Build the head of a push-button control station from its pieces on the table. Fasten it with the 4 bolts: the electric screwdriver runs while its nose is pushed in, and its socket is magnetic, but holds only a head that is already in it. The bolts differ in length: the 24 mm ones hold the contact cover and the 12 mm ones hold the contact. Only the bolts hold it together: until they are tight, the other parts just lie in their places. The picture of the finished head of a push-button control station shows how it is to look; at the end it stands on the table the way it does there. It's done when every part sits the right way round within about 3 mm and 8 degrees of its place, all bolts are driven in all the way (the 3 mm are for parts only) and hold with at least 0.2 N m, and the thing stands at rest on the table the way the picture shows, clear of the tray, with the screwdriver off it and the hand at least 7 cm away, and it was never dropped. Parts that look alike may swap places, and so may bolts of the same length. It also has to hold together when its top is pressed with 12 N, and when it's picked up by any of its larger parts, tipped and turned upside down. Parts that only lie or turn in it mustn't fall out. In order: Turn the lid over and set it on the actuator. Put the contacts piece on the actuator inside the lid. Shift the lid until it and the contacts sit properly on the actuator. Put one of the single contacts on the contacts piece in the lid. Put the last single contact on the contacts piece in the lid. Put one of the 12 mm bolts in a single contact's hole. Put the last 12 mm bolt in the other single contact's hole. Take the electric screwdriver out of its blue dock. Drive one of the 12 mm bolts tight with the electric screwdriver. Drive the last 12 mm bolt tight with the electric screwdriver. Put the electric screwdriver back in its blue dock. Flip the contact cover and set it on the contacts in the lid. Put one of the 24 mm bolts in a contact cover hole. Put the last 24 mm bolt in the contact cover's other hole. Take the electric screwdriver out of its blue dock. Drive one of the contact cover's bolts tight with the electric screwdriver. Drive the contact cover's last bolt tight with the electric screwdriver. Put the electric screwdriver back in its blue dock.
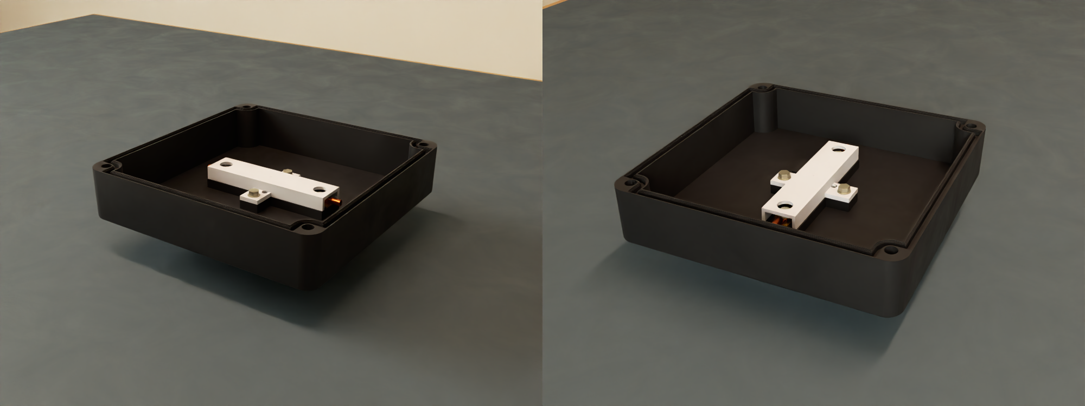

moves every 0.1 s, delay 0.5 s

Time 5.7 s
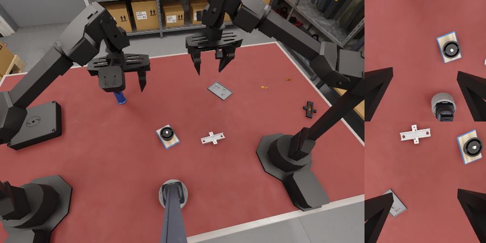C558 R524592355502600499402502481066 L462597337498600499598502518066 E489558

R501493500501500502500 L499491499502500498500
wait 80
E504501
E517505
E530509
E532510
hold
hold
hold
hold
hold
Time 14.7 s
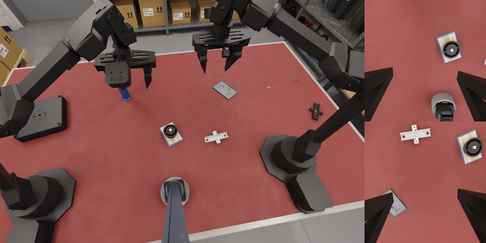C559 R529592354502600499401502485066 L466596338498600499599502514066 E493559

hold
hold
hold
hold
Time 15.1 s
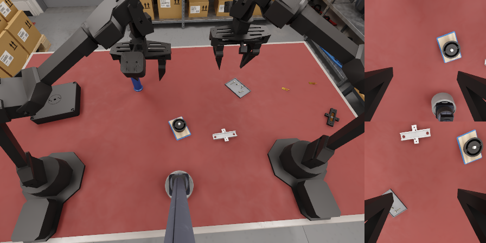C560 R536590349502600499400502492066 L471594339498600499600502506066 E496560

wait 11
R499494499 L497491500
R495498499 L491492502501498499500
R488503499500499502500 L483494506500495500500
R478512498498498502500 L469498512498492502500
R469521496496496502500 L456502518497488503500
R461527494494496502500 L445508522496484504500
R456533491493495502500 L439512524495482505500
R453538489493495502500 L435513524495481505500
R452542488493495503500 L433514523496480504500
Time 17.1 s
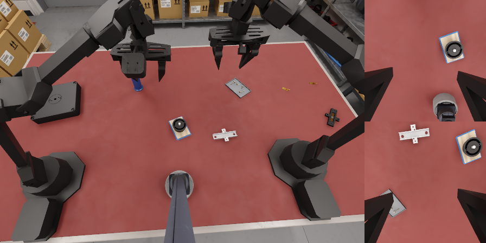C560 R534592349502600498400502492066 L469597340495600497599505509066 E496560

R454544487493496503500 L433515521497480503500
R456545485492497502500 L434517519498479502500
R459545483492497502500 L434519517499479501500
R461546480492497502500 L434520516500478500500
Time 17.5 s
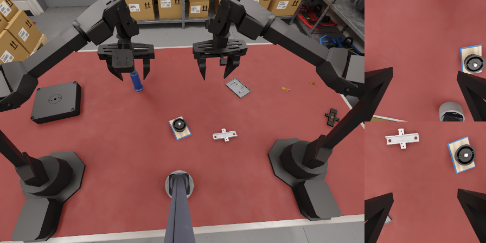C560 R522604347503599489401501487066 L452603347488599488596514525066 E496560

R462546478492498502500 L434520515502477499500
R464545477493498501500 L434521514503477499500
R468540478494499501500 L433521513504477499500
R472534479495499501500 L432521512505477499500
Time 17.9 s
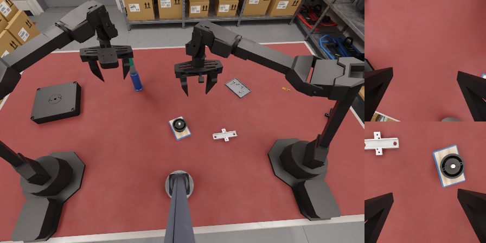C560 R509621343504598480402500483066 L431612354487597480587521544066 E496560

R478523484496499502500 L431521511507476499500
R484513489497500502500 L431520511508476499500
R489503494 L432519509510476499500
L432518508511476499500
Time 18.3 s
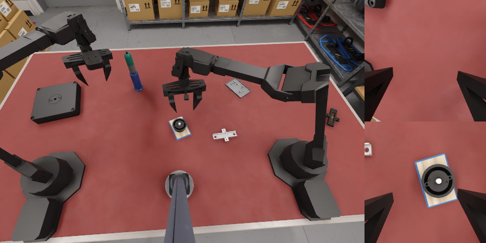C560 R499638336506596471402500480066 L410621359491597477574522563066 E496560

L431518507513476500500
L432517506514476501500
R494491499501500503500 L435514505514478501500
L441510503514480502500
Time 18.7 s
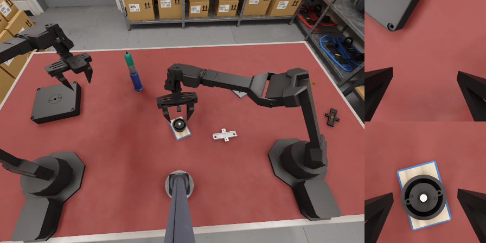C560 R495647332507594467402500480066 L389630362497598480556518581066 E496560

L454506502511485502500
L469502502509490502500
L484498502506494501500
hold
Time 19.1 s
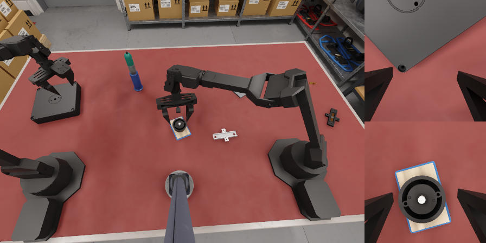C560 R495647332507594466402500480066 L367638364501600491533508594066 E496560

hold
L498492501
hold
hold
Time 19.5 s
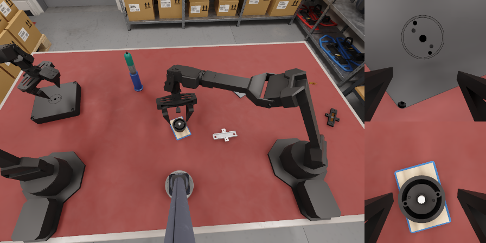C560 R495647332507594466402500480066 L355642364500600499520501598066 E496560

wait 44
L498492502
hold
hold
hold
hold
hold
hold
hold
hold
hold
hold
hold
hold
hold
hold
hold
hold
hold
hold
hold
hold
hold
hold
hold
hold
hold
hold
hold
hold
hold
hold
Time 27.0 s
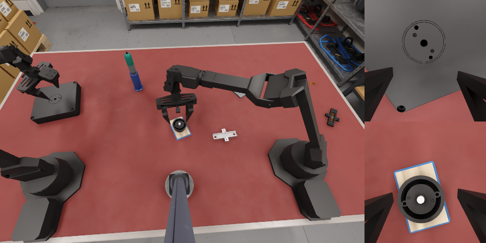C560 R494647332507594466402500480066 L355642364500600499519501598066 E496560

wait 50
R497488498502499503500 L499492506503500502500
R498484496505498504500 L501492511503500504497
R501479493509495506500 L503493520503500509500
R504472489513492508500 L508493530503501514494
R506466486516489510500 L511494537504501518500
R508466484519487510500 L512494539504502522497
R510467484520486511500 L511494539506502524500
R511468485520485511500 L510495538506502525496
R513469486520484511500 L509495537507502526500
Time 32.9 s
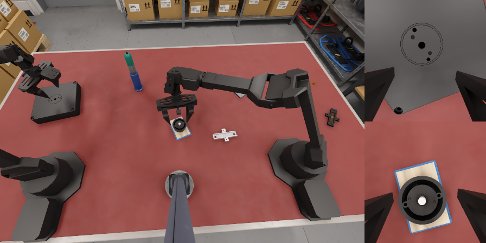C560 R496647331507596472403500477066 L355642367493600499518502598058 E496560

R514470487519484511500 L508496535508503526496
R515470487519483512500 L508496535509503526500
R515471487518483512500 L509497535510504525500
R514472488516484511500 L509497533510503523500
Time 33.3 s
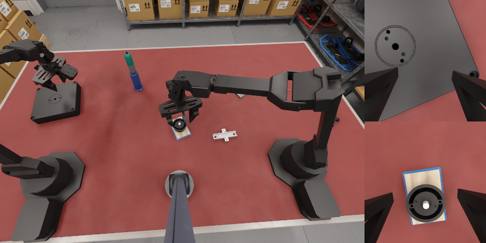C560 R499641326502600492407498463066 L359643377469595502518504598051 E496560

R512475490514485510500 L509497530509503520497
R509478493511488508500 L507495524508503515507
R505482495508491507500 L505494519506502511500
R503485497
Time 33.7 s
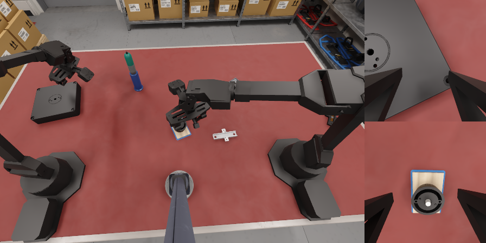C560 R504636322492599511415499447066 L361645386444583508518503598047 E496560

L502492510504501503500
R499488499502498504500
hold
hold
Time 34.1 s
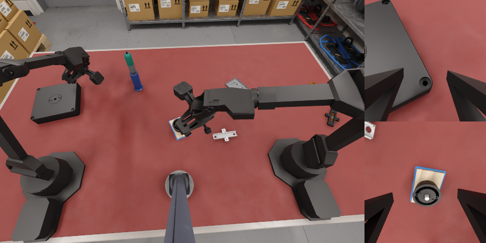C560 R508632319484596521423501437066 L363646393431571515521500598044 E496560

hold
hold
hold
hold
hold
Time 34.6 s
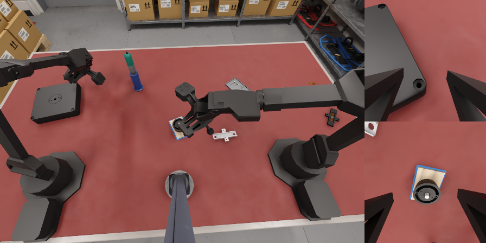C560 R508632319482596522424501435066 L363646394429569515521500598044 E496560

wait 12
L503492505503500500497
L502493505
L502494504502501500490
L500496503
L499498503503501500488
L497496502504500500500
L496492502506500500490
L495490503506500500500
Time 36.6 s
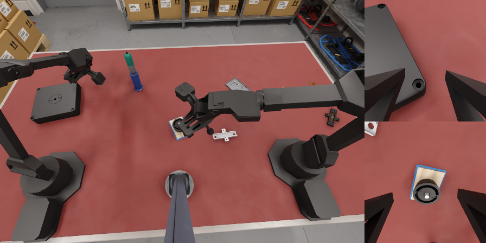C560 R508632319482596522424501435066 L363646394429569515521500598037 E496560

L495490503505500500497
L495493502
L496497501502500500500
L497499501
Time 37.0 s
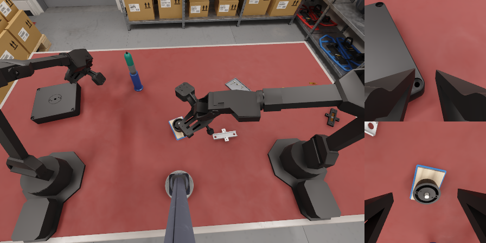C560 R508632319482596522424501435066 L363647394429569517522498598016 E496560

L497500502
L497500502
L497501501501499501503
hold
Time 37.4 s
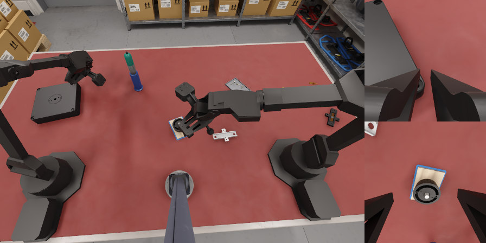C560 R508632319482596522424501435066 L363648394429568518522496598011 E496560

L497498501501499501497
hold
hold
L497495502502500500500
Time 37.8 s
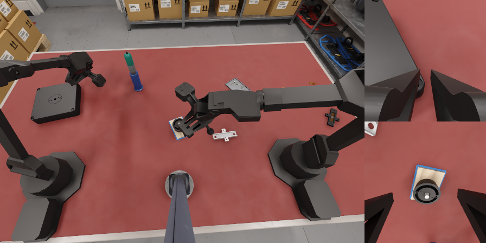C560 R508632319482596522424501435066 L363650395430569519522496597011 E496560

hold
hold
hold
L497494501
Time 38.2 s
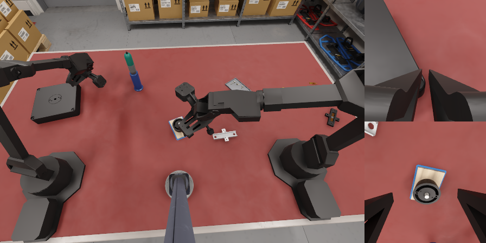C560 R508632319482596522424501435066 L363651394430569518522497597007 E496560

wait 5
L498495502
L499496502
L499497502
L499498503
L499498504502500500500
hold
L498494502
L498492500502500499500
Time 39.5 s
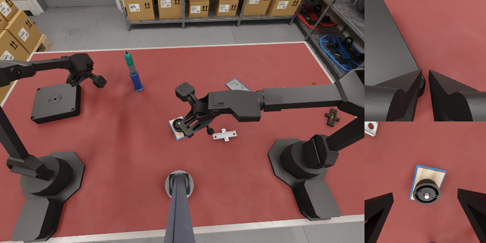C560 R508632319482596522424501435066 L363651394430569518522496597007 E496560

L501492499
L504493499
L505496500
L505498501
L504498502501500499500
L503499502
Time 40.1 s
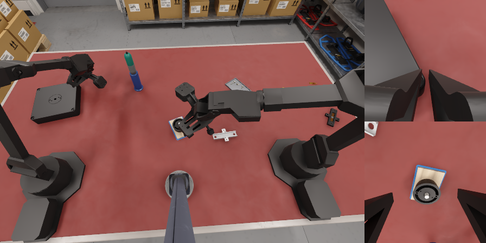C560 R508632319482596522424501435066 L363652394430569518522497597007 E496560

L502500502
L501501501500500500500
hold
L501501501500500500493
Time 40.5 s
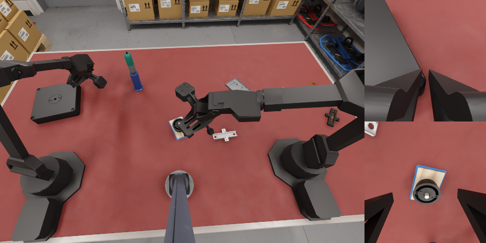C560 R508632319482596522424501435066 L363652394430569519522496597007 E496560

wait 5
L501501502
hold
hold
hold
hold
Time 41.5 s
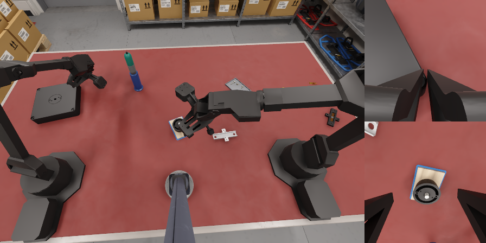C560 R508632319482596522424501435066 L363652394429568518522497598003 E496560

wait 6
L500496503501501499500
L498490504503501498500
L496483504504501496500
L494476504505500493500
L492469503506500490500
R498488499 L490463501507500488500
L489460500508500487500
L489462499508500487500
L488464498507500487500
L488466498507500487500
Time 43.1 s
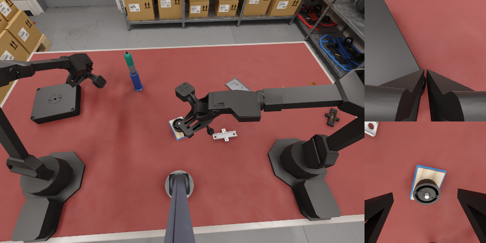C560 R508632319482596522424501435066 L362651394433571519522495597002 E496560

L487466497507500487500
L486467497507499487500
L485466498508499487500
L484464500508499487500
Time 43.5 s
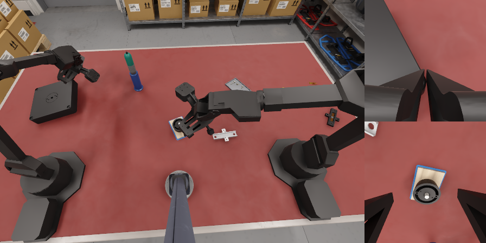C560 R508632319482596522424501435066 L360644393443579522521488597002 E496560

L482463501509499487500
L481463501509499487500
L479463500509499487500
L479465498508499487500
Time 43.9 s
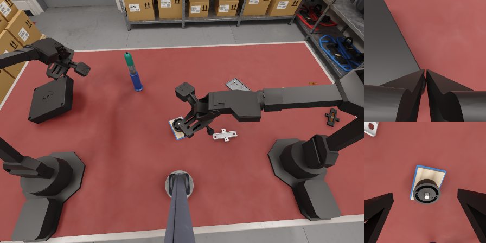C560 R508632319482596522424501435066 L357638392455586524519482597002 E496560

L479466497508499488500
L479467497508499488500
L479468497508499488500
L478469497508499488500
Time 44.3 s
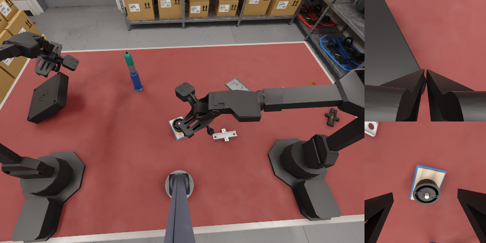C560 R508632319482596522424501435066 L353633391469591527516477596002 E496560

L478473497507498488500
L477478496506498487500
L476480496506498487500
L475481496506499487500
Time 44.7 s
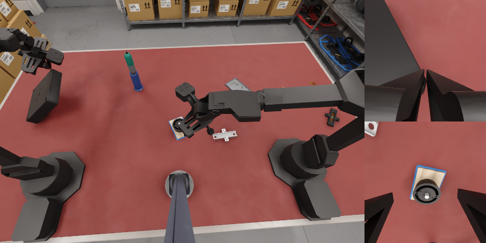C560 R508632319482596522424501435066 L349629389482594531512471595002 E496560

L474482496505499488500
L474484495505499488500
L474484495505499488500
L473484495505499488500
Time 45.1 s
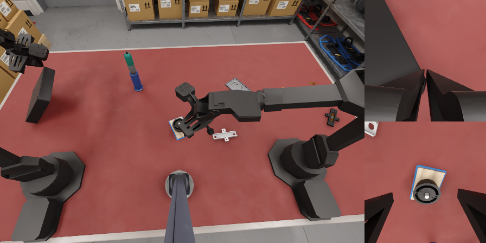C560 R508632319482596522424501435066 L344625388496594534507466594002 E496560

L473485495505499488500
L473486495505499488500
R498488499 L473487495505499488500
L474488495505499488500
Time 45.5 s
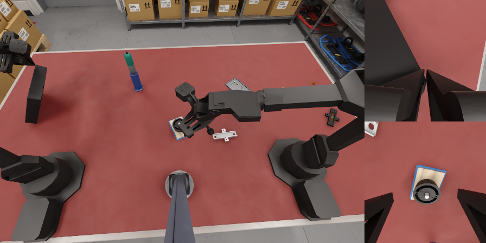C560 R508632319482596522424501435066 L338622386510592537502462593002 E496560

L474489495506499488500
L474490494506499488500
L474491494506499488500
L474492494505499489500
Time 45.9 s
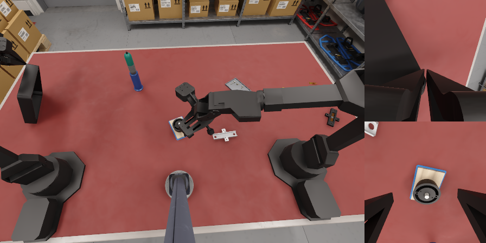C560 R508632319482596522424501435066 L332620384524588540495460591002 E496560

L474493494505499489500
L474493494505500489500
L474495493505500489500
L475496493505500488500
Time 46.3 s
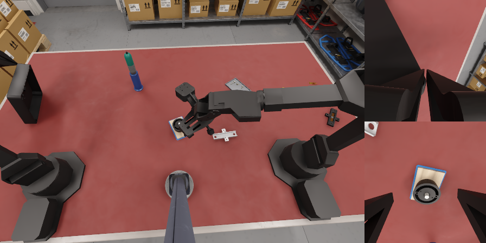C560 R508632319482596522424501435066 L325619382536582544488457590002 E496560

L477496493505500489500
L479497493505500490500
L482497494504500493500
L486496496503501495500
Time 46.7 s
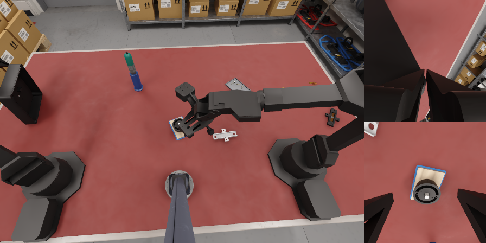C560 R508632319482596522424501435066 L319618380547574547481456588002 E496560

L490495497
L494495498502501500500
hold
hold
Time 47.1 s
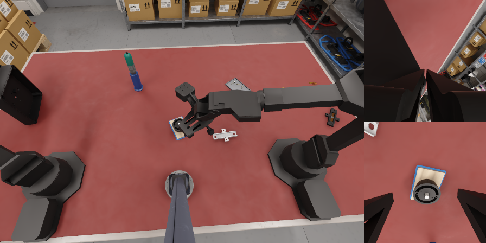C560 R508632319482596522424501435066 L313619379557565550475456586002 E496560

hold
hold
hold
hold
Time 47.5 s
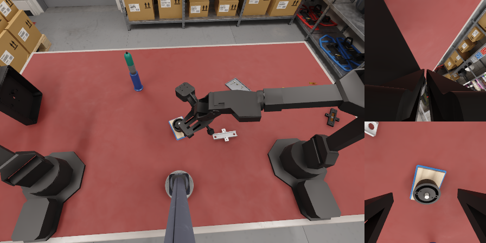C560 R508632319482596522424501435066 L311620378560562551473456586002 E496560

hold
hold
hold
hold
hold
hold
hold
hold
hold
hold
hold
hold
L496494498
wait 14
L496494498502500502514
L496494498502500502505
hold
L496493498
L496491500
L494490500
L491490499
L489491498
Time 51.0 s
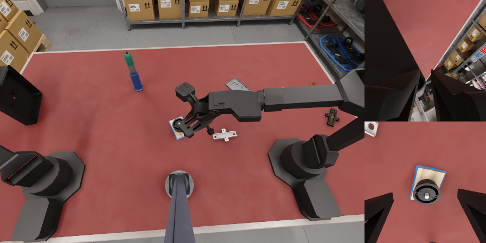C560 R508632319482596522424501435066 L310620378560562551474455585005 E496560

L487492498501498501500
L488492498
L490491499
hold
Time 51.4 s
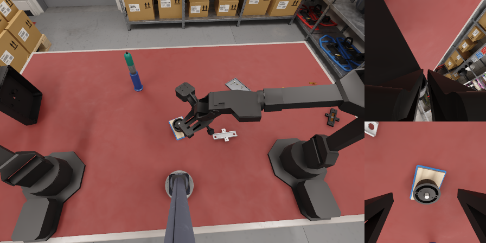C560 R508632319482596522424501435066 L310620378560562550474455586004 E496560

hold
hold
hold
hold
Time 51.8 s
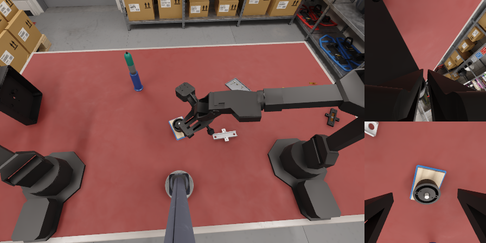C560 R509632319482596522424501435066 L307620377560562551473456586004 E496560

hold
hold
hold
hold
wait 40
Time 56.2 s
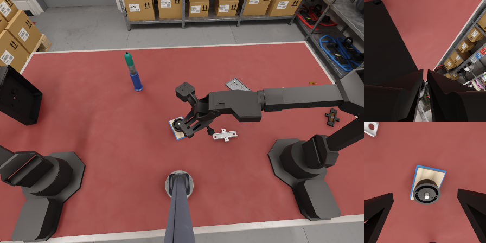C560 R509632319482596522424501435066 L307620377560562551473456586004 E496560

R499488501501498503500 L495489500
R500489502500496503500 L494486499
R502489505500493502500 L491481497501499503500
R504490508499489502500 L490478496501500505504
R506489512499485502500 L493472494500502509500
R507489515499481503500 L498467493499504514500
R508488516500479504500 L503465492497506519500
R508488516500478504500 L506461492496507522500
R507487514501480505500 L510461493494508524500
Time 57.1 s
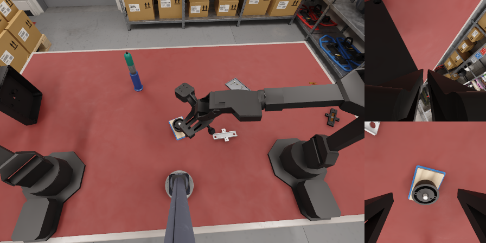C560 R509632319482596520429502429066 L306617377559563550474456586007 E496560

R506487512501482505500 L511464493493508524503
R504488510501487505500 L512467493492507524500
R503488507501491504500 L513470493491507523500
R501489505501495504500 L515473493491507523500
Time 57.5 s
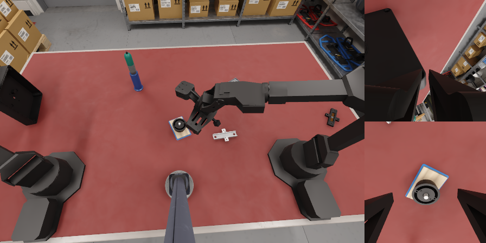C560 R512632324478596514448501414066 L305613374553573543483459590007 E496560

L518476493490508522503
L520477494490508521500
L522481494489508520500
L522483494488508520500
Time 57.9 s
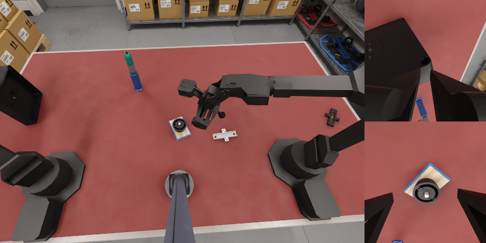C560 R513632327474596510464500407066 L308608371538587530499468595010 E496560

L522484494488509520503
L522485495489509520500
L522487495489509520500
L521488494489509519500
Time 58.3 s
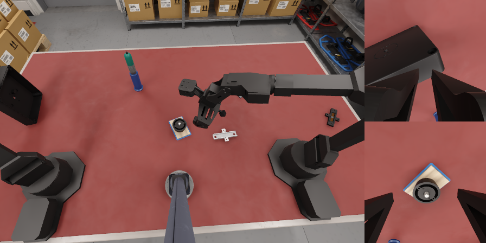C560 R514632327474596509466500406066 L312605370521597514513483598013 E496560

L520490494489509519503
L519491494489510519500
L518492493489510519500
L517493493489510519500
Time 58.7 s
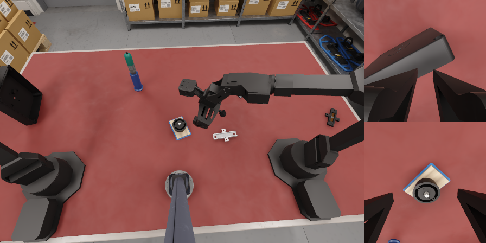C560 R514632327474596509466500406066 L319605369503600497525502597016 E496560

L515493493489510519500
L513494493489510519500
L512494493489510519504
L511497494488510518500
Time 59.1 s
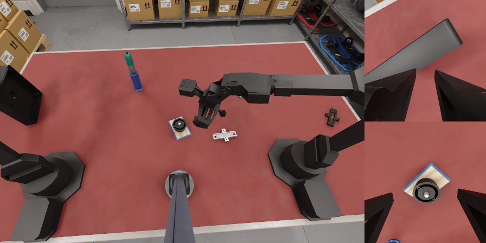C560 R514632327474596509466500406066 L325606367483597483533522592019 E496560

L510500495487510518500
L509500495487510518500
L508501495487510518500
L507501496487511518500
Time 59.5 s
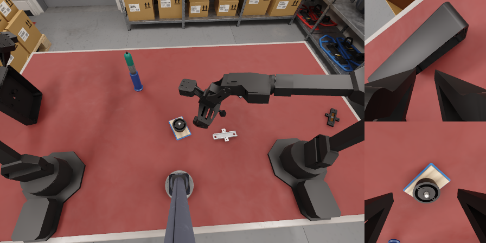C560 R514632327474596509466500406066 L329608366463588471537543582023 E496560

L506502497486511518504
L504501497486511518500
L504501498487510518503
L503500498487510518500
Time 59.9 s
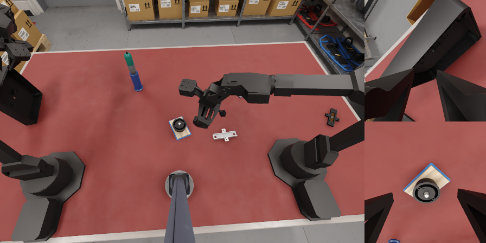C560 R514632327474596509466500406066 L332609364445575464536561570023 E496560

L503500498487511518500
L502500498487511518500
L502500499487511518503
L501499499486511518500
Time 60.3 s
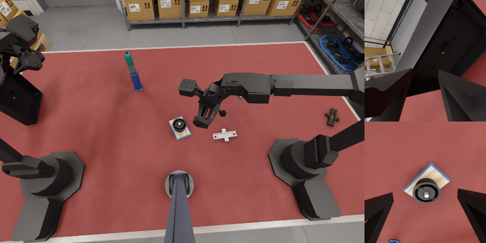C560 R514632327474596509466500406066 L334611363428557460531578555029 E496560

L501499499486511518500
L501500500486511518500
L501501500486510517500
L501501500487510516500
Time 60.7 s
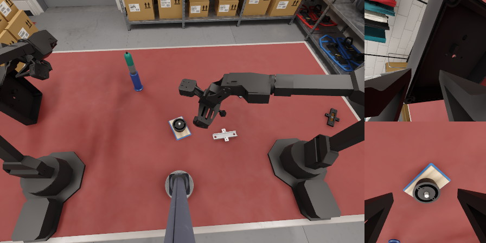C560 R514632327474596509466500406066 L334613363415537462522590538032 E496560

L501500500488509514505
L501499501491508512500
L501499501494506509500
hold
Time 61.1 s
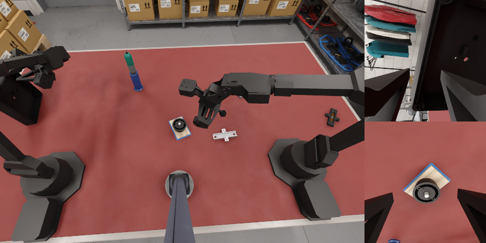C560 R514632327474596509466500406066 L334614362406515468508598521032 E496560

L501497501499502503505
hold
L502496501501501502497
hold
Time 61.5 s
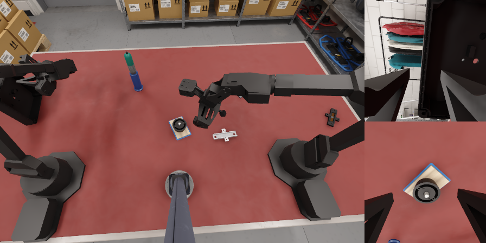C560 R514632327474596509466500406066 L334615362403499475497600508032 E496560

hold
hold
hold
hold
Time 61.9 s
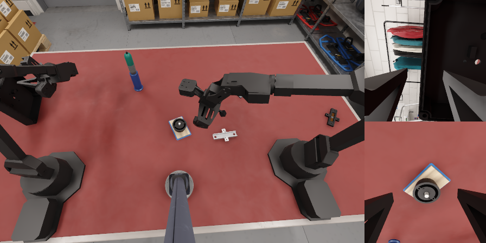C560 R514632327474596509466500406066 L334616362403497476496600506034 E496560

hold
hold
hold
hold
hold
hold
hold
hold
L502495501501501501500
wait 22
L501495500
L497493499
L492491497502500501497
L485490496503499500507
L478488493
L474487492
L474488491502499500497
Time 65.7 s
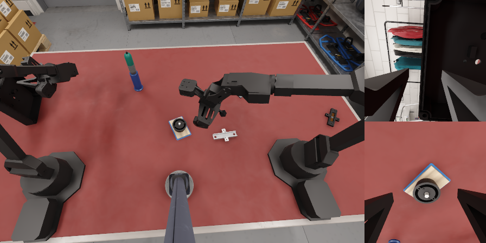C560 R514632327474596509466500406066 L334616362403497476495600506034 E496560

L475489492
L478490493
L480490494503500501500
L483490495
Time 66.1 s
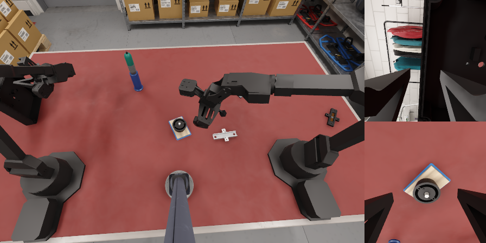C560 R514632327474596509466500406066 L329616361403497476496600506031 E496560

L487490495
hold
L495490497
hold
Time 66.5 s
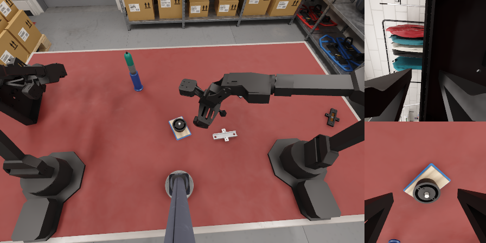C560 R514632327474596509466500406066 L322615359403498475496600506028 E496560

hold
hold
hold
hold
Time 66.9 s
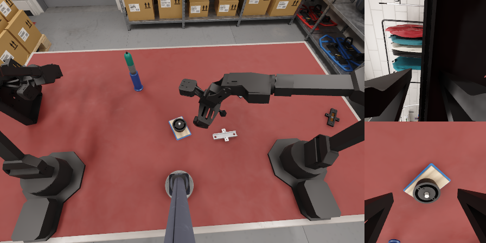C560 R514632327474596509466500406066 L319615358403498475496600506028 E496560

hold
hold
L499490499
L500491500503500501500
L500492501502500501472
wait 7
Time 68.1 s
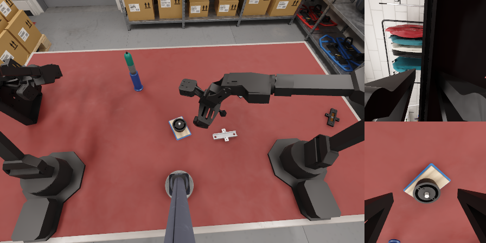C560 R514632327474596509466500406066 L319615358403498475496600506011 E496560

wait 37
L500490501503500501500
L500485501
L500478501504501502500
L500471501505501502500
L502464501506501503500
L506461502507501503500
L514462502508502501500
L525466503510505498500
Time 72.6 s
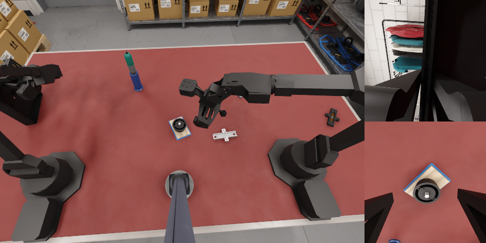C560 R514631327474596509466500406066 L319615358403497475496600505007 E496560

L537472502512507495500
L548477502514509491500
L556482500515510488500
L560487497516510486500
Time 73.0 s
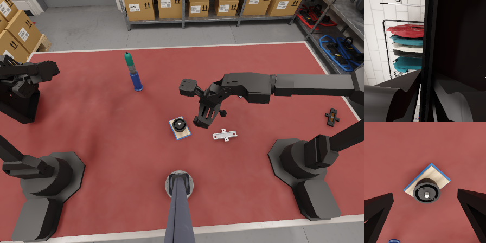C560 R514631327474596509466500406066 L320609358403498475496600506007 E496560

L560491494516510484500
L559493491514510482500
L558495488513510481500
L558497486512510480500
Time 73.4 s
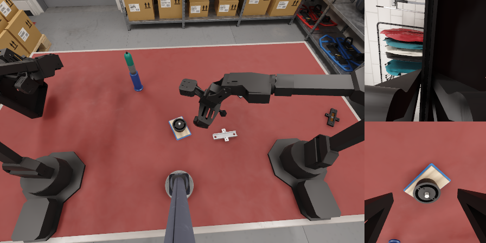C560 R514631327474596509466500406066 L333605359402509483506598516007 E496560

L558499486511509479500
L559500486511509478500
L560501487510509477500
L560501487509509476500
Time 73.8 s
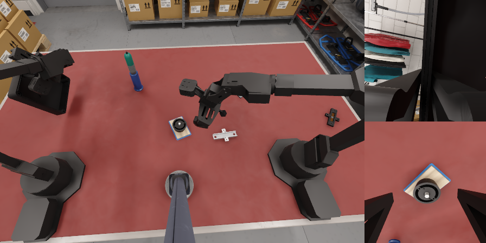C560 R514631327474596509466500406066 L352606358404529496527593526007 E496560

L560500486508508475500
L560501486507507475500
L561501485506506475500
L563502485505506475500
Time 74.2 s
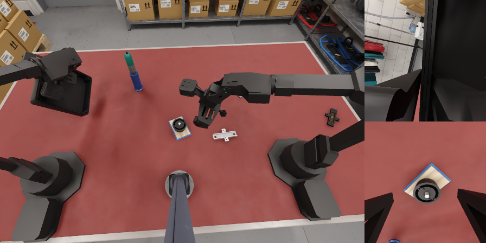C560 R514631327474596509466500406066 L371609353414550508550582529007 E496560

L564503485504505475500
L565505486503504476500
L565507486502502477500
L565508487501501478500
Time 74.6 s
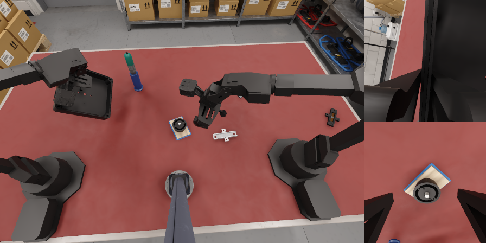C560 R514631327474596509466500406066 L389613348429569516570566527007 E496560

L564510487500500479500
L564509487500499480500
L565509487500498480500
L565510486499497481500
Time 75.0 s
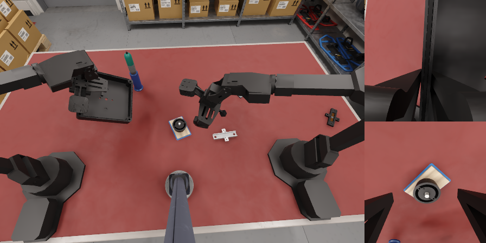C560 R514631327474596509466500406066 L408618343448583519585547524007 E496560

L566511486499496481500
L565512485499495482500
L565513485499494483500
L564515484498493483500
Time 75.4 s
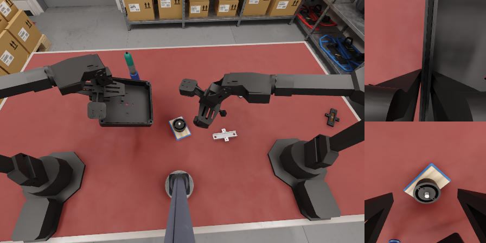C560 R514631327474596509466500406066 L427623338465592516592531524007 E496560

L563516484498492484500
L563516486498491485500
L561516488498490486500
L557515488498491487500
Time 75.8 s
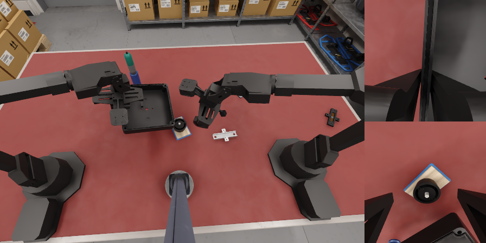C560 R514631327474596509466500406066 L446630333480597512594516529007 E496560

L548512490498492488500
L538507492499494490500
L528501496500496492500
hold
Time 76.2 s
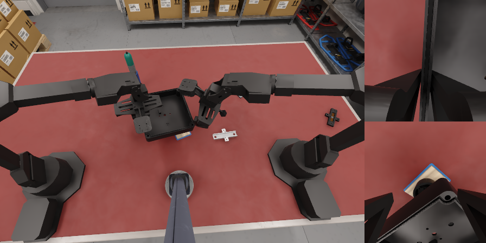C560 R514631327474596509466500406066 L463639328491599506592506538007 E496560

hold
hold
hold
hold
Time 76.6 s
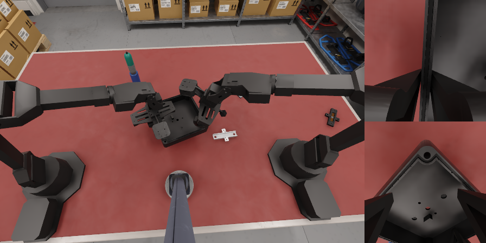C560 R514631327474596509466500406066 L473645324497600503589501545007 E496560

hold
hold
hold
hold
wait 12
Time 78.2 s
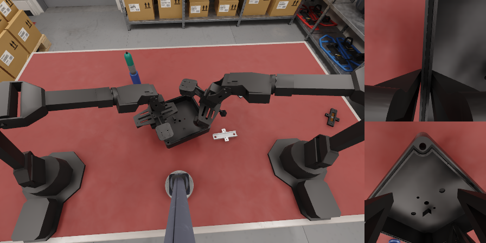C560 R514631327474596509466500406066 L475646324498600503589501546007 E496560

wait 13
L507487502502500495500
L505486503502500494500
L503484503
L500483503
L499487504501501496500
L500493505501501497500
L501495505
L502495504
L503496503
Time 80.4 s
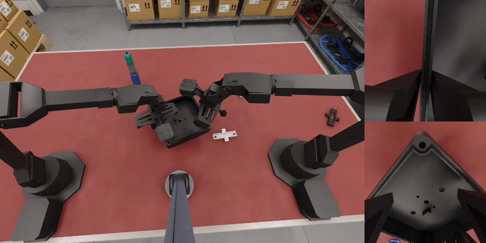C560 R514631327474596509466500406066 L474647324499600502589500546007 E496560

L503496503
L504497503
hold
L503496503
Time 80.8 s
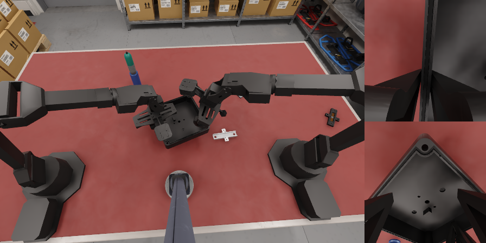C560 R514631327474596509466500406066 L474648324499600502589500545007 E496560

hold
hold
L503494503
hold
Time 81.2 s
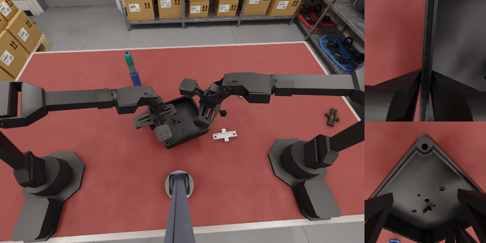C560 R514631327474596509466500406066 L474649324499600502589500545007 E496560

hold
hold
hold
hold
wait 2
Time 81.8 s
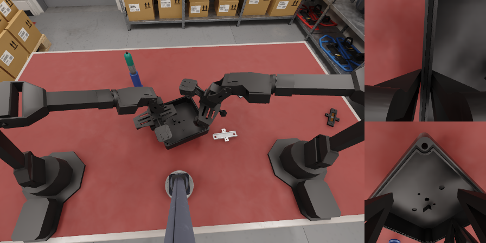C560 R514631327474596510466500406066 L474650324499600502589500545007 E496560

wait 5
L504493502
L505494502
L506495502
L507495501
L508494501
L508494500
hold
hold
hold
hold
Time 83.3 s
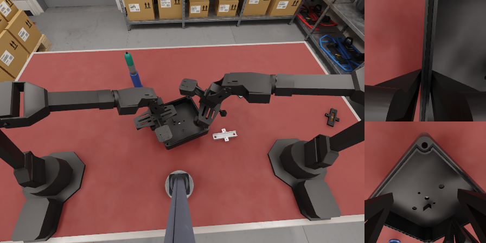C560 R514631327474596510466500406066 L474650324499600502589500545007 E496560

hold
hold
hold
hold
hold
L507493501
L507493501
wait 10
L506491501
L504488501
L503486501
L502485500
L502485500502500496500
hold
hold
L502484500
hold
hold
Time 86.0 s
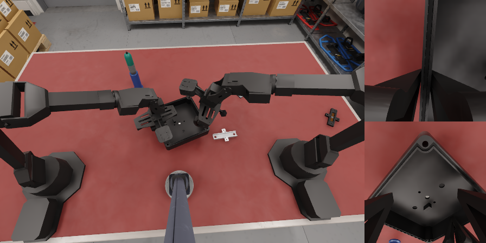C560 R514631327474596510466500406066 L474651324498600502589501545007 E496560

hold
hold
hold
hold
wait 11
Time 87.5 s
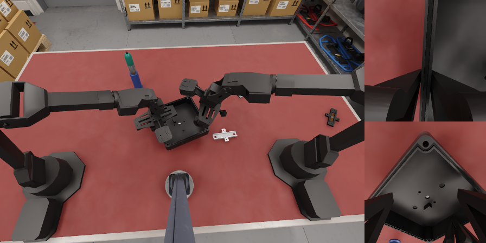C560 R514631327473596510466500406066 L474651324499600502590500545007 E496560

hold
hold
hold
hold
hold
L502484501
L502486503
L503487504
L502487505
L502487506502499497500
L501487506
hold
hold
hold
hold
hold
hold
hold
hold
hold
hold
hold
hold
hold
hold
hold
hold
hold
hold
hold
hold
hold
hold
hold
hold
hold
L501487505
L502486504
L501485504
L500485505
hold
L500485506
hold
hold
hold
hold
hold
hold
hold
hold
hold
hold
hold
hold
hold
hold
hold
hold
hold
hold
hold
hold
hold
hold
hold
hold
L501486505
L502488505
L503489505
L503489506
L502489507
hold
hold
L502489508
hold
hold
hold
hold
hold
hold
hold
hold
hold
hold
hold
hold
hold
hold
hold
hold
hold
hold
hold
hold
hold
hold
hold
L502489507
L503489506
L504490506
L504491506
L504492507
hold
hold
L503492507
hold
hold
L503492508
hold
hold
hold
hold
hold
hold
hold
hold
hold
hold
hold
hold
hold
hold
hold
hold
hold
hold
hold
hold
hold
hold
L503490507
L502488505
L501486504502500497500
L501485504
L500484504
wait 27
L501485504
L502486504
hold
L501485505
L500485505
hold
hold
hold
hold
L500485506
hold
hold
hold
hold
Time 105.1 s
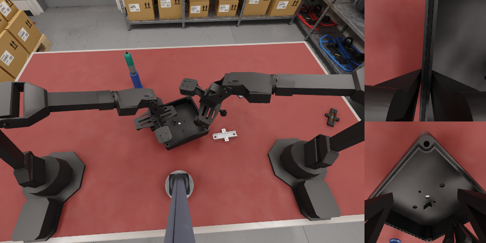C560 R514631327473596510466500406066 L474651324499600503590499544007 E496560

hold
hold
hold
hold
hold
hold
hold
hold
hold
hold
hold
hold
hold
hold
hold
hold
hold
hold
hold
L501486505
L502487504
hold
L501487505
L501487506
hold
hold
hold
hold
L500487506
hold
hold
hold
hold
hold
hold
hold
hold
hold
hold
hold
hold
hold
hold
hold
hold
hold
hold
hold
hold
hold
hold
L502488505
L503488504
L503488505
L502488506
hold
hold
hold
hold
L501488507
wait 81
L502490506
L502492505
L502495504
L502498504501499498500
L501499504
L501500504
L500499504501499499500
L500499503
hold
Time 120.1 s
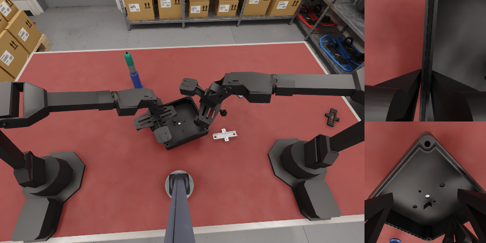C560 R514631327473596510466500406066 L474651324500600503590499544007 E496560

L499500503500499500500
hold
L499500503
hold
hold
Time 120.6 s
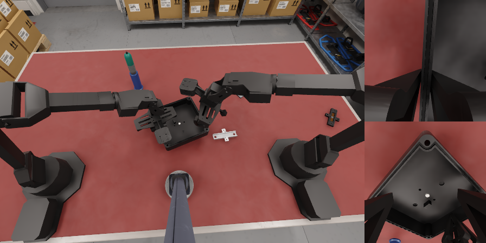C560 R514631327473596510466500406066 L474653324500600503590499544007 E496560

L499500503
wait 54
L499499503
L501496502501500499500
L503492502501500498519
L503491502
hold
hold
hold
hold
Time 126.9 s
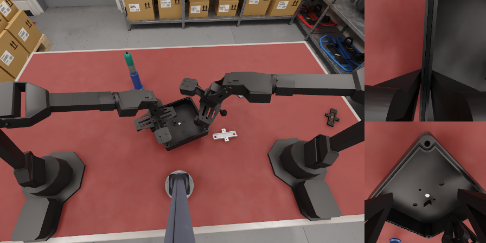C560 R514631327473596510466500406066 L474653324500600503590499544007 E496560

hold
hold
hold
hold
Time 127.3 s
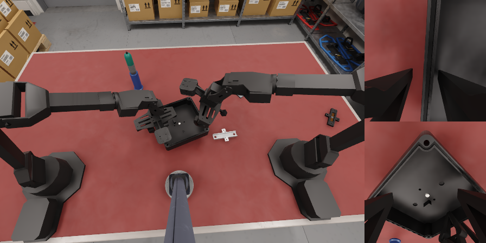C560 R514631327473596510466500406066 L474653324499600503590499544026 E496560

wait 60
R498491502 L504490502501500497500
R503493504500501501500 L505485502
R510495507500502500500 L505478503502500496500
R522500514499505497500 L505470503
R534505520498508494500 L505462504
R544508527496512492500 L504456506503499495500
R552511530495514491500 L500454509502498495500
R558511531494516490500 L491459513502496496500
R562510531494516491500 L480465519501493497500
R563508529494517491500 L470470527501489498500
R563507528494518492500 L460473534500486498500
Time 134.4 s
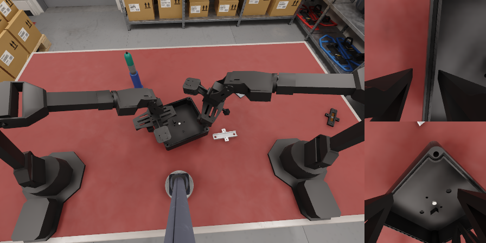C560 R521634331480598509461500408066 L473649324499600502590500544026 E496560

R564506526494519493500 L452476539500484499500
R566505525494520494500 L448477543501482499500
R568503522494521496500 L446478543502481499500
R569502520495522497500 L447478542502481498500
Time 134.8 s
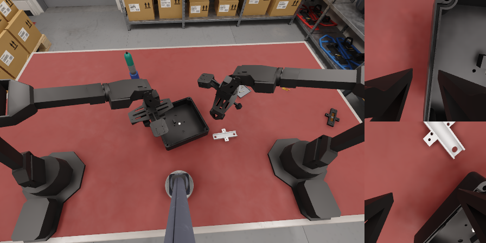C560 R539640341494600504446500416066 L470640327499600503588499548026 E496560

R569501518496523497500 L450478537503482498500
R570500517497523498500 L455478532503484497500
R570500516497524498500 L465481523503488497500
R571500514498524499500 L476483515502492497500
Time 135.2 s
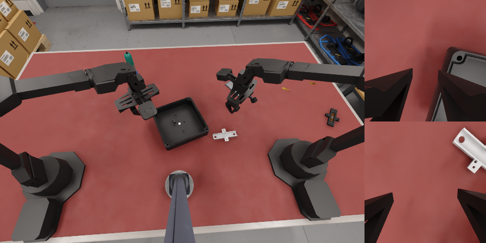C560 R560644349504600496429500429066 L455636339498600501578501563026 E496560

R571499512499525500500 L487487508
R570499509500525501500 L494489503502498498500
R571500506501526501500 L498489502
R570502504502526500500
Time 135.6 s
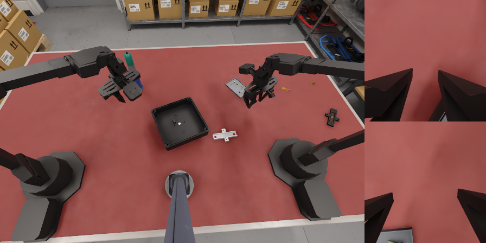C560 R582646355506599488414499450066 L439632350498600502565500576026 E496560

R571502503503526500500
R571501502504526500500
R572501498505526499500
R572499497506526498500
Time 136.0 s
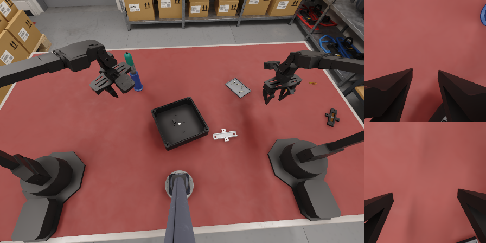C560 R604648359503599483403499475066 L435631353498600501561500580026 E496560

R573500495507525498500
R573501492507524497500
R573502488507524497500
R571503485507523496500
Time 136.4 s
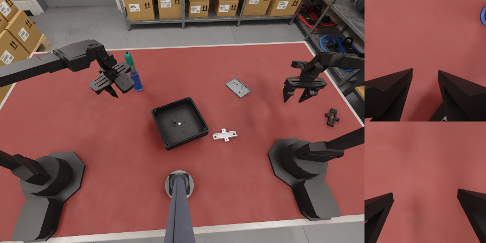C560 R626649359498599485400499504066 L435631353498600501561500580026 E496560

R565504484507521496500
R558503485507518495500
R545502489505514496500
R533500493504509496500
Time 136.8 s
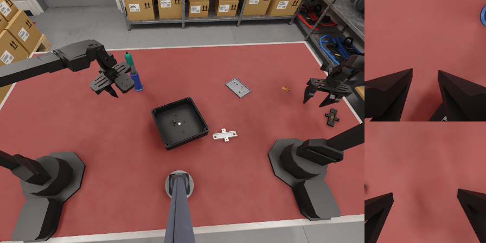C560 R649651355496600491405499532066 L435631353498600501561500580026 E496560

R520498498503505497500
hold
hold
hold
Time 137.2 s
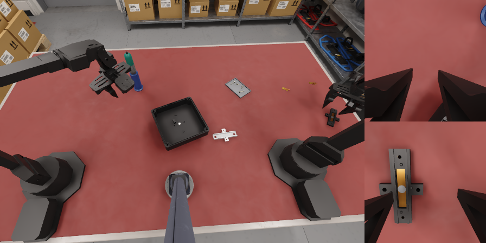C560 R668653349498600497415500553066 L435631353498600501561500580026 E496560

hold
hold
hold
hold
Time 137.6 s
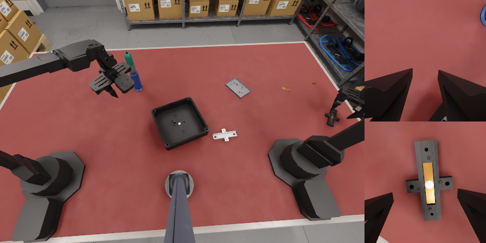C560 R673654347499600498419500558066 L435631353498600501561500580026 E496560

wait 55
R505495503
hold
hold
hold
hold
hold
hold
hold
hold
hold
hold
hold
hold
hold
hold
hold
hold
hold
hold
R504496503
R501501502501498499500
R497506501500497499500
R493511500500496499500
R491514500499495499500
R493513501
R496511501
R499508501
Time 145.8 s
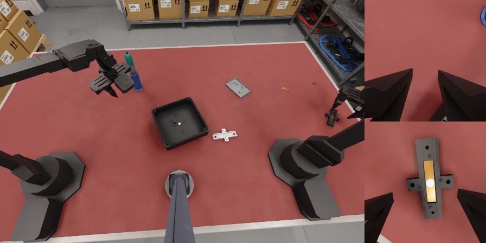C560 R673654347500600499418500558066 L435631353498600502560500580026 E496560

R500506502
R500504502
R500503501
hold
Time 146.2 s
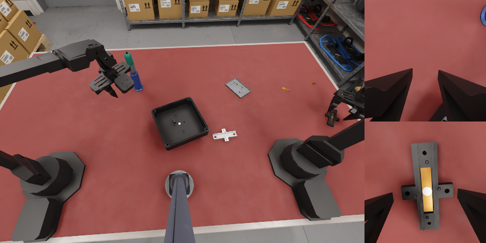C560 R671659347500600498417501555066 L435631353498600502560500580026 E496560

hold
hold
hold
hold
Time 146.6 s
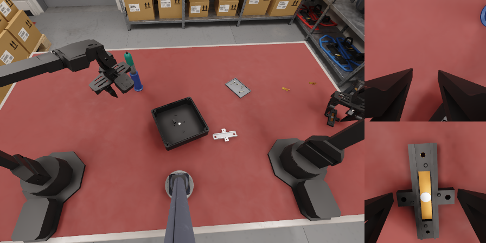C560 R671661347500600498416501555066 L435631353498600502560500580026 E496560

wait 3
R501498502
R502496503501500499500
R503494503502500498460
R504494503502500498460
R504494503502500498460
R503494503502500498490
R503494503502500498490
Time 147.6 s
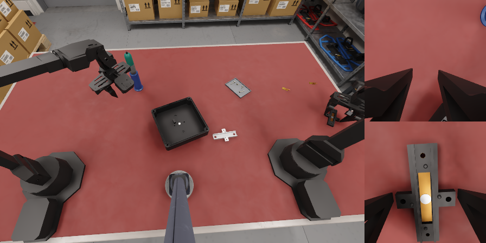C560 R671662347500600498416501555066 L435631353498600502560500580026 E496560

R503494503502500498490
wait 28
R504492503
R505487504
R505482505503499497500
R503478508503498497500
R501476513503494497500
R495478518503489497500
R489479524503484498500
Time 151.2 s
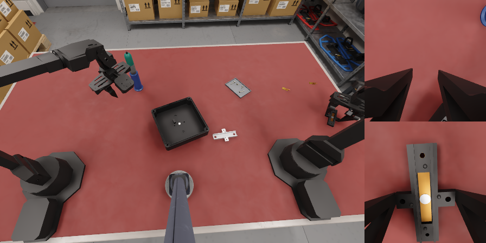C560 R671662347500600498416501555058 L435631353498600502560500580026 E496560

R483479528503480498500
R479479531503477498500
R476478532503475498500
R474478532503474498500
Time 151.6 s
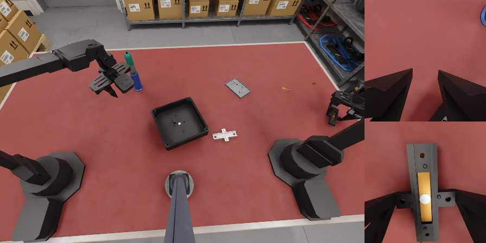C560 R670658347500600498415501553058 L435631353498600502560500580026 E496560

R474477531503474498500
R473477530503474498500
R472477529504474498500
R470477529504474498500
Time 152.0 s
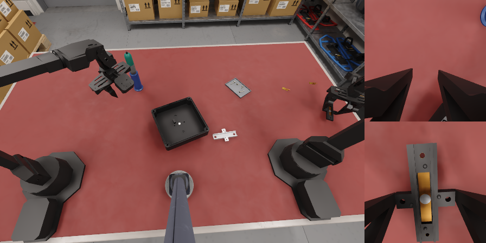C560 R663655354500600498406501533058 L435631353498600502560500580026 E496560

R469477528504473498500
R467476527504473499500
R466475525505474499500
R465475524505474499500
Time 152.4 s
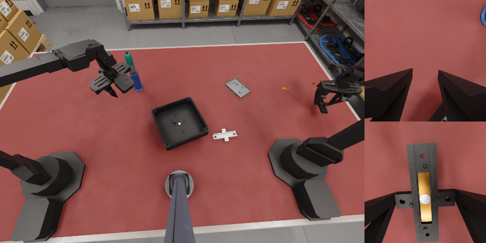C560 R654652361500600497400500505058 L435631353498600502560500580026 E496560

R464475523505474499500
R463476523505474498500
R462476522505474499500
R461476521506474499500
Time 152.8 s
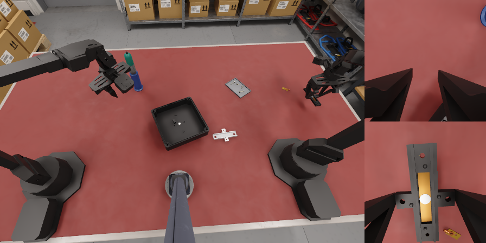C560 R644648368500600498403500476058 L435631353498600502560500580026 E496560

R460476520506474499500
R458476519506474499500
R456476517506474499500
R456476516506473499500
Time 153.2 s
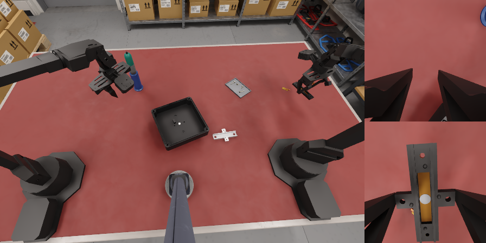C560 R632644373501600499413500450058 L435631353498600502560500580026 E496560

R456476514506473499500
R456476513506474500500
R455476510506474500500
R455478508506474500500
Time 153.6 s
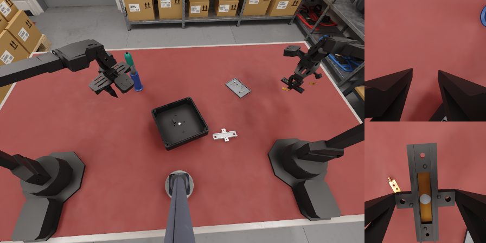C560 R620640378501600501431501428058 L435631353498600502560500580026 E496560

R453481506505474500500
R452483504504474500500
R452483502504474500500
R452484500504474501500
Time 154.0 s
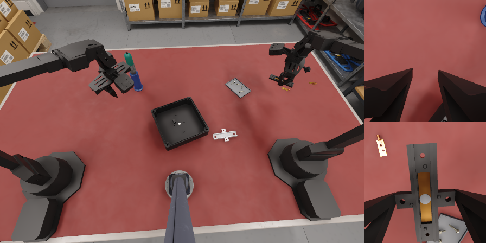C560 R606637380501600503455503411058 L435631353498600502560500580026 E496560

R452484499504474501500
R452483497504474501500
R451483496504474501500
R451483494504474501500
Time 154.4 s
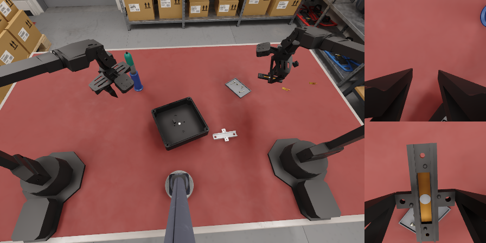C560 R592633381500600505482505402058 L435631353498600502560500580026 E496560

R451484493504474501500
R451484491504474501500
R452484489504473501500
R453485487504473501500
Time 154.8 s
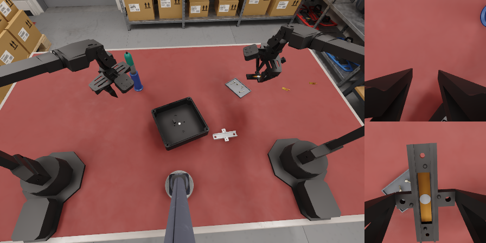C560 R578630379498600506510507401058 L435631353498600502560500580026 E496560

R453486485504474501500
R454487484504474501500
R454488482504474501500
R454490481503474501500
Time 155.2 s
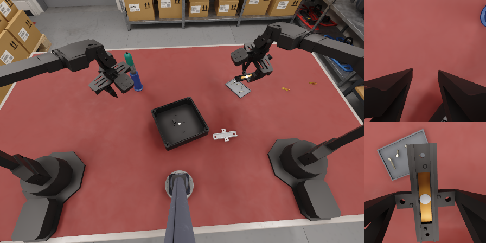C560 R563628375496600507538508408058 L435631353498600502560500580026 E496560

R454492481503474501500
R454493480503474501500
R455494478503474501500
R456494476503474501500
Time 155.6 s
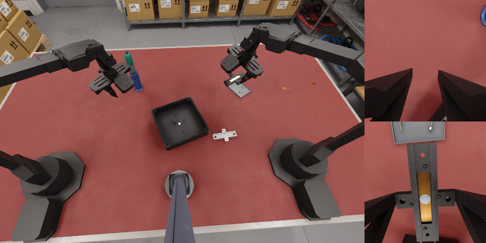C560 R550626370494600508563510423058 L435631353498600502560500580026 E496560

R457495475503474501500
R459497475502474500500
R459500476502474500500
R460503476502474500500
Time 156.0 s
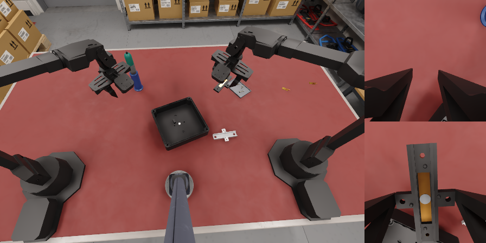C560 R536626363493599507582510444058 L435631353498600502560500580026 E496560

R460505475501474500500
R461507474501474500500
R462510474501474499500
R464514474500474499500
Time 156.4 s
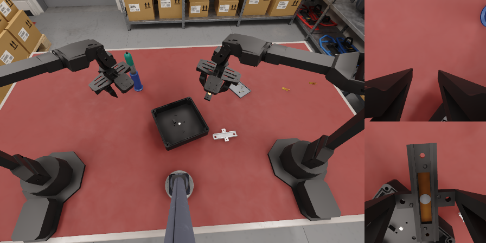C560 R524627355492600506595509469058 L435631353498600502560500580026 E496560

R466519475500474498500
R469522477499476498500
R472522480499478498500
R475519484499481499500
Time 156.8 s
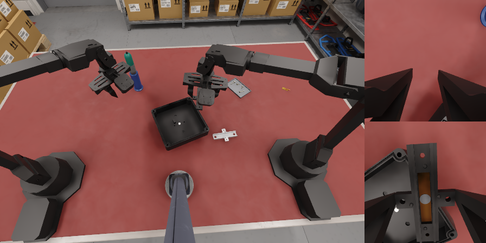C560 R513631347494600504600506497058 L435631353498600502560500580026 E496560

R480513489500486500500
R485506493500491501500
hold
R492495499
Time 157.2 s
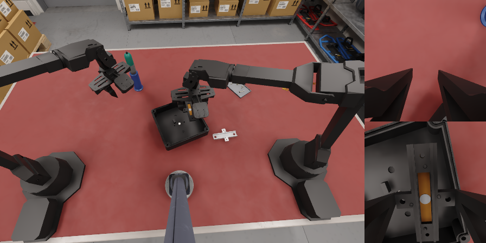C560 R505640339498600501597502525058 L435631353498600502560500580026 E496560

hold
hold
hold
hold
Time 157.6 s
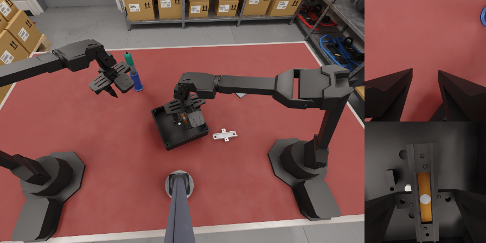C560 R500647335501600499592499539058 L435631353498600502560500580026 E496560

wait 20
R494492500501499502500
hold
hold
R494491499
hold
hold
hold
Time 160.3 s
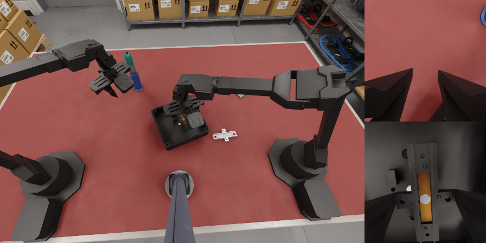C560 R500647335501600499592499540058 L435631353498600502560500580026 E496560

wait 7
R493492499
R491493498
R488495497
R486496496
R485496496501500502500
R486495496
R488494498
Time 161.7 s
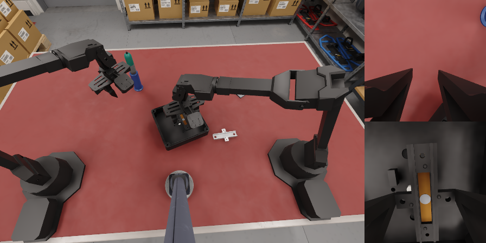C560 R500647335502600499592499540058 L435630353498600502560500580026 E496560

R490494499
R494496500501500502500
R497498499501500501500
R497499499
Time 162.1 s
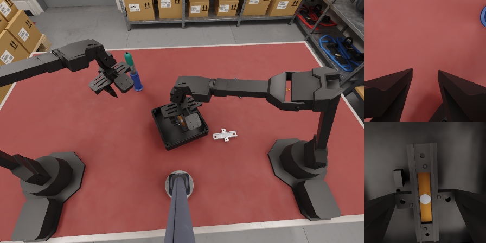C560 R497649334502600499592498540058 L435630353498600502560500580026 E496560

R497500498
R497500498
R497500498
hold
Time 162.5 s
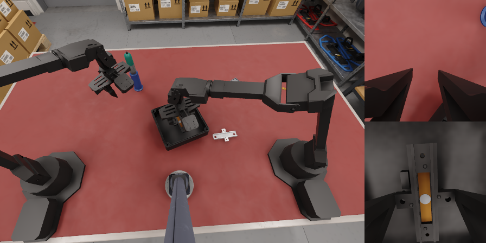C560 R496650333502600499592498540058 L435630353498600502560500580026 E496560

R498498498
hold
hold
hold
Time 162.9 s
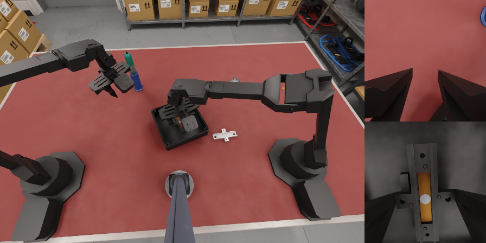C560 R496651334502600500592498540058 L435630353498600502560500580026 E496560

hold
hold
hold
hold
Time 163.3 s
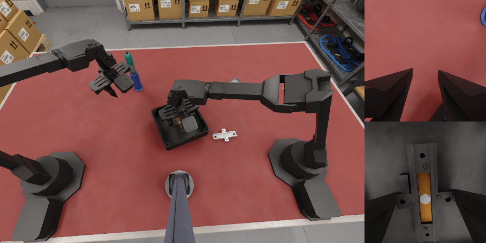C560 R496652333502600500592498540058 L435630353498600502560500580026 E496560

R497495498
R496494498
R495494498
R494493498
R493492499
R492491499
R492490499
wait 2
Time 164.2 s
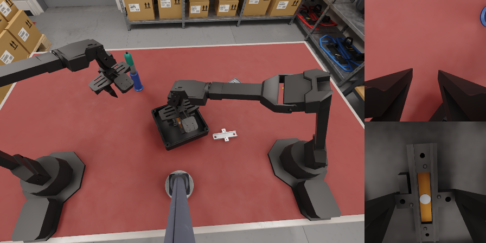C560 R496652333503600500592497540058 L435630353498600502560500580026 E496560

hold
hold
hold
hold
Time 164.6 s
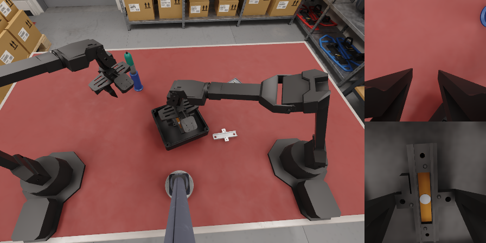C560 R496652333504600500592497540058 L435630353498600502560500580026 E496560

hold
R494492498
R495492498
R496493497
R497494497
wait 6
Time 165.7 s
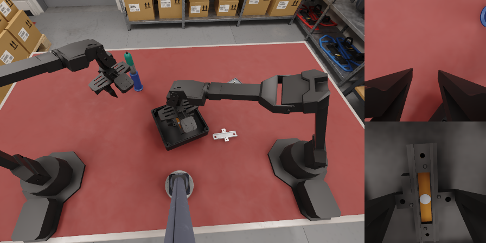C560 R495652333503600500592497540058 L434630353498600502560500580026 E496560

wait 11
R499494498
R500494498500500501500
R501494498
R502494498
R502493497
R502493497
hold
hold
R502491497
hold
hold
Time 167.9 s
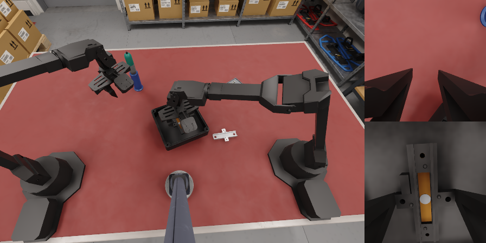C560 R496653333503600500592497540058 L434630353498600502560500580026 E496560

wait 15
R501491497
R500493497
R499496497
R500499497500500500500
R500502498
hold
R500503498
hold
hold
hold
hold
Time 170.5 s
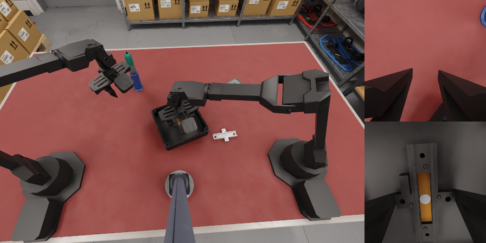C560 R496653333503600500592498540058 L434630353498600502560500580026 E496560

hold
R499499498
R497491500501500502500
R496487500501500503514
hold
hold
R495487500
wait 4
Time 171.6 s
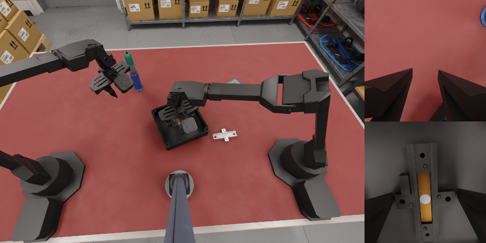C560 R496653333503600500592497540066 L434630353498600502560500580026 E496560

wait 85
R495484501501500504500
R494476502502500505500
R494468503502501506500
R496460506502504506500
R501453510502508507500
R509451516502514506500
R517452523502519506497
R525454528502523506500
R531460532501525505497
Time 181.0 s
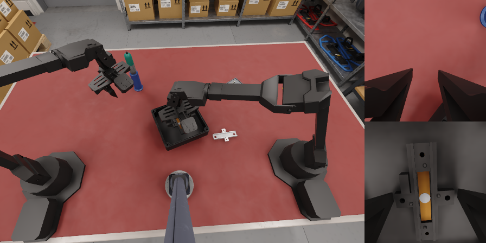C560 R496652333503600500592497540066 L434630353498600502560500580026 E496560

R535465534501526505500
R537472536501526504500
R539477537501526503500
R541482538501526502497
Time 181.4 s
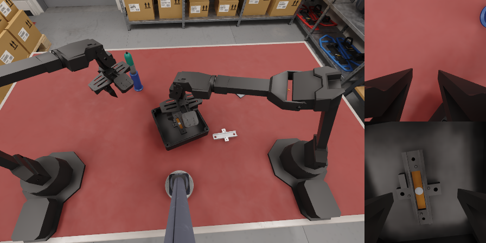C560 R499642337500600501596499526063 L434630353498600502560500580026 E496560

R543486539501527502500
R545490539500527501500
R546493538501527501500
R547496536501526501497
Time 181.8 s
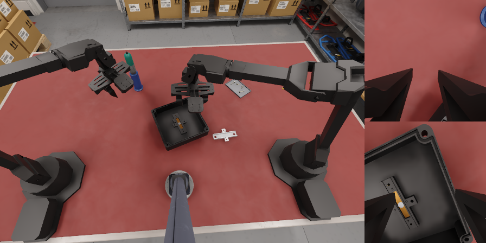C560 R510636347499600501600501499061 L434630353498600502560500580026 E496560

R548498534501526501507
R550499533501525500500
R551500531500525500500
R553500530501525500497
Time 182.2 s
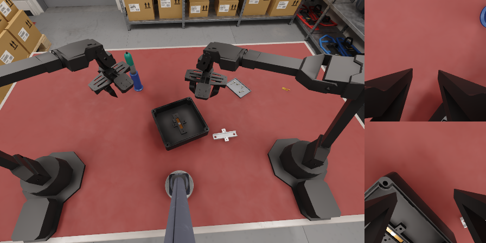C560 R523636359501600500595499470058 L434630353498600502560500580026 E496560

R554500528501525500500
R555501526501525500496
R556503523501525500500
R556504521502525500500
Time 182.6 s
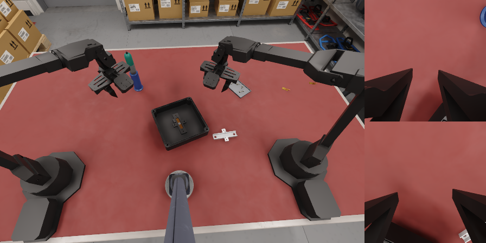C560 R539639370504600497583496445055 L434630353498600502560500580026 E496560

R556504520502525500500
R555503519502525500497
R555503517502525500500
R556503516503525500500
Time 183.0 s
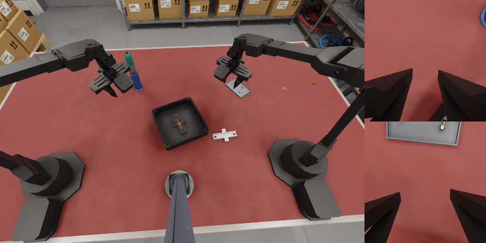C560 R556643378505600494565492425051 L434630353498600502560500580026 E496560

R558504513503526500500
R559504512503526500497
R560503510504526500507
R560501509504526500500
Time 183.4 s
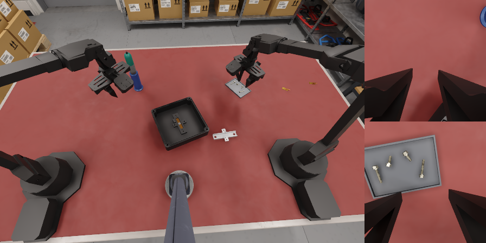C560 R573647384505600492542490410048 L434630353498600502560500580026 E496560

R560500507505526500500
R560498506506526500497
R560496505507526500507
R558494505507525500500
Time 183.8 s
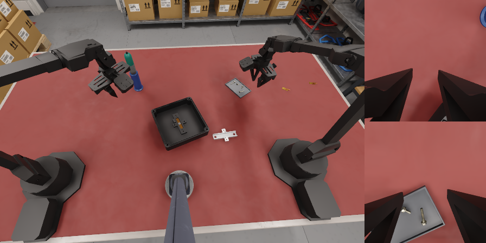C560 R591651388503600491516490402045 L434630353498600502560500580026 E496560

R553492505508523499500
R544490504507519499500
R532489503507514499500
R521488503
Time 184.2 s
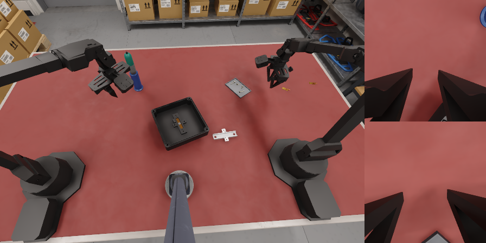C560 R610654389502600493488493401042 L434630353498600502560500580026 E496560

R512489503505505499503
hold
hold
R502489503
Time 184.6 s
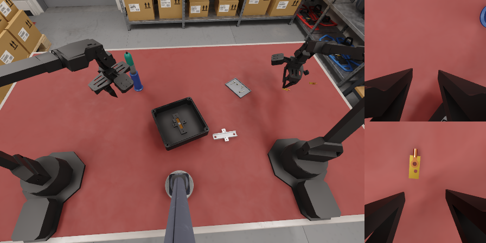C560 R626655390501600497464497407042 L434630353498600502560500580026 E496560

R502489503503501500495
hold
hold
hold
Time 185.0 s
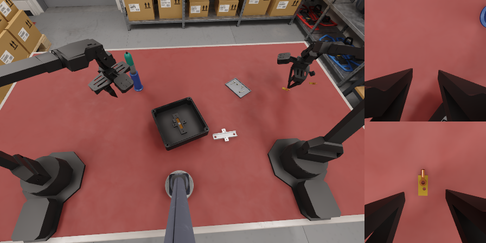C560 R630655390501600498460499408042 L434630353498600502560500580026 E496560

hold
hold
hold
hold
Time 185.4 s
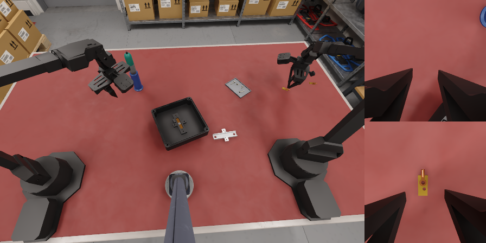C560 R630655390501600498460499409040 L434630353498600502560500580026 E496560

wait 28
R503489503503503499500
R503489503503505499500
R504489503503510499500
R505488502503515499500
R507488501503520500500
R508488501503523500500
R508488501504525499500
R507488502504526499500
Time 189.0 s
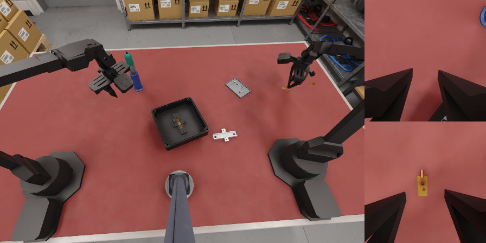C560 R630655390501600498456499410040 L434630353498600502560500580026 E496560

R506488502504526499500
R506488501503526499500
R506488501503526499500
R506488501503526499500
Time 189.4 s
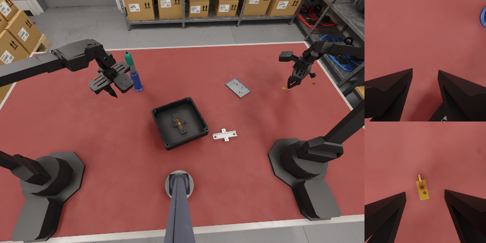C560 R632655389501600498436499423040 L434630353498600502560500580026 E496560

R505488502504526499500
R505488502504526499500
R505489502504526499500
R504490502504526499500
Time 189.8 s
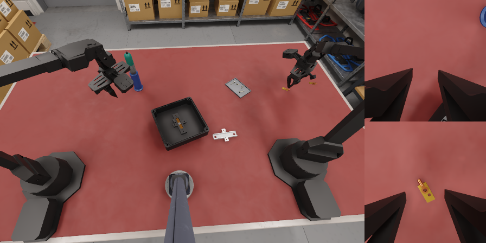C560 R633655389501600498416499445040 L434630353498600502560500580026 E496560

R504490502503526499500
R503489502503526499500
R503489503504526499500
R503489504504526499500
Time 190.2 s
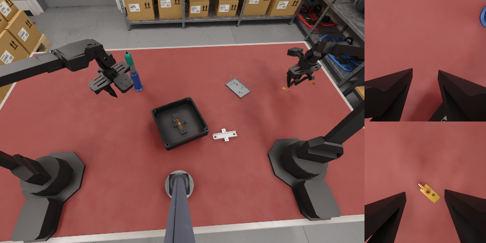C560 R633654388501600498404500471040 L434630353498600502560500580026 E496560

R503489504504526499500
R503489503504526499500
R503489503504526499500
R503489503504526499500
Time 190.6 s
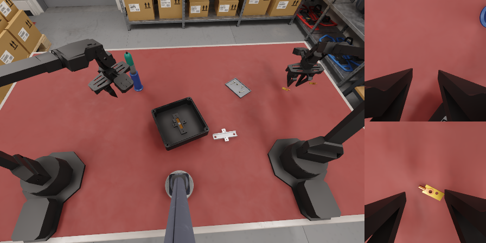C560 R634654388501600498400501500040 L434630353498600502560500580026 E496560

R503489503504526499500
R503489502504526499500
R503489502504526499500
R503489502504525499500
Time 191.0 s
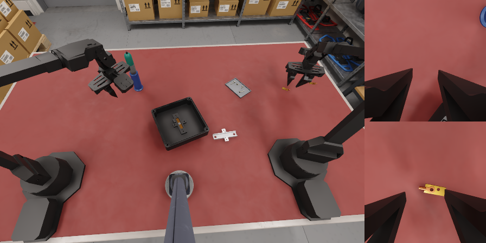C560 R634654388501600498404502529040 L434630353498600502560500580026 E496560

R503489502504525499500
R503490502504526499500
R503490503504526499500
R503490503503526499500
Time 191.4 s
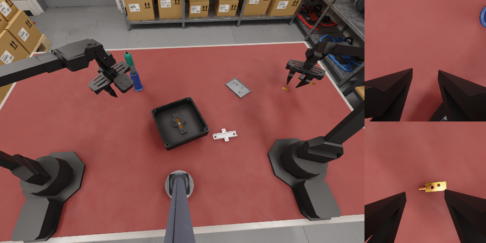C560 R634654388501600498417502556040 L434630353498600502560500580026 E496560

R503489503503526499500
R503490503503526499500
R503493503503526499500
R503497502502525500500
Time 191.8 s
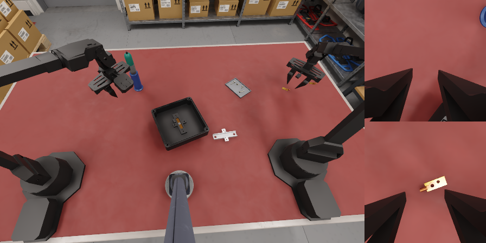C560 R634654388501600499436502577040 L434630353498600502560500580026 E496560

R504498502501525500500
R504498501501526500500
R504498501501526499500
R504497502502526499500
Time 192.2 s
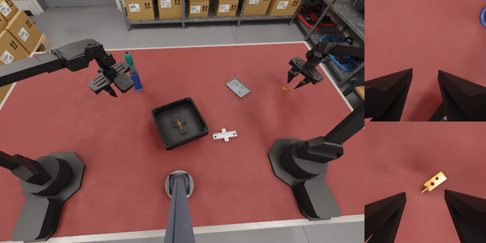C560 R634654388502600498461502592040 L434630353498600502560500580026 E496560

R504497502502526499500
R504498501502526499500
R505498500501526499500
R506498500501526500500
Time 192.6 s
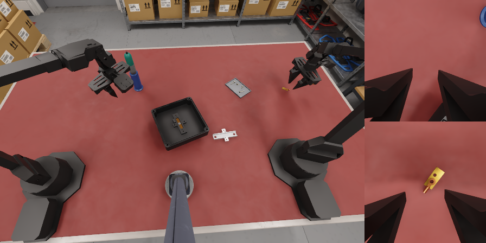C560 R634655388501600498489502599040 L434630353498600502560500580026 E496560

R506496502502524500500
R506493505503522500500
R504493505503517499500
R503492505502512499500
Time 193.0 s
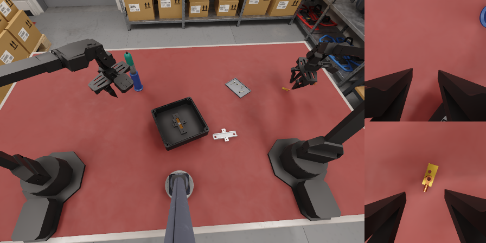C560 R635655388501600498518501598040 L434630353498600502560500580026 E496560

R503492505502507499500
hold
hold
hold
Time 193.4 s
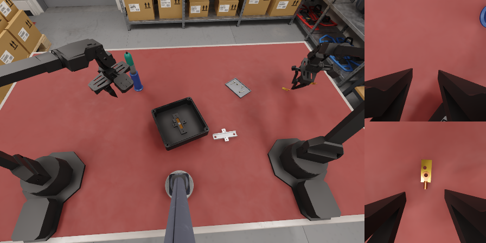C560 R636655388501600498542501591040 L434630353498600502560500580026 E496560

hold
hold
hold
hold
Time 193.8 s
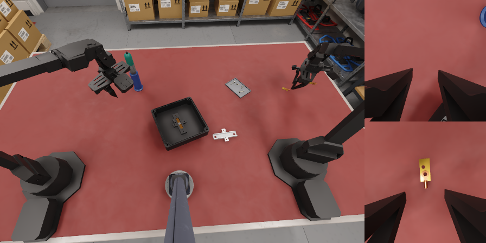C560 R636655387501600498546502589040 L434630353498600502560500580026 E496560

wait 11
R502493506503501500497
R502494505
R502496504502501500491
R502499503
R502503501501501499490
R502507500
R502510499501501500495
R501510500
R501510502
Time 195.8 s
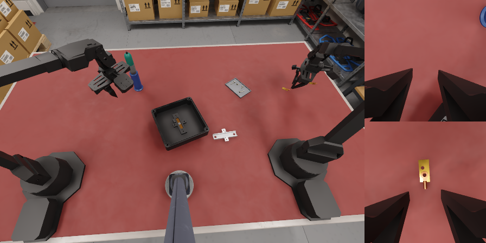C560 R636655388501600498547501588028 L434630353498600502560500580026 E496560

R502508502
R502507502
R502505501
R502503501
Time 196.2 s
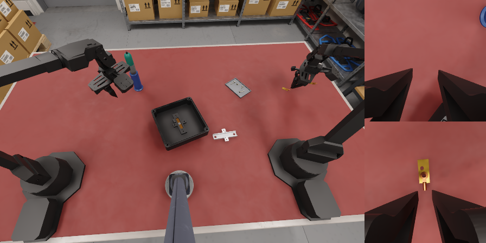C560 R636658388501600498547501588014 L434630353498600502560500580026 E496560

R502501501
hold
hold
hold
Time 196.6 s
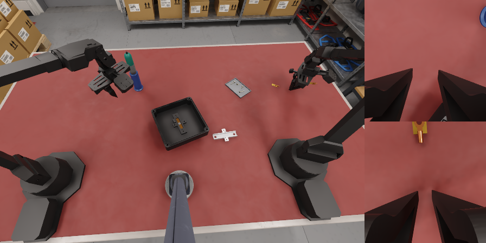C560 R636661388501600498547501588014 L434630353498600502560500580026 E496560

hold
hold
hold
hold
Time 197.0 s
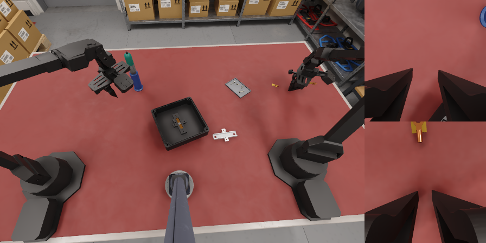C560 R636662388501600498547501588014 L434630353498600502560500580026 E496560

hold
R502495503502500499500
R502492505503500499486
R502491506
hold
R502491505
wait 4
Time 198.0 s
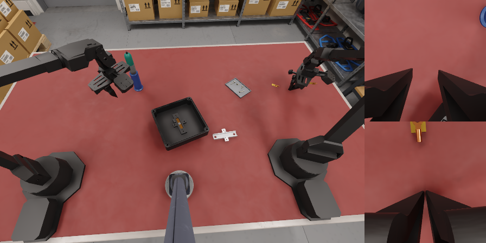C560 R636662388501600498547501588000 L434630353498600502560500580026 E496560

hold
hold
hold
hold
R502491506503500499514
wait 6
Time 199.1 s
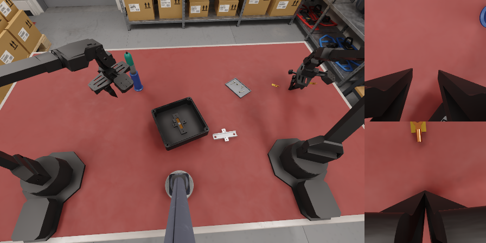C560 R636662388501600498547501588008 L434630353498600502560500580026 E496560

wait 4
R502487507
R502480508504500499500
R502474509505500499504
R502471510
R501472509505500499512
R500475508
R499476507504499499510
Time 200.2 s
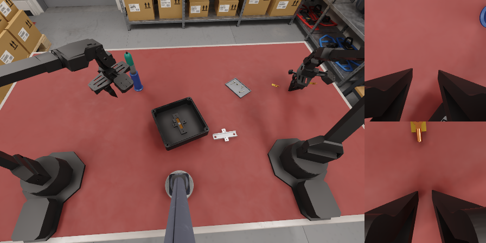C560 R636662388501600498547501588014 L434630353498600502560500580026 E496560

R499476507
R499477508504499499504
R499480508
R500482508
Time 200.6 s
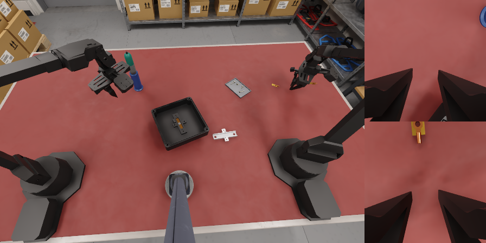C560 R636658388501600498547501588028 L434630353498600502560500580026 E496560

hold
hold
hold
R500485508
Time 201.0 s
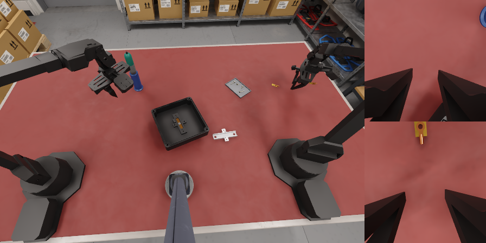C560 R636655388501600498547502588040 L434630353498600502560500580026 E496560

hold
hold
hold
hold
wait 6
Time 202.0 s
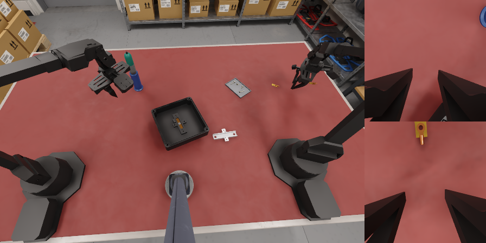C560 R636655388501600498547501588040 L434630353498600502560500580026 E496560

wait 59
L502493502
L505494501502502499500
L509495500501504499500
L517496498501510500500
L526496496501515501505
L535493492502520501500
L542489488502524501500
L548484486502526499500
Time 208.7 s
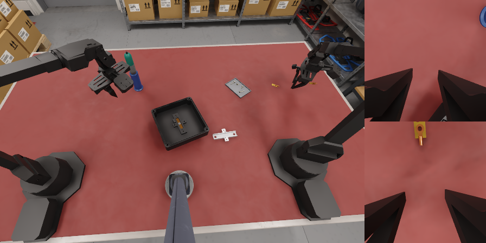C560 R636655388501600498547501588040 L434630353498600502560500580026 E496560

L553479485503526497500
L555474483503525495500
L555469481504525494500
L554466478504525493500
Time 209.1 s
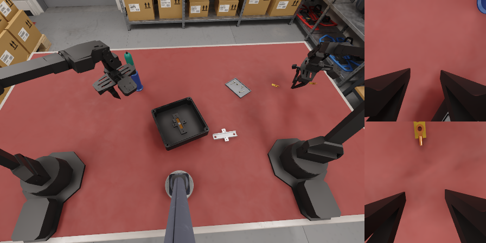C560 R636655388501600498547501588040 L441631351496600501572502569031 E496560

L552464476504525492500
L551464474503524491500
L550465472503524491505
L549467470503525491500
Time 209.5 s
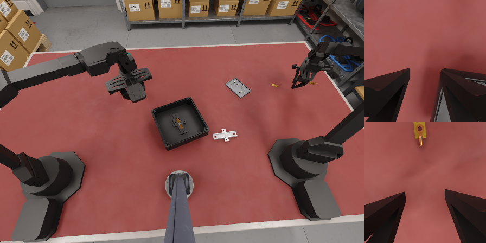C560 R636655388501600498547501588040 L456627346498600503588500547031 E496560

L547470469504525492500
L547475469504526492500
L546481470504526493500
L545489473503526494500
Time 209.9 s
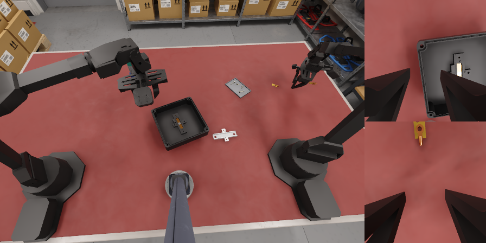C560 R636655388501600498547501588040 L472618338506600505598493521031 E496560

L544496475503526496500
L542506478503525498500
L540516481504525500500
L537526484504525501500
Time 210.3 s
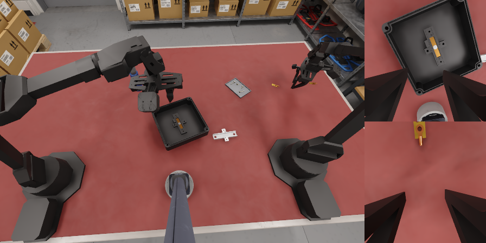C560 R636655388501600498547501588040 L486612329514599506599487493036 E496560

L534534488504524502505
L530540491503522503500
L527543492503520504500
L522544493503519505500
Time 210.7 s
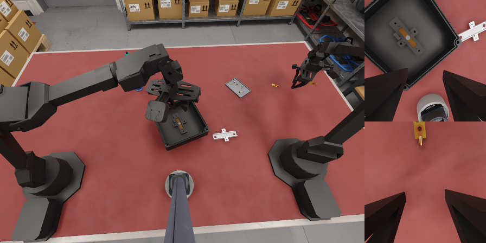C560 R636655388501600498547501588040 L499614322516599504593486465036 E496560

L518545494503518505500
L515542495502517504500
L513537497502514504503
L510526499502511502500
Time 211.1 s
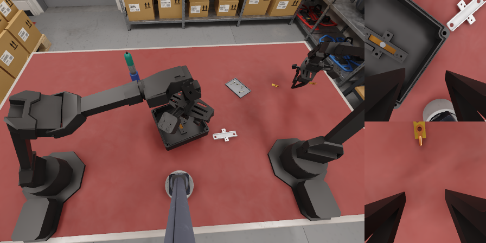C560 R636654388501600498547501588040 L508628318511599502581492442041 E496560

L508515500501508501496
L507504499501505499500
hold
hold
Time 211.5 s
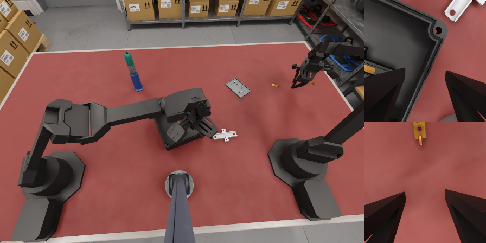C560 R636654388501600498547501588040 L512646316503600502569500427041 E496560

hold
hold
hold
hold
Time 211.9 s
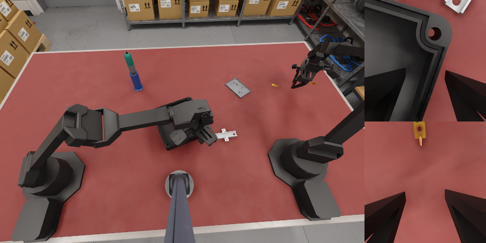C560 R636654388501600498547501588040 L513654317499600503563503423040 E496560

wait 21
L504493499501502497496
L502492500501505497500
L497493501501509497488
L491494502501514497500
L489494500500516496494
L488497501500515497500
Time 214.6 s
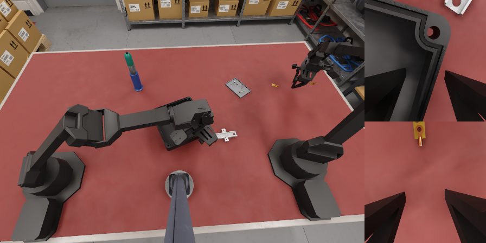C560 R636654388501600499547501588040 L513654317499600503563503422038 E496560

L489505503500510499500
L490517505500505502500
L491523506500501504500
L491523507499499504500
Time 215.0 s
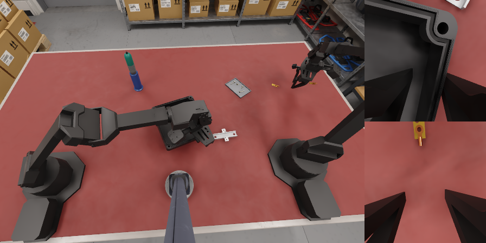C560 R636654388501600499547501588040 L512655317501600503552503415022 E496560

L491520508
hold
hold
hold
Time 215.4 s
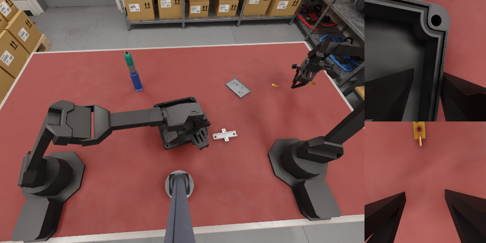C560 R636654388501600499547501588040 L511657315503600503543502410024 E496560

hold
hold
L491517509499498504507
hold
hold
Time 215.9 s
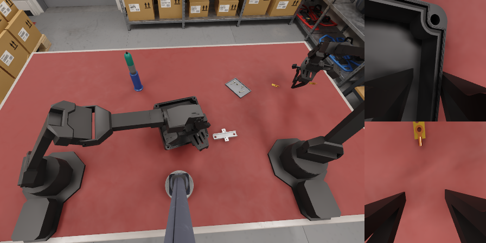C560 R636654388501600499547501588040 L511658315502600504542502409024 E496560

L491518509
L490519510
L489520510
L489521511
L488521511
L487522512499497504500
L486523512
L486523513
L485524514
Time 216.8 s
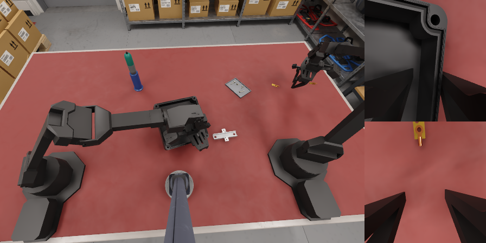C560 R636654388501600499547501588040 L510658315503600504542502409025 E496560

L484525514
L484526515
L483527515
hold
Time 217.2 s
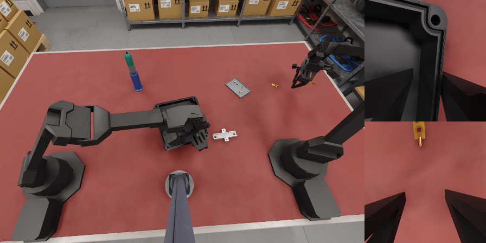C560 R636654388501600499547501588040 L510658315504600504542502409025 E496560

hold
hold
hold
hold
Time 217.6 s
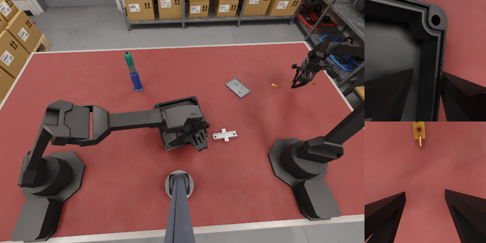C560 R636654388501600499547501588040 L510658315505600504541502409025 E496560

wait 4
L482528515
L482529516
L481530516
hold
L480531517
L480532517
L479533517
L479534517
L478535518
L478536518
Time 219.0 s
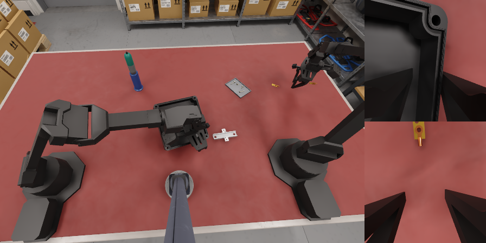C560 R636654388501600499547501588040 L510658315506600504541502409026 E496560

L477537518
L477538519
L476539519
hold
L475540519
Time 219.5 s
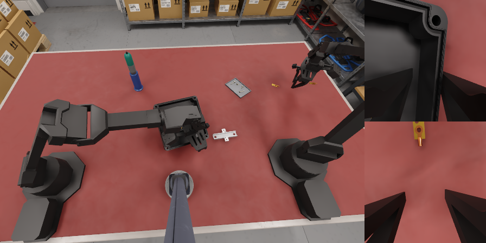C560 R636654388501600499547501588040 L510658315506600505540502409026 E496560

L474541520
L474542520
L473543520
hold
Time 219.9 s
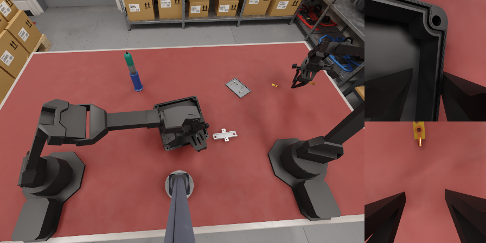C560 R636654388501600499547501588040 L510658315507600505540502408026 E496560

L473544521
hold
R501493504502500499500 L505487501501500497515
hold
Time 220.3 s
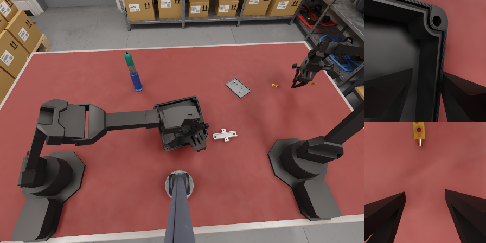C560 R636654388501600499547501588040 L510658315508600505540501408026 E496560

L504486502
L503485506501499497489
L503485508
hold
hold
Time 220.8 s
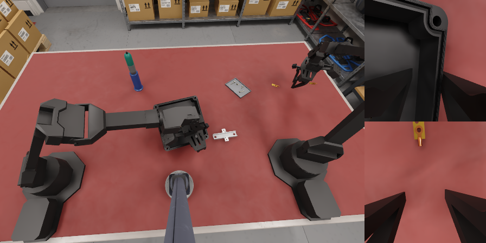C560 R636654388501600499547500589040 L510659314508600505539501408033 E496560

hold
hold
L505484505501500496495
L506477507502499495500
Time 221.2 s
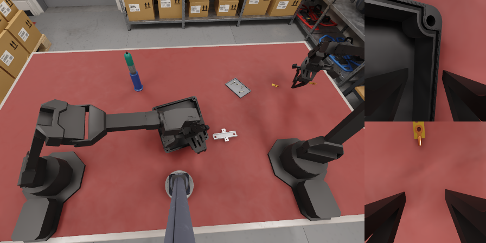C560 R636654388502600499546500589040 L510659314508600505539501408027 E496560

L507472509502499493474
L507471512
L506473512
hold
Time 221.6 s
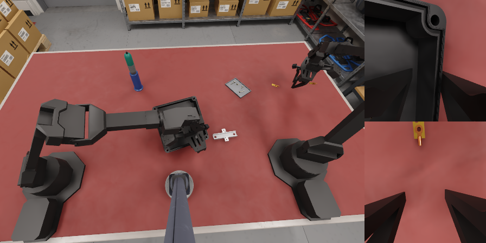C560 R636654388502600499546500589040 L510659314508600505539501408026 E496560

hold
L501490509
hold
hold
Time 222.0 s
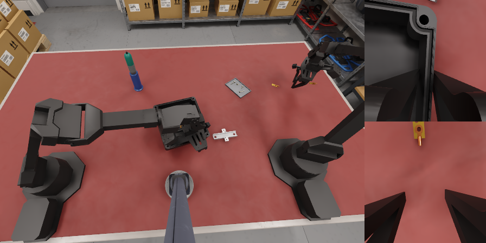C560 R636654388502600499546500589040 L512654314512599506539501408010 E496560

hold
hold
L502487509501498497500
L505478510502498495500
L506473511502499493514
L506474510501499494513
L506476507501499494500
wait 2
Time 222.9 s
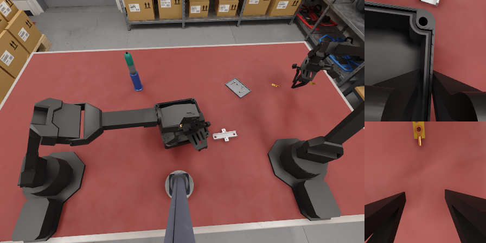C560 R636654388502600499546500589040 L512653314512599506539501408009 E496560

hold
hold
hold
hold
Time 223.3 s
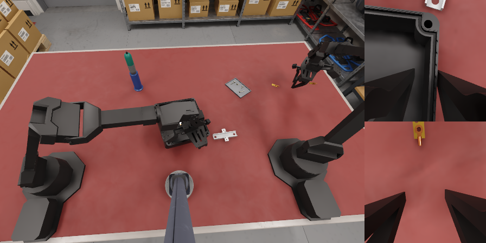C560 R636654388502600499546500589040 L512652316513599507540501408022 E496560

L506477503
hold
hold
hold
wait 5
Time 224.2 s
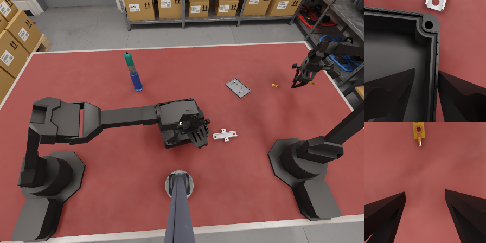C560 R636654388502600499546500589040 L512652316514599507540501408022 E496560

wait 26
L506474503
L506465505502499494500
L507455507502499493500
L506446510503498492500
L504439512503496491503
L502434513503495490500
L501428513503494489503
L502420512502495487500
L503423510501495487503
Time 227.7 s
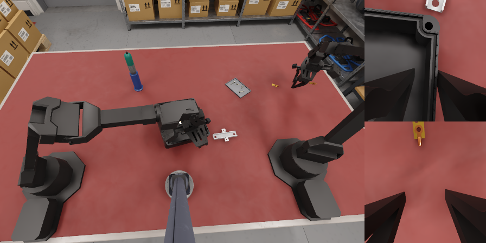C560 R636654388502600499546500589040 L512649316514599507540501408022 E496560

L504440508499496490500
L503468504498497496503
L500502499497499503500
L498532495498501508503
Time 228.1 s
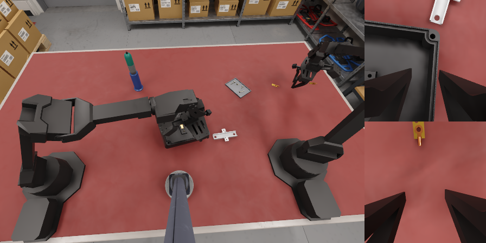C560 R636654388502600499546500589040 L512637319518598509544500410028 E496560

L496551496498502511500
L495554495499502511500
L494549494499502511500
L494539494499502509503
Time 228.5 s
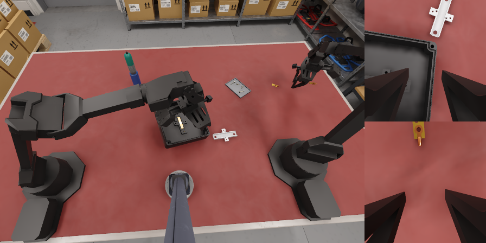C560 R636654388502600499546500589040 L513624320522597508546497411034 E496560

L495527494499502506500
L497516495500502504500
hold
L499501501
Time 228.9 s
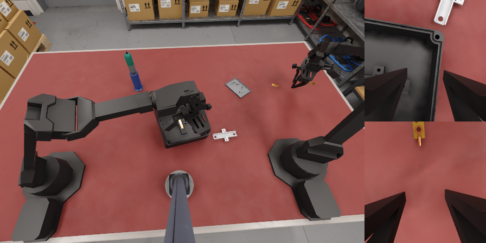C560 R636654388502600499546500589040 L511641320510599505546500411037 E496560

hold
hold
hold
hold
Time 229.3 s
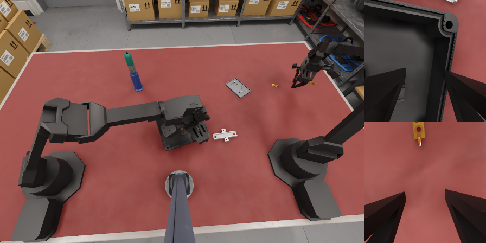C560 R636654388502600499546500589040 L509651318502600504545502410040 E496560

hold
hold
hold
hold
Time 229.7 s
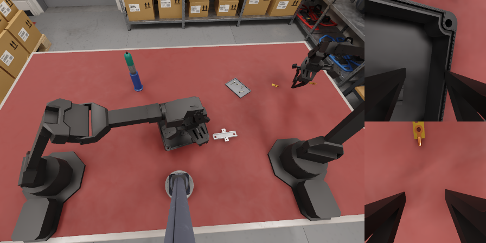C560 R636654389502600499546500589040 L509652317501600504544503410040 E496560

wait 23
R500493504
R493494508
R484495514502501500500
R469497522501501500500
R456498528501501501500
R454498526
R460497521501500500500
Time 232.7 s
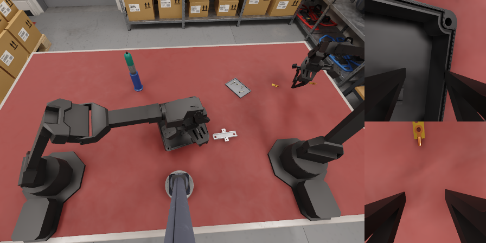C560 R636654389502600499547500588040 L509652317501600504544503410040 E496560

R475496515
R488494510502501500500
hold
hold
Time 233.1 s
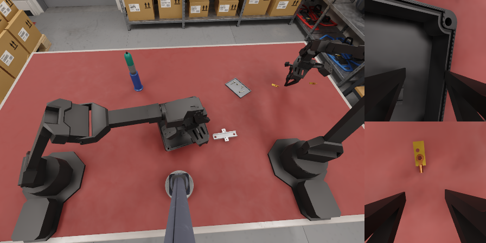C560 R625655394501600497548502588040 L509652317501600504544503410040 E496560

hold
hold
hold
hold
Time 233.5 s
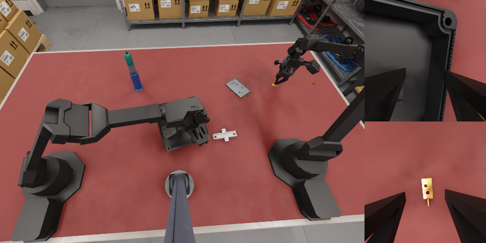C560 R619656396501600497548502588040 L509652317501600504544503410040 E496560

hold
hold
hold
hold
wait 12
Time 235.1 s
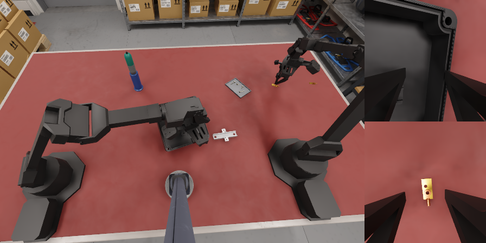C560 R619656396501600497548502588040 L509652317501600504544503410040 E496560

hold
hold
hold
hold
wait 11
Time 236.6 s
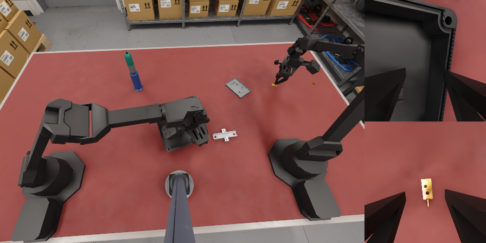C560 R619656396501600497548502588040 L509652317501600504544503410040 E496560

hold
hold
hold
hold
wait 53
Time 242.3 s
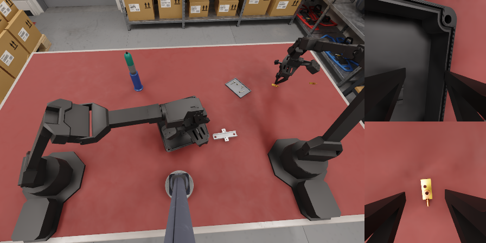C560 R619656396501600497548502588040 L509653317501600504544503410040 E496560

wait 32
L501493504
hold
hold
hold
hold
hold
hold
hold
hold
hold
hold
hold
hold
hold
hold
hold
hold
hold
hold
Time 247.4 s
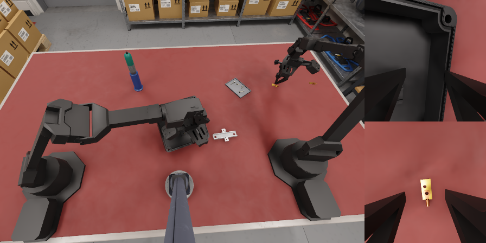C560 R619656396501600497548502587040 L509653317501600504544503410040 E496560

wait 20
L501491505
L501490505
L501488505
L501486506
L501485506
L502483507
L502481507
L502480508
L502479508
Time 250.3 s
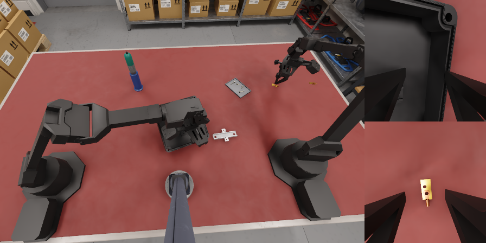C560 R619656396501600497548502587040 L508653317500600503544503410040 E496560

L502478509
L503476509
L503475510
L503474510
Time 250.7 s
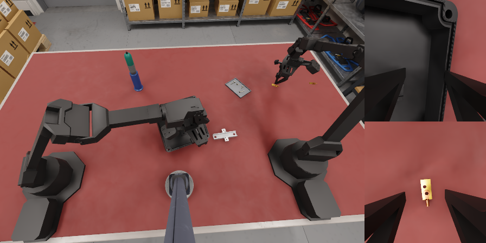C560 R619656396501600497548502587040 L508652317499600503543503410040 E496560

L502474510
L501473511
L501472511
L501471511
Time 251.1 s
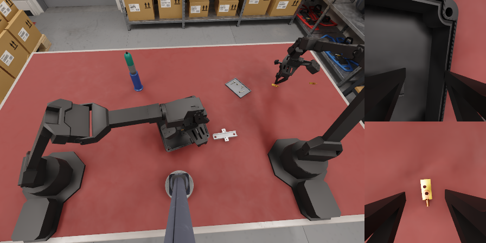C560 R619656396501600497548502587040 L508651317498600503543503410040 E496560

L502471511
L502470511
L503469510
L503468510
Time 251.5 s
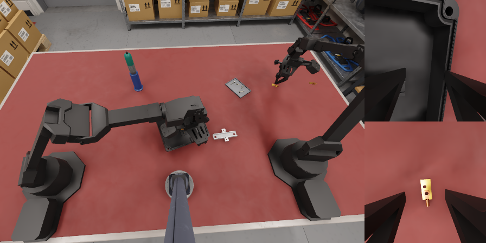C560 R619656396501600497548502587040 L507650317498600503543503410040 E496560

L504467507
L504466505
L505465505
L505464504
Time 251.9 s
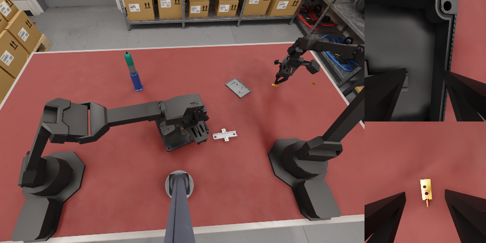C560 R619656396501600497548502587040 L507648318497600503544504410040 E496560

L505465504
L504468504
L504470504
L504472504
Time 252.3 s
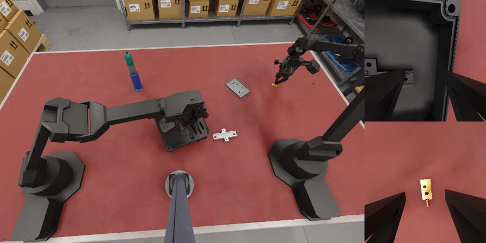C560 R619656396501600497548502587040 L506646319497600503544504410040 E496560

hold
hold
hold
hold
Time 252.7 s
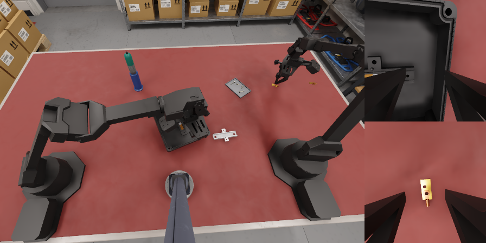C560 R619656396501600497548502587040 L507643319497600503544504410040 E496560

hold
hold
hold
hold
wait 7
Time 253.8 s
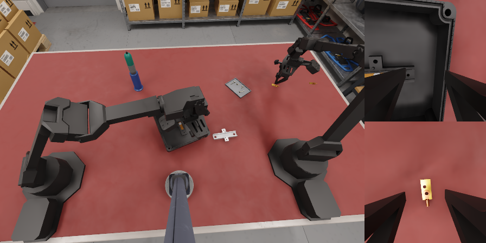C560 R619656396501600497548502587040 L507642319497600503544504410040 E496560

hold
hold
hold
hold
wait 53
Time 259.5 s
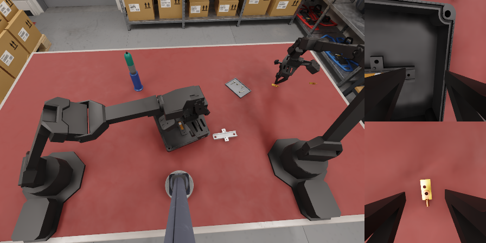C560 R619656396501600497548502587040 L507642319498600503544504410040 E496560

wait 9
R500493505 L503478502502500495503
R500488506503500500500 L503479496504500497500
R499482508504500500500 L503481488507499499492
R498475508504499500500 L502486476513499503500
R496470508505497500500 L503492467517500505495
R492470507505493500500 L502499469516501506500
R487474506504488501504 L500503477513501506500
R480482505502482502500 L498504491509499504500
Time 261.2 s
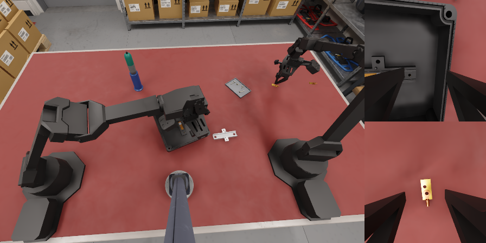C560 R618656396501600496548503587040 L506642319496600505545506411039 E496560

R476488504501478503500 L497501500
R473489504501476503500
R472489505501475503500 L500495501501500499500
R472488505501475503500
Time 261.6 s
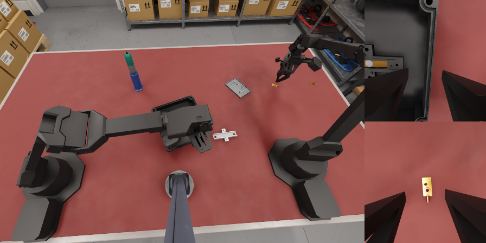C560 R617652396500600496544503590043 L507642310489597521543523413034 E496560

R471489504501474503500
R471489503501474503500
R471489503502474504500
R472488503502474504500
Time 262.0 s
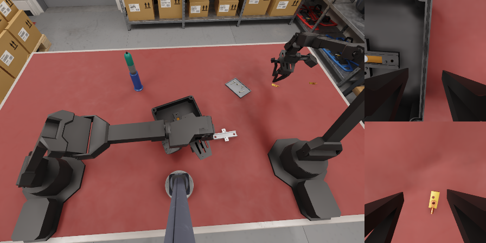C560 R610651396498600494520506598044 L506644310486596524544528415034 E496560

R472488503502474504500
R472487503502475504500
R471487502502475504505
R471488501502474504500
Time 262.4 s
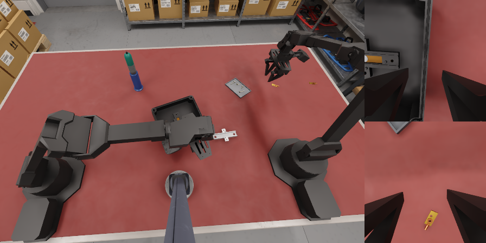C560 R602649395497600492491508599044 L506644310486596524544528415034 E496560

R472488500502474504500
R472488500502474504497
R473488500502474504500
R472488500503474504500
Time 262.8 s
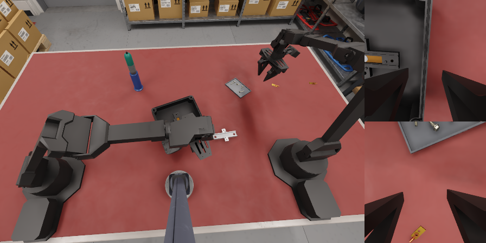C560 R594648394495599490463507593046 L506644310486596524544528415034 E496560

R472488500503475505500
R471487499503475505500
R472487499503474505503
R472487498503474505500
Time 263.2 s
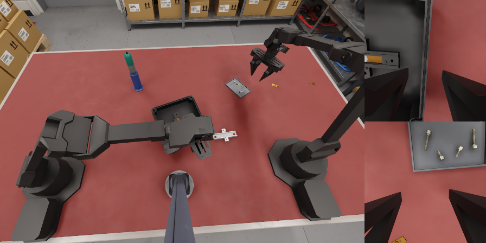C560 R586646393494599488438506578046 L506644310486596524544528415034 E496560

R472487498503474505500
R472487497503475505500
R472487497503475505500
R472488497503474505500
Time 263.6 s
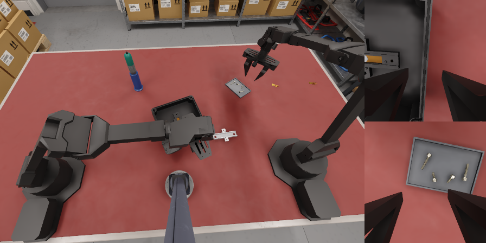C560 R578644391493599487418502558049 L506644310486596524544528415034 E496560

R472488497503474505505
R473488497503474505500
R474488496503474506500
R474488496503474506500
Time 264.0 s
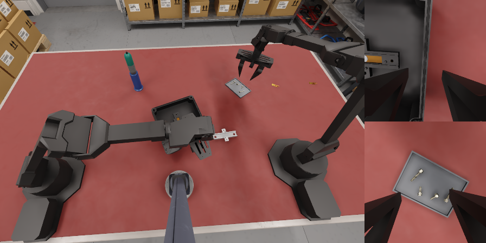C560 R571643389492599486405497532049 L506645310486596524544528415034 E496560

R474487496503475506500
R474487495504475506500
R474486494504475506500
R474486494504474506500
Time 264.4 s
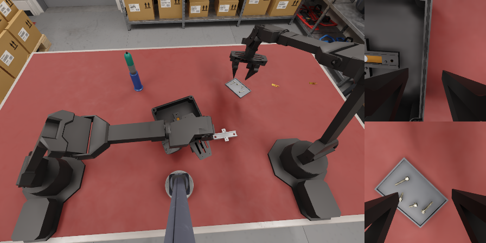C560 R563641387492599485400493504054 L506645310486596524544528415034 E496560

R474486494504474506500
R473487494503474506500
R473487494503475506500
R473487493503475507500
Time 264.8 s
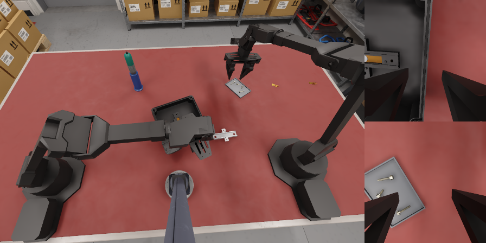C560 R557640385491598484404487476054 L506645310486596524544528415034 E496560

R474488493504475507505
R474488492504474507500
R473488491504474507500
R473488491503474507500
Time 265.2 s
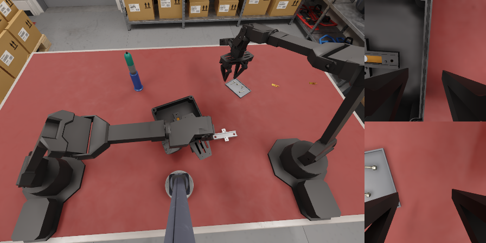C560 R550638382491598482415483450054 L506645310486596524544528415034 E496560

R473488491503475507500
R474488491503475507500
R475487491504475507503
R475486490504474507500
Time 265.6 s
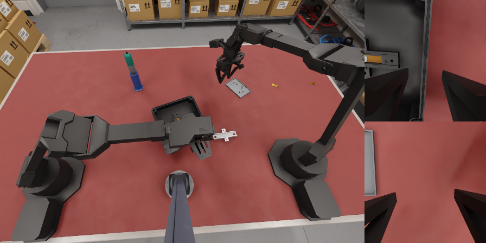C560 R543636379490598482434480428059 L506645310486596524544528415034 E496560

R475486490504474507497
R475487489503474507500
R475488488503475507500
R475489488503475507500
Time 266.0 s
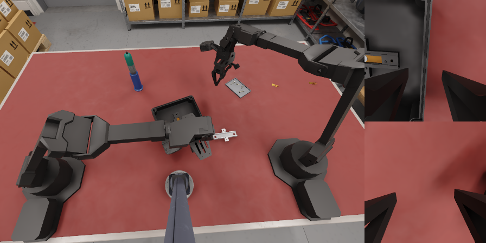C560 R536635375489597480458477412062 L506645310486596524544528415034 E496560

R475489487504475508500
R475488488504475508500 L502492500
R476488488503475508500
R476488488503474508505
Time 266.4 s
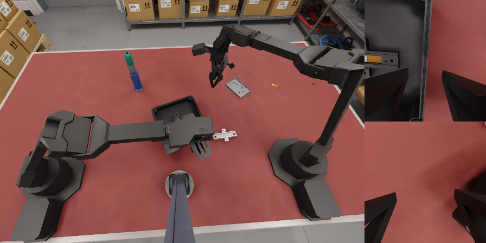C560 R530634372490597479486478404059 L506645310486596524544528415034 E496560

R477489488503474508503
R476489487503475508500
R476489487503475508500
R476489486503475508500
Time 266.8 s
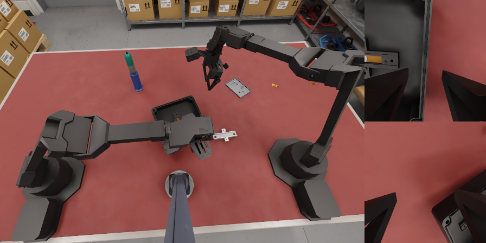C560 R523633367489597478514480403059 L506645310486596524544528415034 E496560

R477490486503474508500
R477491486503474508500
R477491486503475508500
R477491486503475508500
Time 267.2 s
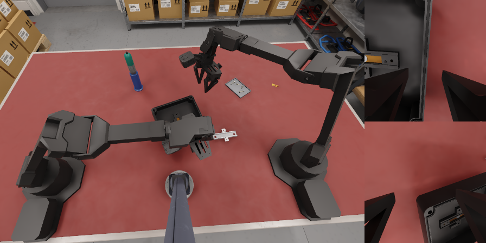C560 R517632363489597476542483411062 L506645310486596524544528415034 E496560

R477492486503475508503
R478492486503474508500
R479492485502475508500
R480491486502477508500
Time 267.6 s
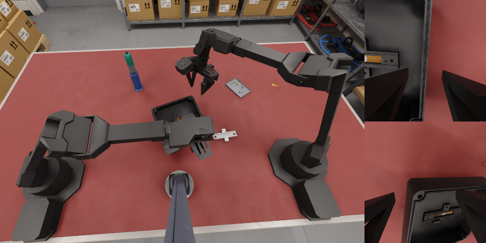C560 R511632359490596475566488426062 L506645310486596524544528415034 E496560

R482491487502479508500
R485491490502484507500
R488491492502488505500
hold
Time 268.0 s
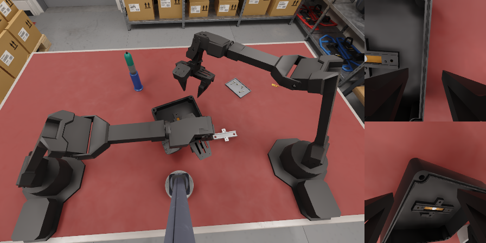C560 R506632355491596474585494447065 L506645310486596524544528415034 E496560

R494491497501496503500
hold
hold
hold
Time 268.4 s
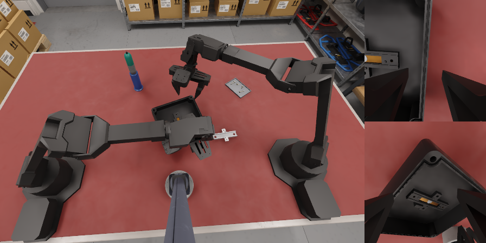C560 R502632351491596473593498464065 L506645310486596524544528415034 E496560

hold
hold
hold
hold
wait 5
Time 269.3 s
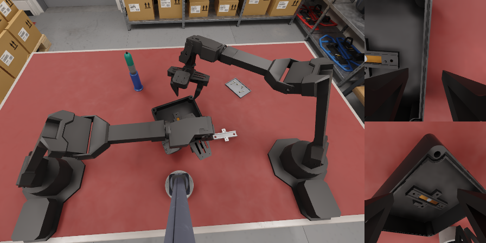C560 R502632350492596472594499467065 L506645310486596524544528415034 E496560

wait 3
L502492500501500498497
L501493502500500497500
L501494505500500496496
L500496507500499495500
L500496510
L499500511
L499506510501499497500
L499507509
L500505507
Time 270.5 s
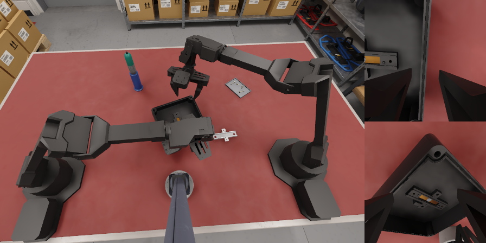C560 R502632350492596472594499467065 L506647309486596524543528414028 E496560

L500503506501499498500
L500500506
L500498505
hold
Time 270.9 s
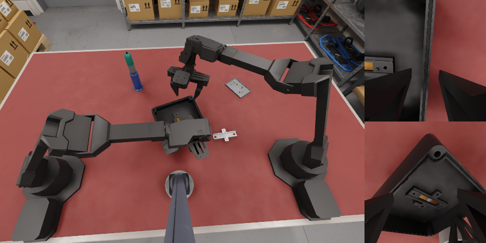C560 R501632350492596472594499467065 L505652312487596524544527414028 E496560

hold
hold
hold
hold
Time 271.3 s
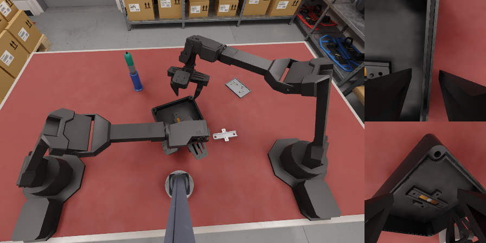C560 R501632350492596472594499467065 L505655312487596524544527414028 E496560

hold
hold
L501493504
L503489503501500497500
L505485502501500496472
L505484502
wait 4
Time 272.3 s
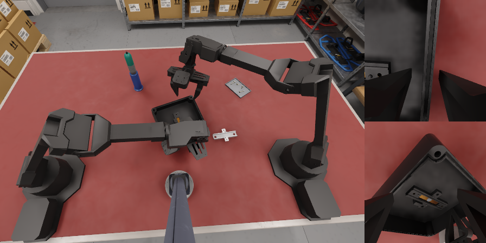C560 R501632350492596472594499467065 L505655312487596524544527414028 E496560

hold
hold
hold
hold
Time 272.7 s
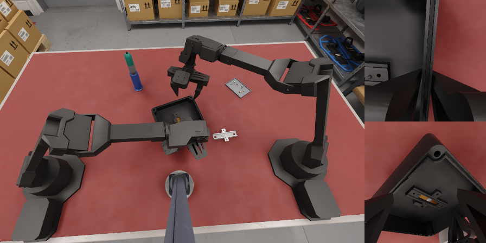C560 R501632350492596472594499467065 L505655312487596524544527414007 E496560

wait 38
L505482502501500496500
L506474503501500495500
L507465503502501493500
L508455503
L508447504502500492500
L504447505501499492500
L497453506499498492500
L488461505496496492500
L479468503493495492500
R497491500 L470472499492495492500
L465473493492496491500
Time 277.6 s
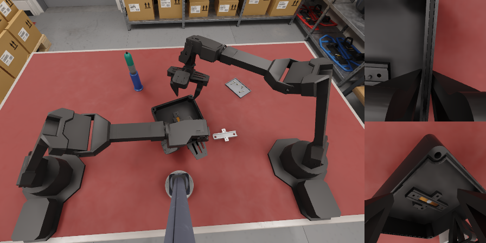C560 R501632350492596472594499467065 L505652312487596524543527414007 E496560

L462474487493498491500
L461474483495500490500
L461476479496502490500
L462477478497504491500
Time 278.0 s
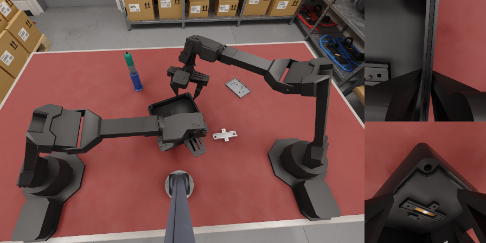C560 R501632350491596472594499467065 L500647312489598517546520414007 E496560

L466478478497505491500
L471478479498506492500
L480479483499506492500
L488481488500505493500
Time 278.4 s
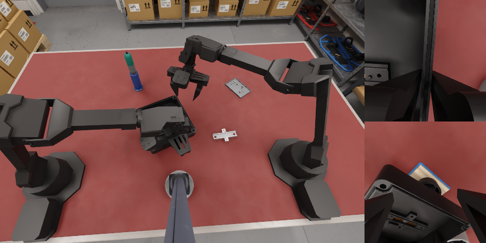C560 R501632350492596472594499467065 L487645307493599508549511414007 E496560

L495483493
hold
hold
hold
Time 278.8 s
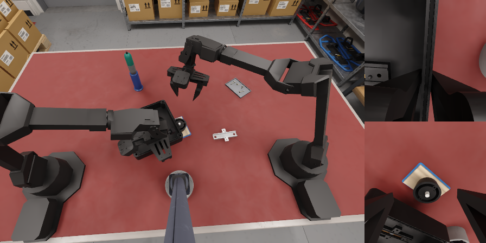C560 R501632350492596472594499467065 L476643301498600504546504411007 E496560

hold
hold
hold
hold
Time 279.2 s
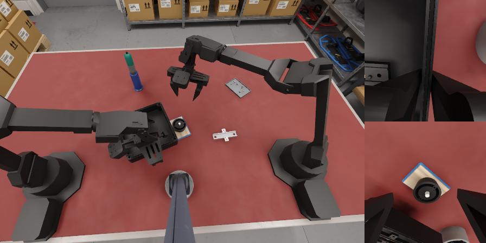C560 R501632350491596472594499467065 L473642298500600503544503410007 E496560

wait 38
L507486503501501496500
L512488509501501497500
L523488518501500498500
L536489528500498499500
L549488535
L560487536501498497500
L565489531
L564494525502499495500
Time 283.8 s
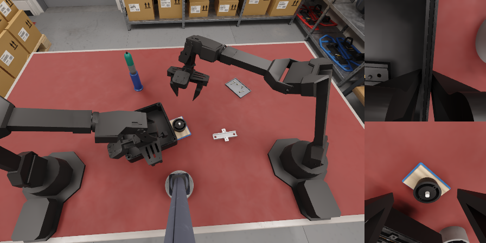C560 R501632350491596472594499467065 L474642299500600503543503410007 E496560

L554497518
L541497514
L527494510
hold
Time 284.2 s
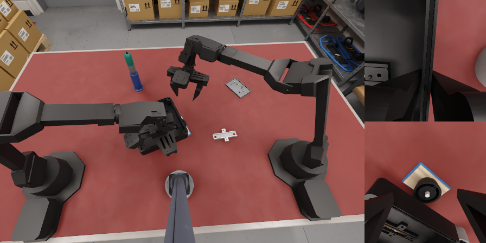C560 R501632350491596472594499467065 L487642308498600503545503411007 E496560

L510487506
hold
hold
hold
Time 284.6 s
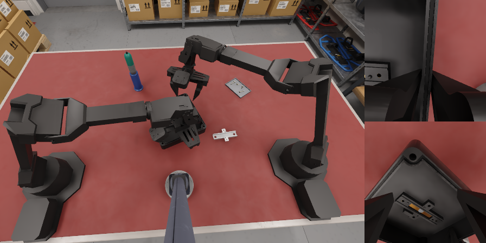C560 R501632350491596472594499467065 L502645313499600503546503411007 E496560

hold
hold
hold
hold
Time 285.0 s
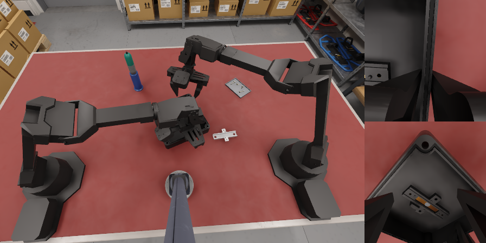C560 R501632350491596472594499467065 L504646313499600503546503411007 E496560

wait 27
L505485504502501496500
hold
L506486503
hold
L506487502502502497500
L505489501
L503492500502502498500
L502493500502501498500
L502494499
L502495499
L503494499
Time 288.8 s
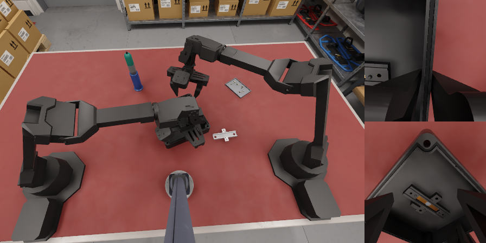C560 R501632350491596472594499467065 L504647313499600503545503411007 E496560

L503494500
L503493500
L504493500
hold
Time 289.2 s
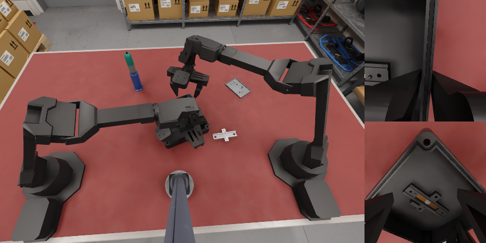C560 R501632350491596472594499467065 L504648313499600503545503411007 E496560

hold
hold
hold
hold
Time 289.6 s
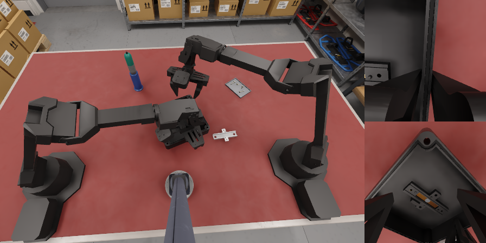C560 R501632350491596472594499467065 L504649313499600503545503411007 E496560

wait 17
L504488500
hold
L504487500
L504487499
hold
hold
hold
hold
hold
hold
hold
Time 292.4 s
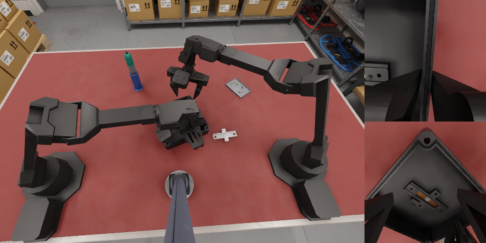C560 R501632350491596472594499467065 L504649313498600503545504411007 E496560

hold
hold
L504489499
L504490499
L504491499
L503493499
L503493499
hold
L503492499
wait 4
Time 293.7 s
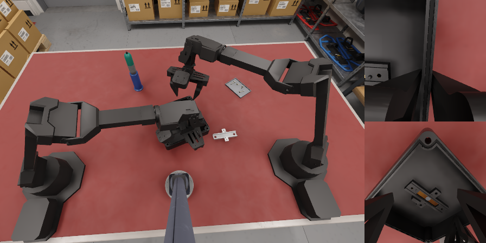C560 R501632350491596472594499467065 L504650313499600504545504411007 E496560

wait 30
L503490500
L504486500501500497500
L504481501501500496500
L504479502
L503477502501500495500
hold
hold
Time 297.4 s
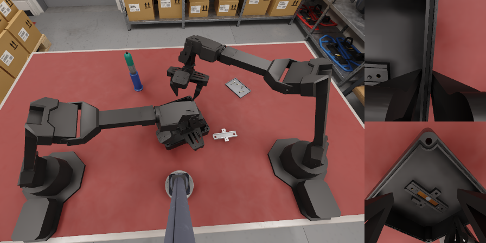C560 R501632350492596472595499467065 L504650313499600504544504410007 E496560

L503477502
hold
hold
hold
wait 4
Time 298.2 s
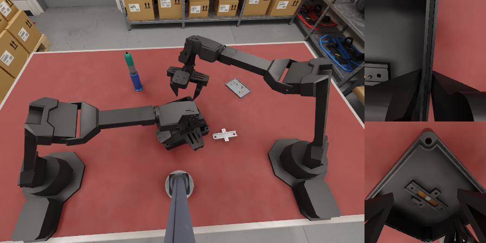C560 R501632350492596472595499467065 L504650313499600504544504410007 E496560

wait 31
L503478502
L503481502501500496500
L504485502
L503490502501500497500
L503494502
L502497502500500498500
L502497501
L502497501
L502496501
L502496501
L502496501500500499500
L501497501
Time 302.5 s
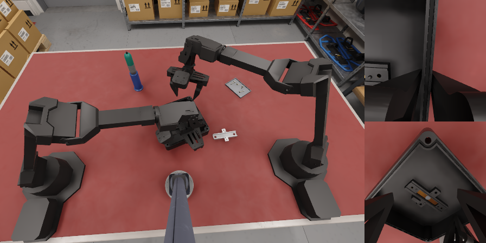C560 R501632350492596472595499467065 L504651313499600503544504411007 E496560

hold
hold
hold
hold
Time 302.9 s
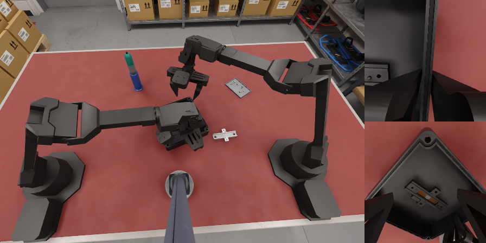C560 R501632350492596472595499467065 L504652313499600503544503410007 E496560

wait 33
L502495501
L503494501500500498500
L503493501
hold
L503494501
L503496501
L503497501
hold
L502498500
L502499500
L502499500500499499500
L502500500
hold
hold
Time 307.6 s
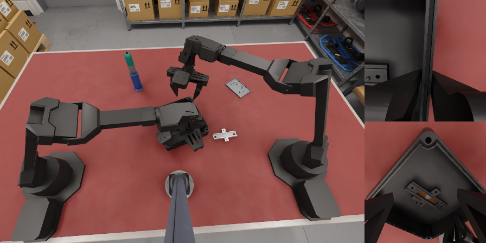C560 R501632350492596472595499467065 L504652313499600503544503410007 E496560

L501500500499500499500
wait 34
L502498499
L504490499500500497500
L506482499500500496500
L506479498500500495500
L505478497
hold
hold
hold
hold
L505478496
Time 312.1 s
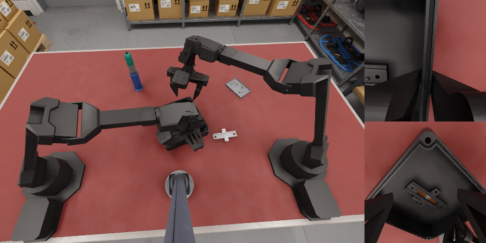C560 R501632350492596472595499467065 L504652313500600503545502411007 E496560

hold
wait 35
L505479496
L505482497
L505486499501500496500
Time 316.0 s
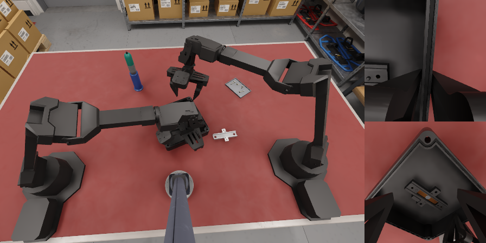C560 R501632350492596472595499467065 L505652313500600503545502411007 E496560

L504490499500500497500
L504494499500500498500
L503496499
L503497498
L503499498
L502499498500500499500
L502500497
L501501497499500499500
hold
L501502497499500500500
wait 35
L501501497
L502499498499500499500
L503495498500500498500
hold
hold
L503497498
hold
L503499498
L503499497499501499500
L502500497
L502501497
L502502497
L502502496
hold
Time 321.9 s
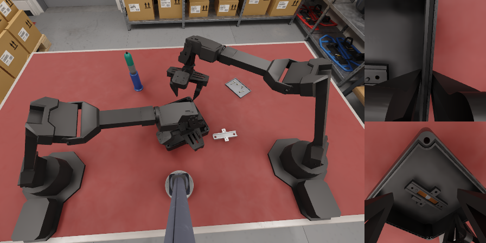C560 R501632350492596472595499468065 L505652313501600503546502411008 E496560

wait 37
L502501496
L503493497500500498500
L504483499500500496500
L504479498
L504478497500500495500
hold
L504478497
hold
hold
hold
hold
hold
hold
hold
hold
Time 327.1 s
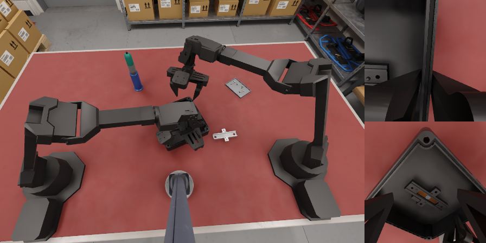C560 R501632350492596472595499468065 L505652313501600502546502411007 E496560

hold
hold
hold
hold
hold
hold
hold
hold
hold
hold
hold
hold
hold
hold
hold
hold
hold
hold
hold
hold
hold
hold
hold
hold
hold
hold
hold
hold
hold
hold
hold
hold
hold
hold
L504483497501500496500
L504487497500500497500
L504492497
L503496497500500498500
L503498497
L503499497499500499500
L502499497
L502500497
L502501497
L502502496
L501503496
L501503496499500500500
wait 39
L501501497
L503492499500500498500
L505482500500500496500
L505478500501500495500
L504477500
L504477499
hold
hold
hold
L503478499
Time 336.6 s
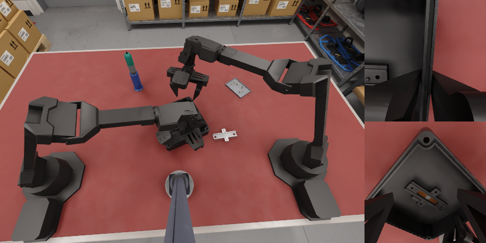C560 R501632350492596472595499468065 L505652313502600502546501411007 E496560

hold
hold
hold
hold
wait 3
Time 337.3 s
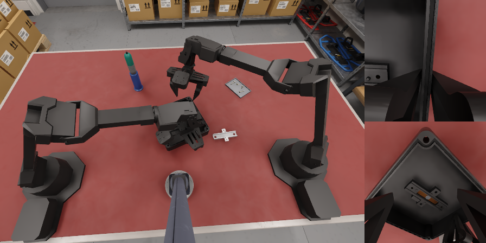C560 R501632350492596472595499468065 L505652313502600502546501411007 E496560

hold
hold
hold
hold
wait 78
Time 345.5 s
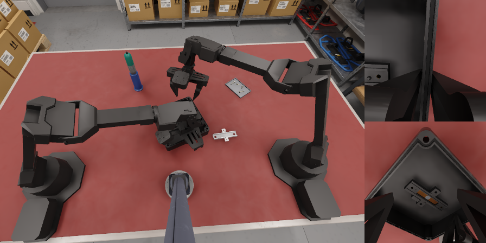C560 R501632350492596472595499468065 L505652313502600503546501411007 E496560

hold
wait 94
L505482500
L505485501500500496518
L505485502
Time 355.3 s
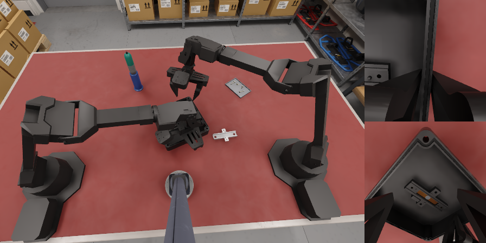C560 R501632350492596472595499468065 L504651313502600503546501411007 E496560

hold
hold
hold
hold
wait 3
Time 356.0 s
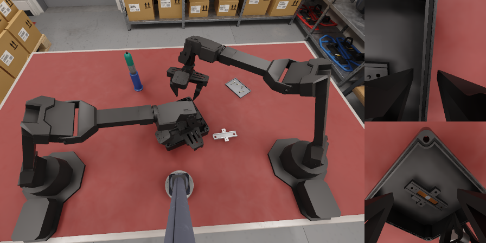C560 R501632350492596472595499468065 L505651313502600502546501411025 E496560

hold
hold
L505486503
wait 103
L504486503
L505480503501500496500
R498490500 L505473502501500495500
R498491500 L505465502
L505457502
R498491500501500503500 L504449501
R498491500 L502447500501500494500
R498491500501500503500 L493454497499501497500
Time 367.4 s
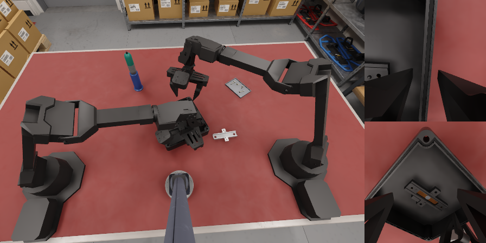C560 R501633350492596472595499468065 L504651313502600502546501411025 E496560

L483465494498501500500
L468473491497501504500
L453478490495501507500
L444480490494500509500
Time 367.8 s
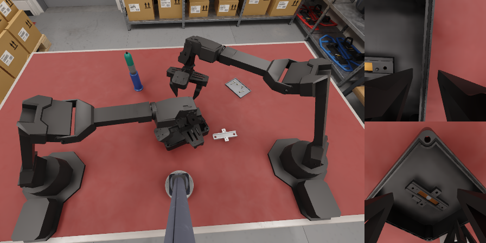C560 R501633350491596472595499467065 L504644313502600502547500411025 E496560

L439481492494498509500
L436483495494497509500
L435484498495496508500
L435485502495494507500
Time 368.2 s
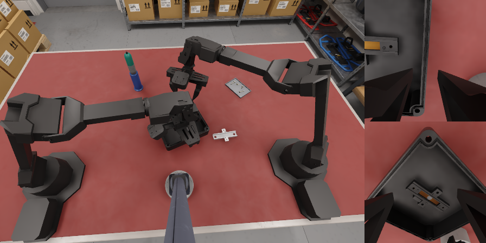C560 R500633350491596472594500467065 L496640309495600498545500411025 E496560

L435485507496492506500
L437486513497489505500
L439487519498486504500
L442488525500483503500
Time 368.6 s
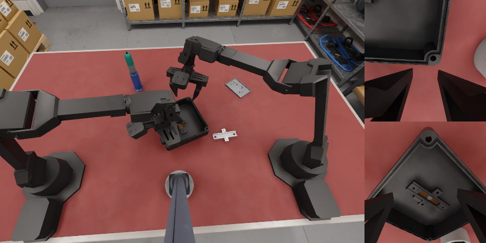C560 R500633350491596472594500467065 L476638307482598490547500412025 E496560

L445489531502481501500
R499488497503499503500 L449490537504479499500
R498487493504497503495 L453490542506478497500
R496490487507493503500 L458491547508477496500
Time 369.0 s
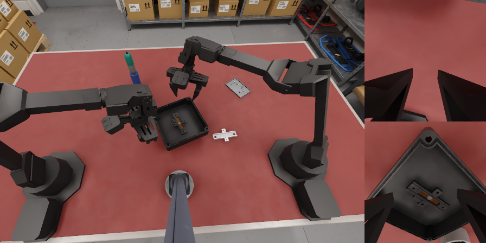C560 R500633350491596472594500467065 L456636310475595484556501417025 E496560

R493492480510489503493 L462490550509477495500
R490497475513485502500 L465489553511477494500
R488501472515483501494 L467487556512478493500
R488503471515482501500 L468488557513478493500
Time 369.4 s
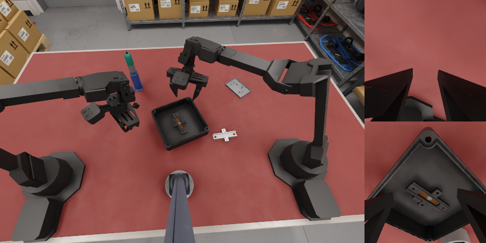C560 R501634350491596473594499467062 L439635320477595480572503431025 E496560

R489503472515481502497 L468488558513479494500
R490500475514482503500 L468487560514480494500
R491497479513484503500 L469486559514481493500
R493493484510487503500 L471487556513483493500
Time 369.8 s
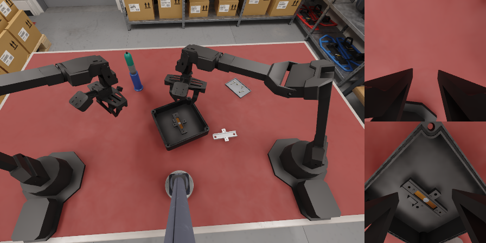C560 R499638344496598482598500480049 L428634336485598484587505451025 E496560

R494490489508491503500 L475487551512486493500
L482488541510489493500
R497485498503497504503 L489489530508493494500
L495490520
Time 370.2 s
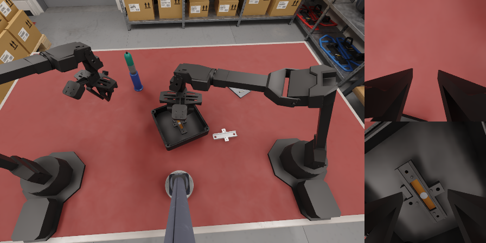C560 R496644336500600495600500499046 L417633353493600493596505472025 E496560

R497483500502499504497
R497483500
hold
R497483499501499504500
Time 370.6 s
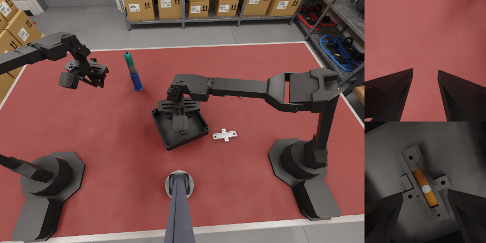C560 R495646333501600500600499506047 L409631365499600502599501486025 E496560

hold
hold
hold
hold
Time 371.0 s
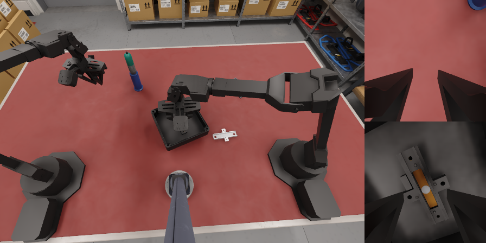C560 R496646333501600500600499507044 L409631367500600503599500487025 E496560

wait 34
R497484500501499504496
R497486499
R497490499501499503486
R498494499
R499498499500500501485
R500499501
R500500503500500501486
R500501504
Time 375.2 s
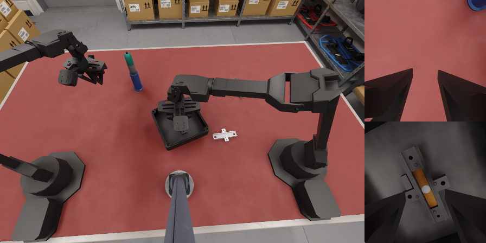C560 R496646333500600500600500507032 L409631367501600503599500487025 E496560

R500501504500501501492
R500500504
R500499502
R500499502
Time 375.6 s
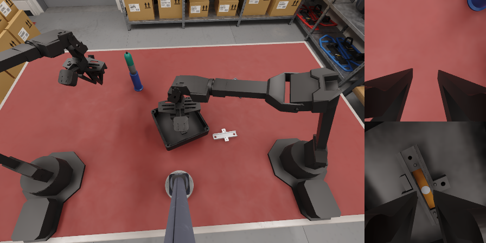C560 R496647333501600500600499507008 L409631367501600503599500487025 E496560

R499499501
R499500501
R499500501
R499501501
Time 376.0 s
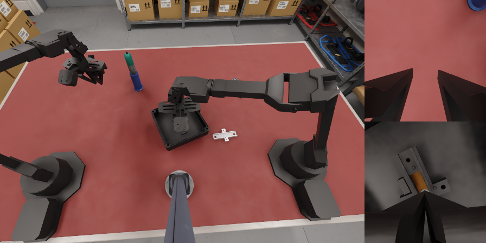C560 R496648333501600500600499507000 L409631367501600503599500487025 E496560

R499500502
R498500502
hold
hold
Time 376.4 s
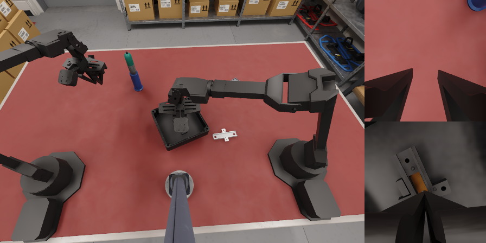C560 R496649333501600500600499507000 L409631367501600503599500487025 E496560

hold
hold
hold
hold
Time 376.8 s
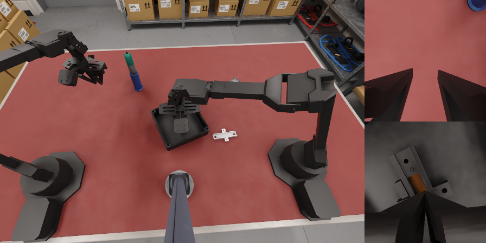C560 R496650333501600500600499507000 L409631367501600503599500487025 E496560

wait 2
R499498502
R499499501
R498500502
R498501502
R498500503
R498499503
hold
R498498504
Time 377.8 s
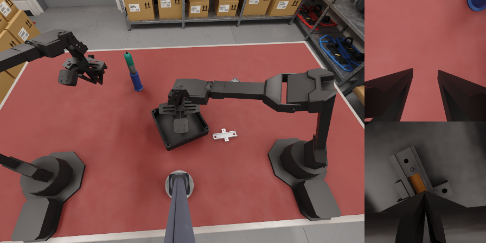C560 R496651333501600500600499507000 L409630367501600503599500487025 E496560

hold
R497498504
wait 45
R497493504501500503500
R496487504501500504514
R496482504501500504507
R495477504501500505515
R497473504502500505500
R495469504502500506518
R494466504
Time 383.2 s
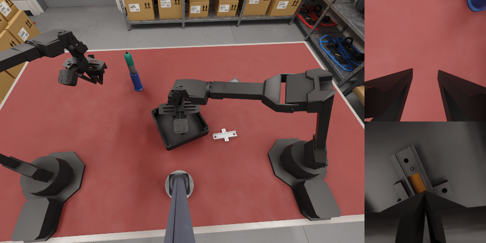C560 R496651334501600500600499507000 L409630367501600503599500487025 E496560

R491465504503500508514
R489463503
R485462503503500511506
hold
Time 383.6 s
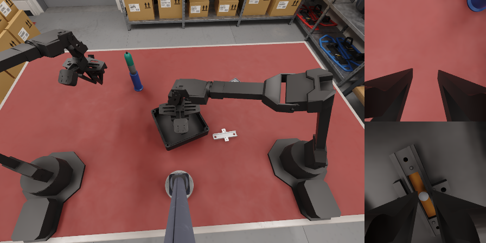C560 R497651333503600499600497507023 L409630367501600503599500487025 E496560

R483462503
hold
hold
hold
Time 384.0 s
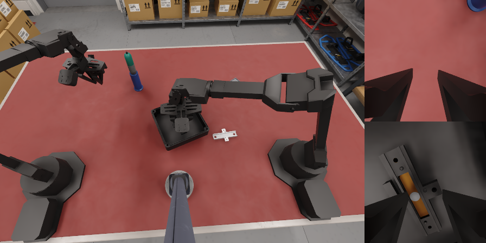C560 R499651334506600499600494506039 L409630367501600503599500487025 E496560

hold
hold
hold
hold
hold
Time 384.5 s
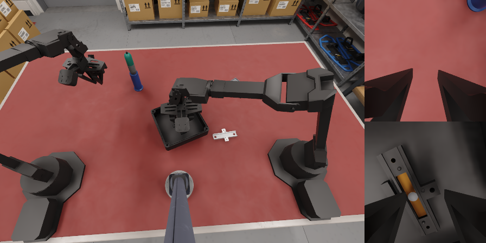C560 R498650334505600498600495506039 L409630367501600503599500487025 E496560

R493478501
hold
hold
hold
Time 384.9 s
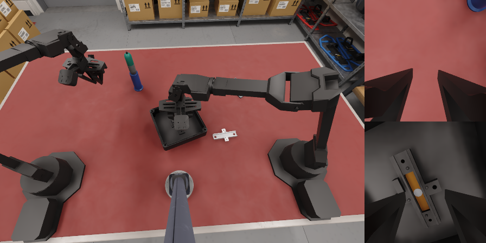C560 R496646334500600500600500506040 L409630367501600503599500487025 E496560

hold
hold
hold
hold
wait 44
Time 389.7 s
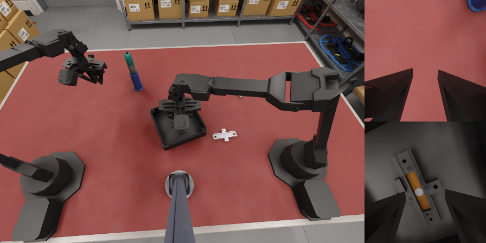C560 R496646334500600500600500506040 L409630367501600503599500487025 E496560

hold
hold
hold
hold
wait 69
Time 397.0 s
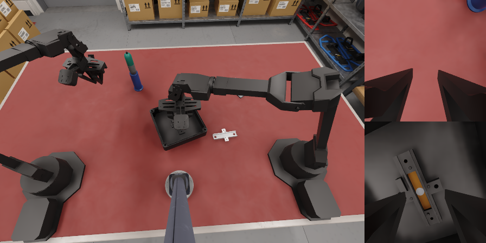C560 R496645334499600500600501506040 L409630367501600503599500487025 E496560

hold
hold
hold
hold
hold
hold
hold
hold
hold
hold
hold
hold
hold
hold
hold
hold
hold
hold
hold
hold
hold
hold
hold
hold
hold
hold
hold
hold
hold
R495483501
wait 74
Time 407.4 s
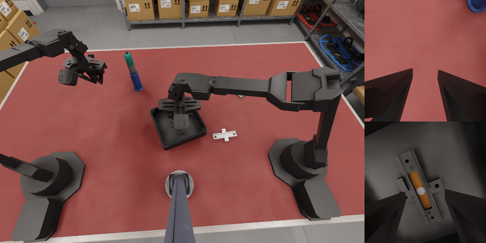C560 R495645334499600500600501506040 L409630368501600503599500487025 E496560

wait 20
R496484501
R497481502502502504500
R499478504502506505500
R501474505502511505500
R504471507501516506500
R507471509501521505500
R510472512501524505500
R511474513500525505500
R512475514500526505500
R512476515500526505500
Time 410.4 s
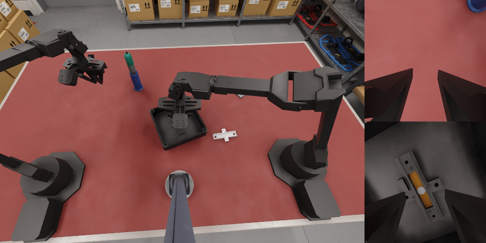C560 R496643335498600501600502497040 L409630368501600503599500487025 E496560

R512477516501526504500
R512478516501526504500
R513479516501526504500
R514480517501526504500
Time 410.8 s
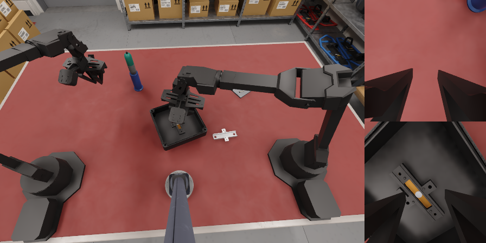C560 R499640338496600501596504471040 L409630368501600503599500487025 E496560

R514480518501526504500
R515481518501526504500
R515482518500526504500
R516483518500526504500
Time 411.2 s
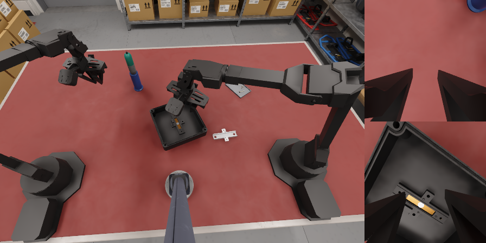C560 R503637342496600502583504444040 L409630368501600503599500487025 E496560

R516483518500526504500
R517484519501527504500
R517484519501526504500
R517485519501526503500
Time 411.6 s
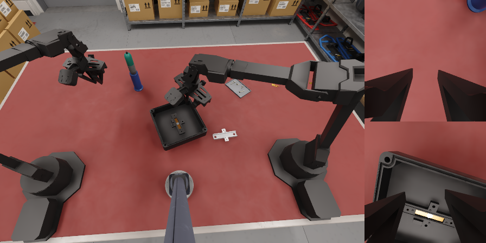C560 R508636347497600502564504423040 L409630368501600503599500487025 E496560

R518486520501526503500
R518487520501526503500
R519487519501526503500
R519487519501526503500
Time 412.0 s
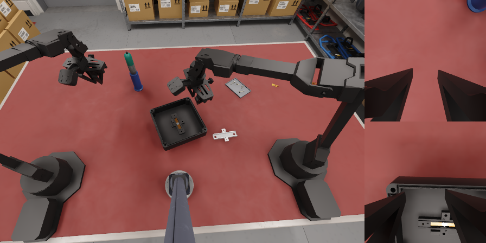C560 R513636352497600502539503408040 L409630368501600503599500487025 E496560

R520488519501527503500
R520489519501527503500
R521490519501526502500
R521490519501526502500
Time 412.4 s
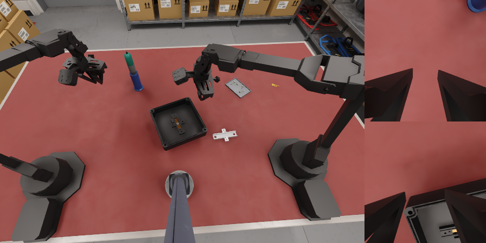C560 R518636357498600502511502401040 L409630368501600503599500487025 E496560

R522490518501526502500
R523490517501526502500
R523490517501526503500
R523490517502526503500
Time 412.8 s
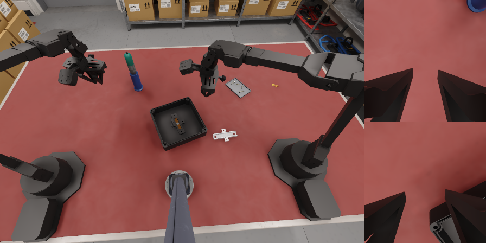C560 R525637363499600501481501402040 L409630368501600503599500487025 E496560

R523491518502527502500
R523491518502527502500
R523492518501526502500
R524492517502526502500
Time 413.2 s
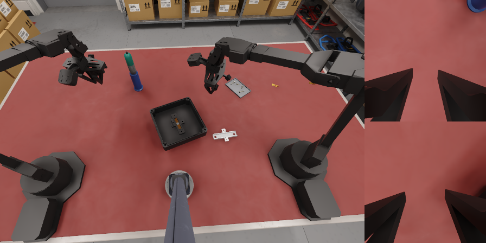C560 R532638368500600500454500411040 L409630368501600503599500487025 E496560

R525492517502526502500
R525492517502526501500
R525492517502526501500
R526493517502526501500
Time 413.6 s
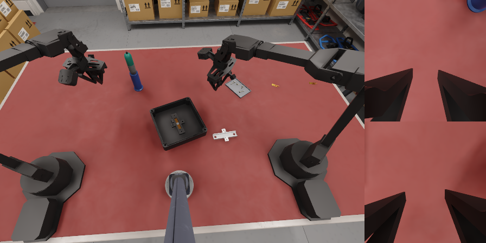C560 R539639373501600499431500428040 L409630368501600503599500487025 E496560

R526493516502526501500
R526493515502526501500
R526493514502526501500
R526494513502526501500
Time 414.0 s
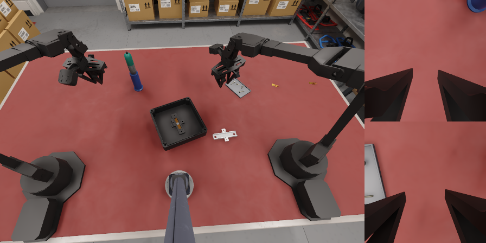C560 R547641377501600498413500451040 L409630368501600503599500487025 E496560

R527494513503527501500
R527494513503527501500
R528493512503526501500
R529493512503526501500
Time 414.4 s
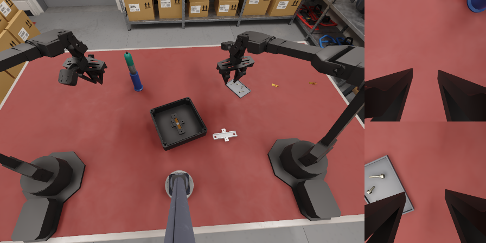C560 R555642382502600497403501478040 L409630368501600503599500487025 E496560

R529493511503526501500
R529493511503527501500
R528494510503526500500
R528498509502526500500
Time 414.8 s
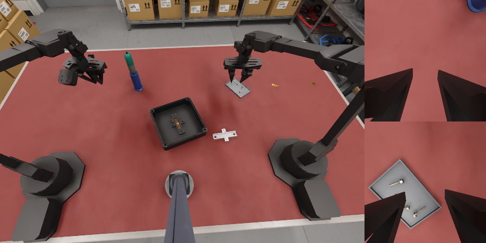C560 R563644385502600496400503507040 L409630368501600503599500487025 E496560

R528502509501526499500
R529502509501526499500
R529503508501527499500
R530503507501526499500
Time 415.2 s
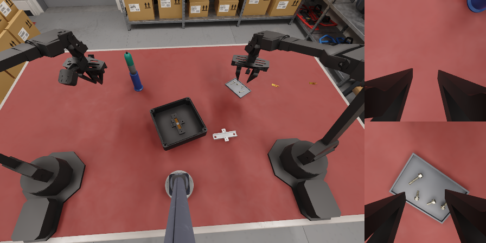C560 R572646388502600495407504535040 L409630368501600503599500487025 E496560

R530503507501526500500
R531502506501526500500
R531502506501527500500
R531502505501527499500
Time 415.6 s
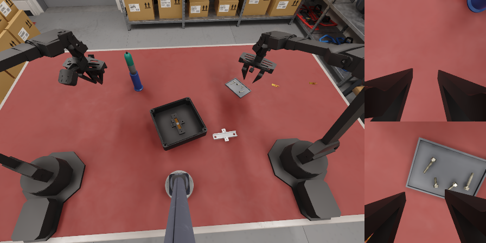C560 R581647390502600495421505561040 L409630368501600503599500487025 E496560

R530502504501526499500
R529502504501526499500
R530502504502526499500
R531502504502526499500
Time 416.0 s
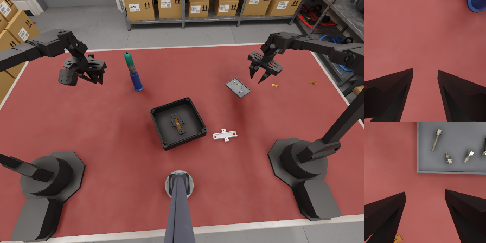C560 R590649392501600494441506581040 L409630368501600503599500487025 E496560

R531501504502526499500
R531501504502526499500
R530501503502526499500
R529501502502526499500
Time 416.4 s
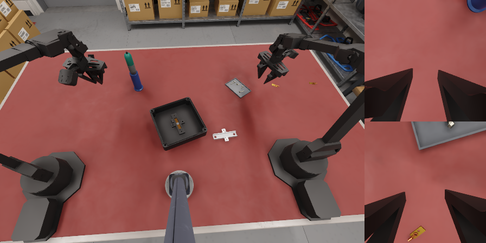C560 R599651393501600494467506594040 L409630368501600503599500487025 E496560

R529501502502526499500
R529501501502526499500
R530500501502526499500
R529500501502524499500
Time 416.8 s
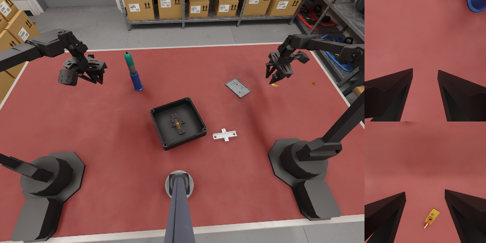C560 R608652393500600495496505600040 L409630368501600503599500487025 E496560

R526500501502521499500
R520499501502516499500
R513498501502511499500
R508497501
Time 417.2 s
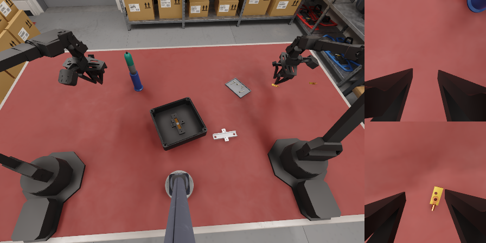C560 R617653394500600496524504597040 L409630368501600503599500487025 E496560

hold
R503497501501502500500
hold
hold
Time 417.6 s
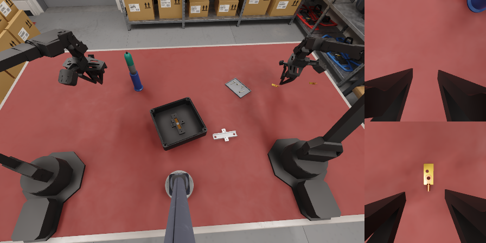C560 R623654394500600497543502590040 L409630368501600503599500487025 E496560

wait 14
R502496501501502500497
R502497501
R502498502501501500490
R501502502
R500505502501501500489
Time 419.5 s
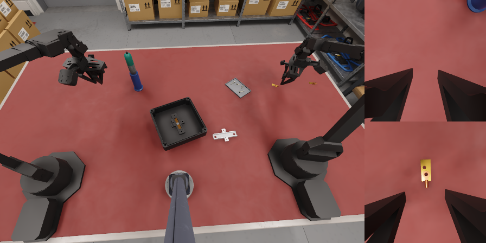C560 R624654394500600497544502590040 L409630368501600503599500487025 E496560

R500509502
R499510502502501499496
R499511502
R499510502
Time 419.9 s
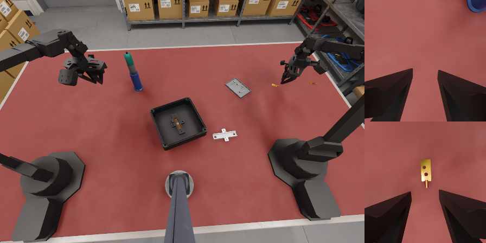C560 R624654394500600497545502589027 L409630368501600503599500487025 E496560

R499509502
R499508502
R499506502
R499504502
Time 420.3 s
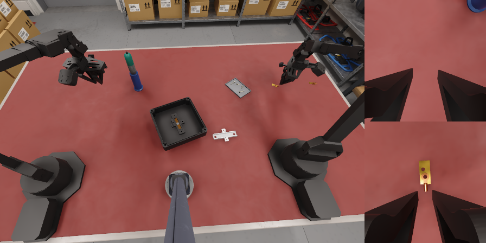C560 R624658394501600498546501589014 L409630368501600503599500487025 E496560

hold
hold
hold
hold
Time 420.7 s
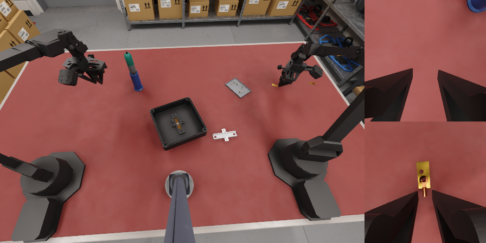C560 R624661394501600498545501589014 L409630368501600503599500487025 E496560

hold
hold
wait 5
R499496503
R500493504502500500500
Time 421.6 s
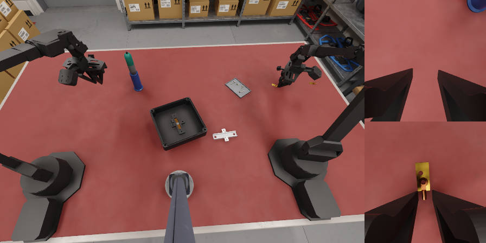C560 R624662394501600498545501589014 L409630368501600503599500487025 E496560

R501491505503501500486
R501490506
hold
hold
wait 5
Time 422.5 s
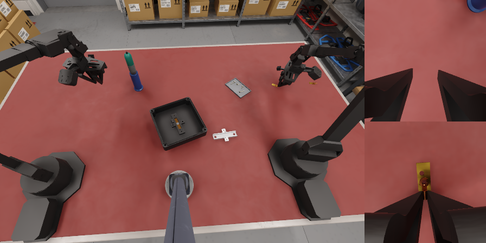C560 R624662394501600498546501589003 L409630368501600503599500487025 E496560

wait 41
R501488506
R501483508504500500500
R500477509505499500500
R497472511505497499500
R490469511505494499500
R481470512504489499500
R470470512503483499500
R461469512503478499500
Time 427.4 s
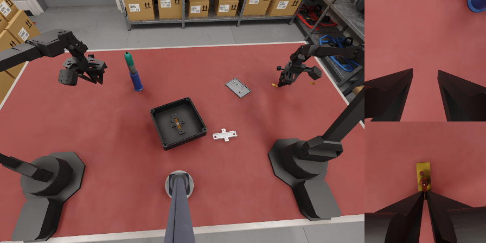C560 R624662394501600498546502589003 L409630368501600503599500487025 E496560

R455467511503475499500
R451467510503474500500
R450467508503474500500
R450468507504475500500
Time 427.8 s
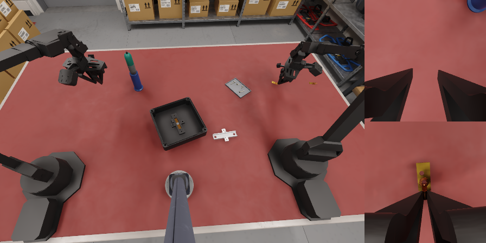C560 R620657395501600497538502593003 L409630368501600503599500487025 E496560

R450468505504475500500
R450468503505476500500
R449468500505476501500
R449468498505476501500
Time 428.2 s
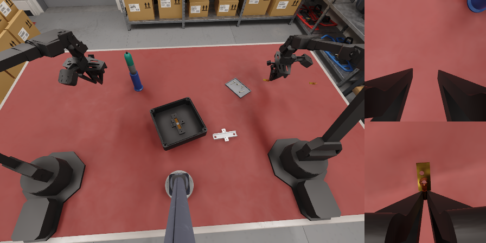C560 R606652396502600495511504599003 L409630368501600503599500487025 E496560

R449468496505476501500
R449468494505476502500
R449468492505477502500
R449468490505477503500
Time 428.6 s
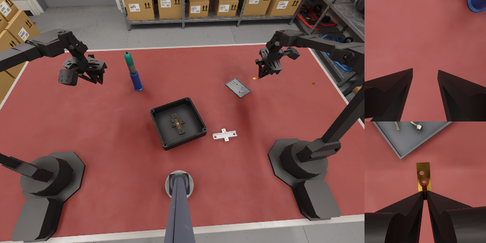C560 R590647395504600496485505599003 L409630368501600503599500487025 E496560

R449469488504477503500
R450470486505477503500
R451473485504477503500
R451478484503477503500
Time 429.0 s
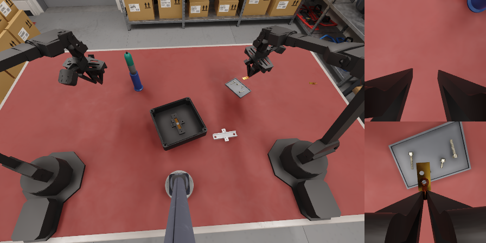C560 R575642392504600497460504591003 L409630368501600503599500487025 E496560

R451481482503478502500
R452483480503478502500
R452485478502477502500
R452485477502477503500
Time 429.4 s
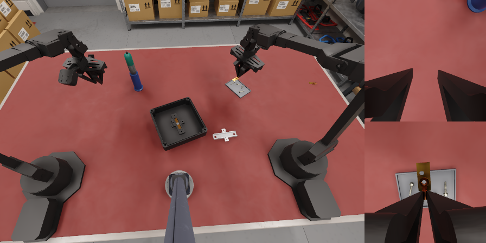C560 R561638386504600498439504579003 L409630368501600503599500487025 E496560

R451485477502477503500
R451486476502477503500
R451487475502477503500
R452488473502477503500
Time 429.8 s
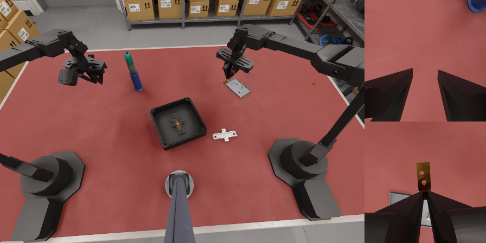C560 R546635379503600499421503562003 L409630368501600503599500487025 E496560

R452490473502477503500
R452493472502476503500
R452495473502476503500
R452497473501476503500
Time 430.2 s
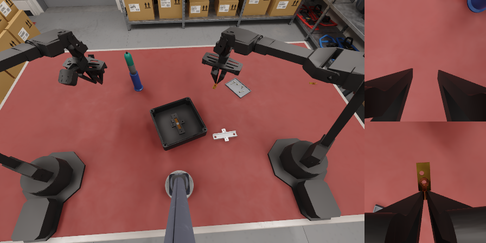C560 R532633371502600500408502540003 L409630368501600503599500487025 E496560

R452500475501476503500
R453504476501477502500
R454508478501477502500
R455511479501477502500
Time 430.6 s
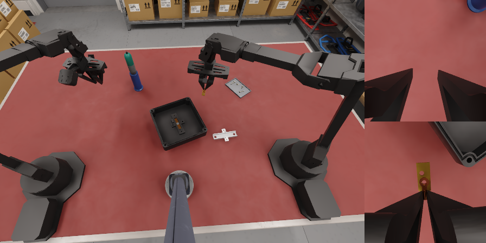C560 R519633362501600501401501515003 L409630368501600503599500487025 E496560

R457514482501478502500
R461515486500481501500
R468513490500484501500
R476508494500489501500
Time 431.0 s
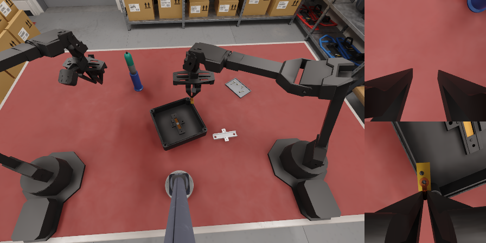C560 R505637354500600500401500490003 L409630368501600503599500487025 E496560

R483502497501493502500
hold
R492493500
hold
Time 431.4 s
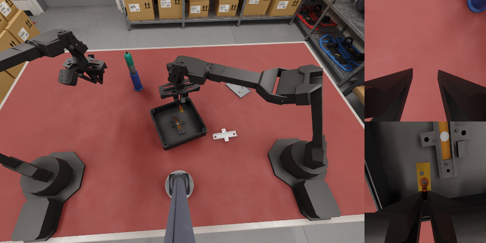C560 R494644349502600499405502468003 L409630368501600503599500487025 E496560

hold
hold
hold
hold
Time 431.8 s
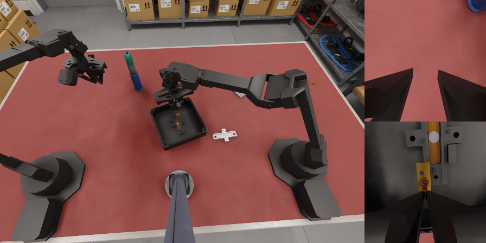C560 R491647348503600499407502463003 L409630368501600503599500487025 E496560

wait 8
R494490500
R492490500502499502500
R489490499502499501500
R487490497503499500500
R486490495
R488490496
R491492497
R495496499501501501500
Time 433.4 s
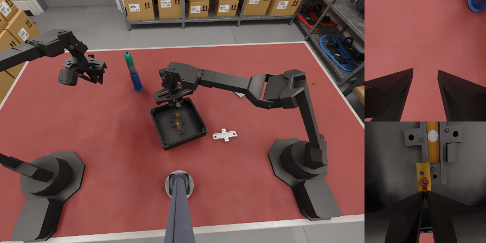C560 R491648348503600499407502463003 L409630368501600503599500487025 E496560

R498498499
R498499499
R498498499501500501500
R498497499
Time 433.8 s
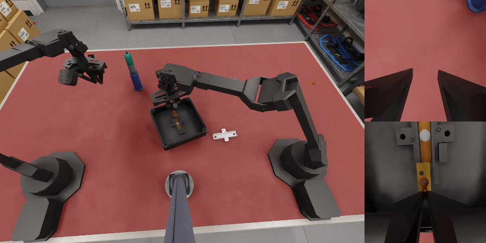C560 R488648347505600500408505462003 L409630368501600503599500487025 E496560

R498497499
hold
hold
hold
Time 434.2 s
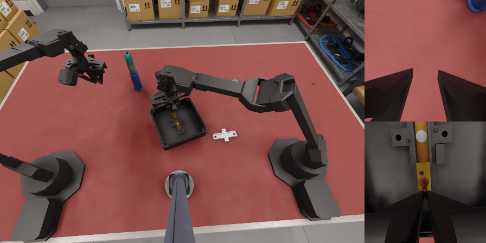C560 R488649347505600500407505463003 L409630368501600503599500487025 E496560

hold
hold
hold
hold
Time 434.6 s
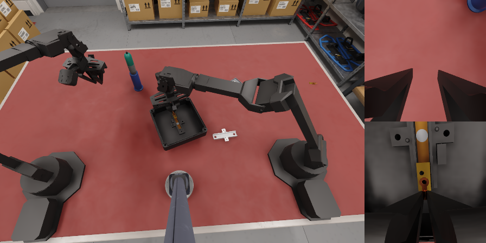C560 R488650347506600500407506463003 L409630368501600503599500487025 E496560

hold
hold
R497495499
R497496499
R497497499
R497497498501500502514
R497496498501500502511
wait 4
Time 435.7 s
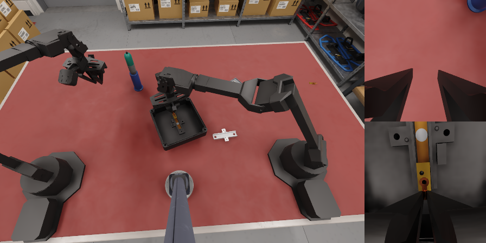C560 R488651347506600500407506463006 L409630368501600503599500487025 E496560

hold
hold
hold
hold
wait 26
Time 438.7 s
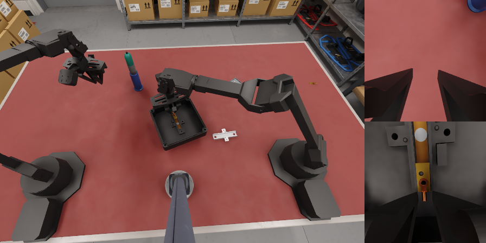C560 R488652347506600500407506463014 L409630368501600503599500487025 E496560

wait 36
R497486499
R497475500502500504500
R499465501501500504500
R504456502500501505500
R514447505498503506504
R526445512497507505500
R541448522495512503500
R551454530495516502500
R556461535495519501500
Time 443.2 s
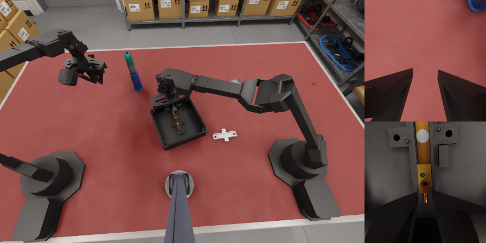C560 R489651347507600500407507463015 L409630368501600503599500487025 E496560

R558468538496521500500
R559475540496522499504
R560481542497522499500
R561485542498523499500
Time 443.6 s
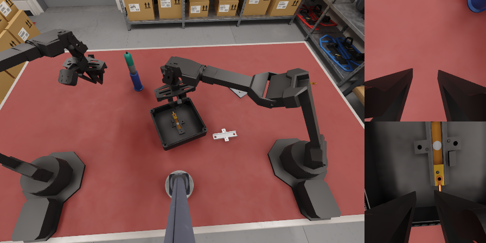C560 R497640349506600494405504469019 L409630368501600503599500487025 E496560

R561487541499523499500
R561489539499523498500
R560491538500523498500
R560493537500524498505
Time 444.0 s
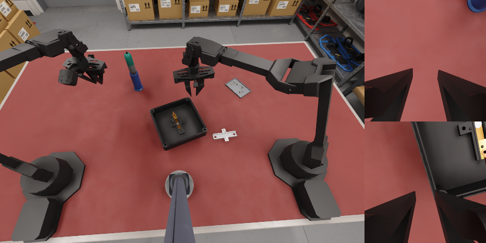C560 R515635361508599486401506491023 L409630368501600503599500487025 E496560

R561494535501524498500
R563498533501524498500
R565503530500524498500
R566506527500524497500
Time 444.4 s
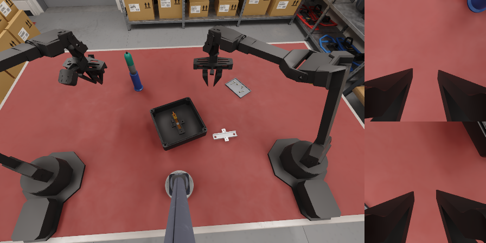C560 R534636374508598480402511515023 L409630368501600503599500487025 E496560

R567505525500523497500
R568503524501523497500
R569502523502523498504
R570503522502523498500
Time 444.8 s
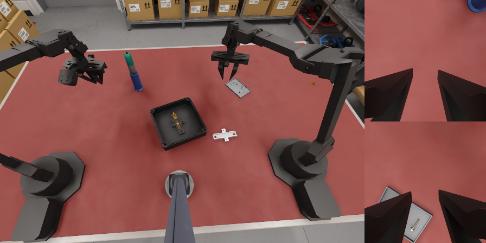C560 R553639385507597476409516539028 L409631368501600503599500487025 E496560

R571503520502523498500
R571504517502523497500
R571506514502523497500
R571508512503522497500
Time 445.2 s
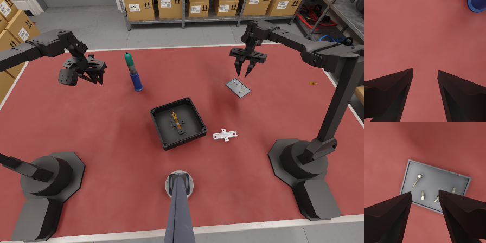C560 R574643393504596473422520560028 L409631368501600503599500487025 E496560

R572509511504522497504
R572508510505522497503
R573506509506521497500
R573505507507521497500
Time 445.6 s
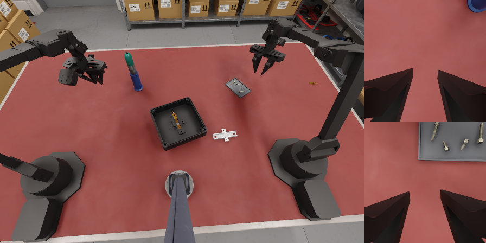C560 R596645399500596473440521577032 L409631368501600503599500487025 E496560

R574504506507520496500
R574504504508520496500
R575502502509520496500
R575499501510519495504
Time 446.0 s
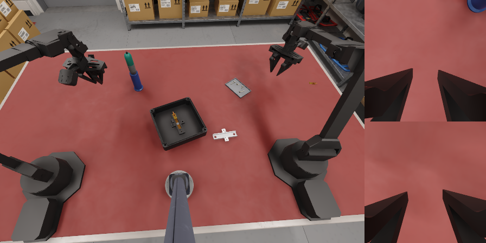C560 R619649402497597477461520590035 L409631368501600503599500487025 E496560

R576497500510519494500
R573495500511517494500
R566494500510515494500
R555493500510512494500
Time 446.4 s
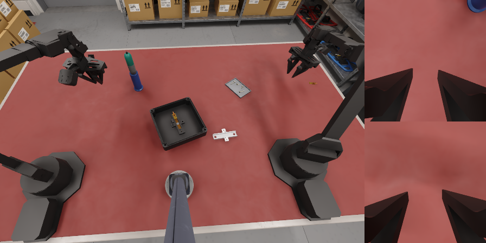C560 R641652403495598483481516597035 L409631368501600503599500487025 E496560

R541492500508509495500
R527491501506506496504
R516491503
hold
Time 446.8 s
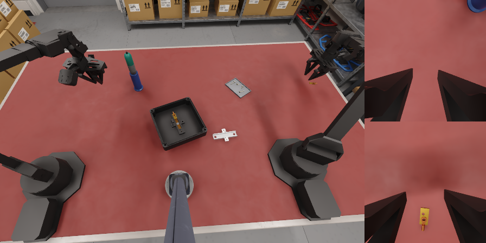C560 R663654401498600492501508600039 L409631368501600503599500487025 E496560

R506491505503501498497
hold
hold
hold
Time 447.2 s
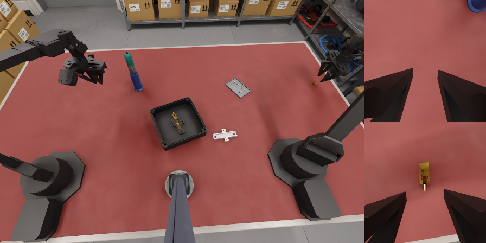C560 R675654400501600497511502599043 L409631368501600503599500487025 E496560

hold
hold
hold
hold
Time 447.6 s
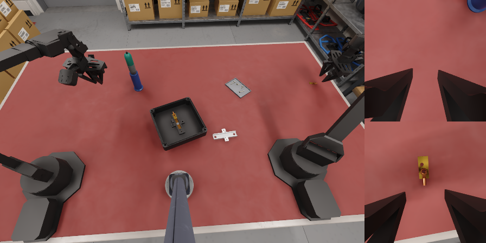C560 R676654400501600498511502599040 L409631368501600503599500487025 E496560

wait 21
R504492503502501499497
R503494502
R502497501502501499491
R500501501
R498504501501501500490
R496506502
R495508503501500500495
R495509503501500500500
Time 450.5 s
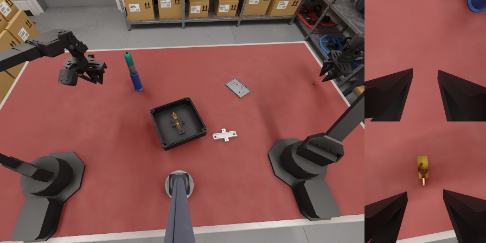C560 R676654400501600498511502599032 L409631368501600503599500487025 E496560

R495508503
R497507503
R498505503
R499503503
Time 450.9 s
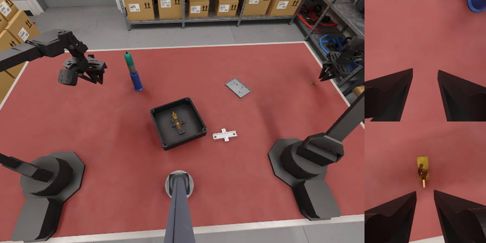C560 R676657400501600498512502599014 L409631368501600503599500487025 E496560

hold
R499498503
hold
hold
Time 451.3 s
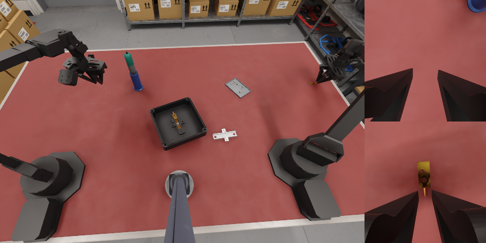C560 R675661400501600498512502599014 L409631368501600503599500487025 E496560

hold
hold
hold
hold
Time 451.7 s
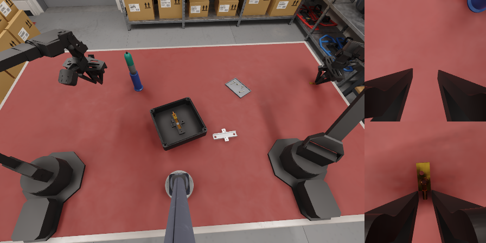C560 R675662400501600498512502599014 L409631368501600503599500487025 E496560

hold
R499496503
hold
hold
hold
hold
R500492504502500499500
R502488505503500498486
R502487505
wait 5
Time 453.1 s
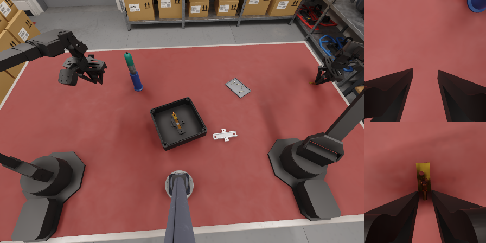C560 R675662400501600498512502599005 L409631368501600503599500487025 E496560

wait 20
R502484505
R503477507504500497500
R502471509505499497500
R499466511505497497500
R493464512505493497500
R484468511504488498500
R476471512503483498500
R469473512503479499500
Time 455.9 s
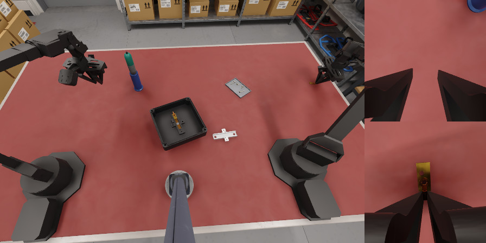C560 R675662400501600497511502599003 L409631368501600503599500487025 E496560

R464474512502476499500
R462474512502474499500
R461474511503474499500
R460474511503473498500
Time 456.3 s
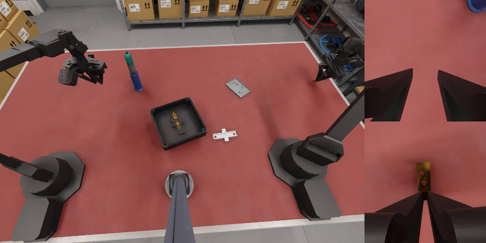C560 R671657401501600498502502600003 L409631368501600503599500487025 E496560

R461473510503474498500
R460474510503474499500
R461474508503474499500
R461473507504474499500
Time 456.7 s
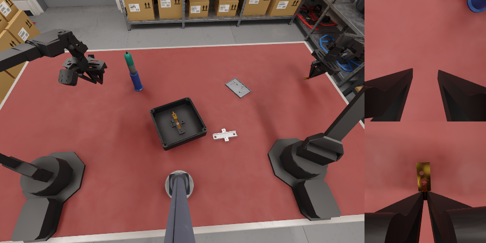C560 R660655404501600497475503597003 L409631368501600503599500487025 E496560

R461472506504474499500
R460472506504473499500
R460473505503473499500
R460474504504473499500
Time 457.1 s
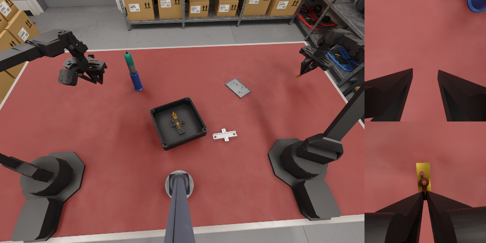C560 R648651406501600497448503586003 L409631368501600503599500487025 E496560

R460475503504474499500
R460476502504474499500
R460476501504474499500
R459476500504474500500
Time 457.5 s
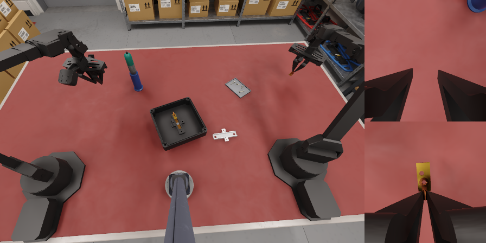C560 R636648407502600498426503567003 L409631368501600503599500487025 E496560

R459475500504474500500
R459476499504474500500
R460476498504474500500
R460476496504473500500
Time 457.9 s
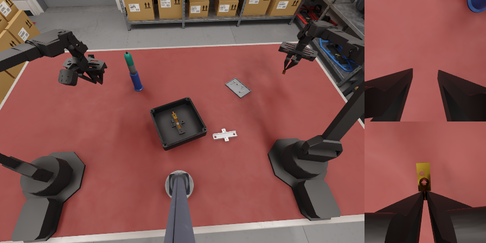C560 R623644407502600499410503543003 L409631368501600503599500487025 E496560

R460476495504473500500
R460476494505474500500
R460477494505474500500
R460478493505474500500
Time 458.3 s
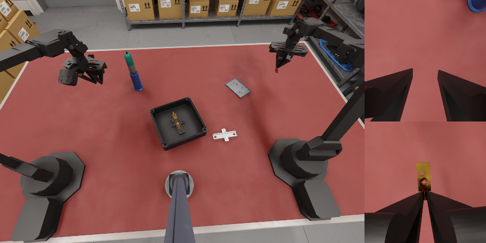C560 R611641406502600500401502515003 L409631368501600503599500487025 E496560

R460479493504474500500
R459479492504474500500
R459479491504474501500
R460478490505473501500
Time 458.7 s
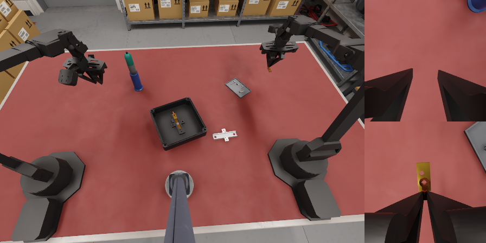C560 R599638404502600501401502486003 L409631368501600503599500487025 E496560

R461478490505473501500
R462479488505474501500
R463480487505474501500
R463480486505474501500
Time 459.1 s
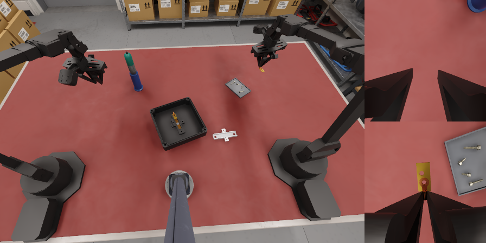C560 R587636401502600502409502459003 L409631368501600503599500487025 E496560

R463480485505474501500
R462480484505474501500
R463481482504474501500
R465482482504473501500
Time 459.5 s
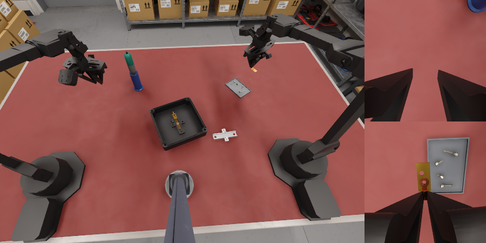C560 R575634398500600504425503434003 L409631368501600503599500487025 E496560

R466483482504473501500
R466483481505474501500
R465483480505474502500
R464483479505474502500
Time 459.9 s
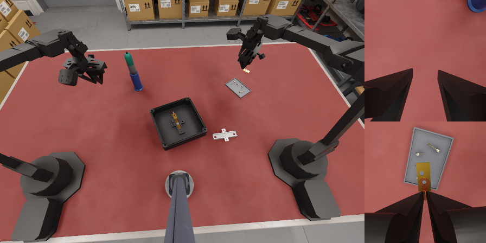C560 R564632393499600506446504416003 L409631368501600503599500487025 E496560

R465483479504474502500
R466484478504474502500
R466483478505474502500
R465480479506474503500
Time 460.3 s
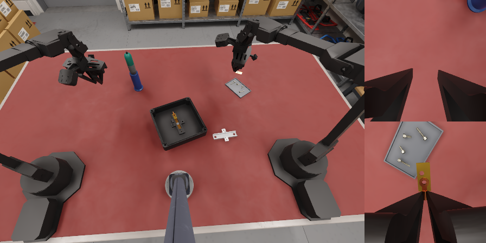C560 R553631387498600506473506404003 L409631368501600503599500487025 E496560

R465479480506474503500
R467479479506473503500
R468482479505474502500
R469489477504474501500
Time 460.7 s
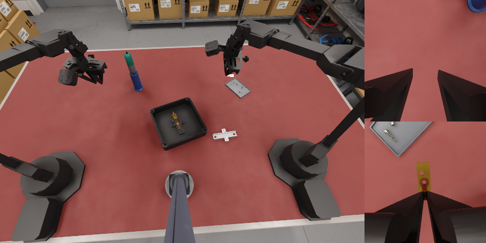C560 R543630380496600506502506400003 L409631368501600503599500487025 E496560

R469493476503474501500
R470496475502473501500
R470497475502474501500
R471497474502474501500
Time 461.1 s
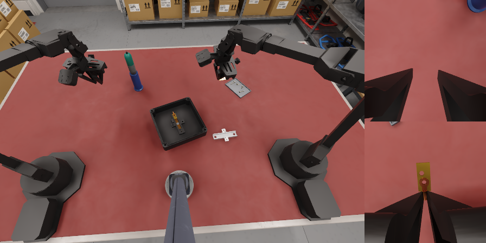C560 R534630373495600507530508405003 L409631368501600503599500487025 E496560

R471496473503474501500
R471497473503474501500
R472497472502474501500
R474498472502474501500
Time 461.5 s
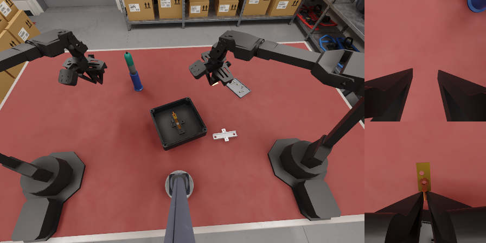C560 R526630364494600506556508418003 L409631368501600503599500487025 E496560

R475499472502474501500
R475500471502473501500
R476501471502473501500
R477502470501474501500
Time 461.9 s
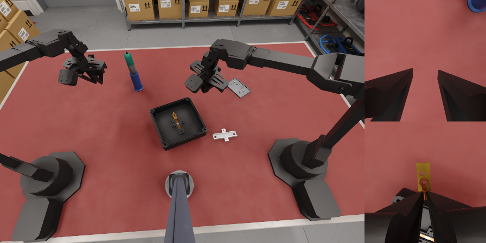C560 R519632355494600505577508437003 L409631368501600503599500487025 E496560

R479504470501474500500
R482508470500474499500
R483510469500474499500
R484510469500474499500
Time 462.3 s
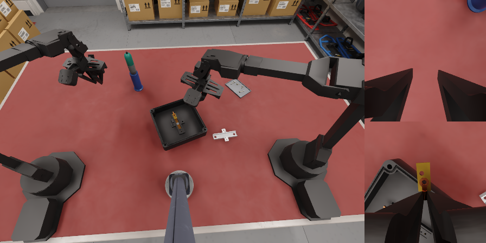C560 R513634346494600504592507463003 L409631368501600503599500487025 E496560

R485511468500474499500
R486513468500474498500
R488513469499475498500
R491512472499477498500
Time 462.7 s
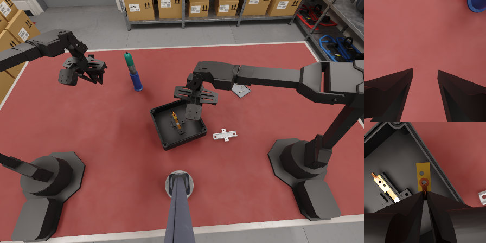C560 R508638336496600502599504490003 L409631368501600503599500487025 E496560

R492510477499481499500
R494507483500486500500
R496504488500490500500
hold
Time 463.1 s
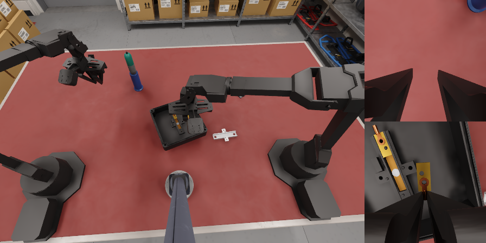C560 R504643327499600501598501519003 L409631368501600503599500487025 E496560

hold
hold
hold
hold
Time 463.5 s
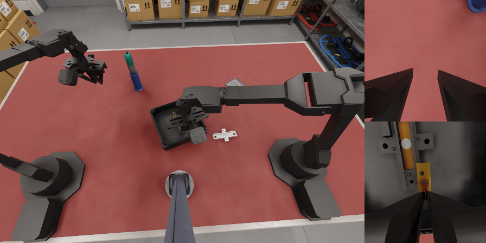C560 R503647321501600500593499536003 L409631368501600503599500487025 E496560

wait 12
R496496498
R493495497500499503500
R488494496500498504500
R484491495500498505500
R484492496
R489494496
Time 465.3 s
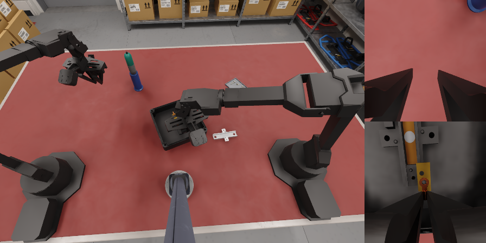C560 R503648320502600500593499538003 L409631368501600503599500487025 E496560

R493497497500499502500
R495498498
R496499498
R496498498
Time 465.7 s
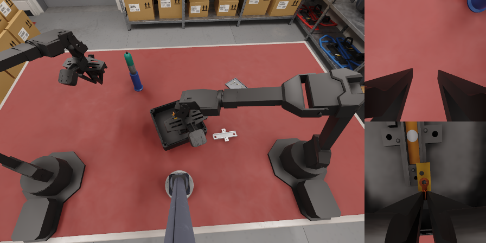C560 R501648320501600499593500538003 L409631368501600503599500487025 E496560

R496498498
R497499498
R498500498
hold
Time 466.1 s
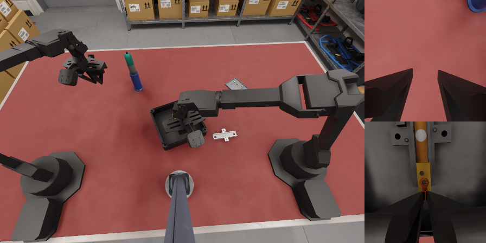C560 R500649319500600499592500538003 L409631368501600503599500487025 E496560

R498498498
hold
hold
hold
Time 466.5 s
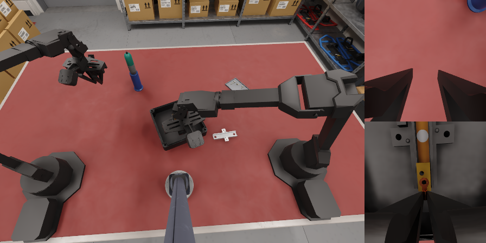C560 R499650319500600499592501538003 L409631368501600503599500487025 E496560

hold
hold
hold
hold
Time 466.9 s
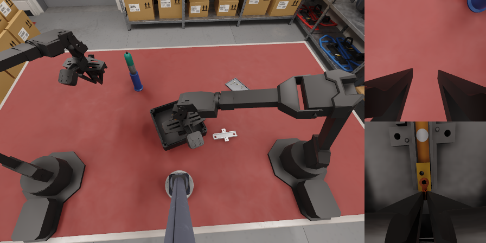C560 R500651319500600499592500538003 L409631368501600503599500487025 E496560

hold
hold
R498495499
R499495499
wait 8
R497495500
hold
R497496500500499502514
R497496500500499502511
hold
hold
hold
hold
hold
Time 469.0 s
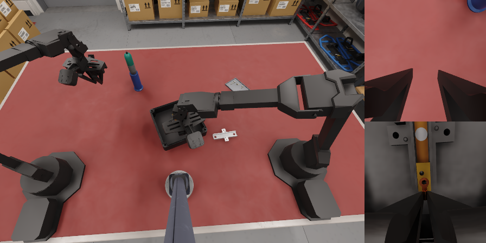C560 R500651319500600499592501539011 L409631368501600503599500487025 E496560

hold
hold
hold
hold
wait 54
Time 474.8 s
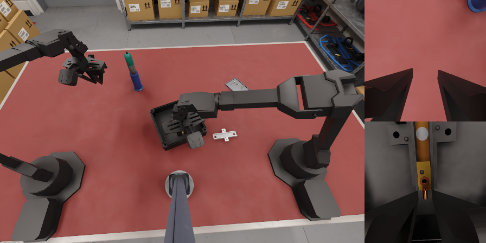C560 R500651319500600499592501539014 L409631368501600503599500487025 E496560

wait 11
R497494501
R496488501501500503500
R495479501501500504504
R495469505502502505500
R494458511502505507500
R496449522503511509500
R502448534503516509506
R512454546503521508500
R521461553503525506504
R528468557502527505500
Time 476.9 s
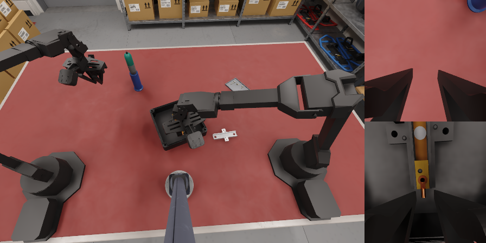C560 R500649319500600499593500538018 L409631368501600503599500487025 E496560

R534475558501527503505
R538481557501526502500
R541484555501526501505
R543487553501526501500
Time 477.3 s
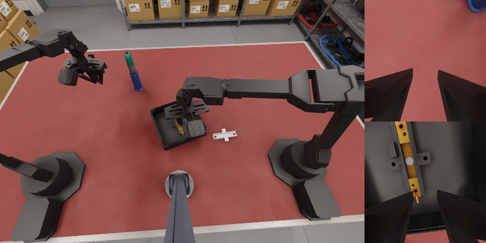C560 R503639330496600502598504519028 L409631368501600503599500487025 E496560

R545489551500526501504
R547492549500526501500
R549494546500525501505
R550500543500525500500
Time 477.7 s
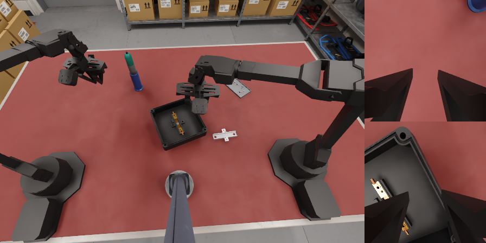C560 R514636348497600503599503490038 L409631368501600503599500487025 E496560

R552505540499525499505
R553506539499526499500
R555506538499526499504
R556506537500526500500
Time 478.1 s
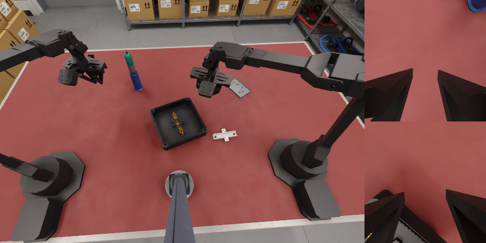C560 R529637364500600501593500463047 L409631368501600503599500487025 E496560

R557506536500526500505
R558506534500526500500
R558505533501526500503
R554501532502525501500
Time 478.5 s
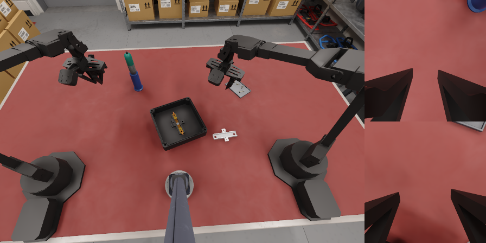C560 R545641376503600499579497439056 L409631368501600503599500487025 E496560

R548496531504523502500
R537494526504518502500
R525493520504513502500
R513493514504508501500
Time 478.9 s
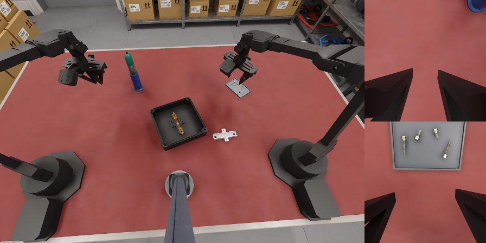C560 R563644387503600497559496419064 L409631368501600503599500487025 E496560

hold
R501492508503502501500
hold
hold
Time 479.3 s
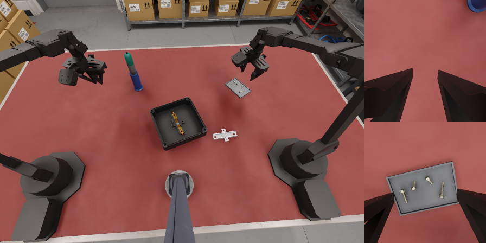C560 R577644394502600498540498408064 L409631368501600503599500487025 E496560

hold
hold
hold
hold
hold
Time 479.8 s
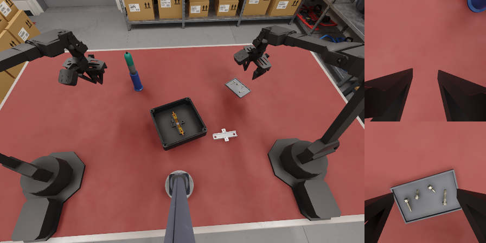C560 R578644396502600499538499407064 L409631368501600503599500487025 E496560

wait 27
R500493505
hold
hold
hold
hold
hold
hold
R499494505500499502500
R499495505498497504495
R499497505495494506500
R499498506492491509492
R499499506489489511500
R499499506487487513493
R500498506487486515500
R500498505487486516493
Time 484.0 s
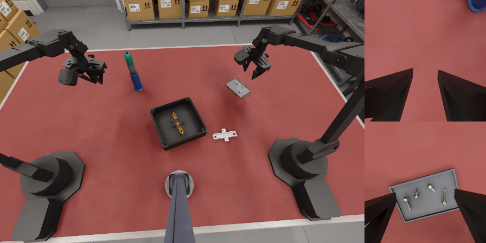C560 R578645396499600496541496409059 L409631368501600503599500487025 E496560

R500498505488486517500
R500498505488486518493
R499498504488486518500
R499499504489486518493
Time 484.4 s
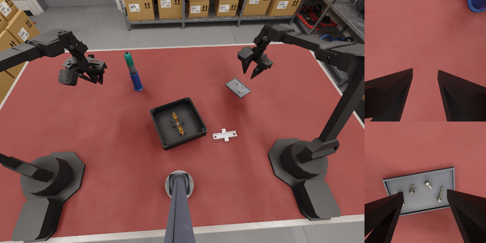C560 R578647396489597479555488417045 L409631368501600503599500487025 E496560

R499500503489486518500
R498501503489487518495
R499501503490488518500
R499501503492490516500
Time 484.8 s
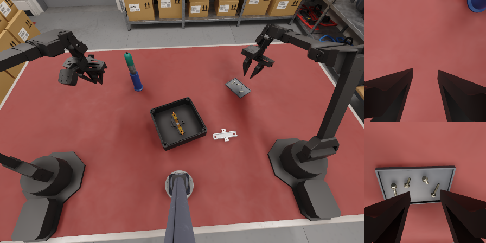C560 R578649396477589461570487430031 L409631368501600503599500487025 E496560

R500499503494492512500
R501497503497495509500
hold
R501494504501499503503
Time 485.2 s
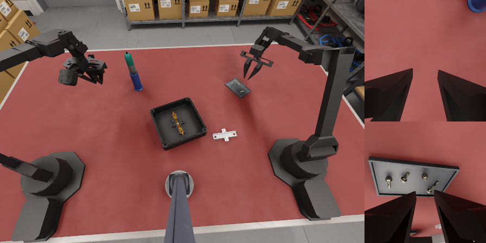C560 R577651395469577445582492443019 L409631368501600503599500487025 E496560

R501493505
R500493505502500502495
hold
hold
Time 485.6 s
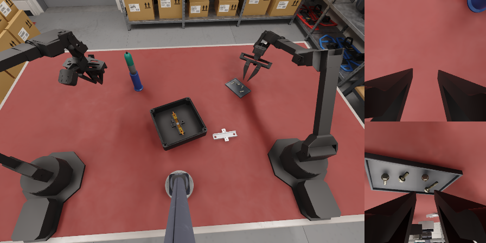C560 R577653395465570437586497449019 L409631368501600503599500487025 E496560

hold
hold
hold
hold
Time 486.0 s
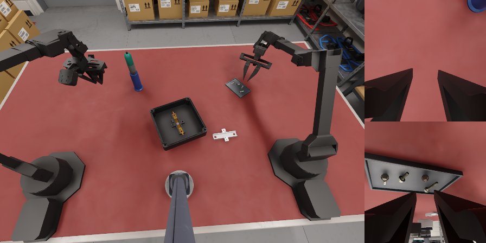C560 R577653395465569437586497449017 L409631368501600503599500487025 E496560

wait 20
R500492503
R499491502503500501500
R497491500
R495493496504500501500
R493495494
R491494493505500501500
R491495494504500502500
R493499496503500501500
R495502497501500501500
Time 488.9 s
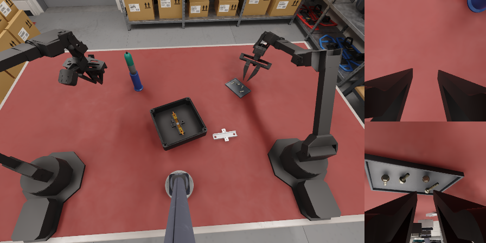C560 R577655395464569437586497449017 L409631368501600503599500487025 E496560

R496501499
R497500500
R497501500
R497501499
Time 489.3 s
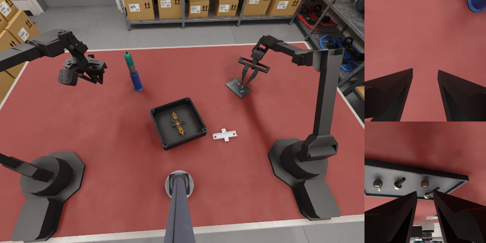C560 R575658392464569437585497448017 L409631368501600503599500487025 E496560

R497500500
R497499500
hold
hold
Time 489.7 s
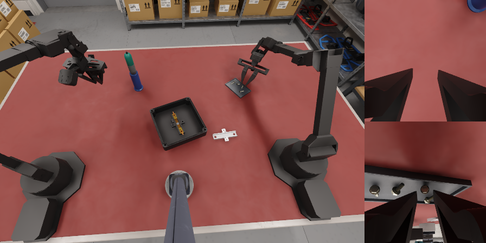C560 R575659392464569437585497448017 L409631368501600503599500487025 E496560

hold
hold
hold
hold
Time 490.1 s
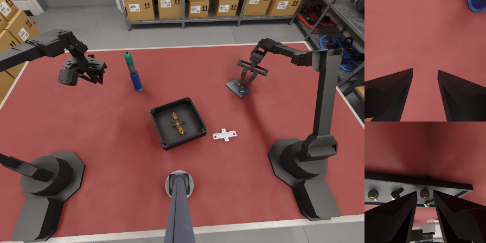C560 R575660391464569437585497447017 L409631368501600503599500487025 E496560

hold
hold
R497494501502499501500
R498491503503500501500
R498489503503500501483
hold
R498488503
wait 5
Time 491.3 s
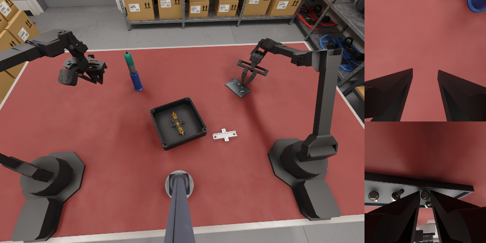C560 R575660392464569438585497447009 L409631368501600503599500487025 E496560

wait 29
R498484504504500501500
R498476506
R495470506506499500500
R490464505508498499500
R480462503511495498500
R470462498514491496500
R460461493517488495500
R452459488520486494500
R448459484522485493500
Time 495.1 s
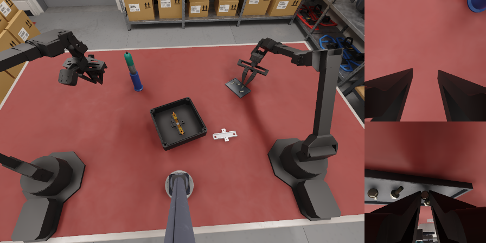C560 R575658391464569438585497448008 L409631368501600503599500487025 E496560

R446460481524485494500
R446462480525485495500
R445465479525486496500
R446467477525486497500
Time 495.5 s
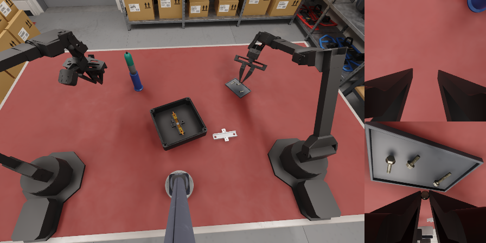C560 R567651390473578443589498455008 L409631368501600503599500487025 E496560

R446469474526487498500
R446470471526487500500
R446471469526487501500
R447474468526487502500
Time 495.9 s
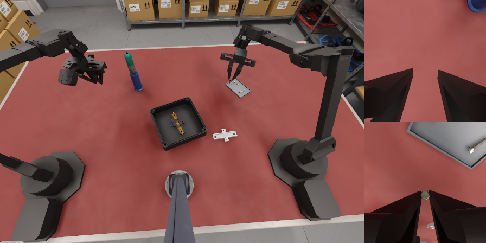C560 R551643384488590459596499471008 L409631368501600503599500487025 E496560

R447476467526487504500
R448479466526486505500
R449482464526486506500
R451486462525486507500
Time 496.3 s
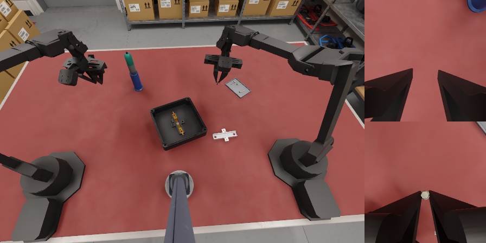C560 R534638376496598481599501485008 L409631368501600503599500487025 E496560

R451489460525485507500
R453497459524485507500
R455507458523484505500
R460514460521484504500
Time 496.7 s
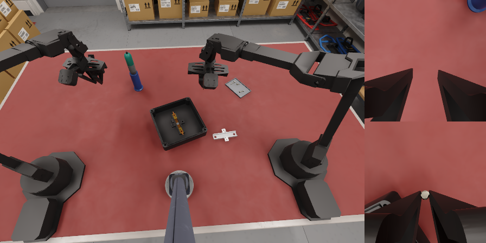C560 R517635365496600506600504500008 L409631368501600503599500487025 E496560

R466519463519485502500
R475518471515488501500
R482513480512491501500
R489506489508494501500
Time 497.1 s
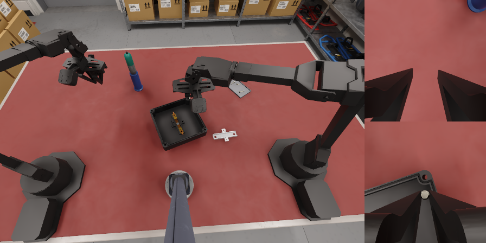C560 R503637352489595530598506517008 L409631368501600503599500487025 E496560

hold
hold
hold
hold
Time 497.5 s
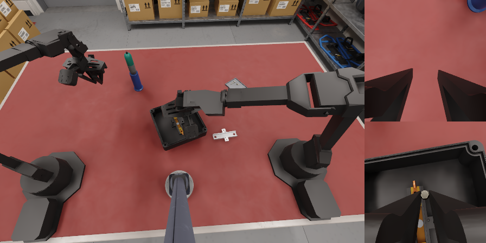C560 R493643340482588545595503532008 L409631368501600503599500487025 E496560

hold
hold
hold
hold
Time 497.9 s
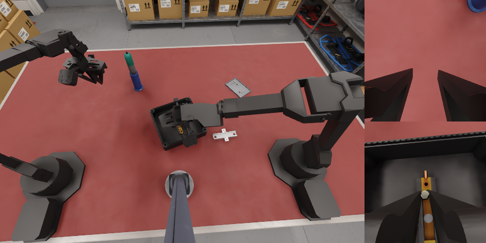C560 R491645339481585548593501536008 L409631368501600503599500487025 E496560

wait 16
R497495502
R495494506
R494492511
R492489516501500503500
R491487517
R492489514
R494493508
R497497504500500502500
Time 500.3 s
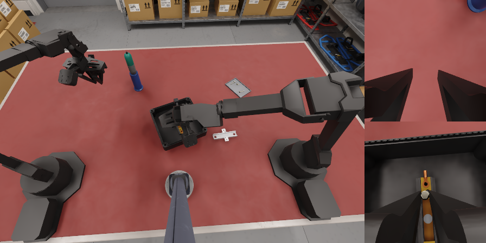C560 R491646339481586548593500537008 L409631368501600503599500487025 E496560

R498498503
R499499503
R500500503
R500500503
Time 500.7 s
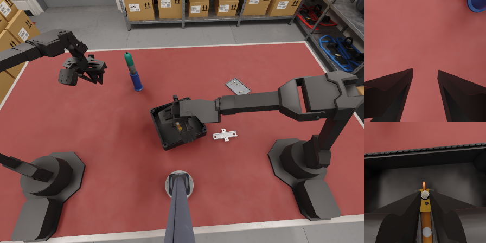C560 R490646343481585548593501536008 L409631368501600503599500487025 E496560

hold
R499497503
hold
R499496503
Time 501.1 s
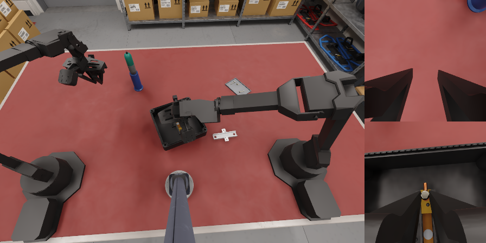C560 R490647343480585548593501536008 L409631368501600503599500487025 E496560

hold
hold
hold
hold
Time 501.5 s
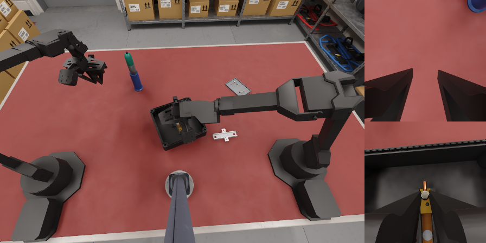C560 R490648343480586548593501536008 L409631368501600503599500487025 E496560

hold
hold
R499496503
R499498503
R499499503
R499500503
R499500503
R499500503
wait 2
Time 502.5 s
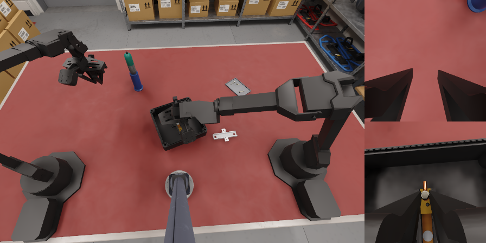C560 R490648343480585548593501536008 L409631368501600503599500487025 E496560

hold
hold
hold
hold
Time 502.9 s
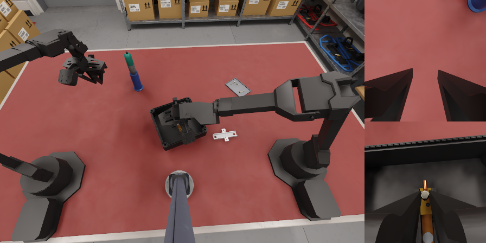C560 R490650343480585548593501536008 L409631368501600503599500487025 E496560

R499495503
R498491503501501502500
R496487502501500503514
R496486502501500503511
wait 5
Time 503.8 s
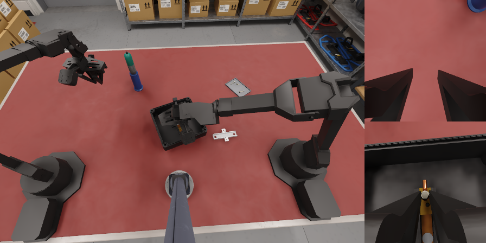C560 R490650343480585548593501536016 L409631368501600503599500487025 E496560

hold
hold
hold
hold
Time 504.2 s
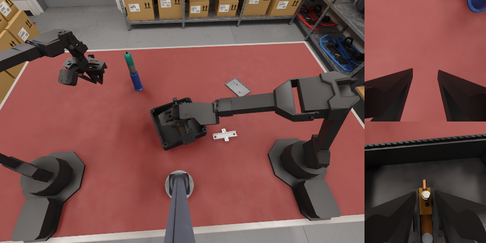C560 R490650343480585548593501536019 L409631368501600503599500487025 E496560

hold
hold
hold
hold
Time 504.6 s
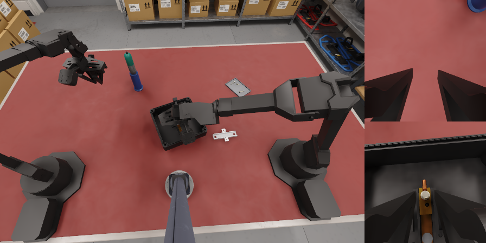C560 R490650343480585548593501536019 L409631368501600503599500487025 E496560

hold
hold
hold
hold
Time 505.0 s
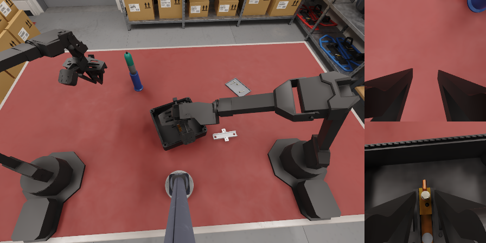C560 R490650343480585548593501536019 L409631368501600503599500487025 E496560

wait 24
R495484502
R494477502501499504500
R493470502501500505500
R494465504501502507500
R496462507501506509500
R499462510501511511500
R501464514500516513500
R503464517500520514500
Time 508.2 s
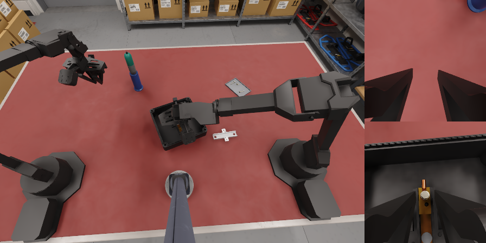C560 R490650343481586548593500537019 L409631368501600503599500487025 E496560

R505463519500522515500
R506464520500524515500
R506464520500524515500
R507466520501524515500
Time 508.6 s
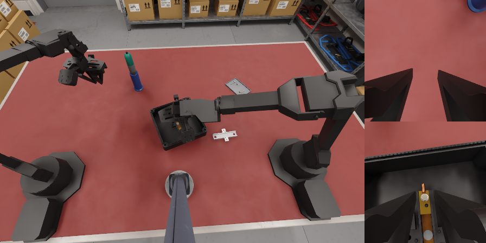C560 R491645344481585549596506528019 L409631368501600503599500487025 E496560

R508467519501524516500
R508468519501524516500
R509469519501524516500
R509471519501524515500
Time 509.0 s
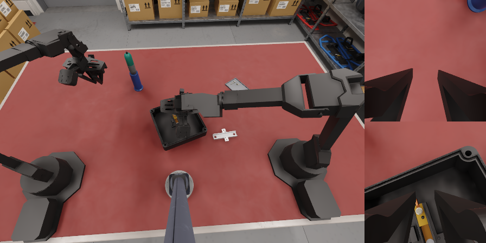C560 R494641348485584552599516502019 L409631368501600503599500487025 E496560

R509471518501524515500
R510472518501524515500
R511472518502524515500
R511474518502524515500
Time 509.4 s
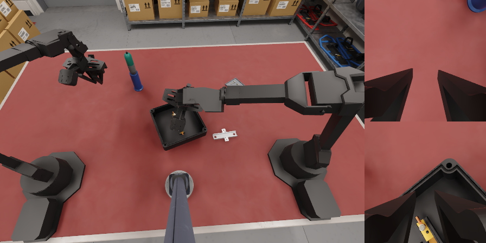C560 R497638353489583554593528476019 L409631368501600503599500487025 E496560

R511475519502524515500
R511476518502524515500
R511477519503525515500
R512483518503525514500
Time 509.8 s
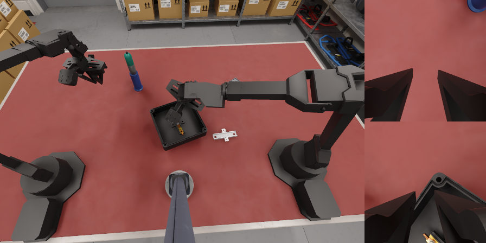C560 R502636357495583556580537452019 L409631368501600503599500487025 E496560

R512488518503524512503
R512490518503524512500
R513491518503524511496
R512492518503525511500
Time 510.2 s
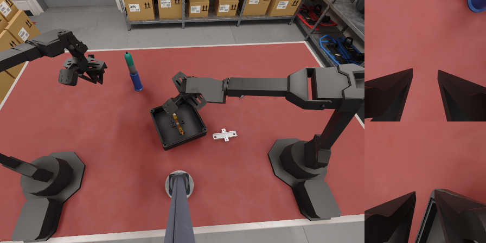C560 R506635362501582557559545433019 L409631368501600503599500487025 E496560

R513491517504525511500
R513491517504525511500
R514492517504524511500
R515493517505524511500
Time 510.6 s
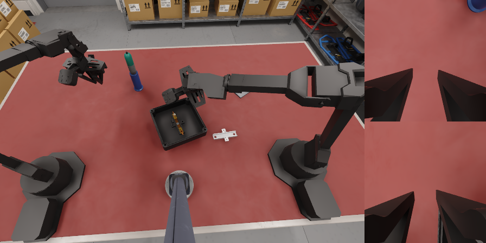C560 R511635366507582557534552421018 L409631368501600503599500487025 E496560

R516494517505524512500
R516494516505524511500
R517496515505524510500
R518497515505525510500
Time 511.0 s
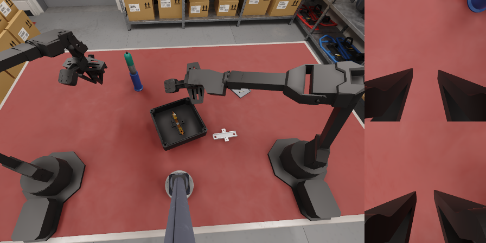C560 R515635370515581556506556417018 L409631368501600503599500487025 E496560

R517498514506525510500
R517498514506525510500
R518498514506524509500
R518498514507524509500
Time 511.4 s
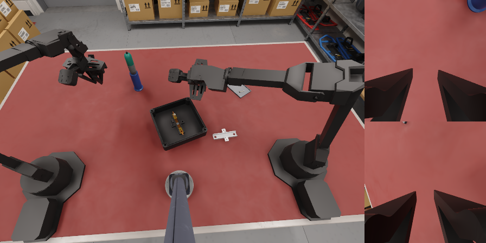C560 R521635374520581555478558422018 L409631368501600503599500487025 E496560

R518498514507524509500
R518498513507525508500
R519499513507525508500
R518499513508525508500
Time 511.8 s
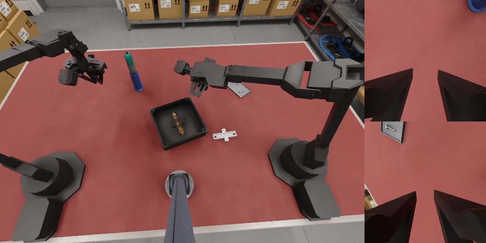C560 R526637377527581552452559435018 L409631368501600503599500487025 E496560

R517498513508524509500
R516498513509524509500
R516498513509524509500
R516499513509524509500
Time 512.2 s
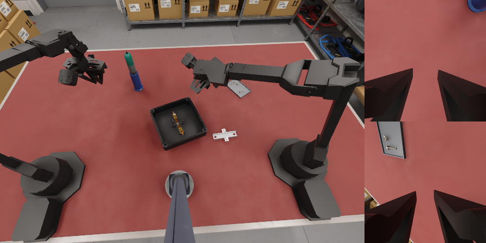C560 R532639381535580549432558454018 L409631368501600503599500487025 E496560

R516499513509524508500
R516499512510525508500
R515499512510525508500
R515499512510524508500
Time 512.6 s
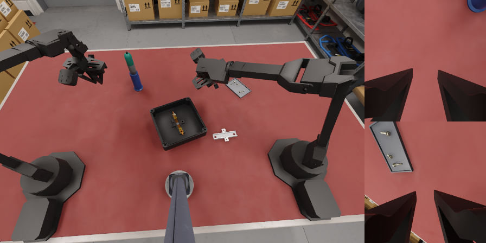C560 R538640383541579545418554479018 L409631368501600503599500487025 E496560

R515498512511524508500
R516498512511524507500
R516498512511524507500
R516499512511524507500
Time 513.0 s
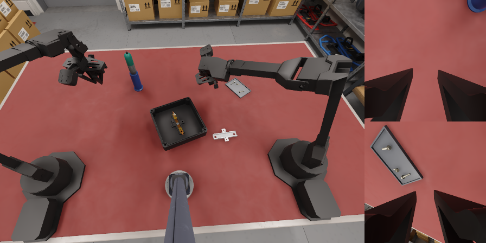C560 R543643386547579541413548507018 L409631368501600503599500487025 E496560

R515499511512524507500
R515499511512524506500
R515499511513523506500
R516499511513523506500
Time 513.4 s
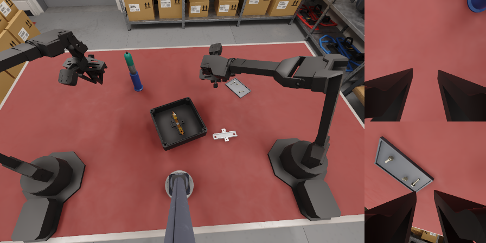C560 R548645388552578536415540534018 L409631368501600503599500487025 E496560

R516498512513523506500
R516499512513524505500
R516499512513524505500
R515499512514523505500
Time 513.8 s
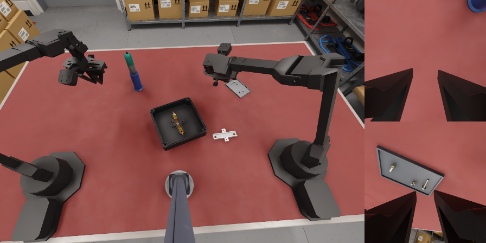C560 R553647391556577531426530560018 L409631368501600503599500487025 E496560

R515499512514523505500
R515499511514523505500
R515499511514523505500
R514498510513521504500
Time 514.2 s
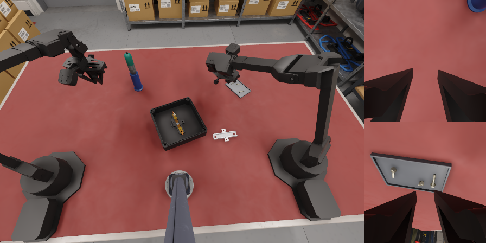C560 R559649393559576526443518580018 L409631368501600503599500487025 E496560

R512497510512518504500
R509496509510514503500
R506495507508510503500
R503494506505506502500
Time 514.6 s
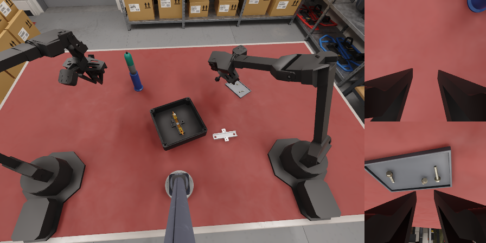C560 R564651395562576521465503593018 L409631368501600503599500487025 E496560

hold
hold
hold
R499493505
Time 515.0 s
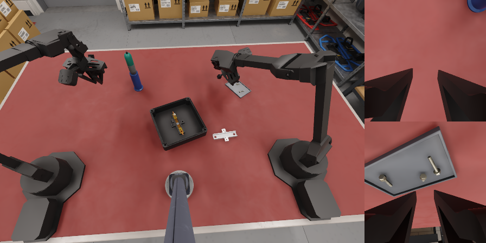C560 R567652397564575517481493598018 L409631368501600503599500487025 E496560

hold
hold
hold
hold
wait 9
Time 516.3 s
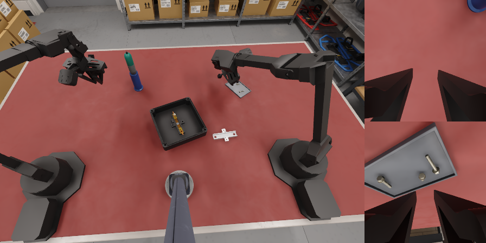C560 R568652397564575517483493598018 L409631368501600503599500487025 E496560

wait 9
R500493504
R501496504502501501500
R504499503
R507504503
R510508503501501500500
R511509503
R510509503
R508506503
R505504503
R504502503
R503501503
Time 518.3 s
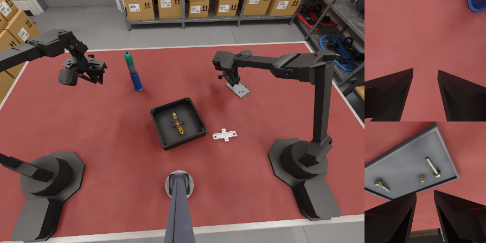C560 R569655397563575517483493598018 L409631368501600503599500487025 E496560

R503501503
R502501503
R502500503
R502499502
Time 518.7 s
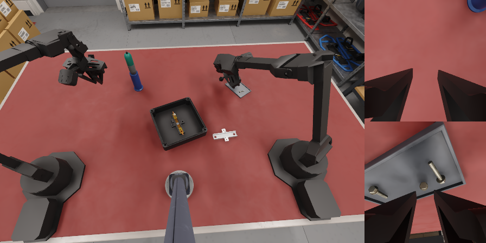C560 R571658397564575517483493598018 L409631368501600503599500487025 E496560

hold
hold
hold
R502496503
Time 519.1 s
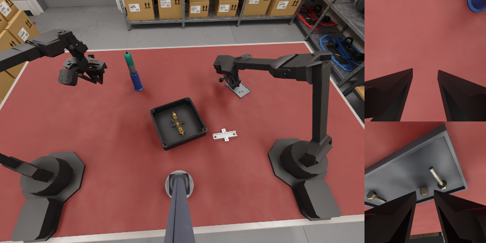C560 R571659397564575517483493598018 L409631368501600503599500487025 E496560

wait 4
R502495503
R500492504502500501500
R498489504503500501482
hold
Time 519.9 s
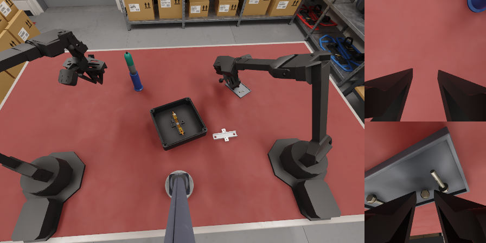C560 R571660397564575517483493598018 L409631368501600503599500487025 E496560

R497488504
hold
hold
hold
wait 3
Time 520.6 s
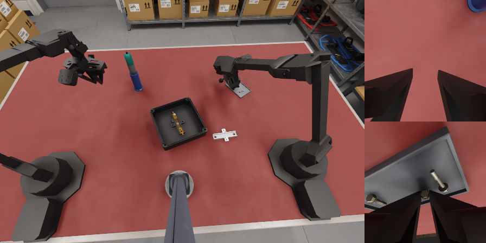C560 R571660397564575516483493598008 L409631368501600503599500487025 E496560

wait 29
R497487505503500502500
R497481506
R495474505504499503500
R492468503504499505500
R486464498503499508500
R478466489500498511500
R469468481498497515500
R460468473497496518500
R456467467496496521500
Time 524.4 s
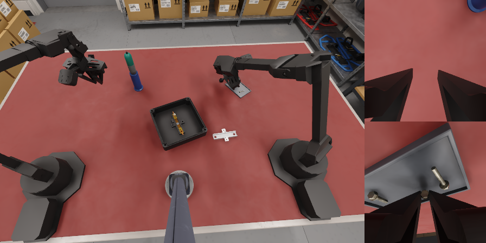C560 R571658397564575516483493598008 L409631368501600503599500487025 E496560

R454467463495495523500
R455466461494495524500
R456467459494494523500
R456468458494494523500
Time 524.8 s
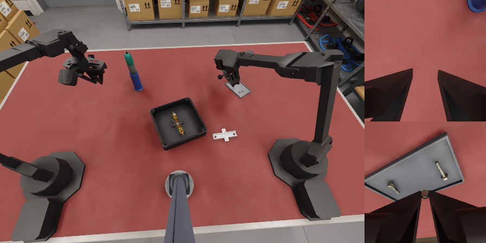C560 R564652392554583514483495598008 L409631368501600503599500487025 E496560

R456470456494493523500
R457471455494493523500
R458473455493493523500
R458475454493492523500
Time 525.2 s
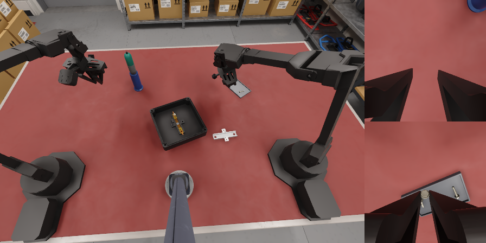C560 R551645380533594508479499598008 L409631368501600503599500487025 E496560

R459476452492492524500
R459477450492492524500
R460479450491492524500
R460483450491493523500
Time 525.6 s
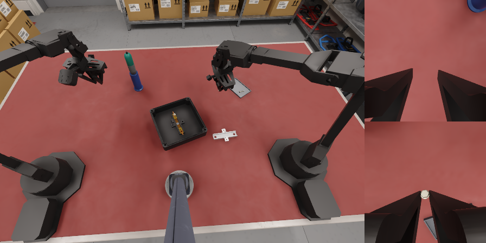C560 R538640366511599501473502596008 L409631368501600503599500487025 E496560

R459487450491493524500
R459493451490494524500
R457502452490495523500
R458511456490497521500
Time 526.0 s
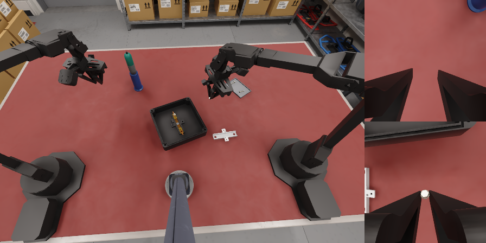C560 R526636351489599490464506593008 L409631368501600503599500487025 E496560

R462517463491499519500
R468521471492501515500
R477518482495502511500
R485512489497502508500
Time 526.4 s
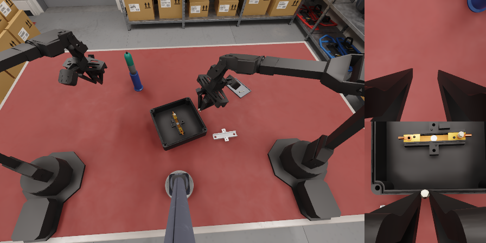C560 R514637336468592476456508589008 L409631368501600503599500487025 E496560

R491505494
hold
hold
hold
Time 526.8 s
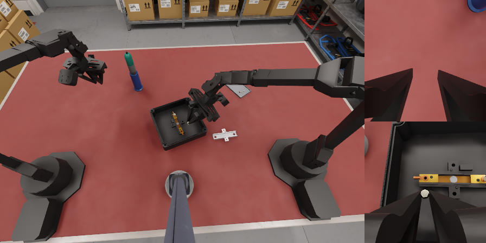C560 R504643326453582468454508588008 L409631368501600503599500487025 E496560

hold
hold
hold
hold
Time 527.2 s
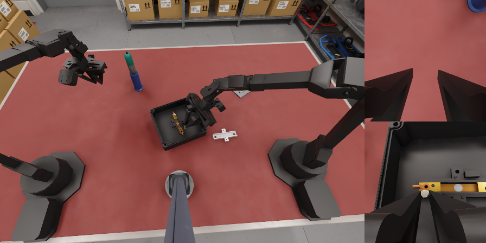C560 R502645325450580468455507589008 L409631368501600503599500487025 E496560

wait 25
R496496498
R493495498
R489494497501500502500
R484492496501501503500
R482490496
R485491497501500503500
R490494498
R494498499
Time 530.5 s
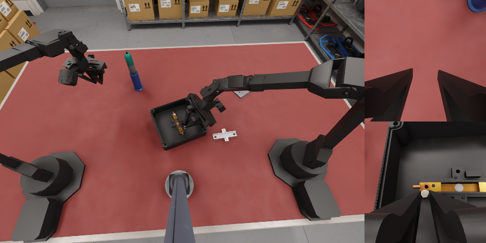C560 R502646324450581467455508589008 L409631368501600503599500487025 E496560

R497499499500500502500
R497500498
R499501498
R498501499
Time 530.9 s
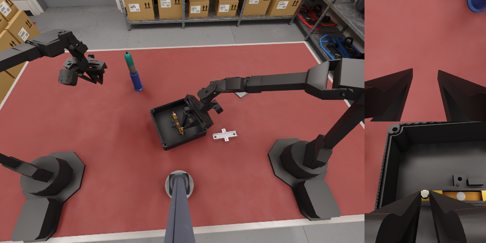C560 R499646323450580468455507589008 L409631368501600503599500487025 E496560

R498501499
R498500499
hold
R498498499
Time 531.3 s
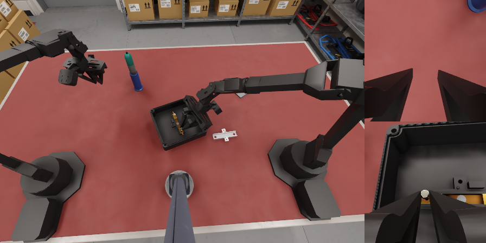C560 R498647323449580468455507589008 L409631368501600503599500487025 E496560

hold
hold
hold
hold
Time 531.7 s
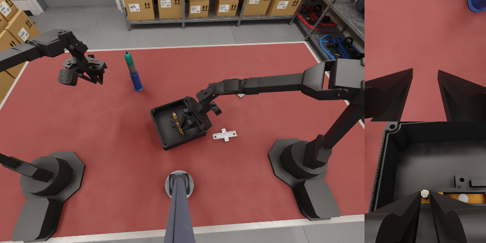C560 R498648323449580468455507589008 L409631368501600503599500487025 E496560

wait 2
R498497499
R498498500
R497499500
R497499500
R496498501
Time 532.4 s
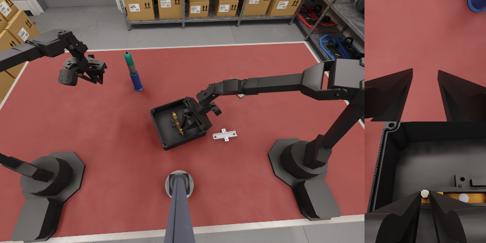C560 R498649323449580468455507589008 L409631368501600503599500487025 E496560

hold
hold
R497497501
hold
hold
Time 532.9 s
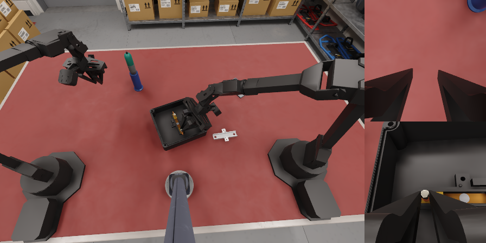C560 R498649322449580468455508589008 L409631368501600503599500487025 E496560

hold
R498497501
R500496502
R501495502
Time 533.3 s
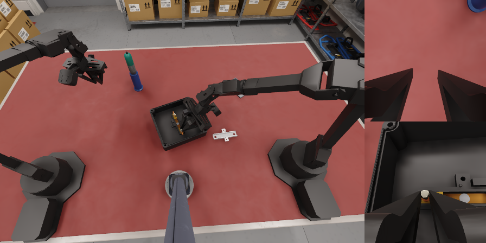C560 R498649322449580468455508589008 L409631368501600503599500487025 E496560

R502494503501500501500
R503494503
hold
hold
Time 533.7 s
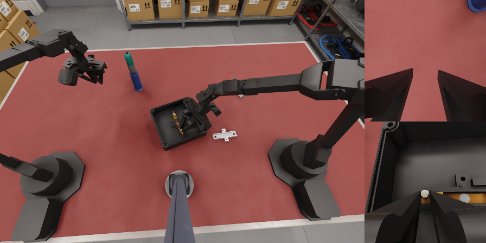C560 R498649322449580468455508589008 L409631368501600503599500487025 E496560

hold
R500492502
hold
hold
hold
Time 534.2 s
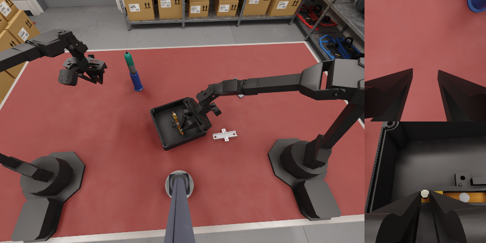C560 R499650323450580468455508589008 L409631368501600503599500487025 E496560

hold
hold
hold
hold
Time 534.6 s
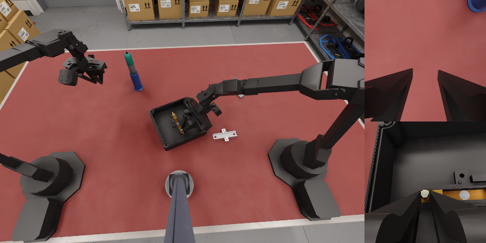C560 R499650323450580468455508589008 L409631368501600503599500487025 E496560

R500492502
hold
R500493502
R500494502
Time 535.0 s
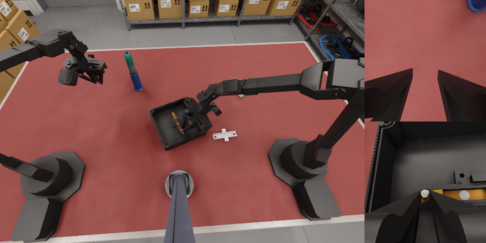C560 R499650323450580468455508589008 L409631368501600503599500487025 E496560

R500496502
R500497502501500502515
R500497502501500501511
hold
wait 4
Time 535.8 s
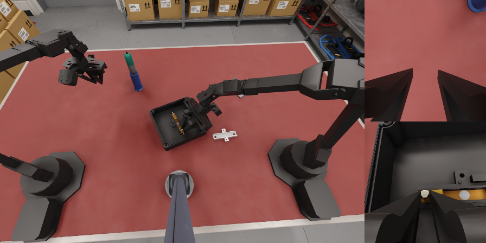C560 R499650323450580468455507589014 L409631368501600503599500487025 E496560

hold
hold
hold
hold
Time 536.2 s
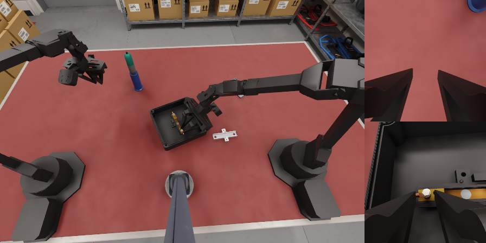C560 R499650323450580468454507589019 L409631368501600503599500487025 E496560

hold
hold
hold
hold
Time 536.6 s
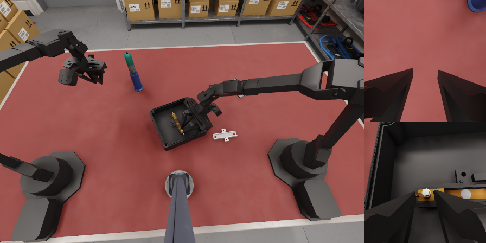C560 R499650323450580468454507589019 L409631368501600503599500487025 E496560

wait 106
R498494503
R498486504501501502500 L501494502502498498500
R497477504502501503500 L501495502501495496505
R496469505 L502495503501491493500
R495461505 L502495503500487490504
R493456505502501505500 L504496503498483488500
R494456505 L505497503497481486500
R494461505 L508497504496479485500
R495467505 L509497505496479484503
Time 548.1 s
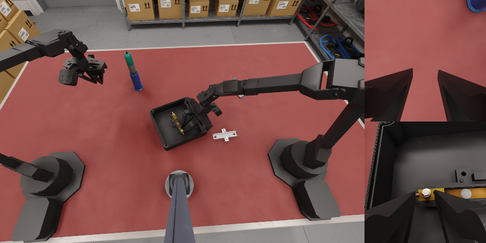C560 R500650323451581468455508589019 L410631368502600503599498488030 E496560

R496473505 L510497505496479484500
L510496505496479484505
L510496506495479484500
L510496506495479483500
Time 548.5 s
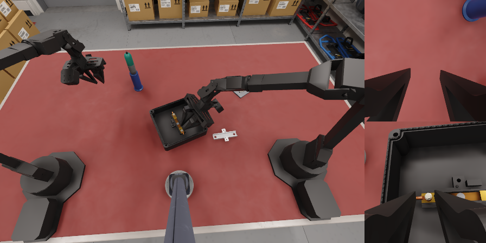C560 R500642323450580468455508589019 L411631368514599501599486506030 E496560

L510496506494479483500
L510495506494479483503
L510494507493479484500
L510494508493479484500
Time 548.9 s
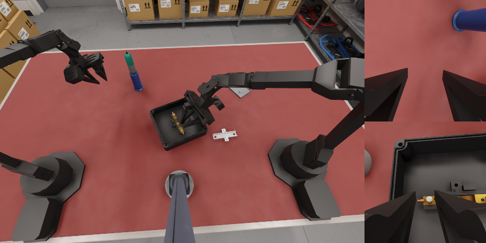C560 R500639323450580468455508589019 L414630369530595501591471529036 E496560

L511493508493479484500
L511493508493479484504
L510493508493480484500
L510492509492480484500
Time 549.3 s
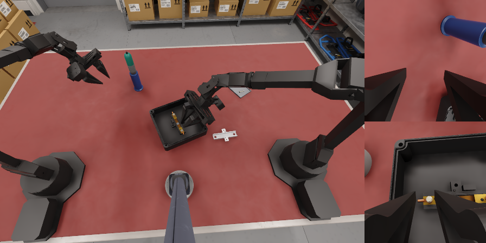C560 R500639323450581468455508589019 L417630371546589503576459550039 E496560

L509492509492480483500
L509492510491480483504
L508492510491480484500
L508492510490480484500
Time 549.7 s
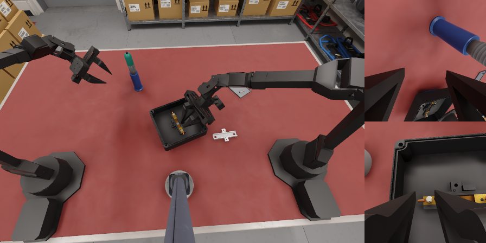C560 R500639323450581468455508589019 L421629373559581507556453569043 E496560

L507492510490480484500
L507492510490480484504
L506492510490480484500
L506492510489480484500
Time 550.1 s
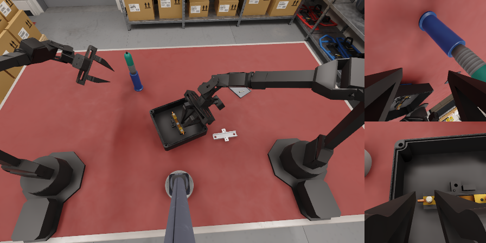C560 R500639323450580468455508589019 L424628375570570513532453582047 E496560

L508492509489481484500
L509492508489482484503
L509492508489483484500
L510492507488483483500
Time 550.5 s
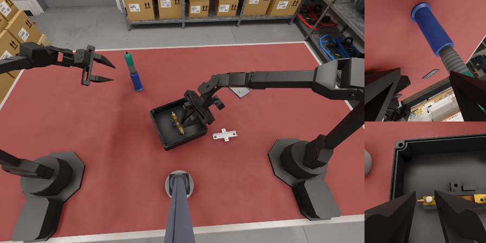C560 R500639323450580468455508589019 L427627377577560521506460591051 E496560

L509492507488483483500
L508493507488483484504
L506493507489485485500
L505493506490487487500
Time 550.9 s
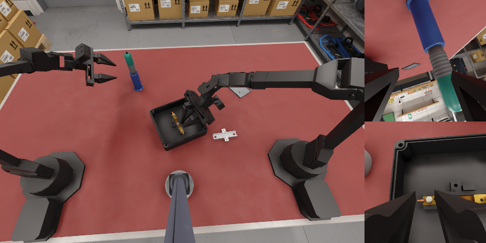C560 R500639323450580468455508589019 L429625380581551531481473594054 E496560

L504494505492490489500
L504495503494492492500
hold
hold
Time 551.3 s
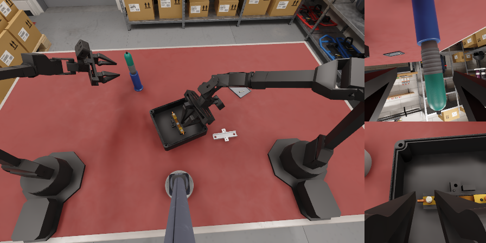C560 R500639323450580468455508589019 L431624382582541540461490591058 E496560

hold
hold
hold
hold
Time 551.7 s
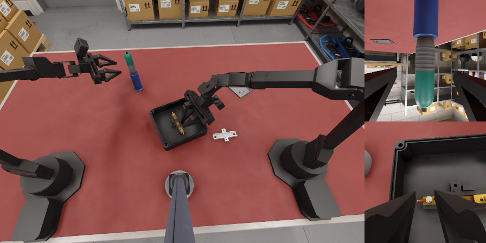C560 R499639323450580468455508589019 L432624384581537545450503587058 E496560

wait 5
R496483504
hold
hold
L504494501
L508494503502501499500
L513494507
L519495512503501499500
L523495516
L527497517504500498500
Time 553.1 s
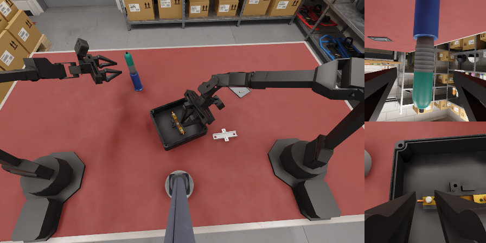C560 R499639323450580468455508589019 L432624384581536546449504586058 E496560

L527498517
L526498516
L522497515
L518495513
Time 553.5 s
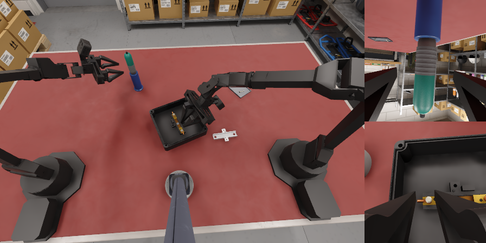C560 R499639323450580468455507589019 L435625385581536545450505586058 E496560

L515494510
L511492508
L509491506
hold
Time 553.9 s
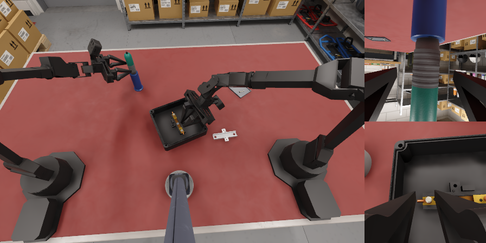C560 R499639323450580468455507589019 L442628390582536546450505586058 E496560

hold
hold
hold
hold
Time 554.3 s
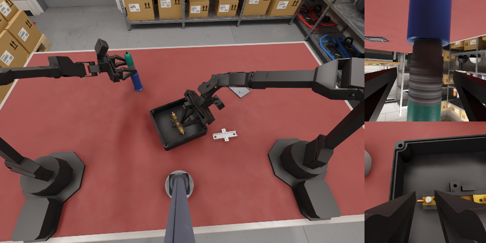C560 R499639323450580468455507589019 L446629392582536546450505586058 E496560

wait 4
L503489503
L502488503503500499460
L501487503503500498460
L501487503503500498460
L501487502503500499460
L501488502503500499464
hold
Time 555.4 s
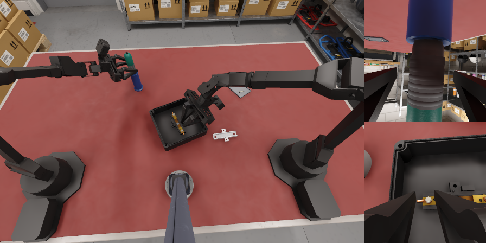C560 R499639323450580468455507589019 L446629392581535546449505586058 E496560

hold
hold
hold
hold
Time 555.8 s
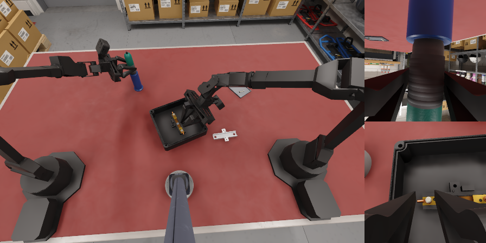C560 R499639323450580468455507589019 L446629392582535546449505586030 E496560

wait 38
R496487505502501504496 L501486502
R496494508501500506500 L502479503504500498500
R495503515500501508488 L502471503505500498500
R495516524498502511500 L502460504506500497500
R496525530497503511494 L502450503
R497523529498504510500 L502442504
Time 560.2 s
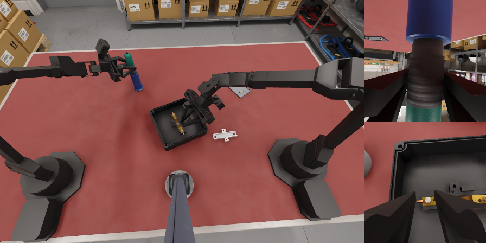C560 R499639323450580468455507589019 L446629392582535546449505586030 E496560

R498516523499505508500 L502438504
R498507514 L501433503
L501429501
R498497503500501502500 L502425498
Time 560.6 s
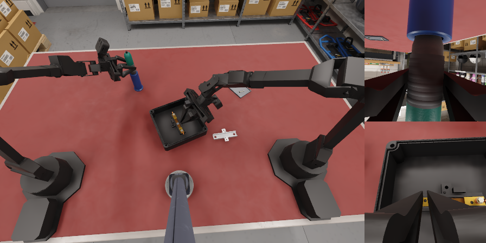C560 R498643328443575467453503588000 L446626392582535546449505586030 E496560

L507425494508501498500
L515430486508504498500
L526438475508508498500
L538452463506512497500
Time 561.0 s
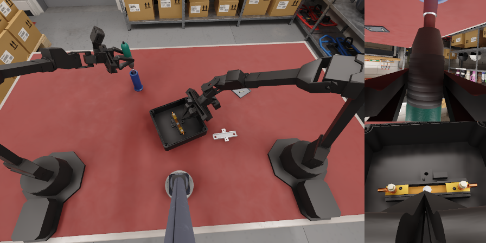C560 R498648334437571468457502590000 L446615392582535546449506586030 E496560

L546464453504515496500
L551472447503517495500
L552479443502517495500
L551489443499517495500
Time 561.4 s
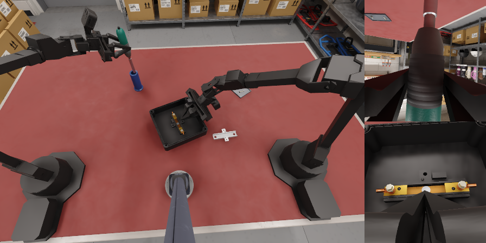C560 R497648334437571468457502590000 L449601390583534545451504587030 E496560

L550497443498518496500
L548500442497518496500
L546506443497517496500
L545512444498516497500
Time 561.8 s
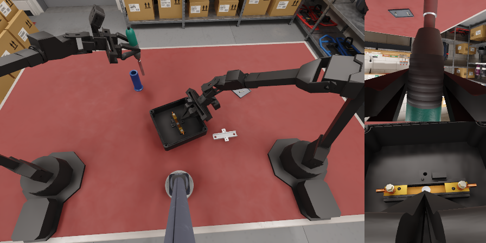C560 R497648334437571468457502590000 L464597376590532530466505594030 E496560

L542515447500514498500
L536518454503512500500
L529518463505509501500
L520514476505505501500
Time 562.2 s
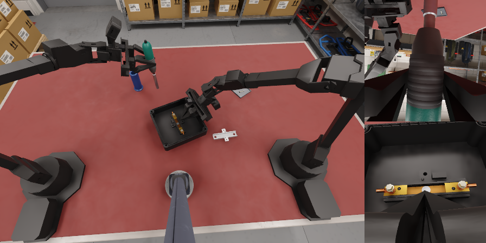C560 R497648334437571468457502590000 L479600359594531512485509598030 E496560

L513508487505502500500
L507501494
hold
hold
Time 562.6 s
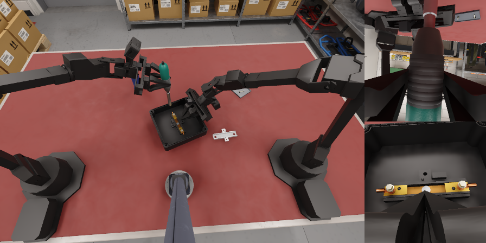C560 R497648334437571468457502590000 L491608343594533498499508600030 E496560

hold
hold
hold
hold
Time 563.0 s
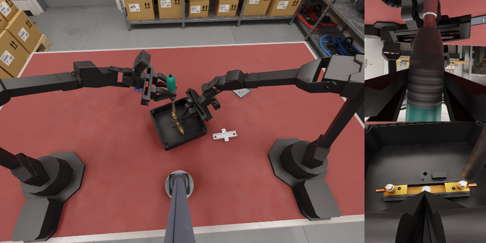C560 R497648334437571468457502590000 L494612340594535498501504600030 E496560

hold
hold
hold
hold
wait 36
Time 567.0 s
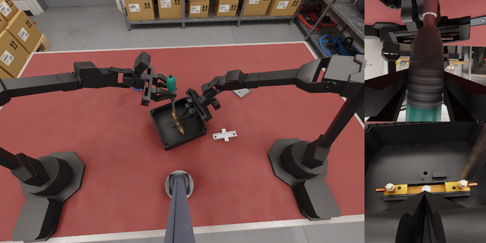C560 R498648334437571468457502590000 L494613340594535498501504600030 E496560

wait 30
L502489500
R498495503 L503488503501500498500
R498496503 L503488506501499498500
R498498503 L503487508
R499499502 L503485509
R499500502 L501489508
R499501502 L500493506501499498500
R499503502 L500495505
R500505502501500501500 L500495503
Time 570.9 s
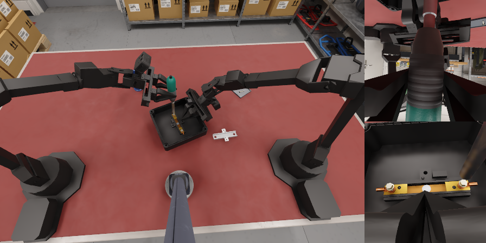C560 R498648334437571468457502590000 L494613340593536498501505600030 E496560

R501505501501499500500 L500495503
R502505501 L499495503
R503507501500499499500
R503508501500499498500 L499493503
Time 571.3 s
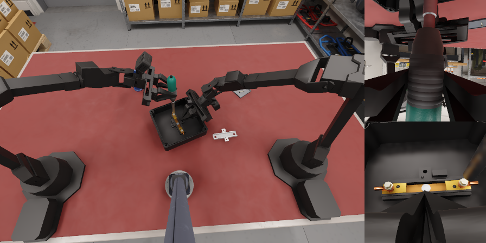C560 R497650334437571468457502590000 L494614341593536498500505600030 E496560

hold
L500492502
hold
hold
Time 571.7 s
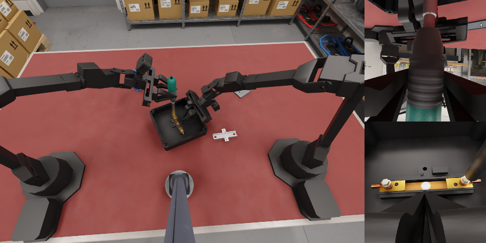C560 R497651334437571468456501590000 L494615341593536498500505600030 E496560

hold
hold
hold
hold
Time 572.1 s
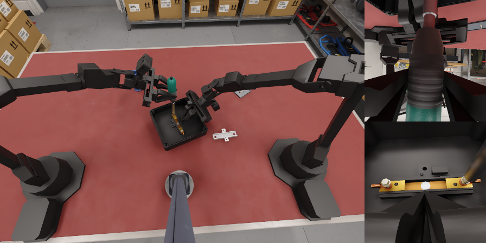C560 R497651334437571468456501590000 L494616341593536498500505600030 E496560

hold
L500490502
L501490501
L502489501
L503488500
hold
L504487499
L505486498
L505485497
L506484497
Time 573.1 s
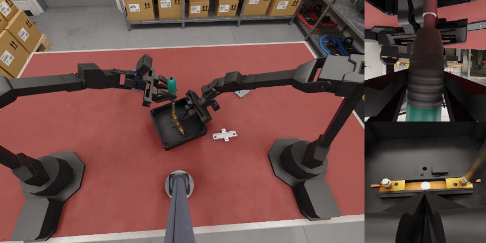C560 R497651334437571468456501590000 L494616342593536498500505600030 E496560

L506482498
hold
hold
hold
hold
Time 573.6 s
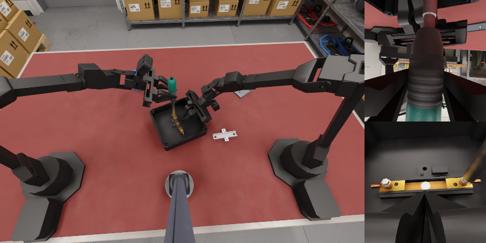C560 R497651334437571468456501590000 L494616341593537498500505600030 E496560

hold
hold
hold
hold
L504482501
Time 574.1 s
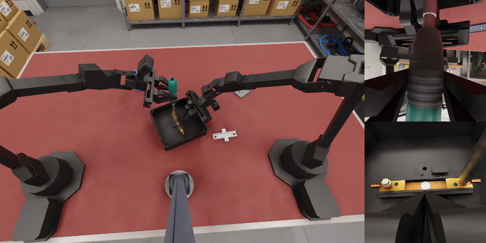C560 R497651334437571468456501590000 L494616341593537498500506600030 E496560

L504483502
L503483503
L503484503
L503485504
L502486505
L502487506
L502487507
hold
hold
L502485506
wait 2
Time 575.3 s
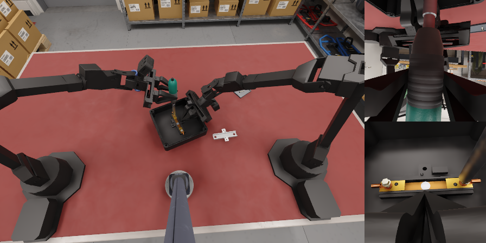C560 R497651334437571468456501590000 L494617341593537498500506600030 E496560

hold
hold
L502485504
L502485503502500497500
L502486502
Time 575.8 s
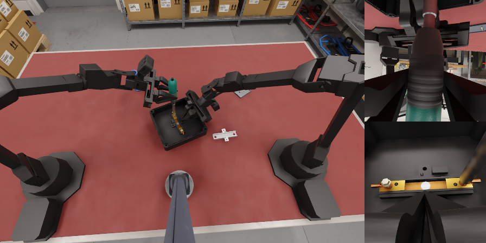C560 R497651334437571468456501590000 L494617341593537498500506600030 E496560

L501488501502500498500
L500488502
L498487502
L499487500
L501486497
L503487498501500498500
L506489499
L506490502
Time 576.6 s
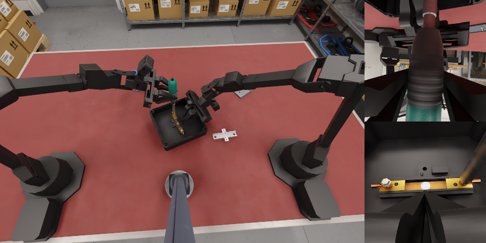C560 R497651334437571468456501590000 L494617341593537497500506600030 E496560

L505490504502500498500
L503490506
L501490506
L499489505
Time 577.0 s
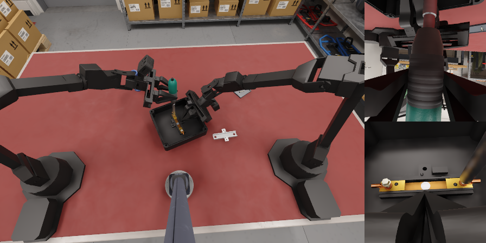C560 R497651334437571468456501590000 L494617341593537498500506600030 E496560

L497488503
L497487501
L498487498502500498500
L501488498
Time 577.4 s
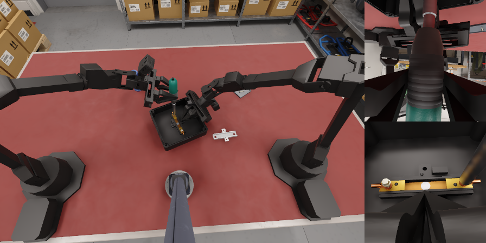C560 R497651334437571468456501590000 L495617341593537497500506600030 E496560

L504489500501500498500
L503493500
L501498500501500499500
L500500500500500500500
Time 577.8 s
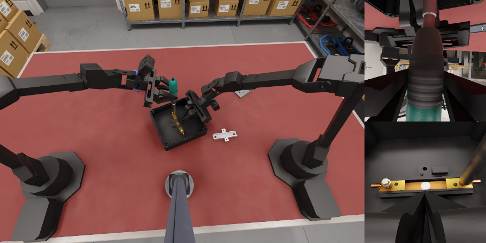C560 R497651334437571468456501590000 L495617341593537497501506600030 E496560

L499503500
L499504500
L498506500500500501500
L498506500
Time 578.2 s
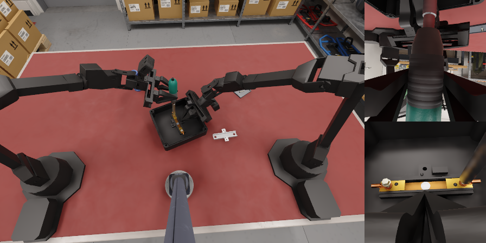C560 R497651334437571468456501590000 L494617341593537497500506600030 E496560

L499507499
L499508499
L499508499501501502500
L498508500
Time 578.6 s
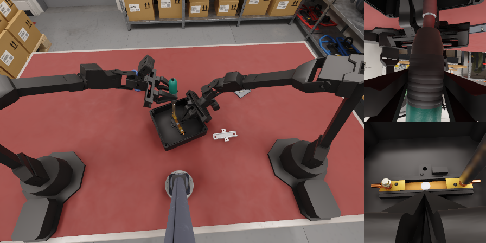C560 R497651334437571468456501590000 L494617341593537497500506600030 E496560

hold
L497508502
hold
hold
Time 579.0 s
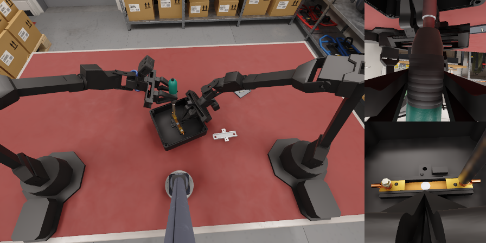C560 R497651334437571468456501590000 L494618341593537497500507600030 E496560

L499508499
L501508495499501502500
hold
hold
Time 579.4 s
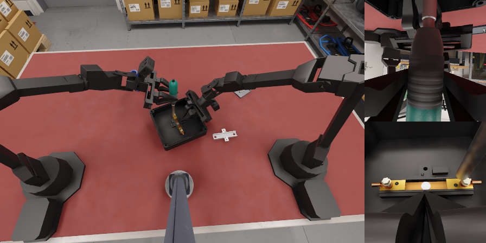C560 R497651334437571468456501590000 L494618341593537497501506600030 E496560

hold
hold
hold
hold
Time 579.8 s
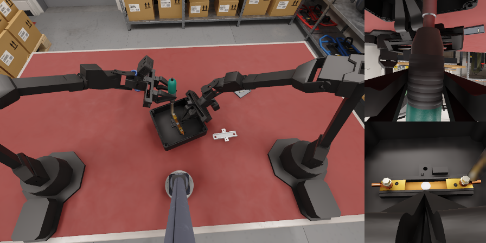C560 R497651334437571468456501590000 L493619343592538498500505600030 E496560

L501503495
L501497497500501500500
L502491498501500499500
L502483500502500498500
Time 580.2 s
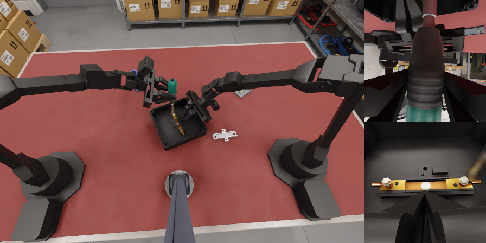C560 R497651334437571468456501590000 L494619342592538498500505600030 E496560

L503473501503500496500
L504464501504500494500
L504457501
L504454501505500493500
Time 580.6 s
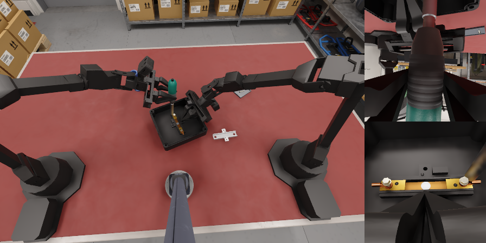C560 R497651334437571468455501590000 L493619342592539498500506600030 E496560

L503456501
L502460500
L502463499
L502465499
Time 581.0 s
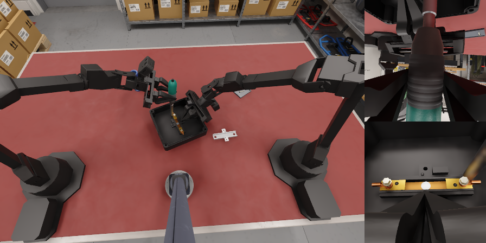C560 R497651334437571468455501590000 L493619342592539498500506600030 E496560

hold
hold
hold
hold
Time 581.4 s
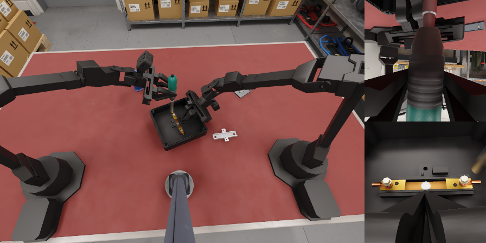C560 R497651334437571468455501590000 L494614343592538499500505600030 E496560

hold
hold
hold
hold
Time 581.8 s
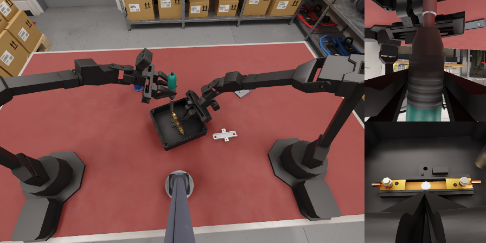C560 R497651334437571468455501590000 L494613343592538499500504600030 E496560

hold
hold
hold
hold
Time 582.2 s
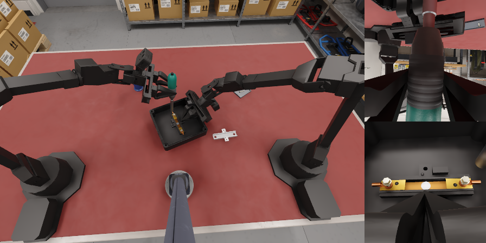C560 R497651334437571468455501590000 L494613343592538499500504600030 E496560

hold
hold
hold
hold
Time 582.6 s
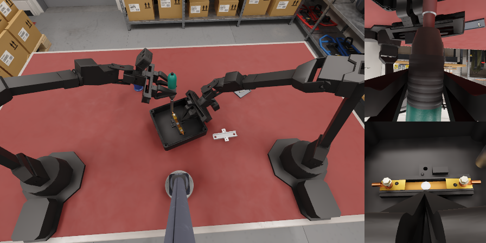C560 R497651334437571468455501590000 L494612343592538499500504600030 E496560

hold
hold
hold
hold
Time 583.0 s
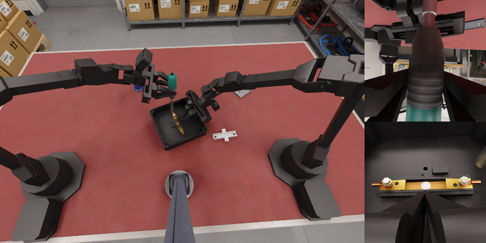C560 R497651334437571468455501590000 L494612343592538499500504600030 E496560

hold
hold
hold
hold
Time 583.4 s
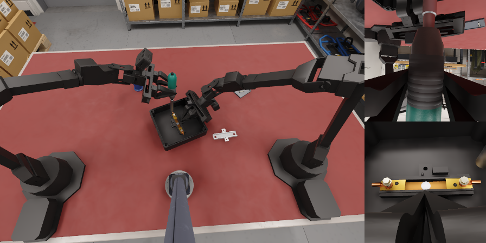C560 R497651334437571468455501590000 L494612343592538499500504600030 E496560

hold
hold
hold
hold
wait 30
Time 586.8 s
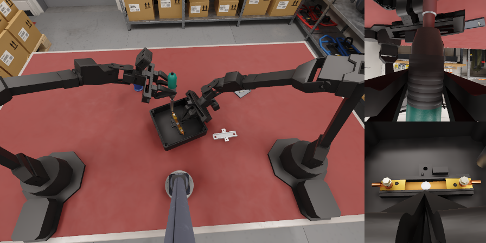C560 R497651334437571468455501590000 L494612343593538499500504600030 E496560

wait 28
L502478499
L502483498502501495500
L502488496501501495500
L502494494500501495500
L502499494500501495500
L503500494500501494500
L504499494
L504496495
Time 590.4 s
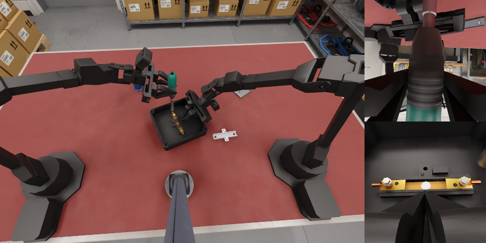C560 R497651334437571468455501590000 L494611343593537499500503600030 E496560

L504495496
L503495497
L503495497
L502495497
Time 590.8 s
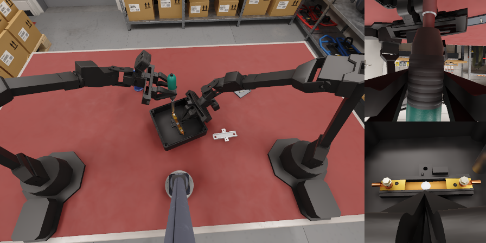C560 R497651334437571468455501590000 L494613342594534498501503600030 E496560

L503495497
L503495497
L503494498
hold
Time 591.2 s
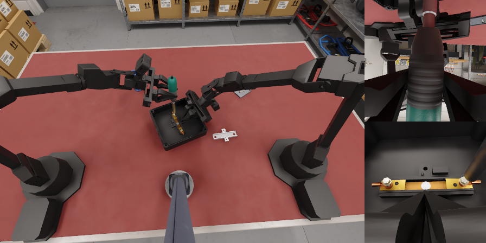C560 R497651334437571468455501590000 L494615341594533498501504600030 E496560

L502492498
hold
hold
hold
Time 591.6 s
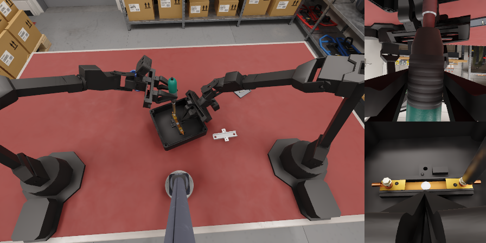C560 R497651334437571468455501590000 L494616341594533498501504600030 E496560

L502491498
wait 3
L502491498
L502492498
L501492498
L501493498
hold
hold
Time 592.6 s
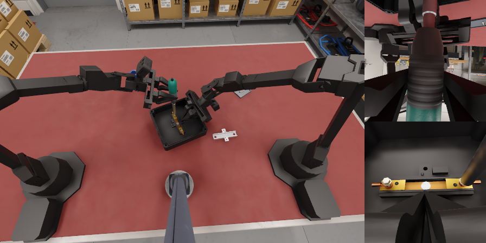C560 R497651334437571468455501590000 L494617341594533498501504600030 E496560

hold
hold
hold
hold
hold
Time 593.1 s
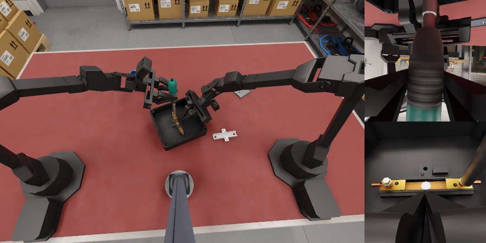C560 R497651334437571468455501590000 L494617341595532498501504600030 E496560

L500493498
hold
hold
L499493498
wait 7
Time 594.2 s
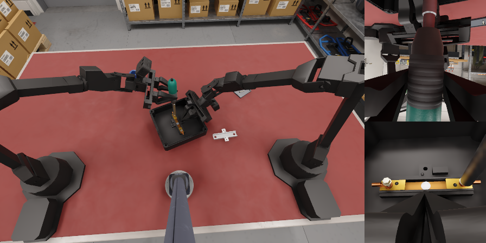C560 R497651334437571468455501590000 L494617341595532498501504600030 E496560

hold
L500494498
L500495497
L499496497
L499497497
L499498497
L499498497
hold
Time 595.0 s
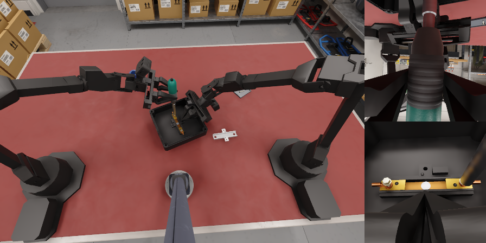C560 R497651334437571468455501590000 L494617341595532498501504600030 E496560

hold
hold
hold
hold
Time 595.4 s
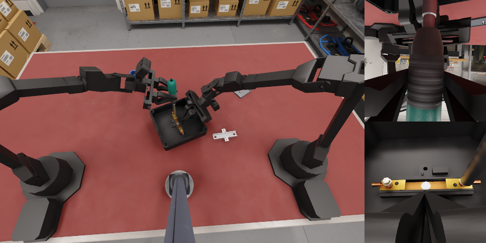C560 R497651334437571468455501590000 L494617341595531498501504600030 E496560

hold
hold
L499499497
hold
L499500497
L499501496
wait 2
L499501497
hold
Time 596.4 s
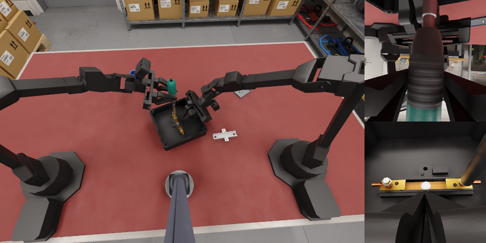C560 R497651334437571468455501590000 L494617341595531498501504600030 E496560

hold
hold
hold
L498494504501499499500
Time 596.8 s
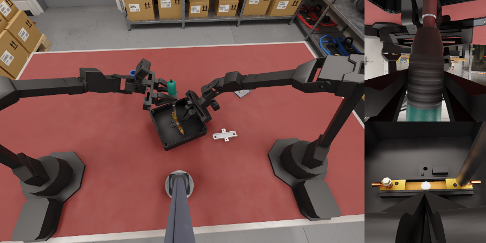C560 R497651334437571468455501590000 L494617339595530497502504600030 E496560

L501488504501500497500
L502483503502500496500
L502484503502500497500
L501486503
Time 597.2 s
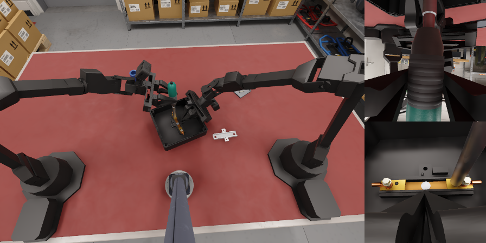C560 R497651334437571468455501590000 L494618339595531496502505600030 E496560

L499486503
L498485503
L500485500
L502485499
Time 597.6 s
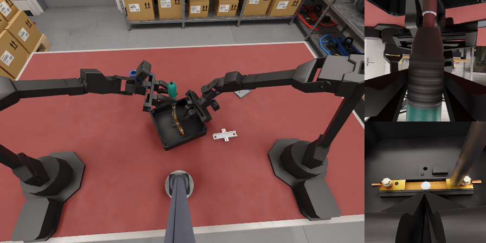C560 R497651334437571468455501590000 L494618338595531496503505600030 E496560

L504486500501500497500
L505487502
L504488505501500497500
L503488507501499497500
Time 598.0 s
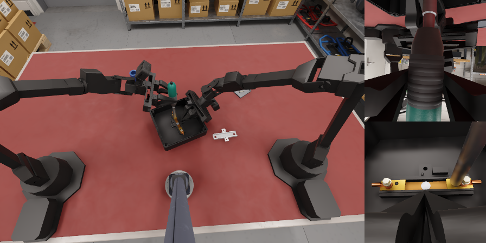C560 R497651334437571468455501590000 L494618338595531496503505600030 E496560

L501488507502499498500
L499488507
L497487506
L496485503503499497500
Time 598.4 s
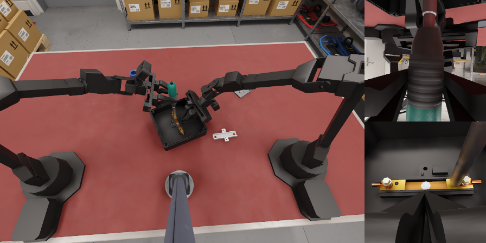C560 R497651334437571468455501589000 L494618339595531496503505600030 E496560

L497485501503500497500
L498485499502500497500
L501486501
L503488502501499497500
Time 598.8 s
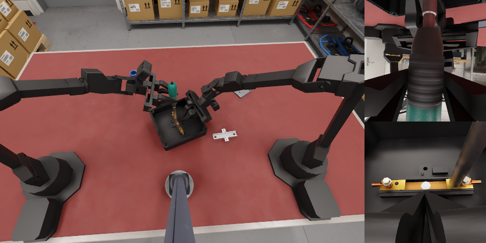C560 R497651334437571468455501590000 L495618339595531496503505600030 E496560

L501492503501499498500
L499496502501499499500
L499498501501500500500
L498500501
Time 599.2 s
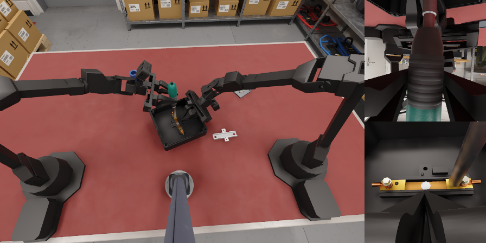C560 R497651334437571468455501589000 L494618338595531496503505600030 E496560

L498502501
L498503501501500501500
L498504502
L498506502
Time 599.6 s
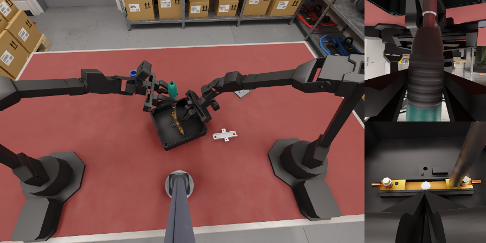C560 R497651334437571468455501590000 L494618339595531496503505600030 E496560

L498506502
L498506502
L498506502500500502500
hold
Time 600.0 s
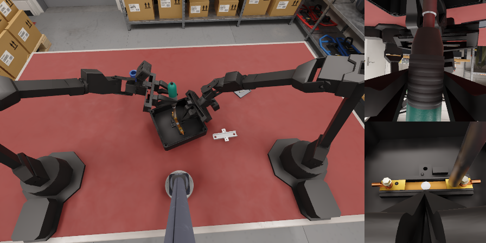C560 R497651334437571468455501590000 L494619338595531496503505600030 E496560

hold
L498504502
hold
hold
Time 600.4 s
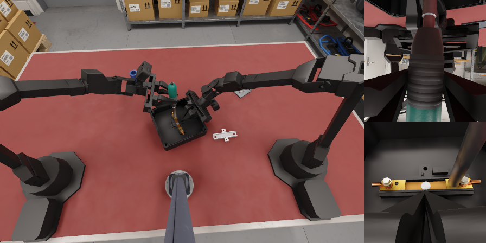C560 R497651334437571468455501590000 L494619338595531496503505600030 E496560

L499504501
hold
hold
hold
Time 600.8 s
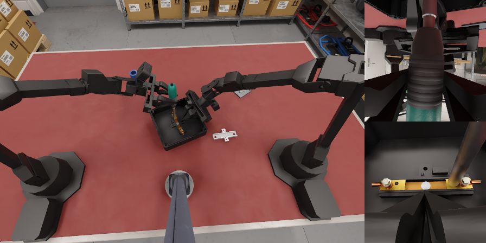C560 R497651334437571468455501590000 L494620338595532495503505600030 E496560

hold
hold
hold
L500500500501500500500
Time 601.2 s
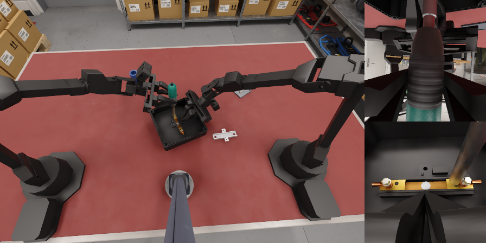C560 R497651334437571468455501589000 L494620338595532496503505600030 E496560

L500495501501500499500
L501488501502500498500
L502481501
L502475501503500497500
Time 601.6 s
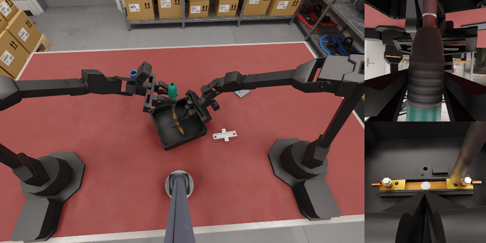C560 R497651334437571468455501590000 L494620339595532496503505600030 E496560

L503469501503500496500
L503464501504500494500
L503460501
L503459501
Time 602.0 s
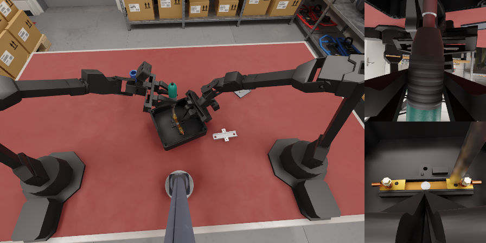C560 R497651334437571468455501590000 L494619339595532496503506600030 E496560

L502461501
L502464501
hold
hold
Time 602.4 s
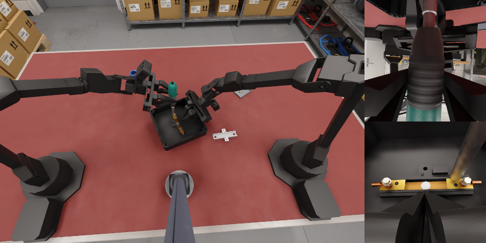C560 R497651334437571468455501590000 L494617339595532496502506600030 E496560

hold
hold
hold
hold
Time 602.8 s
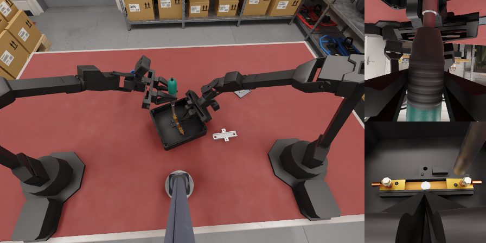C560 R497651334437571468455501590000 L494614339595532496503506600030 E496560

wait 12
L501473501
hold
hold
hold
hold
hold
hold
hold
hold
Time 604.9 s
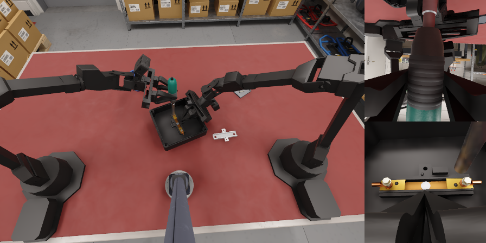C560 R497651334437571468455501590000 L494614339595531496503505600030 E496560

hold
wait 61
L501476501
L501477504
L501479507503498495500
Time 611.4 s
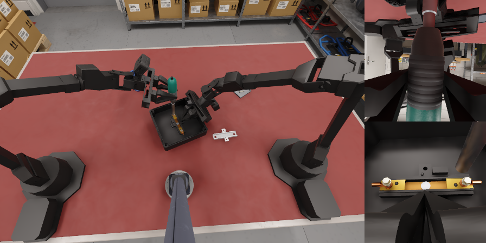C560 R497651334437571468455501590000 L494613339595531496503505600030 E496560

L501481511
L501483513503497495500
L500488512502498496500
L499492508
L500493505501499497500
L500493503
L500495502
L500496502
L500495502
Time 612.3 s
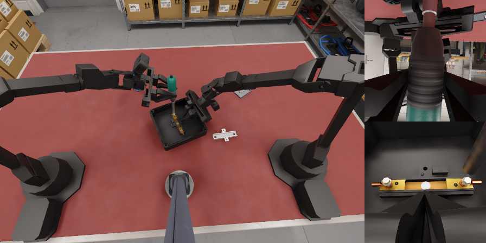C560 R497651334437571468455501590000 L494613341595530498501504600030 E496560

L500494502
L500494502
hold
hold
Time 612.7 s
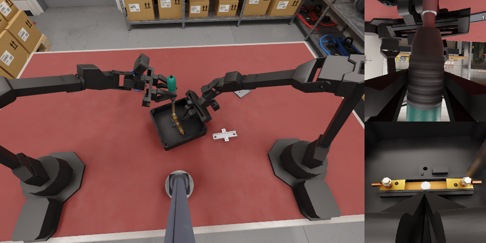C560 R497651334437571468455501590000 L494614341595530498501504600030 E496560

hold
hold
hold
hold
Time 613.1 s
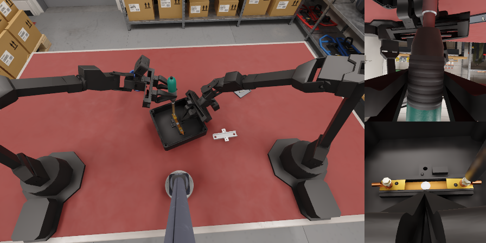C560 R497651334437571468455501590000 L494615341595530498501504600030 E496560

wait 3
L500492500
L501492500
L501492499
L502492498
L503492497
hold
hold
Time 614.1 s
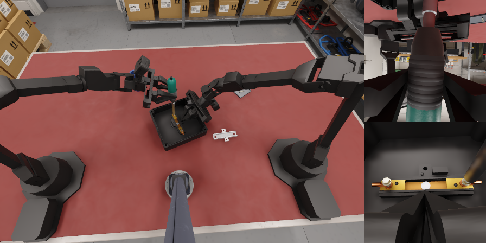C560 R497651334437571468455501590000 L494616341595530498501504600030 E496560

hold
hold
hold
hold
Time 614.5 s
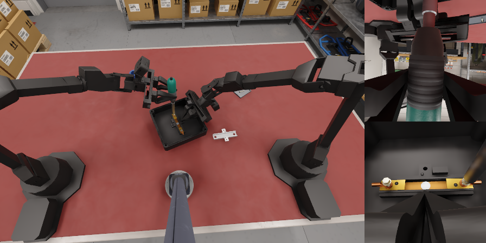C560 R497651334437571468455501590000 L494616341596530499500504600030 E496560

hold
hold
L502492498
hold
L502493499
L502494499
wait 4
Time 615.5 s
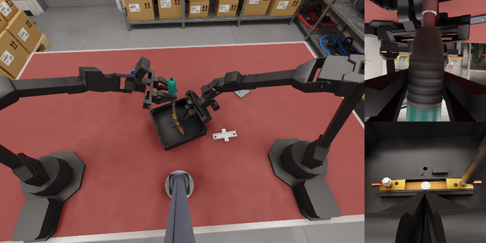C560 R497651334437571468455501590000 L494616341596530499500504600030 E496560

hold
hold
hold
L501490499
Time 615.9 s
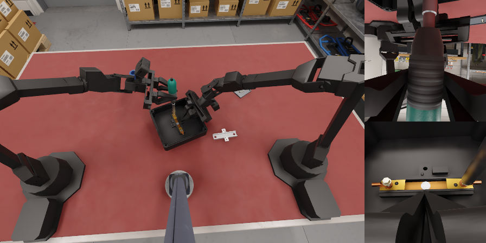C560 R497651334437571468455501590000 L494617341596529499500504600030 E496560

L501487500
L500487500502500498500
L500488501
L499489501502500498500
L497488501
L497487499
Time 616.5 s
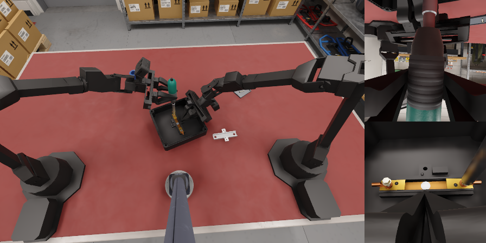C560 R497651334437571468455501590000 L494617341595530499500504600030 E496560

L499487497
L502486497501500497500
L504486499
L504487502
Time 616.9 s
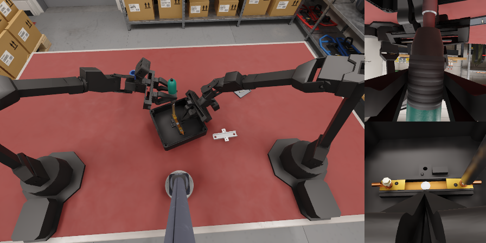C560 R497651334437571468455501590000 L494617341595530498500504600030 E496560

L503488505
L502488507502499498500
L501488507
L499487506502499498500
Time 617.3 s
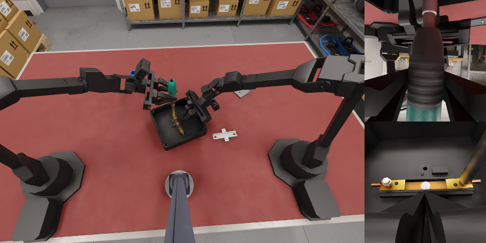C560 R497651334437571468455501590000 L494617341595530498500504600030 E496560

L497486504
L497485501503500497500
L498485499
L500486498502500497500
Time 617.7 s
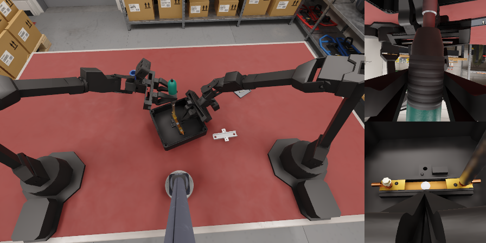C560 R497651334437571468455501590000 L494618341595530498500504600030 E496560

L503487501501500497500
L503491501501500498500
L501495501500500499500
L500498501
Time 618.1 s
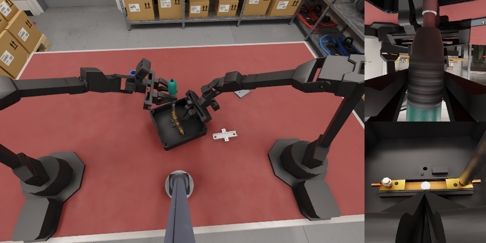C560 R497651334437571468455501590000 L494618341595530498501504600030 E496560

L499500501500500500500
L499501501
L499503500
L499505500500500501500
L499505500
L499506500
L498506500
L498507500
L498506500500500502500
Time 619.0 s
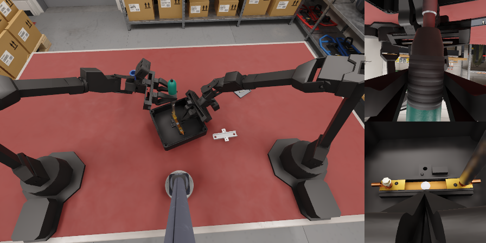C560 R497651334437571468455501590000 L494618341595530498501504600030 E496560

L498507500
hold
hold
hold
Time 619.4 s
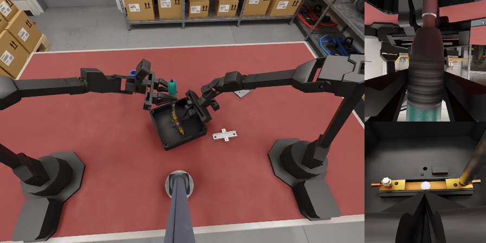C560 R497651334437571468455501590000 L494618341595530498501504600030 E496560

hold
hold
hold
hold
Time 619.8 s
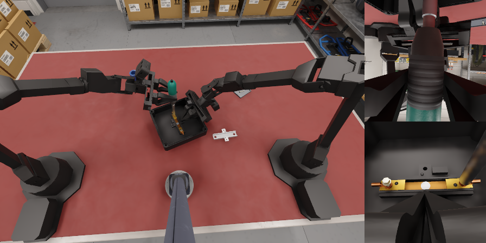C560 R497651334437571468455501590000 L494618341595530498501504600030 E496560

hold
hold
hold
L498507500
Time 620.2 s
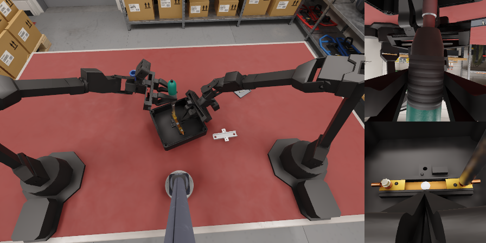C560 R497651334437571468455501590000 L494618341595530498501504600030 E496560

L499508500
L499510500
L499510499
hold
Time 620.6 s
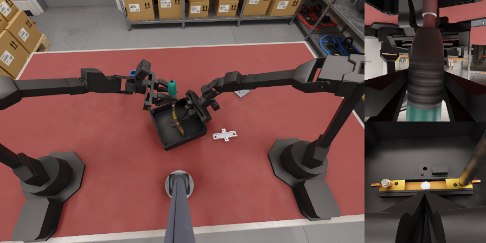C560 R497651334437571468456501590000 L494618341595530498501504600030 E496560

hold
L498508499
hold
hold
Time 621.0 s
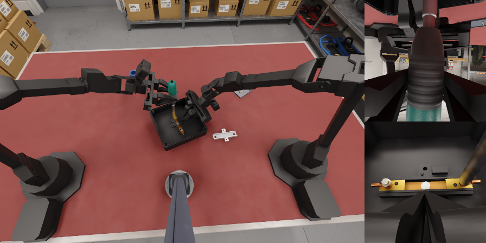C560 R497651334437571468456501590000 L494619341595530498500505600030 E496560

L498509499
hold
hold
hold
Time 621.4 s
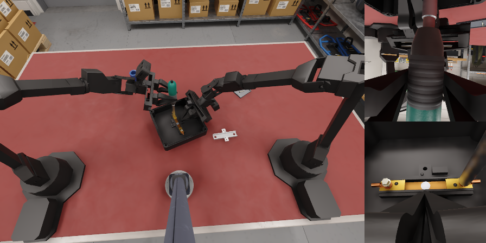C560 R497651334437571468456501590000 L494619341595530498500505600030 E496560

hold
L498509499
L499509499
hold
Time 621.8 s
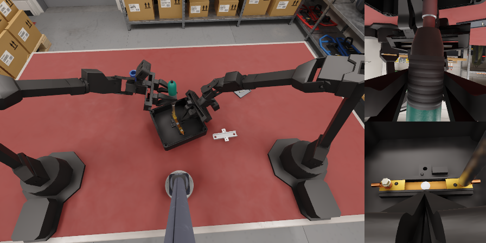C560 R497651334437571468456501590000 L494619341595530498500505600030 E496560

L499509499
hold
L498509499
hold
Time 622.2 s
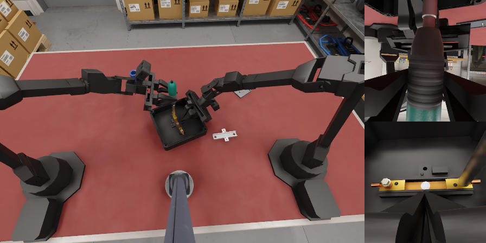C560 R497651334437571468456501590000 L494619341595530498500505600030 E496560

R504508501
L498510498
hold
hold
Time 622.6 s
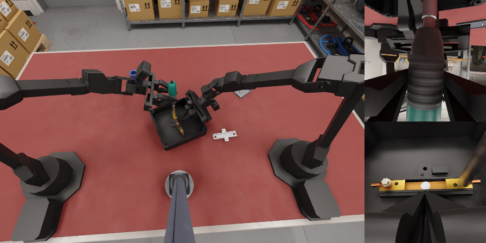C560 R497651334437571468455501590000 L494619341595530499500505600030 E496560

hold
hold
hold
hold
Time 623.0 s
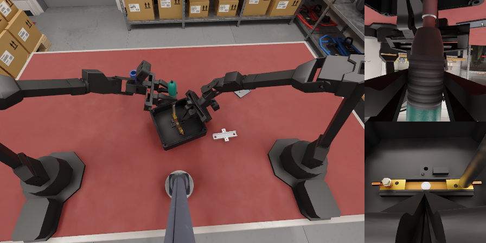C560 R497651334437571468455501589000 L494619341595530499500505600030 E496560

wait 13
L498506499501501501500
L499500500501501500500
L500492501502500499500
L501484502502500498500
L501476502502500497500
L502469503503500496500
L503464503503499495500
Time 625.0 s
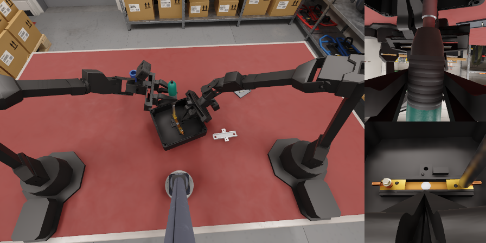C560 R497651334437571468455501589000 L494619341596530498500504600030 E496560

L503460503
L502457502504499494500
L501454501
L501458501
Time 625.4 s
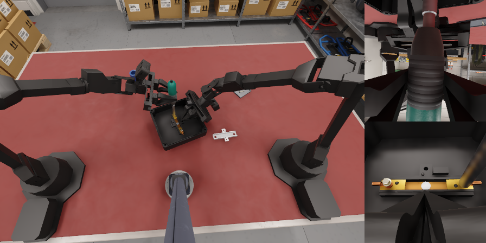C560 R497651334437571468455501590000 L494619341595530498501505600030 E496560

hold
hold
hold
hold
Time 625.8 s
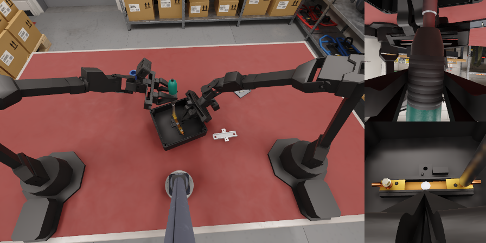C560 R497651334437571468455501590000 L494616341595530499500505600030 E496560

hold
hold
hold
hold
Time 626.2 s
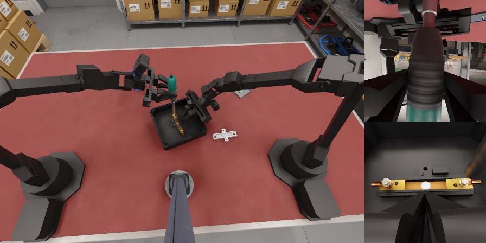C560 R497651334437571468455501590000 L494613341595530499500505600030 E496560

hold
hold
hold
hold
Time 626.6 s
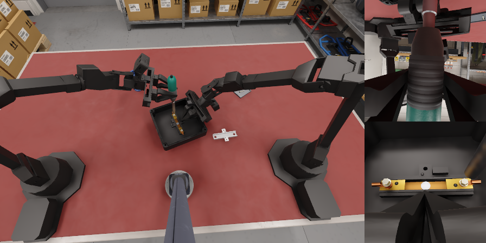C560 R497651334437571468456501590000 L494613341595530499500504600030 E496560

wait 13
L502474499503500495500
L503475494503501496500
L505477485502503496500
L508478475502506496500
L512479465502508496500
L514480458502510496500
L515477456502511496500
L515472458503510495500
L513470465503509494500
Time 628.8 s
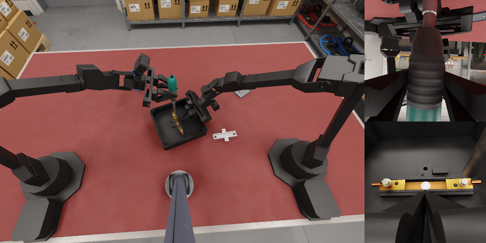C560 R497651334437571468456501590000 L495613339595530497502504600030 E496560

L510470474
L507472484503504494500
hold
L503473496
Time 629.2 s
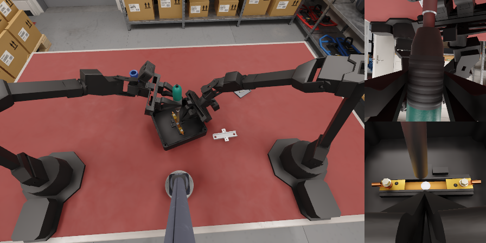C560 R497651334437571468456501590000 L500613327595530487512504599030 E496560

hold
hold
hold
hold
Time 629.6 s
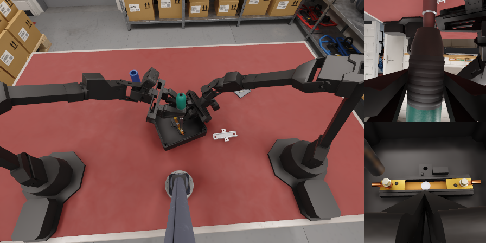C560 R497651334437571468456501590000 L502612321594529482517504598030 E496560

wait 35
L502475498
hold
hold
hold
hold
hold
hold
hold
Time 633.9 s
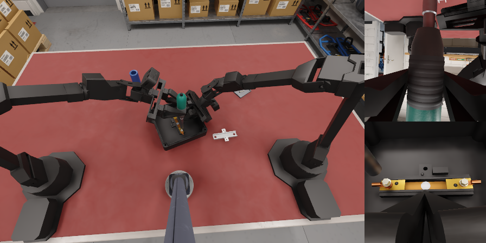C560 R497651334437571468456501590000 L502611321594529482517504598030 E496560

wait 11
L502476498502501495500
L502482498501501496500
L501488497501501497500
L501493498
L501498498500500498500
L501499498
L502498498
L502496498
L502496498
L502496498
L502496498500501498500
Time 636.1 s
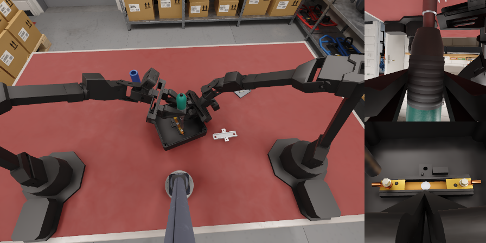C560 R497651334437571468456501590000 L502612320594529482518503598030 E496560

L502495497
L502495497
hold
hold
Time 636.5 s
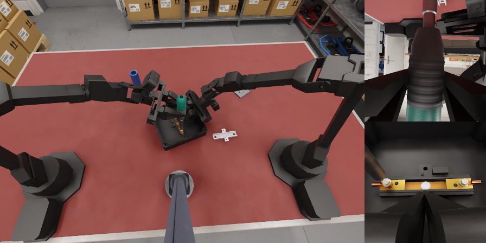C560 R497651334437571468456501590000 L502614320594529482518504598030 E496560

hold
hold
hold
hold
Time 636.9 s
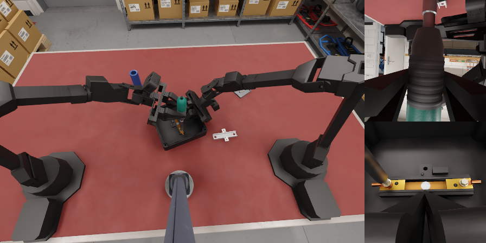C560 R497651334437571468456501590000 L502615320594530482518504598030 E496560

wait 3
L501491498
L501492499
hold
L501493501
L500493502
L500493503
L500493504
hold
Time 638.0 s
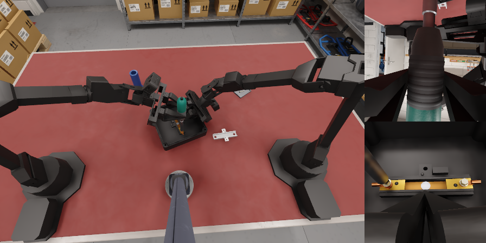C560 R497651334437571468456501590000 L502616320594530481518504598030 E496560

hold
L500492504
hold
hold
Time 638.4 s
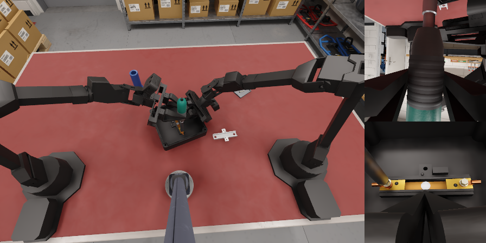C560 R497651334437571468456501590000 L502617320594530481519504598030 E496560

hold
hold
hold
hold
L500491505
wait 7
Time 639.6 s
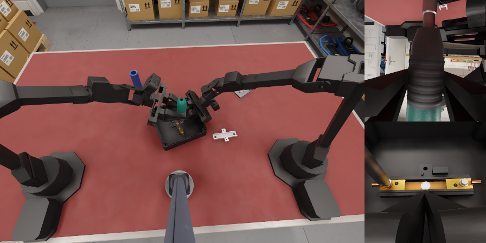C560 R497651334437571468456501590000 L502617320594529481519504598030 E496560

hold
L501490503
L501488501501500497500
L502487500
L501489500501500498500
L500490500502500498500
L497490501
L497489499
L499488496502501498500
L501489496501501498500
L504490498500500498500
L505491501
L505492503
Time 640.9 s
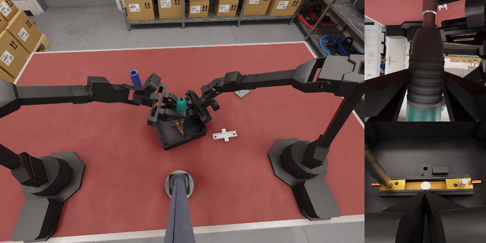C560 R497651334437571468456501590000 L502617320594529481519504598030 E496560

L504492505501500498500
L503492505
L500492505
L497490503
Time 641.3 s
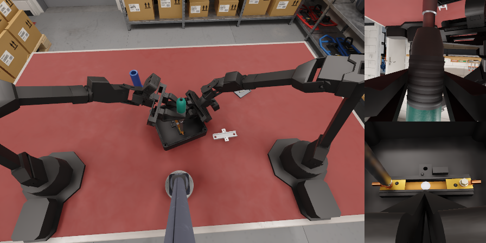C560 R497651334437571468456501590000 L502617320594530481519504598030 E496560

L496489501502500498500
L496489498
L499490497501500498500
L503491499
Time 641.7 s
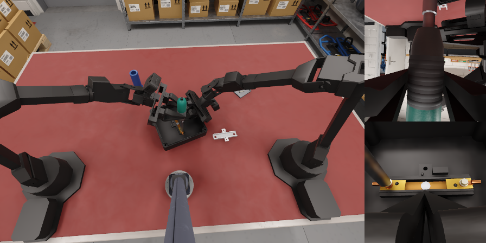C560 R497651334437571468456501590000 L502617320594529480519504598030 E496560

L504493499500500498500
L502497499500500499500
L501500499500500500500
L500501499
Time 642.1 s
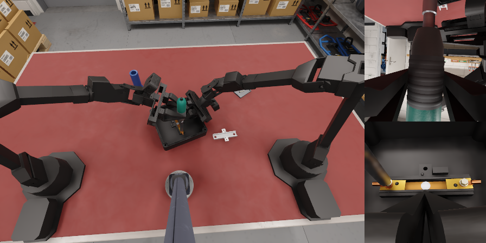C560 R497651334437571468456501590000 L502617320593530480519504598030 E496560

L500503499
L499504498500500501500
L499505499
L498506499
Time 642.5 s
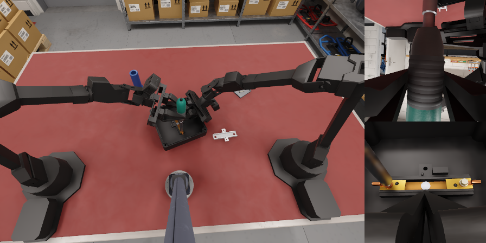C560 R497651334437571468456501590000 L502617320593530481519504598030 E496560

L498507499500501502500
L498508499
hold
L498508499
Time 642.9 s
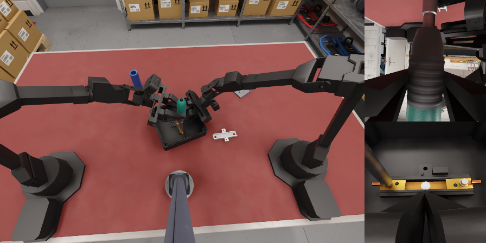C560 R497651334437571468456501590000 L502618321594530481519504598030 E496560

hold
L498508499
hold
hold
hold
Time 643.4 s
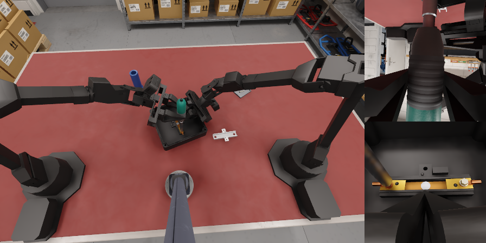C560 R497651334437571468456501590000 L502618320593530480519504598030 E496560

hold
hold
hold
hold
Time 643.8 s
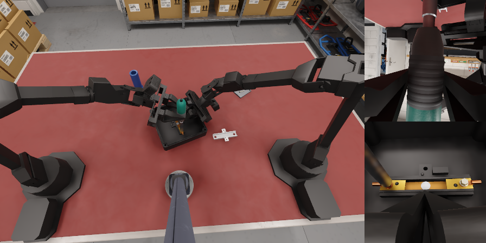C560 R497651334437571468456501590000 L502618320593530480519504598030 E496560

hold
hold
L498507499
L498509499
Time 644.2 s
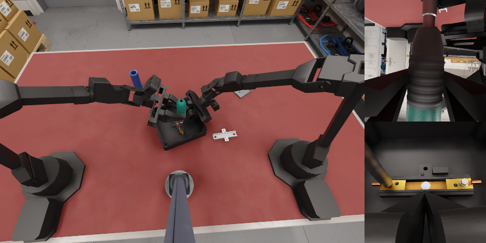C560 R497651334437571468456501590000 L502618320593530480519504598030 E496560

L498510499
L498510499
hold
hold
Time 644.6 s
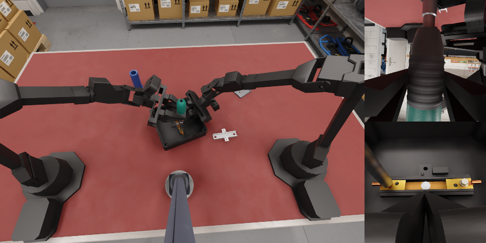C560 R497651334437571468456501590000 L502618320593530480519504598030 E496560

hold
L498509499
hold
hold
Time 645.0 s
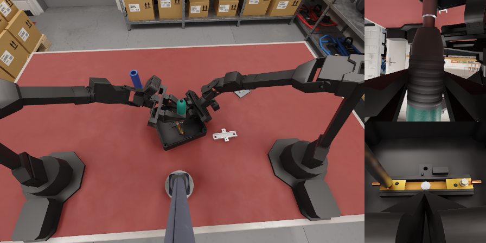C560 R497651334437571468456501590000 L502619320593530480519504598030 E496560

L498509499
hold
hold
L498509499
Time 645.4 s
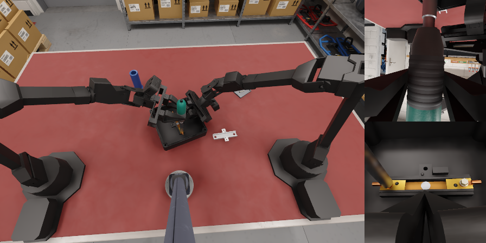C560 R497651334437571468456501590000 L502619320593530480519504598030 E496560

hold
hold
hold
hold
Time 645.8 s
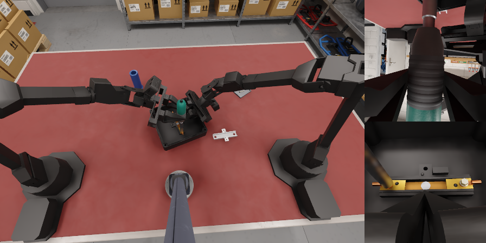C560 R497651334437571468456501590000 L502619320593530480519504598030 E496560

L498509499
hold
hold
hold
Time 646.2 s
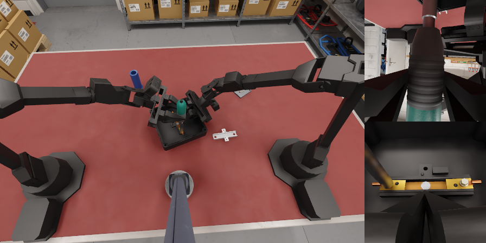C560 R497651334437571468456501590000 L502619320593530480519504598030 E496560

L498509498
hold
hold
hold
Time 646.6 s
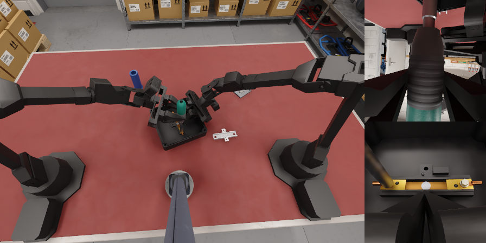C560 R497651334437571468455501590000 L502619320593530480519505598030 E496560

hold
hold
hold
hold
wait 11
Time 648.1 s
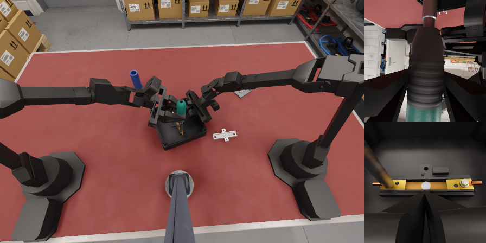C560 R497651334437571468455501590000 L502620320593530480519505598030 E496560

hold
L499507498
L499501498501500500500
L500494499501500499500
L501485499502500498500
L502477499502500497500
L502471500502500496500
L503465500502500495500
L502461500
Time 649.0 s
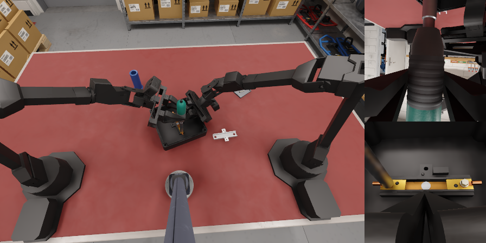C560 R497651334437571468455501590000 L502619320594529480519505598030 E496560

L502457499
L502457499
L503463500
hold
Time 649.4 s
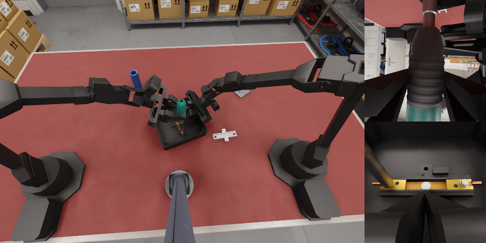C560 R497651334437571468455502590000 L502619321593530481519505598030 E496560

hold
L502472500
hold
L502472500503500494500
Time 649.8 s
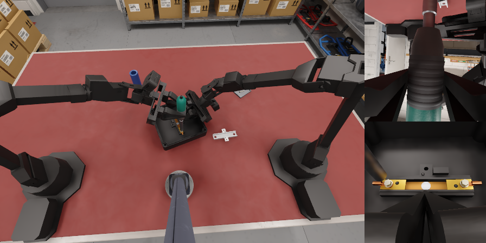C560 R497651334437571468455501590000 L502614320594530481519505598030 E496560

hold
hold
hold
hold
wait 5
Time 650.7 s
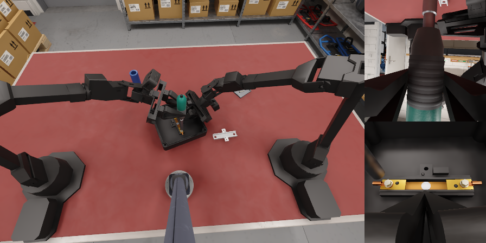C560 R497651334437571468455501590000 L502613320593530481519505598030 E496560

hold
hold
hold
hold
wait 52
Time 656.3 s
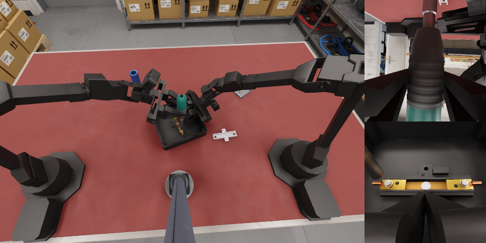C560 R497651334437571468455501590000 L502613321594529481519505598030 E496560

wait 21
R504507501 L501476500
R502499503501500499500 L497476505502499495500
R502490505501501500514 L492475511502497496500
R505479505501501501507 L484472524502494496500
R510469505501501502515 L476469536502490496500
R519457505502502503500 L468467548503487495500
R528449503502503504522 L464464555504485495500
R538449500502504504500 L461460560505484495500
R545452497501504503513 L460456562506483495500
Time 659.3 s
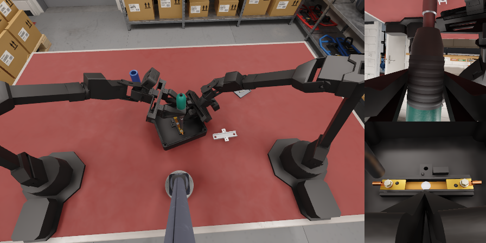C560 R498650334438571467456502590004 L501611323594529482517504598030 E496560

R547459495501504502500 L458455562507483495500
R544465494501504501504 L457454562508483495500
R534473494 L456455560508483495500
R524480495 L454458559507482496500
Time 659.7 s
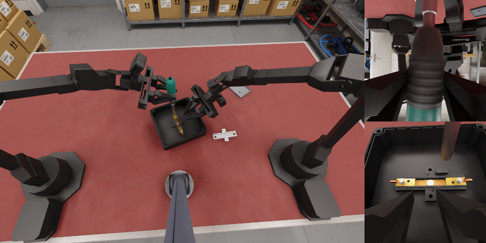C560 R505640334436571469457501590028 L491607339596529497503503600030 E496560

R514486497 L453465558505482497500
L452471558503482498500
L450474558502483498500
L450477557502483498500
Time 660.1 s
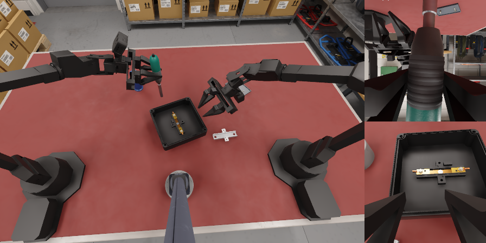C560 R519630332435571471461502592040 L478601358595528515485499599030 E496560

L453483553500485498500
R500492501501502502500 L459489546499487497500
L469490535499490497500
L479490524500493497500
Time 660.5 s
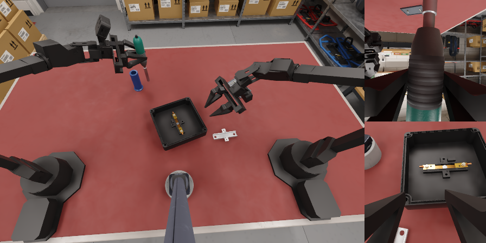C560 R523629331435571471461502592040 L463597375590528533466499594030 E496560

R500491501 L489487514
hold
hold
hold
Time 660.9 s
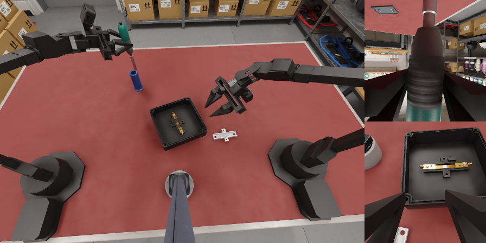C560 R523629331435571472461502592040 L449598390584530545452502588030 E496560

hold
hold
hold
hold
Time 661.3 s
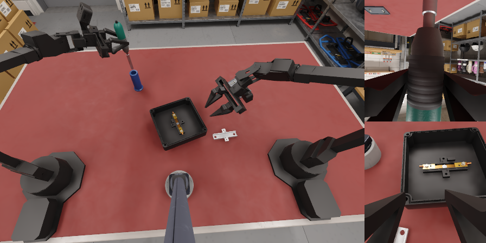C560 R523629331435571472462501592040 L446599393583530547450503587030 E496560

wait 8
L499487503502499498500
L499491502
L500496501
L500502499501500499500
L501510497
L503514497
L503519497
L503522497501501498500
L503525498
L503526498
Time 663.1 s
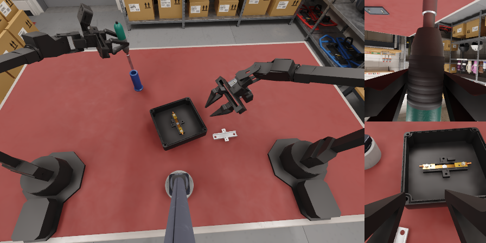C560 R523629331435571472462501592040 L446601393583530547450503586030 E496560

L503527500
L503526500
L504521501
L504515501
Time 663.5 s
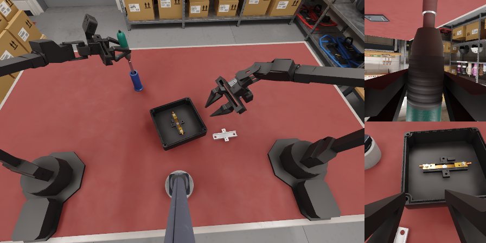C560 R523629331435571472462501592040 L446610392583531546450503587030 E496560

L504508500
L504503500
L503499499
L503496499
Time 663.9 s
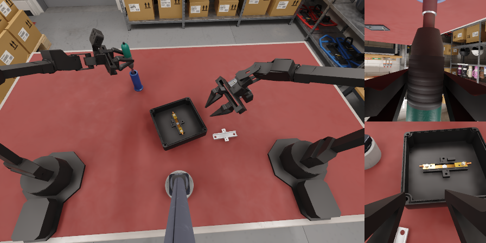C560 R523629331435571472462501592040 L446621392583531546451503587030 E496560

hold
hold
hold
hold
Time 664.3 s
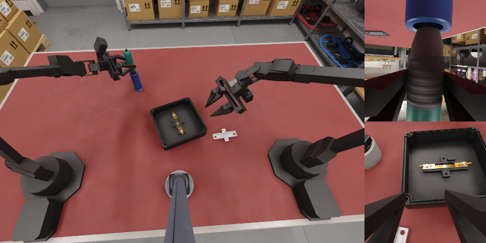C560 R523629331435571472462501592040 L446627392583531546450504587030 E496560

hold
hold
hold
L503489500
L502484502503500498500
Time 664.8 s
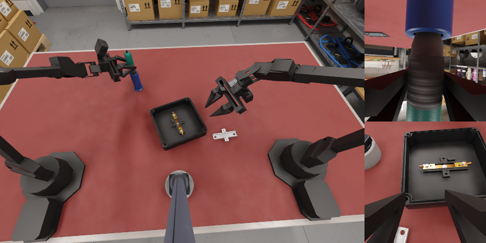C560 R523629331435571472462501592040 L446628392583531546450504587030 E496560

L502481503504500498526
hold
hold
hold
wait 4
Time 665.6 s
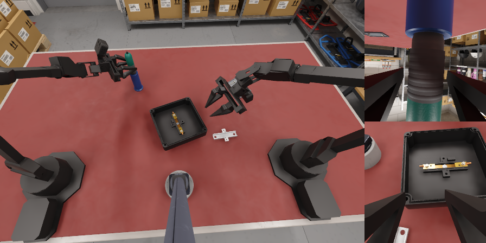C560 R523629331435571472462501592040 L446628392583531546450504587053 E496560

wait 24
R499491501501501502504
R499492501501501501500 L499482501503500498500
R500494501502501499500 L496483500
R502498500503501495500 L490483496502500498500
R504502498504501491505 L483482492502499499500
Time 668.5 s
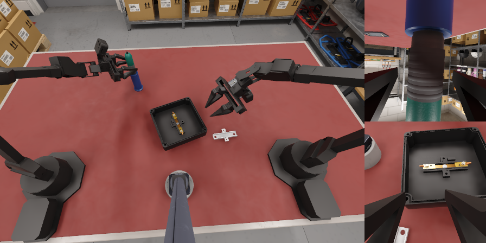C560 R523629331435571472462502592040 L446628392583531546450504587056 E496560

R507507496504502486500 L476480487
R509513495505503482504 L472477483502499499500
R511516495506503480500 L471472476
R512517495507503479504 L472468469502500499500
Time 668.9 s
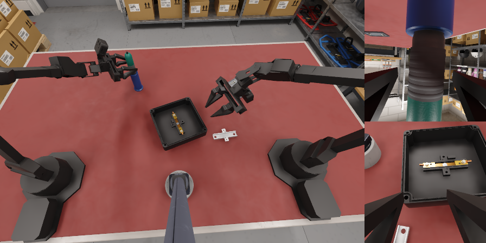C560 R524630331437573473463503593044 L446627392583531546451504587056 E496560

R513519495508504479500 L475464460
R515521494509504478504 L478462452
R516523492510504478500 L481464450
R515524491510504478504 L483468452
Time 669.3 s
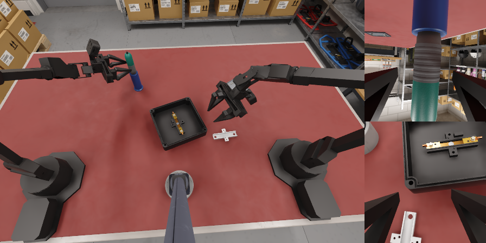C560 R528636329452585476468508594053 L439625387583531546450505587056 E496560

R514525490510504479500 L487475461
R514525489510504481500 L491482471
R512521491509503485500 L494487482501499500500
R509516493507502489500 L496491490
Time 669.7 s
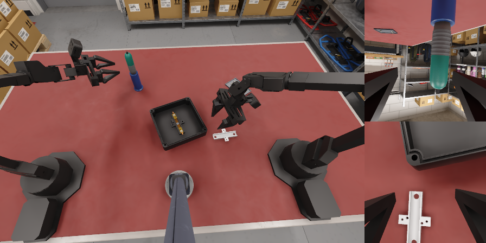C560 R533644327474596485476508597061 L431616373583531546450505587056 E496560

R506510496504501493500
hold
hold
hold
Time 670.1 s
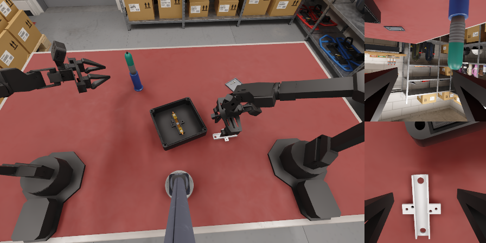C560 R538652324495600496483503598065 L429611363583531546451504587056 E496560

hold
hold
hold
hold
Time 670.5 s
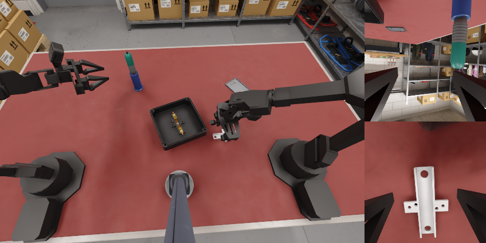C560 R539655323501600500484501599065 L428611361583532546450504587056 E496560

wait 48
R498499500
R498500500501500501488
R498503500
R498506499501500501482
R499509499
R499510498500500500494
R500510499
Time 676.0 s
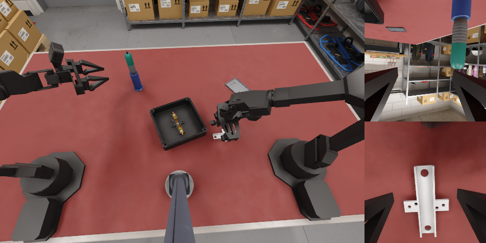C560 R540655323502600500484501599060 L428611361583532546450504587056 E496560

R500510499
R499509499
R499509499
R499507499
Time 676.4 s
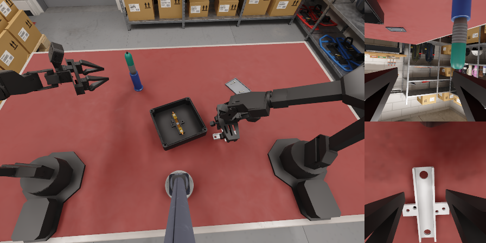C560 R539658323501600500484500599038 L428611361583532546450504587056 E496560

hold
R499502500
hold
hold
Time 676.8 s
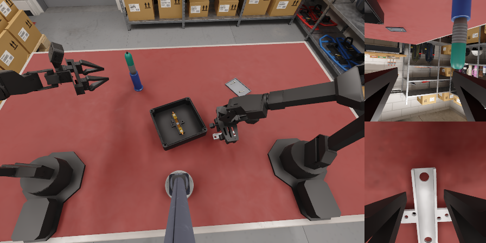C560 R540661323502600500484500599038 L428611361583532546450504587056 E496560

hold
hold
hold
hold
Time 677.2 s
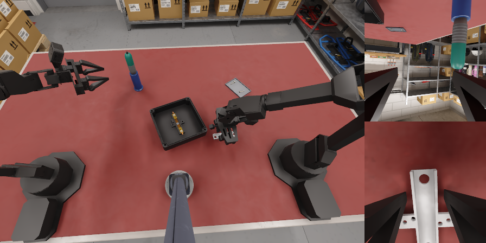C560 R540662323502600500484500599038 L428611361583532546450504587056 E496560

hold
hold
hold
hold
hold
R498498500
R497496501501500502500
R496495501501500502462
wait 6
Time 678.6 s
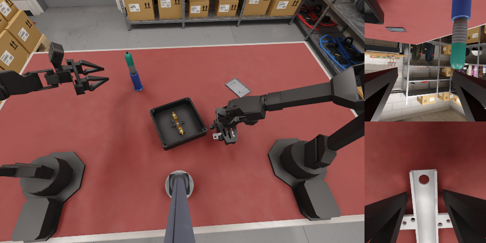C560 R540663323502600500484500599028 L428611361583532546450504587056 E496560

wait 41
L499492501502500499500
R495491502 L502492502503501500500
R494487502501500503500 L507491502505503501504
R494482504501501504500 L515490503508506502500
R494477506500502505500 L524488504511509504500
R495475509498506505500 L534486504514512505500
R496476512496510505500 L540485503517514506500
R497475514493515506500 L545486501518516507500
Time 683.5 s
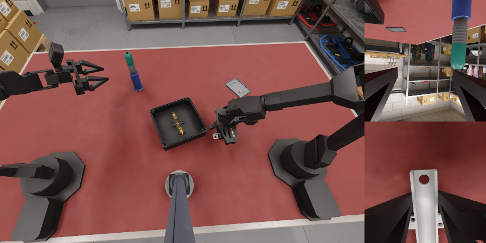C560 R540663323502600500484501599022 L428611361583532546450504587057 E496560

R497475514491518507500 L548486500519516507500
R496474514489520508500 L550486500519516506500
R495474512488520509500 L551486499520516505504
R493474511487520510500 L551486498519515505500
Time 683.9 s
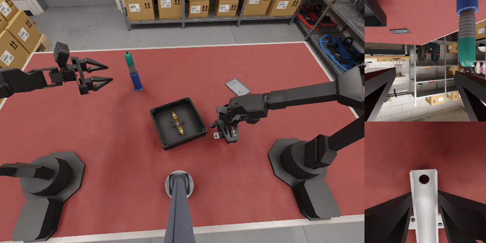C560 R540659323501600498487503599022 L435610362585532541459493591060 E496560

R491474511487519511500 L551486496519515504500
R489476510486519510500 L551487495519514504500
R488478509485519510500 L551488494519514503500
R486479508485518510500 L550489494519514503500
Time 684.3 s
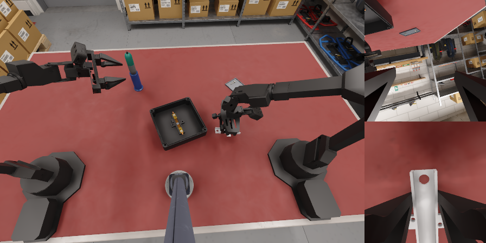C560 R541654326497599486506514599022 L449608361589533531477473594060 E496560

R485480508484517511500 L550490494519514502500
R483480508484517511500 L550490494519514502500
R482479508484517512500 L550491494520514502500
R480478509484516512500 L550492493520514501500
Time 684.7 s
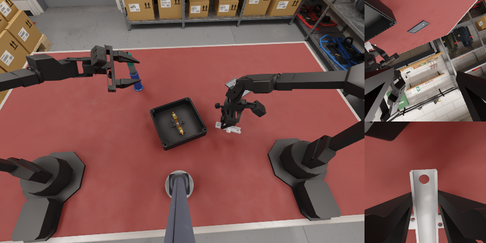C560 R540650328485595472525531592022 L465607360591533523494455589064 E496560

R479478510484516513500 L549494493520514501500
R479477511484516513500 L546495495518512500500
R479477512484516514500 L543495496517511500500
R478476513484515514500 L534494498514509499500
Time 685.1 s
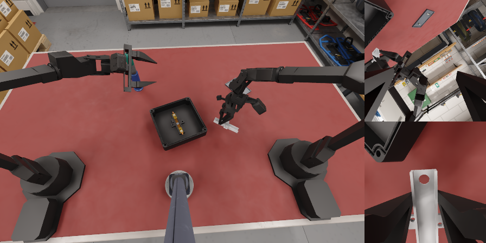C560 R537645330470587460538549578022 L479607358593534515509439579064 E496560

R477476514483515514500 L525493498511507499500
R477476516483514514500 L516491499
R478476517483514515500
R479475518483514515500
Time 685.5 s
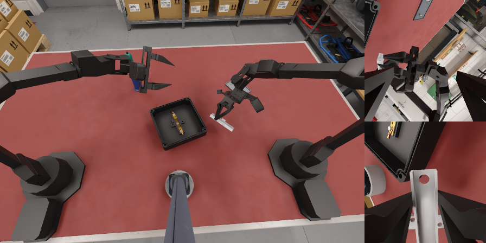C560 R532640331453574451544567560022 L494609356593535508522426564064 E496560

R479475519483515514500
R479475521483515514500 L504487500
R479475522483514514500
R480476523482514515500
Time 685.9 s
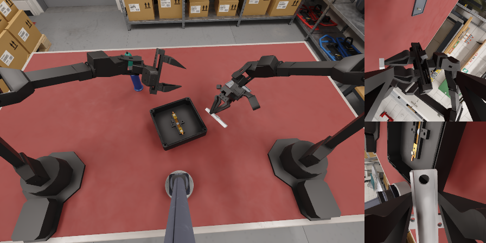C560 R525635334437557447542582538022 L501611355593536505527421555064 E496560

R480476524482514515500
R482476525482514516500
R483476526483513516500
R485478524482513515500
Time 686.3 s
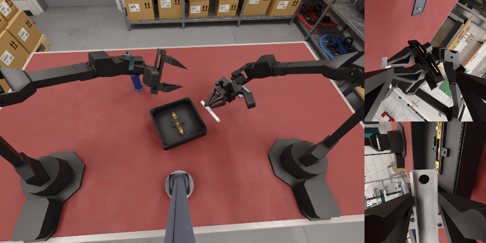C560 R520629339423537449535593515022 L501611355593536505527421555064 E496560

R486480521482512515500
R488481521482512515500
R489482520482512516500
R490483519482512516500
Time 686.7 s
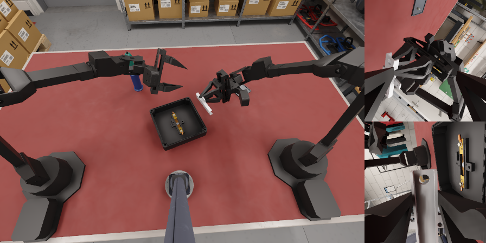C560 R514624344412515455522597491022 L501611355593536505527421555064 E496560

R491485519482512516500
R493486518484511515500
R495487518485510514500
R497488514489508512500
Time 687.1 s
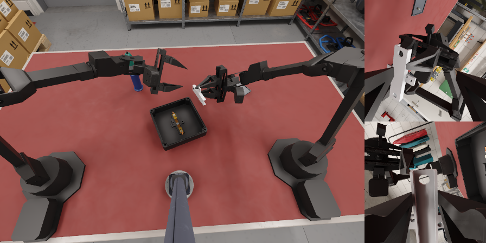C560 R510620351406494467504595470022 L501611355593536505527421555064 E496560

R499490510492505509500
R500492505495503506500
hold
hold
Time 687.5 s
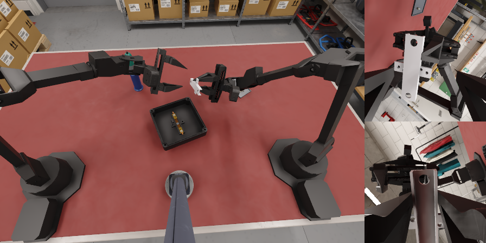C560 R507617358405475482485587454022 L501611355593536505527421555064 E496560

hold
hold
hold
hold
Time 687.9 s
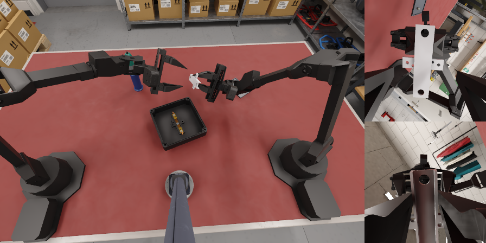C560 R507615361407466491475581448022 L501611355593536505527421555064 E496560

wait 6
R499495498
hold
hold
hold
L505488500
L507489500502501498491
L510490500
L513491499502501497482
L516492499501500497500
L518492499501500497491
L518491500
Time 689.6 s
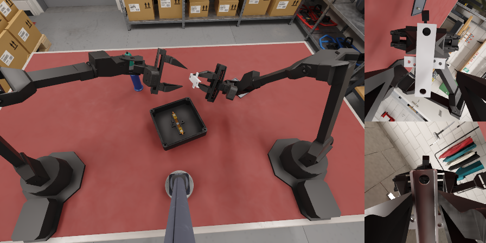C560 R507615361407465492474581447022 L501611355593536505527421555064 E496560

L517491501
L515490501
L513490501
L512488500
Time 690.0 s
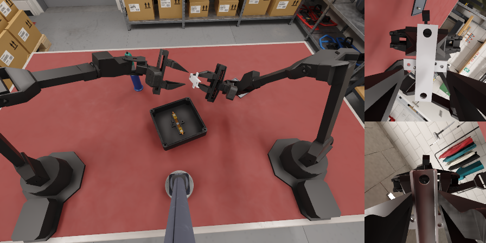C560 R507615361407465492474581447022 L504612355593536504527421555039 E496560

L511488499501501497503
L509488499
L507488499
L506487499501500497496
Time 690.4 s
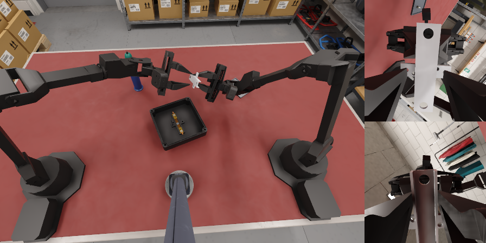C560 R507615361407465492474581447022 L508614356593536505527421555037 E496560

L505486499
hold
hold
hold
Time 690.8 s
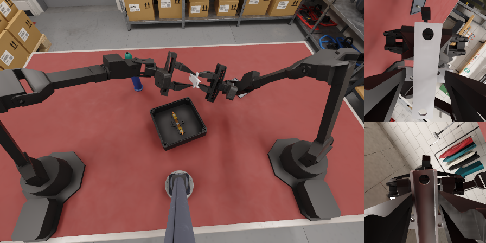C560 R507615361407465492474581447022 L510614356593535504527421555040 E496560

hold
hold
hold
hold
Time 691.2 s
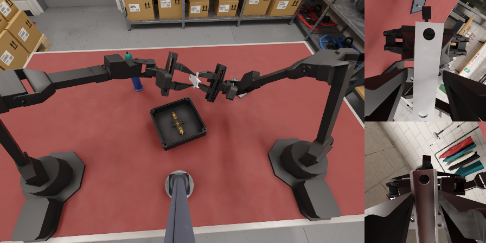C560 R507615361407465492474581447022 L510614356594535504527421555036 E496560

hold
hold
hold
hold
hold
hold
L502485500502500497500
L501484500502500497464
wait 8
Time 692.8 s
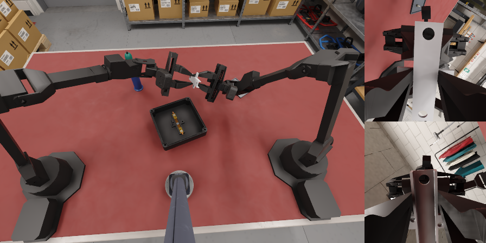C560 R507615361407465492474581447022 L510614356594535504527421555022 E496560

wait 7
R499492499501500502500
R499490500502500502518
R499489500
hold
hold
hold
hold
hold
hold
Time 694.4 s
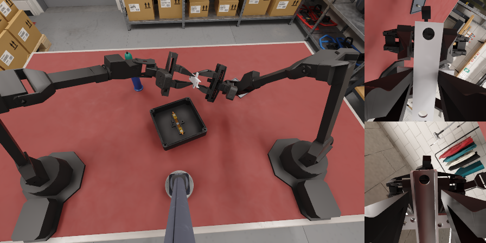C560 R507615362407465492474581447040 L510614356594535504527421555022 E496560

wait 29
R500489500
R505491500 L498482500
R511494501502501502500 L494480500503500497500
R521494500 L487478500
R530492499 L481477499502500498500
R533482495 L480476500502500499500
R532470489 L483479500502502502500
R531460480 L489491496501504506500
R532453472502499502500 L494503491501506511500
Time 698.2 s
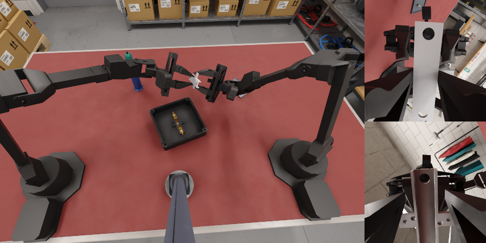C560 R509616361407465492475581447040 L510615355593535504528421555022 E496560

R531453468 L496506489501507514500
R529458468 L497506489502507516500
R523468473501501501500 L498506487503507517500
R517476479 L498505486504507518500
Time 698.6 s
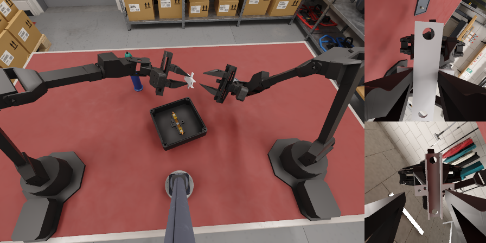C560 R518612359406465493474581447040 L505615355592540501532424556022 E496560

R511484487 L498503485505506519500
R507488493 L498503485506506520500
L497504484506505521500
L496505483507505522500
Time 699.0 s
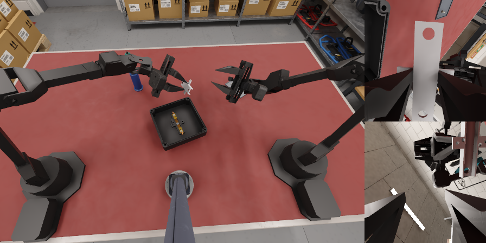C560 R527601349407465492474581447040 L502621351583556495549432555022 E496560

L495508483507504523500
L494510483507504524500
L493512483507503524500
L492514483506503524500
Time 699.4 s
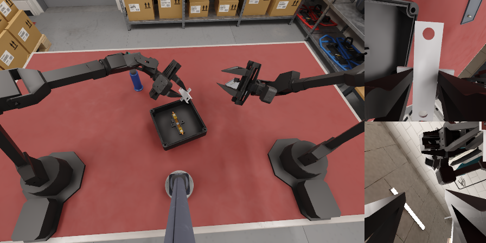C560 R529599346407465493474581447040 L500626346567574492567445550022 E496560

L491516484507502524500
L491517484507502524500
L490516485507501523500
L491513486506501520500
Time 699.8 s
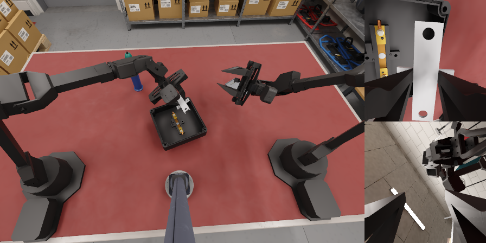C560 R529599346406465493474581447040 L497632341543590494582464546022 E496560

L493508489505501515500
L496503493504501510500
L499498497503500505500
hold
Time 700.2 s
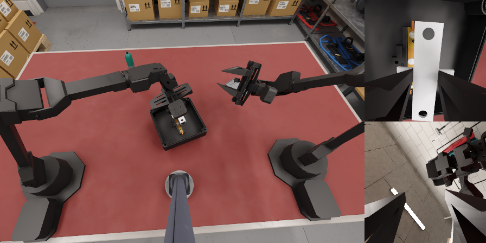C560 R529599346406465493474581447040 L493641335515599498589487543022 E496560

hold
L505491501502500498500
hold
L506490500
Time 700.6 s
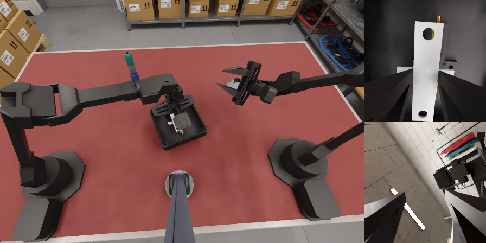C560 R529599346406465493474581447040 L489646332498600501591501542022 E496560

hold
hold
hold
hold
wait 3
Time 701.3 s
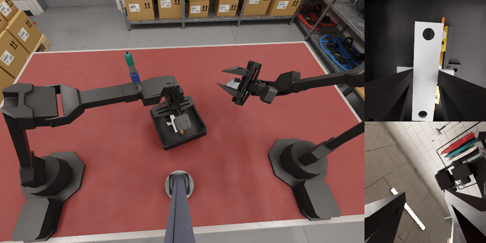C560 R529599346406465493474581447040 L489646332497600502591502542022 E496560

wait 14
L506491500
L508492500
L511493501
L514494503501500497500
L516494504
L514494503
L511495502
L507497500500500498500
L505498499
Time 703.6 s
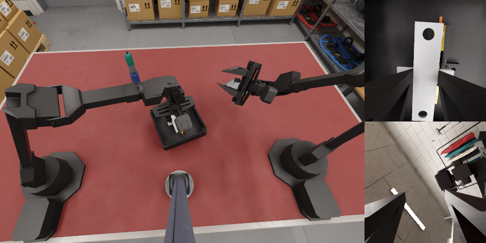C560 R529599346406465493474581447040 L490646332497600502591502542022 E496560

L505497499
L505497500501500498500
L504498500
L504498499
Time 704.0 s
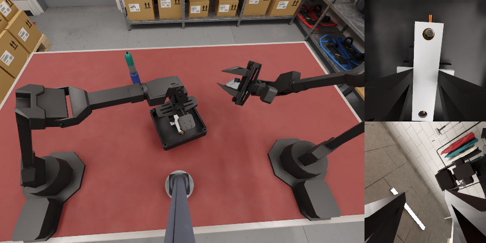C560 R529599346406465493474581447040 L492648333497600502591502542022 E496560

L504497499
hold
hold
hold
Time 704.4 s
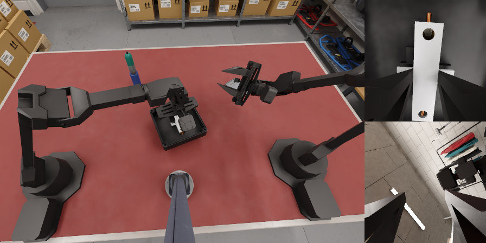C560 R529599346406465493474581447040 L493649333497600501591502542022 E496560

hold
hold
hold
hold
L503494499
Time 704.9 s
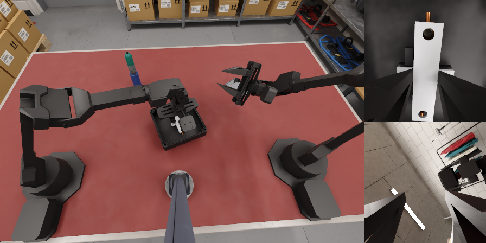C560 R529599346406465493474581447040 L493650333497600501591502542022 E496560

L503494500
L502494501
L502494502
L502494503
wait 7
L502493504
L501494504
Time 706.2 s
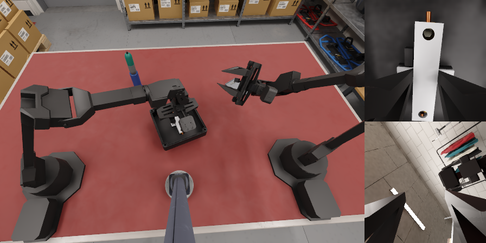C560 R529599346406465493474581447040 L493650333497600501591502542022 E496560

hold
L501495504
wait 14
L500494503
L500493502
L499493502
L498492503
hold
L497492503
hold
hold
L497492503
L497490503501500499500
L498490503
hold
hold
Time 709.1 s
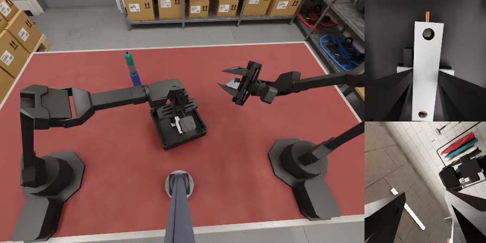C560 R529599346406465493474581447040 L493651333497600501591502542022 E496560

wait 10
L499491503
L500492502
L500495502
L500498502501501500500
L500499502
L499500502500501500500
hold
hold
L499500502500500500500
hold
hold
hold
L501495502501500499500
L504489502501500498515
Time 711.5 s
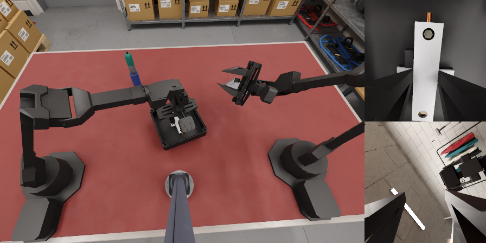C560 R529599346406465493474581447040 L493651333497600501591502542022 E496560

L505486501502500497512
hold
hold
hold
L506486501
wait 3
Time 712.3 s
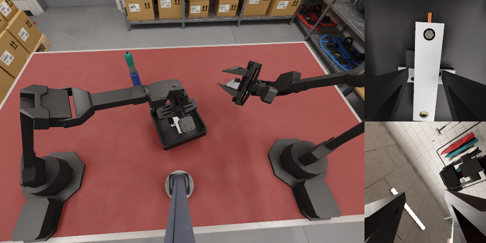C560 R529599346406465493474581447040 L492651333497600502591502542034 E496560

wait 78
L505486501
R501493501503499501500 L505480501
R500495501504498500503 L505472502502500496500
R500496502508496498500 L501466504502499495500
R499498503511494497497 L495463508502498495500
R499501503515492494500 L484460514503496495500
R499504502518489492494 L470461521502493496500
R500507500519488491500 L457463526502490497500
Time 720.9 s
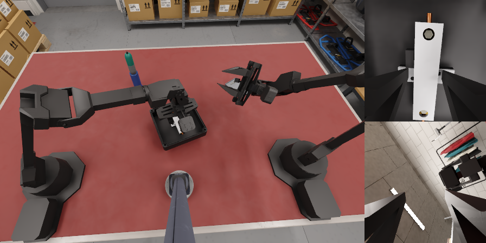C560 R529599345406466492475581447041 L492650333496600501591503542034 E496560

R501509500519487490500 L448464529502488498500
R503511499519487490500 L443466529502487498500
R504512499520487490500 L441468528502486498500
R505514499520487490500 L439472526502486498500
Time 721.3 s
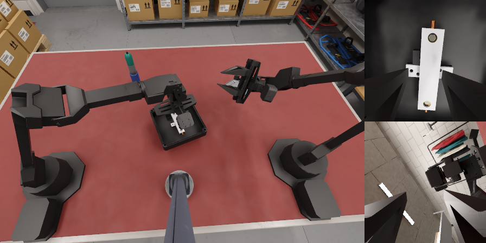C560 R529600345406474479485588456037 L489644335497600502590502544034 E496560

R505515500519487489497 L437474524501485498500
R506516500519486489500 L436477522501484498500
R506517500519486489500 L435478519502484498500
R507518500519486489500 L440480516502485498500
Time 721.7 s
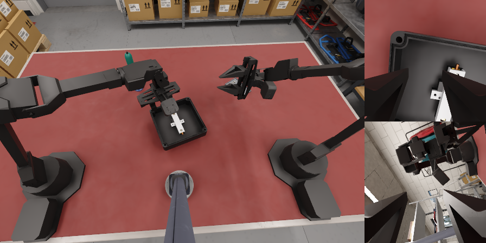C560 R529605344408491462502596472037 L472638343496600501583503555034 E496560

R508519501519486489500 L448481512503487497500
R509519502519485489500 L460483509503490497500
R511519503519485489497 L472485506503493497500
R512519504518485489507 L483487503
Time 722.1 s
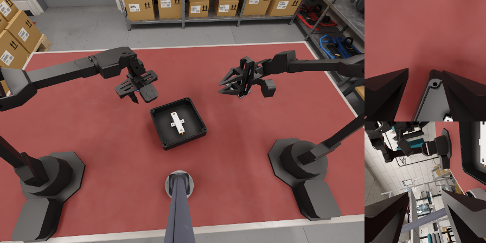C560 R531611343415511448517598492034 L451634350495600500573504568034 E496560

R513519505518485489500
R513519507517484488500
R513519508517484488500
R513518509517484488500
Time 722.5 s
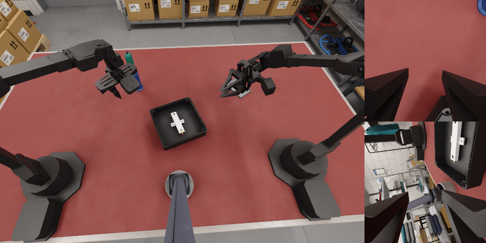C560 R535619343427532440530595514031 L437631353496600500564503577034 E496560

R514517510517484489497
R514517512517484489507
R514517513517484488500
R515516514517484488500
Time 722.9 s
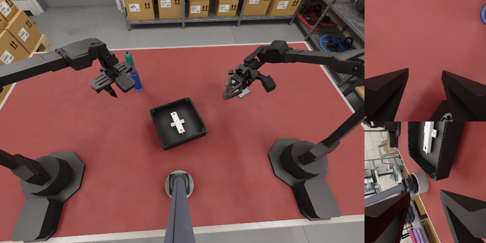C560 R539626344443551436538586535031 L435630353496600500563503578034 E496560

R515514515516483488500
R516513517516483488500
R515512519516483488497
R515511520515483488500
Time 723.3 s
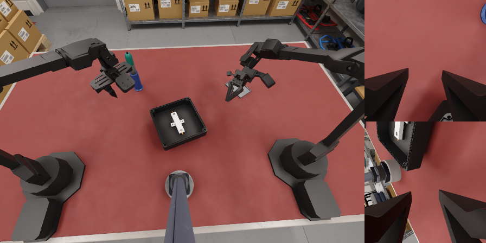C560 R545633347462568438542573555028 L435630353496600500563503578034 E496560

R514510521515483488500
R514510522515482487500
R514509523515482487500
R513508524514482487500
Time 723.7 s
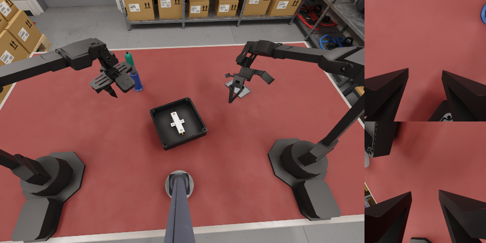C560 R551639351484582445540557572026 L435630353496600500563503578034 E496560

R512506525513482487497
R512505526513482487500
R511504526513482486500
R510504526513482486500
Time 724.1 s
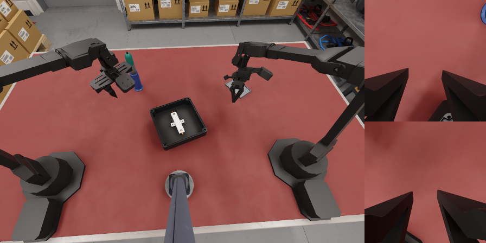C560 R556644357506590456533540586025 L435630353496600500563503578034 E496560

R509503527512482486500
R508501527512482486500
R507499528511481486497
R506499528511481486500
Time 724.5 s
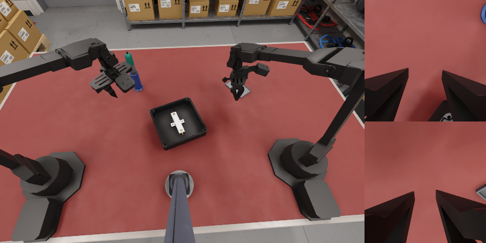C560 R561648363527591470521525595022 L435630353496600500563503578034 E496560

R504499527510481486500
R504500526510481485500
R503500524509481485500
R502500522508482486500
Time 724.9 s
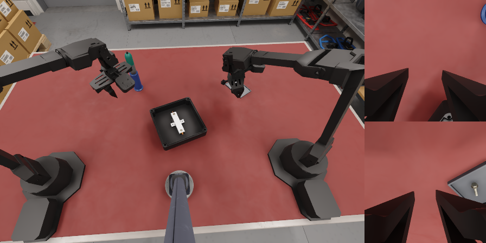C560 R566650371546588487505512599019 L435630353496600500563503578034 E496560

R500500520507483487503
R500500516505487489500
R499499511504490492497
R498498507
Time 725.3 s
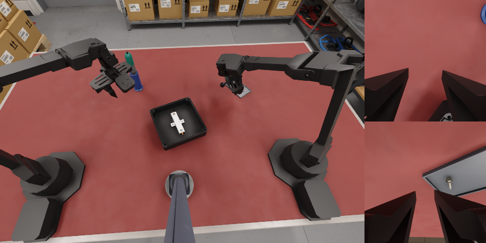C560 R568651378561579505487503599019 L435630353496600500563503578034 E496560

R498497504502496498500
hold
hold
hold
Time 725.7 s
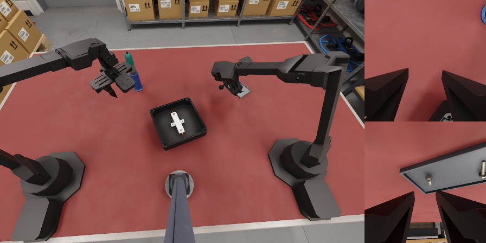C560 R569653383569570519473500596022 L435630353496600500563503578034 E496560

hold
hold
hold
hold
hold
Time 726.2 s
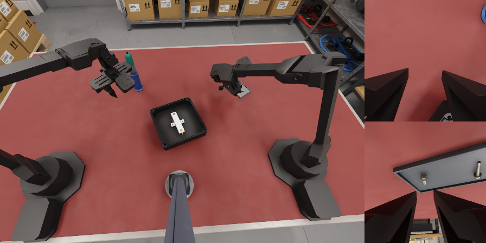C560 R569653384570568522470500596017 L435630353496600500563503578034 E496560

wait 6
R498496501
hold
hold
hold
hold
hold
R500498501
R501499502501499500500
R505503503
R509507504502500500500
R511509505
R512508505
R509506505
R506504504
R504503503
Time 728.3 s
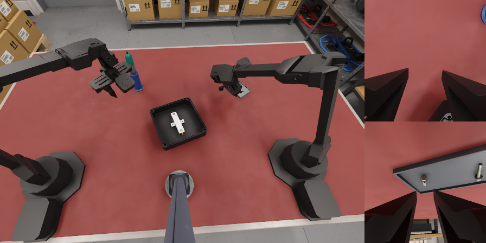C560 R569654384570568523469500595017 L435630353496600500563503578034 E496560

R503502502
R503502502
R503502502
R503501503
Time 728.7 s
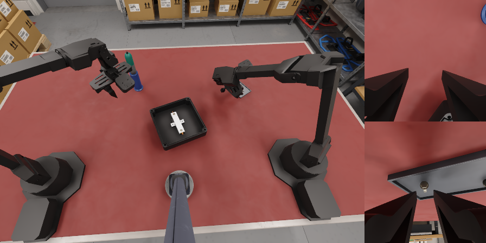C560 R572657385570568523470499595017 L435630353496600500563503578034 E496560

R502500503
hold
hold
hold
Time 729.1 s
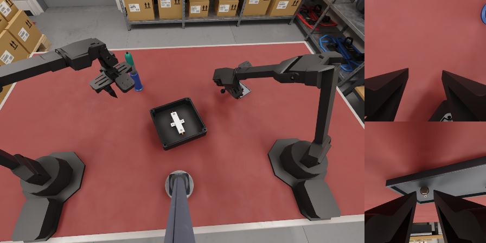C560 R572659385570568523470499595017 L435630353496600500563503578034 E496560

hold
hold
hold
hold
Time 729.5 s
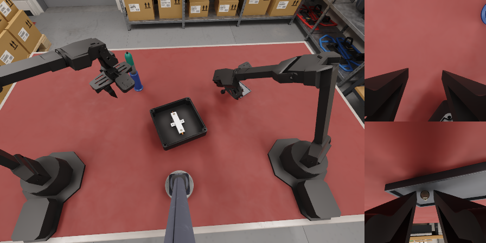C560 R572660385570568523470500595017 L435630353496600500563503578034 E496560

hold
hold
R500494503
R498492503502500501483
R497491503
hold
hold
R497491504
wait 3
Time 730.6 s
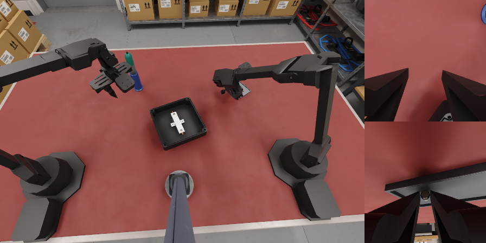C560 R573660385570568522470500595009 L435630353496600500563503578034 E496560

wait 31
R496487504503500502500
R496481505503499503500
R493475504503500504500
R489469501503500506500
R482467496504501510500
R473466491504502514500
R465466483503503519500
R459466476502503523500
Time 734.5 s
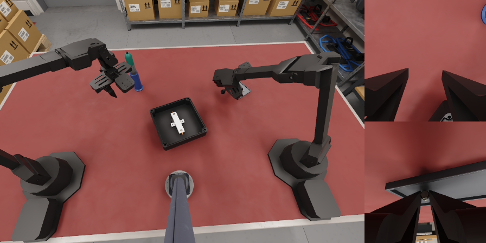C560 R572659385570568522470500595008 L435630353496600500563503578034 E496560

R456465471501503526500
R454463469501503528500
R454464468500502528500
R454466468499502528500
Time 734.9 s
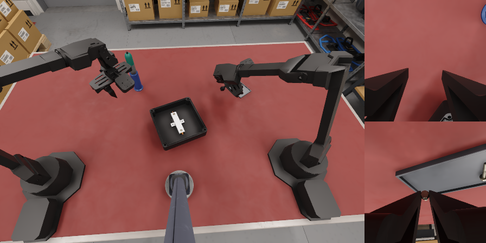C560 R567653381563575521473497596008 L435630353496600500563503578034 E496560

R454469468499501528500
R454470467498501528500
R454471466498501528500
R453473465497501528500
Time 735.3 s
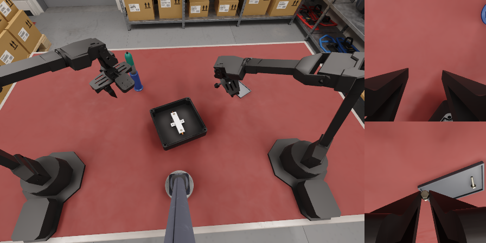C560 R554645372542589517477492597008 L435630353496600500563503578034 E496560

R452475464496501529500
R451477464496501529500
R449479464495502528500
R448481464495503528500
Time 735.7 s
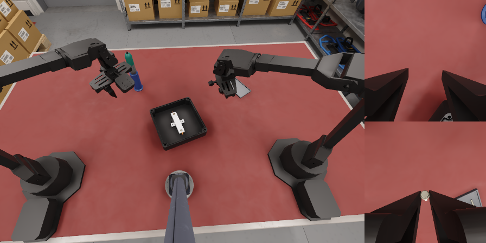C560 R541638362516598513481490598008 L435630353496600500563503578034 E496560

R446488465494504527500
R446496466493505526500
R447503468493506525500
R448509471493507524500
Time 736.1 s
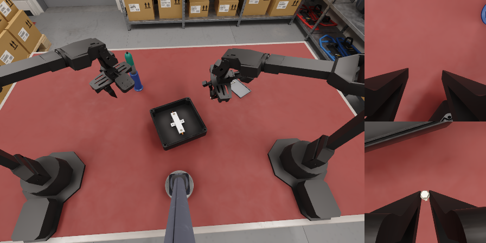C560 R526634351488599507486491599008 L435630353496600500563503578034 E496560

R452515475494508521500
R458518480495509518500
R467517485497508514500
R476513490498506510500
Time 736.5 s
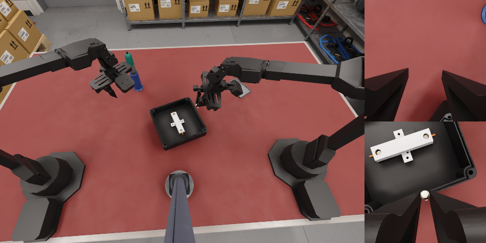C560 R510634340462593501492496600008 L435630353496600500563503578034 E496560

R485507495499504507500
hold
hold
hold
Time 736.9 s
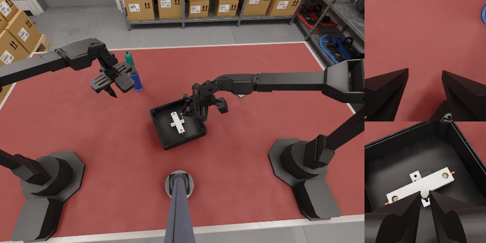C560 R496640333445583499502502600008 L435630353496600500563503578034 E496560

hold
hold
hold
hold
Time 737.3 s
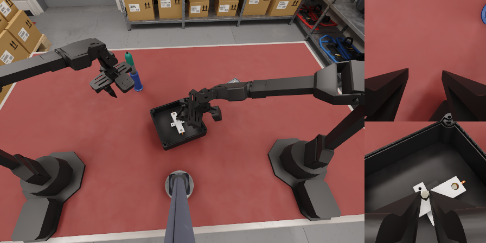C560 R493643332441581500505503600008 L435630353496600500563503578034 E496560

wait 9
R496495498
R494493498
R490492497501499502500
R485490496
R482488496502499503500
R482488495502499502500
R484490496502498502500
R487491498
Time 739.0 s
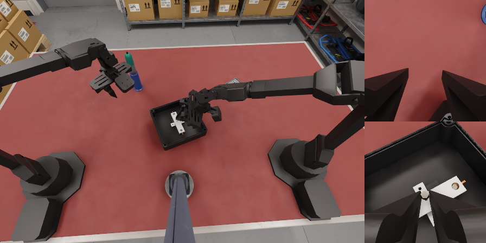C560 R493644332441581500505503600008 L435630353496600500563503578034 E496560

R491494499
R495497499501499502500
R496498499
R497499499
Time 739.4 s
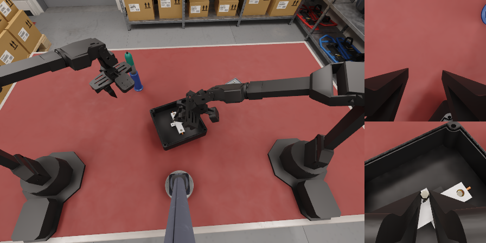C560 R490643331441581501505503600008 L435630353496600500563503578034 E496560

R498500499
R498500498
hold
R498498499
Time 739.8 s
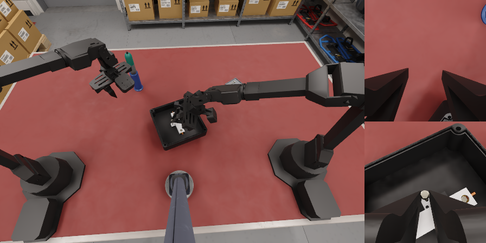C560 R489644330441581500504502600008 L435630353496600500563503578034 E496560

hold
hold
hold
hold
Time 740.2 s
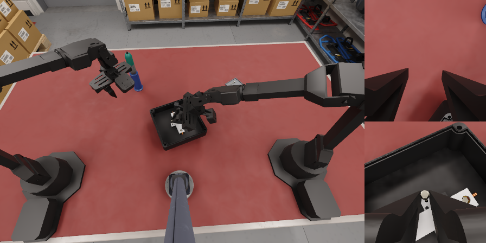C560 R489645330441581500503502600008 L435630353496600500563503578034 E496560

hold
hold
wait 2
R498498499
R498499499
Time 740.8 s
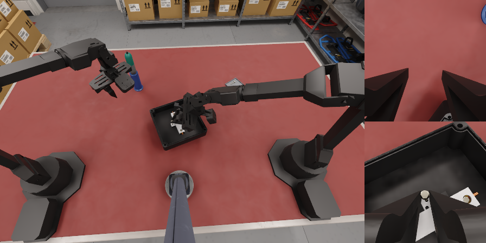C560 R489646330441581500503502600008 L435630353496600500563503578034 E496560

R498500499
R498500499
R498500499
R498500499
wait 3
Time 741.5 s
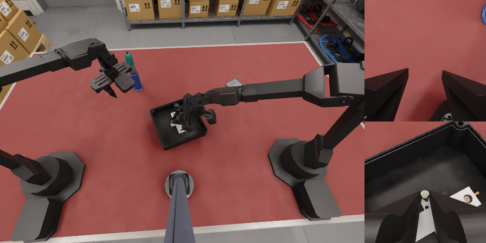C560 R489647330441581500503502600008 L435630353496600500563503578034 E496560

hold
hold
hold
hold
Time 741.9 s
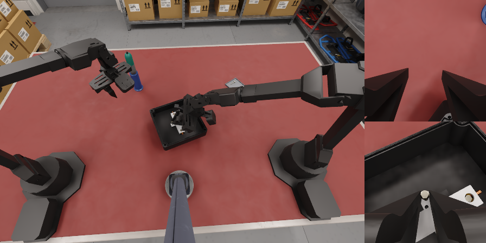C560 R489648330441581500503502600008 L435630353496600500563503578034 E496560

R498496499
R498497500
R498498500
R499498500501500501515
R499498500501500501511
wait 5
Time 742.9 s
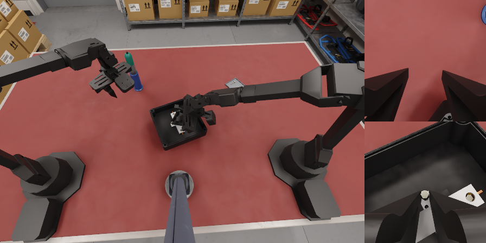C560 R489648330441581500503502600016 L435630353496600500563503578034 E496560

hold
hold
hold
hold
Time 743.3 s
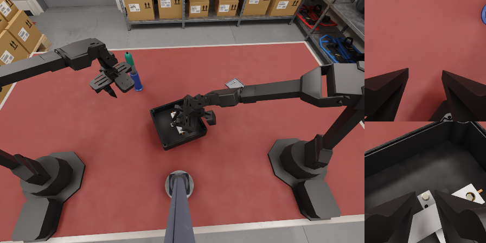C560 R489649330441581500503502600019 L435630353496600500563503578034 E496560

hold
hold
hold
hold
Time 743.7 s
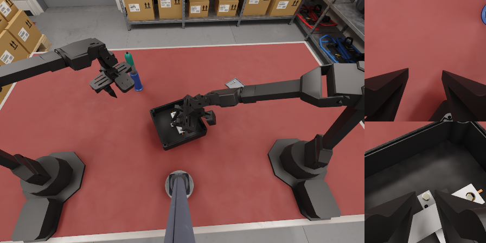C560 R489649330441581500503502600019 L435630353496600500563503578034 E496560

hold
hold
hold
hold
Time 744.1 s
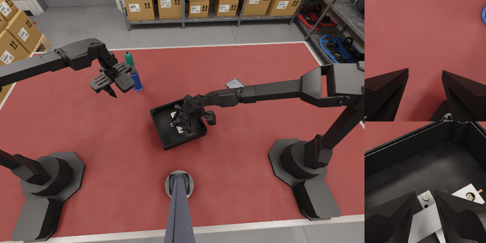C560 R489649330441581500503502600019 L435630353496600500563503578034 E496560

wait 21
R498493500
R496486501501500502500
R495479502501500503500
R495471505503498504500
R495465509505495505500
R496461515508491505500
R499463521510487505500
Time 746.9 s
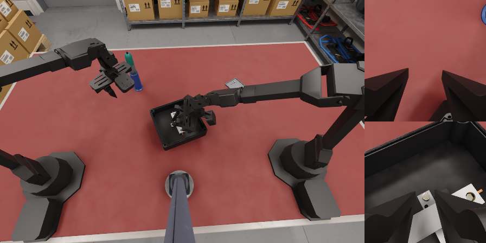C560 R489649330441581501503502600019 L435630353496600500563503578034 E496560

R502466523512483504500
R503469524513481504500
R504475524513480503500
R504479524512480502503
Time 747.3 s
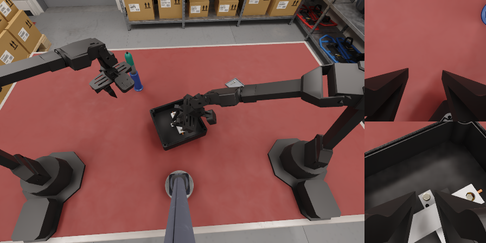C560 R489646330442581499499500600019 L435630353496600500563503578034 E496560

R505480524512479502500
R506481524512479503496
R507482524512479503500
R508483524512479503500
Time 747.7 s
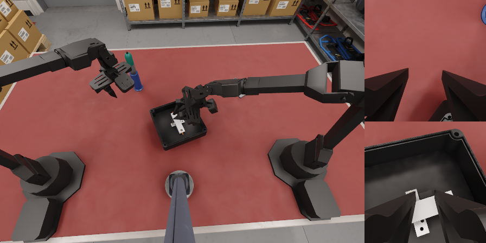C560 R491642336443582497479489597019 L435630353496600500563503578034 E496560

R508483524512479503500
R509484524512479504500
R510485524512479504500
R511485525512479504500
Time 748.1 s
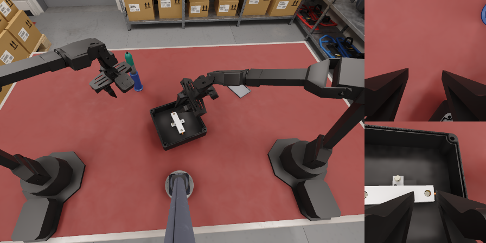C560 R494639342444583493456477587018 L435630353496600500563503578034 E496560

R511485525512479504500
R512486524512479505500 L501491502502499498500
R513487524512479505500
R514488524512479505500
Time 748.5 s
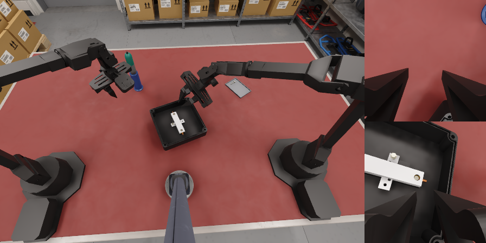C560 R498637348445583490436466569018 L435630353496600500563503578034 E496560

R515488525512479505500
R515488525512479506500
R515488526512479506500
R516489526512479506503
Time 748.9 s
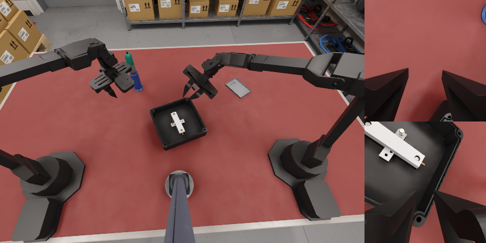C560 R502636355446583486422457547018 L435630353496600500563503578034 E496560

R517490525512479506500
R517490524512479507500
R517491524512479507496
R517491524512479507500
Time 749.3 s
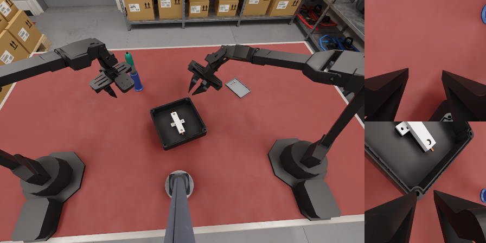C560 R508635361447583483416450520018 L435630353496600500563503578034 E496560

R518492524512479507500
R519492524512479508500
R520493524512479508500
R520494523512479508500
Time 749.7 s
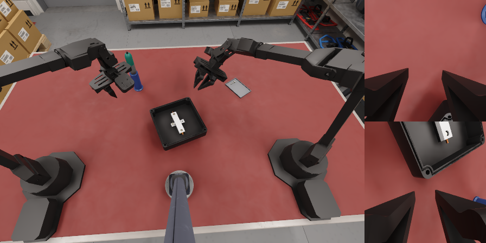C560 R514635368447583479417445493021 L435630353496600500563503578034 E496560

R521495523512479508500
R522495522512479509503
R523496522512480509500
R523497523512480510500
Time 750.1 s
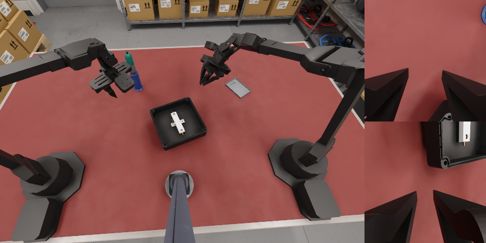C560 R520636374448582476426443466017 L435630353496600500563503578034 E496560

R523498522512480510496
R524498522512480510500
R525498521512480510500
R525498521513480510500
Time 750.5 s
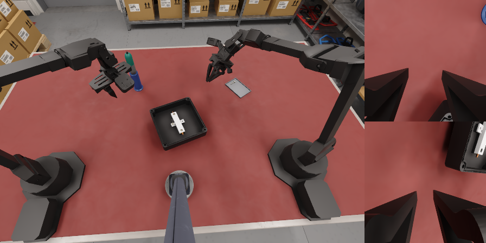C560 R528637379448581472442443442020 L435630353496600500563503578034 E496560

R525498520513480510500
R525498520513480511500
R525499519512480511500
R525500519512481511503
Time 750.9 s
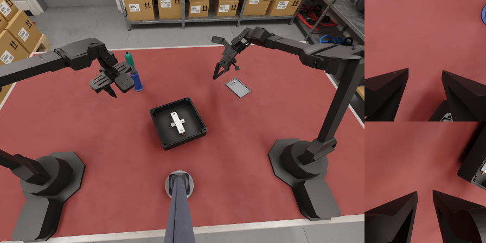C560 R536639385447579469463446424016 L435630353496600500563503578034 E496560

R525501519512481511500
R525501518513481512496
R525502518513481512500
R526503518513481512500
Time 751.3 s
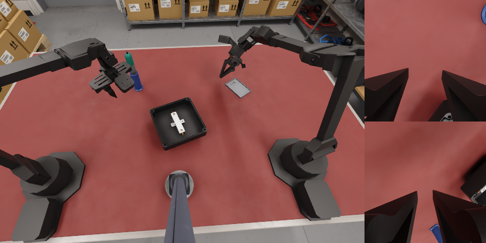C560 R544641390447578466488454412016 L435630353496600500563503578034 E496560

R526505517512481512500
R526506517513481512500
R526507516513482512500
R525507515513483513503
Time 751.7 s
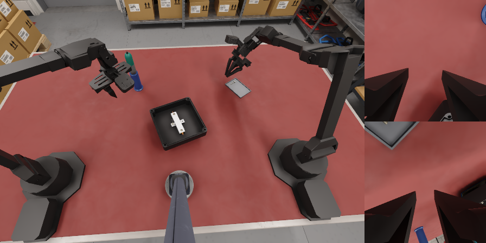C560 R552644394446575463514464408015 L435630353496600500563503578034 E496560

R524506514512484512500
R521504512510486511496
R516501510508490508500
R510498508507493506500
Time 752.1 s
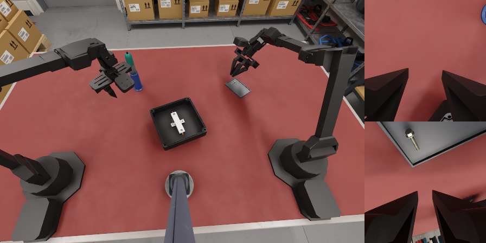C560 R560648398445573459538479410015 L435630353496600500563503578034 E496560

R505495507
hold
hold
R501492505
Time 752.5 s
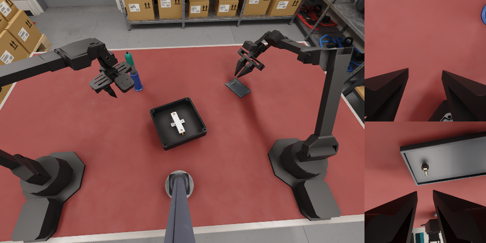C560 R567652401443570457556494417013 L435630353496600500563503578034 E496560

hold
hold
hold
hold
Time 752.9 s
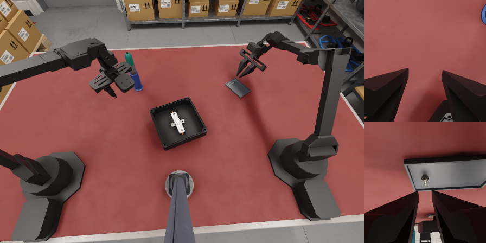C560 R569654402443569456559498419013 L435630353496600500563502578034 E496560

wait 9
R500493503
R497495501502500501500
R494499498
R490504495501499501500
R487505493501499501500
R486505493
R488504494
R492502497
R495500499501500501500
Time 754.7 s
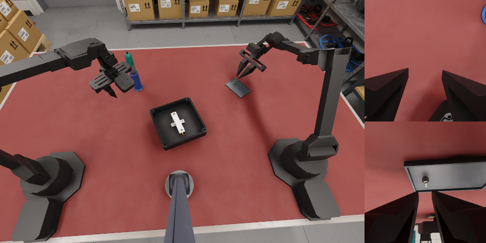C560 R568655402442569457559498419013 L435630353496600500563502578034 E496560

R496500501
R496501501
R496501501
R496500501
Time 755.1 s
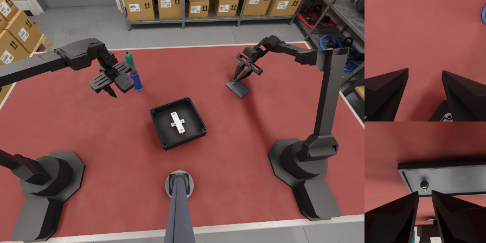C560 R565658399443569456559498419013 L435630353496600500563502578034 E496560

hold
hold
hold
R496495500
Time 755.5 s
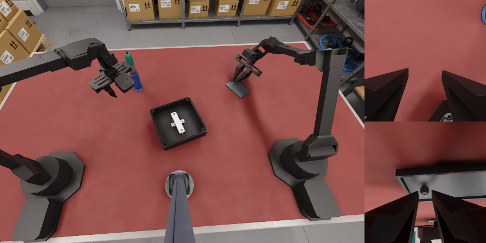C560 R565660399443569456559497419013 L435630353496600500563502578034 E496560

hold
hold
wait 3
R496494501
R497490503503500501500
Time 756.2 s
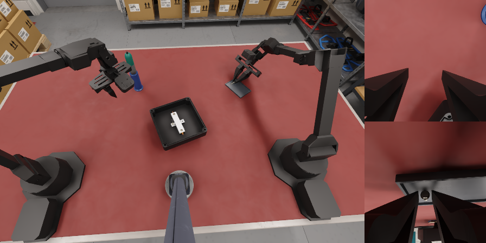C560 R565661399443569456559497419013 L435630353496600500563502578034 E496560

R498487504503500501487
hold
hold
hold
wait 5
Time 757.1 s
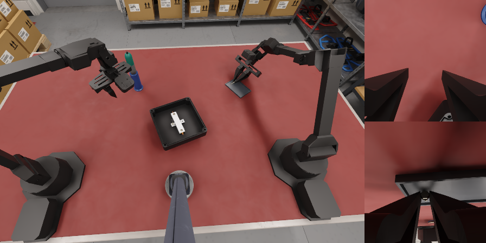C560 R565661399443569456559497419008 L435630353496600500563502578034 E496560

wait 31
R498486505
R498480506504500501500
R498473507505500501500
R494467506506499500500
R489462503508498500500
R480460499511494500500
R469460494514491499500
R460460487517488498500
R455459482519485498500
R452458478521484498500
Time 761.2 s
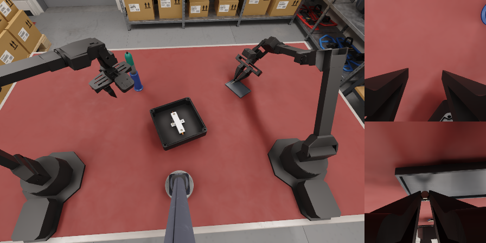C560 R565657399443570456559498419008 L435630353496600500563502578034 E496560

R451459476522483498500
R452460474523483498500
R453462472523483498500
R456464470523483499500
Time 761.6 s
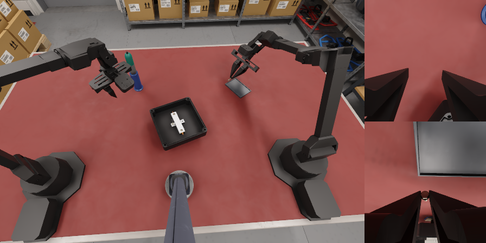C560 R555650396450576460567506426008 L435630353496600500563502578034 E496560

R459467468523483499500
R462470468523482499500
R463472468523482499500
R464475468523482500500
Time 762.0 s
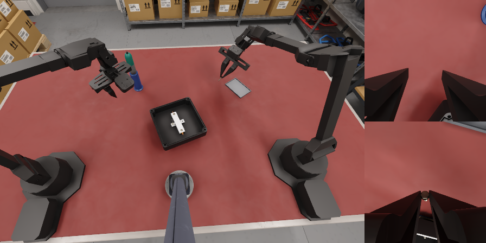C560 R540642388459586468580516442008 L435630353496600500563502578034 E496560

R466477467522482501500
R468479467522482501500
R470480468522482501500
R472481469522482502500
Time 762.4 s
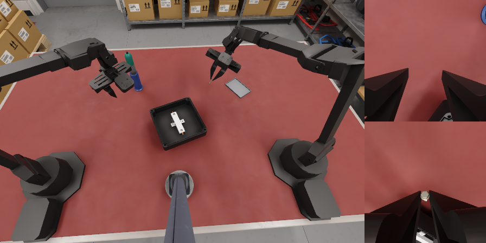C560 R528636377467592481590524463008 L435630353496600500563502578034 E496560

R473482470522482502500
R476483471522482503500
R478484472522482503500
R479485473522481503500
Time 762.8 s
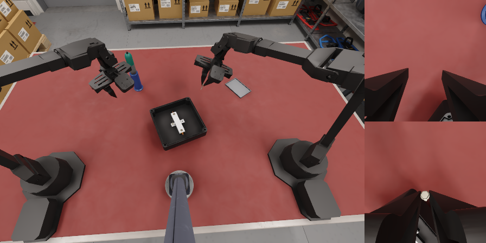C560 R518634367471596495595528486008 L435630353496600500562502578034 E496560

R480487475521481503500
R480489476520480503500
R481491477520480504500
R481492477520480504500
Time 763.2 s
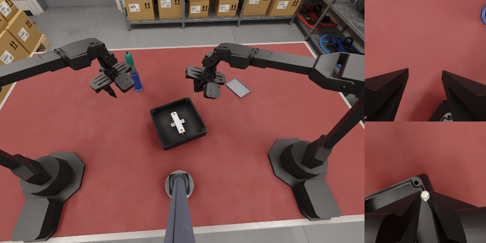C560 R511633357471595509595528511008 L435630353496600500562502578034 E496560

R481492476519479504500
R481497476518479503500
R481503477518478501500
R483506477517478501500
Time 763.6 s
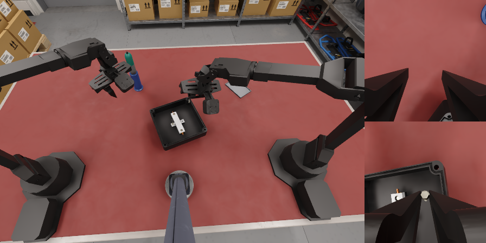C560 R505634350468592522591523535008 L435630353496600500562502578034 E496560

R484508477516478501500
R486510478515479500500
R488510481513480500500
R491508485510484500500
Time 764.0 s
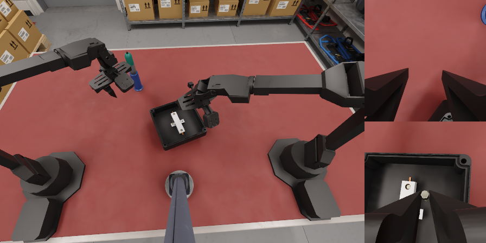C560 R500636342461587531580515558008 L435630353496600500562502578034 E496560

R494505490507488501500
R496501494
hold
hold
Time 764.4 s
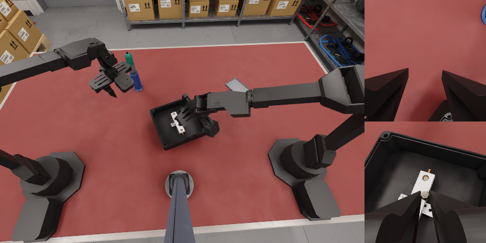C560 R496640336454582535565504576008 L435630353496600500562502578034 E496560

hold
hold
hold
hold
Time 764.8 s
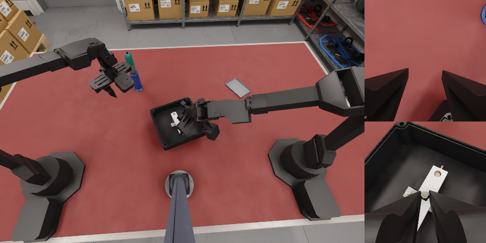C560 R495643334451580535558500582008 L435630353496600500562502578034 E496560

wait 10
R499493499
R502491501501499502500
R506489504
R509486506501500503500
R510483508
R509485508501501504500
R506492506500501502500
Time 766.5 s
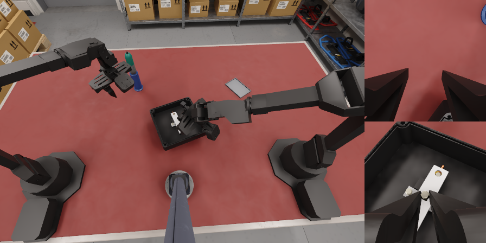C560 R495643333451580535557499582008 L435630353496600500562502578034 E496560

R503497504
R501498503500501501500
R500499502
R499499502
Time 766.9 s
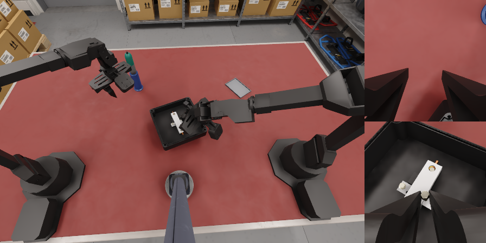C560 R498643335451580535557499582008 L435630353496600500562502578034 E496560

R499500502
R498500502
R499500502
hold
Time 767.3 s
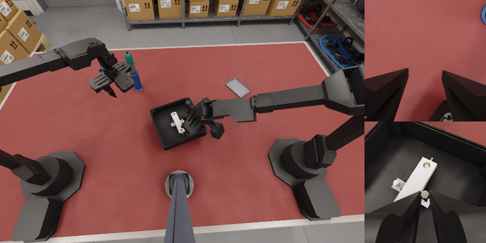C560 R499644335452581535558499582008 L435630353496600500562502578034 E496560

R499498502
hold
hold
hold
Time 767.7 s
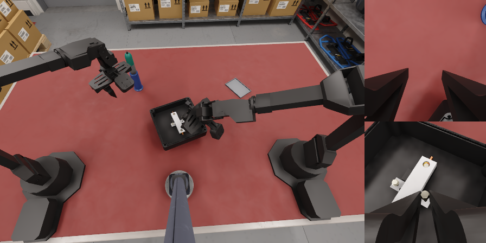C560 R499645335452581535558499582008 L435630353496600500562502578034 E496560

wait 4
R499497502
R498498502
R498500502
R498501502
R499501502
R499501502
R499500502
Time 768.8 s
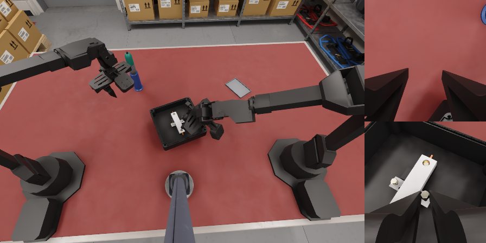C560 R499646335452581535558499582008 L435630353496600500562502578034 E496560

hold
hold
hold
hold
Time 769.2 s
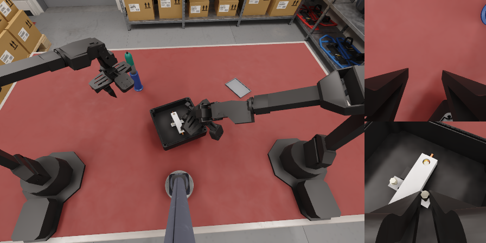C560 R499647335452581535558499582008 L435630353496600500562502578034 E496560

hold
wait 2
R499497502
hold
R499498502
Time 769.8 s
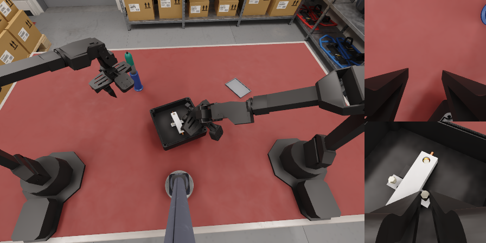C560 R499648335452581535558499582008 L435630353496600500562502578034 E496560

R499499502
R499499502500501502514
R499498502500501502511
hold
R499497502
R499497502500500501500
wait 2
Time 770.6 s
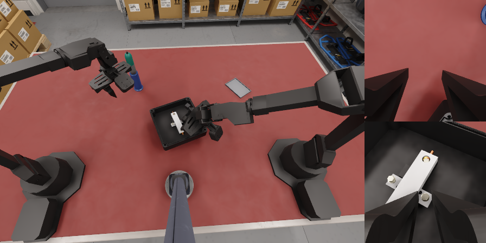C560 R499648335452580535558500581019 L435630353496600500562502578034 E496560

hold
hold
hold
hold
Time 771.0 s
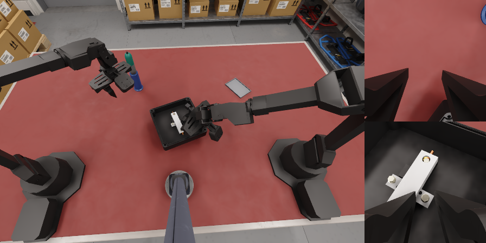C560 R499649335452580535558500581019 L435630353496600500562502578034 E496560

hold
hold
hold
hold
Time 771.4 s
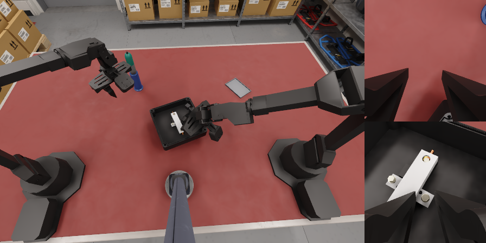C560 R499649335452580535558500581019 L435630353496600500562502578034 E496560

hold
hold
hold
hold
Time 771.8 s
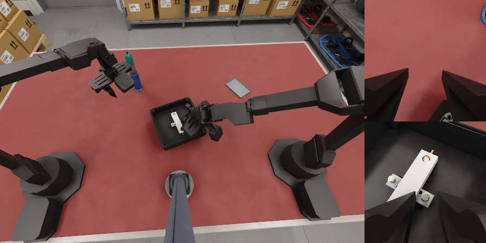C560 R499649335452580535558500581019 L435630353496600500562502578034 E496560

hold
hold
hold
hold
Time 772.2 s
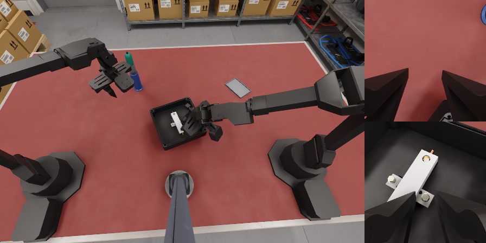C560 R499649335452580535558500581019 L435630353496600500562502578034 E496560

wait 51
L501492502502500498500
hold
hold
hold
hold
hold
hold
hold
hold
hold
hold
hold
hold
hold
hold
hold
hold
hold
hold
hold
hold
hold
hold
hold
hold
hold
hold
hold
hold
hold
hold
hold
hold
hold
hold
hold
hold
hold
R498490502501500502500 L501492503502499497500
R497481503 L501492503501498496505
R496472502501500503500 L500492504500496492500
R495463502502500504500 L498493505499493488504
R492456502502500506500 L497493507498490484500
R492455501 L497492508497488481500
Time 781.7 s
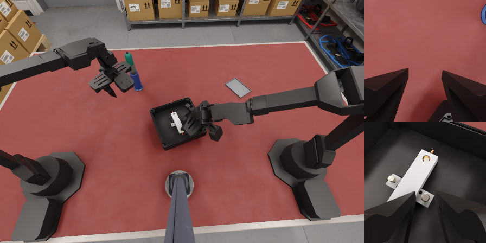C560 R499649335452580534558500581019 L435630353497600500562502578034 E496560

R493459501 L498492510497486479500
R494464500 L499492511497485478504
R494470500 L499491512497484478500
L499490513498484478500
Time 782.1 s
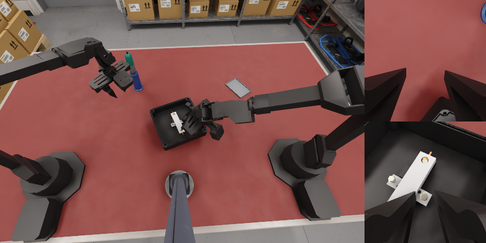C560 R500644336453581535558499581019 L435631354506600497558499582038 E496560

L499490514499484478500
L499489515499484478504
L499488516500483478500
L499488517500483479500
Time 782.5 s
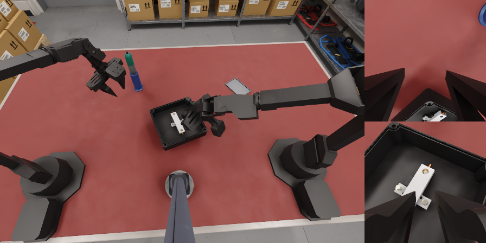C560 R499638336452581535558499581019 L434631357527596493543494590042 E496560

L498489517500482479500
L498492518499482480504
L497492519499481480500
L497491521499481480500
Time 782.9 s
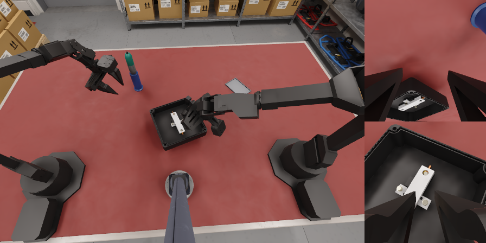C560 R499638336452581535559500581019 L434631361548587496526490596046 E496560

L497490522500481480500
L496490523500480481504
L496490523500480481500
L495489524499480481500
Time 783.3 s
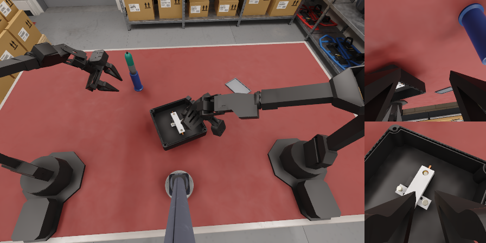C560 R499638336452581535558500581019 L433631366565575505505489599050 E496560

L495488524499480481500
L495488524500480481503
L498488522500481482500
L501488519500484484500
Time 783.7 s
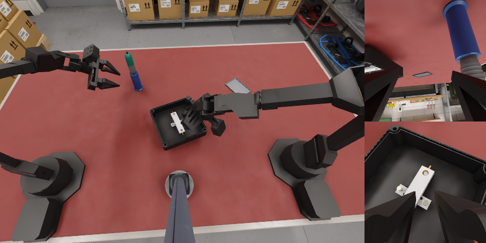C560 R499638336452581535559500581019 L432629372577561519482491598054 E496560

L502488515500487487500
L503490511500491490500
L503492507
hold
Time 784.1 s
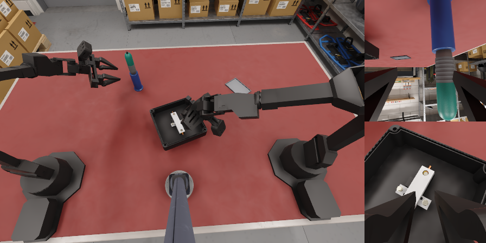C560 R499638336452581535558500581019 L431626379582545535462497592057 E496560

L503495501501499498500
hold
hold
hold
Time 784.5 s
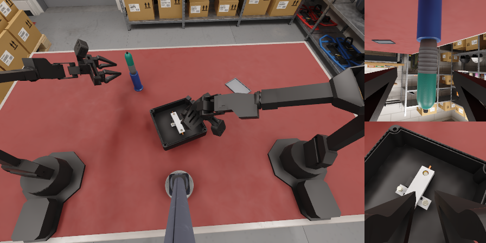C560 R499638336452581535558500581019 L431624383582536545451503587057 E496560

hold
hold
hold
hold
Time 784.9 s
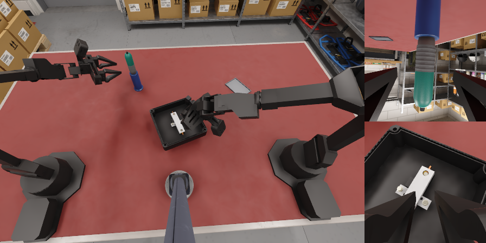C560 R499638336452581535558500581019 L432624383582535546450504586057 E496560

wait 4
L503495500
L505495502502501499500
L509495505
L516496509503501499500
L522496514
L528498517
L530499518
L528499518503500499500
L525497516
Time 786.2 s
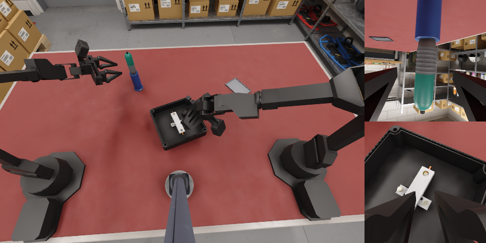C560 R499638336452580535558500581019 L433625384582536545450505587057 E496560

L521495514
L517494512
L513492509
L509491507
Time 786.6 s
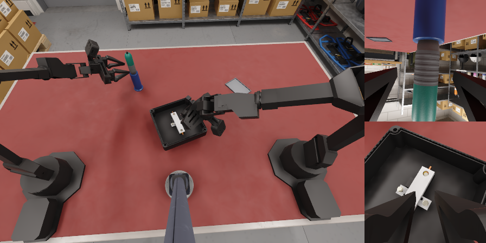C560 R499638336452580535558500581019 L441628388582536545451504587057 E496560

L506490506
hold
hold
hold
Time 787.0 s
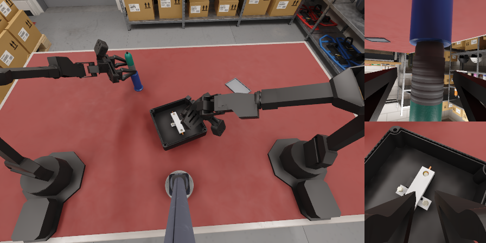C560 R499638336452580535558500581019 L446630391582536545450504587057 E496560

hold
hold
hold
hold
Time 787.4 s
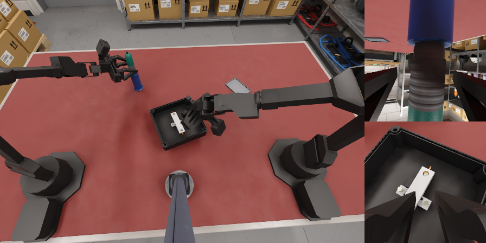C560 R499638336452580535558500581019 L446630392582535545450504587057 E496560

L503489503
L502488503
L501488502503500499460
L501488502503500499460
L501488502503500499460
L501488502503500499460
L501488502503500499466
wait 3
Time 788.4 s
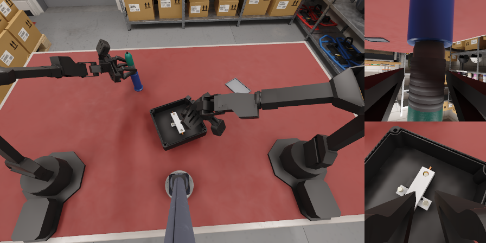C560 R499638336452580535558500581019 L446630392582535545450504587034 E496560

hold
hold
hold
hold
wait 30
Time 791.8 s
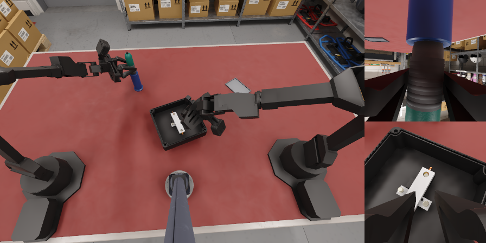C560 R499637336452580535558500581019 L446630392582535546450504586030 E496560

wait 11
R495484500501500504503 L502487502
R494487498 L502482502504500498500
R493491495500502503492 L503474503
R492497492500506502500 L503464503505500497500
R491503488500510501488 L503453503506500497500
R490505488502513501500 L503443503
R489502489503516503485 L503438503
R489499491506518505500 L502433503507500498500
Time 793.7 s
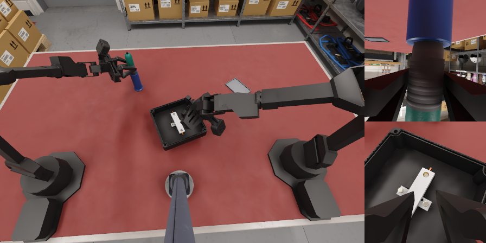C560 R499637336452580535559500581022 L446630392582535546450504586030 E496560

R489497492507519507490 L501428502
R489497492509517507500 L503423498
R489497491510514508500 L507422493508502499500
R489497491509510507500 L515427483510505499500
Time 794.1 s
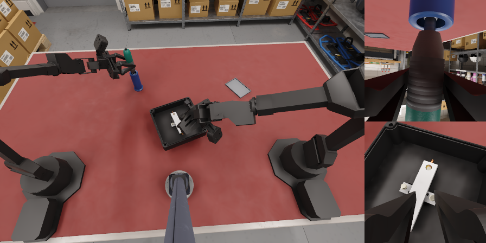C560 R498641332458581542571500571010 L446622392582535546450505586030 E496560

R490496492507506506500 L526435472512508499500
R491494494505503504500 L537448459511512499500
L546462449510516498500
L551473443508518497500
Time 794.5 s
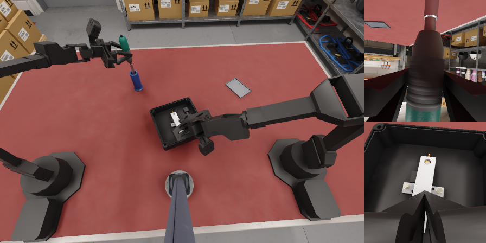C560 R497643330464575556584501554000 L446608392581535546449505586030 E496560

L552483439506519497500
L551492439503518496500
L549499441501518496500
L547502440500518497500
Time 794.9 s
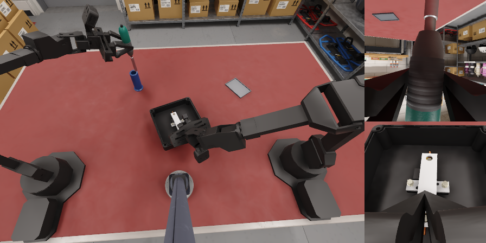C560 R496644328466570562587500549000 L455597383585533540458498591030 E496560

L545505439498517497500
L542511437497517498500
L538514435496516499500
L532515438496514499500
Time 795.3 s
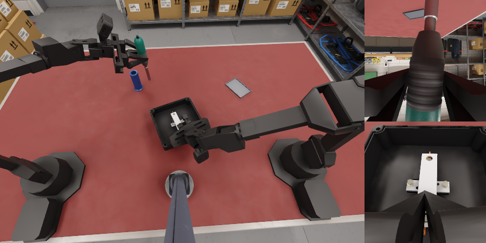C560 R496644328466570562587500549000 L472598365592532522478496597030 E496560

L525515443496512500500
L518512456497509500500
L512507469498506500500
L507502482
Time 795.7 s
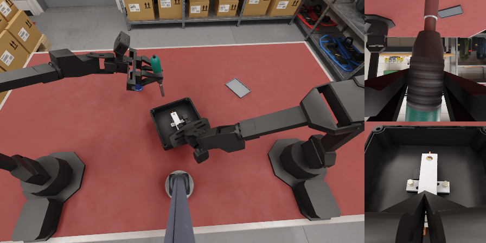C560 R496644328466570562587500549000 L485604346595532504496499600030 E496560

R494492499
L502494496
R494492499500500503500
hold
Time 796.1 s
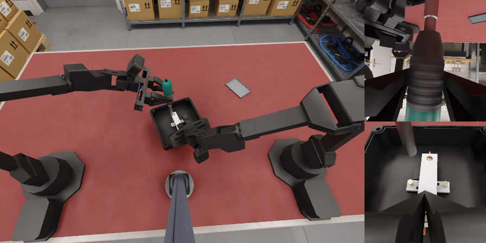C560 R496644328466570562587500549000 L492610330594534491508504600030 E496560

hold
hold
hold
hold
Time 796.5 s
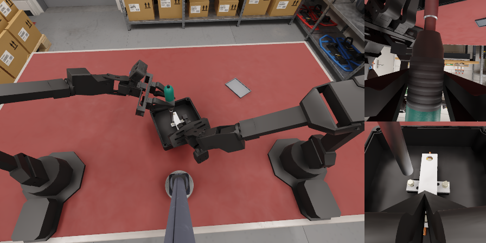C560 R496644328466570562587500549000 L492612328593535491508504600030 E496560

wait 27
R495493499 L502492500500500498500
R496495499500500502500 L501495501499500498500
R497497499 L501496503
R498499499 L501496503499499497500
R499499500 L501496504
R500501502500500501500 L500496504
R500501503 L500496504500499498500
R500501503 L500496504
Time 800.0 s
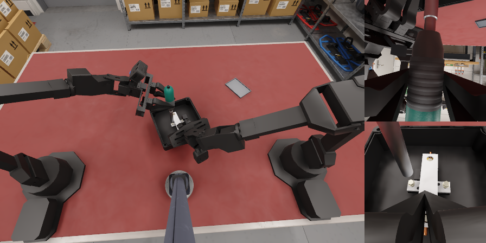C560 R495645328466570562587500549000 L492612328593535490509505599030 E496560

R500502504500501501500 L500496504
R501504503 L500496503
R501505503500501500500 L500496503
R502505502499501500500
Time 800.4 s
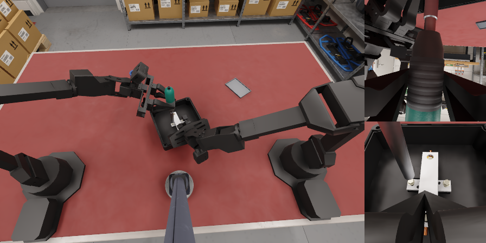C560 R495646327465570562587500549000 L492614328593534490509506599030 E496560

R503506501499502499500 L500494503
R504508501
hold
R504508501
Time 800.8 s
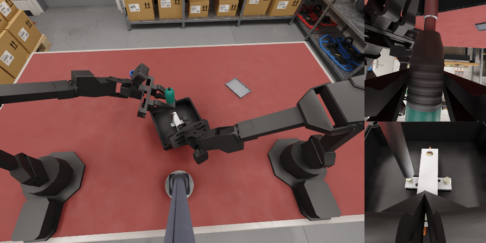C560 R496647328466570562588500548000 L492615329593535490508506599030 E496560

hold
hold
hold
hold
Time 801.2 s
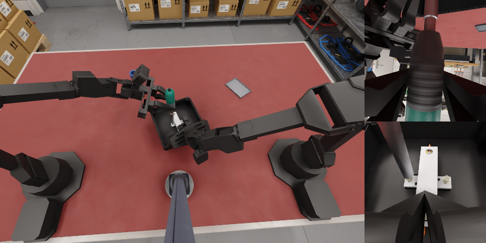C560 R496648328466570562588501548000 L492616329593535490508506599030 E496560

hold
hold
L500491502
L500490502
hold
L500490501
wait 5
R504508501498501498500
hold
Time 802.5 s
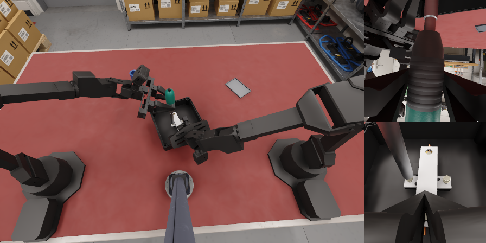C560 R496648328466570562588500548000 L492616329593535490508506599030 E496560

L501489502
L501489503
L502489503
L502489504
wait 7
L502487503
L502487502501500497500
L501488501
L501489501502500498500
L500490501
L498490501
L498490500
L500489497501501498500
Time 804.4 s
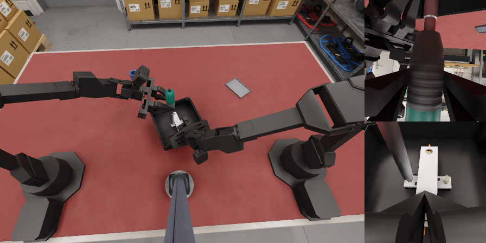C560 R496648328466570562588500548000 L492617329593535490508506599030 E496560

L502489497
L505490499
L506491502501500498500
L505491504
L503491506
L501491506
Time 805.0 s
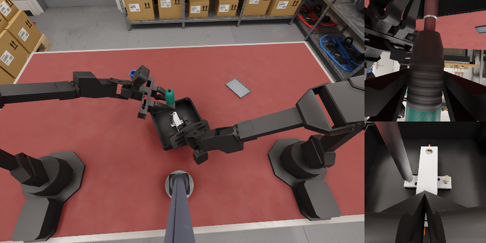C560 R496648328466570562588500548000 L492617329593535490509506599030 E496560

L499491505502499498500
L497490503
L496489500502500498500
L497489498
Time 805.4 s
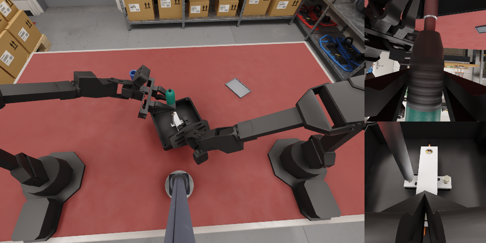C560 R496648328466570562588501548000 L493617329593535490509507599030 E496560

L499489498
L503490500501500498500
L503493501
L500498501500500499500
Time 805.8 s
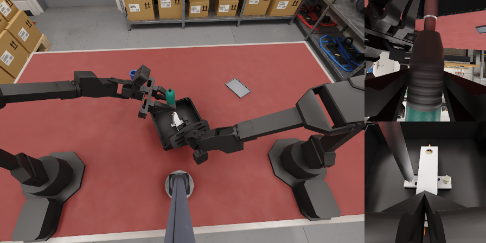C560 R496648328466570562588501548000 L493617329593535489509507599030 E496560

L499501500500500500500
L498503500
L498504500
L498506500500500501500
L498507500500500502500
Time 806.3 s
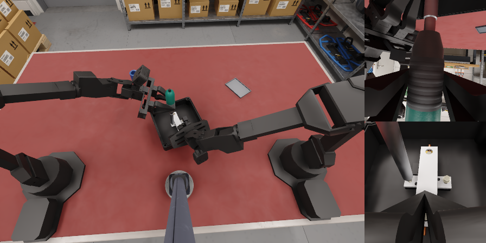C560 R496648328466570562588501548000 L492617329593535489509507599030 E496560

L498508500
hold
L498509500
hold
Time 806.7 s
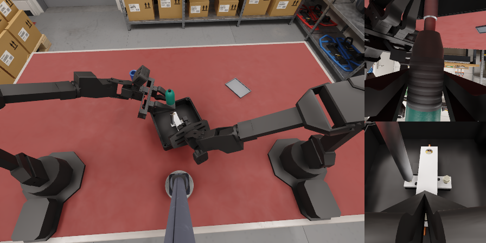C560 R496648328466570562588501548000 L492617329593535489509507599030 E496560

L497507499500500502500
hold
L497507499
hold
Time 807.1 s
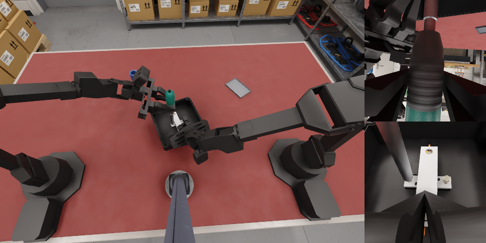C560 R496648328466570562588501548000 L492618329593535489509507599030 E496560

hold
hold
L497507499
hold
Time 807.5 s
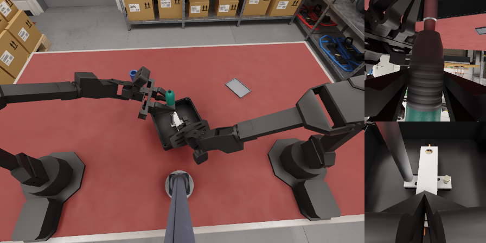C560 R496648328466570562588501548000 L492618329593535489509507599030 E496560

hold
hold
hold
hold
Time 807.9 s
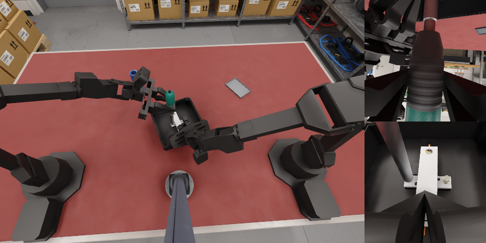C560 R496648328466570562588501548000 L492618329593535490509507599030 E496560

hold
L498508499
L498510499
hold
hold
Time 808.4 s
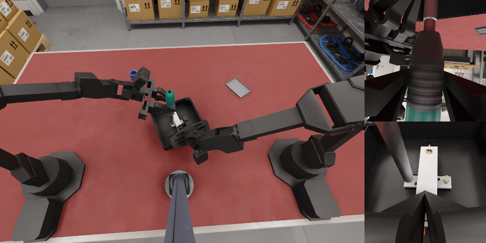C560 R496648328466570562588501548000 L492618329593535490509507599030 E496560

L497510498
hold
hold
hold
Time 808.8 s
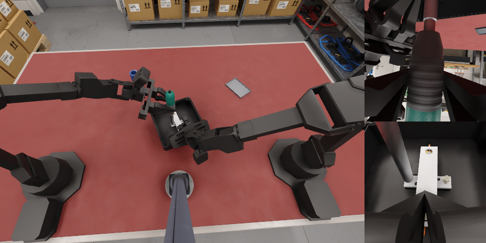C560 R496648328466570562588501548000 L492618329593535490509507599030 E496560

L498510499
hold
hold
hold
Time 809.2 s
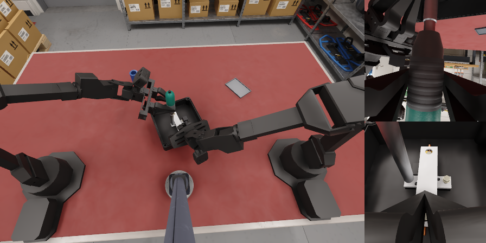C560 R496648328466570562588501548000 L492619329593535490508507599030 E496560

hold
hold
L498509498
hold
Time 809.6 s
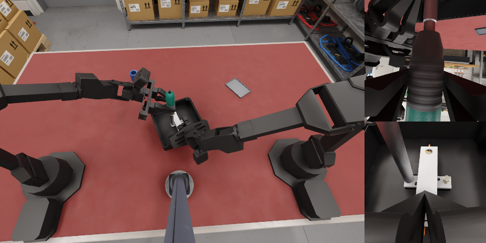C560 R496648328466570562588501548000 L492619329593535490508507599030 E496560

L498510498
hold
hold
hold
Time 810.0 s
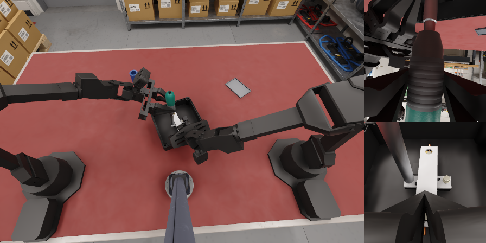C560 R496648328466570562588501548000 L492619329593535490508507599030 E496560

hold
L498509499
hold
hold
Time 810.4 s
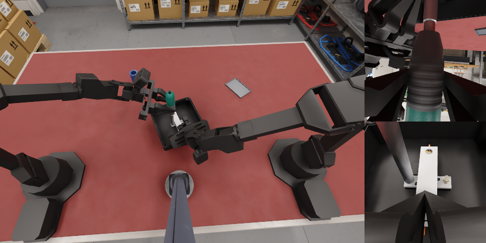C560 R496648328466570562588501548000 L492619329593535490508507599030 E496560

L498509499
hold
hold
L498509498
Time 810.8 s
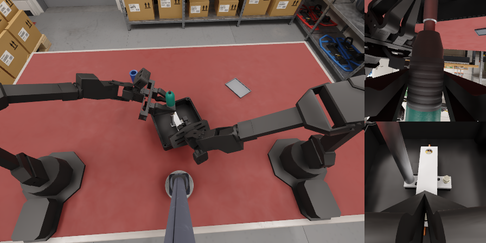C560 R496648328466570562588501548000 L492620329593535490508507599030 E496560

hold
L498509498
hold
L498510498
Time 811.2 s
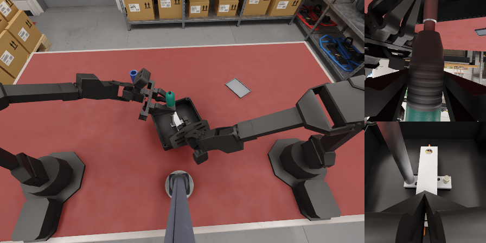C560 R496648328466570562588501548000 L492620329593535490508507599030 E496560

hold
hold
hold
hold
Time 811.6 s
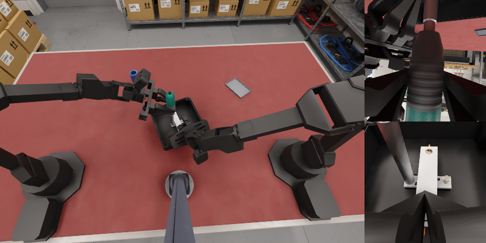C560 R496648328466571562588501548000 L492620329593535490508507599030 E496560

hold
hold
hold
hold
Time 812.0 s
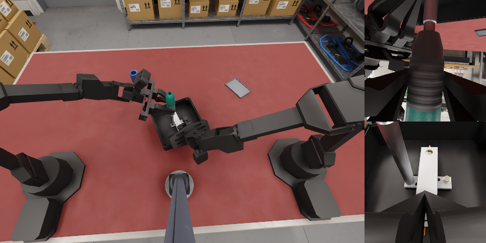C560 R496648328465570562588501548000 L492620329593535490508507599030 E496560

hold
hold
hold
hold
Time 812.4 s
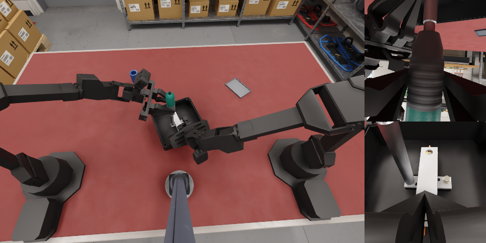C560 R496648328465570562588501548000 L492620329593535490508507599030 E496560

hold
hold
hold
hold
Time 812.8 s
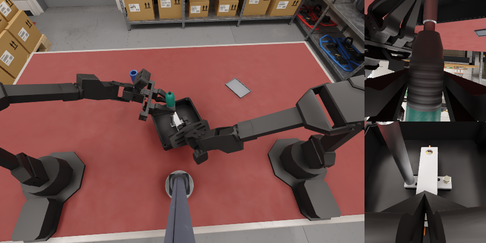C560 R496648328465570562588501548000 L492620329593535490508507599030 E496560

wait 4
L498508498
L499503498501501501500
L500497499501501500500
L501489500501501499500
L502482501502500498500
L503476503502500496500
L503470503503500495500
L503466503
L503462503
L503460503503499494500
L502461502
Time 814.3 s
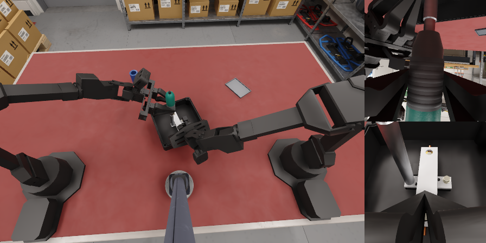C560 R496648328465570562588501548000 L492619329593535490509507599030 E496560

L502466502
hold
hold
hold
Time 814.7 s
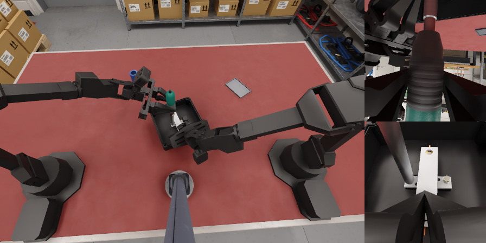C560 R496648328465570562588501548000 L493617329593536489509507599030 E496560

hold
hold
hold
hold
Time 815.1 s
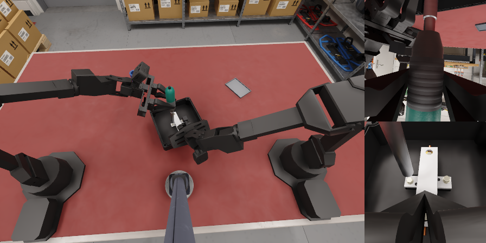C560 R496648328465570562588501548000 L493614329593535490508507599030 E496560

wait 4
L505476502
L510476503
L519477506502500495500
L528480508501501496500
L531484509
L528485508
L521484505
hold
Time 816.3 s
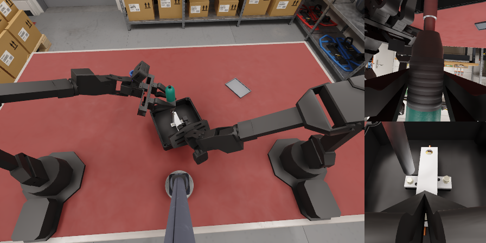C560 R496648328465570562588501548000 L493613330593534491508506600030 E496560

L508484501
hold
hold
L504483500501500497500
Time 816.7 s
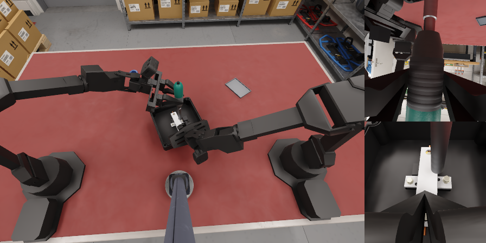C560 R496648328465570562588501548000 L501612333593534490509506599030 E496560

hold
hold
hold
hold
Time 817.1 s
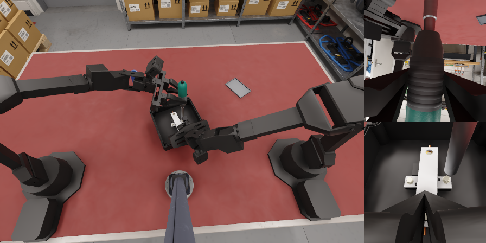C560 R496648328465570562588501548000 L503612333593534490509506599030 E496560

hold
hold
hold
hold
hold
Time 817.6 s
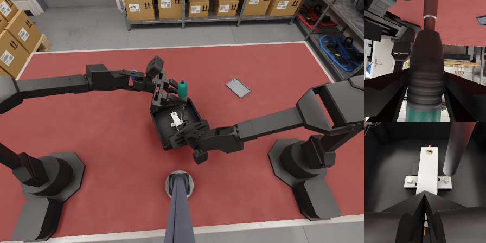C560 R496648328465570562588501548000 L503612333593535490509507599030 E496560

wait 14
L504483500
hold
hold
hold
hold
hold
hold
hold
hold
hold
hold
L503483499503500496500
L502484498
L502488498503500497500
L502493497
L501496497501500498500
L501497497
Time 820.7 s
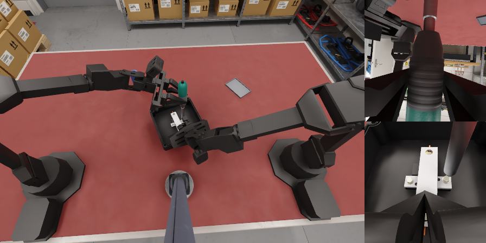C560 R496648328465570562588501548000 L503612333593535490509506599030 E496560

L502497497
L502497498
L502496498500501498500
L502495498
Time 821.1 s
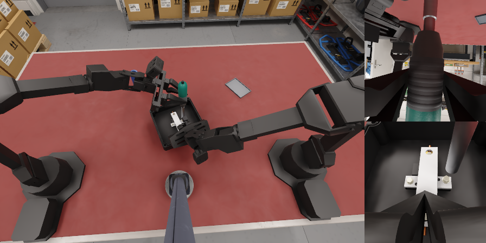C560 R496648328465570562588501548000 L503613333593535491508504600030 E496560

L502494497
hold
hold
hold
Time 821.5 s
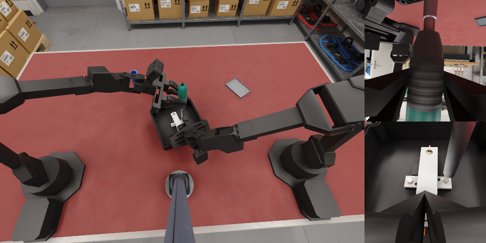C560 R496648328465570562588501548000 L503615333593535491508505600030 E496560

hold
hold
hold
hold
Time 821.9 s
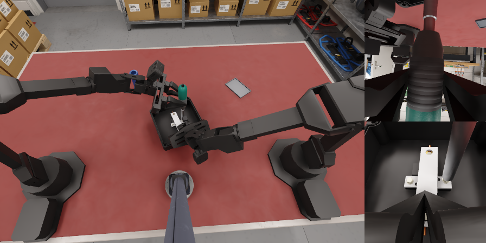C560 R496648328465570562588501548000 L503616333593535490509505599030 E496560

hold
hold
L503490499
hold
L504489500
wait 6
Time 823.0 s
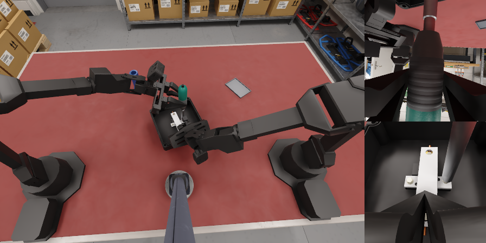C560 R496648328465570562588501548000 L503617333593536490509506599030 E496560

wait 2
L502485500
L501486500502500497500
L501488501
L500489501502500498500
L498488501
L497487500
L498486498
L500487496501500497500
L503489497500500498500
L505491499
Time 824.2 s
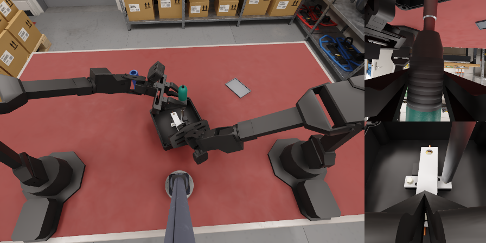C560 R496648328465570562588501548000 L503617333593536490509505599030 E496560

L504491502
L503491504501500498500
L502491504
L500490504
L498488503
L496486501502500498500
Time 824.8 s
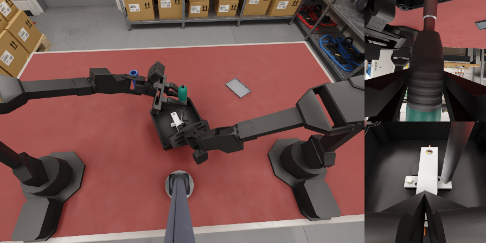C560 R496648328465570562588501548000 L503617333593536490509505599030 E496560

L497486498
L498486497501500498500
L501489498
L503492499500500498500
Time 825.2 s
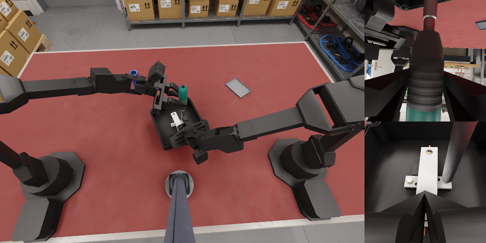C560 R496648328465571562588501548000 L503617333593536490509505599030 E496560

L502497499500500499500
L500501499500500500500
L499503499
L499505499500500501500
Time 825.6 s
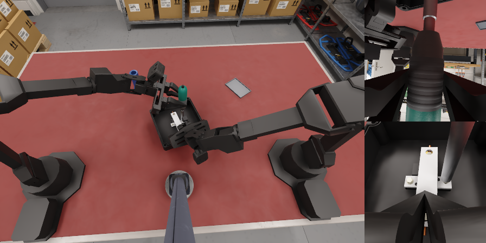C560 R496648328465571562588501548000 L503617333593536490509505599030 E496560

L499506499
L499508499
L499508499500500502500
L498509499
L498509498
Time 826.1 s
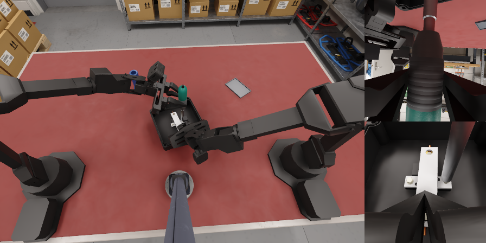C560 R496648328465571562588501548000 L503617333593536490509505599030 E496560

L498510498
L498510497499501503500
hold
L498508498
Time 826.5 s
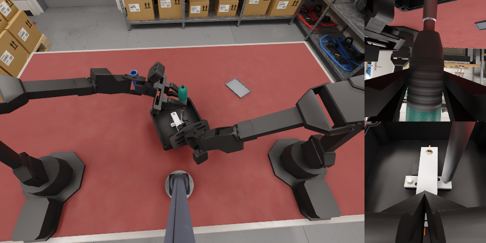C560 R496648328465571562588501548000 L503617333593536490509505600030 E496560

hold
hold
hold
hold
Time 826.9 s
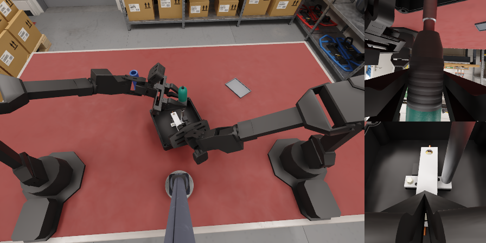C560 R496648328465571562588501548000 L503618333593536490509505599030 E496560

hold
hold
hold
hold
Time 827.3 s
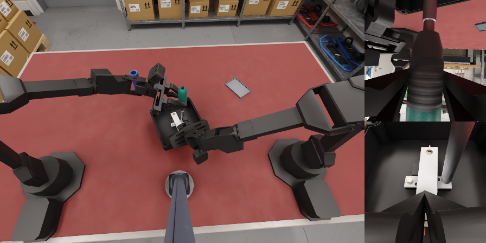C560 R496648328465571562588501548000 L503618333593537490509504599030 E496560

L499507498
hold
L499508498
L499510498
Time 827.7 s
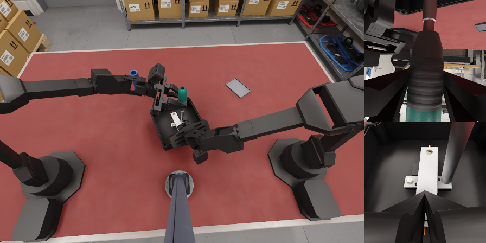C560 R496648328465571562588501548000 L502619333592537490509504599030 E496560

hold
hold
hold
L499509497
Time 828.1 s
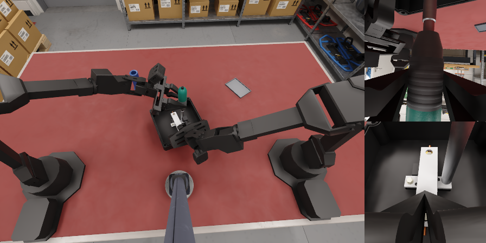C560 R496648328465571562588501548000 L502619333592537490509505599030 E496560

hold
L499509498
hold
L499509498
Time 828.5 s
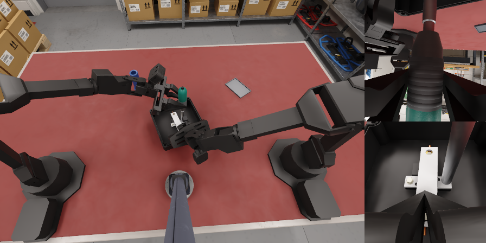C560 R496648328465571562588501548000 L503619333592537490509505599030 E496560

hold
hold
hold
L498509498
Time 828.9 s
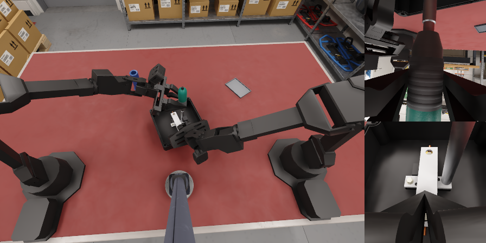C560 R496648328465571562588501548000 L503620333592537490509505599030 E496560

hold
L499509498
hold
L499509498
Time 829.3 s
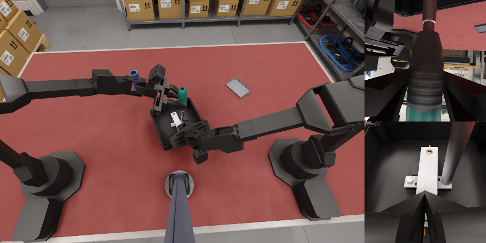C560 R496648328465571562588501548000 L502620333592537490509505599030 E496560

hold
L499509497
hold
L498509497
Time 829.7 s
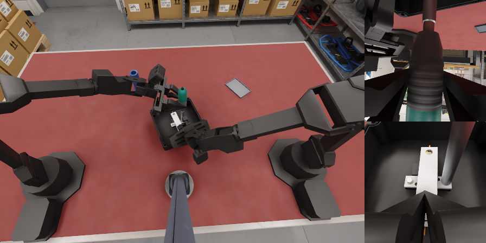C560 R496648328465571562588501548000 L502620333592537490509505599030 E496560

hold
L499509497
hold
L498510497
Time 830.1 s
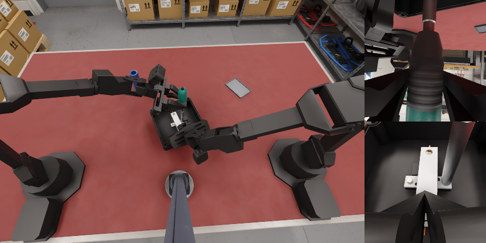C560 R496648328465571562588501548000 L502620333592537490509505599030 E496560

hold
hold
hold
hold
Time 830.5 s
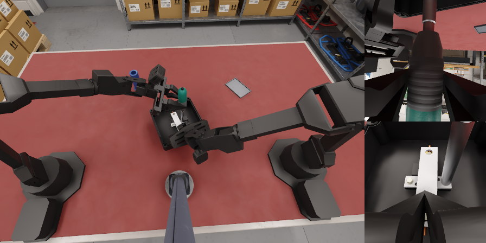C560 R496648328465571562588501548000 L502620333593537490509505599030 E496560

hold
hold
hold
hold
hold
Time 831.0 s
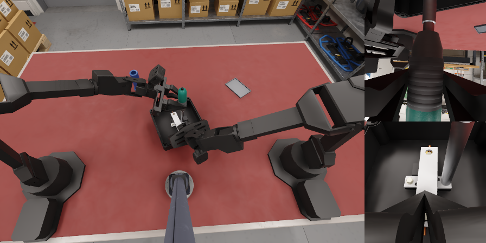C560 R496648328465571562588501548000 L502620333593536490509505599030 E496560

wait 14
L499507497500501501500
L500500498500501500500
L501492499501500499500
L502484499501500498500
L503475500502500497500
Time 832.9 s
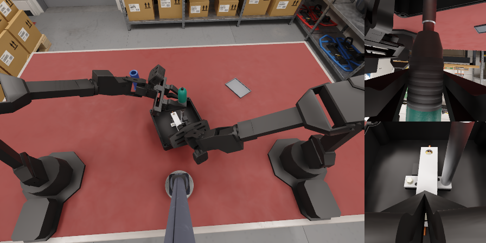C560 R496648328465571562588501548000 L502620333593536490509505599030 E496560

L504468500503500496500
L504463500503500495500
L503459500503500494500
L502456500
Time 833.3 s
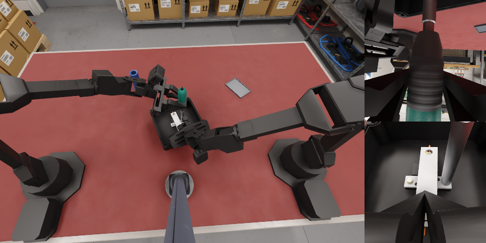C560 R496648328466571562588501548000 L502620333593536490509505599030 E496560

L502454500
L502460500
hold
L501468500
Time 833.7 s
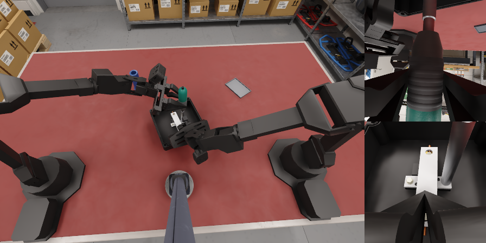C560 R496648328465571562588501548000 L503619333592538490509505599030 E496560

hold
hold
hold
hold
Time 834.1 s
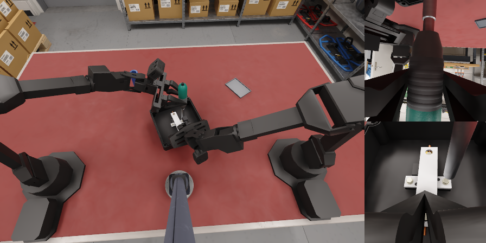C560 R496648328465571562588501548000 L503614333593537490509505599030 E496560

hold
hold
hold
hold
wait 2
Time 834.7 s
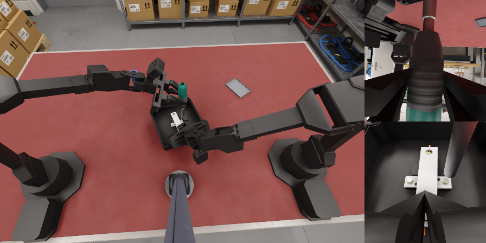C560 R496648328465571562588501548000 L503614333593536490509505599030 E496560

hold
hold
hold
hold
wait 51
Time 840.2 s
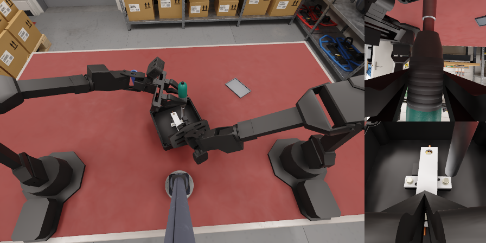C560 R496648328465571562588501548000 L503613333593536490509504600030 E496560

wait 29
R503500502499501499500 L497475503502499495500
R502491503500501500514 L492475507502497495500
R505479507500502501506 L485471517502495495500
R510468512501504503508 L477467527502492495500
R518456523502507505500 L470462539502489495500
R528451532503509506500 L465457546503487495500
R539456540503512504500 L461453551505486495500
R547463546502515503509 L459450553507485494500
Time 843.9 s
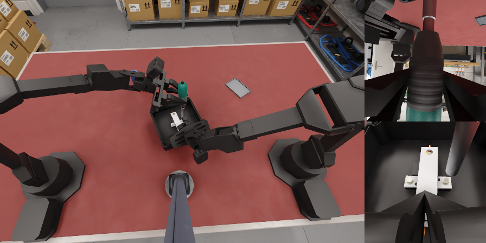C560 R496647328466571562587500549006 L502613334593536491508504600030 E496560

R553472548502517502500 L457449554507485494500
R556479548501517501509 L456450554507485494500
R558483547501518500500 L454453552507485495500
R559485546501518500506 L453457550507485496500
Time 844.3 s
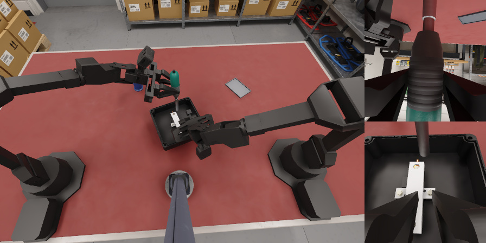C560 R502639334469569565591501542008 L494608345594535501497504600030 E496560

R561487545501519500500 L452462547507485497500
R563488544500519500506 L452466546506485497500
R565489542500520500500 L451473547504485497500
R566489540500520501506 L450480547501485498500
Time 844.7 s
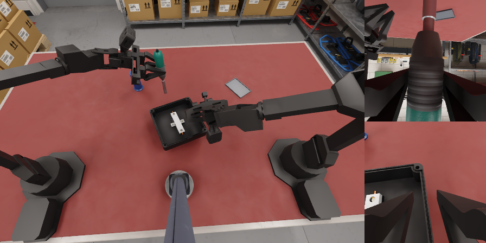C560 R518633348481569570597500526026 L480601362593533517481501598030 E496560

R566489536501521502500 L451486543500486498500
R565488534501521503505 L455491537498488498500
R560486531501520503500 L465493527499491497500
R554485529501518504500 L476491519499494497500
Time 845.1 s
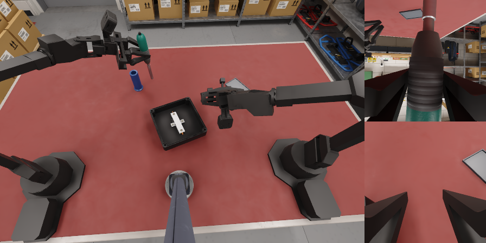C560 R537631362498569572600498505038 L466598377589534532466499594030 E496560

R540483524502514504500 L487488511501496497500
R527482519503510504500
R513483513
R504483509504502504504
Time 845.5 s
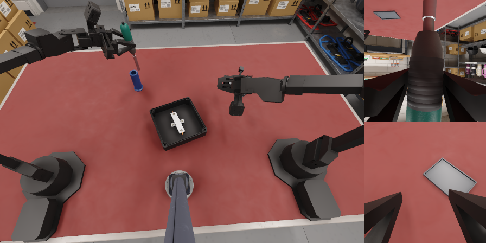C560 R557630374514570570598498482049 L450598389583535544453502588030 E496560

R500485506503501503500
hold
hold
hold
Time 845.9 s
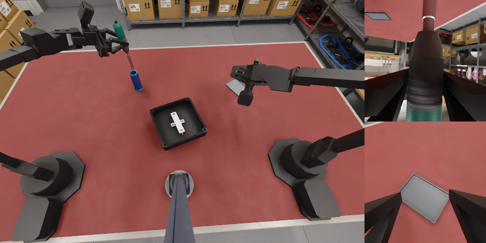C560 R570629381524571567594500467049 L446599392581536546449504586030 E496560

hold
hold
R499487504503500502503
hold
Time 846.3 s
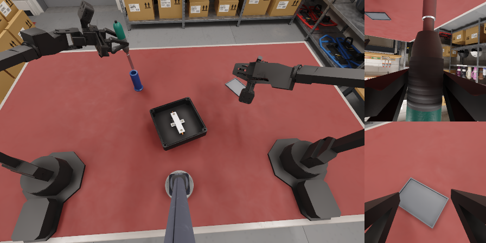C560 R571628382524571567594501466053 L446599392581536546449504586030 E496560

R499487504503500502495
hold
hold
hold
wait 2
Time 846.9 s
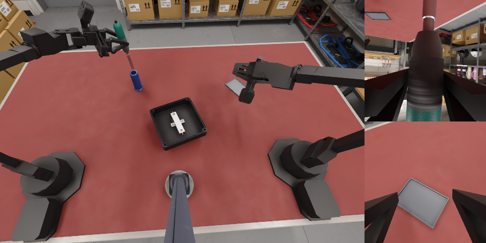C560 R571628382524571567594501466056 L446599392581536546449504586030 E496560

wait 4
L499486503
L499489502502499498500
L499493502
L500500501501500499500
L501507499
L502512498501500500500
L502515498501500500500
L503518498
L504521498501501499500
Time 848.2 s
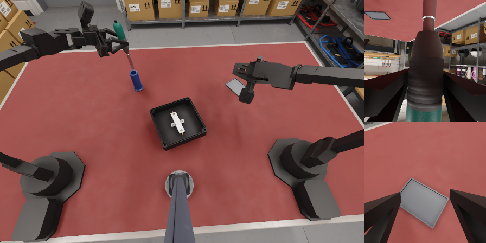C560 R571628382524571567594501466050 L446599393581535546449504586030 E496560

L505526499
L504529500
L504529500
L503526500501500497500
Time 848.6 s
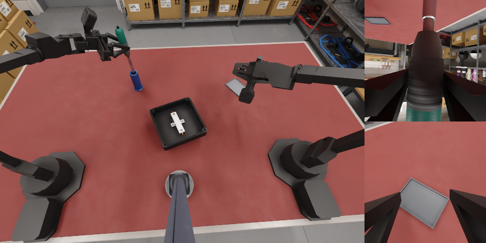C560 R571628382524571567594501466050 L446606392581537546449504586030 E496560

L503521499
L503515499
L503509500
L503503500
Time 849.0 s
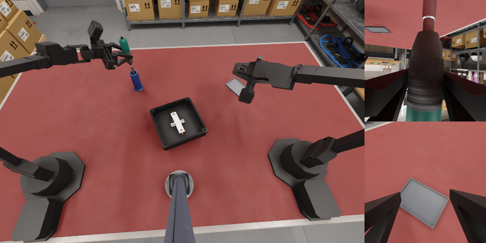C560 R571628382524571567594501466050 L446617392581537545450503587030 E496560

L503499500
hold
L503493500
hold
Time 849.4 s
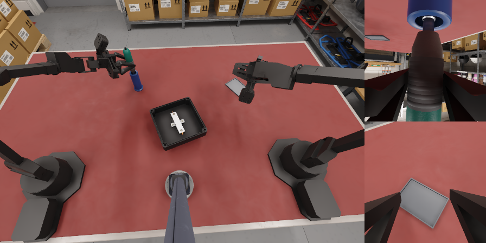C560 R571628382524571567594501466050 L446627392581537545450504587030 E496560

hold
hold
hold
hold
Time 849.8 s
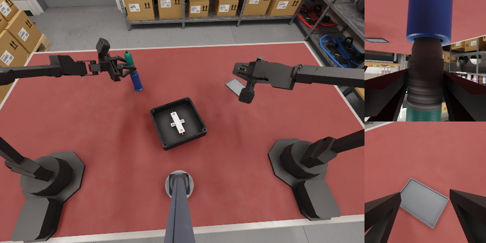C560 R571628382524571567594501466050 L446629392581537545450504586030 E496560

hold
L503490501
L502485503503500498526
L502484503
L502484503504500498500
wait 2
L502484503
hold
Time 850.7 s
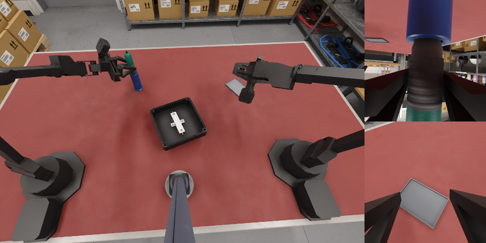C560 R571628382524571567594501466050 L446629392581537545450504586039 E496560

hold
hold
hold
hold
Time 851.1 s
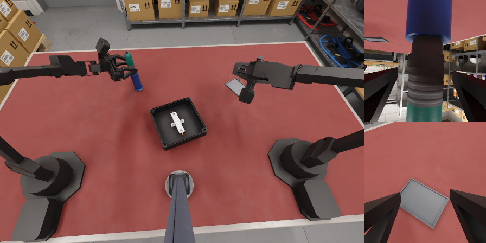C560 R571628382524571567594501466050 L446629392581536546450504586056 E496560

L500485502
L496485500503500499500
L490484497
R499489503 L483483493502499499500
L477480489
L474478487502499499500
L476478488
L480479491
L486482494
L492485496
hold
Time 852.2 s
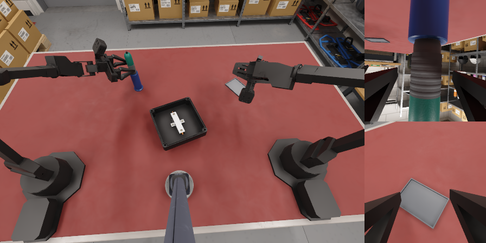C560 R571628382524571567594501466050 L442628390581537546450505586056 E496560

L498487499
hold
hold
hold
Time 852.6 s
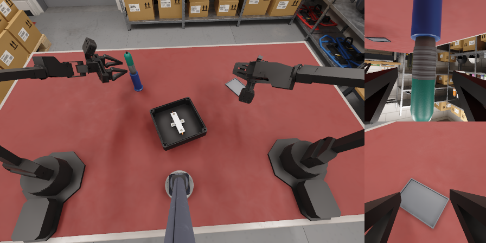C560 R571628382524571567594501466050 L436625387581537546449504586056 E496560

hold
hold
hold
hold
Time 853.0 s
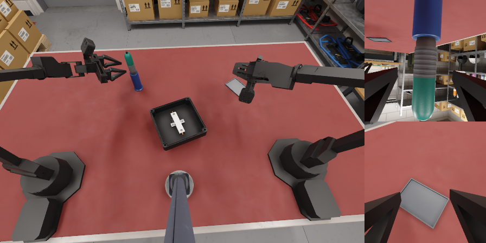C560 R571628382524571567594501466050 L436625386581537545450504586056 E496560

hold
hold
hold
hold
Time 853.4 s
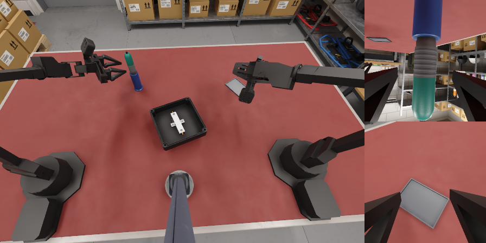C560 R571628382524571567594501466050 L436625386581537545450504586056 E496560

hold
hold
hold
hold
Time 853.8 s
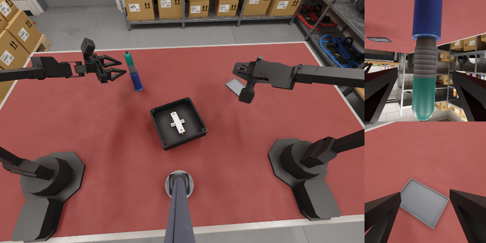C560 R571628382524571567594501466050 L436625386581537545450504586056 E496560

done
